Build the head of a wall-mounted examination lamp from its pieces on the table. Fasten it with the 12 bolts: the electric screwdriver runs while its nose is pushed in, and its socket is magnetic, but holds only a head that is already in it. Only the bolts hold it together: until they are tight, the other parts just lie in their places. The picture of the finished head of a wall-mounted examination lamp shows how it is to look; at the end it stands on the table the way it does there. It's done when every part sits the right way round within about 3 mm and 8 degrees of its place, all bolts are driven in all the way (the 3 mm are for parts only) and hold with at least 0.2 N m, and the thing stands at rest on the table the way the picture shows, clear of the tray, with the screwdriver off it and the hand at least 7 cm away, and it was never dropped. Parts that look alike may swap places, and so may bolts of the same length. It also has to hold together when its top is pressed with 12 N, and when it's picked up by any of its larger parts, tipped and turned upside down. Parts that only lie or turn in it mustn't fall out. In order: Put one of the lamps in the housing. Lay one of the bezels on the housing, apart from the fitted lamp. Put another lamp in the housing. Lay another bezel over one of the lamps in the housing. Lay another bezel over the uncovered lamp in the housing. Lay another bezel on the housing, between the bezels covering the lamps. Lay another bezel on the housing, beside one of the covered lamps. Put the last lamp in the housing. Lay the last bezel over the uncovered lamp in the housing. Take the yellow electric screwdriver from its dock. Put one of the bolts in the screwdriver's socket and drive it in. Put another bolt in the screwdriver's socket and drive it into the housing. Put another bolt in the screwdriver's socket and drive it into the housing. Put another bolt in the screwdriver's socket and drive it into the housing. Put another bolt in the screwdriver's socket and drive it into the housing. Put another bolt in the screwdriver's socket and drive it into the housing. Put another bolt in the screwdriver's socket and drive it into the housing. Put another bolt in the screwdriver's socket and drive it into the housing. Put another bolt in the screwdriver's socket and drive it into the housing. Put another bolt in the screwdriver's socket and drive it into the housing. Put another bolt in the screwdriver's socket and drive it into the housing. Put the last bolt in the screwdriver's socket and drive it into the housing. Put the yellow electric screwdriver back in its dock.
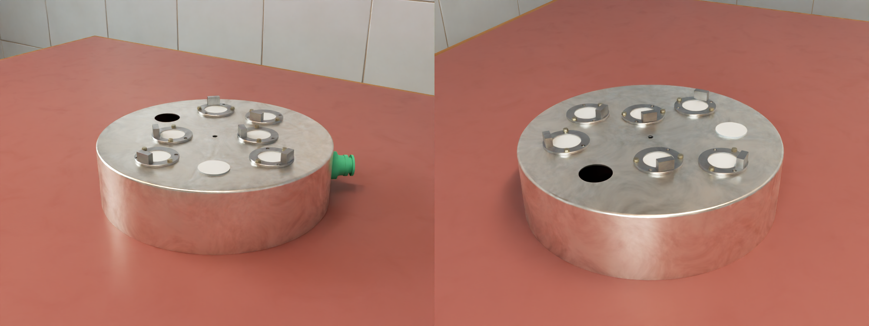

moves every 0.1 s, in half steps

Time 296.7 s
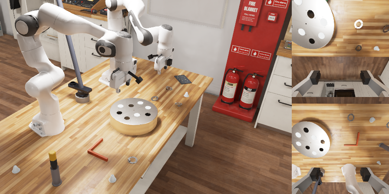C531 R484679566500600500454500411080e370609598 L540696657500600500546500589080e464610743

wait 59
E502501
E512509
E527519
E534523
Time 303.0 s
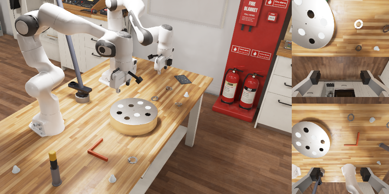C531 R484679566500600500454500411080e370609598 L540696657500600500546500589080e464610743

E526518
hold
hold
hold
hold
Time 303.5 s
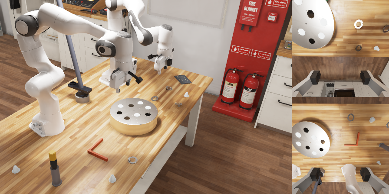C531 R484679566500600500454500411080e370609598 L540696657500600500546500589080e464610743

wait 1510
R500504496
R500508491
R498520479500502500500
R496532466500504500496
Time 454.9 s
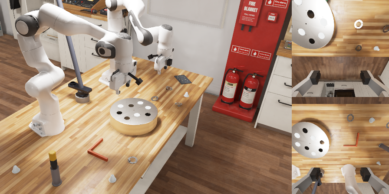C531 R484681564500600500454500411080e370609597 L540696657500600500546500589080e464610743

R494548449500506500500
R494558440500508500496
R492568432500508500500
R493572429499510498497
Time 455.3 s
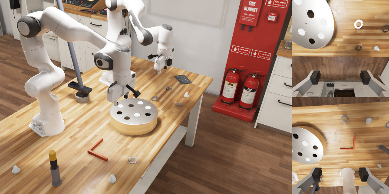C531 R483691553500600500450500414074e375609594 L540696657500600500546500589080e464610743

R492574428499510498500
R492574428500510500497
R494572427498510501500
R494574427497510499497
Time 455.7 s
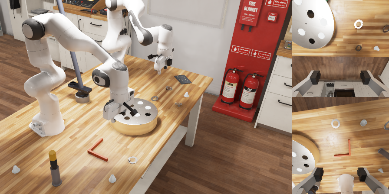C531 R481707538499600501444500417068e385610587 L540696657500600500546500589080e464610743

R493576429499510498500
R490576429499512498497
R491576430499512498500
R495578433497510499500
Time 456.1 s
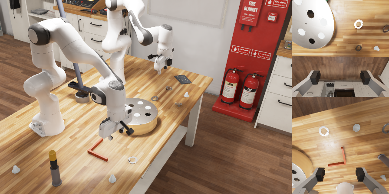C531 R479723523500600501437500422062e396613578 L540696657500600500546500589080e464610743

R494582436497510499500
R495582437499510498495
R496580439499510498500
R498582445499510498500
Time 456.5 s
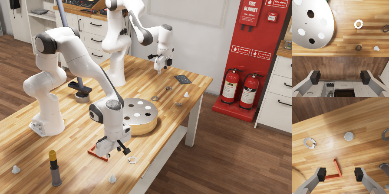C531 R478743507500600500431500428057e407620568 L540696657500600500546500589080e464610743

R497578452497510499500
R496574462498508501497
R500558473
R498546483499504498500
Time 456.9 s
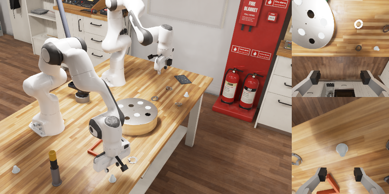C531 R477758499499600500427500431054e416629559 L540696657500600500546500589080e464610743

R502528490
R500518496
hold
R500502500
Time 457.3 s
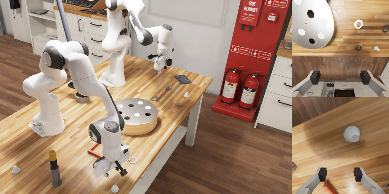C531 R477762498500600500426500432054e418632557 L540696657500600500546500589080e464610743

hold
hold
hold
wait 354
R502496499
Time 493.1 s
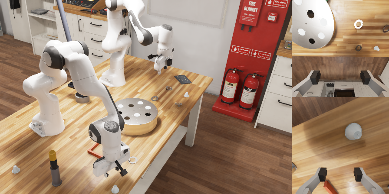C531 R477762498500600500426500432054e418632557 L540696657500600500546500589080e464610743

R502492495500502500500
R504484487500508500500
R509478470500516500500
R516478453500526500500
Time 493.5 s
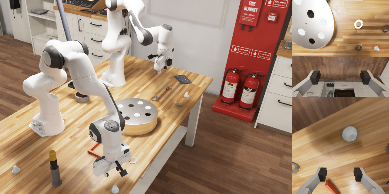C531 R478759494500600500422500437054e417631557 L540696657500600500546500589080e464610743

R519490441500536500500
R520506442500536500500
R518520452500528500500
R512524467500518500500
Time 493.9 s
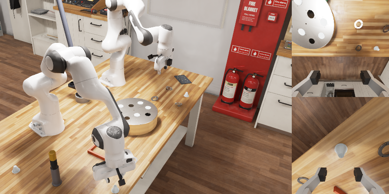C531 R482760483500600500409500458054e421637553 L540696657500600500546500589080e464610743

R505520484499508498500
R503512494499502498500
hold
hold
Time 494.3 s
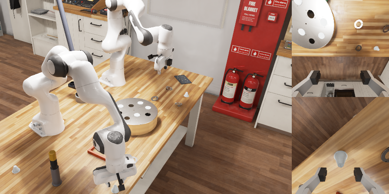C531 R483763481500600500408500461054e423640551 L540696657500600500546500589080e464610743

hold
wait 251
R500502500
R500506500
R500514500
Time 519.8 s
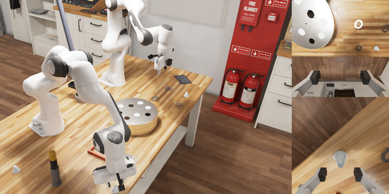C531 R483763481500600500408500461054e423640551 L540696657500600500546500589080e464610743

R497526499
R497534499
R498538501
R501532502
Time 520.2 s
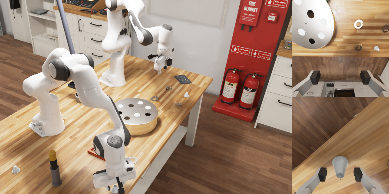C531 R483770481500600500408500461054e425644549 L540696657500600500546500589080e464610743

R500524500
R499514498
R500508500
R500506500
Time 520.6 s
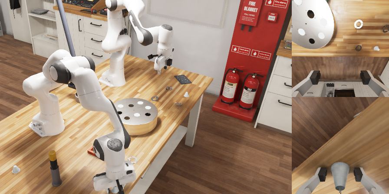C531 R483774481500600500408500461054e426646548 L540696657500600500546500589080e464610743

hold
hold
R500502500500502500460
R500502500500502500460
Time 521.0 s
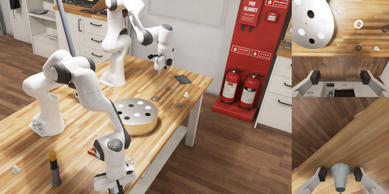C531 R483774481500600500408500462054e426647548 L540696657500600500546500589080e464610743

R500502500500500500460
R500502500500500500460
hold
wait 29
R499494503 L499498498
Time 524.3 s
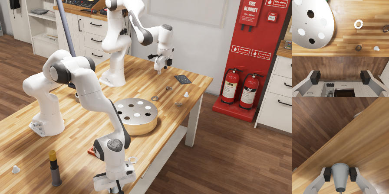C531 R483774480500600500408500462037e426647548 L540696657500600500546500589080e464610743

R500486504 L498494492496500502500
R504466512505504497500 L492492484488500506500
R505450522511510494500 L484494477477500512494
R507434539518516491500 L474500468463500519500
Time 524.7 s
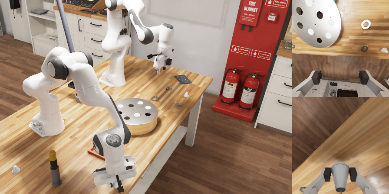C531 R483766484504600505406505467037e424642550 L537695653493599488545514588074e464609744

R508426559524520490500 L466506461449500527494
R509424574529522492500 L460516462440500531500
R510430585532522492500 L457524466434500534495
R512438593534522491500 L454530472433500535500
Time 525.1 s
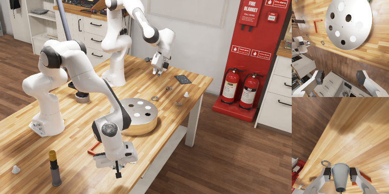C531 R485752498512597521403516483037e415631556 L530698645474584452539554575064e463609746

R511442596534524491500 L449532475433498535496
R511446600535524493500 L442532479433498537500
R511452604536522495500 L436534481432500538496
R511456604537520497500 L435530484434500534500
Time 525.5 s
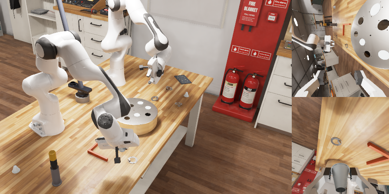C531 R488740522523587542403522507037e408622563 L516705640457536417516593532056e468610743

R511460604537520497500 L435528487440498531500
R512460606538518499500 L443520489452498525500
R511460607538518499500 L454518490467500519500
R511460607538518500500 L469508492480500510500
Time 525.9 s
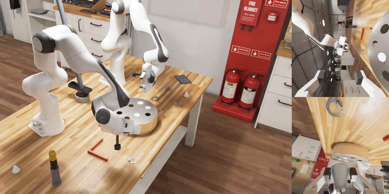C531 R490732541531576557405520525037e403618570 L506709638454504411502600503056e475613734

R511464609538516500500 L480506497491500505503
R511466609538514500500 L490502498
R510466610539514502500 L496502500501500502496
R509468608538512503500
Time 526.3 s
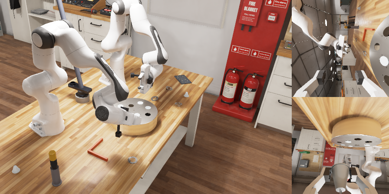C531 R492725564538558572409510541037e399614576 L503710637455499411500600499059e476613733

R509470608536508499500 L500500500
R509470608534506496500
R508472611532504492500
R508474611532500488500
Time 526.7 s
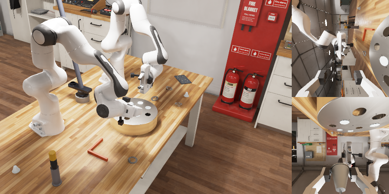C531 R494719587543539581412501547037e397613582 L503710637455499411499600500054e476613733

R509474608531500486500
R510476605528500485500
R511478607528500485500
R510480603527500486500
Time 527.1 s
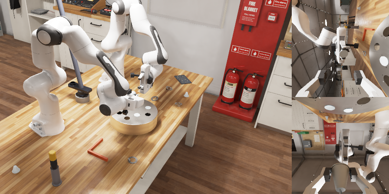C531 R497713613546513588412500547037e399613585 L503710637455500411499600500054e476613733

R512484593523500488500
R510488576518500491500
R509492556513500495500
R506494537
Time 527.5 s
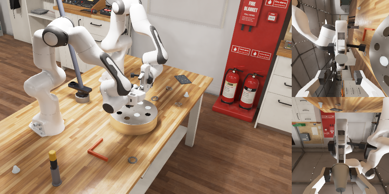C531 R498711627547501588412500547037e402614586 L503710637455500411500600500054e476613733

R505496522
R504498512
hold
R500500500502500499500
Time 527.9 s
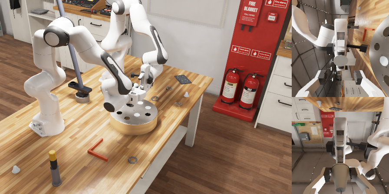C531 R499710630546501589411499546037e403614587 L503710637455500411500600500054e476613733

R499500498
hold
hold
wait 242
L498500496500502500500
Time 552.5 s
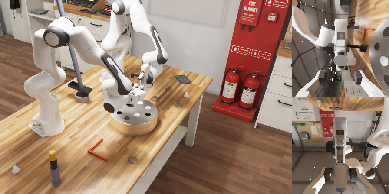C531 R499710630546500589411499546037e403614586 L503710637455500411499600500054e476613733

L496500493
L494500488
L491500482502502499500
L486502478
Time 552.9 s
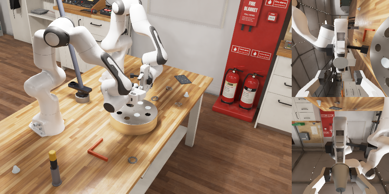C531 R499710630546500589411499546037e403614586 L502710634453500412500600500054e476614732

L485502476500502500500
L488502477
L491500482
L494500488
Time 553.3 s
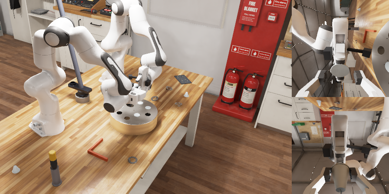C531 R499710630546500589411499546037e403614586 L499710630452500412500600500054e476614730

L496498493
hold
hold
L500500500502500499460
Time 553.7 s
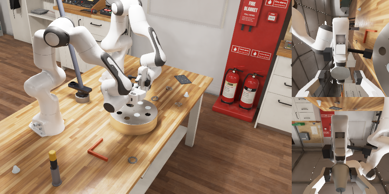C531 R499710630546500589411499546037e403614586 L499710629453500412500600500054e476614729

L500500500500500500460
L500500500500500500460
L500502500500500500460
L500500500500500500490
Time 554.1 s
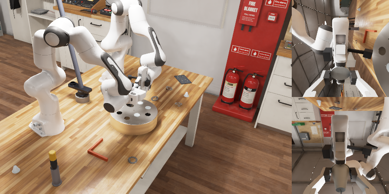C531 R499710630546500589411499546037e403614586 L499710629453500412500600500037e476614729

L500500500500500500490
L500500500500500500490
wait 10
R500500500500500500514
hold
hold
hold
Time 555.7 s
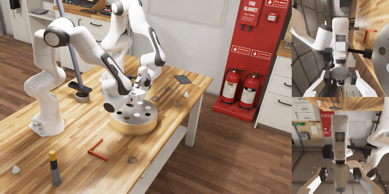C531 R499710630546500589411499546051e403614586 L499710629453500412500600500037e476614729

hold
R498500496
R493500490
R486500478
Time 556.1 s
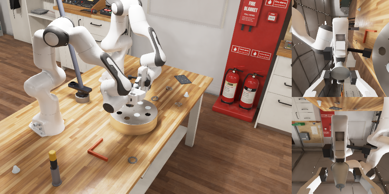C531 R498710628547500589411499546051e403614586 L499710629453500412500600500037e476614729

R483500466
R480500461
R478500462
R483502466
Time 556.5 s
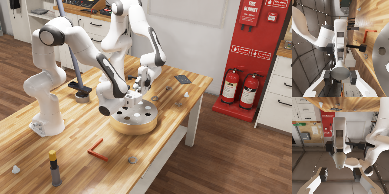C531 R494710620547500588412499547051e400613586 L499710629453500412500600500037e476614729

R488500477
R494500488
hold
R500500500
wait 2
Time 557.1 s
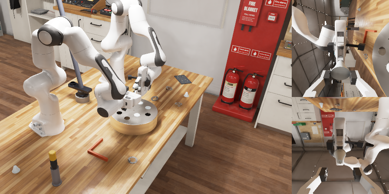C531 R492710618546500589411499546051e399613585 L499710629453500412500600500037e476614729

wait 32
R501500497 L503500501
R499502489499500498500 L506502503504500498500
R499504476498500496503 L509508509508500494500
R499508455496500493500 L511516512516500483500
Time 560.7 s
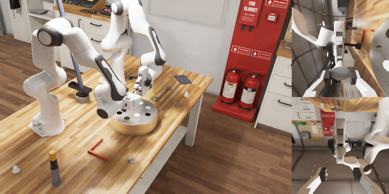C531 R492711616546500589411501546051e400613584 L500711630453504412502600503037e476614730

R504512435494500488496 L511526512526502473500
R509522412491500482500 L506534511539504462500
R510530402487498480490 L499540507548506453500
R514534396483500480500 L494544505553510446500
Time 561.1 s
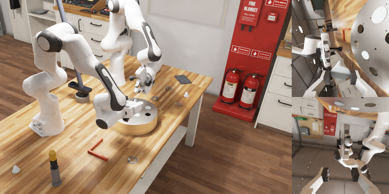C531 R494716596546501589413517545044e405617575 L501719632456544421532589532037e470612734

R517536399475500482497 L488546502556512446500
R515542400462498488500 L483544502556514448500
R515548400450496494497 L481542503552516453500
R515550402437494501500 L483536502546516458500
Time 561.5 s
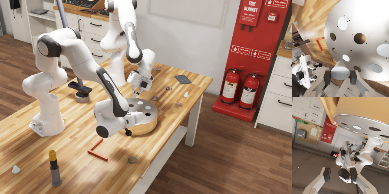C531 R497725574545524586414537534038e408621568 L498729634472583452563554555037e466612732

R513552408429490507496 L482534505541514463500
R509554410426488509500 L483530507540514468500
R506560411424486510497 L483530511539514471500
R503564415423482513500 L485532515537514476500
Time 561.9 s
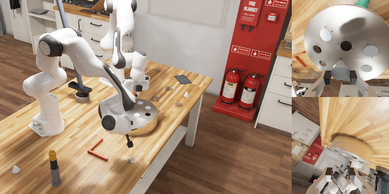C531 R499738554533568565409542503031e410621569 L495735636489598481578520559037e466613729

R503566419423478517497 L485534515534514478500
R498570422422476520500 L490532516527512483500
R497572429425474521500 L489528514520508490500
R496572444434474521500 L494520510509504495500
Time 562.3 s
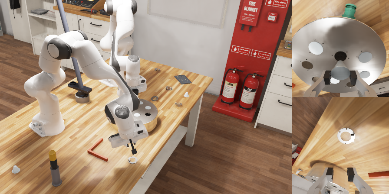C531 R498753537512596526408521468028e417625571 L492742639499600500583501555037e467615724

R493568456445478520497 L497512506504502498500
R492558471458484515500
R492544484472490510500
R495528494485494506500 L500500500
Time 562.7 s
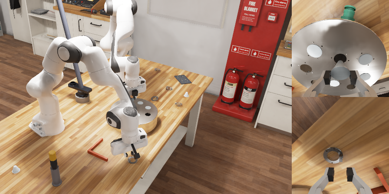C531 R496764531501600501411501454025e426631574 L492743639500600501584500555037e467615723

R496516502
R499508503
R499504503
hold
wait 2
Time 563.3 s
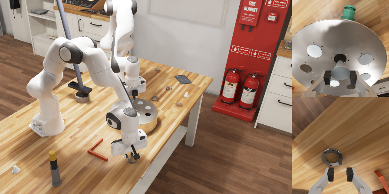C531 R496765531500600500411500454025e428632575 L492743639500600501584500555037e467615723

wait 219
L500502500
L500506500
L500512500
L502524499
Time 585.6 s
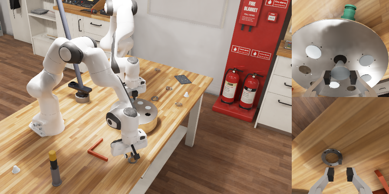C531 R496765531500600500411500454025e428632575 L492744639500600501584500555037e467615722

L502532499
L500534500
L500530500
L500524500
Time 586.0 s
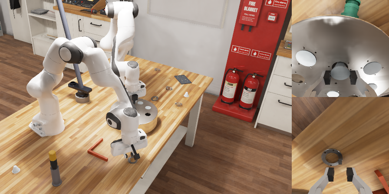C531 R496765531500600500411500454025e428632575 L492751639500600501584500555037e469618717

L500516500
L500510500
hold
L500502500
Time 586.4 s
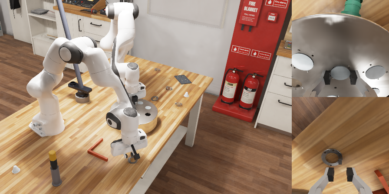C531 R496765531500600500411500454025e428632575 L492753639500600501583500555037e470619715

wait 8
L500500500500500500515
L500500500500500500510
hold
hold
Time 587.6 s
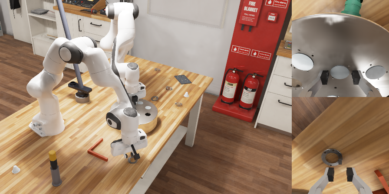C531 R496765531500600500411500454025e428632575 L492753639500600501584500555047e470619715

L500498500
L500490500
L500480500
L500468500
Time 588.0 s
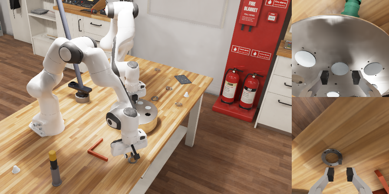C531 R496765531500600500411500454025e428632575 L492750639500600500584500555047e469618717

L498468501
L499472498
L500484500
L502492499
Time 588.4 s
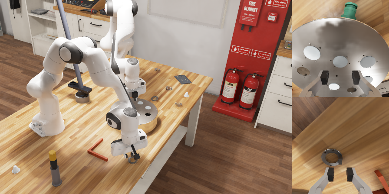C531 R496765531500600500411500454025e428632575 L492745639500600500583500555047e468616721

hold
hold
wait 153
R500504500
R502512499
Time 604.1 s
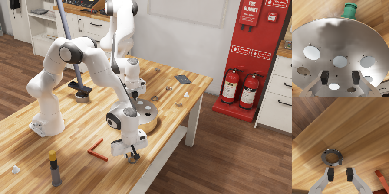C531 R496766531500600500411500454025e428632575 L492745639500600501583500555047e468616721

R501522497
R501528497502500499500
R500526500
R500522500
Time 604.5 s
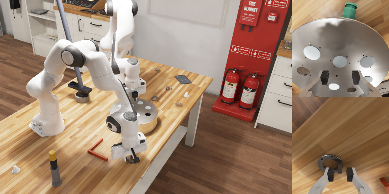C531 R496771531501600500411501454025e431635573 L492745639500600501584500555047e468616721

R500512500
R500508500
hold
hold
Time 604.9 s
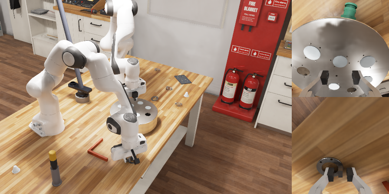C531 R496773531501600500411501454025e432636573 L492745639500600501584500555047e468616721

R500500500500500500476
hold
hold
hold
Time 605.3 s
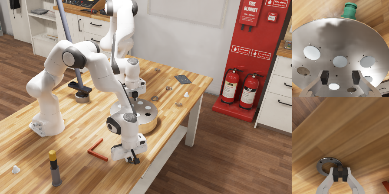C531 R496773531501600500411501454007e432636573 L492745639500600501583500555047e468616721

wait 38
R500498500 L501498502
R499492503500498500500 L504492503
R500480509500494500500 L510484506498496501500
R504466521500486500500 L523474518500492500500
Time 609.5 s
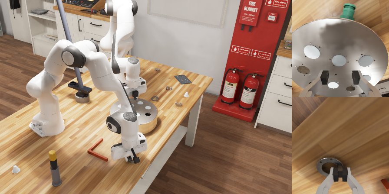C531 R496772532501600500412501453007e431635573 L493744639500600500583500555047e467615723

R505456536500474500500 L538466530500488500500
R507446553500462500500 L555466541500482500500
R509442570501452502500 L571470551500476500504
R511442582501444502500 L580478558500472500500
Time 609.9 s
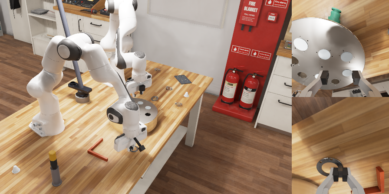C531 R498760543501600500428501431007e424627578 L504737648500600500575500566047e467612731

R509448588500442500500 L584486562500472500500
R512454593500440500500 L587492563502472499500
R512458597501440502500 L588498565503472501500
R513462599501440502500 L587502563500472500500
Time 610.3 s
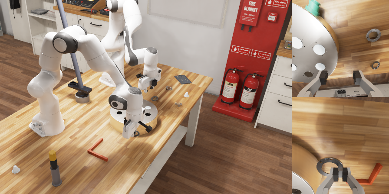C531 R500750562500600500466500406007e416621584 L523735662499600500560500580051e469611736

R511466600500440500500 L588508565500470500500
R512470602500440500500 L586510566502470499500
R512474602501440502500 L587512563502472499500
R512482602501442502500 L586514561501472497500
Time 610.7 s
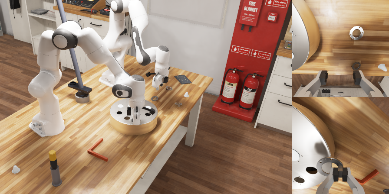C531 R503743584500600500511500401007e412618589 L541737675499600500541500591051e474612736

R512492597502444499500 L589516562501472497500
R510504589502450499500 L587518563500472500500
R508514572500460500500 L586520561500472500505
R506520555500470500500 L584524562501472497500
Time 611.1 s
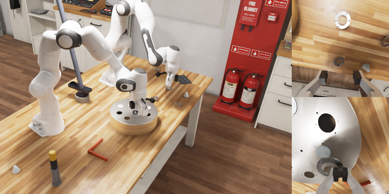C531 R504743601500600500544500410007e414619593 L557740687499600500523500597051e482615734

R506518537502482499500 L582528563501472497500e543524475
R500516518502492499500 L582530563500470500500
R499510507500498500500 L582534559500470500500
L580540558501472497500
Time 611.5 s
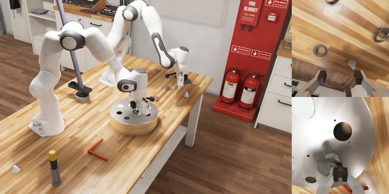C531 R505746608500600500554500416007e417621593 L575746701499600500502500600056e493621729

L572548553501474497500
L564550546501476497500
L553550538499480498503
L538544525499488498500
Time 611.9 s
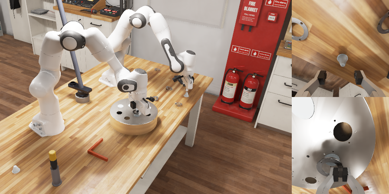C531 R505747608500600500554500416007e417621593 L592757713500600500481500598056e505630725

L523534515500492500500
L509522504
L504512503501500497495
hold
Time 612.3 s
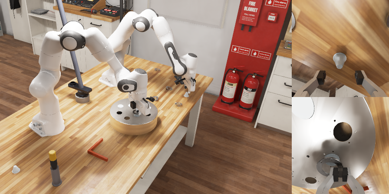C531 R505747608500600500554500416007e417621593 L595762715500600500478500597059e509634725

hold
L500500500500500500500
hold
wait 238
R500502500
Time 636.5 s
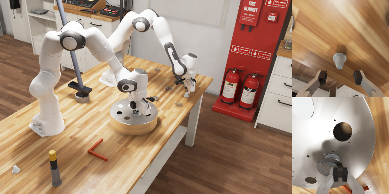C531 R505747608500600500554500416007e417621593 L595763715500600500478500598054e509634724

R501506502
R501510502502498499500
R501516502
R500518500
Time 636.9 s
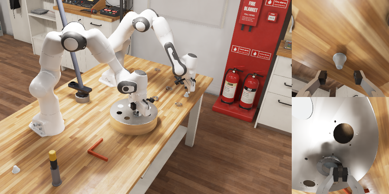C531 R505749608500600501555500416007e418622593 L595763715500600500478500598054e509634724

R500516500
R500510500
R500506500
R500504500
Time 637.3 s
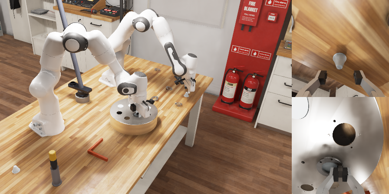C531 R505752608500600501555500416007e420623593 L595763715500600500478500598054e509634724

R500504500
hold
R500502500
hold
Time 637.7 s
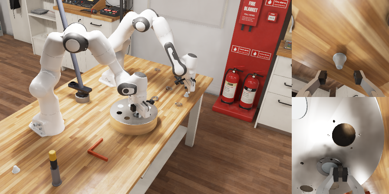C531 R506752608500600501555500416007e420623593 L595763715500600500478500598054e509634724

hold
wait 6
R498502501500500500514
R498502501500500500511
hold
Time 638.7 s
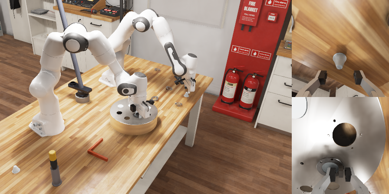C531 R505752608500600501555500416018e420623593 L595763715500600500478500598054e509634724

hold
R502498499
R502492499
R502484499
R500474500
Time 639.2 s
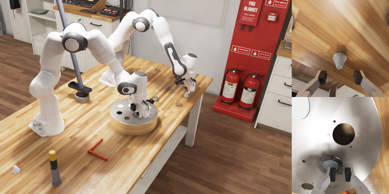C531 R505750608500600501555500416018e420623593 L595763715500600500478500598054e509634724

R500468500
R500468500
R500478500
R500490500
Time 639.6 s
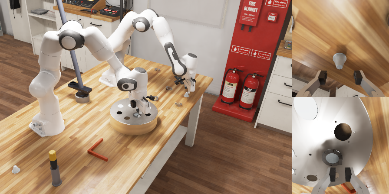C531 R506745608500600501555500416018e416620593 L595763715500600500478500598054e509634724

hold
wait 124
L500504500
L500512500
L501524497
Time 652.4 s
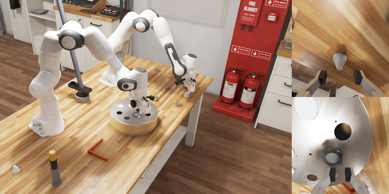C531 R505745608500600501555500416018e415620593 L595763715500600500478500598054e509635724

L501532497
L499536498
L500534500
L500528500
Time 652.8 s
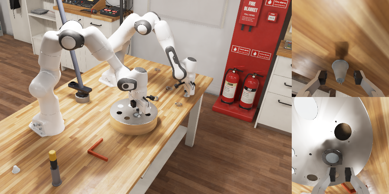C531 R505745608500600501555500416018e415620593 L595771714500600500478500598054e513639723

L500520500
L500510500
L499506498
L500502500
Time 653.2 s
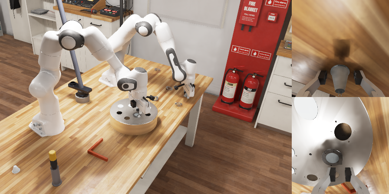C531 R505745608500600501555500416018e415620593 L595774714500600500478500598054e514641722

hold
L500502500
L500502500500500500460
L500500500500500500460
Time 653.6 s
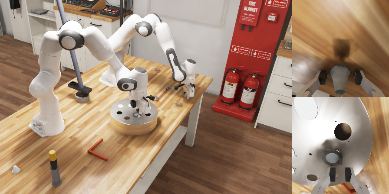C531 R505745608500600501555500416018e415620593 L595774714500600500478500598053e514641723

L500500500502500499460
L500500500502500499460
L499502498500500500490
L500502500500500500490
L500502500500500500490
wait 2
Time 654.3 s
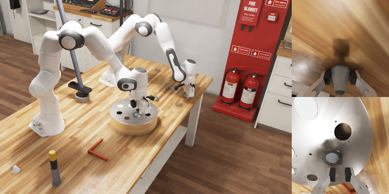C531 R505745608500600501555500416018e415620593 L595774714501600500478500598037e514641722

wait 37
R500498500 L500500500
R502494499500502500500 L499494498
R504488500500504500505 L496484497498500501500
R505480502500516500500 L491466491493504504500
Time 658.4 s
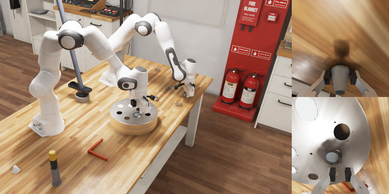C531 R506743608500600501552500415018e415620593 L594772714500600500478500598037e513640723

R505472504500530500506 L484452486488508506500
R504468503500548500500 L472438472480514510500
R502468504501562502504 L460428462474516511500
R500468504504572500500 L449426454471520513500
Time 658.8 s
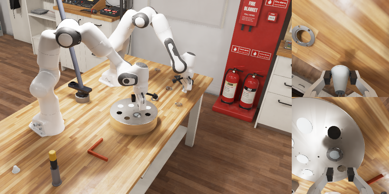C531 R506736609500600501515501401028e411618595 L587758707494599484488515598037e507630730

R497470506508574498503 L442430449469522514500
R497472506518572495500 L437436443466522513500
R497476506529570494504 L434440437465520511500
R496476505539564493500 L429446438464520509500
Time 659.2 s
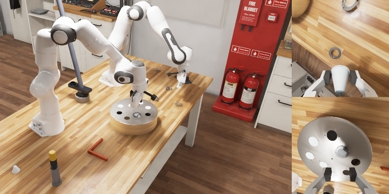C531 R506731610506599512468514406035e406615595 L576746696483592466500535594037e498622737

R494476505548560493503 L427448437464520509500
R492476506554556495500 L426452435462518509500
R492478506557554497503 L426454435463518508500
R490476507560552503500 L425458433463518506500
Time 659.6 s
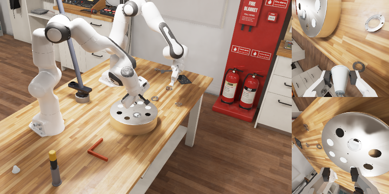C531 R504725612525585546432549446041e400613594 L558735681472578444511561578037e490617739

R488476506563550508503 L425458433462518504500
R487474509565544513500 L423460434462516504500
R488474508567540517503 L423460434462514504500
R488474508569536520500 L423462434462512504500
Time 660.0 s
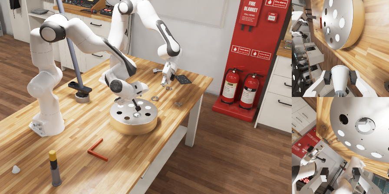C531 R502721613536563569418556492047e396612592 L544727668464561430517578560037e483614740

R486476512570532522503 L424464436462510504500
R484476513574526525500 L422466437463508506500
R482476514575520527503 L421466435464504509500
R484476513570514527500 L421468435466502513500
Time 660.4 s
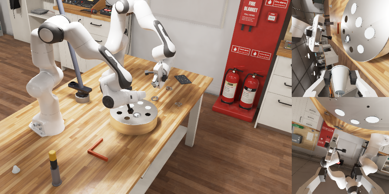C531 R498716616545530584412532535053e397612589 L527720655458539418517592535037e479613739

R484474517565508525500 L421468435467502515500
R486478521552504518500 L423468434470500516500
R487484523538500512500 L426472435470500516500
R491490518522498507500 L430476439473500514500
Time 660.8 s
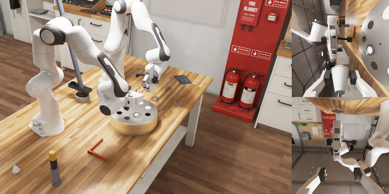C531 R495711621547502588412502547053e401613587 L510713639455513412506599511037e478613736

R495494512511498503504 L437482445478500514500
R497496508 L452486455483500511500
L466492466489500506500
R498500501500500500497 L480496479495500503500
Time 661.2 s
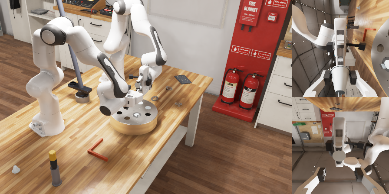C531 R495710622546500589411500546057e401614587 L500710630454501411500600500037e479614733

L486498487
hold
hold
hold
L500500500
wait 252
R501500502
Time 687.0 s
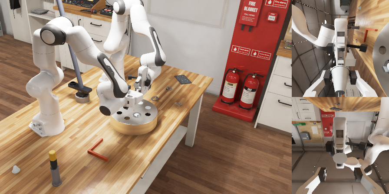C531 R495710622547500588412500547054e401613587 L499710629454500411500600500037e479614732

R503500505
R506500511502502499500
R509500518
R511500521502504499500
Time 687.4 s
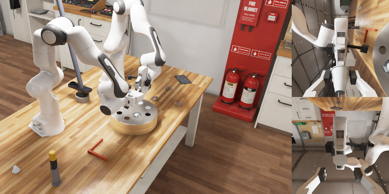C531 R496710623547499588412500547054e402614588 L499710629454500411500600500037e479614732

R513498525
R512500523
R512500519
R509500513
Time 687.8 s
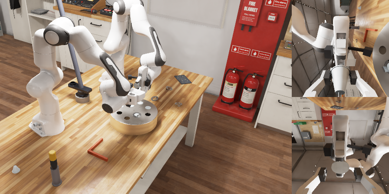C531 R499710629548498587413500548054e403614589 L499710629454500411500600500037e479614732

R505498509
hold
R501500502
R500500500500500500460
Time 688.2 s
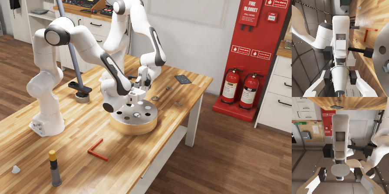C531 R499710630549498587413500549054e403614589 L499710629454500411500600500037e479614732

R500500500500500500460
R500500500500500500460
R500500500500500500460
R500500500500500500490
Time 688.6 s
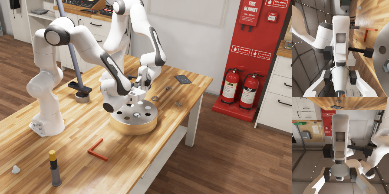C531 R499710630549499587413500549037e403614589 L499710629454500411500600500037e479614732

R500500500500500500490
R500500500500500500490
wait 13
L500500500500500500514
hold
hold
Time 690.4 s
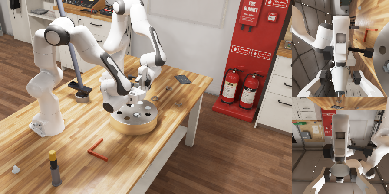C531 R499710630549499587413500549037e403614589 L499710629454500411500600500051e479614732

hold
hold
L502500504
L506500511
L514500522
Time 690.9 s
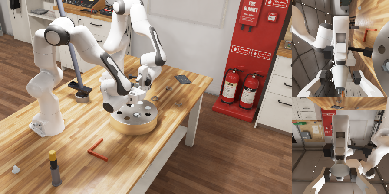C531 R499710630549499587413500549037e403614589 L500710631454500411500600500051e479614733

L519500533
L522500538
L523498540
L519498533
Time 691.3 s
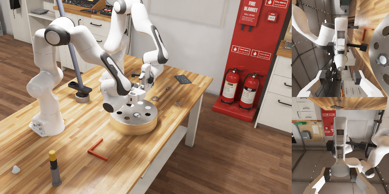C531 R499710630549498587413500549037e403614589 L505709639455500411500600500051e478613735

L514500522
L506500511
L502500504
hold
L500500500
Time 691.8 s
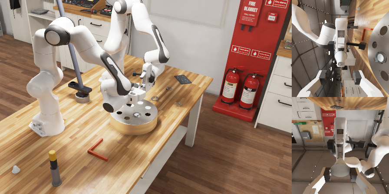C531 R499710630549499587413500549037e403614589 L506709641454500411500600500051e478613736

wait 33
R501500497 L504500503
R503500492497500499500 L508500507
R503502485492500497500 L517502516501500502500
R501506477480500497500 L532506531502500504500
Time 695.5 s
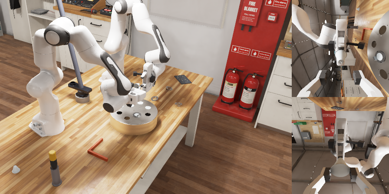C531 R500710628549500587413502549037e403614589 L508710642454500411499600500051e479613737

R500512470463498494500 L546510546503500505505
R500518469446496492500 L560516559505500509500
R496522471435492491500 L567520569506500511500
R490526476427486490500 L571524576506500512500
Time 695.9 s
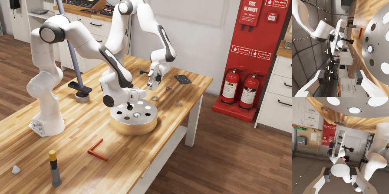C531 R499714622546528584412523541037e396612591 L519713655455500411493600504056e485615739

R484530481424480492500 L570524579508500512500
R477536487423476495500 L569528581514502509500
R471538492424472497500 L567530582523502506505
R467540497428468499500 L566534583532502501500
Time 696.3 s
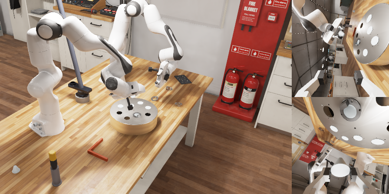C531 R495721618535567565409541506037e390610595 L534719672454507411486598515056e493618743

R464542501431464502500 L561536583541502497504
R462542501435462505500 L558538585549502495500
R461540502438460507500 L553540585554502495500
R460540501445460511500 L551544586557502493500
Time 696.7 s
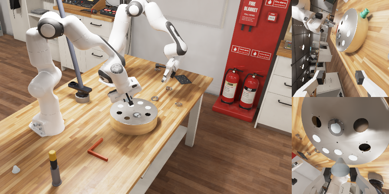C531 R487730618518592534413531462037e389610598 L546727690454537419488588547060e493617746

R458542497451462514500 L548548588558500490503
R460542496460468514500 L546550589559498487500
R461540495468474512500 L542554589562498488505
R469532496478480509500 L537556589562496488500
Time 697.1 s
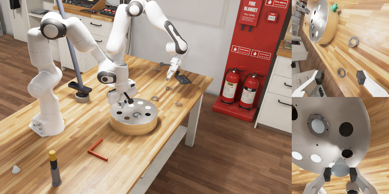C531 R478738617503600506423506436037e392611598 L556738710458570442492561579065e493617746

R478524496488488506500 L533560589561496487500
R485516497495494503500 L529568586561494484500
R490510498 L523570576560494485503
L515570564551494485500
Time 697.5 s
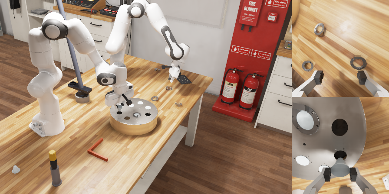C531 R475742616501600500427501431037e393611598 L561750727465590472492527596068e496619744

L509564552540496486500
L502554535528498490500
L498540519519500493500
L499524507
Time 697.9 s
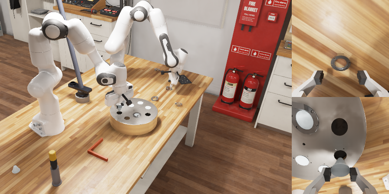C531 R475742616501600500427501431037e393611598 L563763737473596497490501599068e502623740

L498512501504500498500
hold
hold
hold
hold
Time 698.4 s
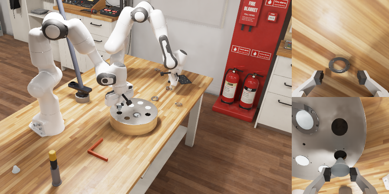C531 R475742616501600500427501431037e393611598 L562765737473596498490499599068e502624739

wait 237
R500502500
R500506500
R500514500
R502524499
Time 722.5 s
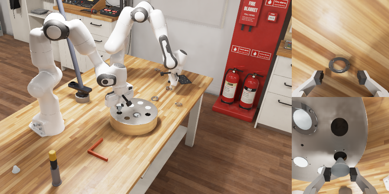C531 R475744616500600500427501431037e395611598 L562765737473596498490499599068e502624739

R502532499
R500536500
R498532501
R498524501
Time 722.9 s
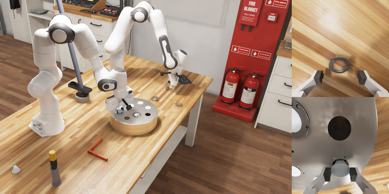C531 R475751617500600500427501431037e402614596 L562765737473596498490499599068e502624739

R500516500
R500510500
R500504500
R500502500
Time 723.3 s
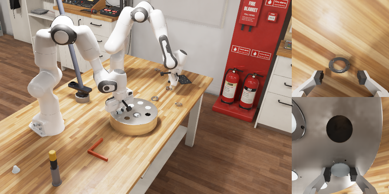C531 R475753617501600500427501431037e405615595 L562765737473596498490499599068e502624739

R500502500
hold
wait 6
R500500500500500500515
R500500500500500500510
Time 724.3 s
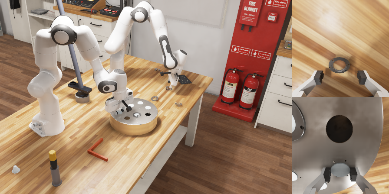C531 R475753617501600500427501431037e405615595 L562765737473596498490499599068e502624739

hold
hold
hold
hold
R500498500
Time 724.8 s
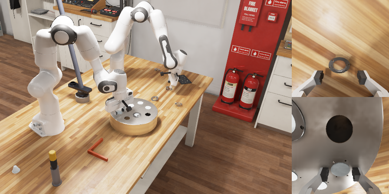C531 R475753617501600500427501431047e405615595 L562765737473596498490499599068e502624739

R500492500
R500482500
R500470500
R502466499
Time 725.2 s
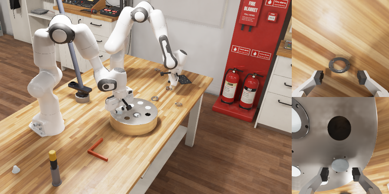C531 R475751617501600500427501431047e401613596 L562765737473596498490499599068e502624739

R500472500
R500480500
hold
hold
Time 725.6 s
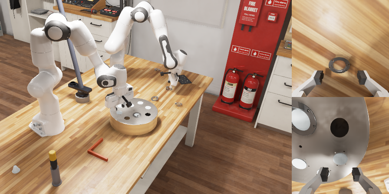C531 R475745616501600500427501431047e396612597 L562765737473596498490499599068e502624739

hold
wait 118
L500502500
L502508499
L501514497
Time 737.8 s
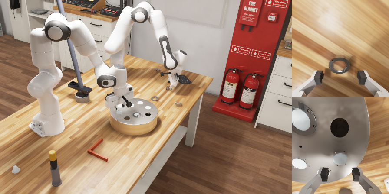C531 R475745616501600500427501431047e396612597 L563766737473596498490499599068e503624739

L499524498
L499530498
L499530498
L502520499
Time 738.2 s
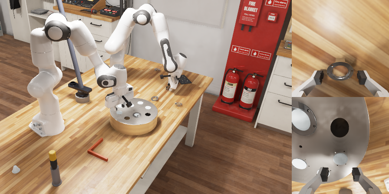C531 R475745616501600500427501431047e396612597 L562772737473596498490499599068e507627738

L500512500
hold
L499502498
L500500500500500500460
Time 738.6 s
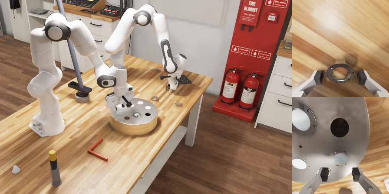C531 R475745616501600500427501431047e396612597 L562773737473596498490499599068e508628737

L500500500500500500460
L500500500500500500460
L500500500500500500490
L500500500500500500490
L500500500500500500490
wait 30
R505494502 L499492498
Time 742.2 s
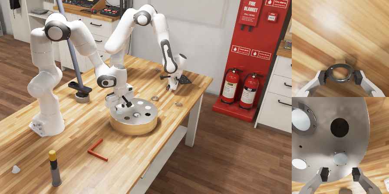C531 R475745616501600500427501431047e396612597 L562773737473596498490499599054e508628737

R513488502502500499503 L499482494496498502500
R522480504509498495500 L499462485490494503500
R531474504514496493493 L493446474483488507500
R542466503523494488500 L490430458475482513500
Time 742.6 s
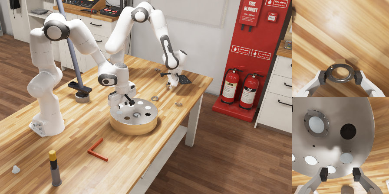C531 R480741617504600508429509430043e395612597 L561764733471595488483507598054e503624740

R547462503532494483491 L481422442467476519500
R546460498538492478500 L475422430464474521500
R545460495539490475496 L468428422463474524500
R540460490541490474500 L465438419462476527500
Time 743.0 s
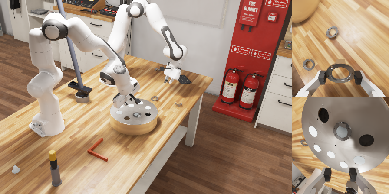C531 R490732617519591536438539432036e394611597 L556748717463583459463527589054e495618744

R537460490544492473496 L462442418463478528500
R533456490550490467500 L459446417464478530500
R528448490557490462496 L458446411463478533500
R520440492561490457500 L453448409463480533500
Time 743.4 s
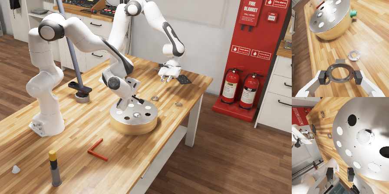C531 R497722615535564568458576451028e393611594 L547737699456560433442538572054e491617745

R512438496564492453496 L448450408464482535500
R503440505561494453500 L446454409464484535500
R494444514556494455500 L448456408463486537500
R488452520547496464500 L447458410465488536500
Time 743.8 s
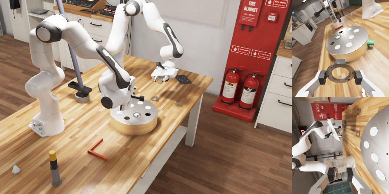C531 R497709617546517587490599486024e395612589 L536727679453529417425537555054e490616744

R484464522535498475500 L445462411467490537500
R486478521521498484500 L442464411473492534500
R489490514511498494503 L441466411481494532500
R491498509504498500500 L439468412491496527500
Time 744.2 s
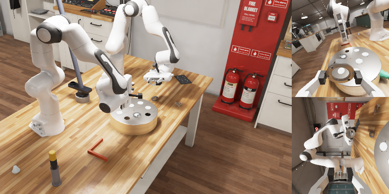C531 R495705620546500589500600500027e396612588 L524719660454503411415526545054e491617740

L435470414499498525500
R499500503500500500495 L433472415505498522500
L433472415508500520500
L436476420509500518500
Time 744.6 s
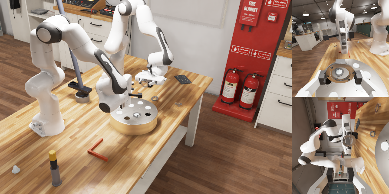C531 R495705621546500589500600500027e396612589 L510713642454499411412510546054e485616735

R500500500500500500505 L439480426510500515500
L448484439509498513500
L461488450506498511500
L474492466
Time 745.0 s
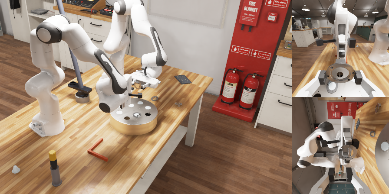C531 R495705621546500589500600500022e396612589 L501710631455500411411501545054e479614733

L484496479
L495498491
hold
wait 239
R502500504
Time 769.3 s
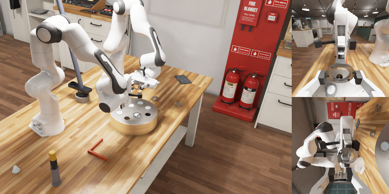C531 R495705621546500589500600500022e396612589 L499710628455500411411500545054e479614732

R505500509502498499500
R510498515501498497500
R512498519
R512498523
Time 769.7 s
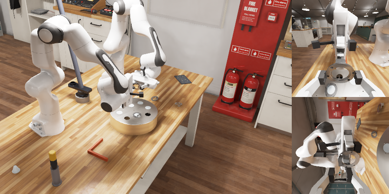C531 R497705624545499589501600500022e398612589 L499710628455500411411500545054e479614732

R512500523
R510498520
R507500514499500498500
R505500509
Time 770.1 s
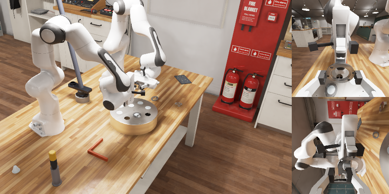C531 R499705628545499589502600500022e399613589 L499710628455500411411500545054e479614732

R503500505
hold
hold
R500500500500500500478
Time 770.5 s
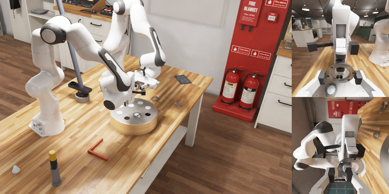C531 R499705628545499589502600500022e399613589 L499710628455500411411500545054e479614732

hold
hold
hold
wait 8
L500500500500500500514
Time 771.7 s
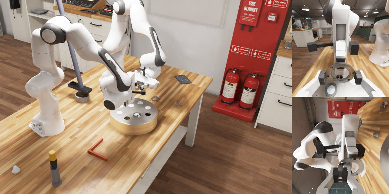C531 R499705628545499589502600500007e399613589 L499710628455500411411500545054e479614732

hold
hold
hold
hold
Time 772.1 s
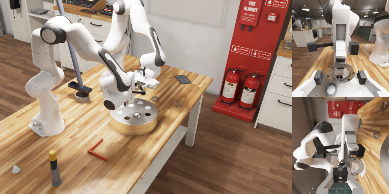C531 R499705628545499589502600500007e399613589 L499710628455500411411500545068e479614732

L503500505
L506500512
L512500523
L517500534
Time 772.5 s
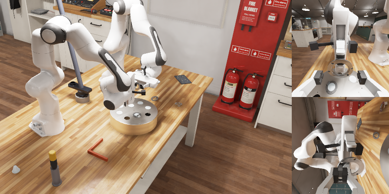C531 R499705628545499589502600500007e399613589 L500710631455500411411500545068e478614733

L521500541
L521500541
L517500532
L511500521
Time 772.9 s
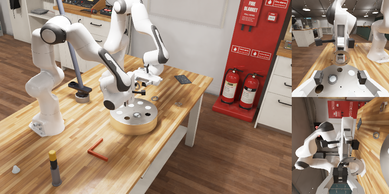C531 R499705628545499589502600500007e399613589 L505710639455500411411500545068e478613736

L505500509
L502500504
hold
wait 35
R499502494 L506500503
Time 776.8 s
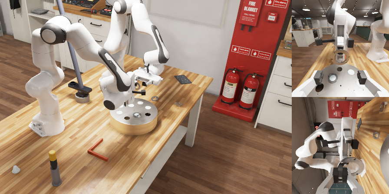C531 R499705628545499589502600500007e399613589 L505710640455500411411500545068e478613736

R499502489496500497500 L514500506504500498500
R499506480483500493500 L528502515510500493500
R499510476469498489500 L542504525516502487503
R497516472455496483500 L561506536526502477500
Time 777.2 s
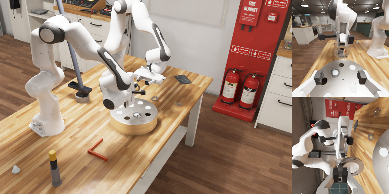C531 R499706625545507589507599488007e397612590 L511710644454508411411501546068e477613738

R495522473441492477500 L575508545536502470497
R493524479433486474500 L582510554544504464500
R491526482428480474500 L581514564551506460493
R490528485427474477500 L577514570554506456500
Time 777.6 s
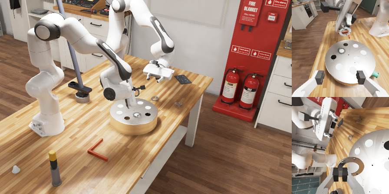C531 R497711620540540582528580447007e390610593 L527713655458545421414508550064e472611742

R489530488428470479500 L572516578556508455500
R486530491429466480500 L563516587558510456500
R485530492431460484500 L553516594560512455497
R484532495433456488500 L542516598561514457500
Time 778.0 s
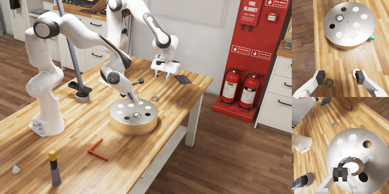C531 R494718617530573562555540426007e387610597 L541716674474583450421511561061e466609745

R480534497436452490500 L530518602560514460500
R477532499439448496500 L520516600556512464500
R475532499440446502500 L511516591548512471500
R473534500444442504500 L505514574536510479500
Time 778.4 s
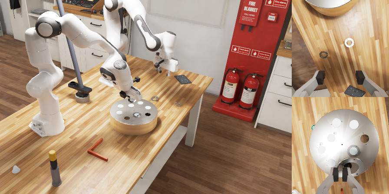C531 R491723616517592536579509439007e387610598 L546719692492598484429505570061e458609747

R470534500447440507500 L502514555525506487500
R467536497457438509500 L501510536514504493500
R464538496468432508500 L498508519
R461540493480428506500 L500504509
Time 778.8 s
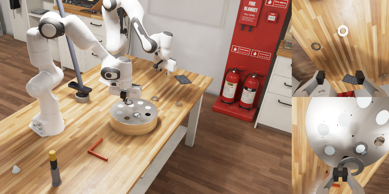C531 R483732615502600504599499488007e390610599 L546722703500600499432500573061e455609747

R460540496490426503500
R460544496496428502500 L500500500
R461546495498436501500
R465540493500452500500
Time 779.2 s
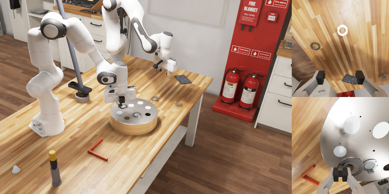C531 R475741614500600499591500540007e392611598 L546722703500600500432500573061e456609747

R472532494500468500500
R482524496500482500500
R490516498
R496506500
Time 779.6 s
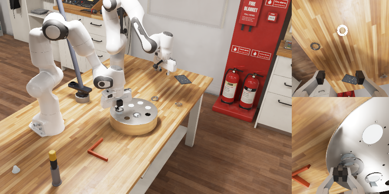C531 R470747614500600500584500555007e394611597 L546722703500600500432500573061e456609747

R498502501
hold
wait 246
R502504499
R502510499
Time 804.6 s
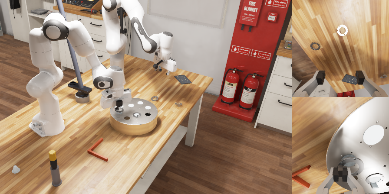C531 R470747614500600500584500554007e395611597 L546722703500600500432500573061e456609747

R501516497
R500518500
R500514500
R500510500
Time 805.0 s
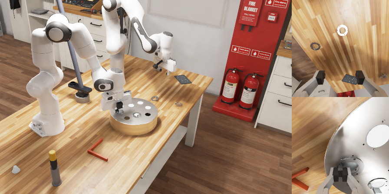C531 R470751614500600500584500554007e399613596 L546722703500600500432500573061e456609747

R501506497
R499504498
R500504500
R500504500
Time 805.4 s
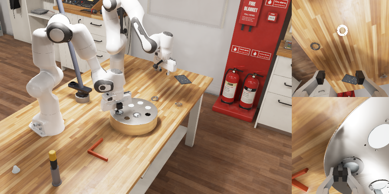C531 R471752613500600500584500554007e400613595 L546722703500600500432500573061e456609747

hold
hold
R500502500500500500500
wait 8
R499502498
hold
hold
R498502496
hold
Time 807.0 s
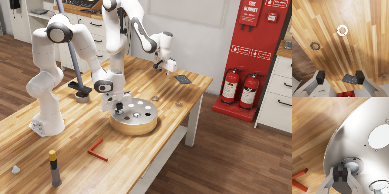C531 R471752613500600500584500555007e400613595 L546722703500600500432500573061e456609747

R499504498
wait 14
R501502497
hold
hold
R501502497500500500500
R501504497
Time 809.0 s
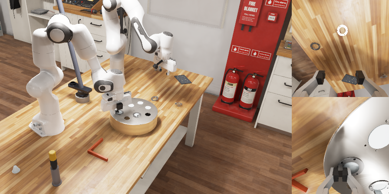C531 R471752613500600500584500555007e400613595 L546722703500600500432500573061e456609747

hold
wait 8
R499502498
R499500498498500501514
R500500500498500501511
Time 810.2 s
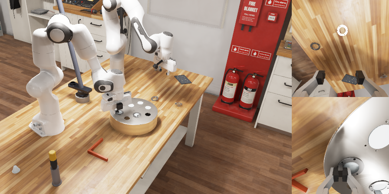C531 R471752613500600500584500555007e400613595 L546722703500600500432500573061e456609747

hold
R500500500
hold
R500496500
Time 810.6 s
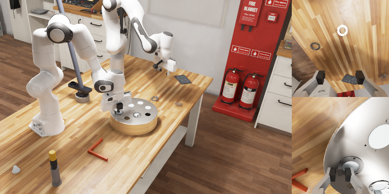C531 R471752613499600500584501555018e400613595 L546722703500600500432500573061e456609747

R500492500
R500482500
R499472498
R500468500
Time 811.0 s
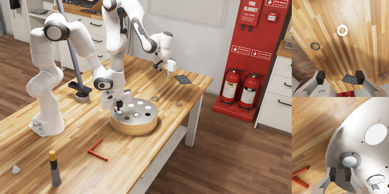C531 R470747613500600500584500555018e396612597 L546722703500600500432500573061e456609747

R500474500
R500484500500500500500
R500492500
R500498500
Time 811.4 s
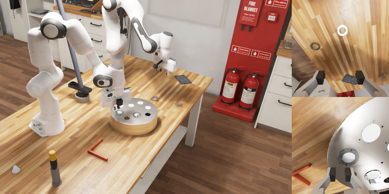C531 R470744613500600500584500555018e391611598 L546722703500600500432500573061e456609747

hold
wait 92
L500502500
L500506496
L502510490500508500500
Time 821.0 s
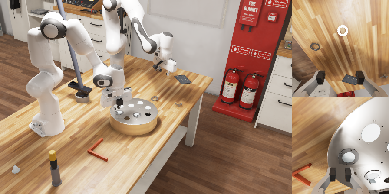C531 R471744613500600500584500555018e391611598 L546723703500600500432500573061e456609747

L502518486502520499500
L502524483501534497500
L503528480503552496500
L503530480504564495500
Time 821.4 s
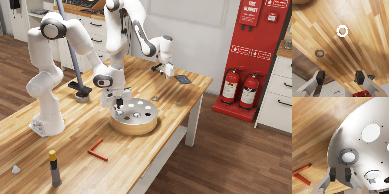C531 R471744613500600500584500555018e391611598 L547728699502600501459500591061e461609746

L502528481504572495500
L500528482504576495504
L498528483507578496500
L496528484507576496500
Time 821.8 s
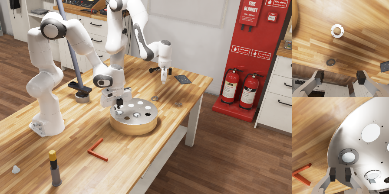C531 R471744613500600500584500555018e391611598 L547734695506600504515496599065e467610744

L497528486507576496500
L494530488510576497500
L492528488510576497500
L492528488510576497500
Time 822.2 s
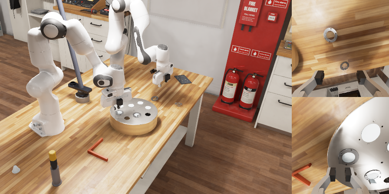C531 R471744613500600500584500555018e391611598 L546739693510599506561490578065e473611742

L491530491511576499500
L487530493512576501500
L487528496512576501500
L485530497513576500504
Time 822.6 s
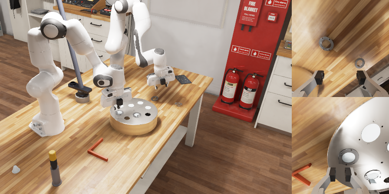C531 R471744613500600500584500555018e391611598 L543746691514599508596484523065e478612740

L484532499513576500500
L484530499513576500500
L483530502516574501500
L484530504517574502500
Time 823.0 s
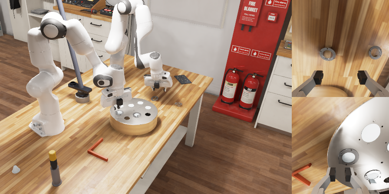C531 R471744613500600500584500555018e391611598 L540753691519598510593486465069e483614738

L484530508517574502500
L482530509517572502500
L479534511517564502503
L482534514514554502500
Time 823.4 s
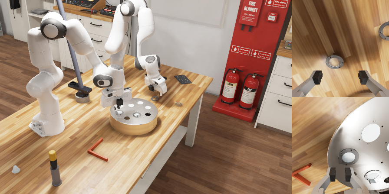C531 R471744613500600500584500555018e391611598 L536760694523597512563495422072e488616736

L484530513511538503496
L488524508506524503500
L492518506503510501500
L497510506
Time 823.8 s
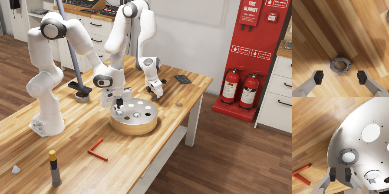C531 R471744613500600500584500555018e391611598 L534765695524596512549499413068e492619735

L499504503
hold
L500500500
L500498500500500500500
hold
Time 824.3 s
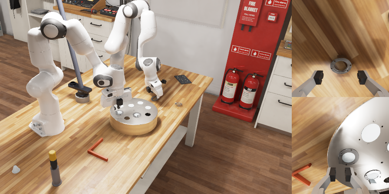C531 R471744613500600500584500555018e391611598 L534765696524596512550499413068e492619735

L500500500
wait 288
L500502500
L499508498
L500516496500498500500
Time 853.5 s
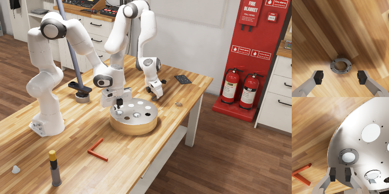C531 R471744613500600500584500555018e391611598 L533765696524596512550499413068e493619734

L500524496
L499530498501498502500
L497526499
L499520498
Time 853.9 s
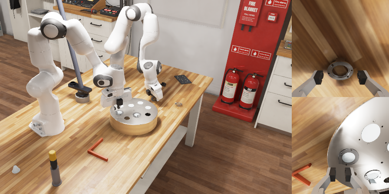C531 R471744613500600500584500555018e391611598 L533770695523597513551499414068e498623732

hold
L500506500
hold
hold
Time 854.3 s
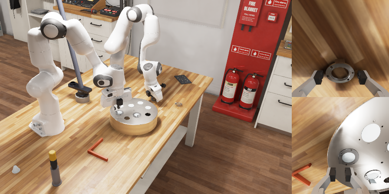C531 R471744613500600500584500555018e391611598 L533773695523597513551499414068e500624731

hold
L500500500500500500460
L500500500500500500460
L500500500500500500460
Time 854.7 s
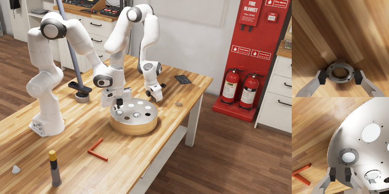C531 R471744613500600500584500555018e391611598 L533773695523597513551499414054e499624731

L500500500500500500460
L500500500500500500490
L500498500500500500490
L500498500500500500490
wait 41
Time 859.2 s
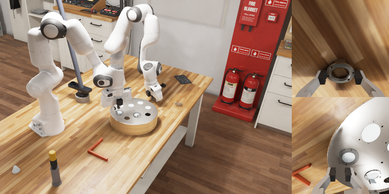C531 R471744613500600500584500555018e391611598 L533772695523597513551499414054e499624731

R503496501 L504496498
R507492501500502500500 L505488493
R517484502500510500500 L510472481
R528476501500522500504 L514456470
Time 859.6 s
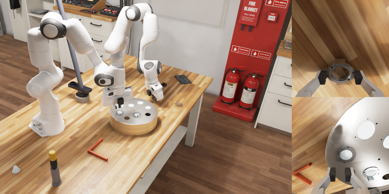C531 R473742613500600500586500550018e391611598 L535768692523597513551499414054e497623731

R538466503500538500500 L520438456
R542462503500552500500 L519428441499498498500
R547460503506562499500 L516422431
R546462501513568495500 L510420425497500499500
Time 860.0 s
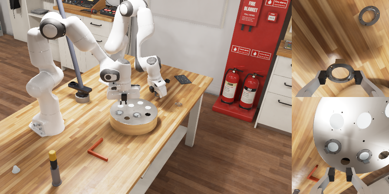C531 R481735614500600502598500518022e391611598 L538755681523597513552499415054e488617734

R540466499523566492500 L503424424491500505500
R536470499534562491500 L499432428484500508500
R530474498545556490503 L496440437476500515500
R529474496554552490500 L496446444469502518500
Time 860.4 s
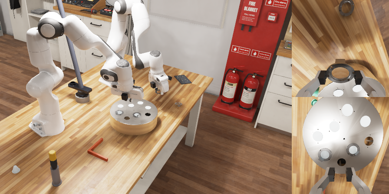C531 R490728614513595527594497466022e390610598 L538739664514599499552492415054e479614735

R524474494556548491500 L496452453464502521500
R520476494556544496500 L493458461463502524500
R517476498558540499496 L490460463463500524500
R515476499560536503500 L484460461463500524500
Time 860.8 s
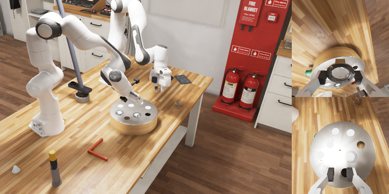C531 R494722613529576557578516440025e389610596 L536730655498596472553477418054e474612736

R513476500562534506500 L477456460460502527500
R512478501565532509506 L469452458453504531500
R510478502569528512500 L460448453446504535500
R508478503571524515500 L446444447440504540500
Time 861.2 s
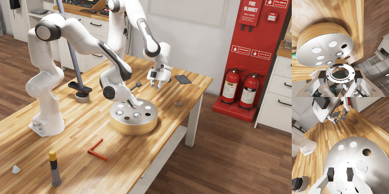C531 R496718613540546579561551439022e392611592 L529720646477577440558461429054e470611737

R506478508572520517500 L432440443434504543500
R505484513570514518500 L421446444433506544500
R502488517565508516500 L419454448433506544500
R500494518552504514500 L418470455438506541500
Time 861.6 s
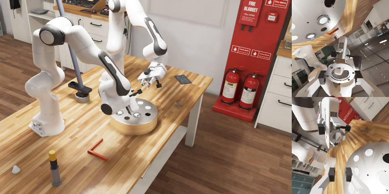C531 R497714616546510588547581466021e401613586 L512709634459531414570450449054e470611738

R498500519537502510500 L423484464446504535500
R497504515521500505504 L437500474459504526500e561516491
R497506511 L455508483473502518500
R497504506 L474510493488502511500
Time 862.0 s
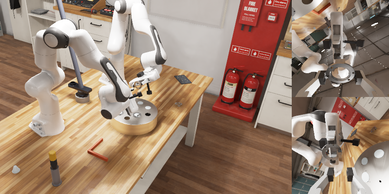C531 R497715619546500589544587477025e406616584 L500709628455501411577450461054e480614736

R497502504500498500497 L483510498496502505500
hold
hold
hold
hold
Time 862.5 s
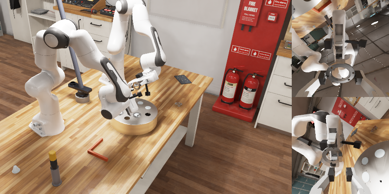C531 R497715619545500589545587477022e406616584 L499709628455500411577450461054e482615735

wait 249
R501500502
R505498504
R506498508
R509498513
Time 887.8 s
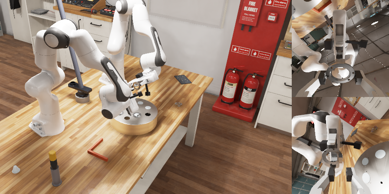C531 R498714620545500589545587477022e406616584 L499709628455500411577450461054e482615735

R514498518
R516498523502498499500
R514500522
R510500520500500500500
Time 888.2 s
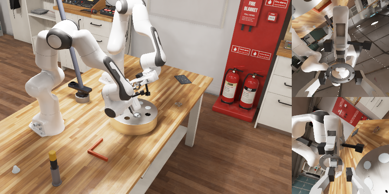C531 R500714625544500590545587478022e408617585 L499710628455500411577450461054e482615735

R507498514
R505500509
R502500504
hold
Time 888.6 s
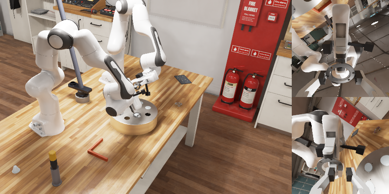C531 R502714627545500589545586478022e409617585 L499709628455500411577450461054e482615735

R500500500500500500478
R500500500
hold
hold
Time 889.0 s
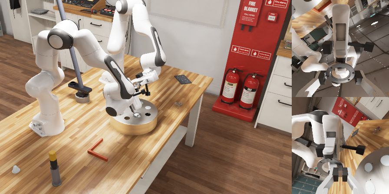C531 R502714627545500589545586478007e409617585 L499710628455500411577450461054e482615735

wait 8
L500500500500500500514
hold
hold
hold
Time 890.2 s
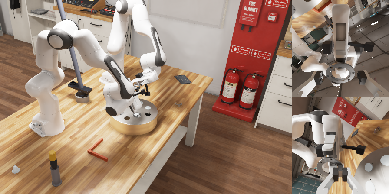C531 R502714627545500589545586478007e409617585 L499710628455500411577450461068e482615735

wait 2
L501500502
L504500507
L508500516
L515500528
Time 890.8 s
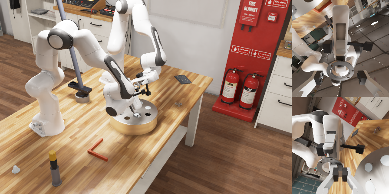C531 R502714627545500589545586478007e409617585 L500709629455500411577450461068e482614736

L517502536
L519502542
L520500539
L515498528
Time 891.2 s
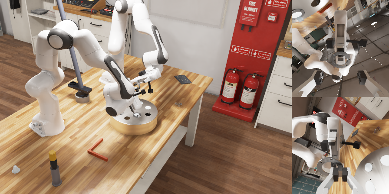C531 R502714627545500589545586478007e409617585 L504710637455500411577450461068e480613738

L509500518
L505500509
hold
hold
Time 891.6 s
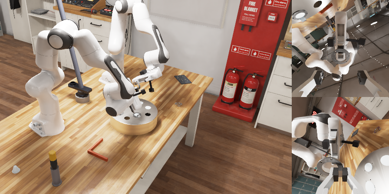C531 R502714627545500589545586478007e409617585 L505710641455500411577450461068e480613738

hold
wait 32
L503500501
R498494496497500499500 L508500503
R495490494492500502500 L517502507504500498500
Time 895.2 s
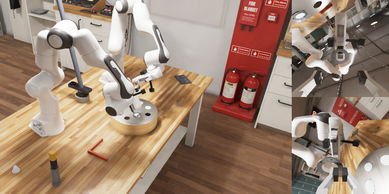C531 R501714627545500589545586477007e408617585 L506710641455500411577450461068e480613739

R492492493479500504500 L532502517512500494500
R489500497464498505500 L550504526523500488503
R487516505446496508500 L567506537534500483500
R488532511434494512500 L579510547543500478497
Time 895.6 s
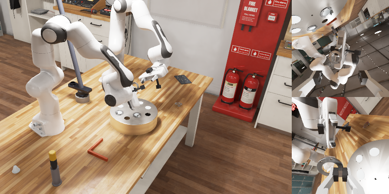C531 R499715626543524587542580457007e399613590 L516711646455517412573451453071e476612740

R491546518426490514500 L583512556551500473500
R493556522422488515500 L581514564557500471493
R494558523425486516500 L576516573560500469500
R497554520430486516500 L571516580561500466500
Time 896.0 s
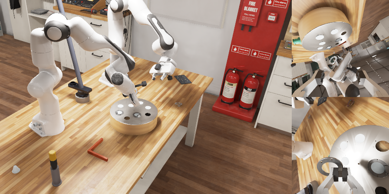C531 R497727630528575560541548422007e397612596 L534714662463563431563462432064e469610741

R497546515439486513500 L558516585561500466500
R497540515448486513500 L546514589559500467500
R498538513455486512500 L534516593559500467500
R495538512457484513500 L527518596560500469497e450500486
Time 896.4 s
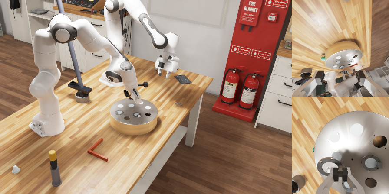C531 R497734632516593534545523414007e403614598 L543717679479590461557478420064e461610742

R494538510458484515500 L518518595555500471507
R493542508459486517500e533516521 L510518589548500475500
R492540506467488515500 L505516574537500481500
R494534505476490510500 L503514557525500487500
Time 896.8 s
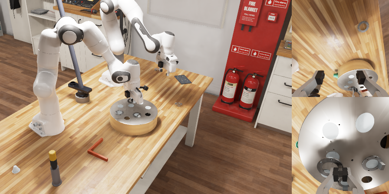C531 R495743634503600507553504415007e409617602 L546720698496600493555497416064e452610738

R496526502486496507500 L501510536514500493500
R498518501493498504500 L498508519
R500508500 L497504508
hold
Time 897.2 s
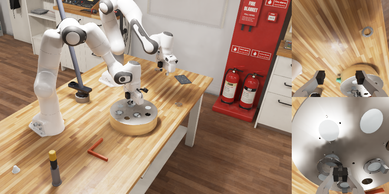C531 R495747634500600500555500416007e413619604 L546722703500600499555500416061e451610738

hold
hold
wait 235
R500504500
R500508500
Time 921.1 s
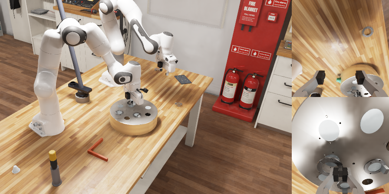C531 R495747634500600500555500416007e413619604 L546722703499600500555500416061e451610738

R502514499
R503516501
R500516500
R500512500
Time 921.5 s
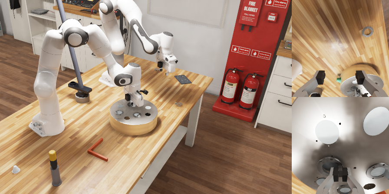C531 R495750634500600500555500416007e415621604 L546722703499600500555500416061e451610738

R500508500
R500504500
R500502500
hold
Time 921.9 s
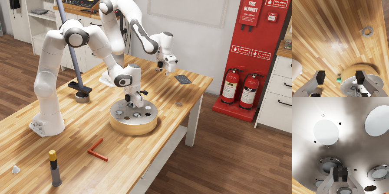C531 R495751634500600500555500416007e416621604 L546722703499600500555500416061e451610738

R500502500
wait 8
R500502500500500500514
R500502500500500500511
hold
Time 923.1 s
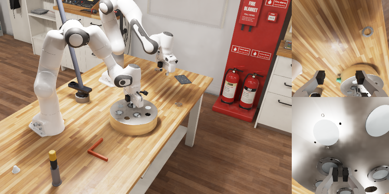C531 R495752635500600500555500416009e416621604 L546722703499600500555500416061e451610738

R500500500
R500498500
R500492500
R500486500
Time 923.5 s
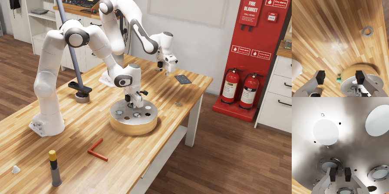C531 R495752634500600500555500416018e416621604 L546722703499600500555500416061e451610738

R500474500
R498466501
R500466500
R500478500
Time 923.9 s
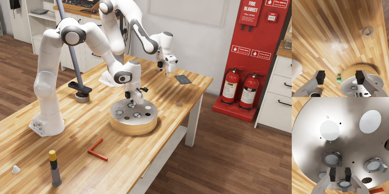C531 R495745634500600500555500416018e412619603 L546722703499600500555500416061e451610738

R500490500
hold
hold
hold
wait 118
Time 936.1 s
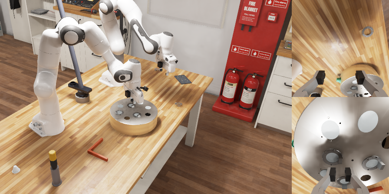C531 R495744634500600500555500416018e411618603 L546722703499600500555500416061e451610738

L504504498
L508508494500498500500
L519520485497490499500
L533530476493480499505
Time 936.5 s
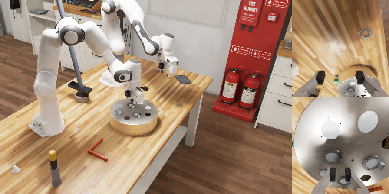C531 R495744634500600500555500416018e411618603 L548724702500600499557499418061e455610738

L544546468492466502500
L554560461488454502503
L560570455486446503500
L563574452484440504500
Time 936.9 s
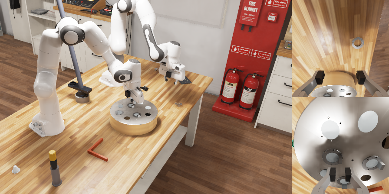C531 R495744634500600500555500416018e411618603 L561738693499600490583495445064e481613745

L561578453482438505500
L556582455481440507504
L548582462484446508500
L541578470486452507500
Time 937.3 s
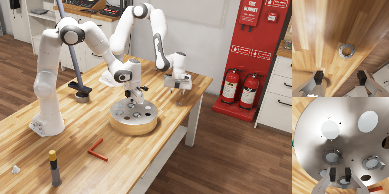C531 R495744634500600500555500416018e411618603 L572755684499598479599497486068e506625748

L529566478489464506500
L519552485493476504500
L511532490496488500500
L507518496497496499500
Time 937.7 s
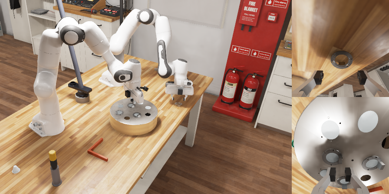C531 R495744634500600500555500416018e411618603 L576765681501597474600500501068e516634745

L504508498
L500504500500500500500
hold
hold
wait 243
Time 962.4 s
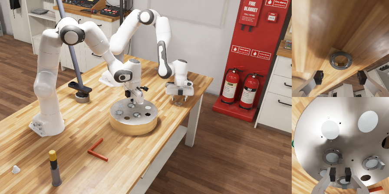C531 R495744634500600500555500416018e411618603 L576765681501597474600500501068e516635745

L502506499500498500500
L502514499498496501500
L501524497498496501500
L501530497
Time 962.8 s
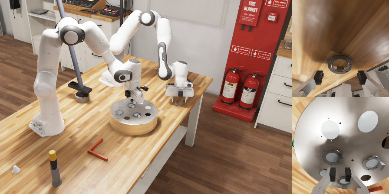C531 R495744634500600500555500416018e411618603 L577768681501596474600500504068e518637745

L499528498500498500500
L501520502
L502510499
hold
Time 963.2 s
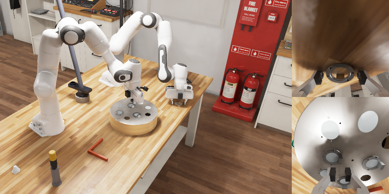C531 R495744634500600500555500416018e411618603 L577773680501596474600500505068e520640743

hold
L501500502500500500460
L501502502500500500460
L500502500500500500460
L499500498500500500460
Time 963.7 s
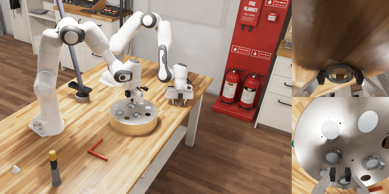C531 R495744634500600500555500416018e411618603 L577773681501596474600500505054e521640743

L500498500500500500460
L500500500500500500490
L500500500500500500490
L500500500500500500490
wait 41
R500498500 L500498500
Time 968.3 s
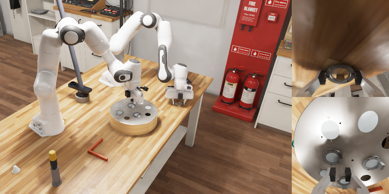C531 R495744634500600500555500416018e411618603 L577773681501596474600500505054e521640743

R504494500 L499492498500498500500
R509486500500504500500 L496480497498494501500
R520470499502516499500 L489462492498484505500
R528456497504528498504 L482444487500470509500
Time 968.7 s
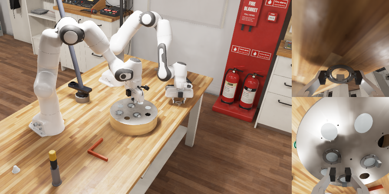C531 R497741634500600500550500414018e410618603 L576769680501596473599502511054e518637744

R533446490512538496500 L473428478500454513500
R533444485521544493500 L463416472499444516500
R527450482535544489500 L450414465499436521500
R517460485545538486500 L444418461497434524500
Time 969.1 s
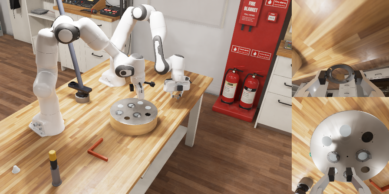C531 R503730632505599511526510404022e405615600 L570754675502596472589511544054e504625740

R509468482548530484500 L441428461490440528500
R503472480548524484500 L443436464484444531500
R498476479552524487500 L442440462479446538500
R496474479557524488500 L440442459475450547500
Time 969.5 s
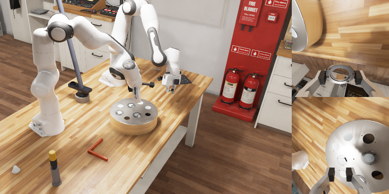C531 R505724628522588543508542410022e399613597 L557739667496593464556532576054e490617740

R492470480562522490500 L438444458473452552500
R486466478567520490500 L434444455471452558500
R483466475572520492500 L430444455473454561500
R481466476578516493500 L430446455473458566500
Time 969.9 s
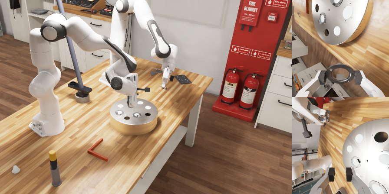C531 R502717624537558573500578438022e395611594 L544727658480579441507561579054e479613740

R477474478577512496500 L427448455477462568500
R474486484571508497500 L426450453479466572500
R475498491557504497500 L421454453481470575500
R478508498540500499500 L422458455481474577500
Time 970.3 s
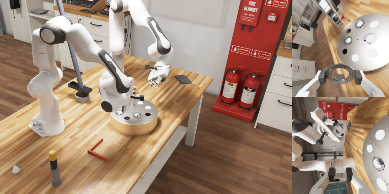C531 R498713620546513588499599485022e400613588 L528716648466554423453562563054e471611739

R484514504524498499500 L421462453481480577500
R489514506 L422468450484486578500
R493510504503498501500 L428478452487490574500
L433490454488494567500
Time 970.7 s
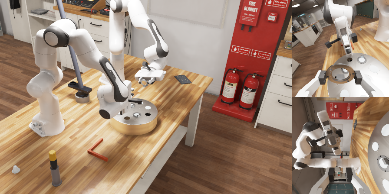C531 R495715620546500589501600500022e405615586 L511709637457522413417529548054e473612738

L443500460490498555500
L457508468493500538500
L474510480496500522500
L487510489
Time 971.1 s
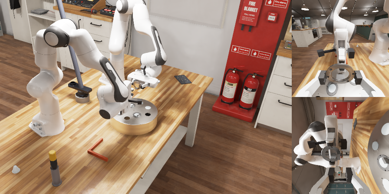C531 R494715621546500589500600500022e405615586 L500709629455500411411500545054e484615737

hold
L499502498
hold
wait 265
R501500502
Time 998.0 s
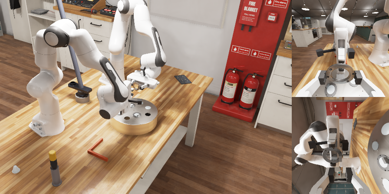C531 R494715621546500589500600500022e405615586 L499710628455500411411500545054e485615737

R505500504
R508500512
R512500519502502499500
R515500524501502497500
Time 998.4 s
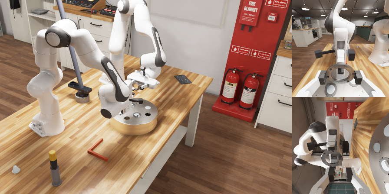C531 R496715623546500589500600500022e406616587 L499710628455500411411500545054e485615737

R515500524
R514500522
R512500519
R507500514
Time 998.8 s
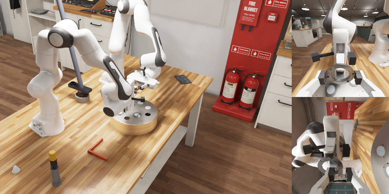C531 R499716628546499589501600500022e408616588 L499710628455500411411500545054e485615737

hold
R502500504
R501500502500500500478
hold
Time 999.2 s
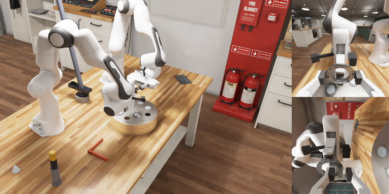C531 R499716629546499589501600500021e408616588 L499710628455500411411500545054e485615737

hold
hold
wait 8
L500500500500500500514
hold
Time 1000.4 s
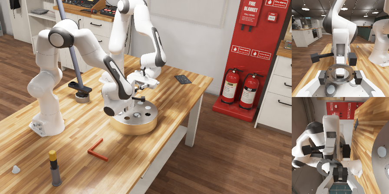C531 R499716629546499589501600500007e408616588 L499710628455500411411500545054e485615737

hold
hold
hold
L503500505
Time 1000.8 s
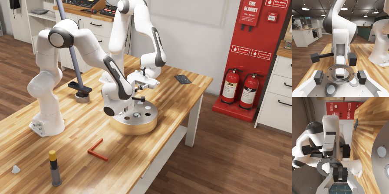C531 R499716629546499589501600500007e408616588 L499710628455500411411500545068e485615737

L506498512
L513498525
L518500536
L522502543
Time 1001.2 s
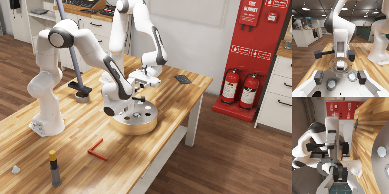C531 R499716629546499589501600500007e408616588 L502710633455500411411500545068e483614738

L521500541
L517500532
L510500520
L505500509
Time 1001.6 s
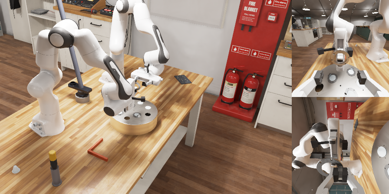C531 R499716629546499589501600500007e408616588 L505710640455500411411500545068e481613740

hold
hold
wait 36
R500500496497500499500 L505500502
R502500490495500498500 L513500507502500499500
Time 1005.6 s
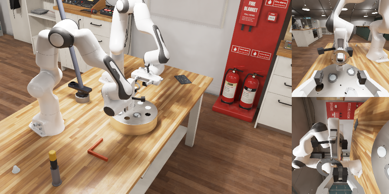C531 R499716628546500589501600500007e408616588 L506710641454500411411500546068e482614740

R502502486485500497500 L528502515508500494500
R502504486472498494500 L542504525517500485503
R499506489455496492500 L560506537526502477500
R497510495440492488500 L571508546536502470497
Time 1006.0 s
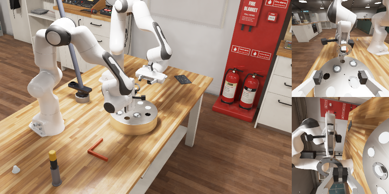C531 R500717625545515588506598480007e403614590 L514711646455514412411503546071e477612741

R496514505429488489500 L580510555544504464500
R493518513425482489500 L581512564550506458493
R491520518425478489500 L578516572554506456500
R490522521427472493500 L570518579557508457500
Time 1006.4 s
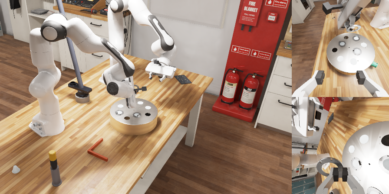C531 R498720627538555574520574435007e395611595 L531714660461555426415510552064e468610741

R490524523430468496500 L563518587558510456500
R491522522434466498500 L553516594560512455500e449498484
R491522522439466500500 L541516596559514458500
R489522522445466502500 L528516598558514461497
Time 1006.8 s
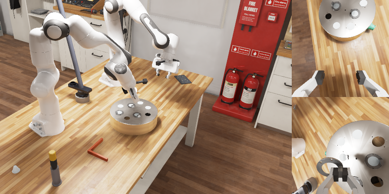C531 R497724631525582551537540416007e394611599 L542717677476586455423511562064e459610738

R485524519449466506500 L519516594554512465507
R481526516451464510500 L514516583546510472500
R481528512455458512500 L509516570537508481500
R478532509459452512500 L505512558527506486500
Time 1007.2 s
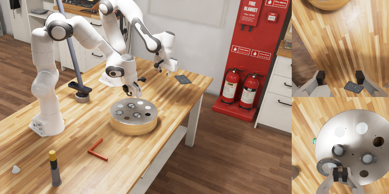C531 R493729635511597521559511420007e398613600 L546720696495599489430504571061e451611735

R473538505467444510500 L501510540516504492500
R469540505477436507500 L499508523507502496500
R467542501487438505500 L499504512
R463544499496444500500 L500502504502500499500
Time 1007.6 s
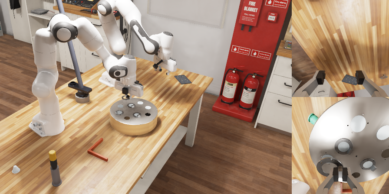C531 R488737636500600501587500451007e402614601 L546722703500600499432500573061e448611734

R466542495500456500500
R472532494500472500500
R481522494500486500500
R487516496
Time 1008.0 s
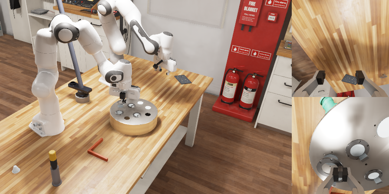C531 R481746635500600500598500479007e404615601 L546722703500600500432500573061e448611734

hold
R497502499
hold
R500500500
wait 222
R500502500
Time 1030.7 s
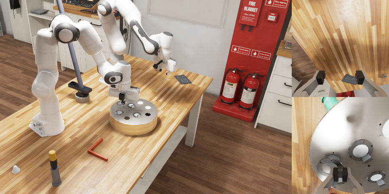C531 R480747634500600500598500479007e404615601 L546722703500600500432500573061e448611734

R502506499501498502500
R501512497
R501518497
R500518500
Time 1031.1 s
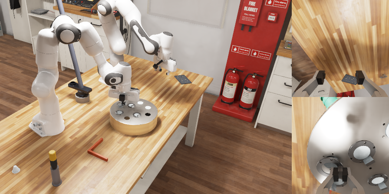C531 R480749634499600500598501480007e406616601 L546722703500600500432500573061e448611734

R500514500
R500508500
R500506500
R500504500
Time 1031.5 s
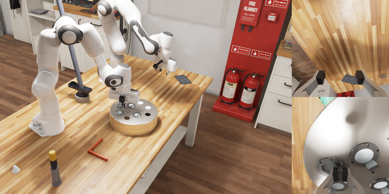C531 R480752634499600500598501480007e409617601 L546722703500600500432500573061e448611734

R500504500
hold
hold
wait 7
R501500497500500500514
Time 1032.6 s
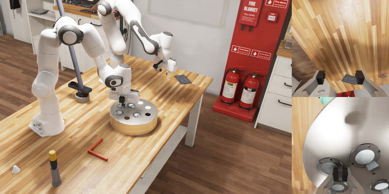C531 R480752634499600500598501480007e409617601 L546722703500600500432500573061e448611734

R501500497500500500511
hold
hold
hold
R498496501
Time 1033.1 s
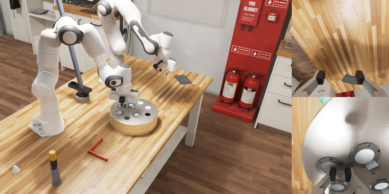C531 R480752634499600500598501480018e409617601 L546722703500600500432500573061e448611734

R498490501
R501478502
R500468500
R500466500
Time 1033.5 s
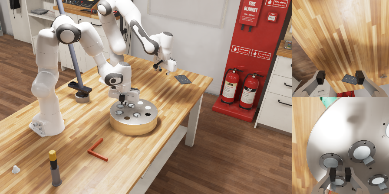C531 R480748634499600500598501480018e405615601 L546722703500600500432500573061e448611734

R500474500
R500486500
hold
R500500500
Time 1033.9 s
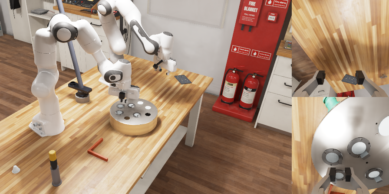C531 R480744634499600500598501480018e402614601 L546722703500600500432500573061e448611734

hold
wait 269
R501496497
R500490496500502500500
R500480487500506500500
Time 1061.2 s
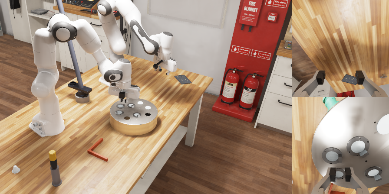C531 R480743633499600500598501478018e401614601 L546722703500600500432500573061e448611734

R499468471500514500500
R498460449500524500500
R494458427500534500500
R491462410500540500500
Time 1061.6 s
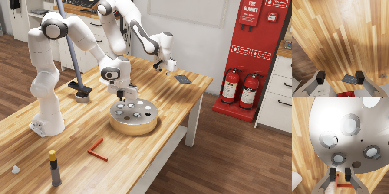C531 R479736623500600501593501463018e392611599 L546722703500600500432500573061e448611734

R491472401500544500500
R490482395499546503505
R489490391499546503500
R488494389498544501500
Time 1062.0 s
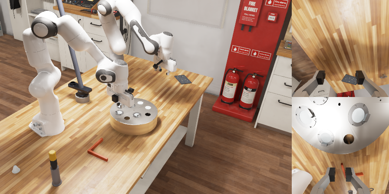C531 R477731598499600501572501431023e384609596 L546722703500600500432500573061e448611734

R487498392498544501500
R485500393498544501497
R484504391498544501500
R484504391498544501500
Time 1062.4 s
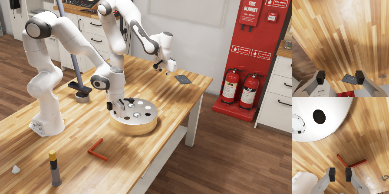C531 R473731575499600501546501411020e382609593 L546722703500600500432500573061e448611734

R482506392498542501500
R482506392498542501500
R481510393498542501500
R481512393497542499504
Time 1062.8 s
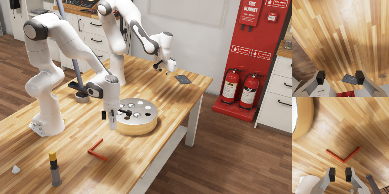C531 R469733552499600501516501401020e384609589 L546722703500600500432500573061e448611734

R480512391497544499500
R476514393498544501500
R474516394498542501500
R475518396498542501500
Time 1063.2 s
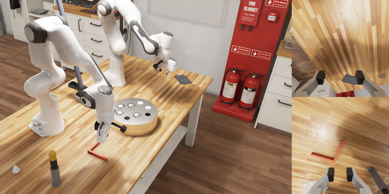C531 R464736529499600501483501401024e390611582 L546722703500600500432500573061e448611734

R475518396497544499500
R473520397499546498500
R473522397500546500503
R473524399498544501500
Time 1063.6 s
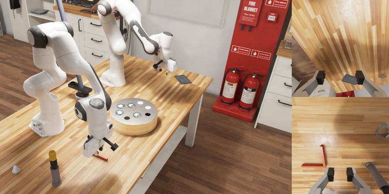C531 R459740507499600501451501413027e396614574 L546722703500600500432500573061e448611734

R473528399497544499500
R472534398497546499496
R473538399498546501500
R473540404498546501497
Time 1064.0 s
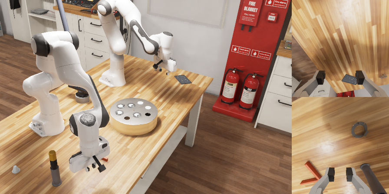C531 R453748485499600501424500435023e404621563 L546722703500600500432500573061e448611734

R473544408497546499500
R475550416497544499500
R480554431497538499500
R487552448498530501500
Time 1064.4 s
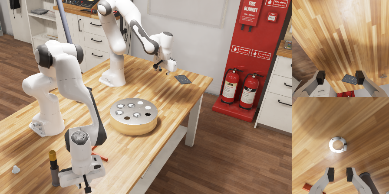C531 R447758469499600500408499461024e411631552 L546722703500600500432500573061e448611734

R491544464500520500500
R496534479499510498500
R498522492497504499500
R500512500
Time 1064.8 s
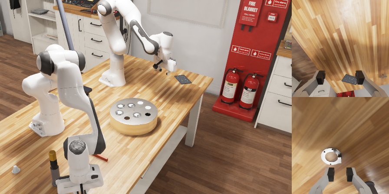C531 R446765465499600500405499468024e414637546 L546722703500600500432500573061e448611734

hold
hold
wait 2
R502500499
hold
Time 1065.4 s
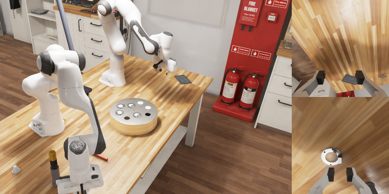C531 R446765465499600499405499468024e414637546 L546722703500600500432500573061e448611734

R500500500
hold
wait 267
R500502500
R502508499
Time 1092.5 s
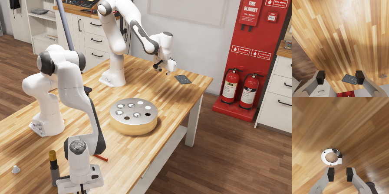C531 R446765465499600499405499468024e415637546 L546722703500600500432500573061e448611734

R501516497
R503524496502498499500
R503528496501498497500
R502528499
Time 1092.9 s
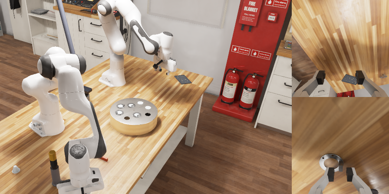C531 R447770464500600500406500467024e416640544 L546722703500600500432500573061e448611734

R499520498
R502510499
hold
hold
R500500500500500500476
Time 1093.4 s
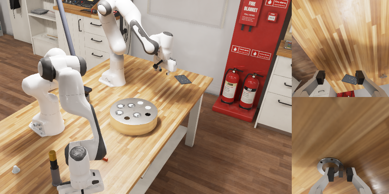C531 R447772464500600500406500467024e416642543 L546722703500600500432500573061e448611734

hold
hold
hold
hold
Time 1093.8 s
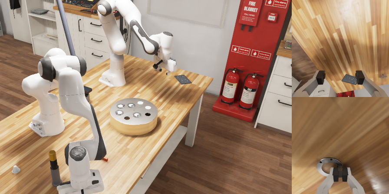C531 R447772464500600500406500467007e416642543 L546722703500600500432500573061e448611734

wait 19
R501496502
R502490504500498500500
R503478510500490500500
R507464523500480500500
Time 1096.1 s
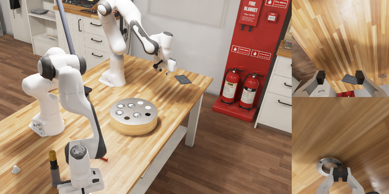C531 R447770465500600500407500464007e415640544 L546722703500600500432500573061e448611734

R512452541500470500500
R519446558500458500500
R522446572501450502500
R527448583501444502500
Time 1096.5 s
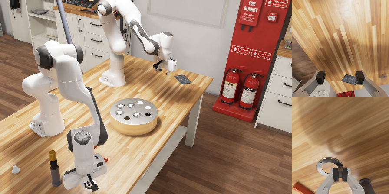C531 R451759476500600500421500438007e411630552 L546722703500600500432500573061e448611734

R530454588501440502500
R531460594503438501500
R532464596503440501500
R532464596502440499500
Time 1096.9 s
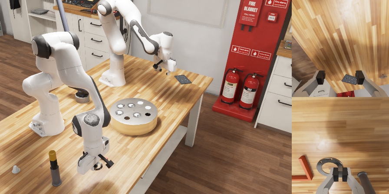C531 R457750496500600500456500410007e404621563 L546722703500600500432500573061e448611734

R533468598500440500500
R530472597501440502500
R531476599501440502500
R531476599503440501500
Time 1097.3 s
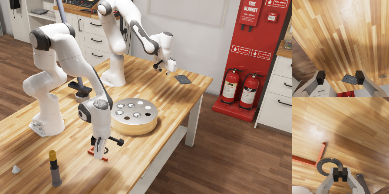C531 R463745514500600499495499400007e399615573 L546722703500600500432500573061e448611734

R534476600503438501500
R531478599502440499500
R531480599500440500500
R532482601500440500500
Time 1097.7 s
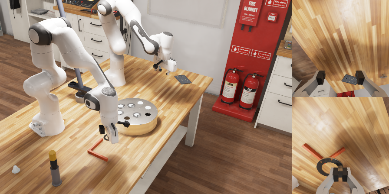C531 R471739538500600499545500411007e394612581 L546722703500600500432500573061e448611734

R535482601501440502500
R532484601503440501500
R531486599502440499500
R533488598502440499500
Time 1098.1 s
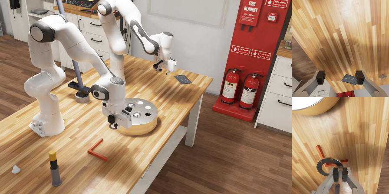C531 R478736560500600500580500440007e392611588 L546722703500600500432500573061e448611734

R534488600500440500500
R533488602500440500500
R533490602500440500500
R534492600503440501500
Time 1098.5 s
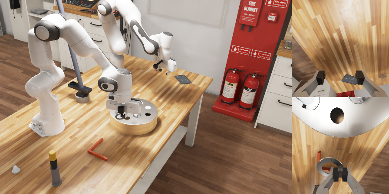C531 R484734579500600499597500476007e393611592 L546722703500600500432500573061e448611734

R533494598503442501500
R534494600502442499500
R532496601500440500500
R532500601500440500500
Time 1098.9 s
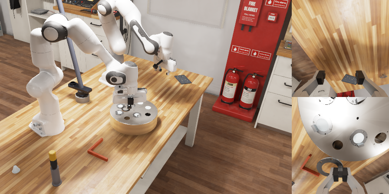C531 R492733603499600499596501526007e397612594 L546722703500600500432500573061e448611734

R532502601502440499500
R532504601502440499500
R532506601502440499500
R532512601502440499500
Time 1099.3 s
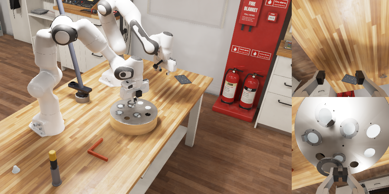C531 R498733622499600499579501562007e406615596 L546722703500600500432500573061e448611734

R531516599502442499500
R531524594500442500500
R529530586499446498500
R524538573501454497500
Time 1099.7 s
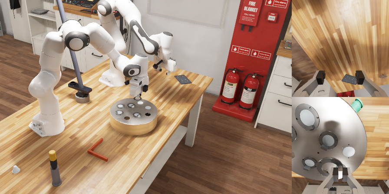C531 R505737642499600499544502590007e419622598 L546722703500600500432500573061e448611734

R519538553504466498500
R512536532502478499500
R507528519502488499500
R502518508
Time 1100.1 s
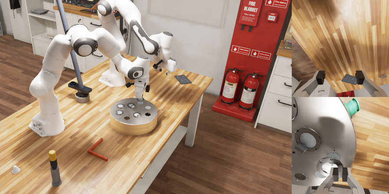C531 R508746653500600499521501598007e427628599 L546722703500600500432500573061e448611734

R503508501
R500502500500500500500
hold
hold
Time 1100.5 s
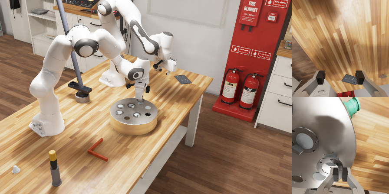C531 R508747654500600500521500598007e427629600 L546722703500600500432500573061e448611734

hold
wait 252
R500504500
R500508500
R500514500
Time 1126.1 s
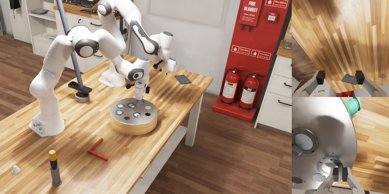C531 R508748654500600500521500598007e428629599 L546722703500600500432500573061e448611734

R500516500499498498500
R499518498
R498514501
R500510500
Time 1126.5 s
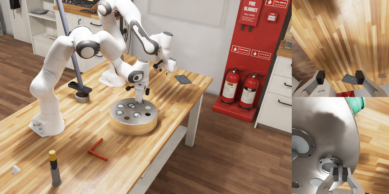C531 R508751654500600499520501598007e429631600 L546722703500600500432500573061e448611734

R500506500
hold
R500502500
R500504500
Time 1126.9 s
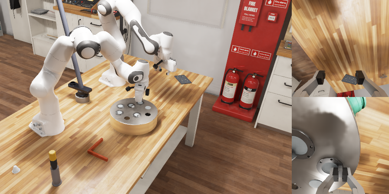C531 R508752654500600499520501598007e430631600 L546722703500600500432500573061e448611734

hold
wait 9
R500500500500500500515
R500500500500500500511
hold
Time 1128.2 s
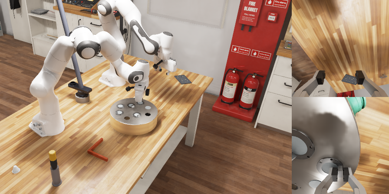C531 R508752654500600499520501598018e430631600 L546722703500600500432500573061e448611734

hold
hold
R500496500
R500490500
R500480500
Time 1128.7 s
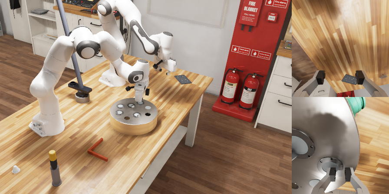C531 R508751654500600499520501598018e429631600 L546722703500600500432500573061e448611734

R499470498
R500470500
R500474500
R500486500
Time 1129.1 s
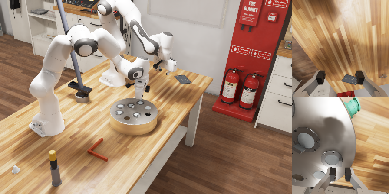C531 R508745654500600499520501598018e426628599 L546722703500600500432500573061e448611734

hold
hold
R500500500
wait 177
R503492501500502500500
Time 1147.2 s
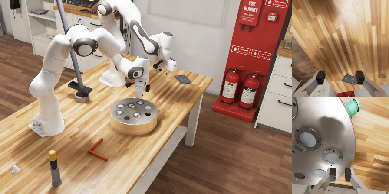C531 R508745653500600499520501598018e426628599 L546722703500600500432500573061e448611734

R508480503500504500504
R517460502500510500500
R522444502500516500500
R521426493500526500500
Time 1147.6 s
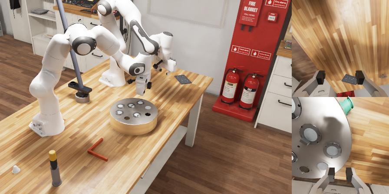C531 R511737654500600499527501596022e424626599 L546722703500600500432500573061e448611734

R521412484500536500500
R514410466500544500500
R503416449501550502504
R492430428501552502500
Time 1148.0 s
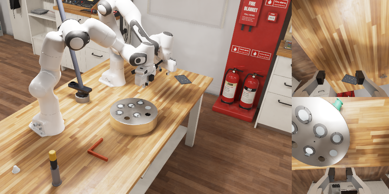C531 R514721649501600499552500586022e415620599 L546722703500600500432500573061e448611734

R484442416498554501506
R477456408498552501500
R472466402500548500500
R469478397500546500500
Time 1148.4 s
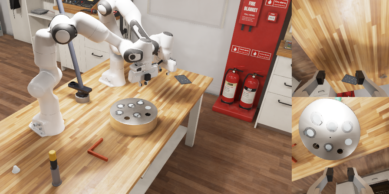C531 R509708628500600499583500556028e402614597 L546722703500600500432500573061e449611734

R467482398498542501503
R464488399499538503500
R464490399501536502500
R460494401500534500500
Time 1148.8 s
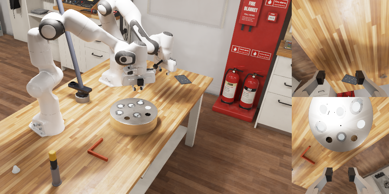C531 R502705606500600500596500528031e390610596 L546722703500600500432500573061e448611734

R458498402498532501503
R456500401498530501500
R454502402498526501500
R452500403500526500500
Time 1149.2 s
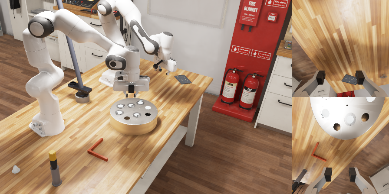C531 R493705588500600499600500508034e381609596 L546722703500600500432500573061e448611734

R450502404501526502500
R447502406498524501500
R445504407498522501503
R443502408498522501500
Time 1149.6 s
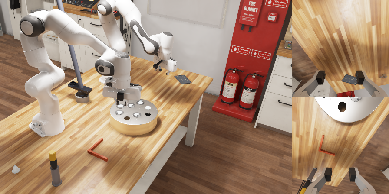C531 R481706565500600500599500488034e375609597 L546722703500600500432500573061e448611734

R441504409498520501504
R439504412500520500500
R435508414500520500500
R433508415498520501500
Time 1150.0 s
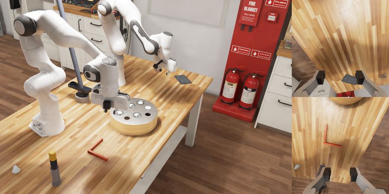C531 R468707546500600500596500473038e370609597 L546722703500600500432500573061e448611734

R431508419499520503500
R428508422498520501500
R424510427498518501505
R420508429500518500500
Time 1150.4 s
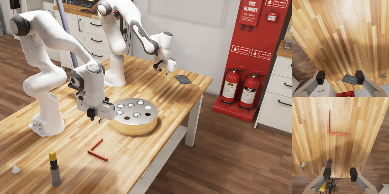C531 R452709529500600500591500459038e367609597 L546722703500600500432500573061e448611734

R417508431500518500503
R414510434498520501500
R413512437498520501500
R410512443499520503500
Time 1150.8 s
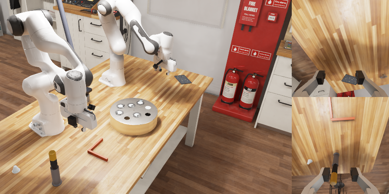C531 R434711515500600500585500447041e364609598 L546722703500600500432500573061e448611734

R407512447499520503500
R406512450498522501500
R404516453500522500503
R404518458500522500500
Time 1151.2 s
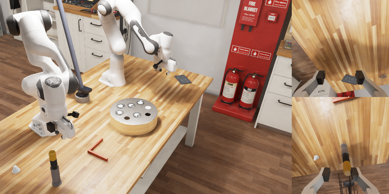C531 R414714504500600500575500434041e362610597 L546722703500600500432500573061e448611734

R404520462498524501504
R403522465498526501500
R401526470499526503500
R399530476499528503500
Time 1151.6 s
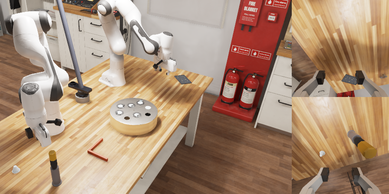C531 R395718497500600500564500423045e362609596 L546722703500600500432500573061e448611734

R401532479500530500503
R403538483500534500500
R405546486499536503500
R410556492499538503500
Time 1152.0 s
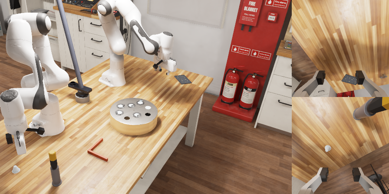C531 R372727493500600501541501409048e364609590 L546722703500600500432500573061e448611734

R415564497498540501504
R424574506498542501500
R437582513501542502500
R454584519501538502500
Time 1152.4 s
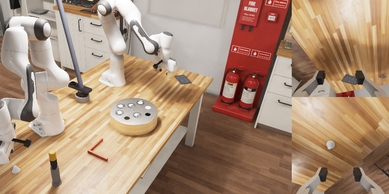C531 R355742494500600501511501401052e368611576 L546722703500600500432500573061e448611734

R468584526499534503500
R481576528499528503500
R491564527500520500505
R498546522500512500500
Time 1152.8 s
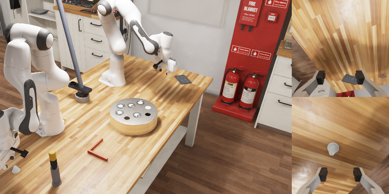C531 R350757499500600501490501400052e375615561 L546722703500600500432500573061e448611734

R502532517501506502500
R503520510499502503497
R501514506
R501506502500500500500
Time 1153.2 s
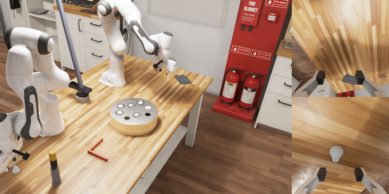C531 R350762502499600500487500401055e376617556 L546722703500600500432500573061e448611734

R500502500
R500500500
hold
hold
hold
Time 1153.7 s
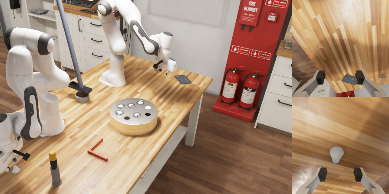C531 R351763502500600500487500401054e376618556 L546722703500600500432500573061e448611734

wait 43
R501502502
R504504503
R507510505
R511516508499500498500
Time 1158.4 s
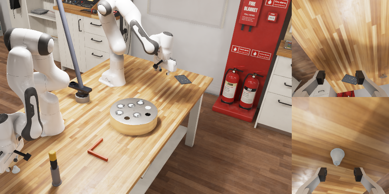C531 R352764503500600500487500401054e377618555 L546722703500600500432500573061e448611734

R512524510
R510530506497500499500
R506532503
R503530501
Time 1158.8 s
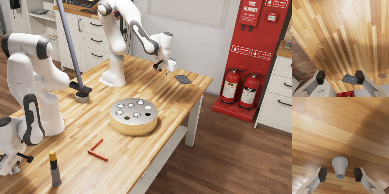C531 R353770504500600499487499401054e376621550 L546722703500600500432500573061e448611734

R500524500
R501516502
R500508500
R502506499
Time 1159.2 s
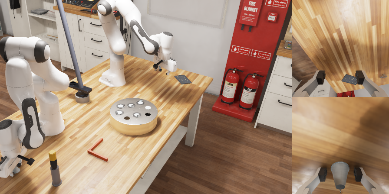C531 R353773504500600499487499401054e374624546 L546722703500600500432500573061e448611734

hold
R500502500
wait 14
R500502500
hold
hold
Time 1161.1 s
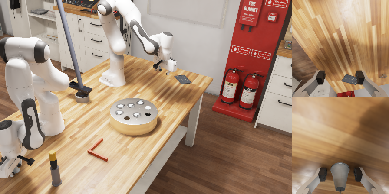C531 R354774504500600499487499401054e374624545 L546722703500600500432500573061e448611734

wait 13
R500504500
hold
hold
hold
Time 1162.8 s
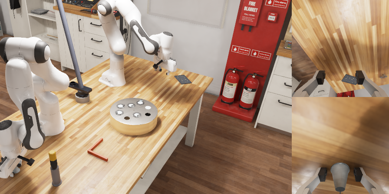C531 R354774504500600500487500401054e374624545 L546722703500600500432500573061e448611734

hold
hold
hold
hold
hold
hold
hold
hold
hold
hold
hold
hold
hold
R500506500
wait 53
R500504500
hold
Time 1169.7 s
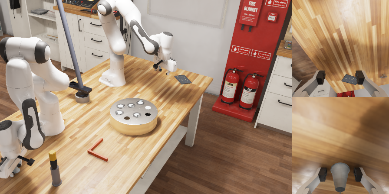C531 R354774504500600500487500401054e375624545 L546722703500600500432500573061e448611734

R500502500
R500500500
hold
hold
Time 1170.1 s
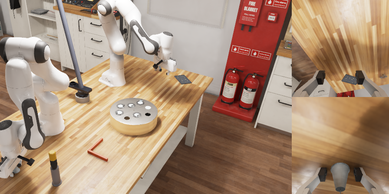C531 R354774504500600499487499401054e374624545 L546722703500600500432500573061e448611734

R500500500
hold
hold
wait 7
R500500500500500500460
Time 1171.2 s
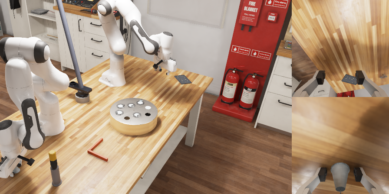C531 R354774504500600499487499401054e374624545 L546722703500600500432500573061e448611734

R500500500500500500460
R500500500500500500460
R500500500500500500460
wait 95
L500498500
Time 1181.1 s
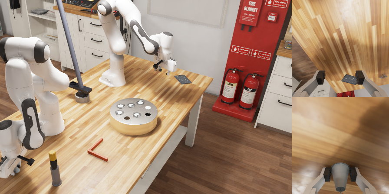C531 R354774504500600499487499401037e374624545 L546722703500600500432500573061e448611734

L502494499
L501492497499500498500e502496517
L501492497e508492532
L500494500e515492537
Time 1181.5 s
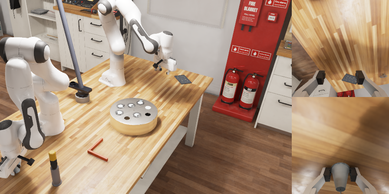C531 R354774504500600499487499401037e374624545 L546721703501600499432501573061e449611737

Le518492538
L500502500498500501500e521494536
L500506500e523494531
L498510501501500502500e522496525
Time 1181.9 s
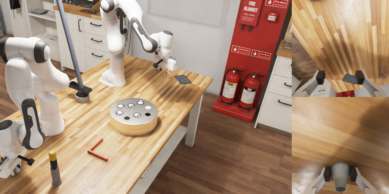C531 R354774504500600499487499401037e374624545 L547721703500600499432501573061e453609744

L499508503
L499506503e512498510
L500502500
hold
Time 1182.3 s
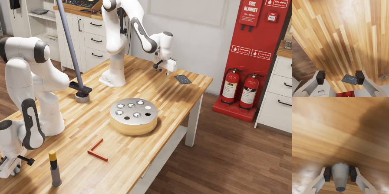C531 R354774504500600499487499401037e374624545 L546722703500600499432500573061e455609747

hold
L500500500
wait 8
R500490496502500499500 L501496497501502502500
R500478491504500498500 L502490495499504503500
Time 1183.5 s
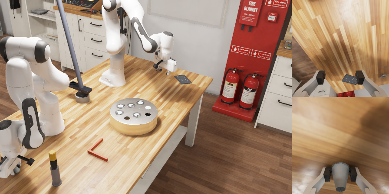C531 R354772503501600500487500401037e375624546 L546721703499600500433500574061e455609747

R500458482507500496500 L502482487493512504500
R500440478511498494500 L500476478485522506503
R505416470516498492500 L497474468477538508500
R510404472523498488500 L495474460467550510500
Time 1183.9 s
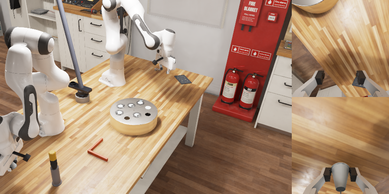C531 R354761499505600508488509401037e377617557 L546717699495599490446506584064e455609748

R518396475527498486500 L491478453459558508495
R527396482528498485500 L488480450453560504500
R541398488529498483500 L486486451449560502500
R553402493531496482500 L486488451447560498500
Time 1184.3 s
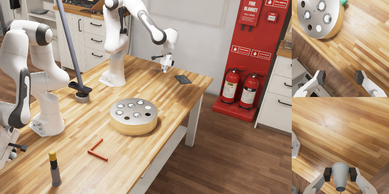C531 R360739495515595528491529405037e372612569 L544713688481591463486535593059e458609750

R565408500531496482500 L483492450444556493500
R576416508531496482500 L483490450442552487500
R583424516531498482500 L480494452440550484500
R587432520531498482500 L478494453438546480503
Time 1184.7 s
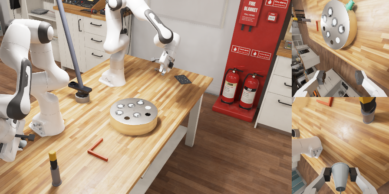C531 R376719498525583550499552415037e372611572 L539710676467569436530572562059e464609749

R593440526530498480500 L476496454436542477500
R595446532530498480500 L476494454435538475500
R597452535528498481500 L472496454433532471500
R599456539527498482500 L470498455432528470495
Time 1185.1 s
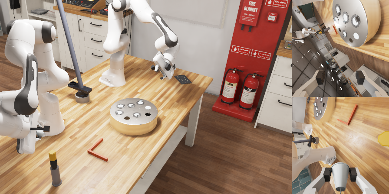C531 R396708505534567566507568427037e374611572 L534709666459541419558580511062e471610746

R599462543525498483500 L468498456432522468500
R600466549525498483500 L466498457431518466494
R599470552526500484500 L464498456433514463500
R598474555523500484500 L461500455438510458500
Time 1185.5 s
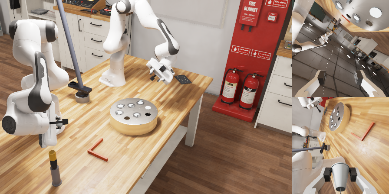C531 R416701515539550577515579441037e377611573 L527708656455511412577555467056e479613741

R596476559521500484500 L456500455443506451500
R595478561521500484500 L453504457450502443500
R592480565521502484500 L448504457456500437500
R591484568521502484500 L447506458461500434503
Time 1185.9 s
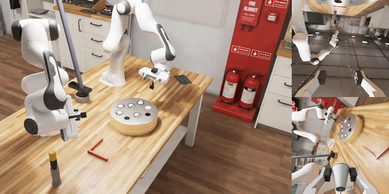C531 R436696529542534584524585454037e379611575 L517709647455500411589501455056e481614737

R591488570520502487500 L448504460464500435500
R587490572520500487500 L448504461469500440500
R586490575519500485500 L456504467475500452496
R584492576519502485500 L461502473483500466500
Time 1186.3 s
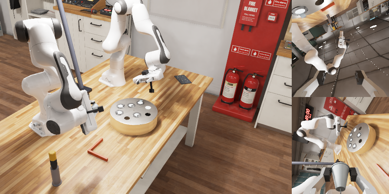C531 R454694544544517588532589467037e382611576 L507710639454499411580456459059e479614734

R582494579519502488500 L475502482490500480500
R578496581519502488500 L483500489
R575498583515502490500 L493500495
R571498585512504492500 L497500499502500499500
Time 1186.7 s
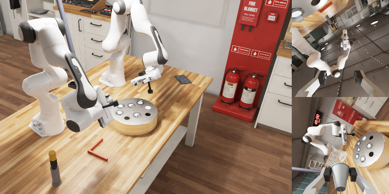C531 R469693562544503590539589478037e385611578 L503710637454499411577450461055e477614733

R568498588508504494500
R564502593
R560506595500502496500
R557508597
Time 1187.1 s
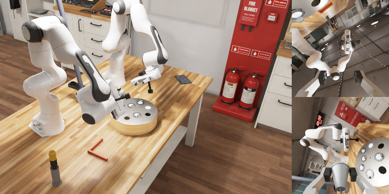C531 R481693579544500590541589480037e387611582 L503710637454500411577450461055e477613734

R552510597
R549514599497504499500
R547518599
R544522601499504498500
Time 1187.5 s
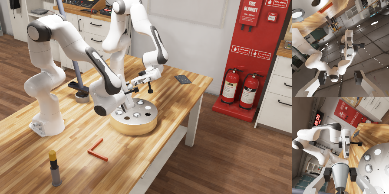C531 R493696602545500590542588479037e390611586 L503710637454500411577450461055e477613734

R538528600499502498500
R533536598498502496500
R525542586
R516548575
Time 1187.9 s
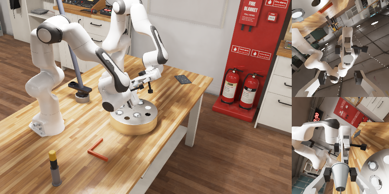C531 R499703622544499590544587478037e397612588 L503710637454500411577450461055e477613734

R509544556
R503538541 L500500500
R501526524497502499500
R500518513
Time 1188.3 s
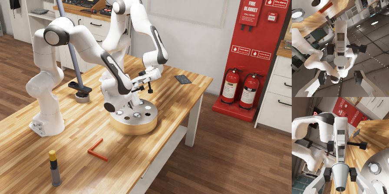C531 R499709629545500589545587477037e403614588 L503710637454500411577450461055e477613734

R498508505
hold
R500500500
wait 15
L499500498
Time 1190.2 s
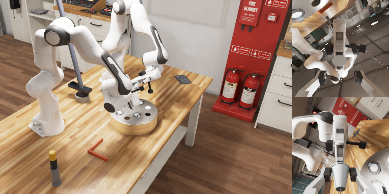C531 R499710630545500589544587477037e403614588 L503710637454500411577450461055e477613734

L495500496
L493502490498498501500
L490502485
L487502480
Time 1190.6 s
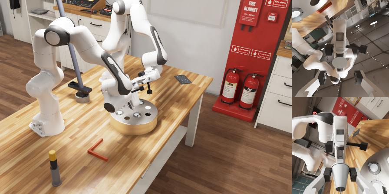C531 R499710630545500589544587477037e403614588 L502710635455499411578450462055e477614733

L485500476
L486500478
L490500480
L494500488
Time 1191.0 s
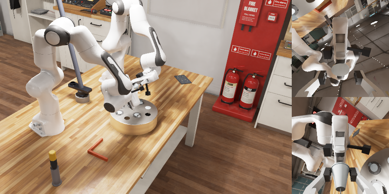C531 R499710630545500589544587477037e403614588 L500710631455499411578450462055e477614731

L496500493
L498500496
hold
hold
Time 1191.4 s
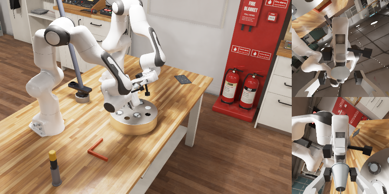C531 R499710630545500589544587477037e403614588 L499710629455499411578450462055e477614731

L500500500500500500460
L500500500500500500460
L500500500500500500460
L500500500500500500460
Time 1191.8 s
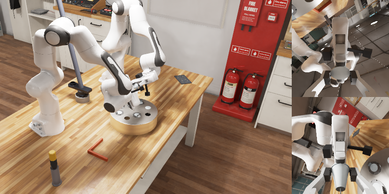C531 R499710630545500589544587477037e403614588 L499710629455499411578450462037e477614731

L500500500500500500490
L500500500500500500490
L500500500500500500490
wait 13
R500500500500500500515
R500500500500500500514
hold
hold
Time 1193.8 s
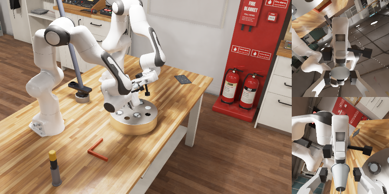C531 R499710630545500589545587477051e403614588 L499710629455499411578450462036e477614731

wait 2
R499500498
R495500491
R491500482
R484500470
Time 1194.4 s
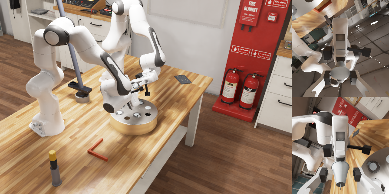C531 R498710628545500589544587477051e403614588 L499710629455499411578450462036e477614731

R481500463
R481500458
R482500462
R486500473
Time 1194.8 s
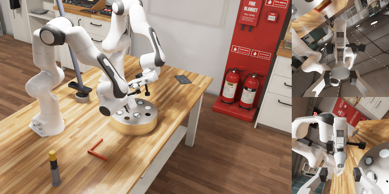C531 R494710620546500589544587477051e400613586 L499710629455499411578450462036e477614731

R492498484
R496498493
hold
hold
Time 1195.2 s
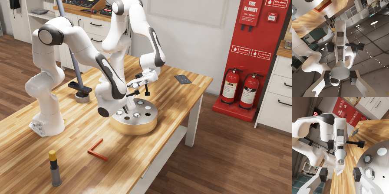C531 R493710617545500589544587477051e400613586 L499710629455499411578450462036e477614731

hold
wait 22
R501500493 L504500503502500499500
R502502486498500501500 L509504504503500496500
R503504467489500506500 L521510505508500485500
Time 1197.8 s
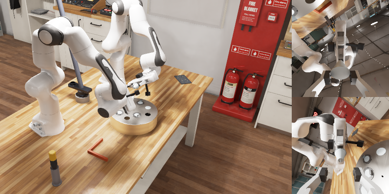C531 R493710616545500589544587477051e400613586 L499710629455500411577450461036e477614731

R504504451480500510505 L528516501513500473500
R505506427468500517500 L536522495521504458500
R504510412457500522503 L538532487531508446500
R503512402450500526500 L536536479538512438500
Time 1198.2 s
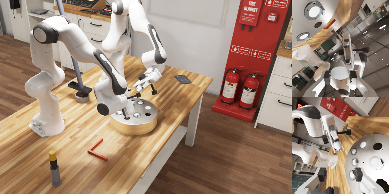C531 R494712604544520587536585462056e394612586 L506715629455521413563438453036e476614731

R496514396445500529500 L533536472539516432500
R484516396440500531500 L529536469540522434500
R475516396436500533503 L527536470541526436500
R465514401435498531500 L524536472540526443500
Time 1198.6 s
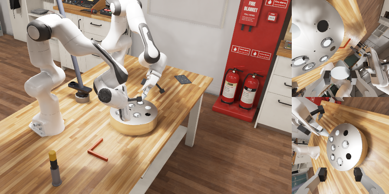C531 R492715582536562570519569430054e388610588 L513723624463563432523435428036e475615726

R454514407433498532505 L521534471541526449500
R443516412436500533500 L518536475543522457500
R438516420438500532500 L515536477544518464500
R435518430445500529500 L510540481546510467500
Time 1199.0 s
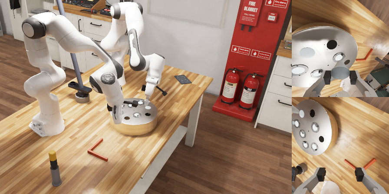C531 R481718562517592534507533406059e381609592 L517731619479590463488460409036e477619717

R435516439452498525500 L510542484546506472500
R442516453464498518500 L509542491540502477500
R456514467475500513505 L509540495531500482500
R472510481487500509500 L504530495519500488500
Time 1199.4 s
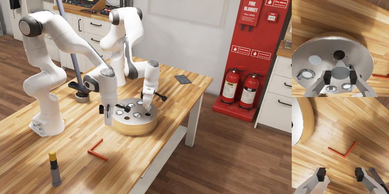C531 R469721550502600504504504400059e377609595 L520739616496600494480493402036e476626707

R486506489 L501518497
R492504497 L500506500
R497502499500500500497 L498504501
hold
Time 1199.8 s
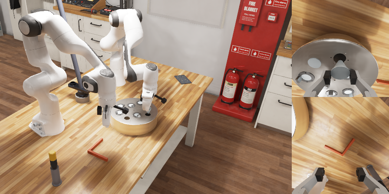C531 R466722548500600500504500400064e377609596 L520742616500600500480499402036e476627705

R500500500
R498502501500500500507
hold
R500500500
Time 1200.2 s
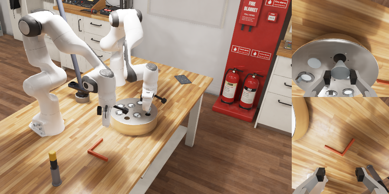C531 R466722548500600500504500400061e377609596 L520743616500600500480499402036e476627705

hold
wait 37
L500506500
L501512502
L499522503
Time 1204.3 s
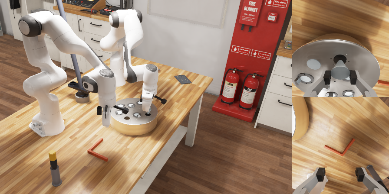C531 R466722548500600500504500400061e377609596 L520744616499600500480500402036e476628704

L501530502
L498534501e500514482
L500532500
L499524498500500500500
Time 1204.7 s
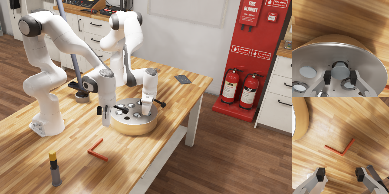C531 R466722548500600500504500400061e377609596 L520751616499600500480500402036e477630701

L501518502
L501510502
L500506500
hold
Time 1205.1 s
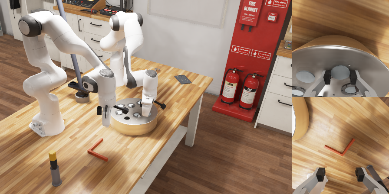C531 R466722548500600500504500400061e377609596 L520753616499600500480500402036e478631700

hold
L500500500
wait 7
L500500500500500500515
L500500500500500500510
hold
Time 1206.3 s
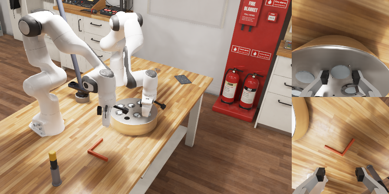C531 R466722548500600500504500400061e377609596 L520753616499600500480500402052e478632700

hold
hold
hold
L500496500
L500488500
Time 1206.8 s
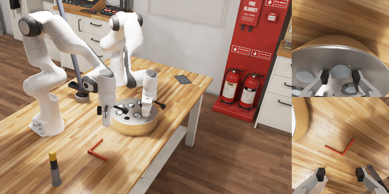C531 R466722548500600500504500400061e377609596 L520753616499600500480500402046e478632700

L500478500
L500468500
L500466500
L500474500
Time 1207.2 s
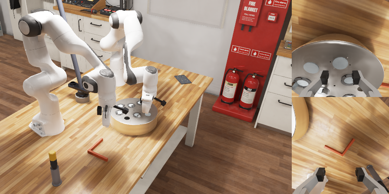C531 R466722548500600500504500400061e377609596 L520747616499600500480499402046e477629703

L500484500
hold
hold
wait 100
L502496499
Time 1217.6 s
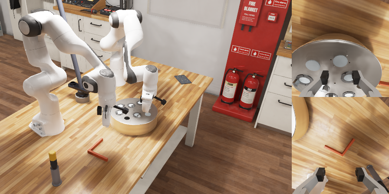C531 R466722548500600500504500400061e377609596 L520745616499600500480500402046e476628704

L503488501498496501500
L506472508498488501500
L510456520499478503500
L516444535499464503505
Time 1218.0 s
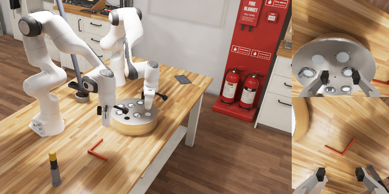C531 R466722548500600500504500400061e377609596 L521740618498600499489499401046e476625707

L522440556499448503500
L527444574500440504503
L531454590500434504500
L533468598501434506504
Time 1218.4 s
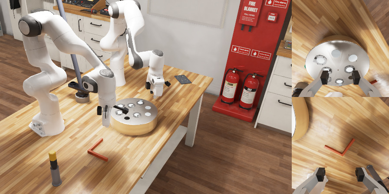C531 R466722548500600500504500400061e377609596 L527727636497600496538498407046e473617721

L535476601501436506500
L536484605501436506506
L534488604501438506500
L532492605503440505500
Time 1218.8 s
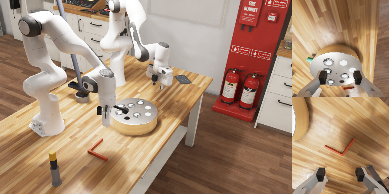C531 R466722548500600500504500400061e377609596 L535724658494600494576500435052e471612735

L532494605503442505500
L535496606504444507500
L533500607504446507500
L528502607503448505503
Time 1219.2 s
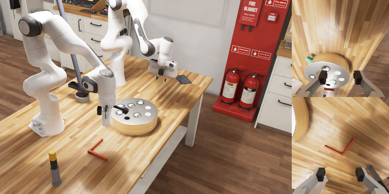C531 R466722548500600500504500400061e377609596 L541723681493599493596505472052e468610747

L526504606503450505500
L526504606504450507504e491498548
L524504607504450507500
L522504608503452505505
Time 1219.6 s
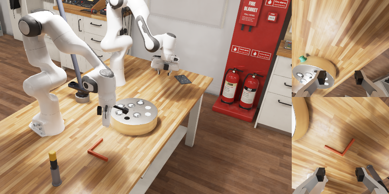C531 R466722548500600500504500400061e377609596 L546724703491599491599510510057e466609757

L519506607504454507500
L518508608504454507500
L513510608504454507500
L511510609504454507500
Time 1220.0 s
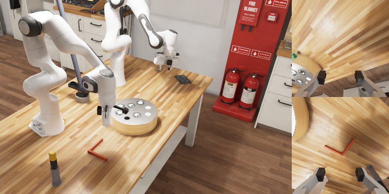C531 R466722548500600500504500400061e377609596 L550726727489599489589515544057e462609763

L509512608505454506500
L505514610505452506503
L503514609505452506500
L500516608506454508500
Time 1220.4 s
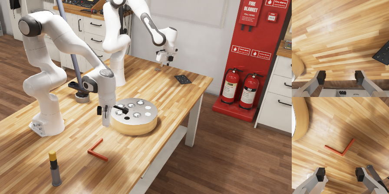C531 R466722548500600500504500400061e377609596 L550729750488599488567517572061e460610766

L497518607505452509500
L497520607505450509500
L495520608506450508500
L493524607507450510503
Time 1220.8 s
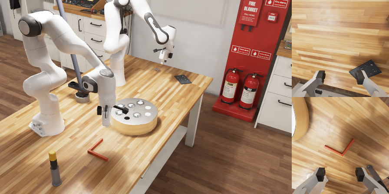C531 R466722548500600500504500400061e377609596 L549733770486598486539518590060e463610765

L492526606507448510500
L491530604507446510500
L489532605508444512500
L485540602508444512500
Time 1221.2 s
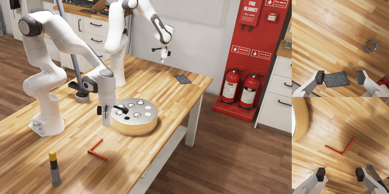C531 R466722548500600500504500400061e377609596 L547739793484598485498515599063e474611762

L486546599508442512500
L485552593511440512504
L483560585511442512500
L485566571510446511500
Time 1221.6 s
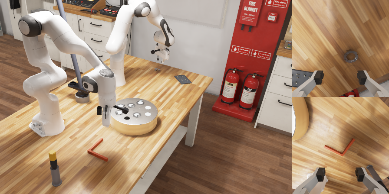C531 R466722548500600500504500400061e377609596 L543751815482597483450506586067e495618758

L486566555507454510500
L489558535506466508500
L490546519505478504500
L495532507503490501500e529524499
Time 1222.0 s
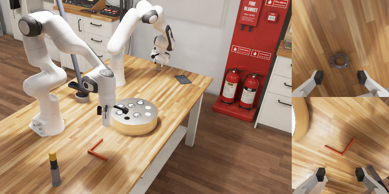C531 R466722548500600500504500400061e377609596 L541763822481597482431500572067e509628760

L497518504
L500510500502500499500
hold
hold
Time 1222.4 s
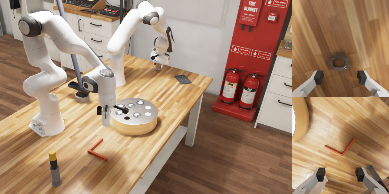C531 R466722548500600500504500400061e377609596 L541765822481597483431500572067e511630759

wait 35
L499502498
L498504496
L498510496499500503500
L498520496499498503500
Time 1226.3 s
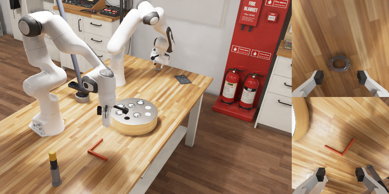C531 R466722548500600500504500400061e377609596 L541765821481597483431499572067e512630759

L497526495
L495526496
L499522498
L500516500
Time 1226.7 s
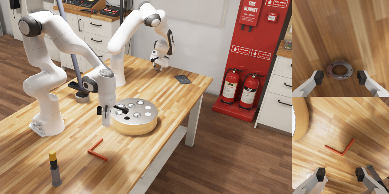C531 R466722548500600500504500400061e377609596 L540771821480596482430499572067e515633760

L502510499
L502504499
L500502500
hold
hold
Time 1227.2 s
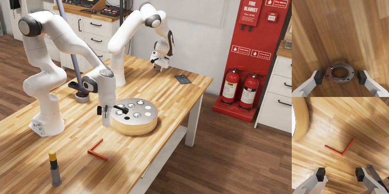C531 R466722548500600500504500400061e377609596 L540772820480596482430499572067e516634760

L500500500500500500460
L500500500500500500460
L500500500500500500460
L500500500500500500490
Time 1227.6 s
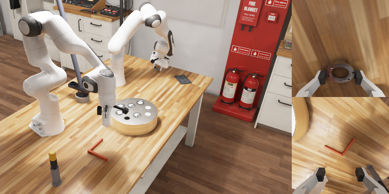C531 R466722548500600500504500400061e377609596 L540772820480596482430499572054e516634760

L500500500500500500490
L500500500500500500490
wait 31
R503498501 L501496502
R505492502502500499500 L503488501498502501500
R514484509505502497497 L507474496494506501500
R528474519514506493507 L512454489488514502500
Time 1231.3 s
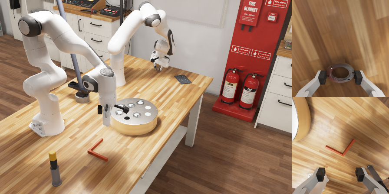C531 R467720549501600502504502400061e376609596 L541770820480596481432500573054e515633760

R543470534528510488490 L517438480480522501500
R556470552543514482494 L519426463470532500500
R564476571552518480493 L519422445462538500500
R567484585560520476500 L519424427456540498500
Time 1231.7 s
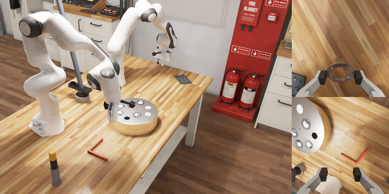C531 R478714559514595529495529405052e378609593 L545755813475591468449516585054e506625761

R565490595565520478488 L517432415453542497500
R557496601568518478500 L515438407452540494500
R545502605569516480494 L512444401452538491500
R534506609570516482500 L510450398452534489500
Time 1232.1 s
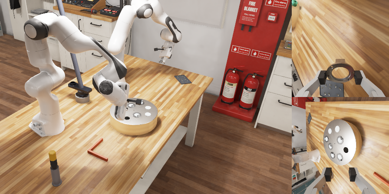C531 R489713578531573561491566426034e386610589 L548743796467580450474543586054e499621761

R525506609569514485495 L508456394452532486500
R516506609567510486500 L508462394454530485500
R510506605563508487495 L506466393454526485500
R504506599558506490500 L504468390453524484500
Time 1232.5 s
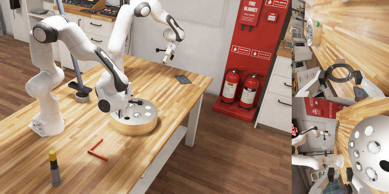C531 R494715604544527586496596472024e396612586 L550733771460563433502574568054e496619760

R502504587550504492500 L499470390455522483500
R498506566536502495500 L497474389457518482500
R497504547522500495500 L493476391457516482500
R497502529 L490476390459514481500
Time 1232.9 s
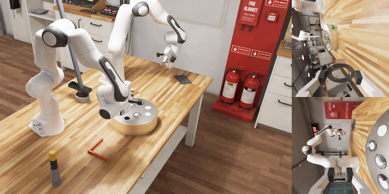C531 R495715618546503589499600497024e405615585 L549728751457547423520588543054e495618758

R498502514504500500503 L489476391460512480500
R498500505 L486478390460512480500
L482478392461510482500
R500500500500500500496 L478480392461508482500
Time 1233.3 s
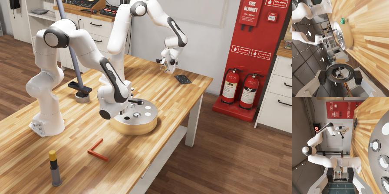C531 R494715621545499589500600501027e406615585 L546723725454528416538592510054e494618754

L476482393461504482500
L473484392461504482500
L471484391463502481500
L467486393467500479500
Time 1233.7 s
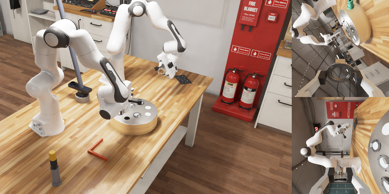C531 R494715621545499589500600501023e406615585 L541719702454511412551585484054e494618750

L462486396468500478500
L460486397472500476500
L456486399475500474500
L455486400478498471500
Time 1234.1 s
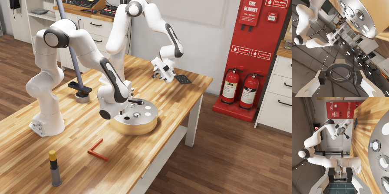C531 R494715621545499589500600501023e406615585 L533716680454501411565569467054e492617744

L451488401482498469500
L447488401483498468500
L444488405483500468500
L440490407483500466500
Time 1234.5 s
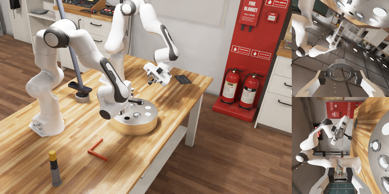C531 R494715621545499589500600501023e406615585 L523714662454500411577549460054e486615739

L439490408483498466500
L438492411482498464500
L438492415482498464500
L441492425483498468500
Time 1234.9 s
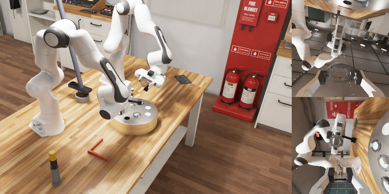C531 R494715621545499589500600501023e406615585 L509711641454499411587518455054e481614735

L446492435486500473500
L459494451490500480500
L469496466494500489500
L481498481497498495500
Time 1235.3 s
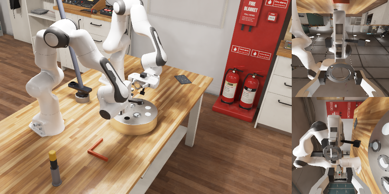C531 R494715621545499589500600501023e406615585 L501710631454499411589502454054e478614732

L490500489
hold
L500500500
hold
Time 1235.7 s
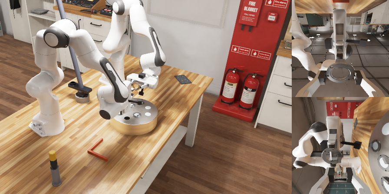C531 R494715621546499589500600501023e406615585 L499710629455499411589500455054e478614731

hold
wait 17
R502500504
R504500507
R506498512
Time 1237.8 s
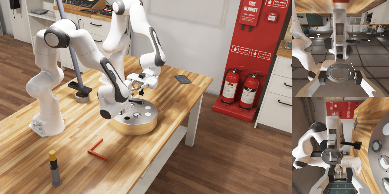C531 R495715622546499589500600501023e406616585 L499710629455499411589500455054e478614731

R511498517499500498500
R513498520
R514498522
R511500521
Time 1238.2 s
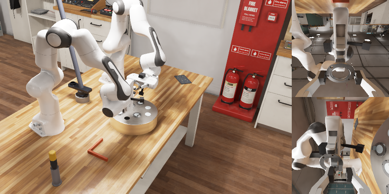C531 R498715626545499589501600500023e407616586 L499710629455499411589500455054e478614731

R507502519
R506500511
R505498506
hold
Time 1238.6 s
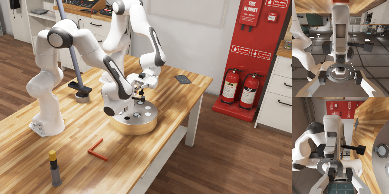C531 R499715628545499589501600500023e408616587 L499710629455499411589500455054e478614731

hold
R499500498500500500478
hold
R500500500
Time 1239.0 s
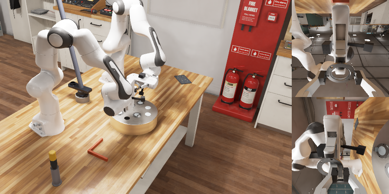C531 R499715628545499589501600500008e408616587 L499710629455499411589500455054e478614731

hold
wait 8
L500500500500500500514
hold
hold
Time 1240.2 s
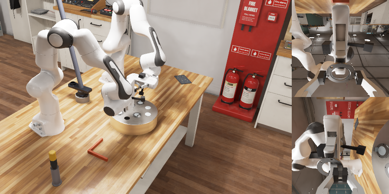C531 R499715628545499589501600500007e408616587 L499710629455499411589500455064e478614731

hold
L502500504
L505500509
L510500520
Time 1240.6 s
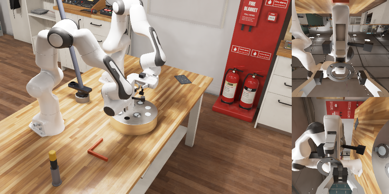C531 R499715628545499589501600500007e408616587 L499710629455499411589500455068e478614732

L517500532
L520500539
L521498541
L518498536
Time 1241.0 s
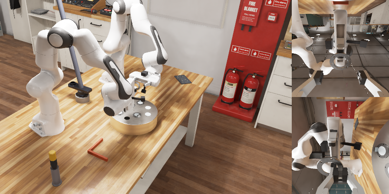C531 R499715628545499589501600500007e408616587 L503710637455499411589500455068e477613735

L513500525
L507502514
hold
hold
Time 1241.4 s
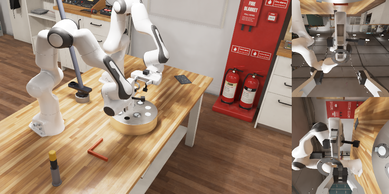C531 R499715628545499589501600500007e408616587 L505710641455499411589500455068e477613736

hold
hold
hold
L500500500
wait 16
R499500498 L503500501
R499502494499500498500 L508500503502500499500
R502504486496500493500 L518500509505500497500
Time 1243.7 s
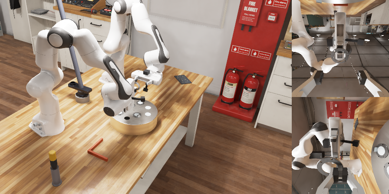C531 R499715628545499589501600500007e408616587 L506710641455500411589500455068e478613736

R509510478490500480500 L534502518512500494500
R515516472482500469500 L551504528523500488503
R524522472473500457500 L569508538536500482500
R532526474465498450500e527516482 L581510548544500477497
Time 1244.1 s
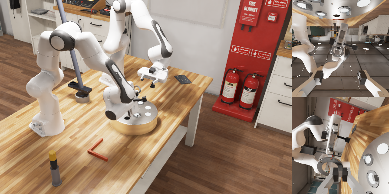C531 R502718622545501589524596487007e412618584 L516711647455518412589500455068e475612739

R536530482453496452500 L586512557553500472500
R536530486443494460500 L581514564559502470496
R532528492432490470500 L577514575559500467506
R532528492426486480500 L572516582561500466500
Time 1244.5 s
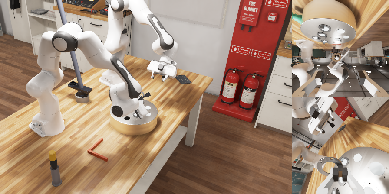C531 R510726619542528586555568451007e414620585 L535714663464564432589501454064e470610743

R529526496423482486500 L560516590565500464500
R527528495423478490500 L547518595567500463497
R525526496424474492500 L534518600565500464500
R527528495425470494500 L525518600562500468506
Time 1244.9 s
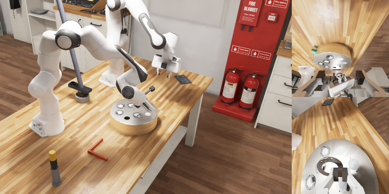C531 R515731617533564570568535436007e413619591 L544718681481591464589500455061e463609747

R525528496428466497500 L515516594555500471500
R523528497431462502500 L508516584544500477500
R523528497433458505500 L503514566532502483500
R521528498437458508500 L501512549521502489500
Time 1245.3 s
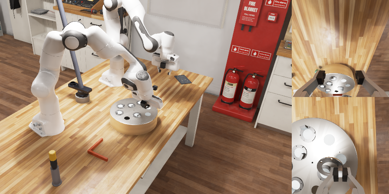C531 R521738616515593533588503453007e418622596 L546721700498600497589500454060e457609748

R519532497443460512500 L500508530511500494500
R516532496451462514500 L498506514
R512532496464470512500 L498502505
R510526497475480508500
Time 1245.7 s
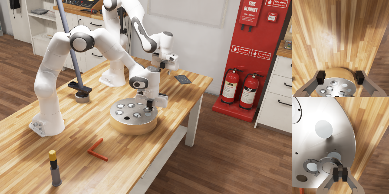C531 R524744615501600504597500477007e425628603 L546722703500600499589500455060e456609749

R506520499487490505500
R503512501
hold
hold
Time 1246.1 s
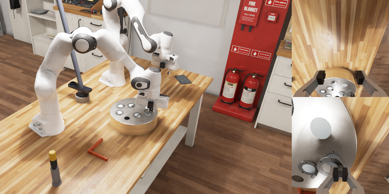C531 R525747615500600500598500479007e427630605 L546722703500600499589500455060e456609749

hold
R500500500
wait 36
R500502500
R500508500
R502514499499500503500
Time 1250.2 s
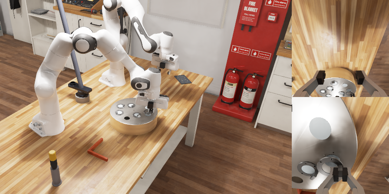C531 R525748615500600500598500479007e428630605 L546722703500600499589500455060e456609749

R502518499499498503500
R502516499
R500512500
R500508500e502504508
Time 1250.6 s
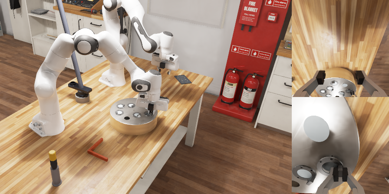C531 R525751615499600500598501480007e430632605 L546722703500600499589500455060e456609749

hold
R501502502
R500502500
R500504500
hold
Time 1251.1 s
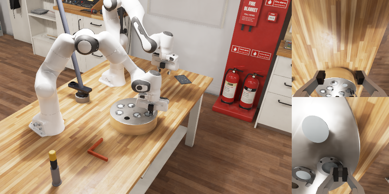C531 R525752615499600500598501480007e430632606 L546722703500600499589500455060e456609749

hold
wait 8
R500500500500500500514
R500500500500500500511
hold
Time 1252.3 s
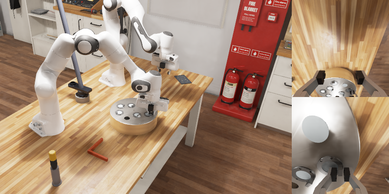C531 R525752615498600500598502480014e430632606 L546722703500600499589500455060e456609749

hold
hold
R500494500
R500486500
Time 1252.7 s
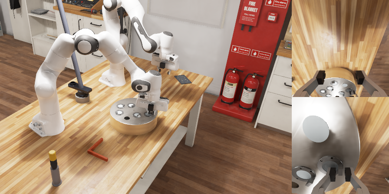C531 R525751615498600500598502480018e430632606 L546722703500600499589500455060e456609749

R500474500
R500468500
R500470500
R500478500
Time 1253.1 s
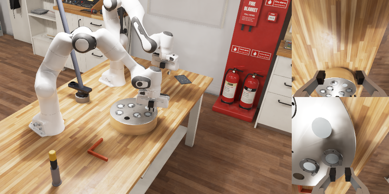C531 R525745615499600500598501480018e427630605 L546722703500600499589500455060e456609749

R500490500
hold
hold
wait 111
R499494498500502500500 L501498502
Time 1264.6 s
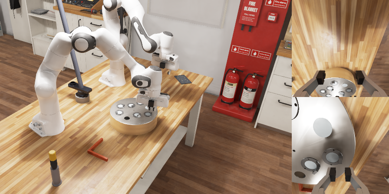C531 R525744615498600500598501480018e427629605 L546722703500600499589500455060e456609749

R497488495500502500504 L503492505500500500497
R490476489500506500500 L512488519500498500507
R480464479500512500500 L524484533500494500490
R468452465500522500500 L536490551500490500494
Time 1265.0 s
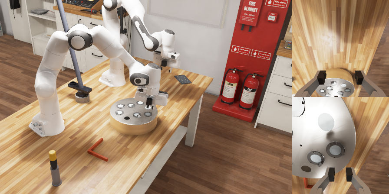C531 R522738611499600500596501473022e423626604 L550719708500600499590500457057e456609749

R456446451500528500500 L547496568500486500487
R445448441498534501500 L555510580500484500500
R436452434498538501504 L559522584500482500487
R432458429500538500500 L560532586500482500500
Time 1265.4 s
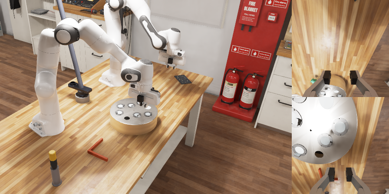C531 R510727599500600500586500449023e410617598 L562722725499600499595500468038e462609750

R432462425501538502506 L560536586502482499493
R434466424499538503500 L559538584502480499500
R431470423499538503500 L558540582502480499494
R429474424498538501500 L558542582502482499500
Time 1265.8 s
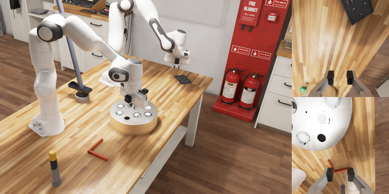C531 R495720583499600500568500427028e394611592 L574730743499600500598501482025e476611751

R429478424498538501504 L558546581499482498493
R429480424501538502500 L557550579499482498500
R427480421501540502503 L557554579501482497495
R427482421499540503500 L552554574502482499500
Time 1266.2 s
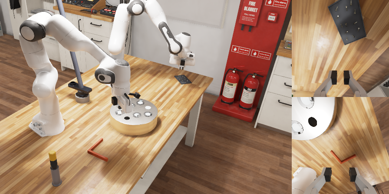C531 R482716568500600501547501412035e379609587 L585739758499600499600501493013e492617753

R430484421498538501500e434500482 L548552567502484499500
R430486421498538501500 L539544554501488497500
R427484421501538502504 L528536542499492498500
R427486421501538502500 L520526526
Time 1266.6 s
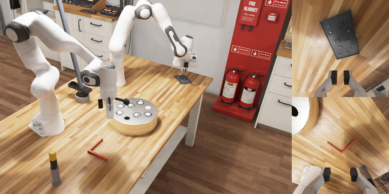C531 R467713552500600500520500402039e365610585 L593748771499600499600501503013e504624756

R427488421498538501500 L511516512502498499503
R427490421498538501500 L505508504
R427490421498540501505
R429492420499540503500 L500502500500500500495
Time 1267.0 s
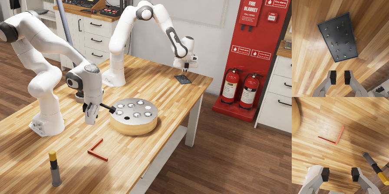C531 R449710533500600500487500401044e355611587 L595751773499600500600501503016e506625756

R429492420500538500500
R429494420500538500500
R427496421498538501504
R428500422499538503500
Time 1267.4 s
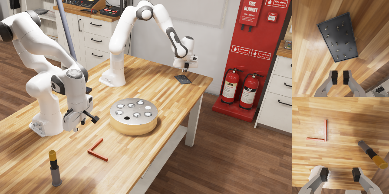C531 R434709516500600501460501408048e352612589 L595751773499600500600501503011e506625756

R426502423499540503500
R426508423498538501500e510498493
R428512422498538501504
R435518428498534501500
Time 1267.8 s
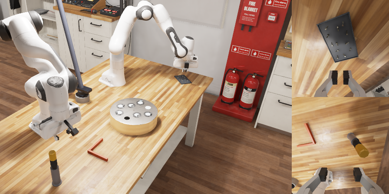C531 R418711500500600501436501424052e354611588 L595751773499600500600501503011e506625756

R445522436498530501500
R456522451498522501500
R470522464498516501500
R482518478
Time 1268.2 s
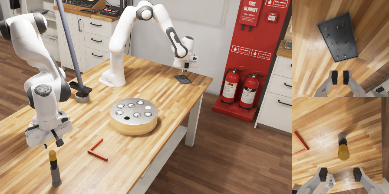C531 R410716490500600501425500434052e360610584 L595751772499600500600501503011e506625756

R492514488500502500500
R497506495
hold
R500500500498500501500
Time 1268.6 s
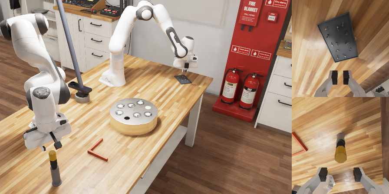C531 R409717489500600501424501434052e362610583 L595751773499600500600501503011e506625756

hold
hold
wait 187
R502506499 L502498499
R503512496500498500500 L506498499499502498500
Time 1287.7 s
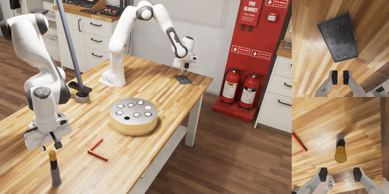C531 R409718489500600500424500435052e362610583 L595751773499600500600501503011e506625756

R503522496500494500500 L515512499499508498500
R502530495500492500500 L523530501499512498503
R503540496 L527552500499518498500
R501542497500498500500 L528562501501520497496
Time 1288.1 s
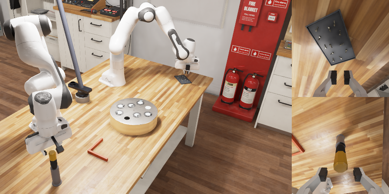C531 R410723488500600500427500432052e368610579 L598755772501600499600499497014e512630757

R500540500 L522566500501516497500
R500532500 L518554500500512496500
R500520500 L510534502
R500510500 L504518500499502498500
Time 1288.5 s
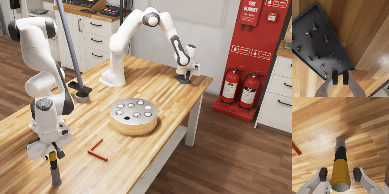C531 R410731488500600501428500431052e374610576 L603768773502600500599498485010e519638759

R500504500 L503506501
R500502500
hold
R500500500500500500460
R500500500500500500460
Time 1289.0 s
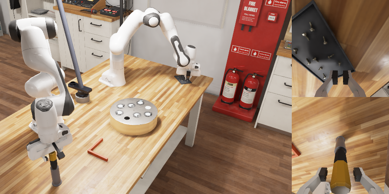C531 R410731488500600500427500431052e375610576 L603769773503600499599497485010e519638759

R500500500500500500460
hold
R500500500500500500462
hold
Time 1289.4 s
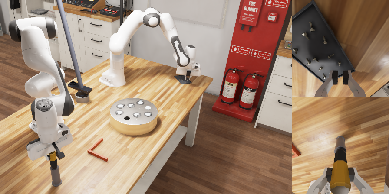C531 R410731488500600500427500431029e375610576 L603769773503600499599497485010e519638759

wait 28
L500502500
L499506498
L498510496
L499514498
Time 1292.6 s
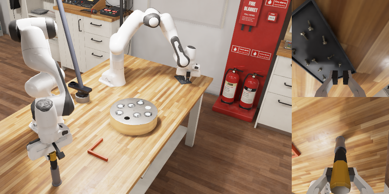C531 R410731488500600500427500431029e375610576 L603770772503600499599497485010e520639759

L497516499
L498514501
L500508500
L500504500
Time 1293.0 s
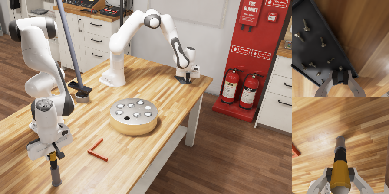C531 R410731488500600500428500431029e375610576 L603773772502600499599497485010e521640759

L500502500
L500502500
L500502500
L500502500
L500502500
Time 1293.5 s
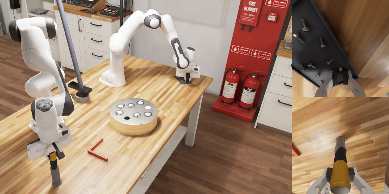C531 R410731488500600500428500431029e375610576 L603773772503600499599497485010e521641759

L500502500
L500504500
hold
hold
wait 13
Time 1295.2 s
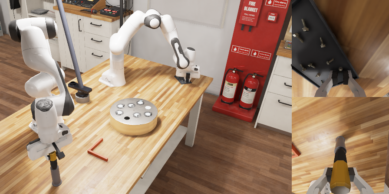C531 R410731488500600500427500431029e375610576 L603773772502600499599497485010e521641759

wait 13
L500502500
L500500500
hold
L501500502
hold
L501500502500500500490
L500500500
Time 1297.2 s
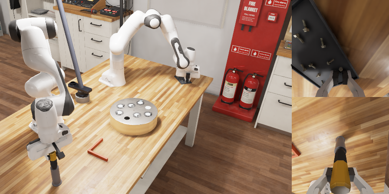C531 R410731488500600500428500431029e375610576 L603773772502600499599498485008e521641759

hold
hold
hold
hold
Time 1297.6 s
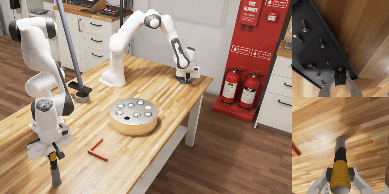C531 R410731488500600500427500431029e375610576 L603773772502600499599497485002e521641759

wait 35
R500498500
R500494500 L500496500
R500482500 L499490498
R500464500 L496480493499496503500
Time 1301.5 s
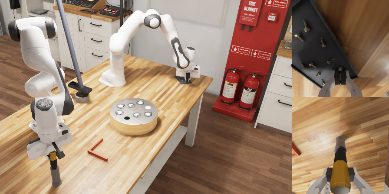C531 R410731488500600501427500431029e373610577 L603773772502600499599497485002e521640759

R500444500 L489470479496490509500
R500430500 L481462463490480516500
R502420499 L471458445485468523500
R500416500 L460458426482456534500
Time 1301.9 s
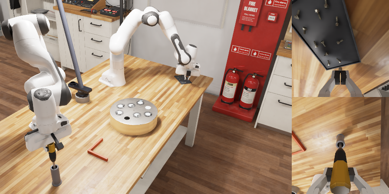C531 R410719488500600500427500431029e363610583 L600766767495600494600505496002e517635757

R502418504 L452460412482448543500
R509428513 L448466405484446551500
R524444528500496500500e462508522 L447470401486446555500
R538460548500490500500 L445472402489448557500
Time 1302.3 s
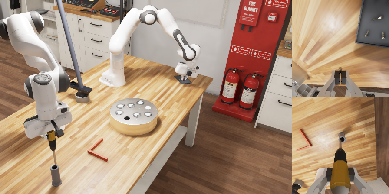C531 R411703490500600500428500431029e354611589 L590758748470592476587537531002e515633754

R550474566500486500500 L445474402493452560500
R559482580502484499500 L445480402497454564500
R563486587502482499500 L444480401500458565500
R564488589502482499500 L444482401504462568500
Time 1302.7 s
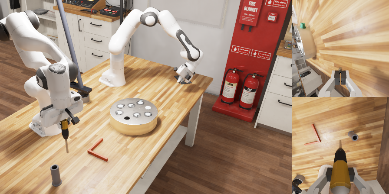C531 R424697507500600500436500423029e347613594 L576752725443569456541571557002e518636751

R564490589501482502500 L445484402505464570500
R564490588503482501500 L445486402508468572500
R567492589502482499500 L445486402512474570500
R564492588501482497500e489504492 L445486402517478568500
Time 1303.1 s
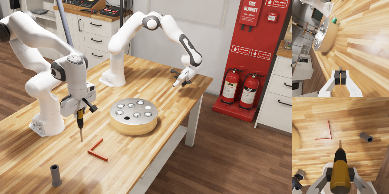C531 R438695526500600500447500415029e344614596 L565749704427539444487573567002e522642748

R564496588502480499500 L444488405524480560500
R564496588502480499500 L443490403531484551500
R565498590500482500500 L442494406537486546500
R567496589502482499500 L443496408541486540500
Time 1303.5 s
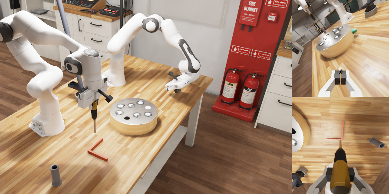C531 R449695543500600500458500409029e345614594 L554747686423522441456549576002e523643741

R567496589502482499500 L443496412541486535500
R565496590502482499500 L443498417538490530500
R565496590502480499500 L450502429533492524500
R567496589502480499500 L454504443524494517500
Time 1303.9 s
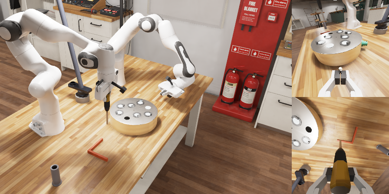C531 R465694564499600500472500404029e352612592 L541746666422520441441508580002e519641733

R567496589502482499500 L460506453514494511500
R567498589502482499500 L462506461
R564498589500482500500 L465508471503500501500
R564500589500482500500 L469508475
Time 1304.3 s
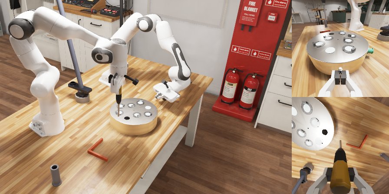C531 R477694581499600500483500401029e363609591 L534747658423520440439500579002e516640729

R564500588501482497500 L474506480
R566500588502480499500 L482504487
R567498589502480499500 L489502492
R567500589502482499500
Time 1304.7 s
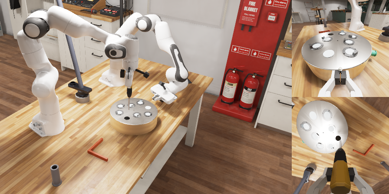C531 R492694602499600500499500400029e377609593 L529749654423521440439500579002e515639727

R564500588501482497500
R564502588499482498500
R565504590500482500500
R565504590502482499500
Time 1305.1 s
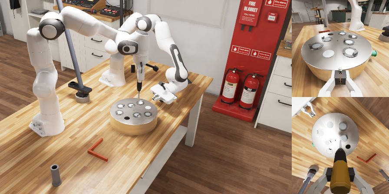C531 R506694621499600499512500401029e393611597 L529749654423521440439500579002e515639727

R565504590502482499500
R566504588501482497500
R564508584502482499500
R562510580502484499500
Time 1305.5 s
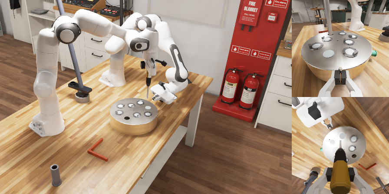C531 R519695640499600500526500403029e409617603 L529749654423521440439500579002e515639727

R553512572500486500500
R541512558499490498500e545532531
R530510541501494497500
R519508524
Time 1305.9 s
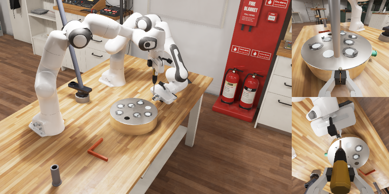C531 R529698653499600500533500406029e419624608 L529749654422521440439500579002e515639727

R509504509
R504500503
hold
hold
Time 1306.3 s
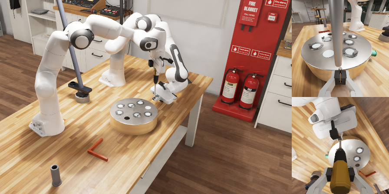C531 R530699654500600500533500406029e421625609 L529749654422521440439500579002e515639727

hold
hold
R500498500
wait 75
R498500501
R497504499
R496510500
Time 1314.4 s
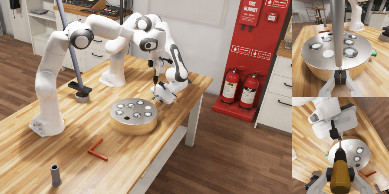C531 R530699654500600500533500406029e420625609 L529749654422521440439500579002e515639727

R493516499
R494516501
R496512500
R498506501500498500500
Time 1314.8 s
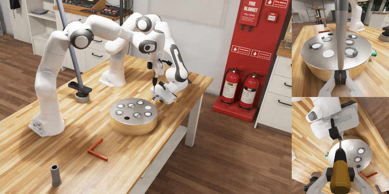C531 R528703654500600500533500406029e420625609 L529749654422521440439500579002e515639727

R500504500500496500500
R500502500500486500500
R499502498500470500500
R500500500500456500500
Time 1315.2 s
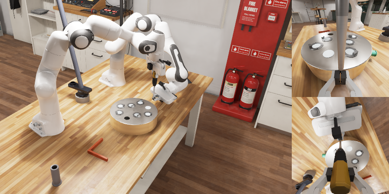C531 R528704654500600500549500413029e420625609 L529749654422521440439500579002e515639727

R500500500500448500500
R500500500500446500500
R500500500500446500500
R500500500500444500500
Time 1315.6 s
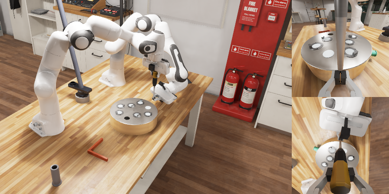C531 R528704654500600500576500435029e421625607 L529749654422521440439500579002e515639727

R501500502500444500500
R500500500501444502500
R500500500501444502500 L500498500
R500500500501444502500
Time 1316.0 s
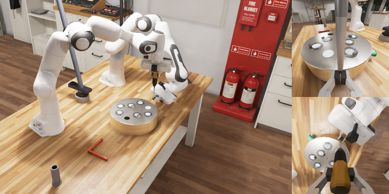C531 R529704654500600499596500474029e422625606 L529749654422521440439500579002e515639727

R500502500500444500500
R498502501500444500500
R500502500501446502500
R500502500501454502500
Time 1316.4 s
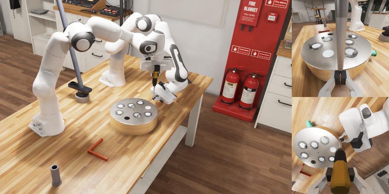C531 R529704654500600499598500520029e422626605 L529749654422521440439500579002e515639727

R500502500501466502500
R500498500501480502500
R500500500
hold
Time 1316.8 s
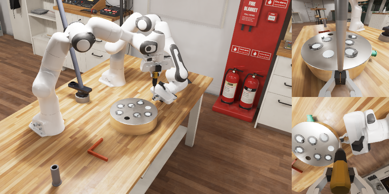C531 R529704654500600499595500533029e423626605 L529749654422521440439500579001e515639727

hold
hold
hold
hold
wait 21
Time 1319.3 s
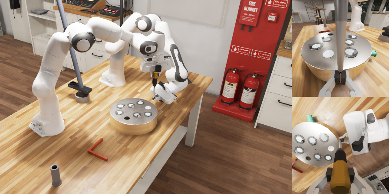C531 R529704654500600499595500532029e423626604 L529749654422521440439500579001e515639727

hold
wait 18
L500500500500500500514
L500500500500500500508
hold
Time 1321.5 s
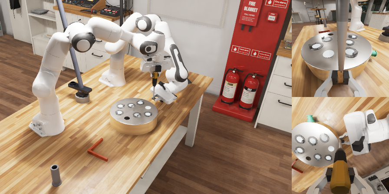C531 R529704654499600499595501533029e423626605 L529749654423521440439500579015e515639727

hold
R502496499501498497500
hold
R499496498500500500500 L503500501
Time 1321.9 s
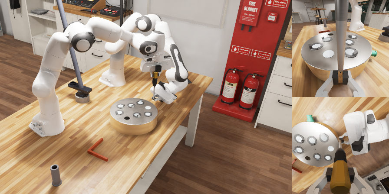C531 R529704654500600500594500533029e422626604 L529748654422521440439500579008e515639727

R497494499 L507498505
R495490496 L516496514
R487484489 L526494520
R471484474 L537492528502498499500
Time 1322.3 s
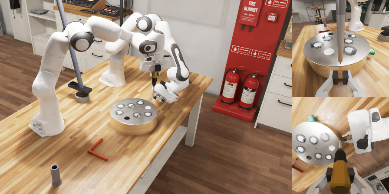C531 R528703654500600499594500533029e421624604 L531748656423521440439500579008e516639729

R450486460 L545490540507498501500
R433490445 L551492555516496501500
R422494432 L553498567527494500500
R416498429498500501500 L556500577538492499500
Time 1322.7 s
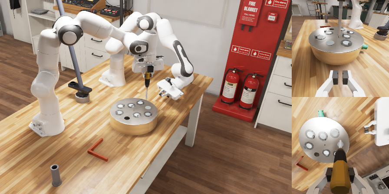C531 R514701642501600500594500533029e406616600 L542747668424528441437490577008e516638732

R414500430 L559504587548486497500
R414502430 L557508592553482497500
R416504429 L557510597554480495500
R417506431 L556512599554478495500
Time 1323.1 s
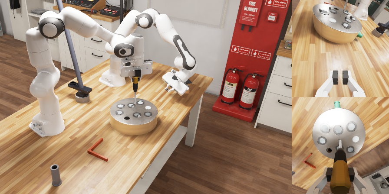C531 R496702627501600499594499533029e386610599 L554748688432550446428465560008e512633736

R419508434 L553510599553476493500
R428512438 L551512598550472492500
R440514450 L552512597549470490500
R457512466 L554516600548468489500
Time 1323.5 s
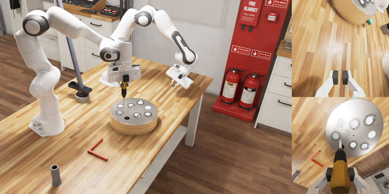C531 R480705614501600499594500533029e370609599 L566750709445571456417452527008e509629738

R476508481 L553518599545466488500
R489504492 L554518600543464487500e495498496
R496502497 L553520599542462485500
L553520598541462483500
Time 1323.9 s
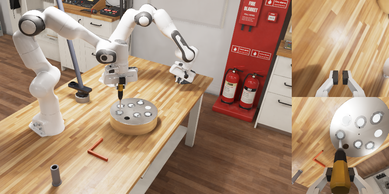C531 R477706611500600499594500533029e367609599 L578754730462587469411457488008e509629738

L552522599538460482500
L550524600536458482500
L547528599534456478500
L546530593531458477500
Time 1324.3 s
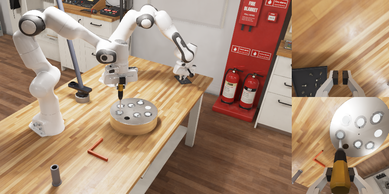C531 R477706611500600499594500533029e367609599 L587758749479596482415473456008e511631737

L542534584526464480500
L534536570520470483500
L525532552513478486500
L518526531508488489500
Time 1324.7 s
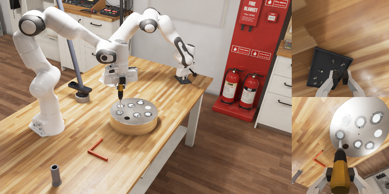C531 R477706611500600499594500533029e367609599 L596765767495600496428494431008e517637736

L511520517503494494500
L503512505
L502504504
hold
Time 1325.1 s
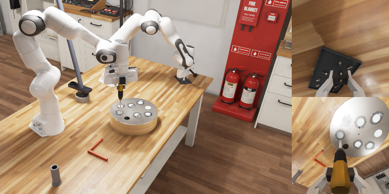C531 R477706611500600499594500533029e367609599 L597768770498600498430497429008e519639736

hold
hold
hold
hold
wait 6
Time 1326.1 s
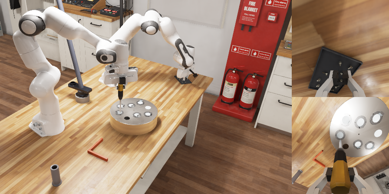C531 R477706611500600499594500533029e367609599 L597768770498600498430497429008e519640736

hold
hold
hold
hold
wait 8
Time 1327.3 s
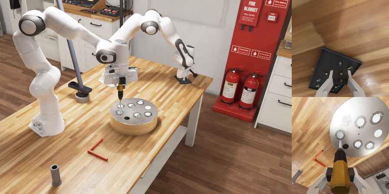C531 R477706611500600499594500533029e367609599 L597768770498600498430497429008e519640736

hold
hold
hold
hold
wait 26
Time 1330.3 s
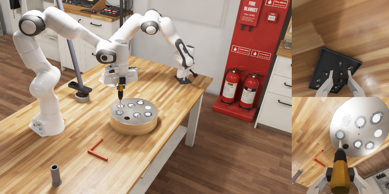C531 R477706611500600499594500533029e367609599 L597768770498600498430497429008e519640736

hold
hold
hold
hold
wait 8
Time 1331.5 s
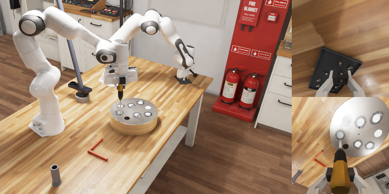C531 R477706611500600499594500533029e367609599 L597768770498600498430497429008e519640736

hold
hold
hold
hold
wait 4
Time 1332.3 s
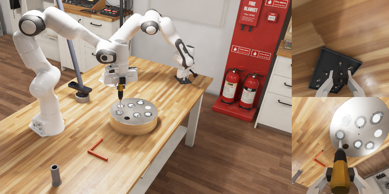C531 R477706611500600499594500533029e367609599 L597768770498600498430497429008e519640736

hold
hold
hold
hold
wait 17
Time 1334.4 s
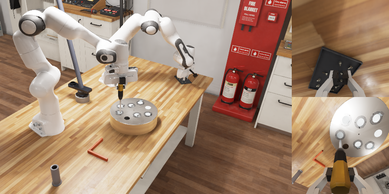C531 R477706611500600499594500533029e367609599 L597768770498600498430497429008e519640736

hold
hold
hold
hold
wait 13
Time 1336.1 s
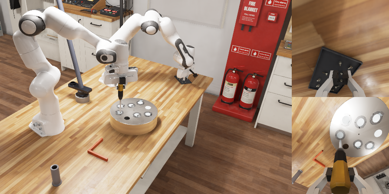C531 R477706611500600499594500533029e367609599 L597768770498600498430497429008e519640736

hold
hold
hold
hold
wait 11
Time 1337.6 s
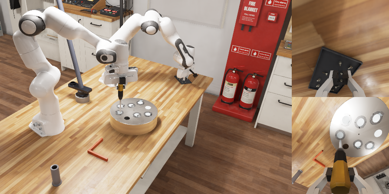C531 R477706611500600499594500533029e367609599 L597768770498600498430497429008e519640736

hold
hold
hold
hold
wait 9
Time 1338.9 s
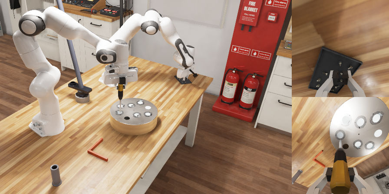C531 R477706611500600499594500533029e367609599 L597768770498600498430497429008e519640736

hold
hold
hold
hold
hold
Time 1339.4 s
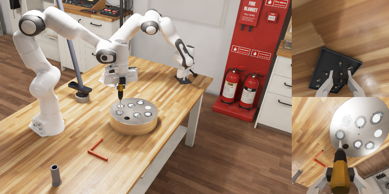C531 R477706611500600499594500533029e367609599 L597768770498600498430497429008e519640736

hold
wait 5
R500502500 L498506501
R500506500 L496510502500502500500
R499510498 L496516502
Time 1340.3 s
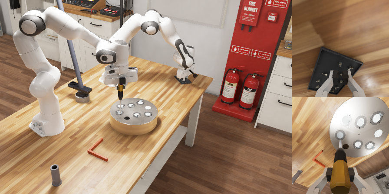C531 R477707611500600499594500533029e367609599 L597769770498600498430497429008e519640737

R499512498 L498516501500502500500
R501510497 L499516498
R502506499 L500510500
R500502500 L500506500
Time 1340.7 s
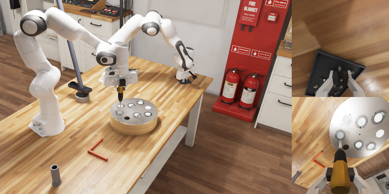C531 R477709611500600499594500533029e368609598 L597772770498600498429497430008e521642737

R498502501
L502502499
L500502500
hold
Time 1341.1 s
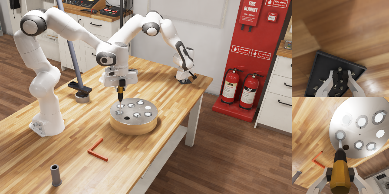C531 R477710611500600499594500533029e368609598 L597773770498600498429497430008e521642737

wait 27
R500500500
L500500500500500500492
R500502500
hold
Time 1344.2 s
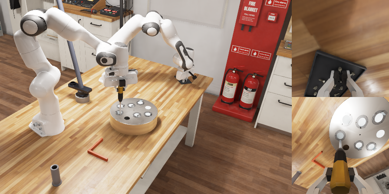C531 R477710611500600499594500533029e369609598 L597773770498600498429497430005e521642737

hold
R500500500
hold
hold
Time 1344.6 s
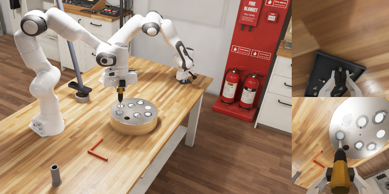C531 R477710611500600499594500533029e369609598 L597773770498600498429497430002e521642737

hold
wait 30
L500498500
R500500500 L500496500
L499490498
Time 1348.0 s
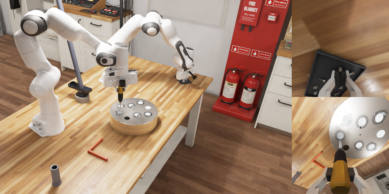C531 R477710611500600499594500533029e369609598 L597772770498600498429497430002e521642737

R500502500 L496480493499500503500
L490470480497500506500
R500504500 L483462464494500510500
L472460447489500514500
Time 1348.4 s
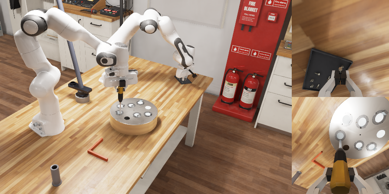C531 R477710611500600499594501533029e369609598 L594766764493600494429491430002e517638736

L464458431485500519500
R500502500 L457464417482502525500
L454468407479504529500
L453472405476508528500
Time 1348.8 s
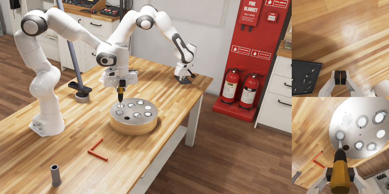C531 R477710611500600499594501533029e369609598 L585758746476595481431469434002e511631735

L453472405472516524500
L452476403468528521500
L451478401464538517500
L449482402456544511500
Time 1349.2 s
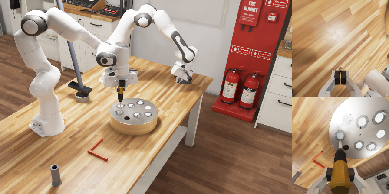C531 R477710611500600499594501533029e369609598 L574753726457584467425447461002e508629735

L448482405452546507500
L450484404448546504500
L452486403445544503500
L451488406443542503500
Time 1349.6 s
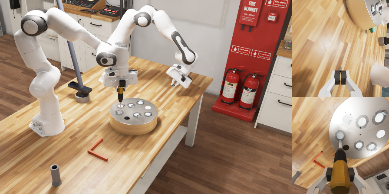C531 R477710611500600499594501533029e369609598 L564750705442568455421440510002e508630735

L448488405441540499500
L448488405440536497500
L448488403437532496500
L447490406437528496500
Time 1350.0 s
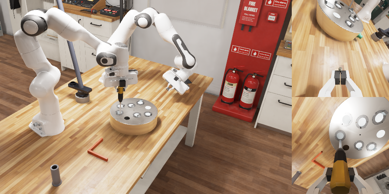C531 R477710611500600499594501533029e369609598 L552747685431548446428457555002e511632734

L445494407436526495500
L448496412438520494500
L451498419444516495500
L455500431453510497500
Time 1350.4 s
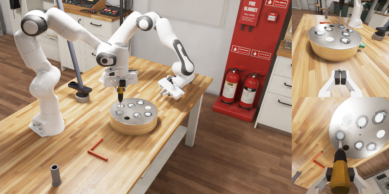C531 R477710611500600499594501533029e369609598 L542746667424527442437489577002e515637731

L457502443467506497500
L462504457481502498500
L464506465490502498500
L466510470
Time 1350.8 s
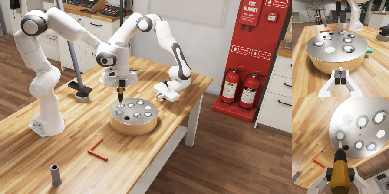C531 R477710611500600499594501533029e369609598 L533747658422520440439500579002e516639728

L469510475
L476508481
L484504486
L492502493
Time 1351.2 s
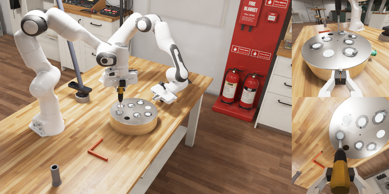C531 R477710611500600499594501533029e369609598 L529749654422521440439500579002e515639726

L496500497
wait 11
R500500500
hold
hold
R501500497
hold
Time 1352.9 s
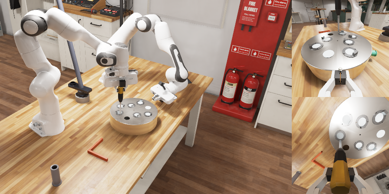C531 R477710611500600499594500533029e369609598 L529749654423521440439500579002e515639726

hold
hold
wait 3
R498500501
hold
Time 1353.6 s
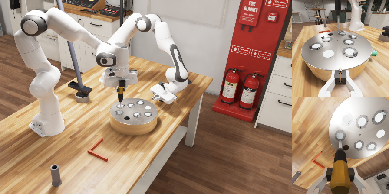C531 R477711611500600499594500533029e369609598 L529749654423521440439500579002e515639726

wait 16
R500502500
R500504500
R500508500
hold
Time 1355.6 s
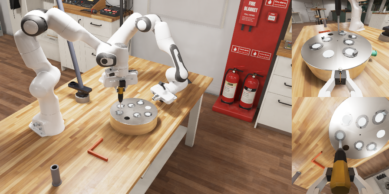C531 R477711611500600499594500533029e369609598 L529749654423521440439500579002e515639726

R498508501
R499508498
hold
hold
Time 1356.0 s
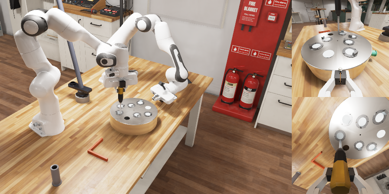C531 R477711611500600499594500533029e370609598 L529749654423521440439500579002e515639726

R498506501
hold
R498508501
hold
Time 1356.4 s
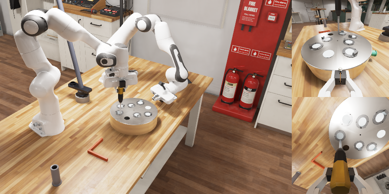C531 R477711611500600499594500533029e370609598 L529749654423521440439500579002e515639726

hold
hold
hold
hold
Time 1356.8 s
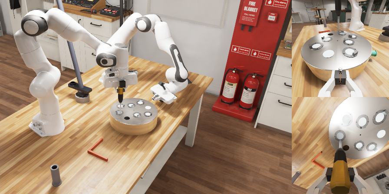C531 R477711611500600499594500533029e370609598 L529749654423521440439500579002e515639726

hold
R499508498
hold
hold
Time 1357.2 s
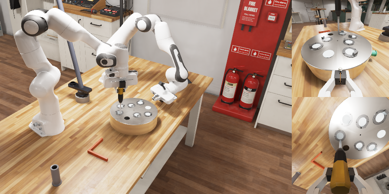C531 R477712611500600499594500533029e370609598 L529749654423521440439500579002e515639726

hold
hold
R498508501
hold
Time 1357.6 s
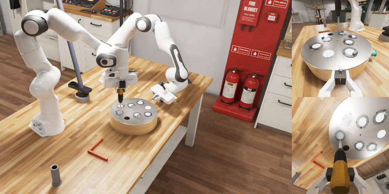C531 R477712611500600499594500533029e370609598 L529749654423521440439500579002e515639726

hold
hold
hold
hold
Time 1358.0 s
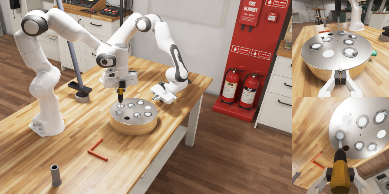C531 R477712611500600499594500533029e370609598 L529749654423521440439500579002e515639726

hold
hold
hold
hold
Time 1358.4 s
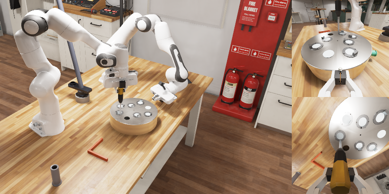C531 R477712611500600499594500533029e370609598 L529749654423521440439500579002e515639726

R500506500
hold
hold
R498508501
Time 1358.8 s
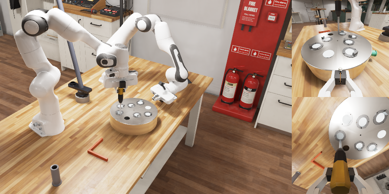C531 R477712611500600499594500534029e370609598 L529749654423521440439500579002e515639726

hold
hold
hold
R499506498
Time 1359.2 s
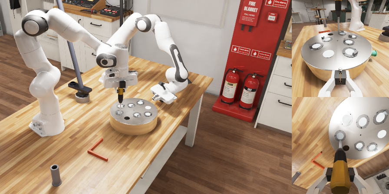C531 R477712611500600498594500533029e370609598 L529749654423521440439500579002e515639726

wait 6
R498508501
hold
hold
hold
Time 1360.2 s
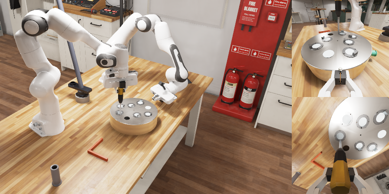C531 R477712611500600499594500533029e370609598 L529749654423521440439500579002e515639726

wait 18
R500504500
R500500500
R500494500
R498486501
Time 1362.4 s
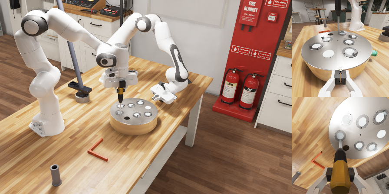C531 R477711611500600499594500533029e370609598 L529749654423521440439500579002e515639726

R501474502
R505464504
R518466513
R533470528
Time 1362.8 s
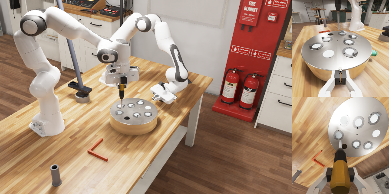C531 R479705613500600499594501533029e368609598 L529749654423521440439500579002e515639726

R550476544
R566478558
R576482564
R581484569
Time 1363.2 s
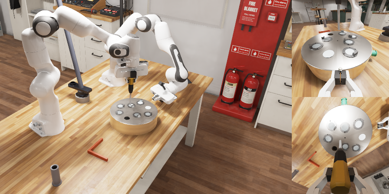C531 R492701623499600498594501533029e382609599 L529749654423521440439500579002e515639726

R581488569
R579490569
R581490569
R581490569
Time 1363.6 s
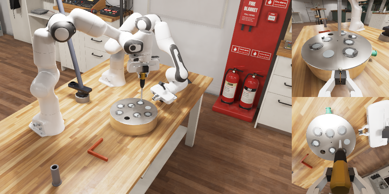C531 R509699638499600498594501533029e400613600 L529749654423521440439500579002e515639726

R579492565
R573496563
R562500554
R548504540
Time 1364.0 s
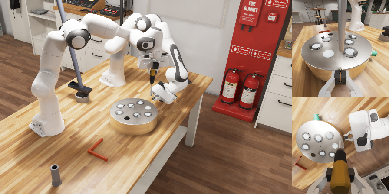C531 R525698652499600499594501533029e417622603 L529749654423521440439500579002e515639726

R531504525
R516504514
R507502505
hold
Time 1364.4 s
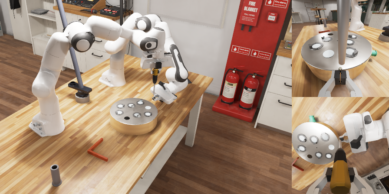C531 R529699655500600499594500533029e422625604 L529749654423521440439500579002e515639726

R500498500
hold
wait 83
R499500498
R499504498
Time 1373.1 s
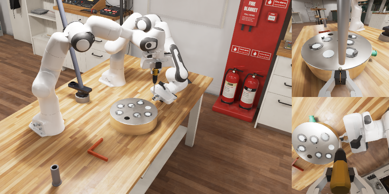C531 R529699655500600499594500533029e422625604 L529749654423521440439500579002e515639726

R501510497
R501514497
R498516496
R499512498
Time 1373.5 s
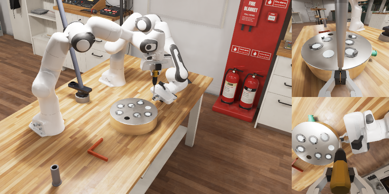C531 R529702654500600499594500533029e422626604 L529749654423521440439500579002e515639726

R500508500
R500504500499502498500
R500504500499512498500
R500500500500528500500
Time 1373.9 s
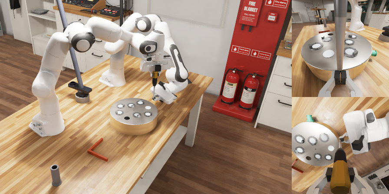C531 R529704654501600498596500530029e422626604 L529749654423521440439500579002e515639726

R500500500500540500500
R500500500500550500500
R500500500500556500500
R499500498500556500500
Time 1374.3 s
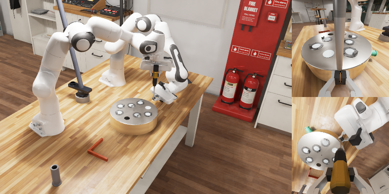C531 R529704654500600499600500493029e422626605 L529749654423521440439500579002e515639726

R498500501500554500500
R500500500500556500500
R500500500500556500500
R500502500500556500500
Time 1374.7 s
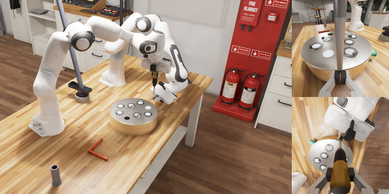C531 R529704654500600499588500453029e422625606 L529749654422521440439500579001e515639726

R500502500500556500500
R498502501500556500500
R498502501500556500500
R500500500500556500500
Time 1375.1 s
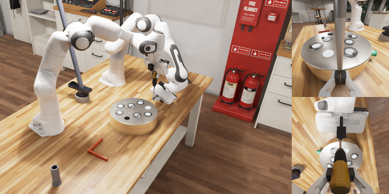C531 R528704654500600499560500420029e421625607 L529749654423521440439500579001e515639726

R500502500500548500500
R500502500500538500500
R500502500500524500500
hold
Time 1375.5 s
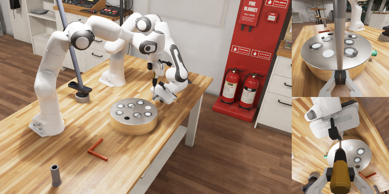C531 R528704654499600500534500406029e421625608 L529749654423521440439500579001e515639726

hold
hold
hold
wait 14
R500500500500498500500
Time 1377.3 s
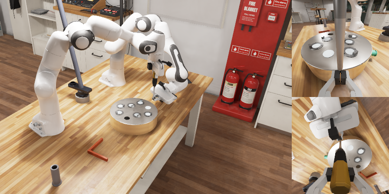C531 R528704654499600499534500406029e421625608 L529749654423521440439500579002e515639726

R500500500500490500500
R500500500500478500500
R500498500500466500500
R500498500500460500500
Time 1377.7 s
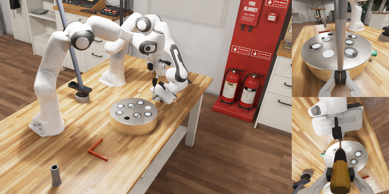C531 R528704654500600499552500414029e421625608 L529749654423521440439500579002e515639726

R500500500500456500500 L500500500
R500500500500456500500e502502504
R501500502500456500500
R501498502500456500500
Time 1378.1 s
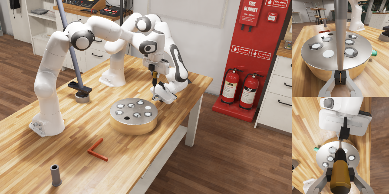C531 R528704654499600499577500437029e421625608 L529749654423521440439500579002e515639726

R500498500500456500500
R500500500500456500500
R500500500500456500500
R500500500500458500500
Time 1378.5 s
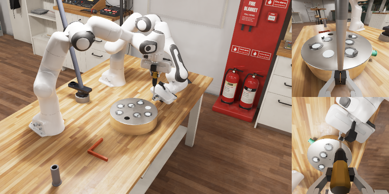C531 R528704654500600498594500466029e422626607 L529749654423521440439500579002e515639726

R500498500500458500500
R500498500500456500500
R500500500500456500500
R502500499502458499500
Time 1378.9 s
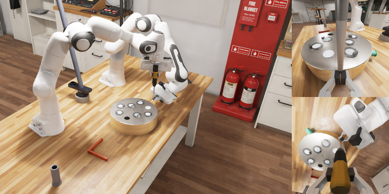C531 R528704654500600498600500499029e422626606 L529749654423521440439500579001e515639726

R500500500500458500500
R500498500500456500500
R500498500500462500500
R500498500502472499500
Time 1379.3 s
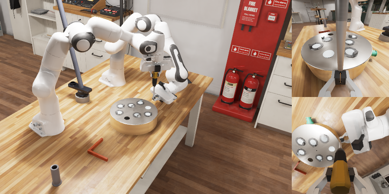C531 R528704654500600498596500528029e422626605 L529749654423521440439500579001e515639726

R500498500500484500500
hold
hold
R500498500502500499500
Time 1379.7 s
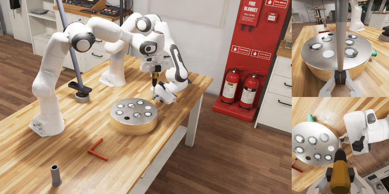C531 R529705654500600498594500533029e422626604 L529749654423521440439500579001e515639726

hold
hold
hold
hold
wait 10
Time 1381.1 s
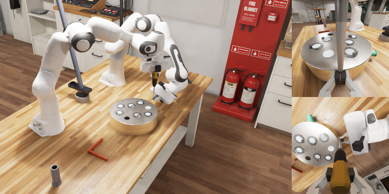C531 R528705654501600499594500533029e422626604 L529749654422521440439500579001e515639726

hold
hold
hold
hold
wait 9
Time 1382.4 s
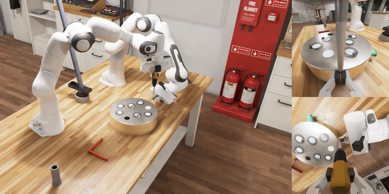C531 R528705654501600499594500533029e422626604 L529749654422521440439500579001e515639726

hold
hold
hold
hold
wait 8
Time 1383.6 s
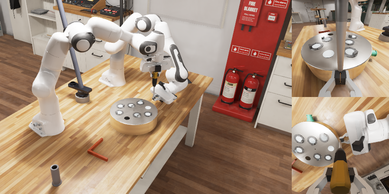C531 R528705654501600499594500533029e422626604 L529749654422521440439500579001e515639726

hold
hold
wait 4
L500500500500500500515
L500500500500500500508
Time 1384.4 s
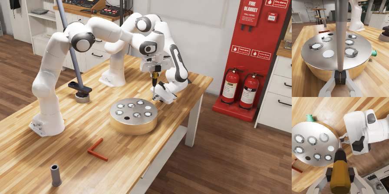C531 R528705654501600499594500533029e422626604 L529749654422521440439500579003e515639726

hold
hold
hold
hold
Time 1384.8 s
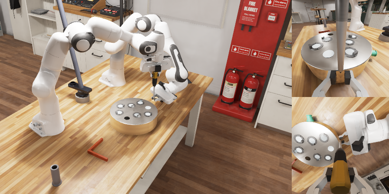C531 R529704654501600499594500533029e422626604 L529749654422521440439500579011e515639726

R500498500498498501500
hold
R500498500500500500500
R500496500 L504500503
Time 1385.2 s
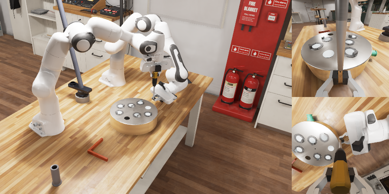C531 R529704654500600498594500534029e422626604 L529749654422521440439500579008e515639726

R499492498 L508498507
R491488496 L519496515
R481484490 L526492520
R459486478 L536492531
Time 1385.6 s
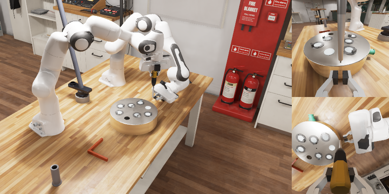C531 R527702653501600499594500533029e420624604 L532748657423521440439500579008e516639728

R439490464 L543490539
R420492454 L549492551
R411494449 L552494561497500499500
R408496449 L552498574
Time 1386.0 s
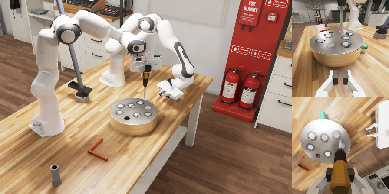C531 R513701646501600499594499534029e404615601 L541746666423521440439500579008e518640732

R407500447 L553500581497500499500
R404502446 L554502587496500497500
R404506446 L552504592498502496500
R408508449 L551506593501502493500
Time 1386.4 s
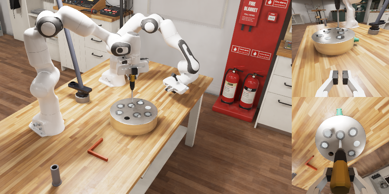C531 R490702633501600499594499534029e382609600 L553746686423521440439504579008e522643739

R414510452 L550508591505502488500
R427512459 L550510591512502480500
R442514467 L548510592517502473500
R462510479 L550510591521502467500
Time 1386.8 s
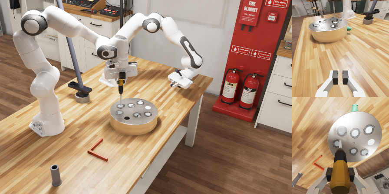C531 R475705624501600499594499533029e366609600 L564748706426536443441506581008e522642744

R481506490 L550512591524502463500
R493502495 L548514592525502462500
L547514595527504461500
R500498500 L547516595527504461500e480478497
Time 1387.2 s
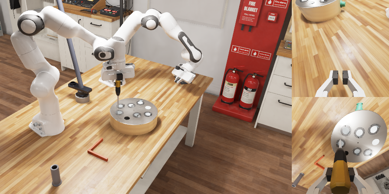C531 R472706622500600499594500533029e363610599 L573751724437560451443507582008e518637746

L549514594527504461500
L548516592528504463500
L551518593530504462500
L548522592530504462500
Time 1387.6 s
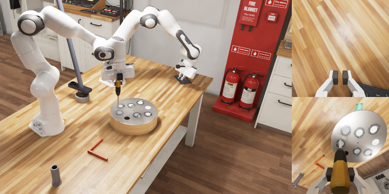C531 R472706622500600499594500533029e363610599 L584755747458585469448505585008e516634746

L549522594527504461500
L548524592527504461500
L549528590528506463500
L545532583528504467500
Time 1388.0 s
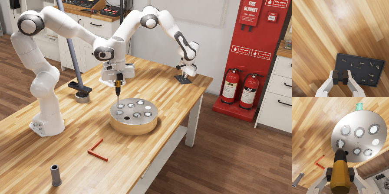C531 R472706622500600499594500533029e363610599 L595760767481598488452502587008e516635747

L538534573524504472500
L529532555518502477500
L520528539511502483500
L511520521
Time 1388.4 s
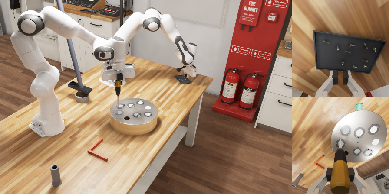C531 R472706622500600499594500533029e363610599 L601767780497600501453498588008e520639748

L505514509503500496500
L503506501
hold
hold
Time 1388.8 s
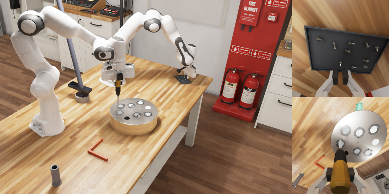C531 R472706622500600499594500533029e363610599 L602768781498600502453497588008e521641748

hold
L500500500
hold
hold
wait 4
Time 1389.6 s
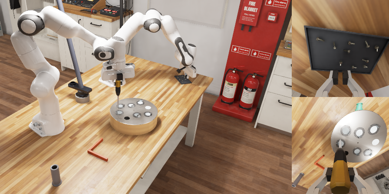C531 R472706622500600499594500533029e363610599 L602768781498600502453497588008e521641748

hold
hold
hold
hold
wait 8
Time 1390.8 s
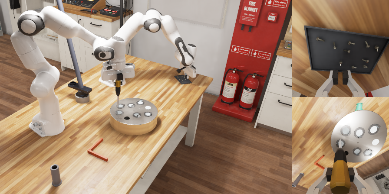C531 R472706622500600499594500533029e363610599 L602768781498600502453497588008e521641748

hold
hold
hold
hold
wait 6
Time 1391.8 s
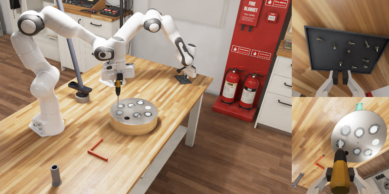C531 R472706622500600499594500533029e363610599 L602768781498600502453497588008e521641748

hold
hold
hold
hold
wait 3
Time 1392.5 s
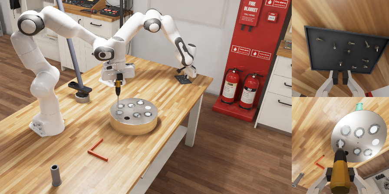C531 R472706622500600499594500533029e363610599 L602768781498600502453497588008e521641748

hold
hold
hold
hold
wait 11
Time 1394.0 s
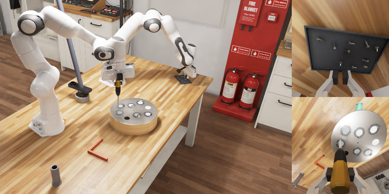C531 R472706622500600499594500533029e363610599 L602768781498600502453497588008e521641748

hold
hold
hold
hold
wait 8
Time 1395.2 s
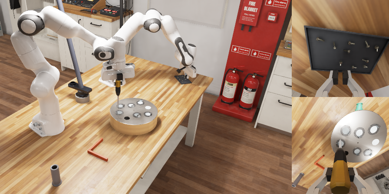C531 R472706622500600499594500533029e363610599 L602768781498600502453497588008e521641748

hold
hold
hold
hold
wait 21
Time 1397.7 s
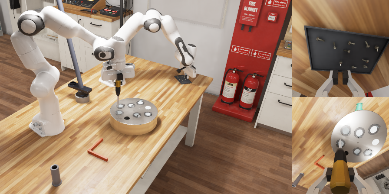C531 R472706622500600499594500533029e363610599 L602768781498600502453497588008e521641748

hold
hold
hold
hold
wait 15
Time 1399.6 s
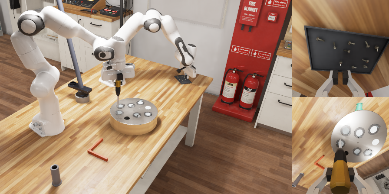C531 R472706622500600499594500533029e363610599 L602768781498600502453497588008e521641748

hold
hold
hold
hold
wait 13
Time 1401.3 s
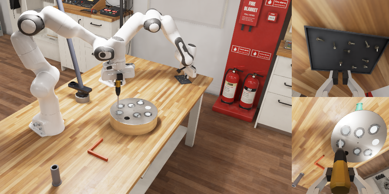C531 R472706622500600499594500533029e363610599 L602768781498600502453497588008e521641748

hold
hold
hold
hold
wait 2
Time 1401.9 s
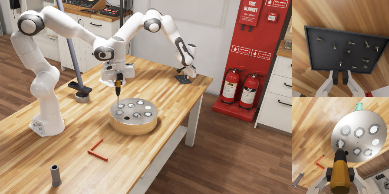C531 R472706622500600499594500533029e363610599 L602768781498600502453497588008e521641748

hold
hold
hold
hold
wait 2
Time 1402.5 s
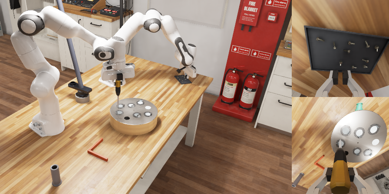C531 R472706622500600499594500533029e363610599 L602768781498600502453497588008e521641748

hold
hold
hold
hold
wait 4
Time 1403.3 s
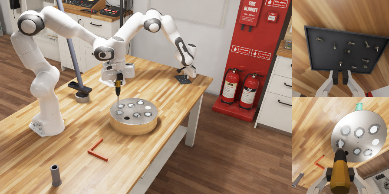C531 R472706622500600499594500533029e363610599 L602768781498600502453497588008e521641748

R500502500 L500504500500502500500
R502506499 L501510502500506500500
R502510499 L499516503500508500500
R502512499 L499516503500506500500
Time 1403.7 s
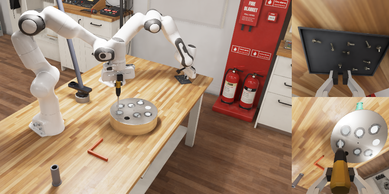C531 R472708622500600499594500533029e364609599 L602771782498600502457497590008e522642749

R501510497 L500514500
R501506497 L501508497
R500502500 L499506498
hold
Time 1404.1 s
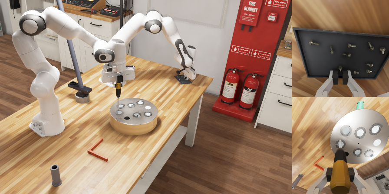C531 R472709622500600499594500533029e365609599 L602773782498600502458497591008e523643749

L498504501
R500500500 L500502500
hold
hold
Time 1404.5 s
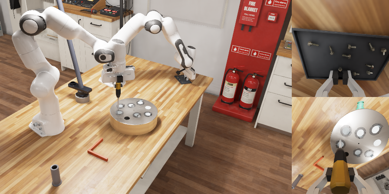C531 R472710622500600499594500533029e365609599 L602773782499600502458497591008e523643749

hold
hold
hold
hold
hold
hold
hold
hold
hold
R500498500
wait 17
R500500500 L500500500500500500492
R500502500
R500504500
R500504500
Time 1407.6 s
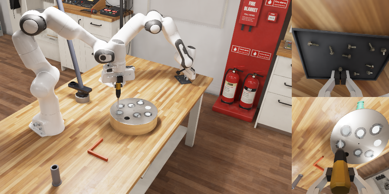C531 R472710622500600499594500533029e366609599 L602773782499600502458497591002e523643749

hold
hold
R500500500
hold
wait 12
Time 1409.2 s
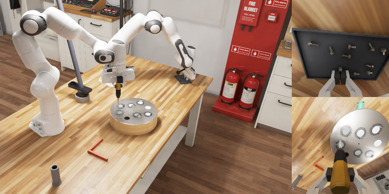C531 R472711622500600499594500533029e366609599 L602773782499600502458497591002e523643749

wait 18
L500498500
R500502500 L500496500
R500504500 L498488496
R500508500 L495480491498500501500
L491468478495500507500
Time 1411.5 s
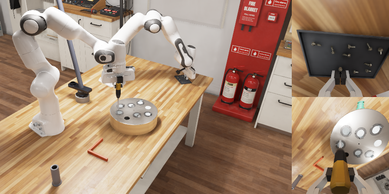C531 R472711622500600499594500533029e366609599 L601771781498600502458498591002e522641749

R500508500 L482462462489498514500
L472458442484496522500
R500508500499500498500 L461458425479496529500
L455460413475496533500
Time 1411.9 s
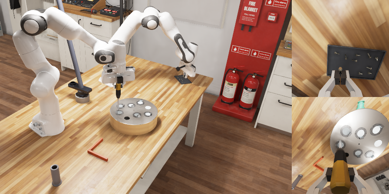C531 R472711622500600498594500533029e367609599 L596762769485598491456501590002e517635748

R499506498 L451466406472494537500
L452474403471494540500
L453476401471496540500
L451480401471496540500
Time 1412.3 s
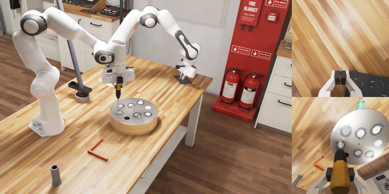C531 R472711622500600499594500534029e366609599 L587756751463589474452506587002e515634747

L450480404473494539500
L450482404473494539500
L452480403473496539500
R500508500 L452482403472496542500
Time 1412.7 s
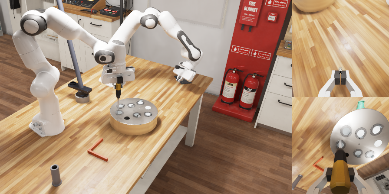C531 R472711622500600499594500534029e366609599 L575752728441567455446508584002e518636746

L452484403472496542500
L450486404473496539500
L450486404475496538500
L448488405480498535500
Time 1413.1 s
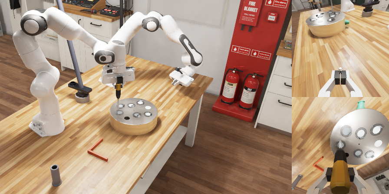C531 R472712622500600498594500534029e367609599 L565748707427538444442508581002e522642744

L448490405483498529500
L448490403488498520500
L449494405496498513500
L447496406500498509500
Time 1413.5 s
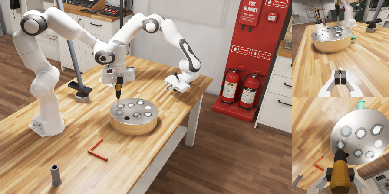C531 R472712622500600498594500534029e367609599 L554746687422521441440504580002e522643740

L445498407502498504500
L446498413503498501500
R499506498 L449498418505498502500
L454502434
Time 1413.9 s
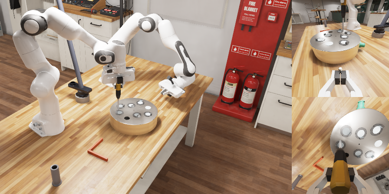C531 R472712622500600499594500534029e367609599 L542746668422520440439501579002e518640733

L458504445e483494473
R500506500 L463508459
L465508467
L468508474
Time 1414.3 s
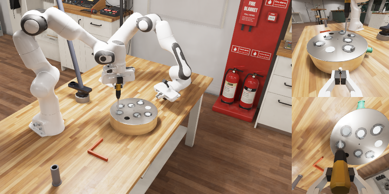C531 R472712622500600498594500534029e367609599 L534747658423521440439500579002e516639728

L470508477
R499506498 L477506482
L485504488
L492502493
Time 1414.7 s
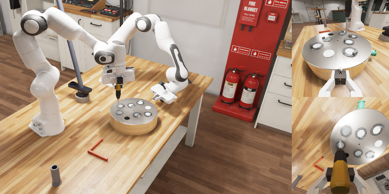C531 R472712622500600499594500534029e367609599 L529748654423521440439500579002e515639726

R500506500 L496502497501500502500
hold
hold
hold
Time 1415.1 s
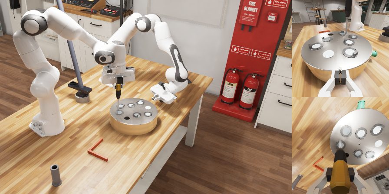C531 R472712622500600498594500534029e367609599 L528749654423521440439500579002e515639726

hold
R500508500
hold
hold
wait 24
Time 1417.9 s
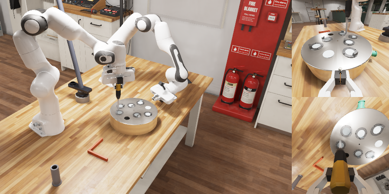C531 R472712622500600498594500534029e367609600 L528749654423521440439500579002e515639726

R499502498
R499498498
R500492500
R500486500
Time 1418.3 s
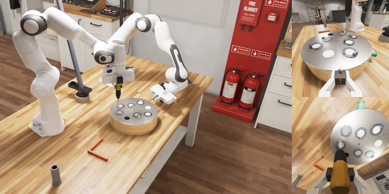C531 R472711622501600498594500533029e366609599 L528749654423520440439500579002e515639726

R503474501
R508466503
R520466512
R535470520
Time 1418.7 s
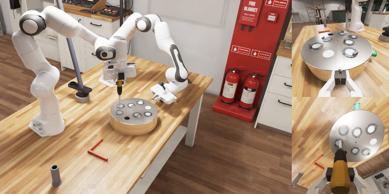C531 R475705624501600498594500533029e365609599 L529749654423521440439500579002e515639726

R557476531
R573478541
R582482550
R588484551
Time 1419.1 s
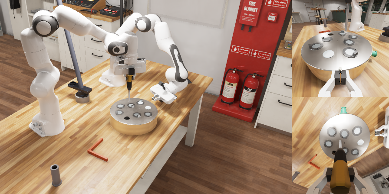C531 R491700633500600498594501533029e380609600 L528749654423521440439500579002e515639726

R589488551
R589488551
R588490553
R588492553
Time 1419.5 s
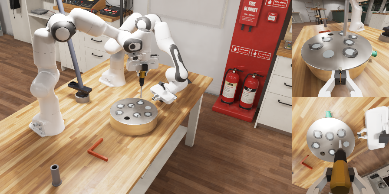C531 R508698642500600498594501533029e400613600 L528749654423521440439500579002e515639726

R586494552
R580496546
R567500537
R551504528
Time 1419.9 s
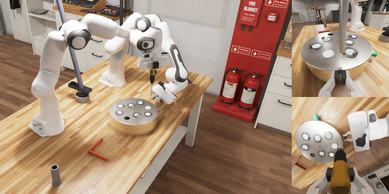C531 R526698653500600498594500533029e418622603 L528749654423521440439500579002e515639726

R530506518
R514504511
R506500503
hold
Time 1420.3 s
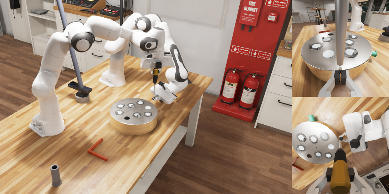C531 R529699655501600498594500533029e422625604 L529749654423521440439500579002e515639726

R500498500
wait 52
R500502500
R499506498
R496512497
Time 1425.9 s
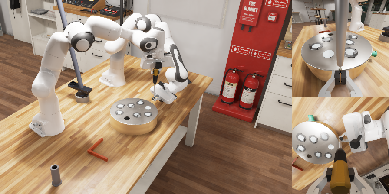C531 R529700655501600498594500533029e422625604 L528749654423520440439500579002e515639726

R496514497
R497514499
R499512498 L500498500
R499510498
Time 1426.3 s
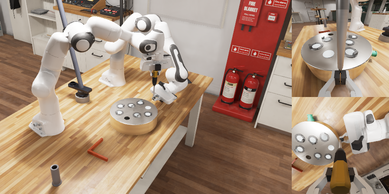C531 R528703654501600498594500533029e422625604 L528749654423520440439500579002e515639726

R500506500500502500500
R500502500500514500500
R500500500500528500500
R500500500500542500500
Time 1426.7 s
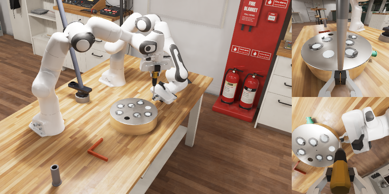C531 R528704654501600499597500523029e422625604 L528748654423521440439500579002e515639726

R500500500500552500500
R500502500500556500500
R500500500500556500500
R500498500500554500500
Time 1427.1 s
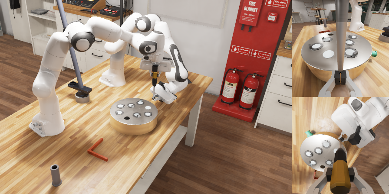C531 R528704654500600499598500482029e422625605 L528748654423521440439500579001e515639726

R501500502500554500500
R502500499500556500500
R500500500500558500500
R500500500500558500500
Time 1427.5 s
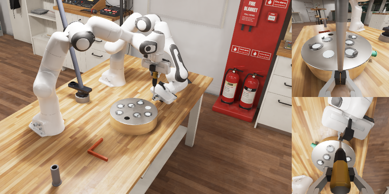C531 R528704654500600499582500443029e422626606 L529748654423521440439500579001e515639726

R500500500498556501500
R500500500498556501500
R500500500500556500500
R500500500500548500500
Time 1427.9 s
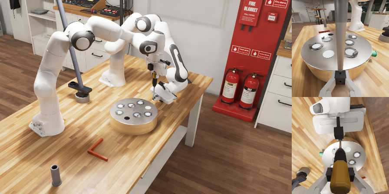C531 R528704654499600499550500413029e422626607 L528749654423521440439500579000e515639726

R500500500498534501500
R500500500498520501500
hold
hold
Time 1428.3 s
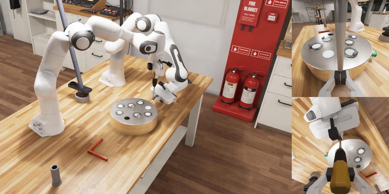C531 R528704654499600499534500406029e422626608 L528748654423521440439500579002e515639726

hold
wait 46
R500498500 L500500500500500500514
L500500500500500500508
hold
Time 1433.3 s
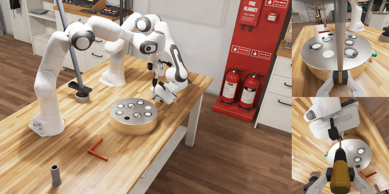C531 R528705654498600499534500406029e422626608 L528748654423521440439500579014e515639726

hold
hold
hold
hold
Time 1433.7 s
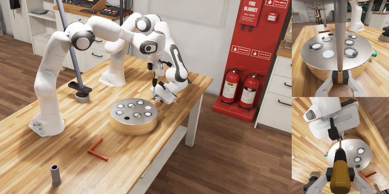C531 R528704654498600499534500406029e422626608 L528748654423521440439500579010e515639726

R500496500 L504500503
R498492501 L508498507
R495488494 L519496515
R487484484 L527492522
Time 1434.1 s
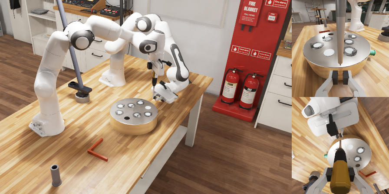C531 R528703654498600499534500406029e421625608 L530748656423521440439500579010e515639727

R476486463500502500500 L536492531497500495500
R462490443 L543492539494502489500
R449494427 L546492550489506479500
R441498420 L545496560481510467500
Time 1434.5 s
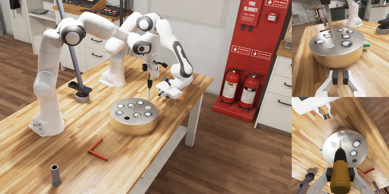C531 R519701641499600499534500406029e412619603 L540746666424526441442512580010e516638730

R439502412500500500500 L547500568473516453500
R438504411 L546506575470520441500
R440506414 L544506581468526438500
R442508418 L543506583470530437500
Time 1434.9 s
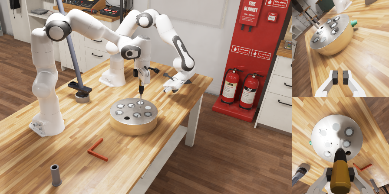C531 R506703622499600500534500406029e397612598 L550747682429544445469551580010e514634736

R449512427 L542508582470534437500
R456512442 L542510582472538438500
R471512461 L539512584474542441500
R486508478 L539508584476544440500
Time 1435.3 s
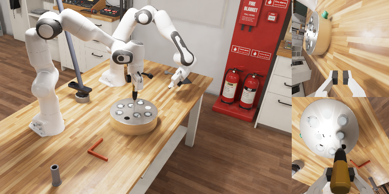C531 R498706611499600499534500406029e388610596 L559749700439563452520571568010e510630742

R495504494 L538510586477546442500
L537512584480550445500
R500498500 L538514586484552447500
L540512585486554447503
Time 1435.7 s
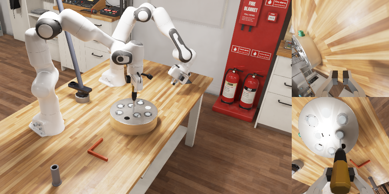C531 R497706611499600499534500406029e388610596 L567752719452579462569561539010e507626746

L540514585488558450503
L539514584490560451503
L537516584492562454496
L537516584496562457500
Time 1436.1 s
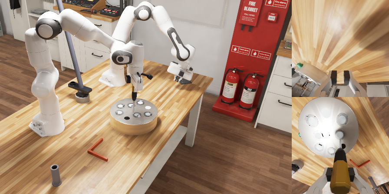C531 R497706610499600499534500406029e388610596 L575755737468591473595532496013e506625751

L534520584499564460500
L534520584502566461500
L536522583505568461500
L536526583508568464500
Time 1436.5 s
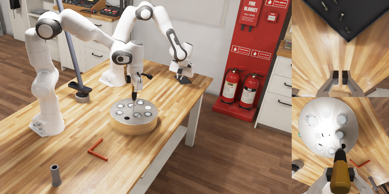C531 R497706611499600499534500406029e388610596 L582758753483597484589508455007e507626755

L532530576511562469500
L530532570511556474500
L524532555510544481500
L517530541509528486500
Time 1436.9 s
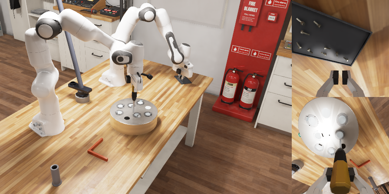C531 R497706610499600499534500406029e388610596 L588765768497600495563498422007e511630760

L510522524505516493500
L505516513503506496500
L504508503
hold
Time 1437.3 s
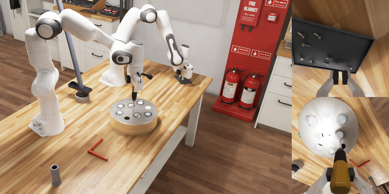C531 R497706611499600499534500406029e388610596 L590768772501600498556498417007e513632762

hold
hold
hold
hold
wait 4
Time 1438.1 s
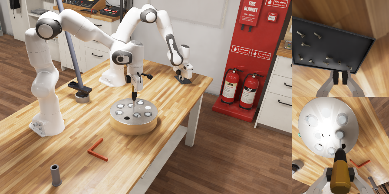C531 R497706611499600499534500406029e388610596 L590768771501600498557498418007e514632761

hold
hold
hold
hold
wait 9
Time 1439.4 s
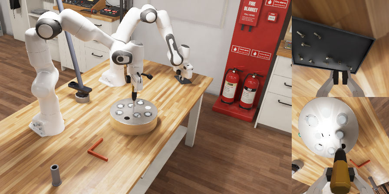C531 R497706611499600499534500406029e388610596 L590768771501600498557498418007e514632761

hold
hold
hold
hold
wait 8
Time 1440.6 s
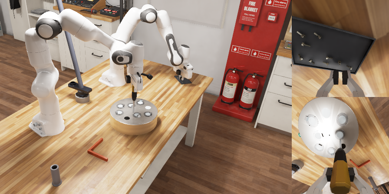C531 R497706611499600499534500406029e388610596 L590768771501600498557498418007e514632761

hold
hold
hold
hold
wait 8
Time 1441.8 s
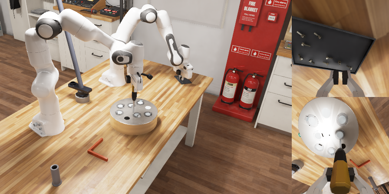C531 R497706611499600499534500406029e388610596 L590768771501600498557498418007e514632761

hold
hold
hold
hold
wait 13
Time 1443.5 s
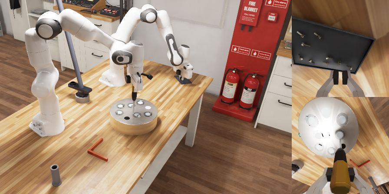C531 R497706611499600499534500406029e388610596 L590768771501600498557498418007e514632761

hold
hold
hold
hold
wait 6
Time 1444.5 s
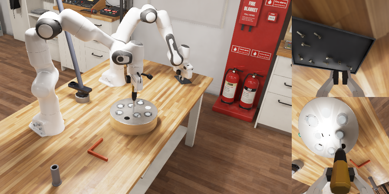C531 R497706611499600499534500406029e388610596 L590768771501600498557498418007e514632761

hold
hold
hold
hold
hold
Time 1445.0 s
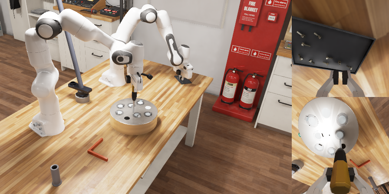C531 R497706611499600499534500406029e388610596 L590768771501600498557498418007e514632761

hold
hold
hold
hold
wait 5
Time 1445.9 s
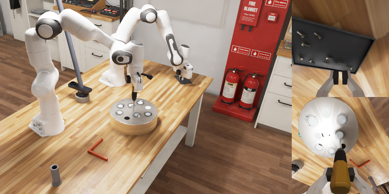C531 R497706611499600499534500406029e388610596 L590768771501600498557498418007e514632761

hold
hold
hold
hold
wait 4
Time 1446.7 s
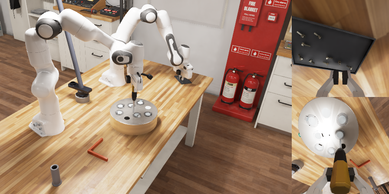C531 R497706611499600499534500406029e388610596 L590768771501600498557498418007e514632761

hold
hold
hold
hold
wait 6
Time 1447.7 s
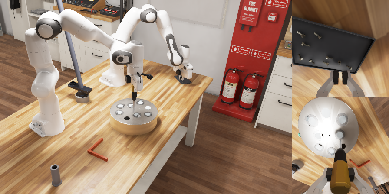C531 R497706611499600499534500406029e388610596 L590768771501600498557498418007e514632761

hold
hold
hold
hold
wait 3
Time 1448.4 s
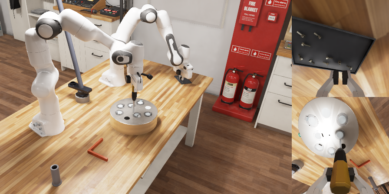C531 R497706611499600499534500406029e388610596 L590768771501600498557498418007e514632761

hold
hold
hold
hold
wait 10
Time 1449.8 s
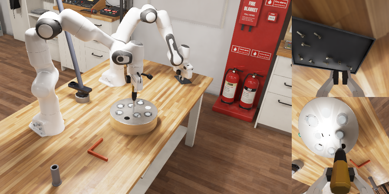C531 R497706611499600499534500406029e388610596 L590768771501600498557498418007e514632761

hold
hold
hold
hold
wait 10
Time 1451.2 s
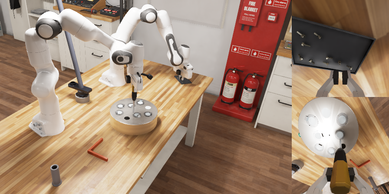C531 R497706611499600499534500406029e388610596 L590768771501600498557498418007e514632761

hold
hold
hold
hold
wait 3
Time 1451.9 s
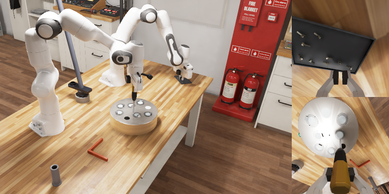C531 R497706611499600499534500406029e388610596 L590768771501600498557498418007e514632761

R500500500 L500504500500502500500
R500506500 L498510501500508500500
R500510500 L498514501500510500500
R498510501 L500516500500508500500
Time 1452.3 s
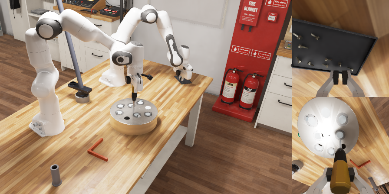C531 R497708611499600499534500406029e388610596 L590770771501600498553498415007e514633762

R500508500 L501514502500506500500
R500506500 L499512503
R500504500 L500508500
hold
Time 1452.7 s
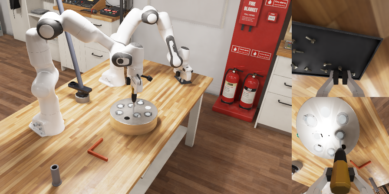C531 R497709611499600499534500406029e389610596 L590773772501600498551498414007e516635763

R500500500 L500502500
hold
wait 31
R500500500
R500502500 L500500500500500500493
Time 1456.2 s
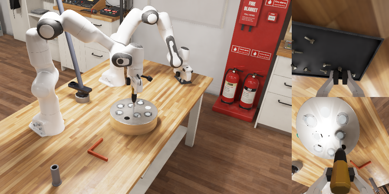C531 R497710611499600499534500406029e389610596 L590773772501600498551498414007e516635763

R500504500
R500504500
hold
R500502500
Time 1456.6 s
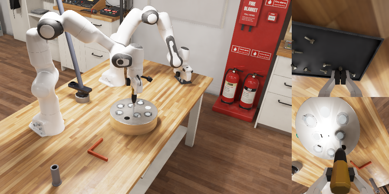C531 R497710611499600499534500406029e390610596 L590773772501600498551498414002e516635763

hold
hold
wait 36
R500502500 L500498500
R500504500 L499492498
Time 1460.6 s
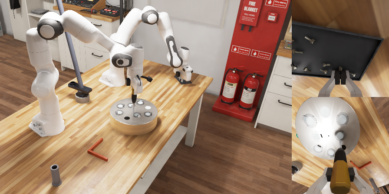C531 R497710611499600499534500406029e390610596 L589773772501600498551498414002e516635763

R500508500 L497482495498496501500
R500508500 L495474487496490505500e486484487
R500508500 L490468472493480513500
L482464457491468518500
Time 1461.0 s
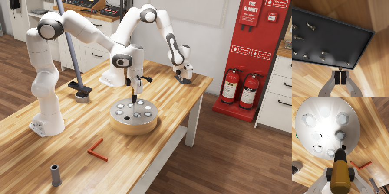C531 R497711611499600499534500406029e390610596 L588767767496600494560497420002e513632761

R500508500 L477462447489454526500
L471466436487446536500
L468470426488442542500
L468472424490438546500
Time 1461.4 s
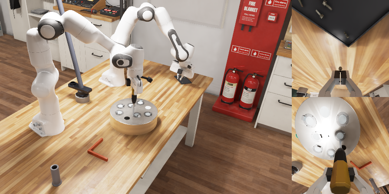C531 R497711611498600499534500406029e390610596 L582760753476595480587512451002e510628757

L466476421494438548500
L466478421496442549500
L465482419500444552500
L467484423503446557500
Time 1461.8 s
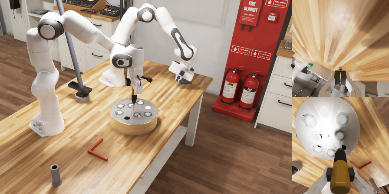C531 R497711611499600499534500406029e390610596 L574755736455582464589545491002e511629754

L466484421506450560500
R500508500 L464484422509452561500
L464486422513454561500
L464488422515458564500
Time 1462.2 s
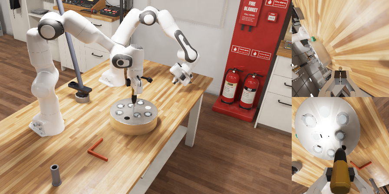C531 R497711611498600499534500406029e390610596 L568752722440565453564574521002e515633751

L464488422518464565500
L464488422519466567500
L464488422522470568500
R499506498 L464490422526474568500
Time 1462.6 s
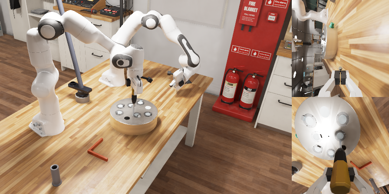C531 R497711611498600499534500406029e390610596 L560749705428540444514588545002e520639747

L462490418531478565500
L460490419538480559500
R500508500 L459492417546482553500
L458494416551482550500
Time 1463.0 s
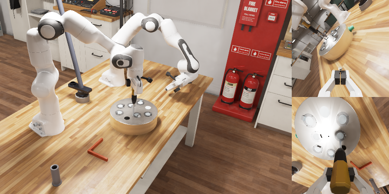C531 R497712610498600499534500406029e390610596 L552747688423522441468568567002e522642741

L458496414556482547500
L458498418556484543500
L458498423550486540500
L460500431542488532500
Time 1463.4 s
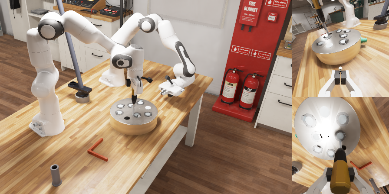C531 R497712611498600499534500406029e390610596 L542746668423520440442517580002e519641733

L461502442533492524500
L462504452521494514500
L465506464510496506500
L466508470504498503500
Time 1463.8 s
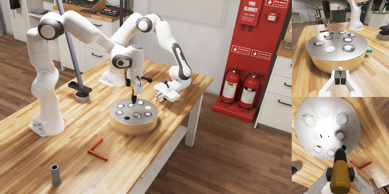C531 R497712611498600499534500406029e390610596 L534747659423521440439500579002e516640728

R500508500 L469508475
L474506480
L482504487
L489502492
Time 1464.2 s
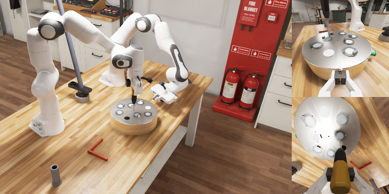C531 R497712611498600499534500406029e391610596 L529749655423521440439500579002e514639726

hold
hold
hold
hold
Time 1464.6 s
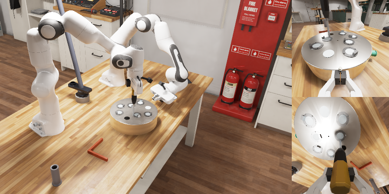C531 R497712611498600499534500406029e391610596 L529749654423521440439500579002e514639726

hold
hold
R500508500
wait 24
R500504500
R500502500
R500496500
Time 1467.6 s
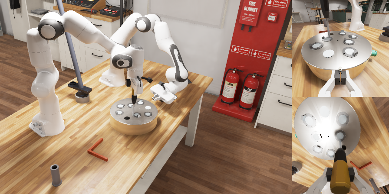C531 R497712611498600499534500406029e391610596 L529749654423521440439500579002e514639726

R500488500
R500480500
R501468502
R508464512
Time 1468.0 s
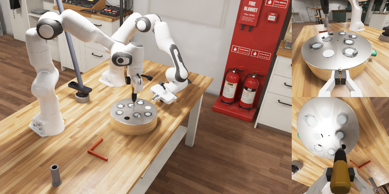C531 R497708611499600499534500406029e389610596 L529749654423521440439500579002e514639726

R519466524
R531472542
R545474560
R555478575
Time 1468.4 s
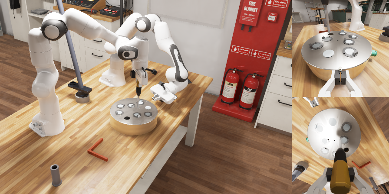C531 R503702619499600499534500406029e393611597 L529749654423521440439500579002e514639726

R560480581
R560484586
R561486583
R560492581e562532529
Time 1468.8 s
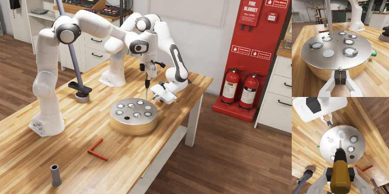C531 R516699637498600499534499406029e407616601 L529749654423521440439500579002e514639726

R559494575
R551498568
R540500556
R527504540
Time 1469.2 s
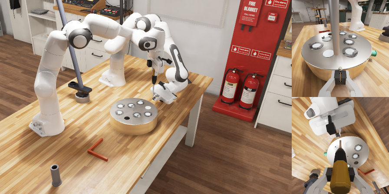C531 R528698653498600499533499406029e419624607 L529749654423521440439500579002e514639726

R516504523
R507502510
hold
hold
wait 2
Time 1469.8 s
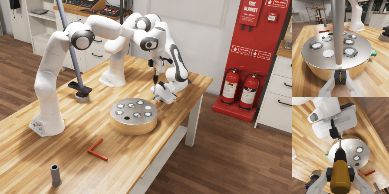C531 R530699655499600499534500406029e421626608 L529749654423521440439500579002e514639726

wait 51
R500500500
R500504500
R498510501
R496516502
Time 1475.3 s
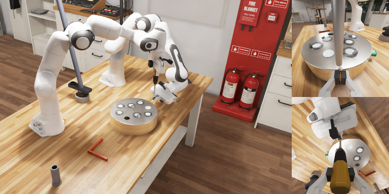C531 R529700655499600499534500406029e421626608 L529749654423521440439500579002e514639726

R496516502
R498512501
R498506501
R500504500502496499500
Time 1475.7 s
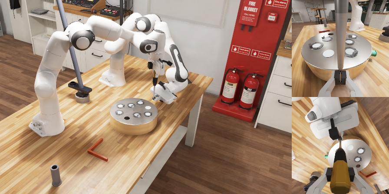C531 R529703655499600499534500406029e422626609 L529749654423521440439500579002e514639726

R500502500502486499500
R500500500500470500500
R498502501500456500500
R500502500500450500500
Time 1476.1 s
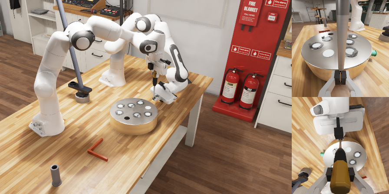C531 R529704655499600499557500418029e422626608 L529749654423521440439500579002e514639726

R499500498500446500500
R499500498500444500500
R500502500500444500500
R500502500500446500500
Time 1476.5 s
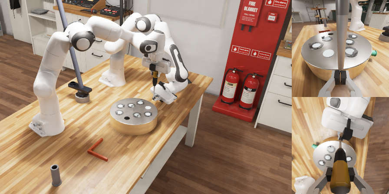C531 R529704655499600499586500448029e422626607 L529749654423521440438500579002e514639726

R500502500500446500500
R498502501500444500500
R500502500500444500500
R500502500500444500500
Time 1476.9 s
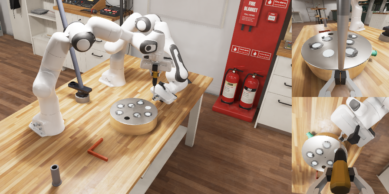C531 R529704655500600498599500483029e422626605 L529749654423521440439500579001e514639725

R500502500500446500500
R500502500502446499500
R500502500500452500500
R499502498500464500500
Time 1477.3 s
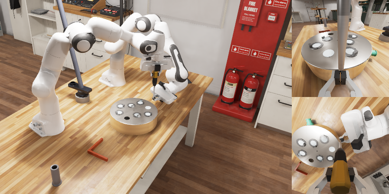C531 R529704655500600498596500527029e423626604 L529749654423521440439500579002e514639726

R500502500500478500500
R500502500500490500500
L500498500
hold
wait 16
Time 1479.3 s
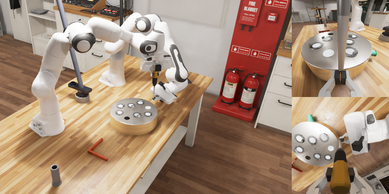C531 R529704655500600498594500534029e423626604 L529749654423521440439500579002e514639725

R500502500500504500500
R500500500500512500500
R500500500500524500500
R500500500500536500500
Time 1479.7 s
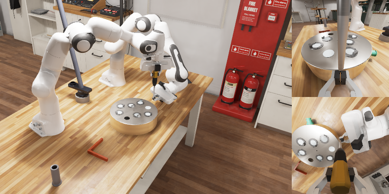C531 R529704655500600498598500521029e423626604 L529749654423521440439500579002e514639725

R500502500500542500500
R500502500500544500500
R500500500500544500500
R502500499500544500500
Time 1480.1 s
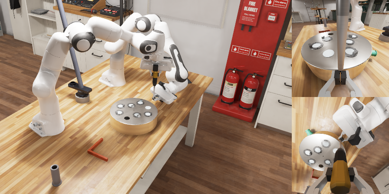C531 R529704655500600499599500488029e422626605 L529749654423521440439500579002e514639725

R502500499500544500500
R501502502500544500500
R501502502500544500500
R500502500500544500500
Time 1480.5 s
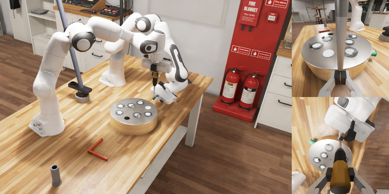C531 R529704655499600498589500455029e423626606 L529749654423521440439500579002e514639726

R500500500502544499500
R500498500502544499500
R500498500500544500500
R499498503500542500500
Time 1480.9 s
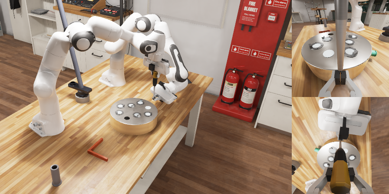C531 R529704655499600499570500428029e422626607 L529749654423521440439500579002e514639726

R501498502500542500500
R502498499500544500500
R500500500500544500500
R500500500502536499500
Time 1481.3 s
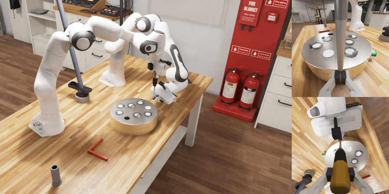C531 R529704655499600499543500410029e422626608 L529749654423521440439500579001e514639726

R500498500500526500500
R501498502500514500500
hold
R500500500502502499500
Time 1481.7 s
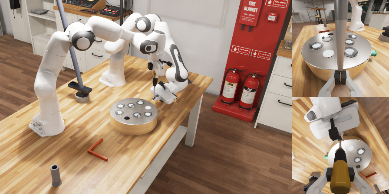C531 R529704655499600499534500406029e422626608 L529749654423521440439500579002e514639726

hold
R500498500
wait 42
L500500500500500500514
L500500500500500500508
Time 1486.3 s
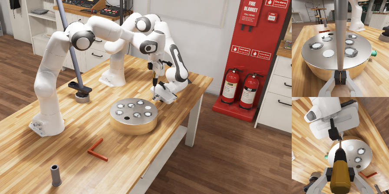C531 R529704655499600499534500406029e422626608 L529749654423521440439500579002e514639726

hold
hold
hold
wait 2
R500496500 L504500503
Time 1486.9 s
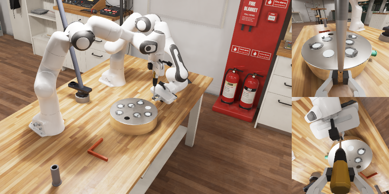C531 R529704655499600500534500406029e422626608 L529749654423521440439500579010e514639726

R499492498 L510498506
R497488490 L519494515
R491484478 L527492522
R480488456 L537492533503500501500
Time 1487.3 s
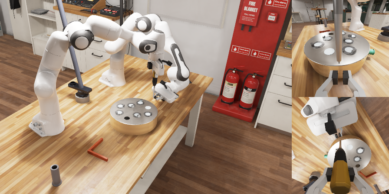C531 R528703654499600500534500406029e420624607 L531748657423521440439500579010e515639727

R467492436 L544492540509500500500
R457498417 L548496554518496500500
R452500408 L553496567529494499500
R452506403 L553500581539490498500
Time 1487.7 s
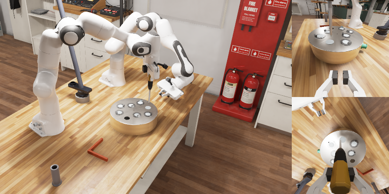C531 R520702636500600500534500406029e409617601 L543747669424529441437489577010e515638731

R451508406 L554502587549486495500
R458512418 L552508592554482495500
R468514433 L551510593554480495500
R477514456 L548514597554478495500
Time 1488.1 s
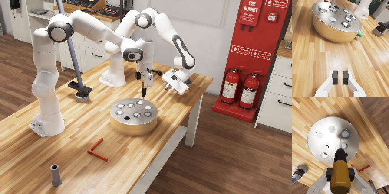C531 R511705619499600500534500406029e400613597 L554748688433551447427465559010e511632734

R487508475 L548512597553476493500
R494504492 L549514599550472492500
R499500498 L549516599549470490503
L550516600548468489503
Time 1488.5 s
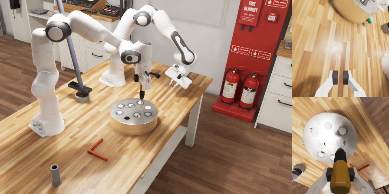C531 R509706615499600500534500406029e398613597 L564751710445572457416452526010e508629736

L549514599546468485503
L547518599542468485496
L547518599538470482500
L547522599535476477500e501502493
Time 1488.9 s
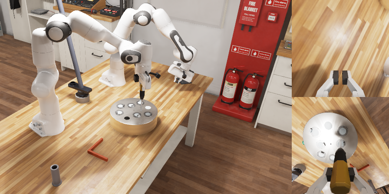C531 R509706615499600500534500406029e398613597 L575754731462588471410458491007e507627738

L546522598531484473500
L546526598526492473500
L547528599524496472500
L540534590522500473500
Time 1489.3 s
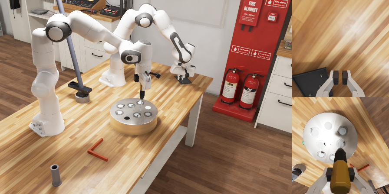C531 R509706615499600500534500406029e398613597 L585759752482597487405479476007e509630737

L536536583521502476500
L529534564515502481500
L521530545511500486500
L513524525507500492500
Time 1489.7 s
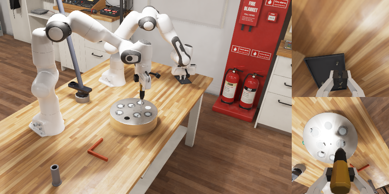C531 R509706615499600500534500406029e398613597 L591765766495600497403494475007e515635738

L506518511
L502508504
hold
hold
hold
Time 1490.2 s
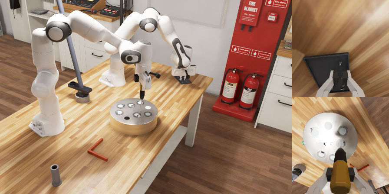C531 R509706615499600500534500406029e398613597 L592768768497600499403497475007e516636738

hold
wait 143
R499500498 L500502500
R499504498 L498508501
R499508498 L498514501
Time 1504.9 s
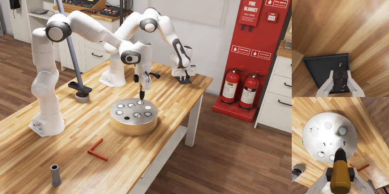C531 R509706615499600500534500406029e399613597 L592769768497600499403497475007e517637738

R497512499 L498516501
R496510497 L498516501
R497508499 L498512501
R500504500 L500508500
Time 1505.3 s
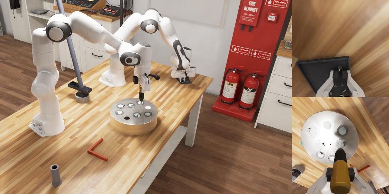C531 R508709615499600500534500406029e399613597 L591772769497600499403497476007e518638738

R500502500 L502504499
L500504500
hold
L500502500
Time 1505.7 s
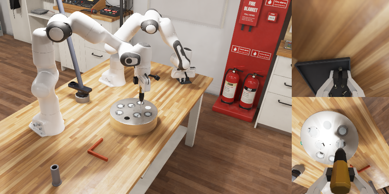C531 R508709615499600500534500406029e399613597 L591773769497600499403497475007e519639738

hold
hold
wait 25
R500500500
hold
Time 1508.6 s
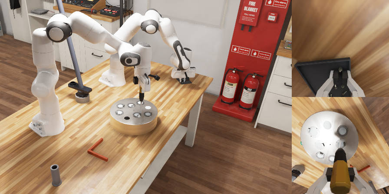C531 R508709615499600500534500406029e399613597 L591773768497600499403497475007e519639738

R500502500 L500500500500500500493
R500502500
R500504500
R500504500
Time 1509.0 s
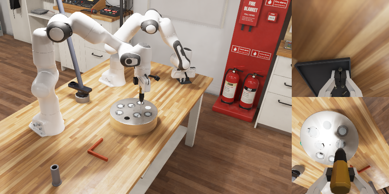C531 R508710615499600500534500406029e400613597 L591773768497600499403497475002e519639738

hold
hold
hold
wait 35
R500502500 L500496500
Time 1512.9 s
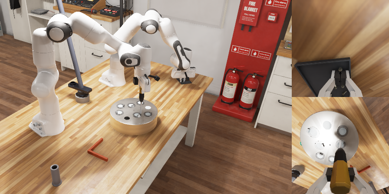C531 R508710615499600500534500406029e400613597 L591773769497600499403497475002e519639738

R500504500 L499492498
R500506500 L496482493498500501500
R500510500 L492474484497500504500
L485464467494500510500
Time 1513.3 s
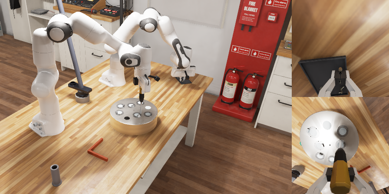C531 R508711615499600500534500406029e400613597 L590769766496600498403495475002e516637738

R500508500 L477460447489500514500
L467458427484500522500
L460458415480500526500
R499508498 L457464403476502528500
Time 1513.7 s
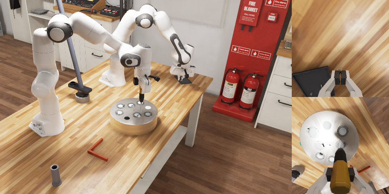C531 R508711615499600500534500406029e400613597 L583760750480597486405477477002e510630737

L455470400474506529500
L453474396472514528500
L453474396467522524500
R500508500 L454478398463530519500
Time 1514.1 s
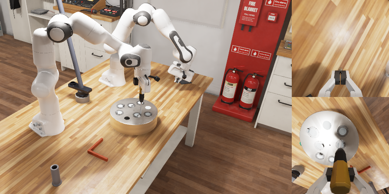C531 R508711615499600500534500406029e400613597 L573754728460587470410457496002e506627737

L452480399459534517500
L452482399455534514500
L451484397453532513500
L451484397450532512500
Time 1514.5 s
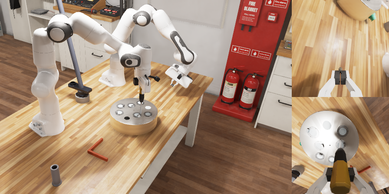C531 R508711615499600500534500406029e400613597 L564751709445573459416453528002e507628736

L451486397449530511500
L449486398446526508500
L448488399446522508500
R500508500 L447490401445520506500
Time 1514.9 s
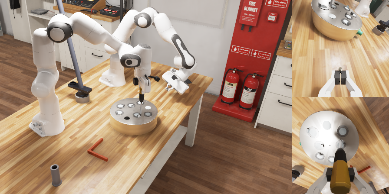C531 R508711615499600500534500406029e400613597 L552747685431548447429469564002e511632734

L448492403445518506500
L449494410448514504500
L450498418454510503500
L455498431463506503500
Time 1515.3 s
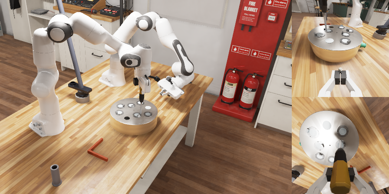C531 R508712615499600500534500406029e400613597 L542746668424529442437491577002e515637730

L460502444474504502500
R497508499 L462506457487502500500
L462508466494500501500
L467508472
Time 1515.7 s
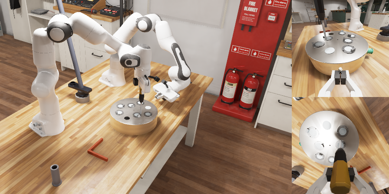C531 R508712615499600500534500406029e400613597 L533747658423521440439500579002e515639728

L473508478
L478506484
L488504490
R500508500 L495502494
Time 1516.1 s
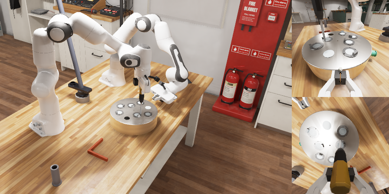C531 R508712615499600500534500406029e400613597 L529748654423520440438500579002e515639726

hold
hold
hold
hold
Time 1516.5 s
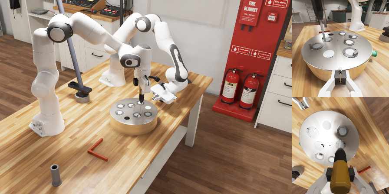C531 R508712615499600500534500406029e400613597 L529748654423520440438500579002e514639726

hold
R500508500
hold
hold
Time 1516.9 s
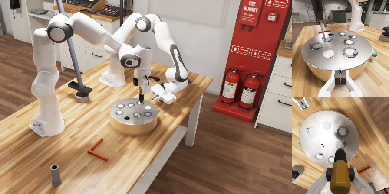C531 R508712615499600500534500406029e401613597 L529748654423520440438500579002e514639726

hold
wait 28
R499504498
R500500500
R500494500
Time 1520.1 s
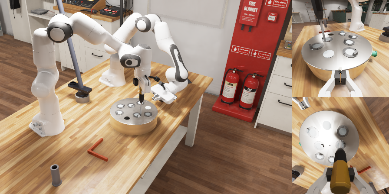C531 R508712615499600500534500406029e400613597 L529748654423520440438500579002e514639726

R498486501
R499476503
R503464505
R511464517
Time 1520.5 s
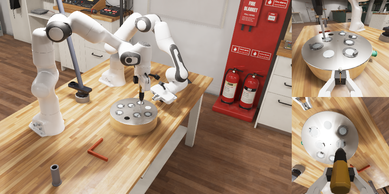C531 R508708615499600500534500406029e399613597 L529748654423520440438500579002e514639726

R517468534
R529474557
R541476575
R547480586
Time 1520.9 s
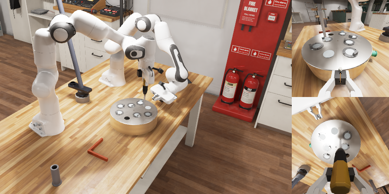C531 R514702626499600500533500406029e404614599 L529748654423520440438500579002e514639726

R547482591
R546486589e551528532
R544490585
R540494572
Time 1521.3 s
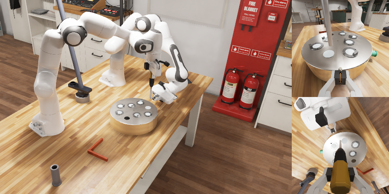C531 R524699645499600500533500406029e415621605 L529748654423520440438500579002e514639726

R532498558
R520502539
R511504521
R506500508
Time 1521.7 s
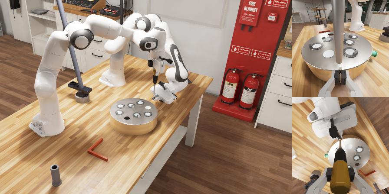C531 R529699654499600500534500406029e421625608 L529748654423520440438500579002e514639726

hold
hold
hold
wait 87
R500500500
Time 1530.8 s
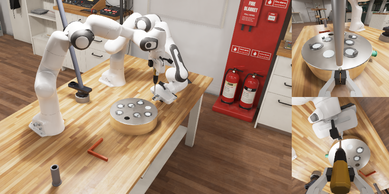C531 R529699655499600500534500406029e421625608 L529748654423520440438500579002e514639726

R497504499
R497510499
R497514499
R497514499
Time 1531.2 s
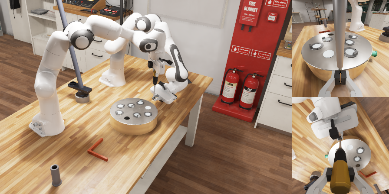C531 R529702654499600500534500406029e421625608 L529748654423520440438500579002e514639726

R497512499
R498508501
R500506500500498500500
R500504500500488500500
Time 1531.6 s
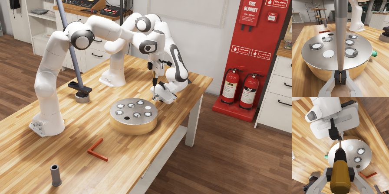C531 R529704654499600500535500406029e421625608 L529748654423520440439500579002e514639726

R500502500500472500500
R500500500500458500500
R500500500500450500500
R500500500500444500500
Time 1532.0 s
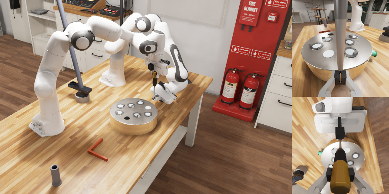C531 R529704654499600499564500423029e421626608 L529749654423520440438500579002e514639726

R498500501500444500500
R500500500500446500500
R500500500500444500500
R500500500500444500500
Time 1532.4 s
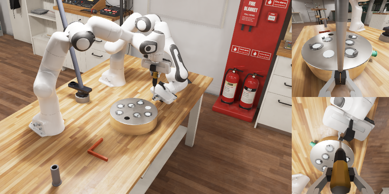C531 R529704654500600499590500457029e422626607 L529748654423520440438500579001e514639726

R500498500500446500500
R500498500500444500500
R500498500500444500500
R500498500500444500500
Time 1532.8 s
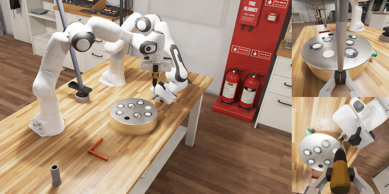C531 R529704654500600499600500493029e422626605 L529748654423520440438500579001e514639726

R500500500500444500500
R500500500501452502500
R500500500500464500500
R500500500500478500500
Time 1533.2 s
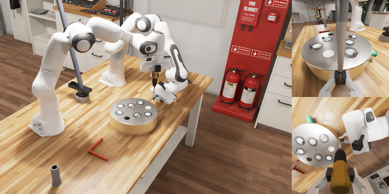C531 R529704654500600499596500529029e423626604 L529749654423521440438500579001e514639726

R500500500500490500500
hold
hold
hold
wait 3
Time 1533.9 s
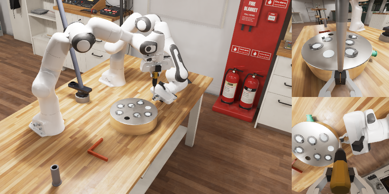C531 R529705654500600499594500533029e423626604 L529749654423520440439500579001e514639726

hold
hold
hold
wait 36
L500500500500500500514
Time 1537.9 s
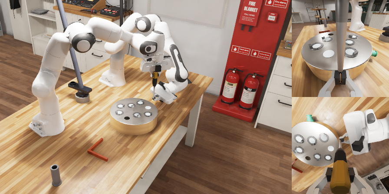C531 R529705654500600499594500533029e423626604 L529749654423520440438500579002e514639726

L500500500500500500508
hold
hold
hold
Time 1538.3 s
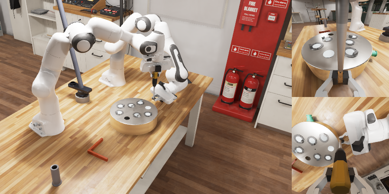C531 R529705654500600499594500533029e423626604 L529749654423520440438500579010e514639726

R500496500500498500500
L501500502
R500494500 L505498506
R497490499 L513496511
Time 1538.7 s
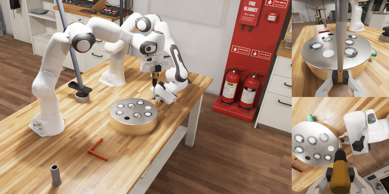C531 R529704654500600498594500534029e423626604 L529748655423520440439500579010e515639726

R488484495 L522494516
R476482488 L530494523499500498500
R453480479 L539492536497502495500
R432482470 L545492549494504488500
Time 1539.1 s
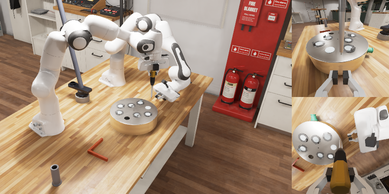C531 R525702653501600499594500534029e417622603 L534747659423521440439501579010e516639728

R416484465 L547494559486506473500
R406488458 L547498568480512461500
R402490459 L549500581473518449500
R402494459 L549502590470522441500
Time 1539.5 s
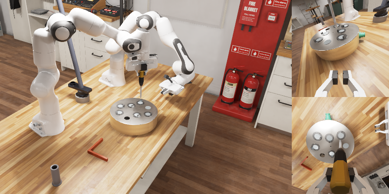C531 R504699644501600499594499534029e397612601 L545747675425534442450529582010e515636734

R402500458 L547504595470528437500
R402504459 L544506599471532436500
R407512460 L543508597472536438500
R416518465 L542510598473538440500
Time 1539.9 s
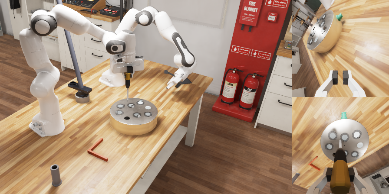C531 R483700635501600499594499534029e375609601 L555748695434554448491563577010e511630741

R433524471 L540510599477542442500
R453524479 L541510600479544441500
R474520489 L541512600479548443500
R489512497 L541514600483550446500
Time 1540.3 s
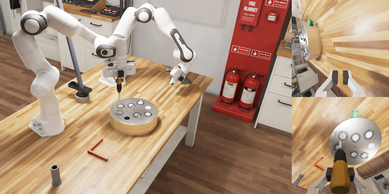C531 R473705630501600499594500533029e365609600 L564750717446572457544568558010e508627746

R498504501 L540512599487554448500
L539514597489556449500
L542514598491556453500
L541516600496552457500
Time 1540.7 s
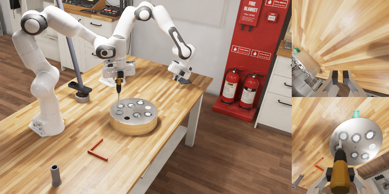C531 R472706630500600498594500534029e366609600 L571752736459585467581551530010e506625751

L539518601503542462500
L539520601509532466500
L541520600516518469500e507506510
L540522599519508472500
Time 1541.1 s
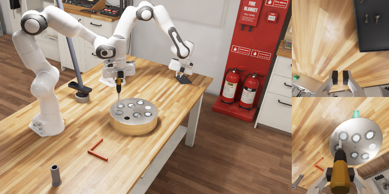C531 R472706630500600498594500534029e366609600 L580756757475595479596526503010e507626755

L537524598520502474500
L535528597520498474500
L533532586518498477500
L529534573515498481500
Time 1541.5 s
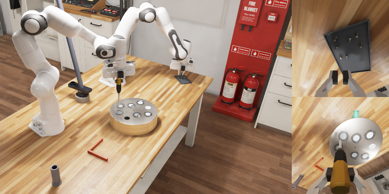C531 R472706630500600498594500534029e365609600 L588761778493599493600507504010e512630759

L521532554511498486500
L515528537507498492500
L509520518504498495500
L504514507
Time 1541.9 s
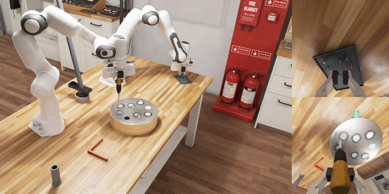C531 R472706630500600498594500534029e366609600 L592768789501600499600499504010e516635761

hold
L500502500
hold
hold
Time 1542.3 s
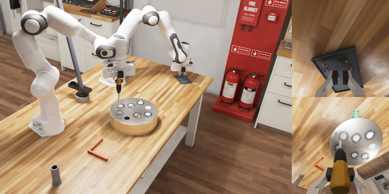C531 R472706630500600498594500534029e366609600 L592768790502600500600498505010e516635761

hold
hold
hold
hold
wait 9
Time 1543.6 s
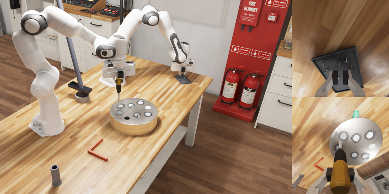C531 R472706630500600498594500534029e366609600 L592768789502600500600498505010e516635761

hold
hold
hold
hold
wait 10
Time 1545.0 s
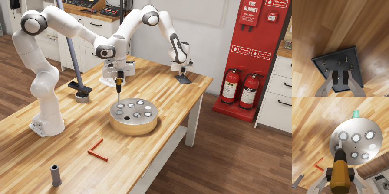C531 R472706630500600498594500534029e366609600 L592768789502600500600498505010e516635761

hold
hold
hold
hold
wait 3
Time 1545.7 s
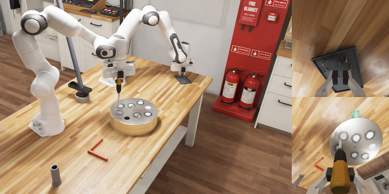C531 R472706630500600498594500534029e366609600 L592768789502600500600498505010e516635761

hold
hold
hold
hold
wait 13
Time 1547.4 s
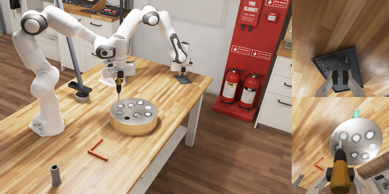C531 R472706630500600498594500534029e366609600 L592768789502600500600498505010e516635761

hold
hold
hold
hold
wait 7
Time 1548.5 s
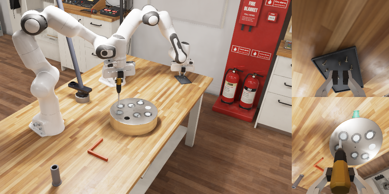C531 R472706630500600498594500534029e366609600 L592768789502600500600498505010e516635761

hold
hold
hold
hold
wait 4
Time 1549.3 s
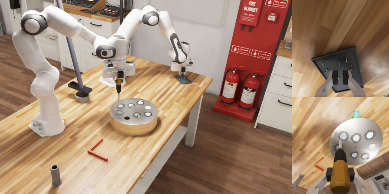C531 R472706630500600498594500534029e366609600 L592768789502600500600498505010e516635761

hold
hold
hold
hold
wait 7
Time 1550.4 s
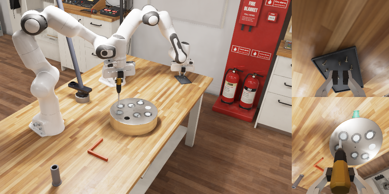C531 R472706630500600498594500534029e366609600 L592768789502600500600498505010e516635761

hold
hold
hold
hold
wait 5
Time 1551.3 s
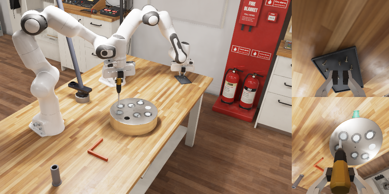C531 R472706630500600498594500534029e366609600 L592768789502600500600498505010e516635761

hold
hold
hold
hold
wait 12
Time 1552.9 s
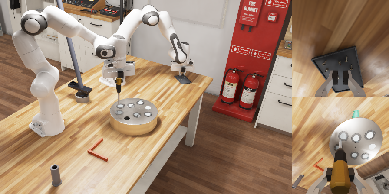C531 R472706630500600498594500534029e366609600 L592768789502600500600498505010e516635761

hold
hold
hold
hold
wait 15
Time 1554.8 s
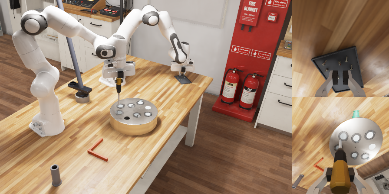C531 R472706630500600498594500534029e366609600 L592768789502600500600498505010e516635761

hold
hold
hold
hold
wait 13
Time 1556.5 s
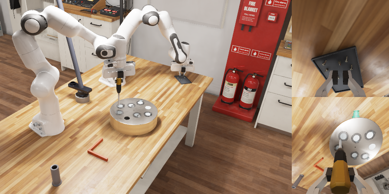C531 R472706630500600498594500534029e366609600 L592768789502600500600498505010e516635761

hold
R499502498 L500506500
R499506498 L500512500
R501510497 L499516498
R501510497 L499516498
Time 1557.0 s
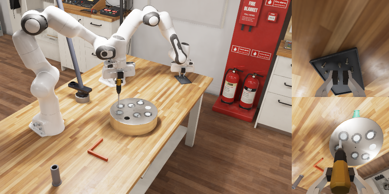C531 R472708630500600498594500534029e366609600 L592770789502600500600498505010e517636761

R499510498 L499514498
R500506500 L500510500
L502506499
R501500502 L500504500
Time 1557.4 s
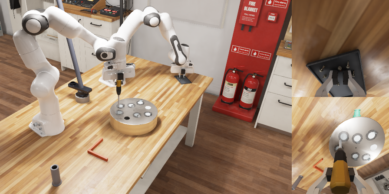C531 R472709630500600498594500534029e367609600 L592773789502600500600498505010e519638762

L500502500
R500500500 L500502500
hold
hold
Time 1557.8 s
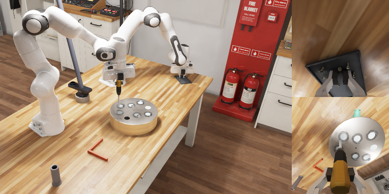C531 R472710630500600498594500534029e367609600 L592773789502600500600498505010e519638762

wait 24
R500500500
L500500500500500500491
R498502501
R500504500
R500504500
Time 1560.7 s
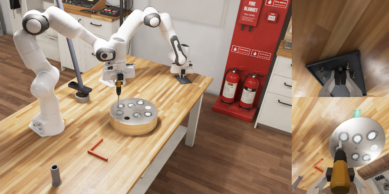C531 R472710630500600498594500534029e368609600 L592773789502600500600498505002e519638762

R500502500
hold
hold
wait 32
R500502500 L500498500
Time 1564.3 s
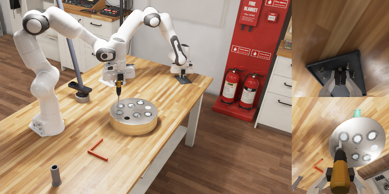C531 R472710630500600498594500534029e368609600 L592773789502600500600498505002e519638762

L500496500
R500504500 L498490496
R500508500 L495482491498500501500
L493470479497500504500
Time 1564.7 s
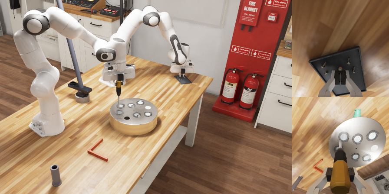C531 R472711630500600498594500534029e368609600 L592770788502600499600498505002e518636761

R499508498 L487462462494500510500
L479458441489500514500
L468458426486500521500
L465462410483500524500
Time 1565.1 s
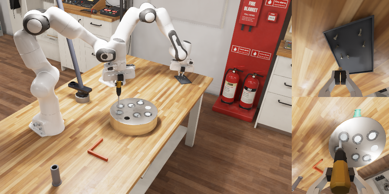C531 R472711630500600499594500534029e368609600 L587762774490599491599510504002e511630758

R500508500 L464466404480500526500
L463470402480496526500
L461474399482488530500
L460478397485478532500
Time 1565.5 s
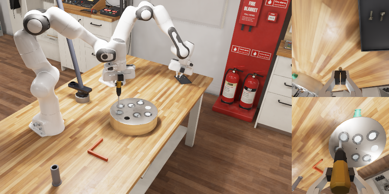C531 R472711630500600498594500534029e368609600 L578756753472593477595531508002e507626755

L460482397492464536500
L462482396499454541500e501502472
L462484396504446547500
L460486397511442551500
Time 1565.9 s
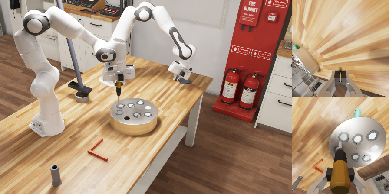C531 R472711630500600498594500534029e368609600 L571752734457584466577553535002e507626749

L460486397513444552500
L459486395516446553500
L458486398518448556500
L456490397520452560500
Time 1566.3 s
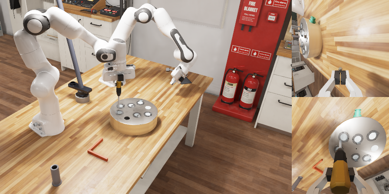C531 R472711630500600498594500534029e368609600 L561749709441567454524568569002e508627744

L456492399522456560500
R500508500 L456492397525458561500
L456492399528460562500
L455494400528466562500
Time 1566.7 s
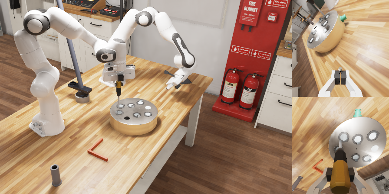C531 R472712630500600498594501534029e369609600 L552747687430547446472551581002e512632738

L453496401529470564500
L452498403530474563500
L452500412528478558500
L456502424522482547500
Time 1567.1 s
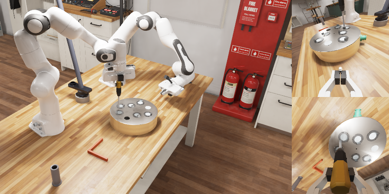C531 R472712630500600498594501534029e369609600 L543746670424529442445518582002e515637732

L460504440517488534500
L463506454512494523500
L465508462
L468508469502498504500
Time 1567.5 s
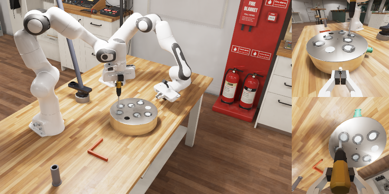C531 R472712630500600498594501534029e369609600 L534747658422521440439500579002e516640728

L468508474
R497506499 L474506480
L482506487
R500506500 L492502493
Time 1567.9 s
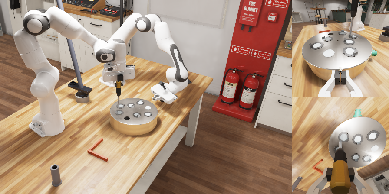C531 R472712630500600498594500534029e368609600 L529749654423521440439500579002e514639726

R500506500
hold
hold
R500506500
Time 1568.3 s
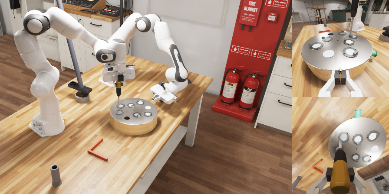C531 R472712630500600498594500534029e369609600 L529749654423521440439500579002e514639726

hold
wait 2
R497508499
hold
hold
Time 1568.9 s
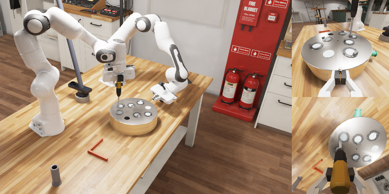C531 R472712630500600498594500534029e369609600 L529749654423521440439500579002e514639726

R500506500
hold
hold
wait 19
R499504498
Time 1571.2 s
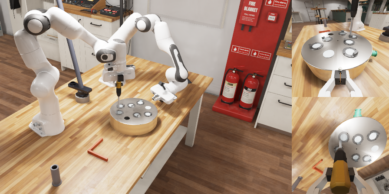C531 R472712630500600498594500534029e369609600 L529749654423521440439500579002e514639726

R499498498
R500490500
R501484502
R504470503
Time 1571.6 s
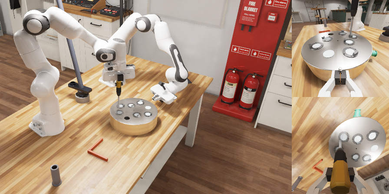C531 R472711630500600498594500534029e368609600 L529749654423521440439500579002e514639726

R511464503
R529464512
R550470522
R573476532
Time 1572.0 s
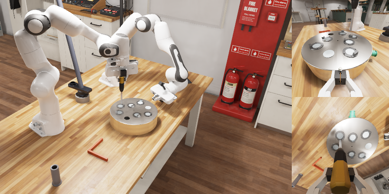C531 R477704632500600498594500534029e371609600 L529749654423521440439500579002e514639726

R587480538
R596484542
R602486544
R603488546
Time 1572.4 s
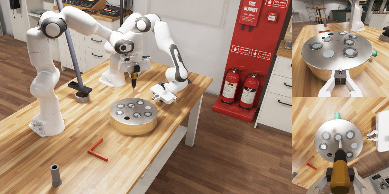C531 R498700641500600498594501533029e392611601 L529749654423521440439500579002e514639726

R603488546
R600490545
R594494542
R577498536
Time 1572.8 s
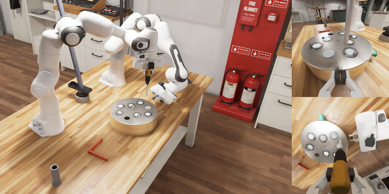C531 R519698650499600498594501534029e413619602 L529749654423521440439500579002e514639726

R560502530
R539504518
R518504509
R507500505
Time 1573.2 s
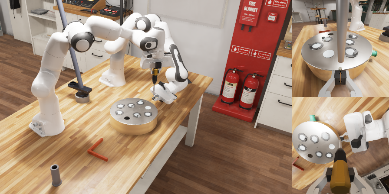C531 R529699654500600498594501533029e422625603 L529749654423521440439500579002e514639726

hold
hold
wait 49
R500500500
R499504498
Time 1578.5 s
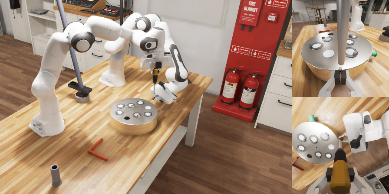C531 R529699655500600499594500534029e422625604 L529749654423521440439500579002e514639726

R499508498
R499512498
R499516498
R499514498
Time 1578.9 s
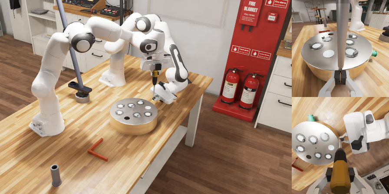C531 R529702654500600498594500534029e422625603 L529749654423521440439500579002e514639726

R499510498
R500504500500502500500
R500504500500510500500
R500502500500524500500
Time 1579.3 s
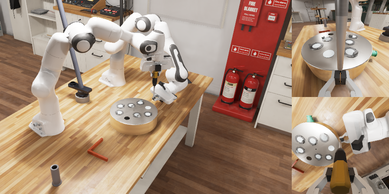C531 R529704654500600499596500528029e423626603 L529749654423521440439500579002e514639726

R498502501500538500500
R500500500500548500500
R500500500500554500500
R500500500500556500500
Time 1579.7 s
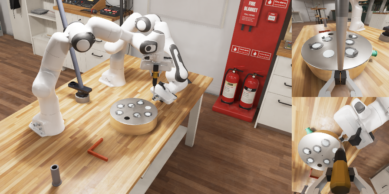C531 R529704654500600499600500491029e422626604 L529749654423521440439500579002e514639726

R500500500500556500500
R500500500500556500500
R500502500500556500500
R500500500500556500500
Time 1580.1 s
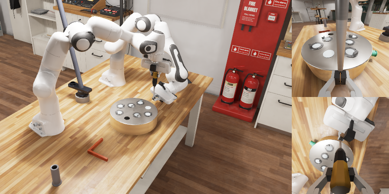C531 R529704654500600499587500450029e422626606 L529749654423521440439500579002e514639726

R500498500500554500500
R500498500500554500500
R500498500500556500500
R500500500500556500500
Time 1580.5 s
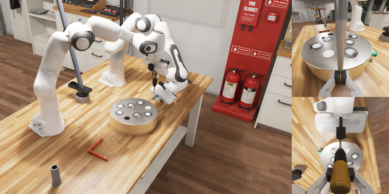C531 R529704654499600499558500419029e422626607 L529749654423521440439500579002e514639726

R500500500498550501500
R500500500498540501500
R500500500500528500500
hold
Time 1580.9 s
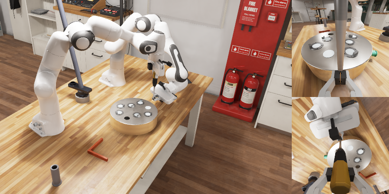C531 R529704654499600499534500406029e422626608 L529749654423521440439500579002e514639725

hold
hold
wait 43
L500500500500500500514
L500500500500500500508
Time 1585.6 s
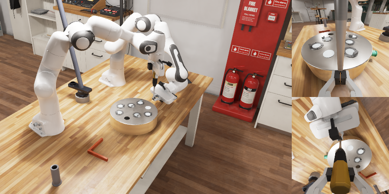C531 R529704654499600499535500406029e422626608 L529749654423521440439500579006e514639726

hold
R500498500500502500500
R500496500
R500494500 L505498504
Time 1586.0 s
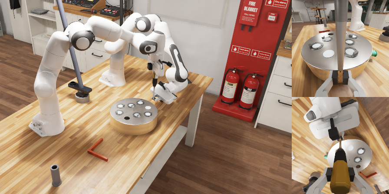C531 R528704654499600499534500406029e422626608 L529749654423521440439500579010e514639726

R499490498 L512498510
R489488497 L522494516
R477486494 L530492523
R454488490 L539490536502500499500
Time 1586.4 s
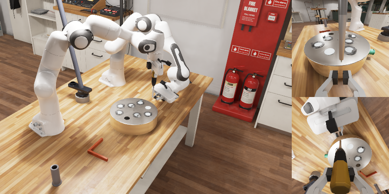C531 R526702654499600499534500406029e419624607 L533747657423521440439500579010e515639727

R430490482 L545492547506498499500
R411494476 L548492558517496498500
R401498475 L550494571525496496500
R396502473 L550498584531494495500
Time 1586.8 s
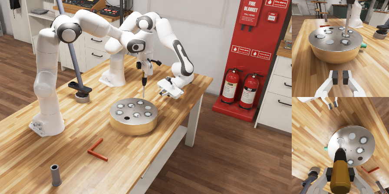C531 R509702649500600500534500406029e403615603 L543746670425529441437492577010e515637731

R394504474 L548504592537492494500
R399508474 L551506598539490493500
R406510475 L549508599538488491500
R422512480 L546510602540486490500
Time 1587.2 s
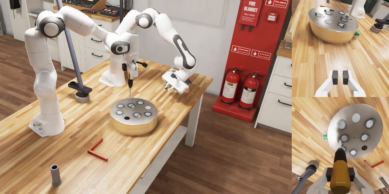C531 R487704643500600500534500406029e384610600 L553747690431548446430474567010e512633736

R439510487 L544508601540484490500
R461510491 L546510602538484491500
R480506497 L546512602537482490500
R493504499 L544512603536482488500
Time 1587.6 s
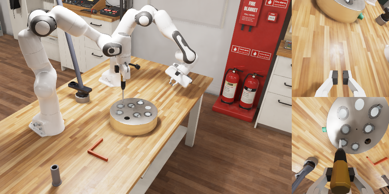C531 R478706641499600499534500406029e376609598 L562749710439564453422463551010e510629739

L542512602536480488500
L543512604535478489500
L544514603534478487500
L544516603533478485500e500500500
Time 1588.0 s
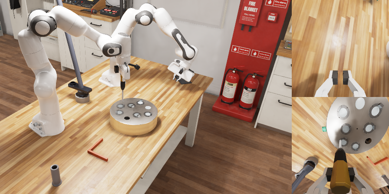C531 R477706641499600499534500406029e376609598 L572752735453581464412460524010e509628742

L541518600532478483500
L539518601528482481500
L540518603526486480505
L540520603524492476500
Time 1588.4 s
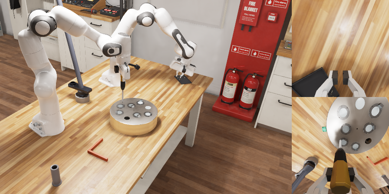C531 R477706641499600499534500406029e376609598 L580755754467591475406467506010e510629743

L542522602521496476500
L541524600521500476497
L540528599519500476500
L535532590518502477500
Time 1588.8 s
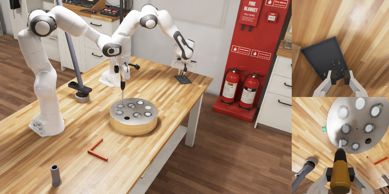C531 R477706641499600499534500406029e376609598 L590760778485598490401485499012e515633745

L531536581517500480500
L524534560512500485500
L518530543508500489500
L510522524
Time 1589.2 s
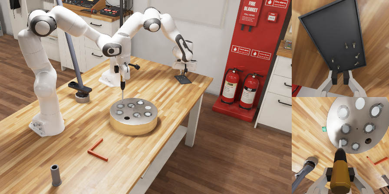C531 R477706641499600499534500406029e376609598 L595766791496600498400496498012e520639748

L504516512
L504506503
L501502502502500499500
L500500500
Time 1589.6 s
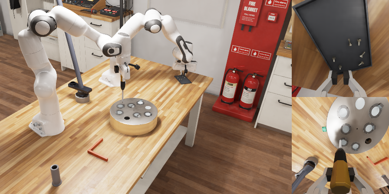C531 R477706641499600499534500406029e376609598 L596768794497600500400497498012e522641749

hold
hold
hold
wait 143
R500500500 L500502500
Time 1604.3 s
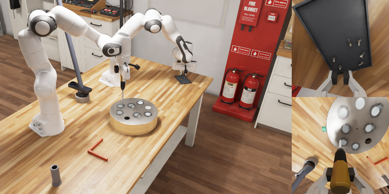C531 R477706641499600499534500406029e376609598 L596768794497600500400497498012e522641749

R498504501 L498506501
R497508499 L498512501
R497508499 L499514503
R499508498 L501514502
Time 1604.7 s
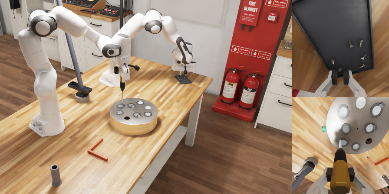C531 R477708641499600499534500406029e376609599 L595771794497600500400497498012e523642749

R500506500 L501512502
R500506500 L499510498
L500506500
R500502500 L502502499
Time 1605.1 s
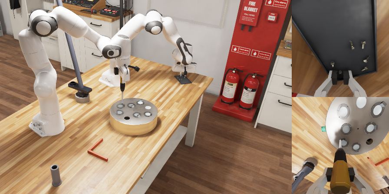C531 R477709641499600499534500406029e377609599 L595773794497600500400497498012e524643749

R500500500
hold
L500502500
L500502500500500500488
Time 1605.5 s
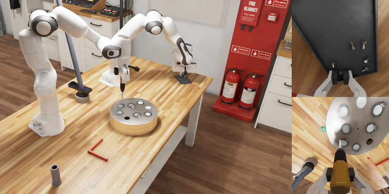C531 R477709641499600499534500406029e377609599 L596773794497600500400497498012e524644749

hold
hold
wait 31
L500498500
R500500500 L498494496
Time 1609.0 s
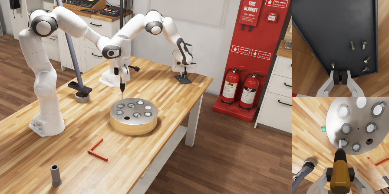C531 R477709641499600499534500406029e377609599 L596773794497600500400497498006e524644749

L496488493
R500502500 L490488485
R500504500 L484492481
R502504499 L486500482
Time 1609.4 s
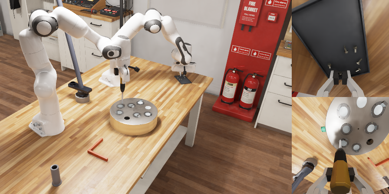C531 R477710641499600499534500406029e378609599 L593771791497600500400497498006e522641748

R502502499 L493508490
L497512495
L499510498
L501504502
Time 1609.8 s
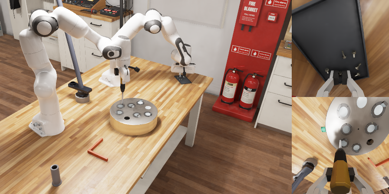C531 R477710641499600500534500406029e378609599 L593773790497600500400497498006e522641747

L501502502500500500514
L500500500500500500505
hold
L500500500
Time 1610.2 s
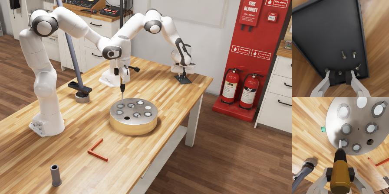C531 R477710641499600500534500406029e378609599 L593773790497600500400497498014e522642747

hold
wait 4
L499500503
L499500507
L501498511
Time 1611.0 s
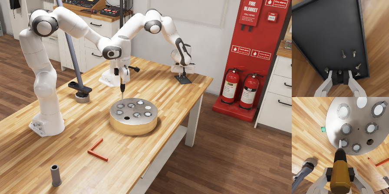C531 R477710641499600500534500406029e378609599 L593773791497600500400497498011e522642748

L501498511
L500500509
L499502507
hold
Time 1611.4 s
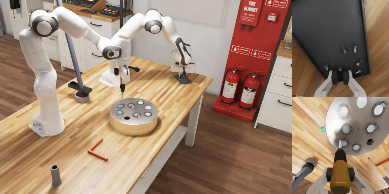C531 R477710641499600500534500406029e378609599 L593773793497600500400497498011e523642748

hold
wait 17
R499500498 L500502500
hold
R497500499
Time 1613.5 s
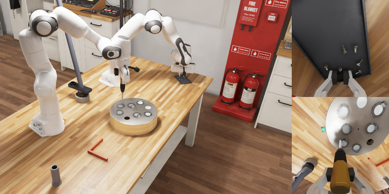C531 R477710641499600500534500406029e378609599 L593773793497600500400497498011e523642749

R497500499
L498500501
hold
R500502500 L500500500
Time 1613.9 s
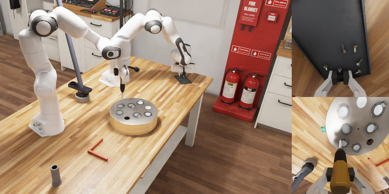C531 R477710641500600500534500406029e377609599 L592773793497600500400497498011e523642749

hold
R501502502
hold
hold
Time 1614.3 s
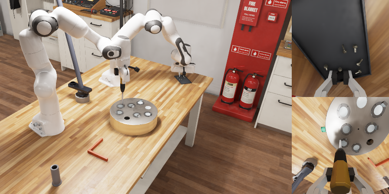C531 R477710641499600499534500406029e378609599 L593773793497600500400497498011e523642749

hold
hold
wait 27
R500504500
R500506500 L500500500500500500489
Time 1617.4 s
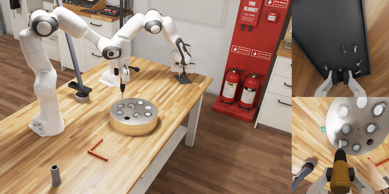C531 R477710641499600499534500406029e378609599 L592773793497600500400497498011e523642749

R500508500
R500508500
R500508500
hold
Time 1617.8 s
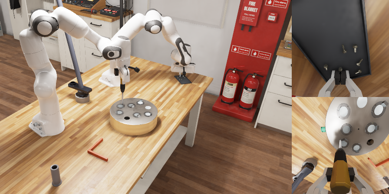C531 R477711641499600499534500406029e378609599 L592773793497600500400497498002e523642749

hold
R499508498
hold
hold
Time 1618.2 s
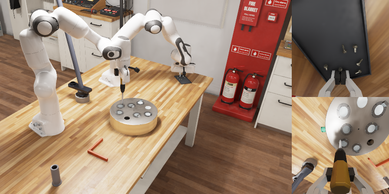C531 R477711641499600500534500406029e378609599 L592773793497600500400497498002e523642749

hold
hold
hold
hold
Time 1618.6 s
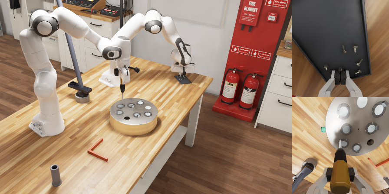C531 R477711641499600500534500406029e378609599 L592773793497600500400497498002e523642749

hold
R500508500
hold
hold
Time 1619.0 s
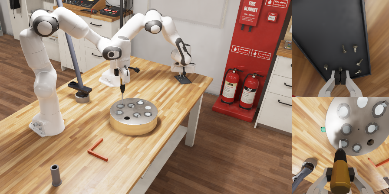C531 R477711641499600499534500406029e379609599 L592773793497600500400497498002e523642749

hold
hold
hold
hold
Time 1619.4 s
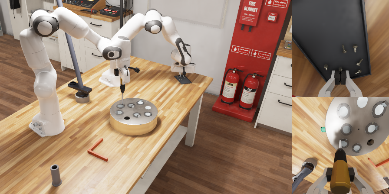C531 R477712641499600499534500406029e379609599 L592773793497600500400497498002e523642749

hold
hold
hold
hold
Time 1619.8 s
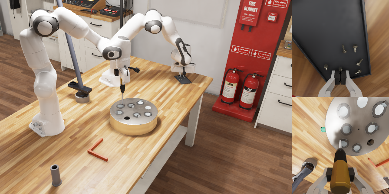C531 R477712641499600499534500406029e379609599 L592773793497600500400497498002e523642749

R500508500
hold
hold
hold
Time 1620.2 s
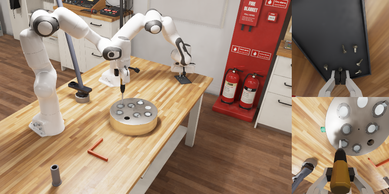C531 R477712641499600499534500406029e379609599 L592773793497600500400497498002e523642749

hold
hold
hold
hold
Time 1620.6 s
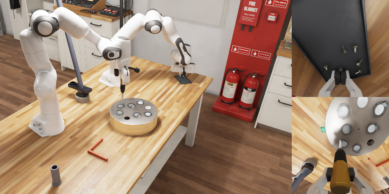C531 R477712641499600499534500406029e379609599 L592773793497600500400497498002e523642749

hold
R499508498
hold
hold
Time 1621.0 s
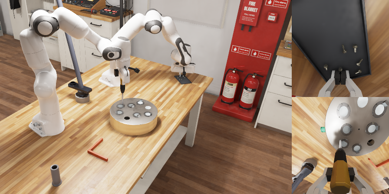C531 R477712641499600500534500406029e379609599 L592773793497600500400497498002e523642749

hold
R500506500
hold
hold
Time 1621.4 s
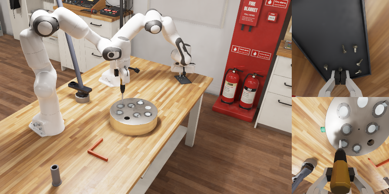C531 R477712641499600499534500406029e379609599 L592773793497600500400497498002e523642749

hold
hold
hold
hold
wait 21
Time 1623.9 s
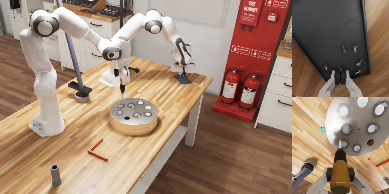C531 R477712641499600499534500406029e379609599 L592773793497600500400497498002e523642749

hold
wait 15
L500498500
R500502500 L500496500
R500496500 L498488496
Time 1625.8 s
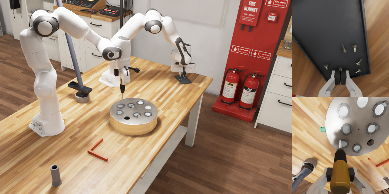C531 R477712641499600499534500406029e379609599 L592772793497600500400497498002e522642749

R500490500 L496478488496502502500
R500482500 L493466474493504508500
R503468501 L484460456489508514500
R515462503 L475456434483514520500
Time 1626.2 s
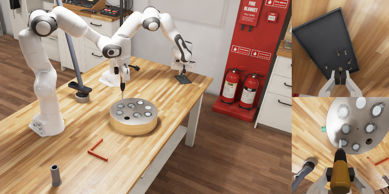C531 R477708641499600499534500406029e377609599 L591766787492600496400492501002e519637747

R531468507 L469458419475516526500
R551472512 L465462406471518531500
R572474517 L460468397467520533500
R586478523 L459472395465520532500
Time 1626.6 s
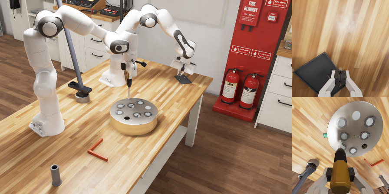C531 R490702644499600499534500406029e384610600 L582758765468592477406472521002e514632747

R594484525 L459476395464518530500
R598486528 L461476394461516529500
R599488525 L460478392461516529500
R596490525 L460480392460516527500
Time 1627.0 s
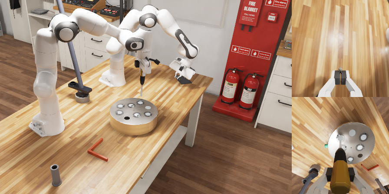C531 R511699650498600499534500406029e403615603 L573752743447574460417462541002e514633746

R593492524 L460484392457514527500
R582496523e566540522 L459486395457512527500
R566502518 L458488398457510527500
R545504513 L458486398457510525500
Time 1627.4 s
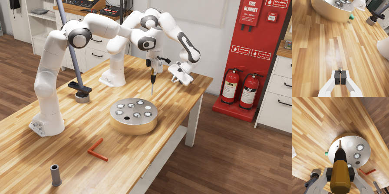C531 R527699654498600499534500406029e418623607 L565749721431549447428464560002e518637745

R526504507 L458488398456508523500
R511500503 L457488396460506518500
L457490396464506514500
R500498500 L457490396469504505500
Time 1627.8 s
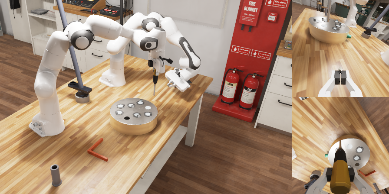C531 R529699654499600499534500406029e421625608 L557747701424527441436473571002e522642742

L456494397474504498500
L455494400480504492500
L452498399484504490500
L455498404485502488500
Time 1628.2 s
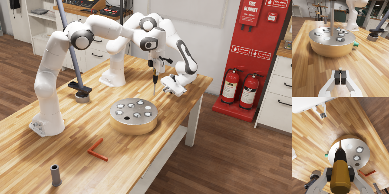C531 R529699654499600499534500406029e421625608 L546746677422520440438489577002e520641737

L454500411486502489500
L459502425488502490500
L462506439492502493500
L466506452495500496500
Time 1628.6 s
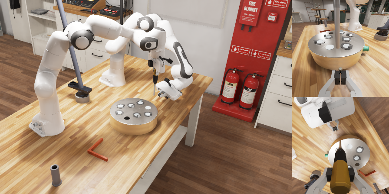C531 R529699654499600499534500406029e421625608 L537746662422520440439499579002e517640731

L465508462
L466508468
L468508474
L477506482
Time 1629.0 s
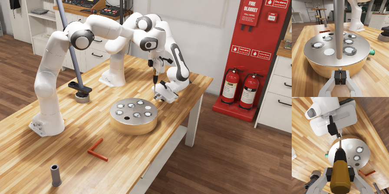C531 R529699654499600499534500406029e421625608 L531748656423520440439500579002e516639728

L483504489
L490502494
hold
L500500500
L500500500
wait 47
R500500500
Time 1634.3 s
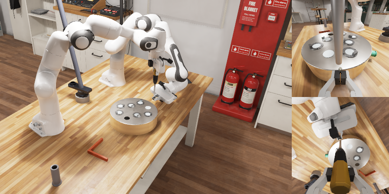C531 R529699654499600499534500406029e421625608 L529748654423521440438500579002e515639727

R500502500
R500506500
R499512503
R499516503
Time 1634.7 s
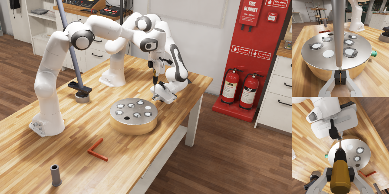C531 R529701655499600499534500406029e421625608 L529748654423521440438500579002e515639727

R499514503
R498508501
R498504501
R500504500500494500500
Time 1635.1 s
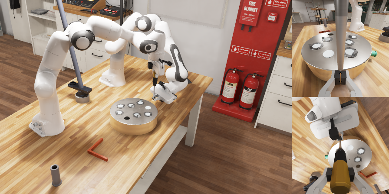C531 R529703655499600499534500406029e422626608 L529748654423521440438500579002e515639727

R500502500500478500500
R500502500500464500500
R500500500500454500500
R500500500502446499500
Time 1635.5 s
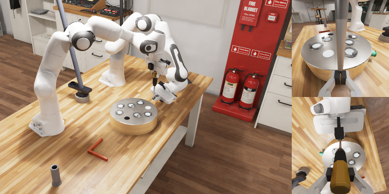C531 R529704655499600499560500420029e422626608 L529748655423521440438500579002e515639727

R499500498502444499500
R500498500502446499500
R500496500500446500500
R500498500500444500500
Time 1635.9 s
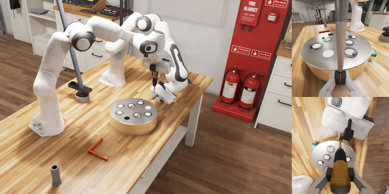C531 R529704655500600499588500452029e422626606 L529748654423520440438500579001e515639727

R500498500500444500500
R500498500500446500500
R500498500500446500500 L500500500
R500498500500444500500
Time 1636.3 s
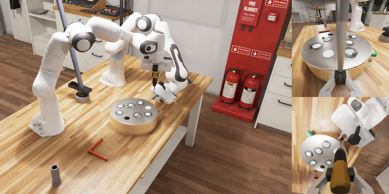C531 R529704655500600498599500487029e423626605 L529748654423521440438500579001e515639727

R500500500502444499500
R500500500500446500500
R500500500500458500500
R500500500500470500500
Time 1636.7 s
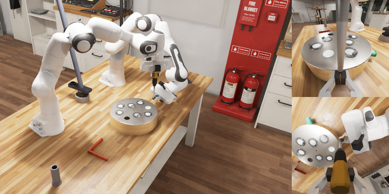C531 R529704655501600498596500528029e423626604 L529748655423521440438500579001e515639727

R499498498502484499500
hold
hold
hold
R501500502500500500500
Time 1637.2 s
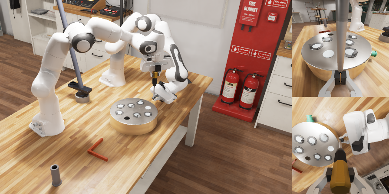C531 R529704655501600499594500533029e423626603 L529748654423521440438500579002e515639727

hold
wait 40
R500498500
L500500500500500500514
L500500500500500500508
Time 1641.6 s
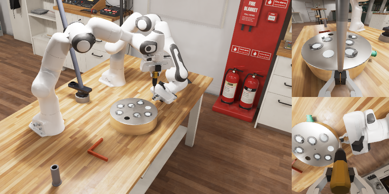C531 R529704655501600499594500533029e423626603 L529748655423521440438500579002e515639727

hold
hold
hold
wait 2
R500494500 L506498503
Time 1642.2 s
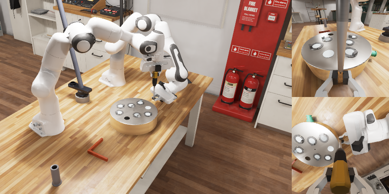C531 R529704655501600499594500533029e423626603 L529748655423521440438500579010e515639727

R498490496 L514496509
R496486484 L523494518
R492486468 L529494526
R487488441 L538492534
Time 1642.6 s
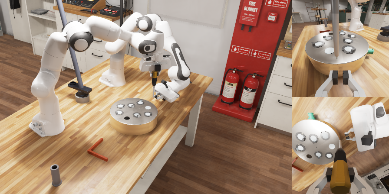C531 R527702650501600499594499533029e421624602 L534747659423521440438500579010e516639729

R482492417 L545492544
R477498399 L550492557504500503500
R472504395 L551496568505500504500
R473508395 L551500582505498504500
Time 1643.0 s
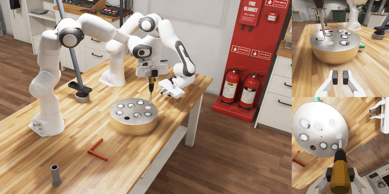C531 R522702629501600499594499533029e412618597 L545746672423521440438497579010e519640734

R473510401 L551504589505498506500
R477512417 L551504593507498505500
R483514437 L551504593508498503500
R489512461 L549506594512498498500
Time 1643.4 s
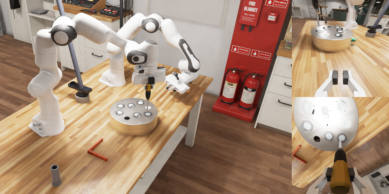C531 R518705613501600499594499533029e406615594 L555747692423523440437491577010e522643741

R494506480 L547508595517498493500e504502516
R499502494 L545510596524498485500
R501500497 L545510596527498479500
L547510595531498473500
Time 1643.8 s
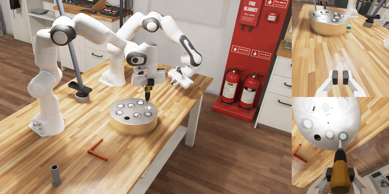C531 R518706611501600499594500533029e405615594 L564748710427538443434485574010e522641744

L545514596534498471500
L545514596534496469500
L546516598534496469500
L544516599535496468500
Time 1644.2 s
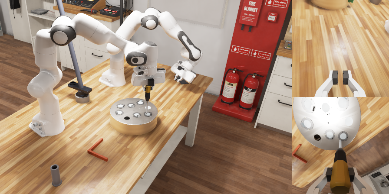C531 R518706611501600499594500533029e405615594 L574752731440565453429482568010e518636746

L543516597534496466500
L546516598534494466500
L546516598534494466500
L546518598532494466500
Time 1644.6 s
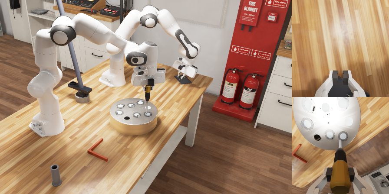C531 R518706611501600499594500533029e405615594 L583755753459586470422484560010e515633747

L546522598532492466500
L545528596532492466500
L543530592530492466500
L539532584527494470500
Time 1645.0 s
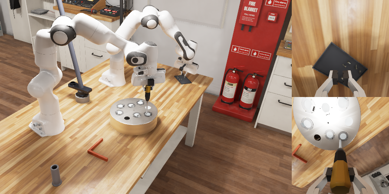C531 R518706611501600499594500533029e405615594 L594761776485598490415492551010e516635748

L532532571525494474500
L525532552517496480500
L517526536511498486505
L509518518
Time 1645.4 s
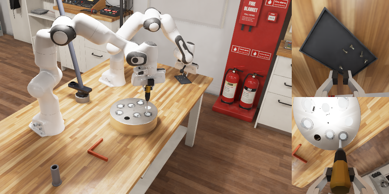C531 R518706611501600499594500533029e405615594 L598767786496600500413497549010e520639748

L504512507
L501506502502500499500
L502502499502500499497
L501500497
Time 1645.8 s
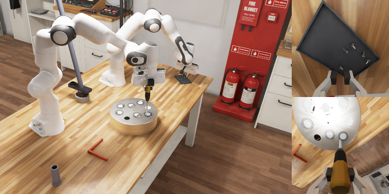C531 R518706611501600499594500533029e405615594 L599768787498600501413497549012e521640748

hold
hold
L500500500
hold
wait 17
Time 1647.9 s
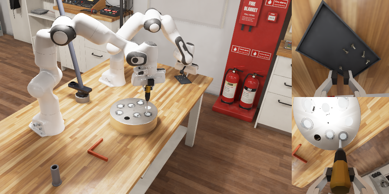C531 R518706611501600499594500533029e405615594 L599768787498600501413497549012e521640748

hold
hold
hold
hold
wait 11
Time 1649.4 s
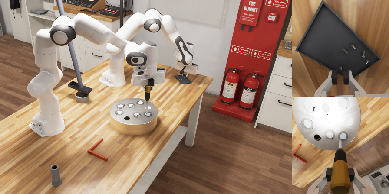C531 R518706611501600499594500533029e405615594 L599768787498600501413497549012e521640748

hold
hold
hold
hold
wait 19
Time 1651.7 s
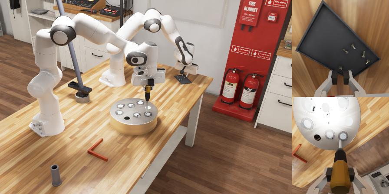C531 R518706611501600499594500533029e405615594 L599768787498600501413497549012e521640748

hold
hold
hold
hold
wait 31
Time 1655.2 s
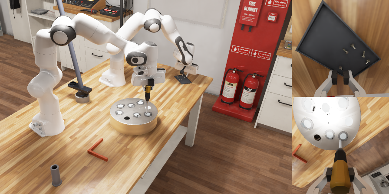C531 R518706611501600499594500533029e405615594 L599768787498600501413497549012e521640748

hold
hold
hold
hold
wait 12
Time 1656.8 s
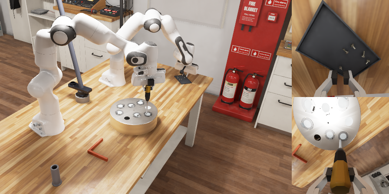C531 R518706611501600499594500533029e405615594 L599768787498600501413497549012e521640748

hold
hold
hold
hold
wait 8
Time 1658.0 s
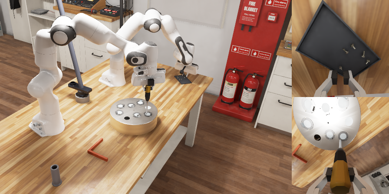C531 R518706611501600499594500533029e405615594 L599768787498600501413497549012e521640748

hold
hold
hold
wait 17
R500502500 L500504500
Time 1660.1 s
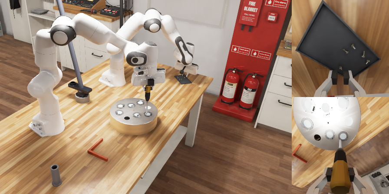C531 R518706611501600499594500533029e405615594 L599768787498600501413497549012e521640748

R499506498 L498510501
R500510496 L498516501
R500510496 L498516501
R501510497 L500514500
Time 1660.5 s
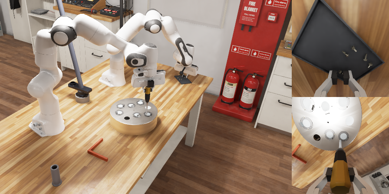C531 R517708610501600499594500533029e406615594 L598771787498600501413497549012e522642749

R500506500 L500510500
R500504500
L500504500
R500500500
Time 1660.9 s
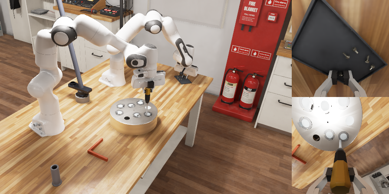C531 R518709610501600499594500533029e406615593 L598773787498600501413497549012e523643749

hold
hold
L500500500500500500489
hold
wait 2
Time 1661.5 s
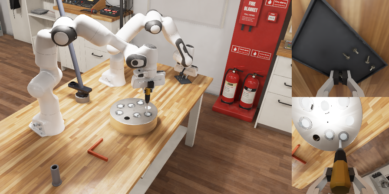C531 R518709610501600499594500533029e406615593 L598773787498600501413497549006e523643749

hold
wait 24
R500500500 L496494500
L492488497
R500502500 L488488495
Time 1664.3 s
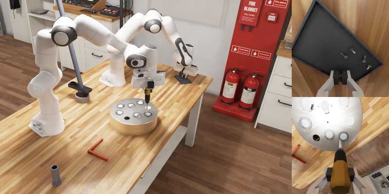C531 R518710610501600499594500533029e406615593 L597771787498600501413498549006e522642749

R500504500 L486498494
L487506496
R500502500500498500500 L494510497
L500506500
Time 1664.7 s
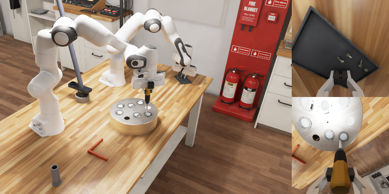C531 R518710610501600499594500533029e407616593 L595772786498600501413498549006e522641748

L501504502500500500515
L500502500500500500506
hold
L500500500
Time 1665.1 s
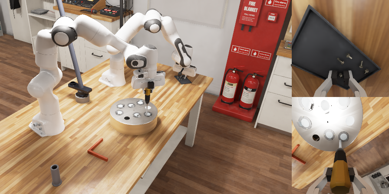C531 R518710610501600499594500534029e407616593 L595773786498600501413497549012e522641748

hold
hold
hold
L501500502500498500500
L502500504500496500500
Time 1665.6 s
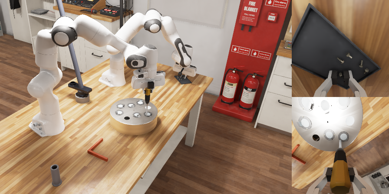C531 R518710610501600499594500534029e407616593 L595773786498600501412497548012e522641748

L502500508500494500500
L504500512500492500500
L506500512500490500500
L506500511500490500500
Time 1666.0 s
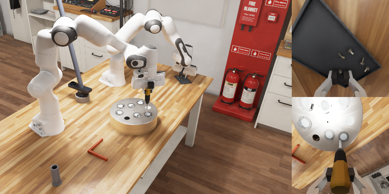C531 R518710610501600499594500534029e407616593 L596773789498600501409497542012e523642749

L505500509500492500500
L504502507
L502502504500498500500
hold
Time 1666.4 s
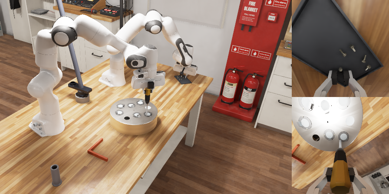C531 R518710610501600499594500534029e407616593 L597773790497600501408497539012e523643749

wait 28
L501500502
hold
R498500501
L500500500500500500488
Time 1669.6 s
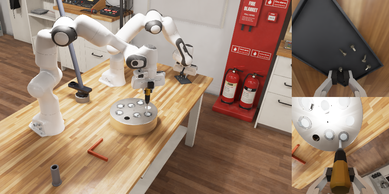C531 R517710610501600499594499534029e407616593 L597773790497600501408497539012e523643749

R496500502
hold
hold
hold
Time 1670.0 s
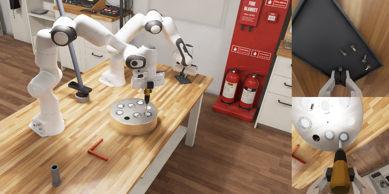C531 R517710611501600499594499534029e406615594 L597773790498600501408497539002e523643749

hold
R500500500
hold
R502500499
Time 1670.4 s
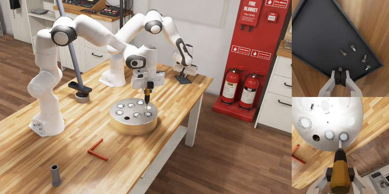C531 R517710611501600499594499534029e406615594 L597773790498600501408497539002e523643749

hold
hold
hold
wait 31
R500502500 L500496500
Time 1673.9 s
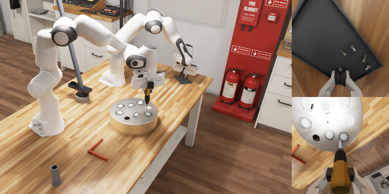C531 R517710610501600499594500534029e407615593 L597773790498600501408497539002e523643749

R500504500 L499488498
R500506500 L498478492498500501500
R500508500 L493468477495502507500
R500510500 L484460461489504514500
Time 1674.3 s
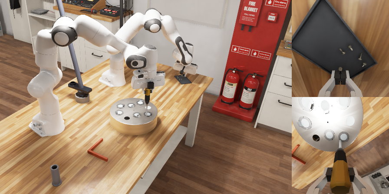C531 R517711610501600499594500534029e407616593 L596769788496600499408496540002e521640749

L475456439482508521500
L468458420476510528500
L462464405472510533500
R499508498 L456470399470510534500
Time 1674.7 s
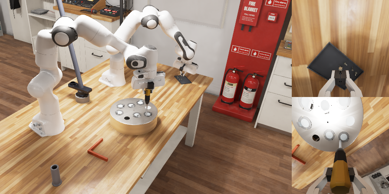C531 R517711610501600499594500534029e407616593 L591761774480597487412488546002e516634748

L456472397467510533500
R500508500 L456474394466510534500
R500508500 L455478395466508534500
L455480395465508532500
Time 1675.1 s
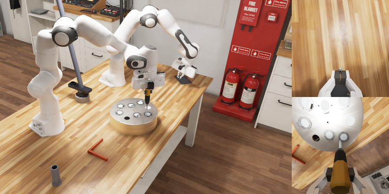C531 R518711610500600499594500534029e407616593 L580755750455583467420479557002e515633747

L455482395465508532500
L456482397465508532500
L456482397462506531500
L456484397462506531500
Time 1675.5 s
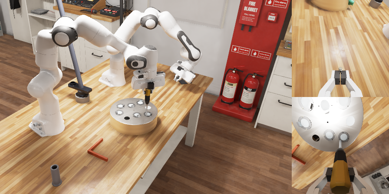C531 R518711610501600499594500534029e407616593 L571750728437560452429478567002e518636746

L454486398464506530500
L456486397464504530500
R498508501 L456488399465502525500
L455490400470502520500
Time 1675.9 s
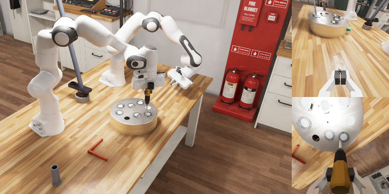C531 R517711610501600499594500534029e407616593 L561748706425533443435483574002e522642744

L454490398475502513500
L453494396482502505500
R500508500 L452494399486502498500
L450494400490502494500
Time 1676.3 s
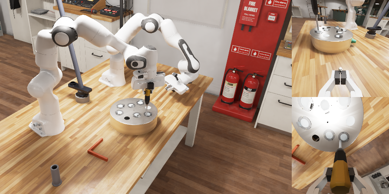C531 R517712611501600499594500534029e407616593 L551746685422521440438491578002e521642739

L450498404492500493500
L449500410492500493500
L452502426493500495500
L457502439
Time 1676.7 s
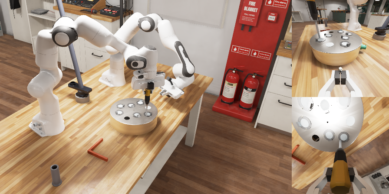C531 R517712610501600499594500534029e407616593 L541746666423520440438498579002e518640732

L462506452499500498500
L465508462499500498500
L466508468
L469508475
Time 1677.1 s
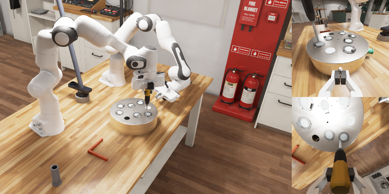C531 R517712610501600499594500534029e407616593 L534747658423521440439500579002e516639729

R500508500 L475508482
L482506487
L489504492
hold
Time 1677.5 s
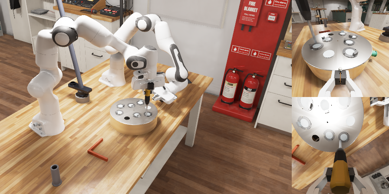C531 R518712610501600499594500534029e407616593 L529748654423521440439500579002e515639727

hold
hold
R500508500
hold
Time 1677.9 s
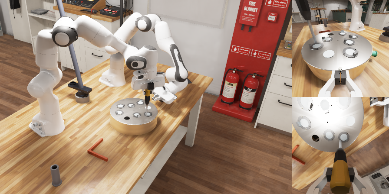C531 R517712610501600499594500534029e407616593 L529748654423521440438500579002e515639727

hold
hold
hold
hold
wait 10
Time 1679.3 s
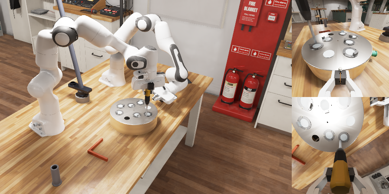C531 R518712610500600499594500534029e408616593 L529748654423521440438500579002e515639727

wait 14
R497504499
R497498499
R500490500
R501484502
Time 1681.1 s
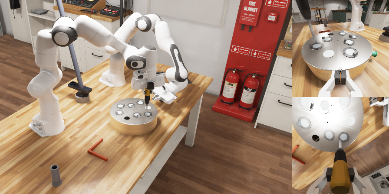C531 R517711610501600499594499534029e407616593 L529748654423521440438500579002e515639727

R502470504
R504460512
R507464526
R511470548
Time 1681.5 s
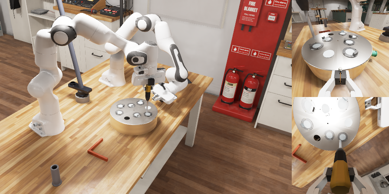C531 R518705613501600499594500534029e406615594 L529749654423521440438500579002e515639727

R517474572
R522476590
R525478600
R527484599500500500500
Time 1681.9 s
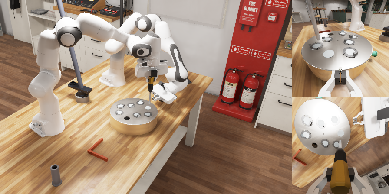C531 R522700628500600499594500534029e411618597 L529748654423521440439500579002e515639727

R527488599
R523492592
R519498576
R515502555
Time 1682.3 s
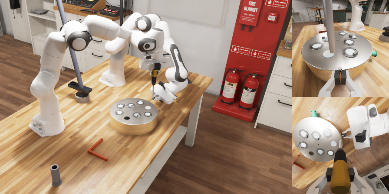C531 R527698650500600498594500533029e420623601 L529748654423521440438500579002e515639727

R509504534
R504502516
hold
hold
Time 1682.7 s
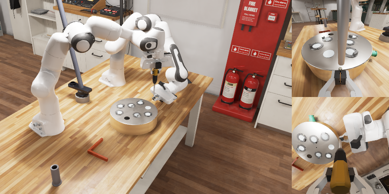C531 R529699655501600499594500534029e422625603 L529748654423521440438500579002e515639727

R500498500
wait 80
R500500500
R500504500
R499508498
R499514498
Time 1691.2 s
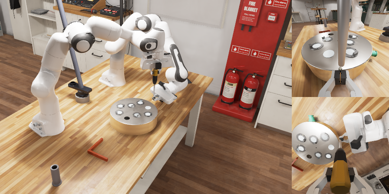C531 R529700655500600499594500534029e422625603 L529749654423521440438500579002e515639727

R501514497
R501512497
R499508498
R500506500500502500500
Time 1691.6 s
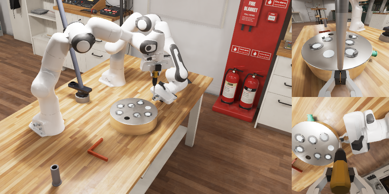C531 R529703654501600499594500534029e423626603 L529749654423521440438500579002e515639727

R500504500500512500500
R500502500500526500500
R500500500500540500500
R500500500500550500500
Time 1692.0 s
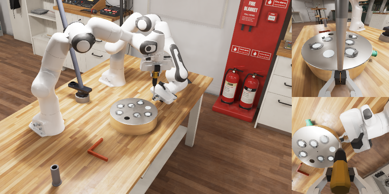C531 R529704654500600499598500520029e423626603 L529749654423521440438500579002e515639727

R500500500500554500500
R498500501500556500500
R500500500500556500500
R500500500500556500500 L500498500
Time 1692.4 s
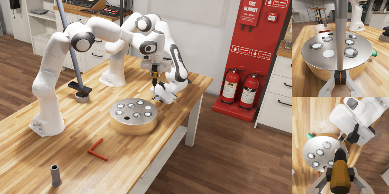C531 R529704654500600499598500478029e422626604 L529749654423521440438500579002e515639727

R500500500500556500500
R500500500500556500500
R500502500500556500500
R500502500500556500500
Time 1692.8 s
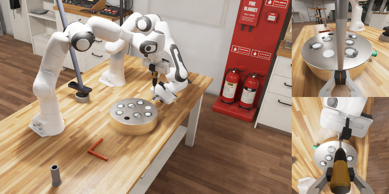C531 R529704654499600499576500435029e422626606 L529749654423521440438500579001e515639727

R500502500500556500500
R500502500498556501500
R500502500500550500500
R500502500499538498500
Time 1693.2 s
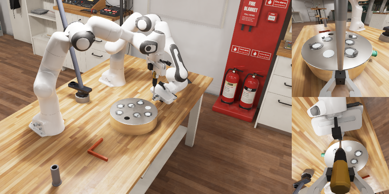C531 R528704654499600499544500410029e422626607 L529748654423521440439500579000e515639727

R502500499500524500500
hold
hold
hold
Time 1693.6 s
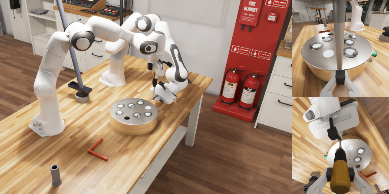C531 R529704654498600499534500406029e422626607 L529748654423521440439500579000e515639727

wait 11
R501498502
R501496502
R500498500500500500500 L500500500
hold
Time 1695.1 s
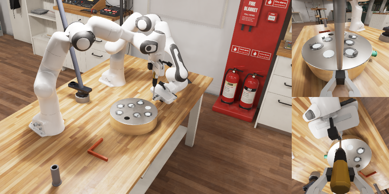C531 R529704654498600499534499406029e422626607 L529748654423521440439500579000e515639727

hold
hold
hold
hold
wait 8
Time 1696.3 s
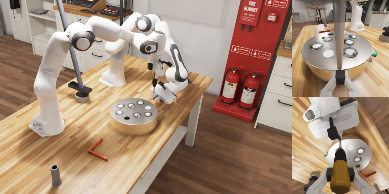C531 R529704654498600499534500406029e422626607 L529748654423521440438500579000e515639727

hold
hold
hold
hold
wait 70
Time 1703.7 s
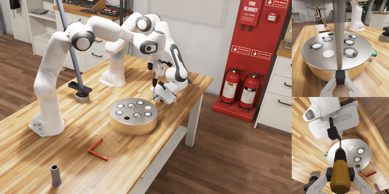C531 R529704654498600499534500406029e422626607 L529748654423521440438500579000e515639727

hold
hold
hold
hold
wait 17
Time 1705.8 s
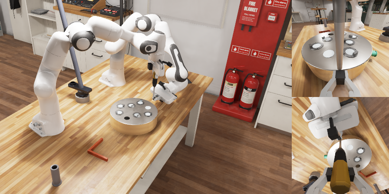C531 R529704654498600499534500406029e422626607 L529748654423521440438500579000e515639727

hold
hold
hold
hold
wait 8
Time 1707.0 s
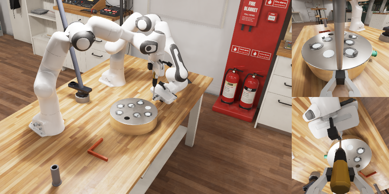C531 R529704654498600499534500406029e422626607 L529748654423521440438500579000e515639727

hold
hold
hold
hold
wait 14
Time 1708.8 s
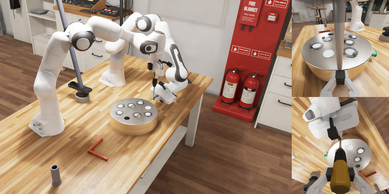C531 R529704654498600499534500406029e422626607 L529748654423521440438500579000e515639727

hold
hold
hold
hold
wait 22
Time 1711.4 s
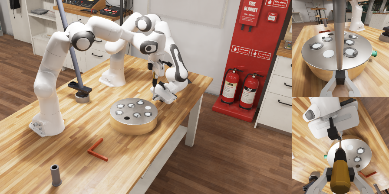C531 R529704654498600499534500406029e422626607 L529748654423521440438500579000e515639727

hold
hold
hold
hold
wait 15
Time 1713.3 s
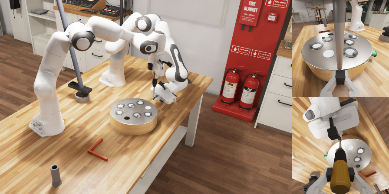C531 R529704654498600499534500406029e422626607 L529748654423521440438500579000e515639727

hold
hold
hold
hold
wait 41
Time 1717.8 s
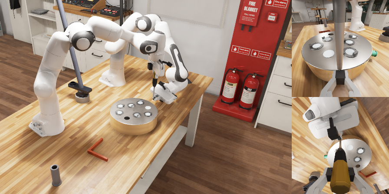C531 R529704654498600499534500406029e422626607 L529748654423521440438500579000e515639727

hold
hold
hold
hold
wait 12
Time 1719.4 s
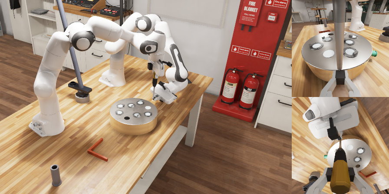C531 R529704654498600499534500406029e422626607 L529748654423521440438500579000e515639727

hold
hold
hold
hold
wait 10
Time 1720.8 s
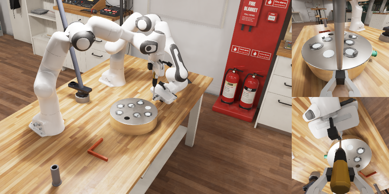C531 R529704654498600499534500406029e422626607 L529748654423521440438500579000e515639727

hold
hold
hold
hold
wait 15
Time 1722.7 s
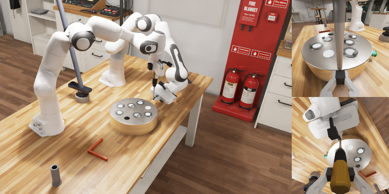C531 R529704654498600499534500406029e422626607 L529748654423521440438500579000e515639727

hold
hold
hold
hold
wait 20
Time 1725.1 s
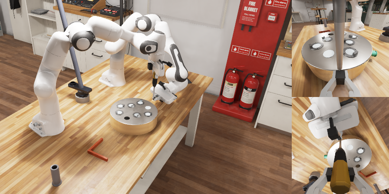C531 R529704654498600499534500406029e422626607 L529748654423521440438500579000e515639727

hold
hold
hold
hold
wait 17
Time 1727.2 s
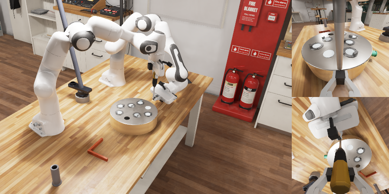C531 R529704654498600499534500406029e422626607 L529748654423521440438500579000e515639727

hold
hold
hold
hold
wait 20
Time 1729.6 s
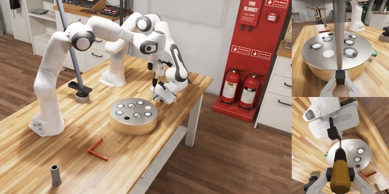C531 R529704654498600499534500406029e422626607 L529748654423521440438500579000e515639727

hold
hold
hold
hold
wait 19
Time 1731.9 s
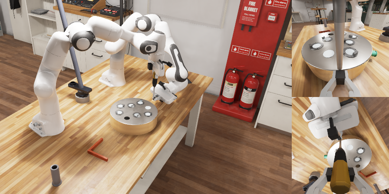C531 R529704654498600499534500406029e422626607 L529748654423521440438500579000e515639727

hold
hold
hold
hold
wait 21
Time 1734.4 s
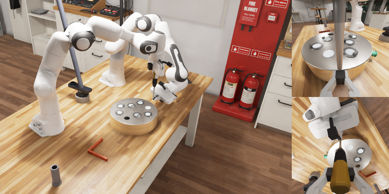C531 R529704654498600499534500406029e422626607 L529748654423521440438500579000e515639727

hold
hold
hold
hold
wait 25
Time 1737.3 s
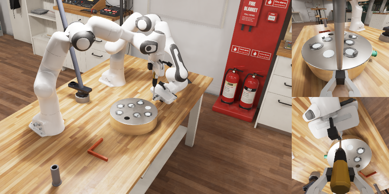C531 R529704654498600499534500406029e422626607 L529748654423521440438500579000e515639727

hold
hold
hold
hold
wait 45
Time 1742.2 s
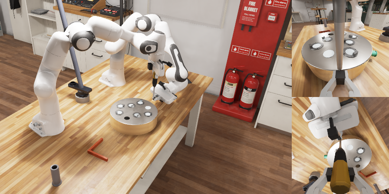C531 R529704654498600499534500406029e422626607 L529748654423521440438500579000e515639727

hold
hold
hold
hold
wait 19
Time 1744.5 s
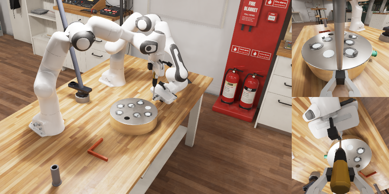C531 R529704654498600499534500406029e422626607 L529748654423521440438500579000e515639727

hold
hold
hold
hold
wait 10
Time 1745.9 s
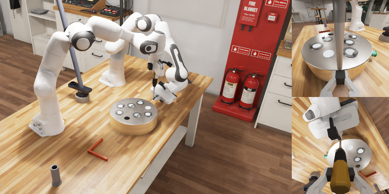C531 R529704654498600499534500406029e422626607 L529748654423521440438500579000e515639727

hold
hold
hold
hold
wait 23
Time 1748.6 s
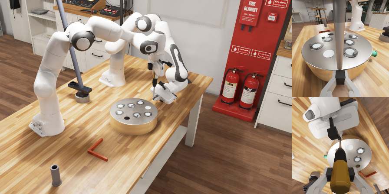C531 R529704654498600499534500406029e422626607 L529748654423521440438500579000e515639727

hold
hold
hold
hold
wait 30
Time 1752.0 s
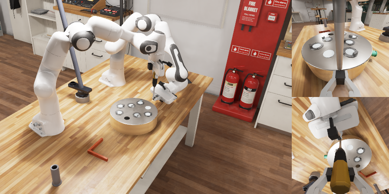C531 R529704654498600499534500406029e422626607 L529748654423521440438500579000e515639727

hold
hold
hold
hold
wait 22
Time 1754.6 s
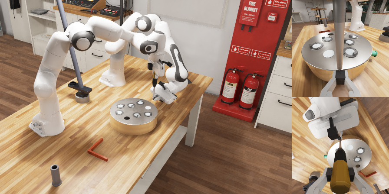C531 R529704654498600499534500406029e422626607 L529748654423521440438500579000e515639727

hold
hold
hold
hold
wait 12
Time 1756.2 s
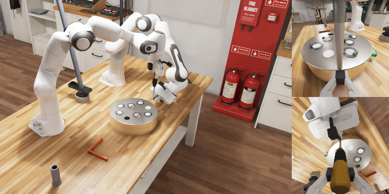C531 R529704654498600499534500406029e422626607 L529748654423521440438500579000e515639727

hold
hold
hold
hold
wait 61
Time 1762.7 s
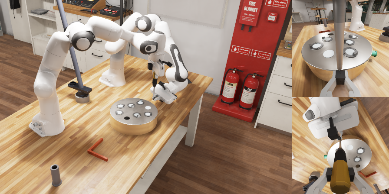C531 R529704654498600499534500406029e422626607 L529748654423521440438500579000e515639727

hold
hold
hold
hold
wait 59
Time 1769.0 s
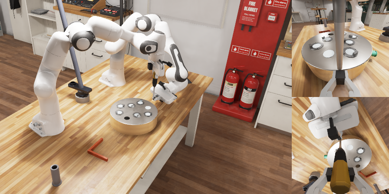C531 R529704654498600499534500406029e422626607 L529748654423521440438500579000e515639727

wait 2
R500496500
R500490500
R500482500
R501474502
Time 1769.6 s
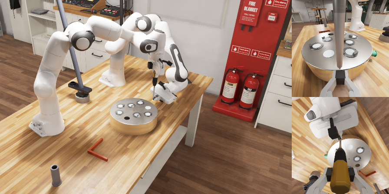C531 R529702654498600499534500406029e422626607 L529748654423521440438500579000e515639727

R503468501
R503464501502500499500
R503460501
R501468502
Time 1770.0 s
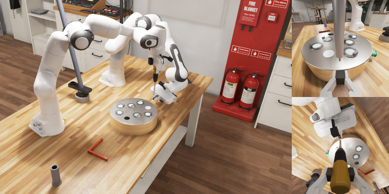C531 R529694654499600500534500406029e421625607 L529748654423521440438500579000e515639727

R501478502
R501488502
hold
R500498500
hold
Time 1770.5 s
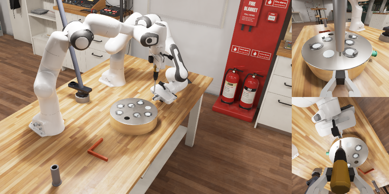C531 R529692654498600500534500406029e421625607 L529748654423521440438500579000e515639727

hold
hold
hold
hold
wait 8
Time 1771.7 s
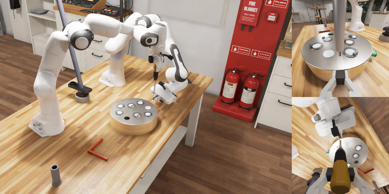C531 R529692654499600500534500406029e421625607 L529748654423521440438500579000e515639727

hold
hold
hold
hold
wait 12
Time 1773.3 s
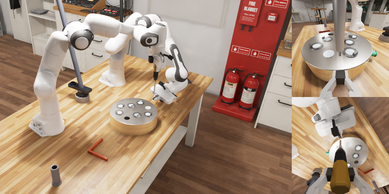C531 R529692654499600500534500406029e421625607 L529748654423521440438500579000e515639727

hold
hold
hold
hold
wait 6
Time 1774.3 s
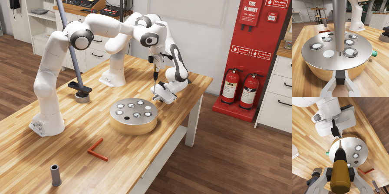C531 R529692654499600500534500406029e421625607 L529748654423521440438500579000e515639727

hold
hold
hold
hold
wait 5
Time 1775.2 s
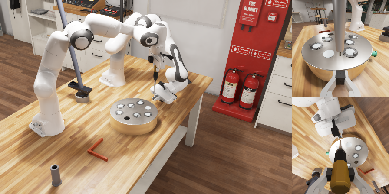C531 R529692654499600500534500406029e421625607 L529748654423521440438500579000e515639727

hold
hold
hold
hold
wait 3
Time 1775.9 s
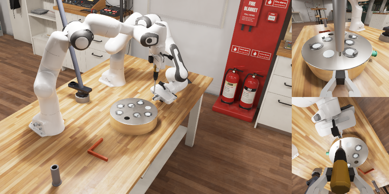C531 R529692654499600500534500406029e421625607 L529748654423521440438500579000e515639727

hold
hold
hold
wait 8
R500498496
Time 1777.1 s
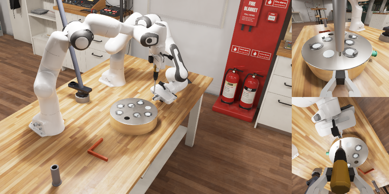C531 R529692654499600500534500406029e421625607 L529748654423521440438500579000e515639727

R496498488 L500500500500500500514
R493502470 L500500500500500500510
R489510449
R487520428 L505498504
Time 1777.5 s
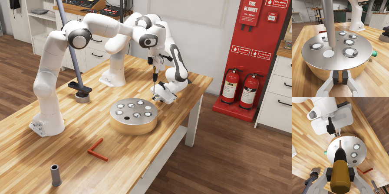C531 R528693648499600500534500406029e418623605 L529748654423521440438500579010e515639727

R484528416 L511498508
R483532414 L522494516
R483536419 L528492524
R486534433 L538490534497502495500
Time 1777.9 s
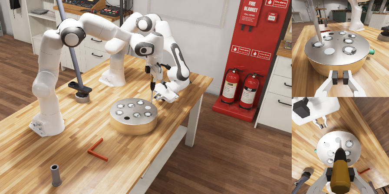C531 R524701631499600500534500406029e413619600 L533747658423521440438500579010e516639729

R489528445 L544492545494502489500
R493518465499500498500 L547494561491506478500
R497512481 L545498574485510467500
R497506495 L546500584479516455500
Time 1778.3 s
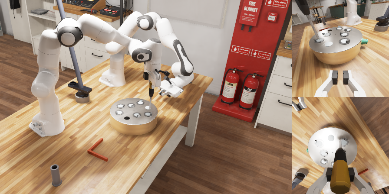C531 R523706622499600500534500406029e411618598 L542746670424529441443515581010e516637734

L545506596477522447500
R500498500 L545504600477526442500
L544506603478530444500
L544508603480534445500
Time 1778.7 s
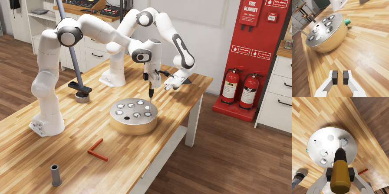C531 R523706622499600499534500406029e411618598 L552747691430549448471548583010e512632740

L540510603480536445500
L538510604481538447500
L536512605485542449500
L538514604486546451500
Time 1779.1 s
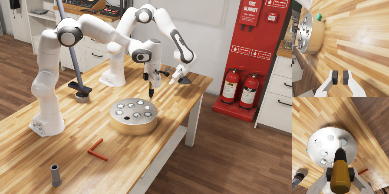C531 R523706622499600499534500406029e411618598 L560750713440568458517563576010e509628746

L538516604487548453500
L538516604489548454500
L536514605492550454500
L536514605494554458500
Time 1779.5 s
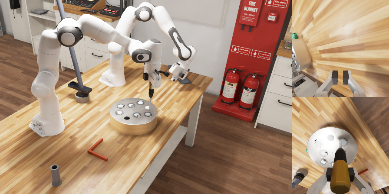C531 R523706622499600499534500406029e411618598 L568753736453583470562555555010e507626751

L536516605496556462500
L536520608499558462500
L536522608501558463500
L536524605503558467500
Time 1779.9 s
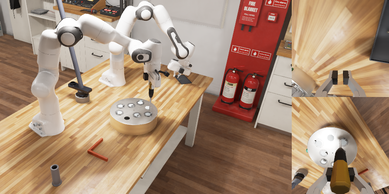C531 R523706622499600500534500406029e411618598 L575756756466592483589537525010e507626756

L535526601505560470504
L531530594509556473500
L528534585510548479500
L521534566508536485500
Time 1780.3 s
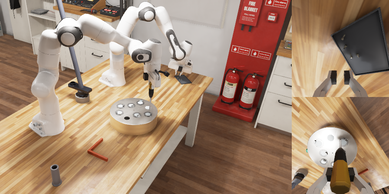C531 R523706622499600499534500406029e411618598 L582762777481598497597518485014e510629761

L515530546506524490497
L508522525503514494500
L504516512503506496500
L502508504
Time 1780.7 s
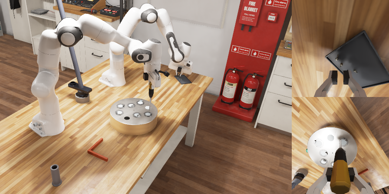C531 R523706622499600499534500406029e411618598 L585767787488599503594513469011e513632763

hold
hold
hold
hold
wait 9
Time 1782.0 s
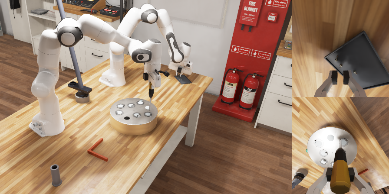C531 R523706622499600499534500406029e411618598 L585768786488599504594512469011e514633763

hold
hold
hold
hold
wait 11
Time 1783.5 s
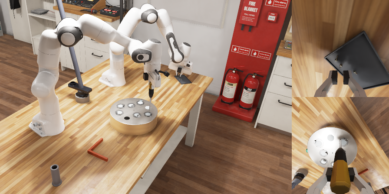C531 R523706622499600499534500406029e411618598 L585768786488599504594512469011e514633763

hold
hold
hold
hold
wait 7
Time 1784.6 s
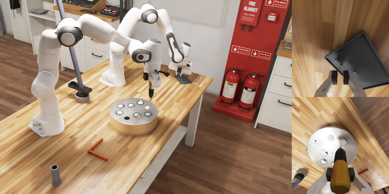C531 R523706622499600499534500406029e411618598 L585768786488599504594512469011e514633763

hold
hold
hold
hold
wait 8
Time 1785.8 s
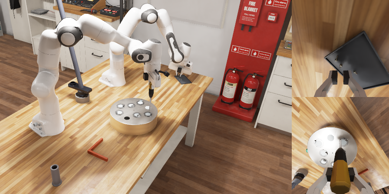C531 R523706622499600499534500406029e411618598 L585768786488599504594512469011e514633763

hold
hold
hold
hold
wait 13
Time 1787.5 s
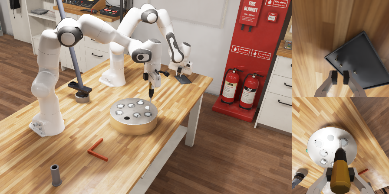C531 R523706622499600499534500406029e411618598 L585768786488599504594512469011e514633763

hold
hold
hold
hold
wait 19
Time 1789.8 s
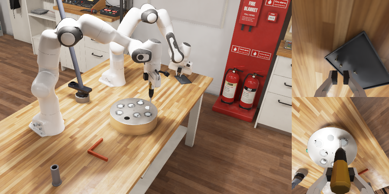C531 R523706622499600499534500406029e411618598 L585768786488599504594512469011e514633763

hold
hold
hold
hold
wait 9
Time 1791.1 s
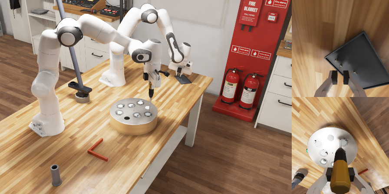C531 R523706622499600499534500406029e411618598 L585768786488599504594512469011e514633763

hold
hold
hold
hold
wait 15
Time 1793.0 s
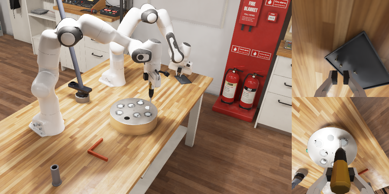C531 R523706622499600499534500406029e411618598 L585768786488599504594512469011e514633763

hold
hold
hold
hold
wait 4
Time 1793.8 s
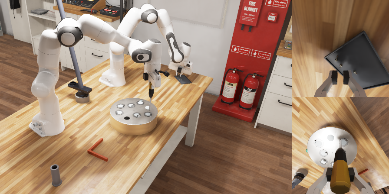C531 R523706622499600499534500406029e411618598 L585768786488599504594512469011e514633763

hold
hold
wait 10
R500500500 L500502500
R499504498 L498508501
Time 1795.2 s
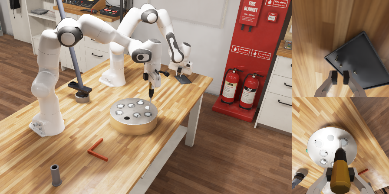C531 R523706622499600499534500406029e411618598 L585768786488599504594512469011e514633763

R499510498 L498514501
R499512498 L500518500
R497510499 L502516499
R497508499 L500512500
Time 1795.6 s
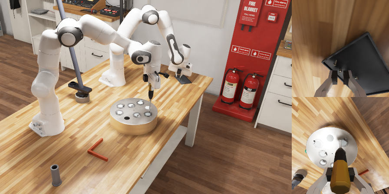C531 R522709622499600499534500406029e412618598 L585772786488599504594513469011e516635764

L500506500
R500502500 L500504500
hold
R500500500
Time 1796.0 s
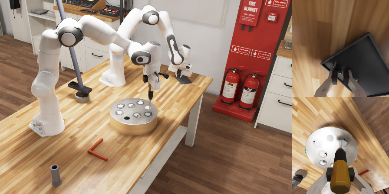C531 R522709622499600499534500406029e412618598 L585772787488599504594512469011e516635764

L500500500
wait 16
R500500500
R500502500 L500500500500498500489
R500504500
R500504500
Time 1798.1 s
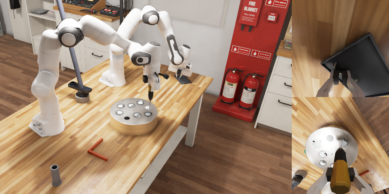C531 R522710622499600499534500406029e412618598 L585772787488599504595512470006e516635764

hold
R500504500
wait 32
L503494501
R500502500 L508488503
L518488509
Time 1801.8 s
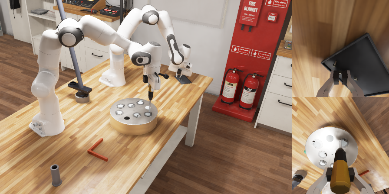C531 R522710622499600499534500406029e412618598 L585772787488599504595513470006e516635764

L525492514
R499502503 L522500511
L514508506
L505512502
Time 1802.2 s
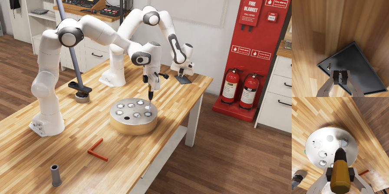C531 R522710622499600499534499406029e412618598 L589771789488599503595513470006e517637765

L501508502
L500504500
L498504501500500500514
R502500499 L500502500500500500506
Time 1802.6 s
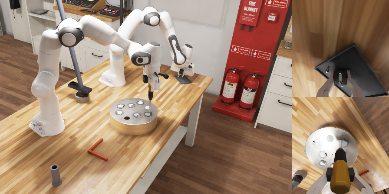C531 R522710622499600499534500406029e412618598 L590772789488599504595512470006e518638765

hold
R501500497
hold
hold
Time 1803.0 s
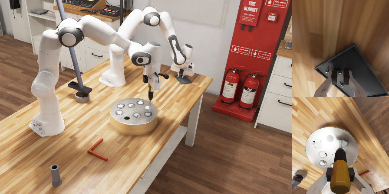C531 R522710622499600500534500406029e412618598 L590772789488599504595512470012e518638765

hold
L499500498498502496500
L497500495496504493500
L496500493495508487500
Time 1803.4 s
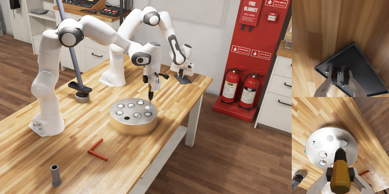C531 R522710622499600500534500406029e412618598 L589773788492600502594508468012e518637766

R500500500 L497500490493510483500
L497500490494508485500
L498502492496506488500
hold
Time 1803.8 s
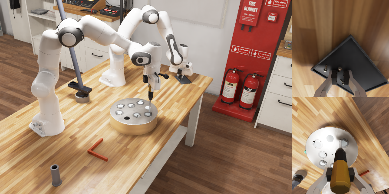C531 R522710622499600500534500406029e412618598 L589773786501600499593498463012e516636768

hold
hold
L498502501
hold
hold
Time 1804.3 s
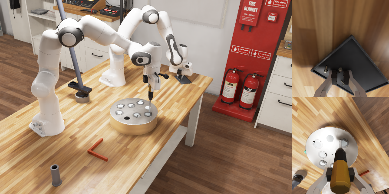C531 R522710622499600500534500406029e412618598 L589773786502600499593498462012e516636769

hold
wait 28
R500502500 L499500498
R500504500
R500508500
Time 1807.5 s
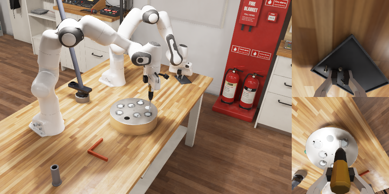C531 R522710622499600500534500406029e412618598 L589773786502600499593498462012e516636768

R500510500 L500500500500500500488
R500510500
hold
hold
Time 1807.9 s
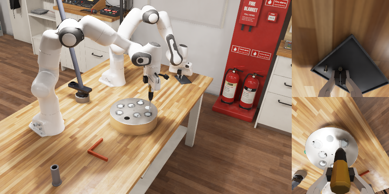C531 R522711622499600500534500406029e413619598 L589773786502600499593498462002e516636768

R499508498
hold
R500508500
R500508500
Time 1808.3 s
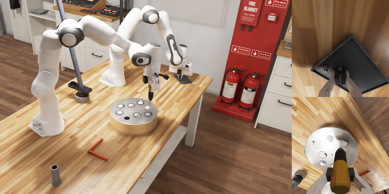C531 R522711622499600500534500406029e413619598 L589773786502600499593498462002e516636768

hold
hold
hold
hold
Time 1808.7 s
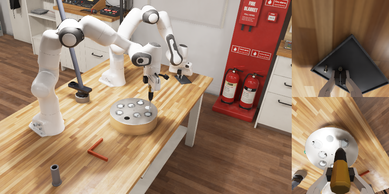C531 R522711622499600500534500406029e413619598 L589773786502600499593498462002e516636768

hold
R500508500
hold
hold
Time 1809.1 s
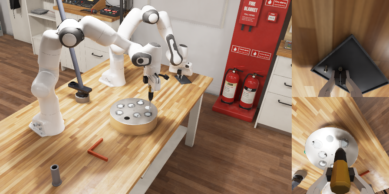C531 R522711622499600500534500406029e413619598 L589773786502600499593498462002e516636768

hold
hold
R500508500
hold
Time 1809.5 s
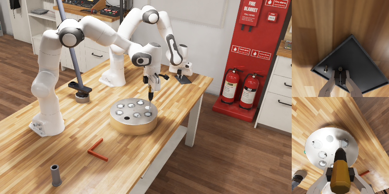C531 R522711622499600500534500406029e413619598 L589773786502600499593498462002e516636768

hold
hold
hold
hold
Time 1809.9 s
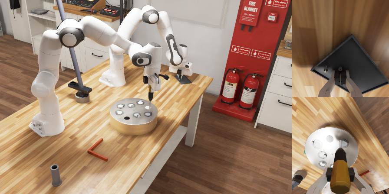C531 R522711622499600500534500406029e413619598 L589773786502600499593498462002e516636768

R498508501
hold
hold
hold
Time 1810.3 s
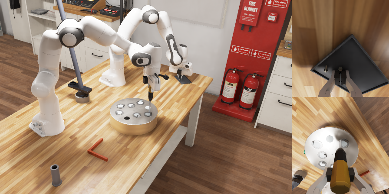C531 R522712622499600499534500406029e413619598 L589773786502600499593498462002e516636768

hold
hold
R500508500
hold
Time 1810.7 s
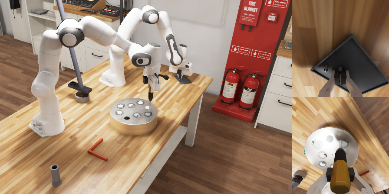C531 R522712622499600499534500406029e413619598 L589773786502600499593498462002e516636768

hold
hold
hold
hold
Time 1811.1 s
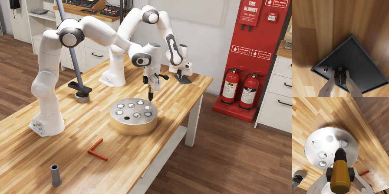C531 R522712622499600499534500406029e413619598 L589773786502600499593498462002e516636768

hold
hold
hold
hold
hold
R500508500
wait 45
L500498500
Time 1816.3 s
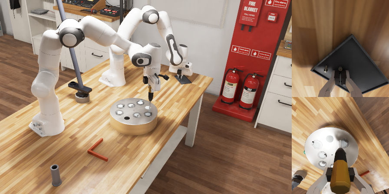C531 R522712622499600499534500406029e413619598 L589773786502600499593498462002e516636768

R500504500 L499496498
R500498500 L499492498
R500492500 L498484492498498501500
R500484500 L496474484496492505500
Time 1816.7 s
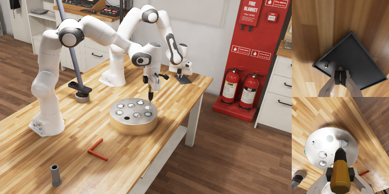C531 R522711622499600500534500406029e413619598 L588771785501600498593498464002e514634768

R501472502 L491464469493482513500
R502462508 L481460451488470520500
R504466525 L475456430484458531500
R508468546 L467460414482450539500
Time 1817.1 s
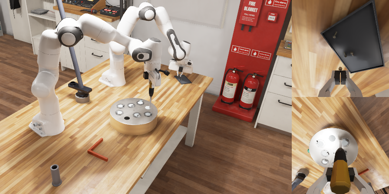C531 R523704625499600500534500406029e411618598 L584762773486598487599512489002e510629764

R514470570 L464464404485446544500
R517474586 L462470400487446549500
R519480594 L463474398489446553500
R520484591 L462478396493448556500
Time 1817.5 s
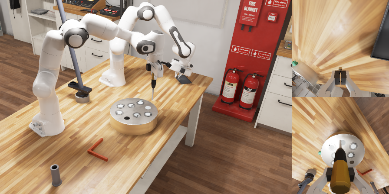C531 R526700641499600499534500406029e416621603 L577756755465589471588542521002e509628760

R517492577 L463480398496450558500
R513496556 L464480397500454561500
R509500534 L464482397504456563500
R505500518 L462484396505460567500
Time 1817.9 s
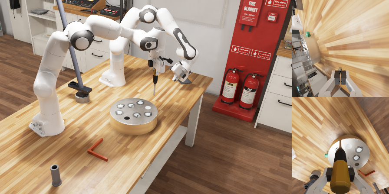C531 R529699654499600499534500406029e421625607 L568752730441566454544575550002e514632756

L460484397508464568500
R501500502 L459484400511468569500
L459484400514472567500
L459488400519476567500
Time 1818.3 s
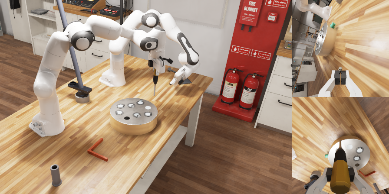C531 R529699655499600499534500406029e422626607 L559748709427538443491577563002e520638752

L461490399523480562500
L462492400529482557500
L460492401536484549500
L457496400540486542500
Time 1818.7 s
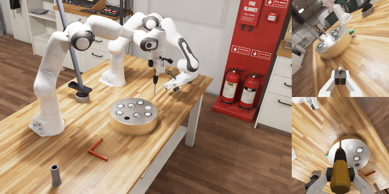C531 R529699655499600499534500406029e422625607 L551746688422521441456549575002e522642745

L456496401542486537500
L456498406543486534500
L455500413540488529500
L459502425533492524500
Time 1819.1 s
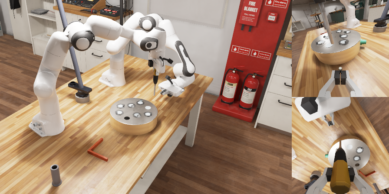C531 R529699655499600499534500406029e422626607 L543746670422520440442516580002e520641736

L462502439524494517500
L464506451514496511500
L465508462507496505500
L466508470
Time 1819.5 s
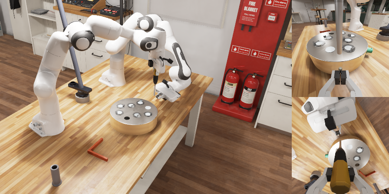C531 R529699655499600499534500406029e422625607 L535747659422520440439500579002e517640731

L469506475
L472506481
L482504487
L489502492
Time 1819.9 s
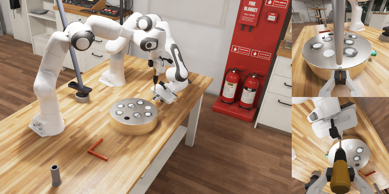C531 R529699655499600499534500406029e422625607 L529748654423521440438500579002e516639729

hold
hold
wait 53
R498500501
R498504501
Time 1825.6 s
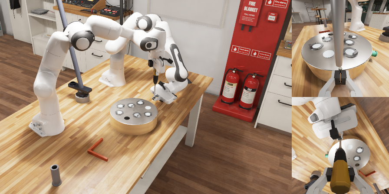C531 R529699655499600499534500406029e422625607 L529748654423521440439500579002e516639729

R497508499
R496514500
R496514500
R497510499
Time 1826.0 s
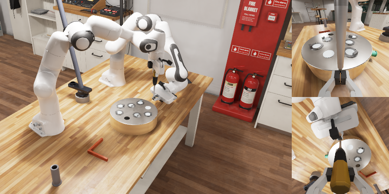C531 R529702655499600499534500406029e421625607 L529748654423521440439500579002e516639729

R499506498501496502500
R499504498501488502500
R500502500500472500500
R500500500500456500500
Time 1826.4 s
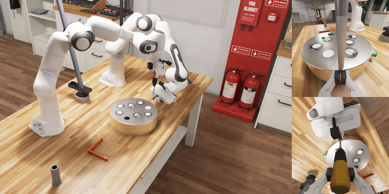C531 R528703654499600500544500410029e422626606 L529749654423521440439500579002e516639729

R500500500500444500500
R500502500502440499500
R500502500500440500500
R500502500500442500500
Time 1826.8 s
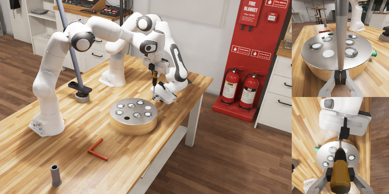C531 R528703654499600499578500438029e422626605 L529749654423521440439500579002e516639729

R500502500500442500500
R500502500500440500500
R500502500500440500500
R499502498502440499500
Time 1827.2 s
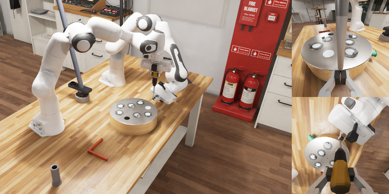C531 R529703654500600499598500479029e423626604 L529749654423521440439500579002e516639729

R499502498500440500500
R500502500500440500500
R498502501500448500500
R499502498501460502500
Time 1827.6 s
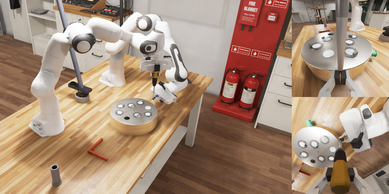C531 R528704654501600499597500522029e423626602 L529749654423521440439500579002e516639729

R500502500501474502500
hold
R498498501500498500500
hold
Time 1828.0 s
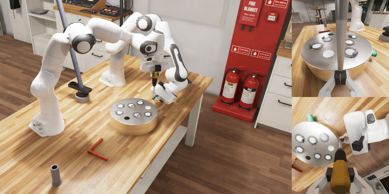C531 R528704654500600499594500534029e423626602 L529748654423521440439500579002e516639729

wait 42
R500498500
L500500500500500500514
L500500500500500500508
hold
hold
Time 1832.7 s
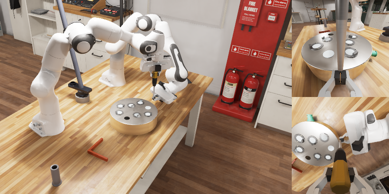C531 R528704654501600499594500534029e423626602 L528748654423521440439500579002e516639729

hold
hold
hold
hold
R500496500 L504500503
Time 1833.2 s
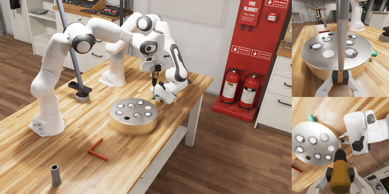C531 R528704654500600499594500534029e423626602 L529748654423521440439500579010e516639729

R500492500 L508498507
R494488497 L515496512
R480486492 L524494519
R460486484 L533492528
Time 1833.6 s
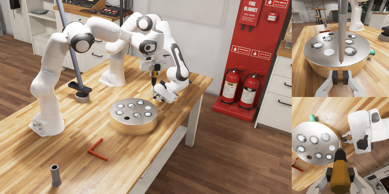C531 R526702653500600499594500534029e421624601 L531748657423521440439500579010e516639730

R435490475 L541492540
R415496465 L544490549501500502500
R402500459 L542494564504500503500
R397504459 L544496576504500503500
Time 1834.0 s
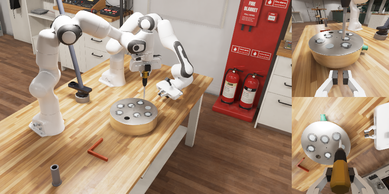C531 R510701647501600499594499534029e404615600 L540746667423521440438499579010e518640735

R399510458 L542498586505500504500
R410514461 L542502593505498504500
R425516469 L541504596506498503500
R448514478 L539506597509500500500
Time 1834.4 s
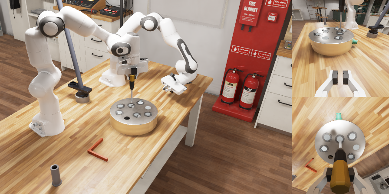C531 R492704639501600499594499534029e385610602 L548746684423521440438495578010e521641741

R469510487 L537506598513500495500
R487504496 L535508599518500491500
L535510599523500484500
L534512600528500476500
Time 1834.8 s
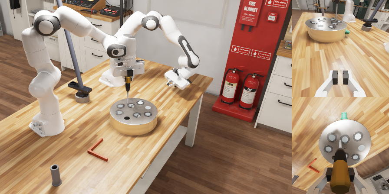C531 R486706637500600499594500534029e381609602 L557748708425534443437488576010e520639747

R500498500 L535512601533500472500
L535512601534500471500
L535514601534500471500
L535516601536498470500
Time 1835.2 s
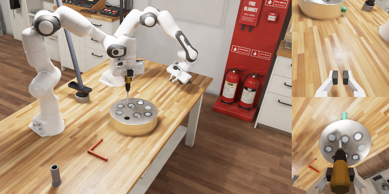C531 R486706637500600499594500534029e381609602 L564751730435560454433483572010e515633749

L535516601535498468500
L534516600535500468500
L534516600535498468500
L534518600534498466500
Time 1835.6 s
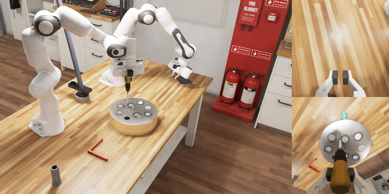C531 R486706637500600499594500534029e381609602 L571754752451582470428481566010e511629750

L533520602534498466500
L531524599533498467500
L532526596533496467500
L529530591532496470500
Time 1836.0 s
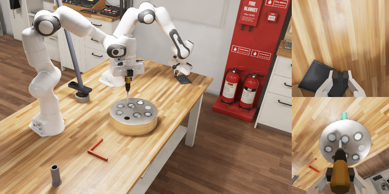C531 R486706637500600499594500534029e381609602 L577758771470595488422483561010e510628751

L526532581526498473500
L521532566520500478500
L516528548516500483500
L510522528511500490505
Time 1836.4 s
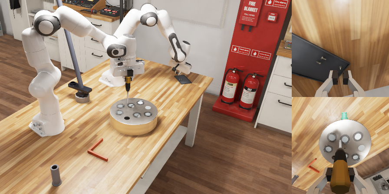C531 R486706637500600499594500534029e381609602 L582765788486599504419487557010e514632752

L505516513
L502510504
L500504500501500497500
L500500500501500497497
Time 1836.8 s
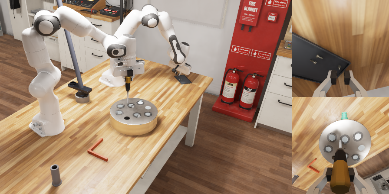C531 R486706637500600499594500534029e381609602 L583768791490599507418488556015e516634752

hold
hold
hold
hold
hold
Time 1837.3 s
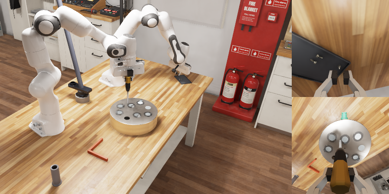C531 R486706637500600499594500534029e381609602 L583768791490599507418488556012e516634752

hold
hold
hold
hold
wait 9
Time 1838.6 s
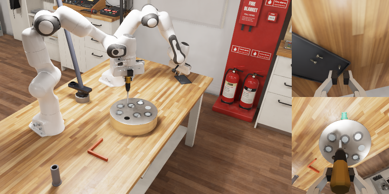C531 R486706637500600499594500534029e381609602 L583768791490599507418488556012e516634752

hold
hold
hold
hold
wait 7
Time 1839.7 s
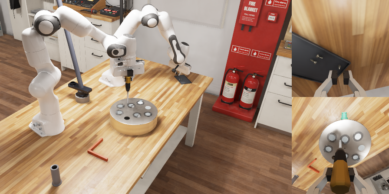C531 R486706637500600499594500534029e381609602 L583768791490599507418488556012e516634752

hold
hold
hold
hold
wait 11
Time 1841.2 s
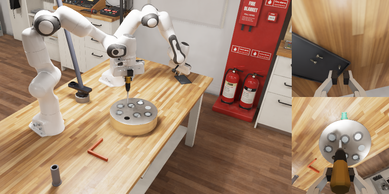C531 R486706637500600499594500534029e381609602 L583768791490599507418488556012e516634752

hold
hold
hold
hold
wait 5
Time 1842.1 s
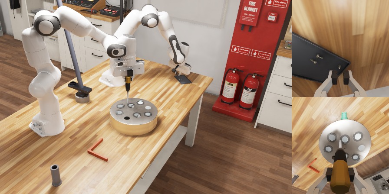C531 R486706637500600499594500534029e381609602 L583768791490599507418488556012e516634752

hold
hold
hold
hold
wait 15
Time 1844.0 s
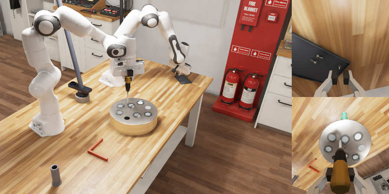C531 R486706637500600499594500534029e381609602 L583768791490599507418488556012e516634752

hold
hold
hold
hold
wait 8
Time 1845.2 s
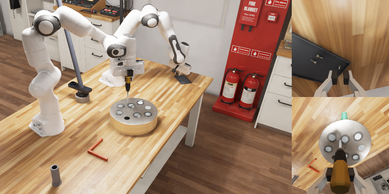C531 R486706637500600499594500534029e381609602 L583768791490599507418488556012e516634752

hold
hold
hold
hold
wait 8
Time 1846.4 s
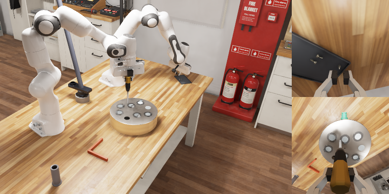C531 R486706637500600499594500534029e381609602 L583768791490599507418488556012e516634752

hold
hold
hold
hold
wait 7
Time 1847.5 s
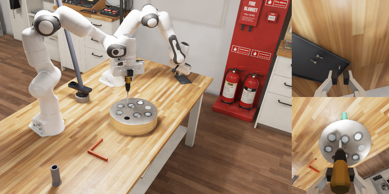C531 R486706637500600499594500534029e381609602 L583768791490599507418488556012e516634752

hold
hold
hold
hold
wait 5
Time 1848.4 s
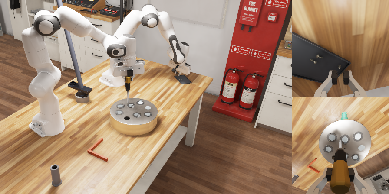C531 R486706637500600499594500534029e381609602 L583768791490599507418488556012e516634752

hold
hold
hold
hold
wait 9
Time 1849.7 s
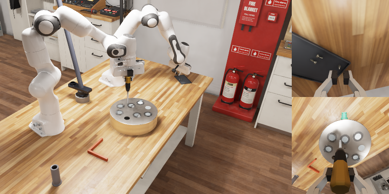C531 R486706637500600499594500534029e381609602 L583768791490599507418488556012e516634752

hold
hold
hold
hold
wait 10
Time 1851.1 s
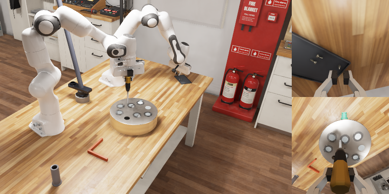C531 R486706637500600499594500534029e381609602 L583768791490599507418488556012e516634752

hold
hold
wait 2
R500502500 L500504500
R502506499 L500510500
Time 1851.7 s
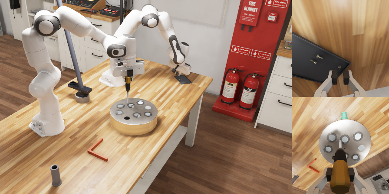C531 R486706637500600499594500534029e381609602 L583768791490599507418488556012e516634752

R501510497 L500516500
R501510497 L501516502
R499508498 L499514503
R500506500 L500510500
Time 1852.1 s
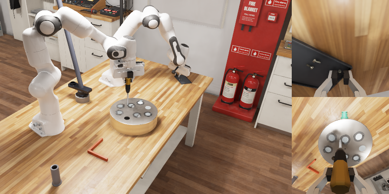C531 R486709636500600499594500534029e382610602 L583771791490599507418488556012e518636752

R500504500 L502506499
L502504499
L500504500
hold
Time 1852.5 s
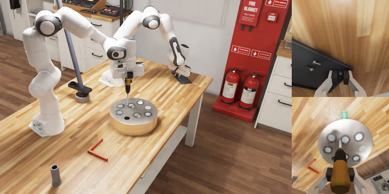C531 R486709636500600499594500534029e383610602 L583772791490599507418488556012e518636752

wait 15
R500500500
R500502500 L500500500500500500488
R500504500
R501504502
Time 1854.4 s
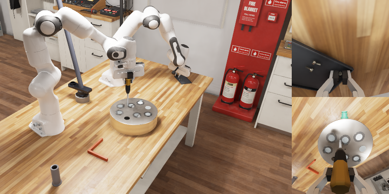C531 R486710636500600499594500534029e383610602 L583772791490599507418488556006e518637752

hold
R500502500
hold
hold
R500502500
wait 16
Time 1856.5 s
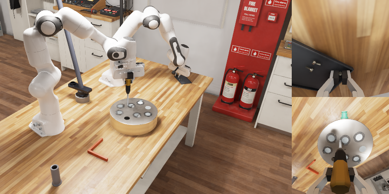C531 R486710637500600499594500534029e383610602 L583772791490599507418488556006e518637752

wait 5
L500498500
R500500500 L502496499
L506496495
R497500499 L508496489
L509498486
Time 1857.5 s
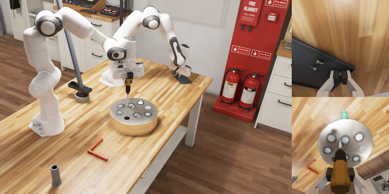C531 R486710636500600499594500534029e383610602 L584772790490599507418488556006e518636751

L510500488
L509504491
L506504495
R500502500 L503502496
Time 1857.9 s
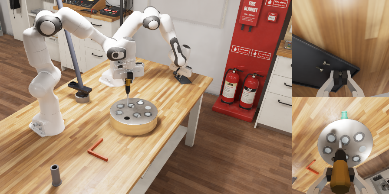C531 R486710636501600499594500534029e383610602 L586772788490599507418488556006e519637751

L502502499500500500514
L500502500500500500505
R502502499
hold
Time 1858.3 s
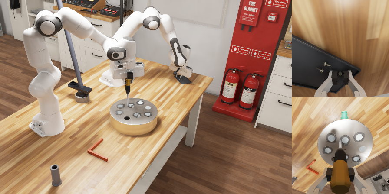C531 R486710637500600499594500534029e383610602 L586772788490599507418488556011e519637751

hold
hold
hold
L503500501499498498500
L505500504496498497500
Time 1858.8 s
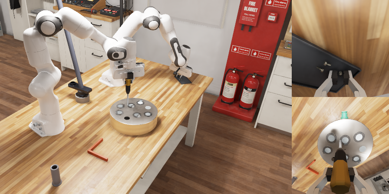C531 R486710636500600499594500534029e383610602 L586772788491599507418489556011e519637751

L505500509495498496500
L506500512496498493500
L507500510495498491500
L505500509495498494500
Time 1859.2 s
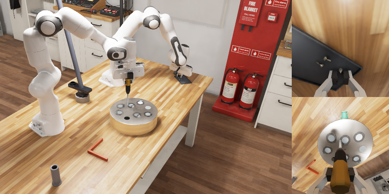C531 R486710636500600499594500534029e383610602 L587773789495600504417494555011e519637754

L504500507495498496500
L502502504
L502502499499500498500
L500502500
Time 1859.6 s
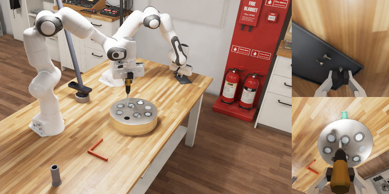C531 R486710636500600499594500534029e383610602 L588773790497600501416497555011e519637756

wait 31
R500502500
R500504500 L500500500500500500489
R500506500
R500508500
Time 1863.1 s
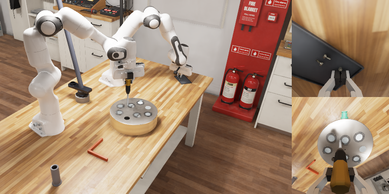C531 R486710636500600499594500534029e383610602 L588773790497600501416497554002e519637756

R500508500
R500508500
hold
hold
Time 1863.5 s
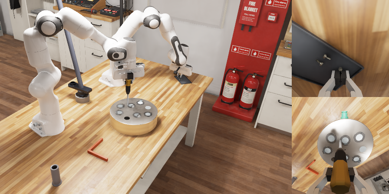C531 R486711637500600499594500534029e384610602 L588773790497600501416497554002e519637756

hold
hold
R500508500
hold
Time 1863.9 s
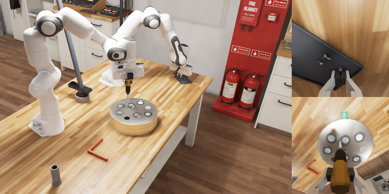C531 R486711637500600499594500534029e384610602 L588773790497600501416497554002e519637756

hold
hold
hold
hold
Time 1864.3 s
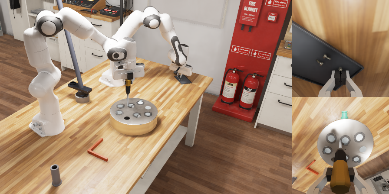C531 R486711637500600499594501534029e384610602 L588773790497600501416497554002e519637756

hold
hold
hold
R500508500
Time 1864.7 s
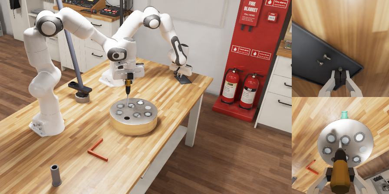C531 R486711637500600499594501534029e384610602 L588773790497600501416497554002e519637756

hold
hold
hold
hold
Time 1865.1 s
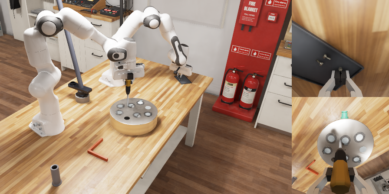C531 R486711637500600499594501534029e384610602 L588773790497600501416497554002e519637756

hold
hold
hold
hold
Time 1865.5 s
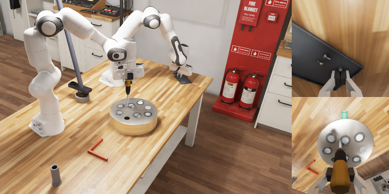C531 R486712637500600499594501534029e384610602 L588773790497600501416497554002e519637756

hold
hold
R500506500
hold
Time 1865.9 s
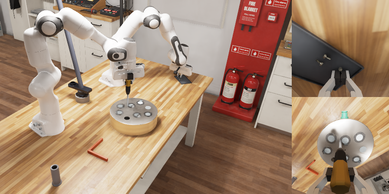C531 R486712637500600499594501534029e384610602 L588773790497600501416497554002e519637756

hold
hold
hold
R500506500
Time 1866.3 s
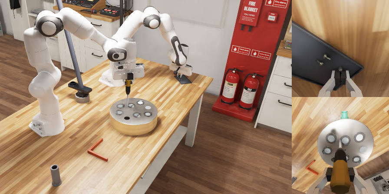C531 R486712637500600499594501534029e384610602 L588773790497600501416497554002e519637756

hold
hold
hold
R500506500
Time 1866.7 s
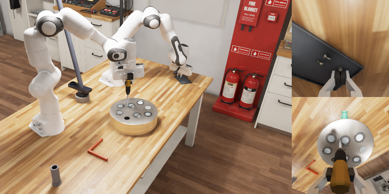C531 R486712637500600499594501534029e384610602 L588773790497600501416497554002e519637756

hold
hold
R500508500
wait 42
R499504498 L500498500
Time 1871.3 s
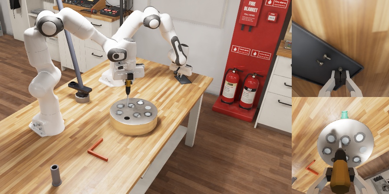C531 R487712637500600499594501534029e384610602 L588773790497600501416497554002e519637756

R499502498 L500496500
R500496500 L498488496
R498488501 L497480490497500504500
R501478502 L493468477493502508500
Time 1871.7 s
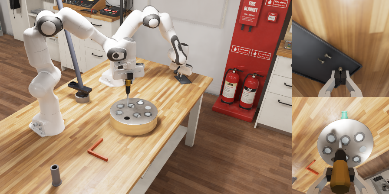C531 R486711636500600499594500534029e383610602 L588771790497600501416497554002e518636755

R504466503 L485460458489504514500
R517464507 L478458437483504520500
R532468515 L473458417476506528500
R554472522 L467462407472506533500
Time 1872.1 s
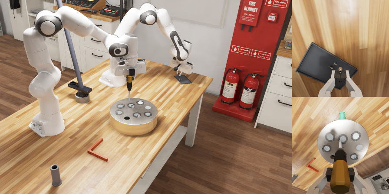C531 R490704638500600499594500534029e384610602 L583762777483598490419492558002e512630754

R575474531 L465466399470506534500
R589480537 L462474396468506534500
R595482541 L462476396467508535500
R595486541 L462478396467506535500
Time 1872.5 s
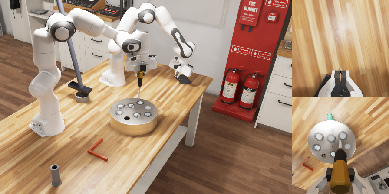C531 R508700645499600498594501534029e402614600 L576756755460587471424487564002e511629752

R593488540 L462480396467506535500
R584494535 L462482396466506534500
R569498529 L464482395466504534500
R547502521 L464484395466504534500
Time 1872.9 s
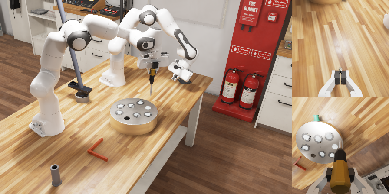C531 R525698653499600498594501534029e420623601 L568751733440566455431485570002e514632751

R524502512 L463486393466504534500
R512502505 L461488394466502534500
L461488394465502532500
L460488397469502527500
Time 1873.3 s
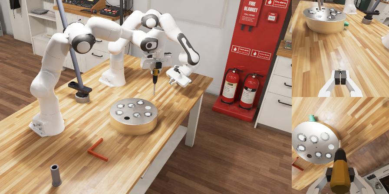C531 R529699654500600499594500534029e423626602 L561749714428542445435487575002e520639749

L461488399473500521500
L461490399480500513500
L460492397485500506500
L458494398491502500500
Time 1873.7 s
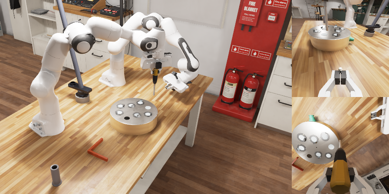C531 R529699654500600499594500534029e423626602 L551746689423521441438493578002e522642744

L457496403494500497500
L454500407494500497500
L455502413495500496500
L460504426496500497500
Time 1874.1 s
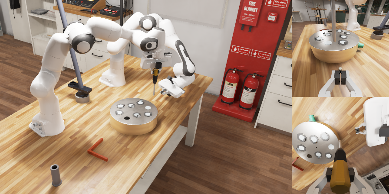C531 R529699654500600499594500534029e423626602 L543746672422520440439497579002e520641737

L462504441496500497500
R501498502 L464506453
L465506462
L467508472
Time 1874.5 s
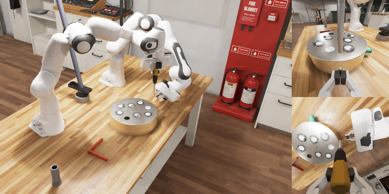C531 R529699655500600499594500534029e423626602 L534747659422520440439500579002e518640733

L470508477
L477506482
L484504486
L492502493
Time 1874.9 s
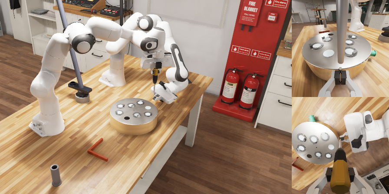C531 R529699655500600499594500534029e423626602 L529748654422520440439500579002e517640731

hold
hold
hold
hold
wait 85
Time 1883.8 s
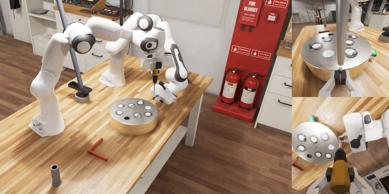C531 R529699655500600499594500534029e423626602 L529749654422520440439499579002e517640731

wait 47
R499502498
R497506499
R497510499
R497514499
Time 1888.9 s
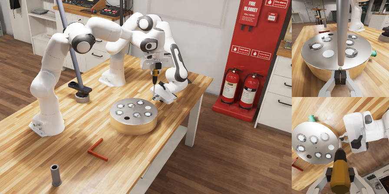C531 R529700655500600499594500534029e423626602 L529749654422520440439500579002e517640731

R499516498
R499512498
R500508500500502500500
R500504500500504500500
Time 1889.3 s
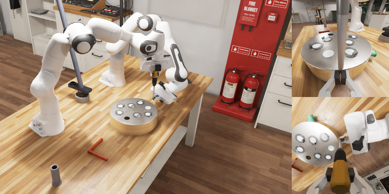C531 R529703654500600499594500533029e423626601 L529749654422520440439500579002e517640731

R500504500500514500500
R500502500500530500500
R500502500500544500500
R500500500500552500500
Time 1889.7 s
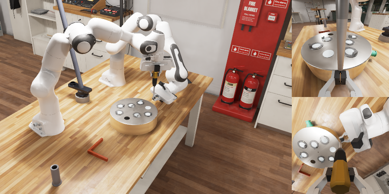C531 R529704654500600499599500513029e423626602 L529749654422520440439499579002e517640731

R499500498500556500500
R500500500500556500500
R500500500500556500500
R500500500500556500500
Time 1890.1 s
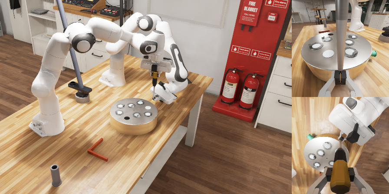C531 R529704654500600499597500475029e423626603 L529749654422520440439499579002e517640731

R500498500500556500500
R500498500500554500500
R500500500500554500500
R500500500500556500500
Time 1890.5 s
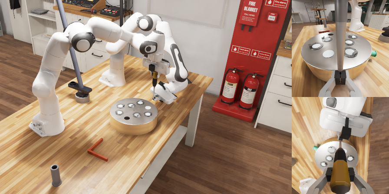C531 R528704654500600499578500438029e422626605 L529749654422520440439500579001e517640731

R500500500498556501500
R500498500498556501500
R500500500500546500500
R499500498500534500500
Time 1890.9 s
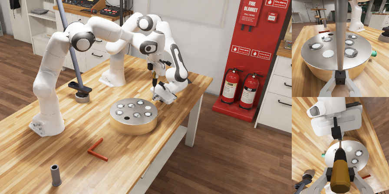C531 R528704654499600499545500411029e422626606 L529749654422520440439499579000e517640731

R500500500500520500500
hold
hold
hold
hold
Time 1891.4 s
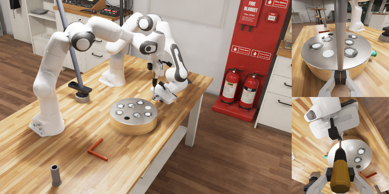C531 R528704654499600500534500406029e422626606 L529749654423520440439499579002e517640731

hold
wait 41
L500500500500500500515
L500500500500500500508
hold
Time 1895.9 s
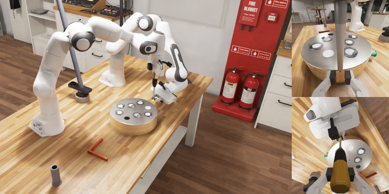C531 R528705654499600500534500406029e422626606 L529749654423520440439500579017e517640731

hold
R500496500
R500496500500502500500
hold
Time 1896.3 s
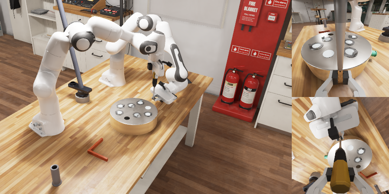C531 R528704654499600500534500406029e422626606 L529749654423520440439500579010e517640731

R500496500 L504498503
R498492501 L508496507
R491488496 L518494513
R479484490 L526494520
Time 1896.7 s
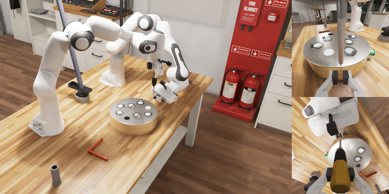C531 R527703654499600500533500406029e421625606 L531748656423520440439500579010e517640731

R456488480 L535492529
R432494472 L541492540499500498500
R415502466 L546494555496500497500
R405508461 L548496567496502497504
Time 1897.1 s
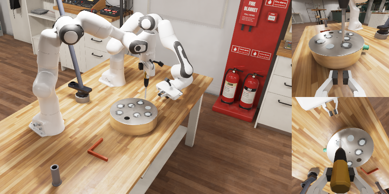C531 R512703648500600500534500406029e409617603 L540746666423521440439502579010e519640735

R415512463 L548498579495502496500
R430514469 L547500586493502495500
R453514479 L546504593493502495500
R474510489 L543506597495502491500
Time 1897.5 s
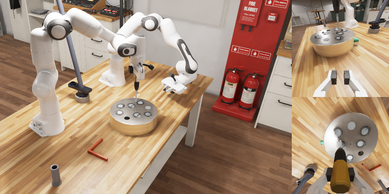C531 R499706642499600500533500406029e395612601 L550747685423521440440508580014e522642742

R489504497 L544506599500502487500
R497500499 L542508598505504479500
L542512598512504471500
L542514598517506464505
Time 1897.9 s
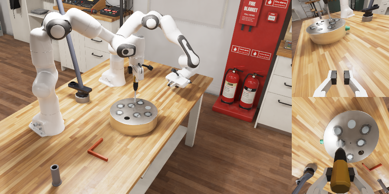C531 R498706641499600500533500406029e394612601 L558748704426534442443513581014e521640748

R500498500 L541514600522506459500
L540516599524506456503
L540516599524506456500
L540518599526508455500
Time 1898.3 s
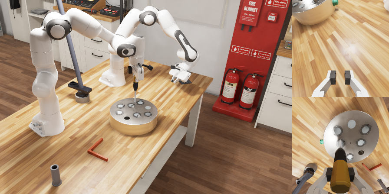C531 R498706641499600500533500406029e394612601 L568752728441567455452516586017e515633750

L541518600527508457500
L540518599527510457500
L541520600529510456500
L541520600529510456503
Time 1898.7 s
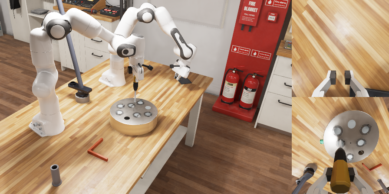C531 R498706641499600500533500406029e394612601 L576756750463589473463512592017e510628752

L540524599530510458500
L538526595530510458504
L534530588527510461500
L531532581525508467500
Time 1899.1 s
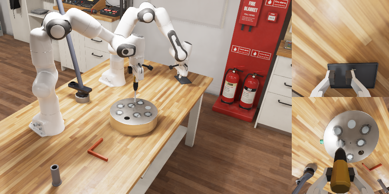C531 R498706641499600500533500406029e394612601 L583761768485599491471504596021e510628753

L523532562521506476500
L518528543513504482500
L511522526508502489500
L505516513
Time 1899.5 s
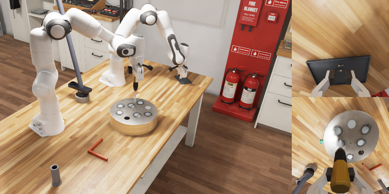C531 R498706641499600500533500406029e394612601 L587767779498600502474498597021e514632754

L504508503
L500504500
hold
hold
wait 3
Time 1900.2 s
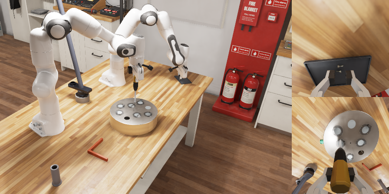C531 R498706641499600500533500406029e394612601 L587768779499600502474497597021e514632754

hold
hold
hold
hold
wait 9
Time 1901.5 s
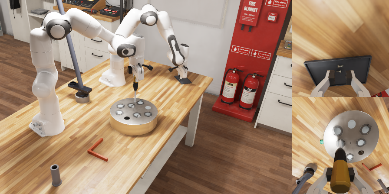C531 R498706641499600500533500406029e394612601 L587768779499600502474497597021e514632754

hold
hold
hold
hold
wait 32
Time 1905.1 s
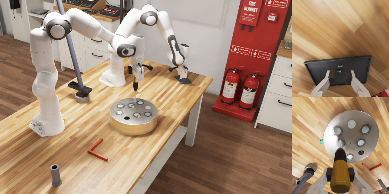C531 R498706641499600500533500406029e394612601 L587768779499600502474497597021e514632754

hold
hold
hold
hold
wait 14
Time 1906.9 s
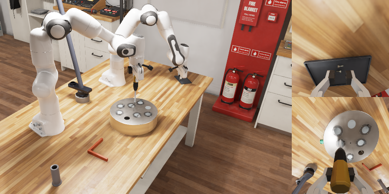C531 R498706641499600500533500406029e394612601 L587768779499600502474497597021e514632754

hold
hold
hold
hold
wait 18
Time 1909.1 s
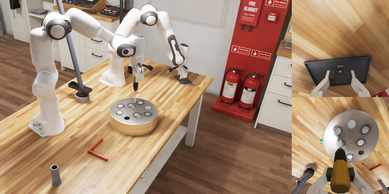C531 R498706641499600500533500406029e394612601 L587768779499600502474497597021e514632754

hold
hold
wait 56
R500500500 L500504500
R499504498 L501510502
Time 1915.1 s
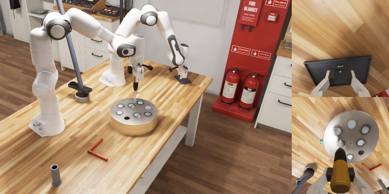C531 R498706641499600500533500406029e394612601 L587769779499600502474497597021e515633754

R499508498 L501514502
R499508498 L501514502
R500506500 L500514500
R500504500 L500512500
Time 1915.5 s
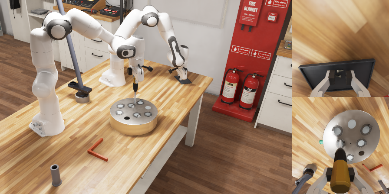C531 R498708641499600500533500406029e395612601 L587772779499600502474497597021e516634754

R500502500 L502506499
R500500500 L502502499
R500500500 L500502500
hold
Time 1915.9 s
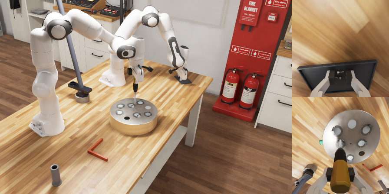C531 R498709641499600500533500406029e395612601 L587772779499600502474497597021e517635754

L500502500
L500502500500500500480
L500500500
hold
hold
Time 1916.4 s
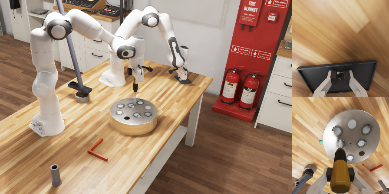C531 R498709641499600500533500406029e395612601 L588772779499600502474497597011e517635754

hold
L497506499500500500500
hold
hold
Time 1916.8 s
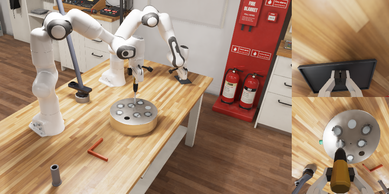C531 R498709641499600500533500406029e395612601 L588772779499600503474497597002e517635754

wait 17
R500500500 L500502500
L500500500500500500519
R500502500
R500504500
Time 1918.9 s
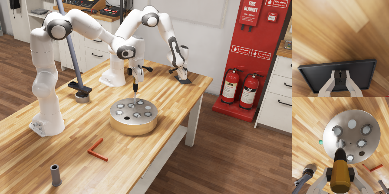C531 R498709641499600500533500406029e395612601 L588772779499600503474497597002e517635754

R500504500 L500496500
R500502500 L500492500
L500486500
L500484500
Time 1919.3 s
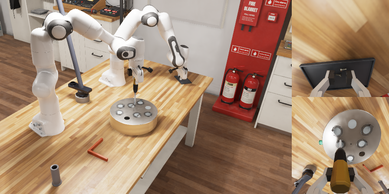C531 R498710641499600500533500406029e396612601 L588771779499600503474497597021e516634754

L498486501
L498490501
hold
hold
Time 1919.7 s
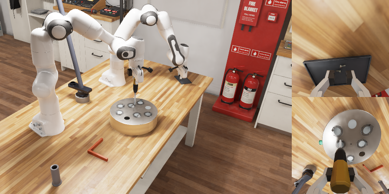C531 R498710641499600500533500406029e396612601 L587768779499600503474497597021e514632754

hold
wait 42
L500498500
R500500500 L500494500500496500500
L500492500500488500503
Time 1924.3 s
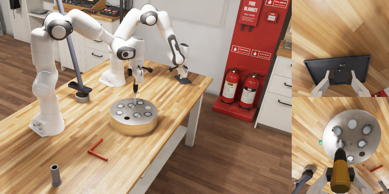C531 R498710641499600500533500406029e396612601 L587768780499600503473497596021e514632754

L500490500500476500500
L500488500500462500496
L498486501500446500500
L497488504500436500491
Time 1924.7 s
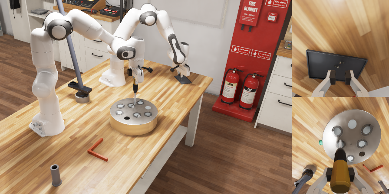C531 R498710641499600500533500406029e396612601 L587765780499600502448498585017e513631752

L498490505500430500500
L498494505498428501500
L498498505498426501500
L499502507500426500495
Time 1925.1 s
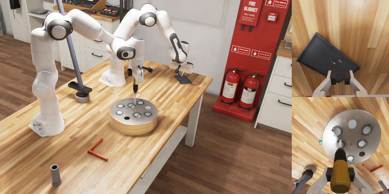C531 R498710641499600500533500406029e396612601 L587764781498600500408498539010e513631748

L499504507500426500500
L498508505501428502500
L499510503501432502500
L499512503500440500500
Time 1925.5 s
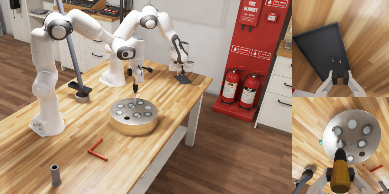C531 R498710641499600500533500406029e396612601 L587766782497600499401497486010e515633744

L497512504500452500500
L499512503501466502503
L498510501501482502500
L499508503500492500500
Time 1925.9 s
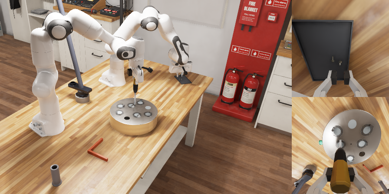C531 R498710641499600500533500406029e396612601 L586768783497600499406497465014e516635742

L500502500499498498495
L500502500
hold
hold
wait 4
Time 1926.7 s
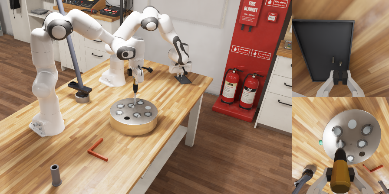C531 R498710641499600500533500406029e396612601 L586768783498600499407497464007e517636743

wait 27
R499500498 L500506500500496500500
L498512501500494500500
L498516501501494502500
R497500499 L498516501500496500500
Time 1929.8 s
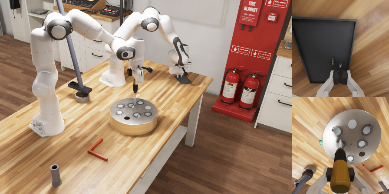C531 R498710641499600500533500406029e395612601 L586770783497600499408497461007e518637743

L499514498500498500500
L500508500
L502504499
L500504500
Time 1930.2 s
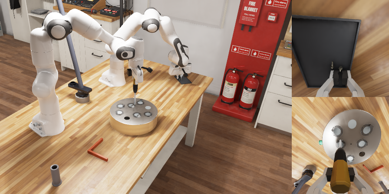C531 R497710641500600500533500406029e395612601 L586772783497600499408497460007e519638743

R500502500
L500502500
R501500502
hold
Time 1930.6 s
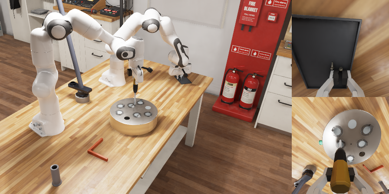C531 R498710641499600500533500406029e395612601 L586773783497600499408497460007e519639743

hold
hold
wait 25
R500498500 L500500500500500500493
hold
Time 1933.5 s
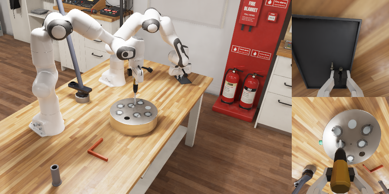C531 R498710641499600500533500406029e396612601 L586773783497600499408497460005e519639743

hold
R500500500
hold
R500502500
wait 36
R500504500 L500498500
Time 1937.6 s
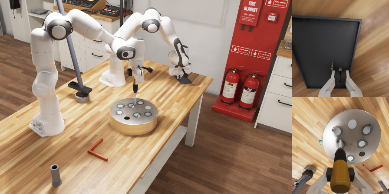C531 R498710641499600500533500406029e396612601 L586773783497600499408497460002e519639743

R500506500 L499494498
R500508500 L497484495498502501500
R500508500 L495476487497504504500
R500508500 L489464470492508511500
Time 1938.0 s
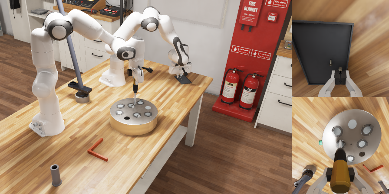C531 R498711641499600500533500406029e396612601 L585769780495600497408495462002e517636742

L482458448486514516500
L477456429478522523500
L468458413470528529500
R499508498 L465462401465530532500
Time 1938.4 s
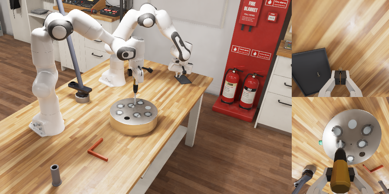C531 R498711641499600499533500406029e396612601 L580761767480597485405476478002e511630742

L464468397460528532500
L461474394458528531500
L461474394455528530500
L461476394453526527500
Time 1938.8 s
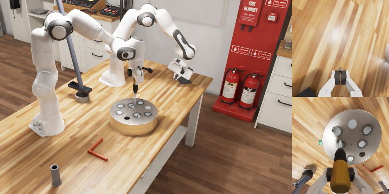C531 R498711641499600500534500406029e396612601 L572754742452580464413453513002e511630743

L461480394451524528500
L463482393450522526500
L463484393449520524500
L461482394446516521500
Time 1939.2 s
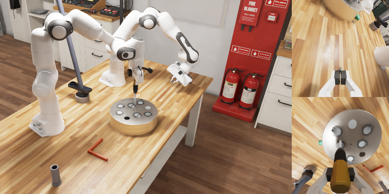C531 R498711641499600500533500406029e396612601 L564750722435557451424449541002e516635742

L461484394446514521500
L461486394448512518500
R500508500 L459488395452510511500
L457490396457508504500
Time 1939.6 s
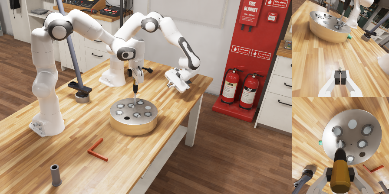C531 R498711641499600500533500406029e396612601 L556747700424529442435461565002e521641740

L457492396464506496500
L456494397469506489500
L455496400473506483500
L453498405475506482500
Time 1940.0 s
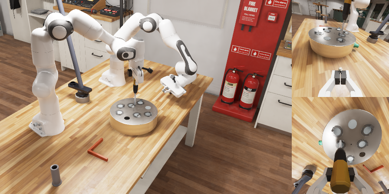C531 R498711641499600500534500406029e396612601 L545746676422520441438485577002e520641735

L455498413478504484500
L460500426485502488500
L462504439490502489500
L464508456495500494500
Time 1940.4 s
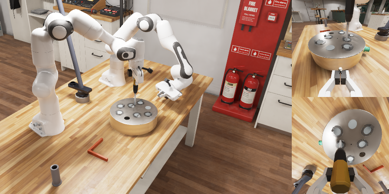C531 R498711641499600500534500406029e396612601 L538746662422521440439498579002e517640730

R500508500 L464510465e489496479
L468508474
L470506477
L478506484500500500500
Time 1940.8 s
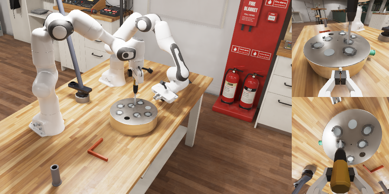C531 R498712641499600500533500406029e397612601 L530748655423521440439499579002e515639727

L485506488
hold
hold
L500500500
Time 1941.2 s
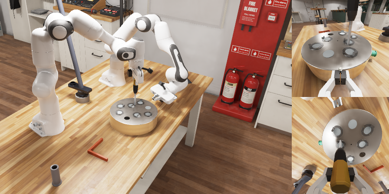C531 R498712641499600500534500406029e397612601 L529748654423521440439500579002e515639726

hold
R497506499
hold
R500508500
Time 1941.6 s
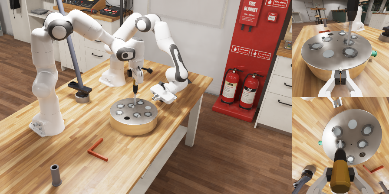C531 R498712641499600500534500406029e396612601 L529748654423521440439500579002e514639726

R500508500
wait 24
R500506500
R500502500
R500496500
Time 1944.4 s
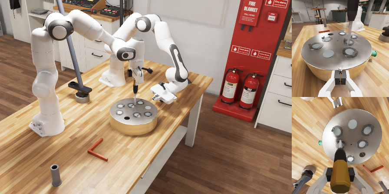C531 R498712641499600500534500406029e396612601 L529749654423521440439499579002e514639726

R498488501
R500480500
R503468501
R514464506
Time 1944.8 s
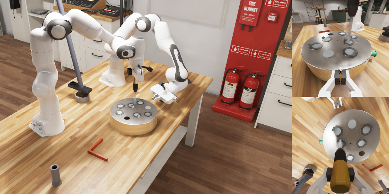C531 R498709641499600500534500406029e395612601 L529749654423521440439499579002e515639726

R529464512
R550468522
R570470531
R584476535
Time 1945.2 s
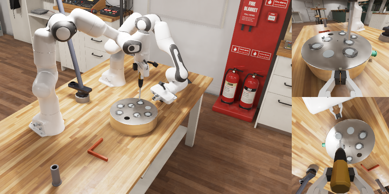C531 R508701646499600499533500406029e402614602 L529749654423521440439499579002e514639726

R590480539
R584486535
R569494529e558538521
R549498520
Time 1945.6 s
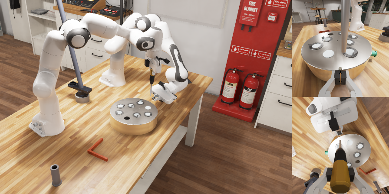C531 R525698653498600499533500406029e418623605 L529749654423521440439499579002e514639726

R528502515
R514500506
hold
hold
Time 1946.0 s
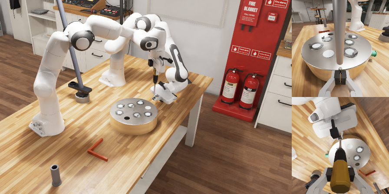C531 R529699655499600500533500406029e421625607 L529749654423521440439500579002e515639726

hold
R500498500
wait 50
R500500500
R500502500
R498508501
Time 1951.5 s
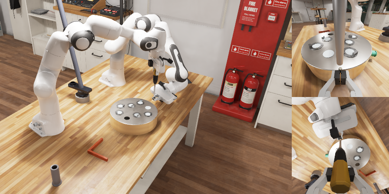C531 R529699654499600500533500406029e421625607 L529749654423521440439499579002e515639726

R497514499
R497516499
R499514498
R500510500 L500498500
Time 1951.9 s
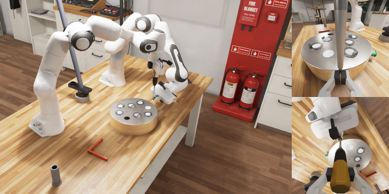C531 R529703654499600500533500406029e422626607 L529749654423521440439499579002e515639726

R500508500500498500500
R498504501500494500500
R500502500500480500500
R500502500500466500500
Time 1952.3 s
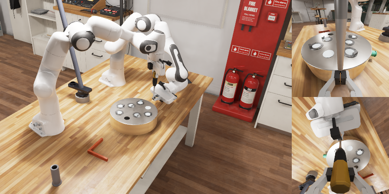C531 R529703654499600499543500410029e422626607 L529748654423521440439499579002e514639726

R500502500500454500500
R500502500500446500500
R500502500500442500500
R499502498500444500500
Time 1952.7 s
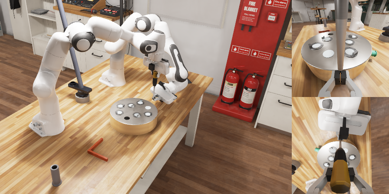C531 R529704654499600499576500435029e422626605 L529749654423521440439499579002e514639726

R500502500500444500500
R500502500500444500500
R500502500500444500500
R498500501500444500500
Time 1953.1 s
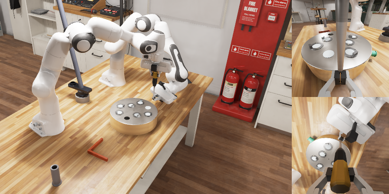C531 R529704654499600499596500472029e423626604 L529748654423521440439500579002e514639726

R500500500500444500500
R498500501500442500500
R500500500500444500500
R500500500500446500500
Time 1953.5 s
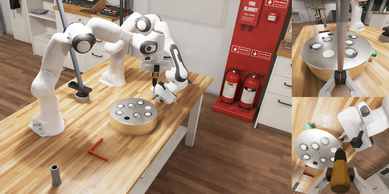C531 R529704655500600498599500515029e423626603 L529748654423521440439500579001e514639726

R500500500500458500500
R500500500500472500500
R500500500500486500500 L500500500
R500500500
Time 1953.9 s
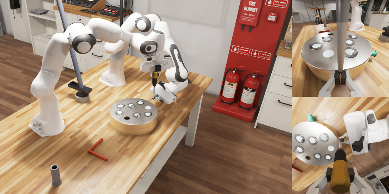C531 R529704654500600498594500533029e423626602 L529748654423521440439500579002e514639726

hold
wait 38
L500500500500500500515
R500498500 L500500500500500500508
hold
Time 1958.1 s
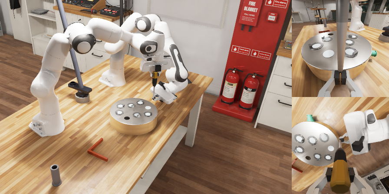C531 R529704655500600498594500533029e423626602 L529748654423521440439500579009e514639726

hold
hold
R500496500 L504500503
R500492500 L510498506
R493486499 L521496514
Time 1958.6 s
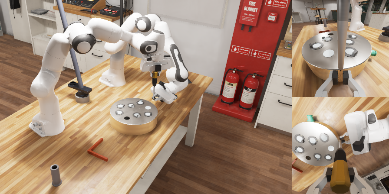C531 R529704655500600499594500533029e423626602 L530748655423521440439500579010e515639726

R480480497 L527492522
R459480494 L534492532498500496500
R435480493 L542492541495502491500
R417490491 L548494554489506479500
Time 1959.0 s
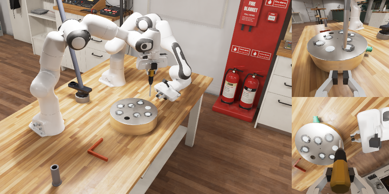C531 R520700653501600499594500533029e415620601 L537747661423522440439503579010e516639729

R409500489 L550496566484510465500
R419516488 L549500578481514454500
R440526493 L551504586476520445500
R464526496 L550506591473526440500
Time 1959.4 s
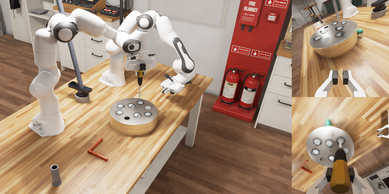C531 R503703651501600499594500533029e401614601 L547747677427538443454533582010e514635735

R483518498 L549506594474530437500
R496508500 L548508597476534436500
L548510597478538437500
R500498500 L547512599482540439500
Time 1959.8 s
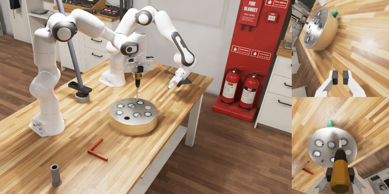C531 R501706651500600499594500533029e400613601 L558748698437560451497561579010e510630741

L546514598484544443500
L546514598485548445500
L546516598488550446500
L547514599490552446500
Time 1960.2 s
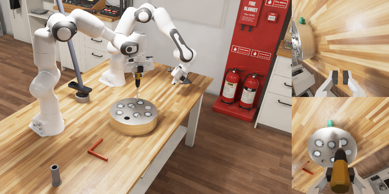C531 R501706651500600499594500533029e400613601 L568751719451578461549561563010e508627746

L543516600495554451500
L543516600501548454500
L543516600506540459500
L541518600513530464500
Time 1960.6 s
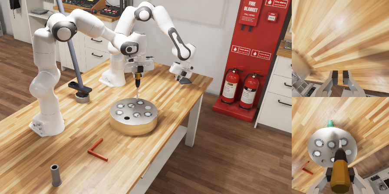C531 R501706651500600499594500533029e400613601 L577755741469592475584539537010e507626750

L541524600517518468500
L542526598520508469500
L541530596521502471500
L538532586520500474500
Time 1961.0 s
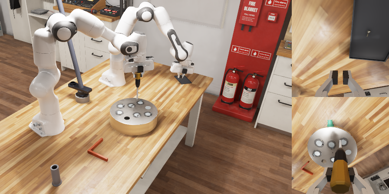C531 R501706651500600499594500533029e400613601 L586760762489599489594514532010e509627753

L532534578518498477500
L525532561514498484500
L519530544510498488500
L513524525505500493500
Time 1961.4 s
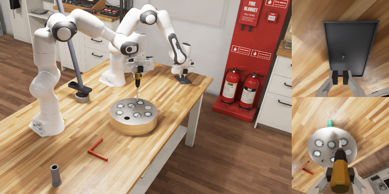C531 R501706651500600499594500533029e400613601 L591765775500600499594501533010e514632756

L505516513
L503508501
L500504500
hold
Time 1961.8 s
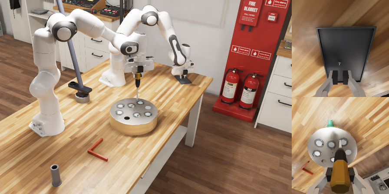C531 R501706651500600499594500533029e400613601 L592768778502600500594498533010e516634756

L500500500
hold
hold
hold
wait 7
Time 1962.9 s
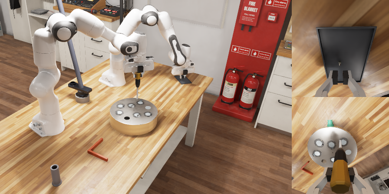C531 R501706651500600499594500533029e400613601 L592768778502600500594498533010e516634756

hold
hold
hold
hold
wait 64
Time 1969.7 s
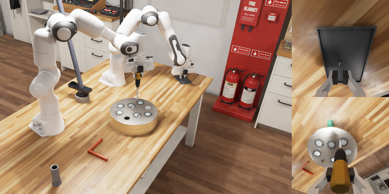C531 R501706651500600499594500533029e400613601 L592768778502600500594498533010e516634756

hold
hold
hold
hold
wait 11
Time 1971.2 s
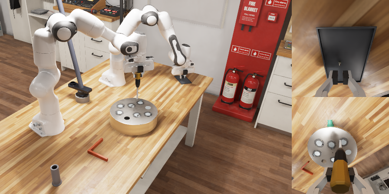C531 R501706651500600499594500533029e400613601 L592768778502600500594498533010e516634756

hold
hold
hold
hold
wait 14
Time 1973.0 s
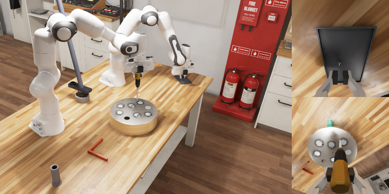C531 R501706651500600499594500533029e400613601 L592768778502600500594498533010e516634756

hold
hold
hold
hold
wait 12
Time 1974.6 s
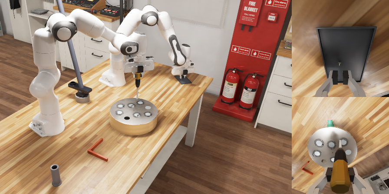C531 R501706651500600499594500533029e400613601 L592768778502600500594498533010e516634756

hold
hold
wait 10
L500502500502500499500
R500502500 L500506500
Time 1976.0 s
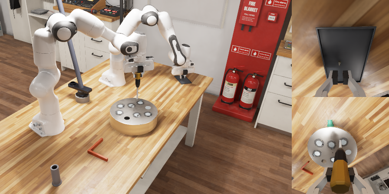C531 R501706651500600499594500533029e400613601 L592769778503600501594497533010e516634756

R500508500 L499512498500502500500
R501512497 L499516498
R501510497 L501516497500502500500
R502508499 L501512497
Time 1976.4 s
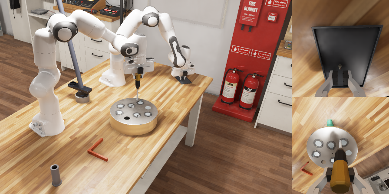C531 R501708651500600499594500533029e401614601 L592772777502600501595497532010e517636756

R500506500 L500508500
L500506500
R500500500 L500504500
hold
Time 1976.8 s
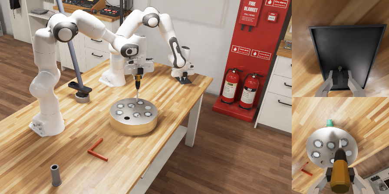C531 R501709651500600499594500533029e401614601 L592773777502600501595497532010e518637756

R500500500
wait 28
L501502502
R500500500 L499502503
R500502500
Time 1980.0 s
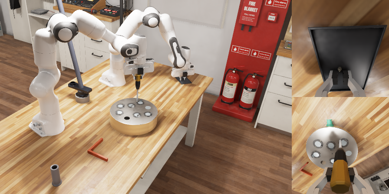C531 R501709651500600499594500533029e401614601 L593773777502600501595497532010e518637756

R500504500
R500504500 L500500500500500500491
hold
R500500500
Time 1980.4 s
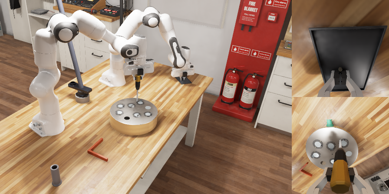C531 R501710651500600499594500533029e402614601 L592773777502600501595497532002e518637757

hold
hold
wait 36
R500500500
L500496500
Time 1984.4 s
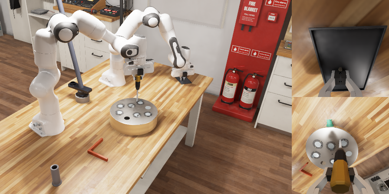C531 R501710651500600499594500533029e402614601 L592773777502600501595497532002e518637757

R500502500 L500492500
R500506500 L497484495
R500508500 L494478488497500504500
R500510500 L489468470495500507500e479476486
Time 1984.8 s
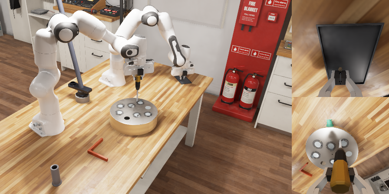C531 R501710651500600498594501533029e402614601 L591769776501600500595499532002e516634756

L482460453491500514500
L473456431487500518500
L463458420482500525500
L458462407479500529500
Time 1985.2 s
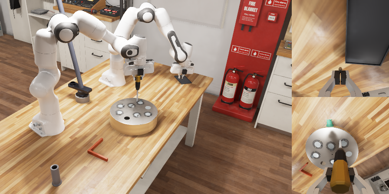C531 R501711651500600498594501533029e402614601 L585760760487598489594516531002e510628753

L458468402479498529500
R500508500 L458474398482488530500
L456478399484476535500
L456480397489464540500
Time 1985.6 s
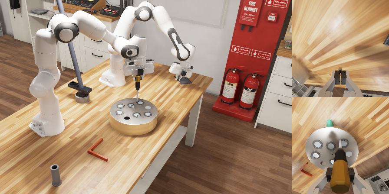C531 R501711651500600498594501533029e403614601 L577755742470592476585538537002e507626750

L455482395495454543500
L455482395503448548500
L454482398507448553500
R500508500 L454484398511448555500
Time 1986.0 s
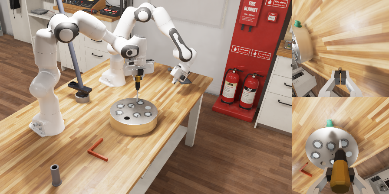C531 R501711651500600498594501533029e403614601 L567751720452579462549560563002e507626746

L456486397513450556500
L454488398517454559500
L452488399520456560500
L451490397521460561500
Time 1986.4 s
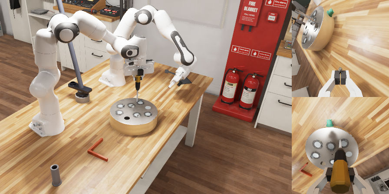C531 R501711651500600498594501533029e403614601 L557748698437561452496560580002e510629741

L450492400522462563500
L448492401524466564500
L449494402526470563500
R500508500 L450496409525478561500
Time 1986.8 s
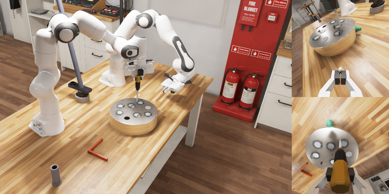C531 R501711651500600498594501533029e403614601 L546746674426536443450527582002e514634735

L453498418522482556500
L457502430518486543500
L460504444513490529500
L462506457507496517500
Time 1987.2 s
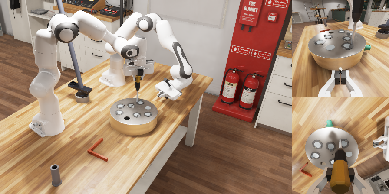C531 R501711651500600498594501533029e403614601 L536746661423521441439501579002e516639730

L465508467
L470510473501498502500
L472508476
L477506482
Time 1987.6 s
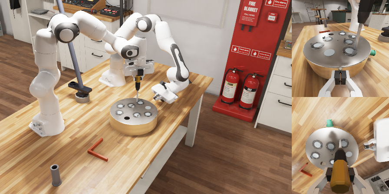C531 R501711651500600498594501533029e403614601 L530748655423520440439499579002e515639727

L486504491
L494502497
hold
hold
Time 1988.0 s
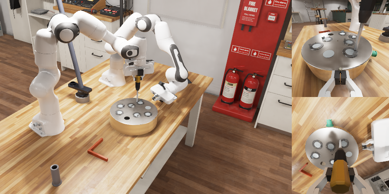C531 R501711651500600498594501533029e403614601 L529748654423521440439499579002e515639727

R500508500
hold
hold
hold
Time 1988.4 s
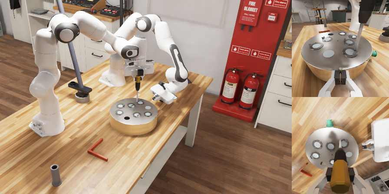C531 R501712651500600498594501533029e403614601 L529748654423521440439499579002e515639727

hold
hold
R500508500501500497500
hold
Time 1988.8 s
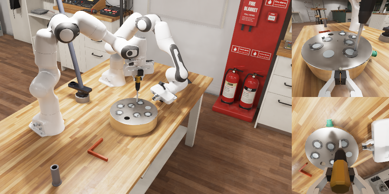C531 R501712651500600498594501534029e403614601 L529748654423521440439499579002e515639727

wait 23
R500506500
R500502500
R500496500
R500490500
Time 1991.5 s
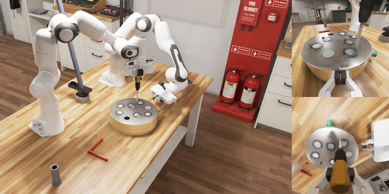C531 R501711651500600498594500534029e402614601 L529748654423521440439499579002e515639727

R500482500
R503470501
R512466501
R522468502
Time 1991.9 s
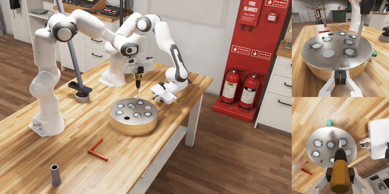C531 R502707651501600499594499534029e401614601 L529748654423521440439499579002e515639727

R544468507
R564470510
R578474511
R582478511
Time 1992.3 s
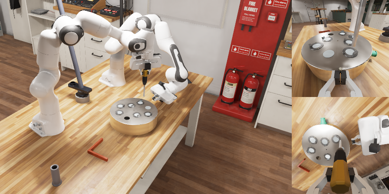C531 R515700653500600498594500533029e410618601 L529748654423521440439499579002e515639727

R575486511
R561492509
R541498506
R522500504
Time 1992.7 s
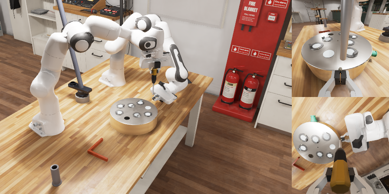C531 R528698654500600498594500533029e422625602 L529749654423521440439499579002e515639727

R508502503
hold
R500498500
hold
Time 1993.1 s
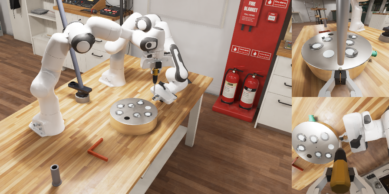C531 R529699655501600499594500533029e423625602 L529748654423521440439499579002e515639727

hold
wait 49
R500502500
R499508498
R499514498
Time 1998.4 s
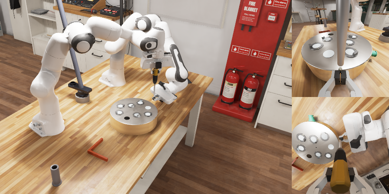C531 R529699655501600499594500533029e423625602 L529748654423521440439499579002e515639727

R499516498
R499514498
R500510500
R500506500
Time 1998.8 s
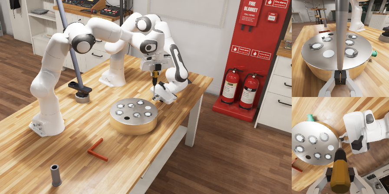C531 R529703654501600499594499533029e423626602 L529748654423521440439499579002e515639727

R500506500500504500500
R500504500500520500500
R498502501501536502500
R498500501501548502500
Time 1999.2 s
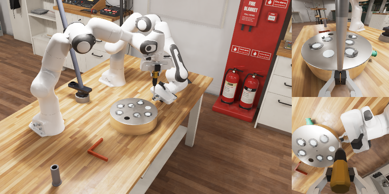C531 R529703654500600499598500519029e423626602 L529749654423521440439499579002e515639727

R500500500500554500500
R500500500500556500500 L500498500
R500502500500556500500
R500502500500556500500
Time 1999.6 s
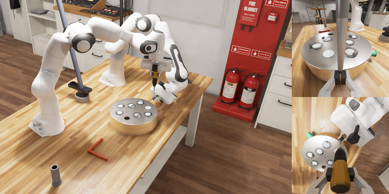C531 R529703654500600499597500477029e423626603 L529749654423521440439499579002e515639727

R500502500500554500500
R500502500500554500500
R500500500500556500500
R501500502500556500500
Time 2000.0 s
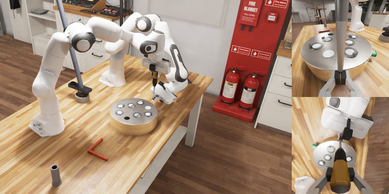C531 R529704654500600499579500439029e423626605 L529748654423521440439499579001e515639727

R500500500500556500500
R500500500500556500500
R500500500500554500500
R500500500500544500500
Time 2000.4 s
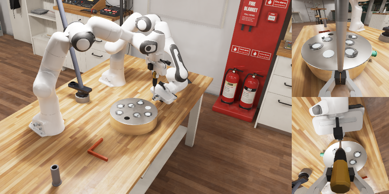C531 R529704654499600499547500412029e422626606 L529749654423521440439499579001e515639727

R500500500500530500500
R501500502500516500500
hold
hold
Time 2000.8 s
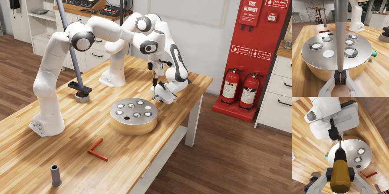C531 R529704655499600500533500406029e422626606 L529749654423521440439499579002e515639727

hold
hold
hold
hold
hold
hold
hold
R500500500
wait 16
L500500500500500500514
L500500500500500500508
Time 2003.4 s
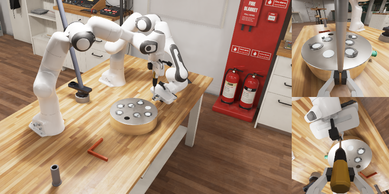C531 R529704655499600499534500406029e422626606 L529749654423521440439499579004e515639727

hold
hold
R500496500 L503500501
R500492500 L507498505
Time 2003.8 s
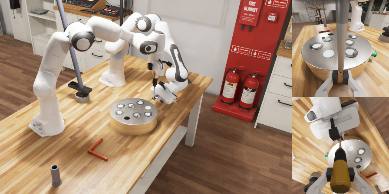C531 R529704655499600500534500406029e422626606 L529748654423521440439499579010e515639727

R496488497 L514496511
R487486493 L523494518
R472490485 L531490525501500497504
R451498476 L537486533503500494500
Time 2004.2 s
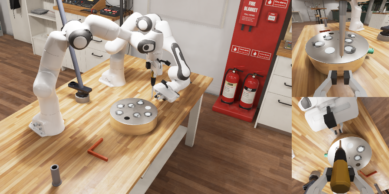C531 R524702652499600500534500406029e419623605 L534747659423522440438500579014e516639728

R441504470 L538480539509500486504
R444510470 L536474547519500476500
R456514476 L534470552528500463510
R474512484 L532464558538502451500
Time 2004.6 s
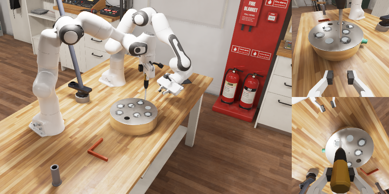C531 R514705647499600500534500406029e409617603 L542741669430546445438500579027e508630732

R487506493 L528462562543502444511
L526458563547500439500
L524458564549500438510
L526456563548502437500
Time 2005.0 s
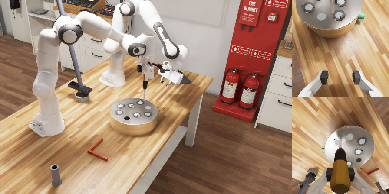C531 R513706646499600500534500406029e408617602 L548733683459586468438499578048e486616738

R500500500 L524456564546502440508
L522458560541502445500
L519462553535502455504
L514470545525502467500
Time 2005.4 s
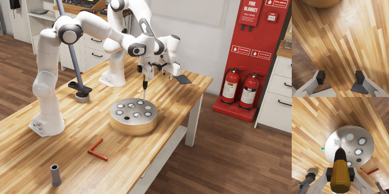C531 R513706646499600500534500406029e408617602 L552724695493600494438500579060e469610746

L511480535516500478500
L507490521509500491500
L503496510
L500498504502500499500
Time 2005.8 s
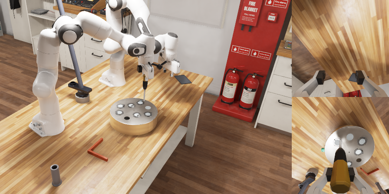C531 R513706646499600500534500406029e408617602 L553722700499600500438500579060e465609748

hold
L499500498
R500498500
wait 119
R500500500
R500504500
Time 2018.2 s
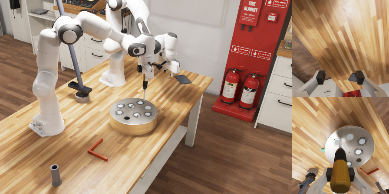C531 R513706646499600500534500406029e408617602 L553722700500600500438500579060e465609748

R497508499
R497512499
R497510499
R500508500
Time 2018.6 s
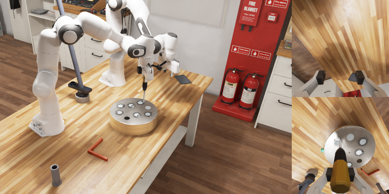C531 R512708646499600500534500406029e408617603 L553722700500600500438500579060e465609748

R500504500
R500502500
R500500500
hold
R500500500
hold
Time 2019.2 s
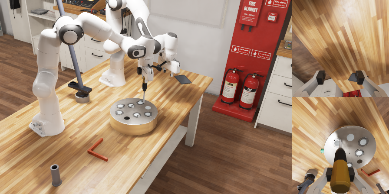C531 R512709646499600500534500406029e409617603 L553722700500600500438500579060e465609748

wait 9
R501500502
R501502502
R500504500
hold
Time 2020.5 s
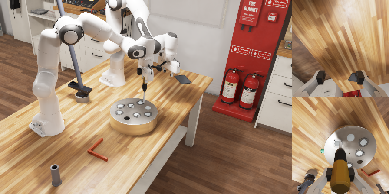C531 R512710646499600500534500406029e409617603 L553722700500600500438500579060e465609748

R500502500
hold
R500500500
hold
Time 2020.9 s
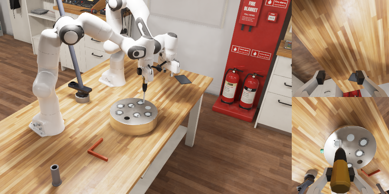C531 R512710646499600500534500406029e409617603 L553722700500600500438500579060e465609748

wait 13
R500502500
R500504500
R500506500
R500510500
hold
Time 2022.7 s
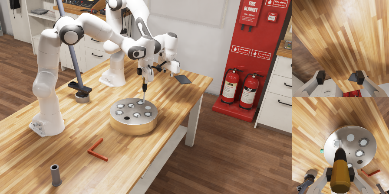C531 R513710646499600500534500406029e409617603 L553722700500600500438500579060e465609748

R499510498
hold
hold
hold
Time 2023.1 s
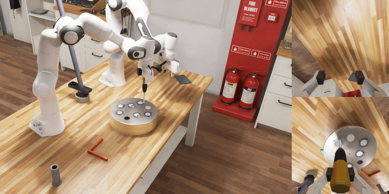C531 R513711646499600500534500406029e409617603 L553722700500600500438500579060e465609748

R498508501
hold
hold
hold
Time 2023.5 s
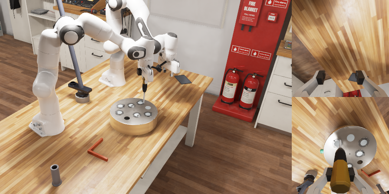C531 R512711646499600499534500406029e409617603 L553722700500600500438500579060e465609748

hold
R500508500
hold
hold
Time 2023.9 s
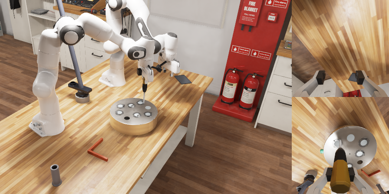C531 R513711646499600499534500406029e410618603 L553722700500600500438500579060e465609748

hold
hold
R500508500
hold
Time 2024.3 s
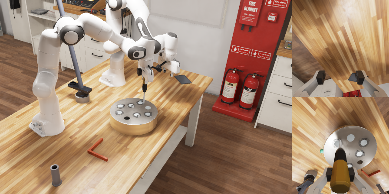C531 R513711646499600499534500406029e410618603 L553722700500600500438500579060e465609748

hold
hold
hold
R499508498
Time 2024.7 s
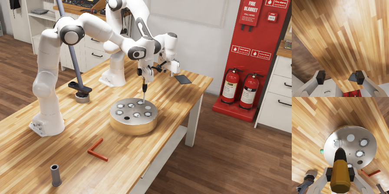C531 R513711646499600499534500406029e410618603 L553722700500600500438500579060e465609748

hold
hold
hold
R498508501
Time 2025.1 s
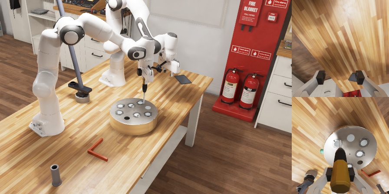C531 R513711646499600500534500406029e410618603 L553722700500600500438500579060e465609748

hold
hold
hold
R500508500
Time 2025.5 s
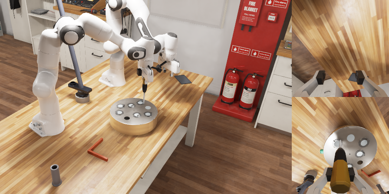C531 R512711646499600499534500406029e410618603 L553722700500600500438500579060e465609748

hold
hold
hold
hold
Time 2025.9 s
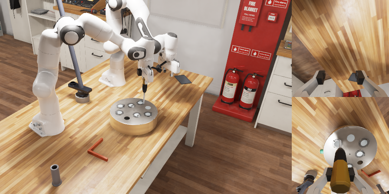C531 R513712646499600499534500406029e410618603 L553722700500600500438500579060e465609748

hold
hold
hold
R500508500
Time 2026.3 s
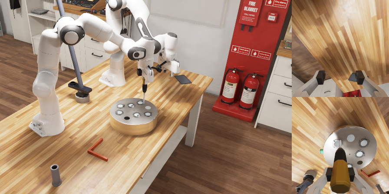C531 R513712646499600499535500406029e410618603 L553722700500600500438500579060e465609748

hold
hold
hold
hold
hold
hold
R500508500
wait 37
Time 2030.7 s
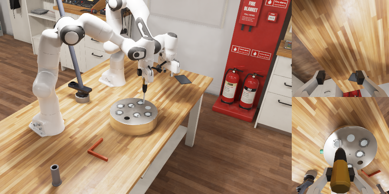C531 R513712646499600499534500406029e410618603 L553722700500600500438500579060e465609748

hold
hold
hold
hold
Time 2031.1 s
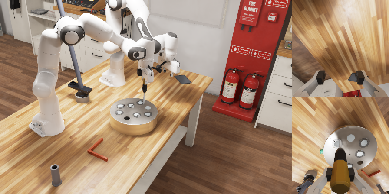C531 R513712646499600499534500406029e410618603 L553722700500600500438500579060e465609748

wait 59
R500506500
R499504498
R497498499
R498492501
R499484498
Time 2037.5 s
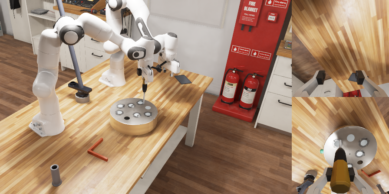C531 R512711646499600500534500406029e409617603 L553722700500600500438500579060e465609748

R498472496
R494464488500502500500
R485468476500504500500
R474470455500508500500
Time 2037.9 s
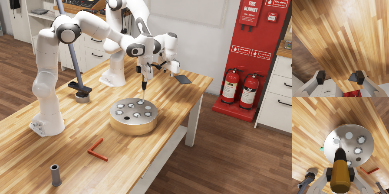C531 R511706644500600500533500406029e405615602 L553722700500600500438500579060e465609748

R463476438501512502500
R456480424500516500500
R449484414498518501500
R448486408498518501500
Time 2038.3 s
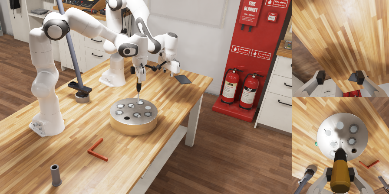C531 R502701628500600500522500402029e392611598 L553722700499600500438500579060e465609748

R446488409501520502500
R446490409501520502500
R446490409498520501500
R445492407498520501500
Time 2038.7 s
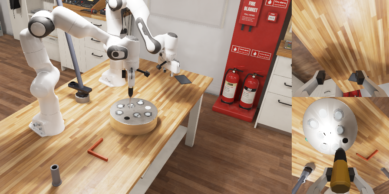C531 R490699608499600500508500400029e377609596 L553722700499600500438500579060e465609748

R444492410498520501500
R444494410498520501500e441502490
R444494410498518501500
R444494410501518502500
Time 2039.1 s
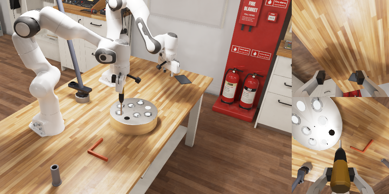C531 R479698591500600500495500400029e364609595 L553722700499600500438500579060e465609748

R446494409500520500500
R446496409498520501500
R444496410498518501500
R442494411498518501500
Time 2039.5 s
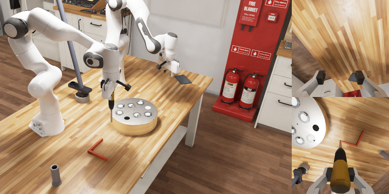C531 R467698572499600500481500402029e354611596 L553722700499600500438500579060e465609748

R442494411500520500500
R441496409498520501500
R441498409498518501500
R442498411499518503500
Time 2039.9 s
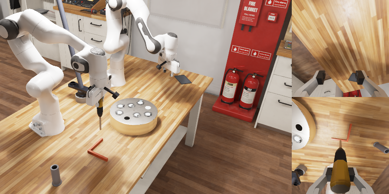C531 R455697553500600500467500406029e348613598 L553722700500600500438500579060e465609748

R442498411501520502500
R440498410498520501500
R440498410498518501500
R440498410498518501500
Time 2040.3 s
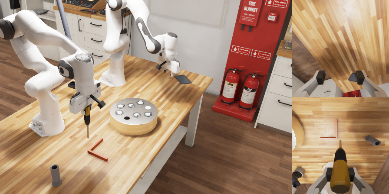C531 R440697531499600501453500412029e347613600 L553722700500600500438500579060e465609748

R438498411498520501500
R438498411498520501500
R438500411498520501500
R438504411498520501500
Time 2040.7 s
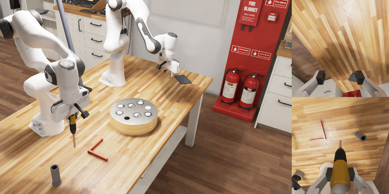C531 R427697513499600501441500419029e351612598 L553722700500600500438500579060e465609748

R439506412498520501500
R442508418498518501500e523492470
R448508426498516501500
R460508440498512501500
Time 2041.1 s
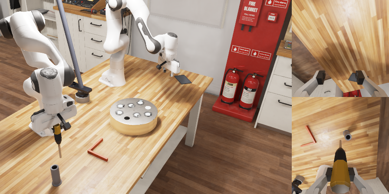C531 R414699496500600501430501428029e356611593 L553722700500600500438500579060e465609748

R472508454498508501500
R482508469
R491506482
R496502493
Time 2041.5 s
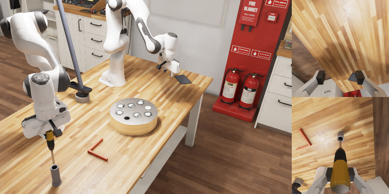C531 R410701489499600501428500431029e359610589 L553722700500600500438500579060e465609748

hold
hold
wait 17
R500502500
R500508500
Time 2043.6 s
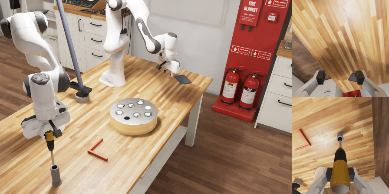C531 R410701488499600500428500431029e359610589 L553722700500600500438500579060e465609748

R502518499
R502528499
R500542500
R500554500
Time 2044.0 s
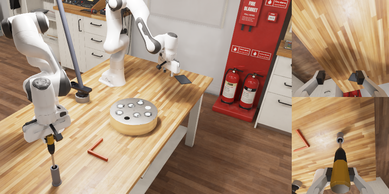C531 R410706488499600501428500431029e362610587 L553722700500600500438500579060e465609748

R500562500
R500564500500500500500
R500558500
R500548500
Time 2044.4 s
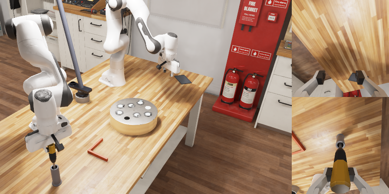C531 R410721488499600501428500431029e369610581 L553722700500600500438500579060e465609748

R500538500
R500530500
R500524500
R500518500
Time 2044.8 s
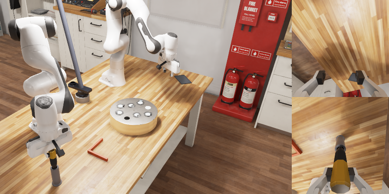C531 R410728488499600501428500431029e374610578 L553722700500600500438500579060e465609748

R500514500
R500508500
R500506500
hold
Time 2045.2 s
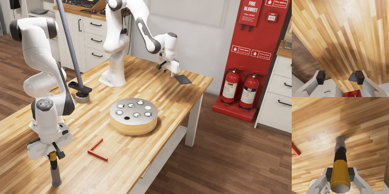C531 R410731488499600501428500431029e376610577 L553722700500600500438500579060e465609748

R500500500
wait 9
R501500502500500500523
hold
hold
hold
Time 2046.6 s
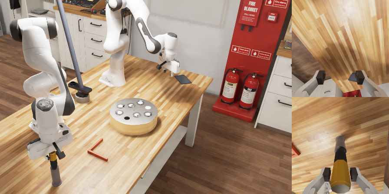C531 R410731488499600501428500431039e376610577 L553722700500600500438500579060e465609748

hold
hold
R499498498
R499488498
R499474498
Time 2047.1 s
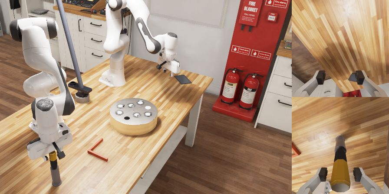C531 R410731488499600501428500431052e375610577 L553722700500600500438500579060e465609748

R502456499
R502444499
R502436499
R500442500
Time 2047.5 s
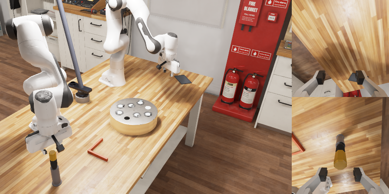C531 R410719488499600501428500431052e368610582 L553722700499600500438500579060e465609748

R500456500
R498474501
R500488500
hold
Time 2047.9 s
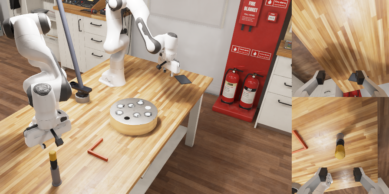C531 R410712488499600501428500431052e364610585 L553722700500600500438500579060e465609748

hold
hold
hold
hold
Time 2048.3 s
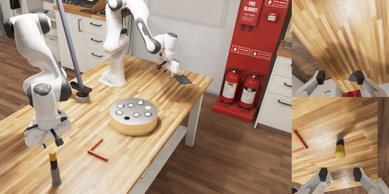C531 R410712488499600501428500431052e365610585 L553722700500600500438500579060e465609748

hold
hold
hold
hold
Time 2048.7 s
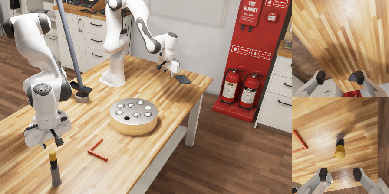C531 R410712488499600501428500431052e365610585 L553722700500600500438500579060e465609748

done
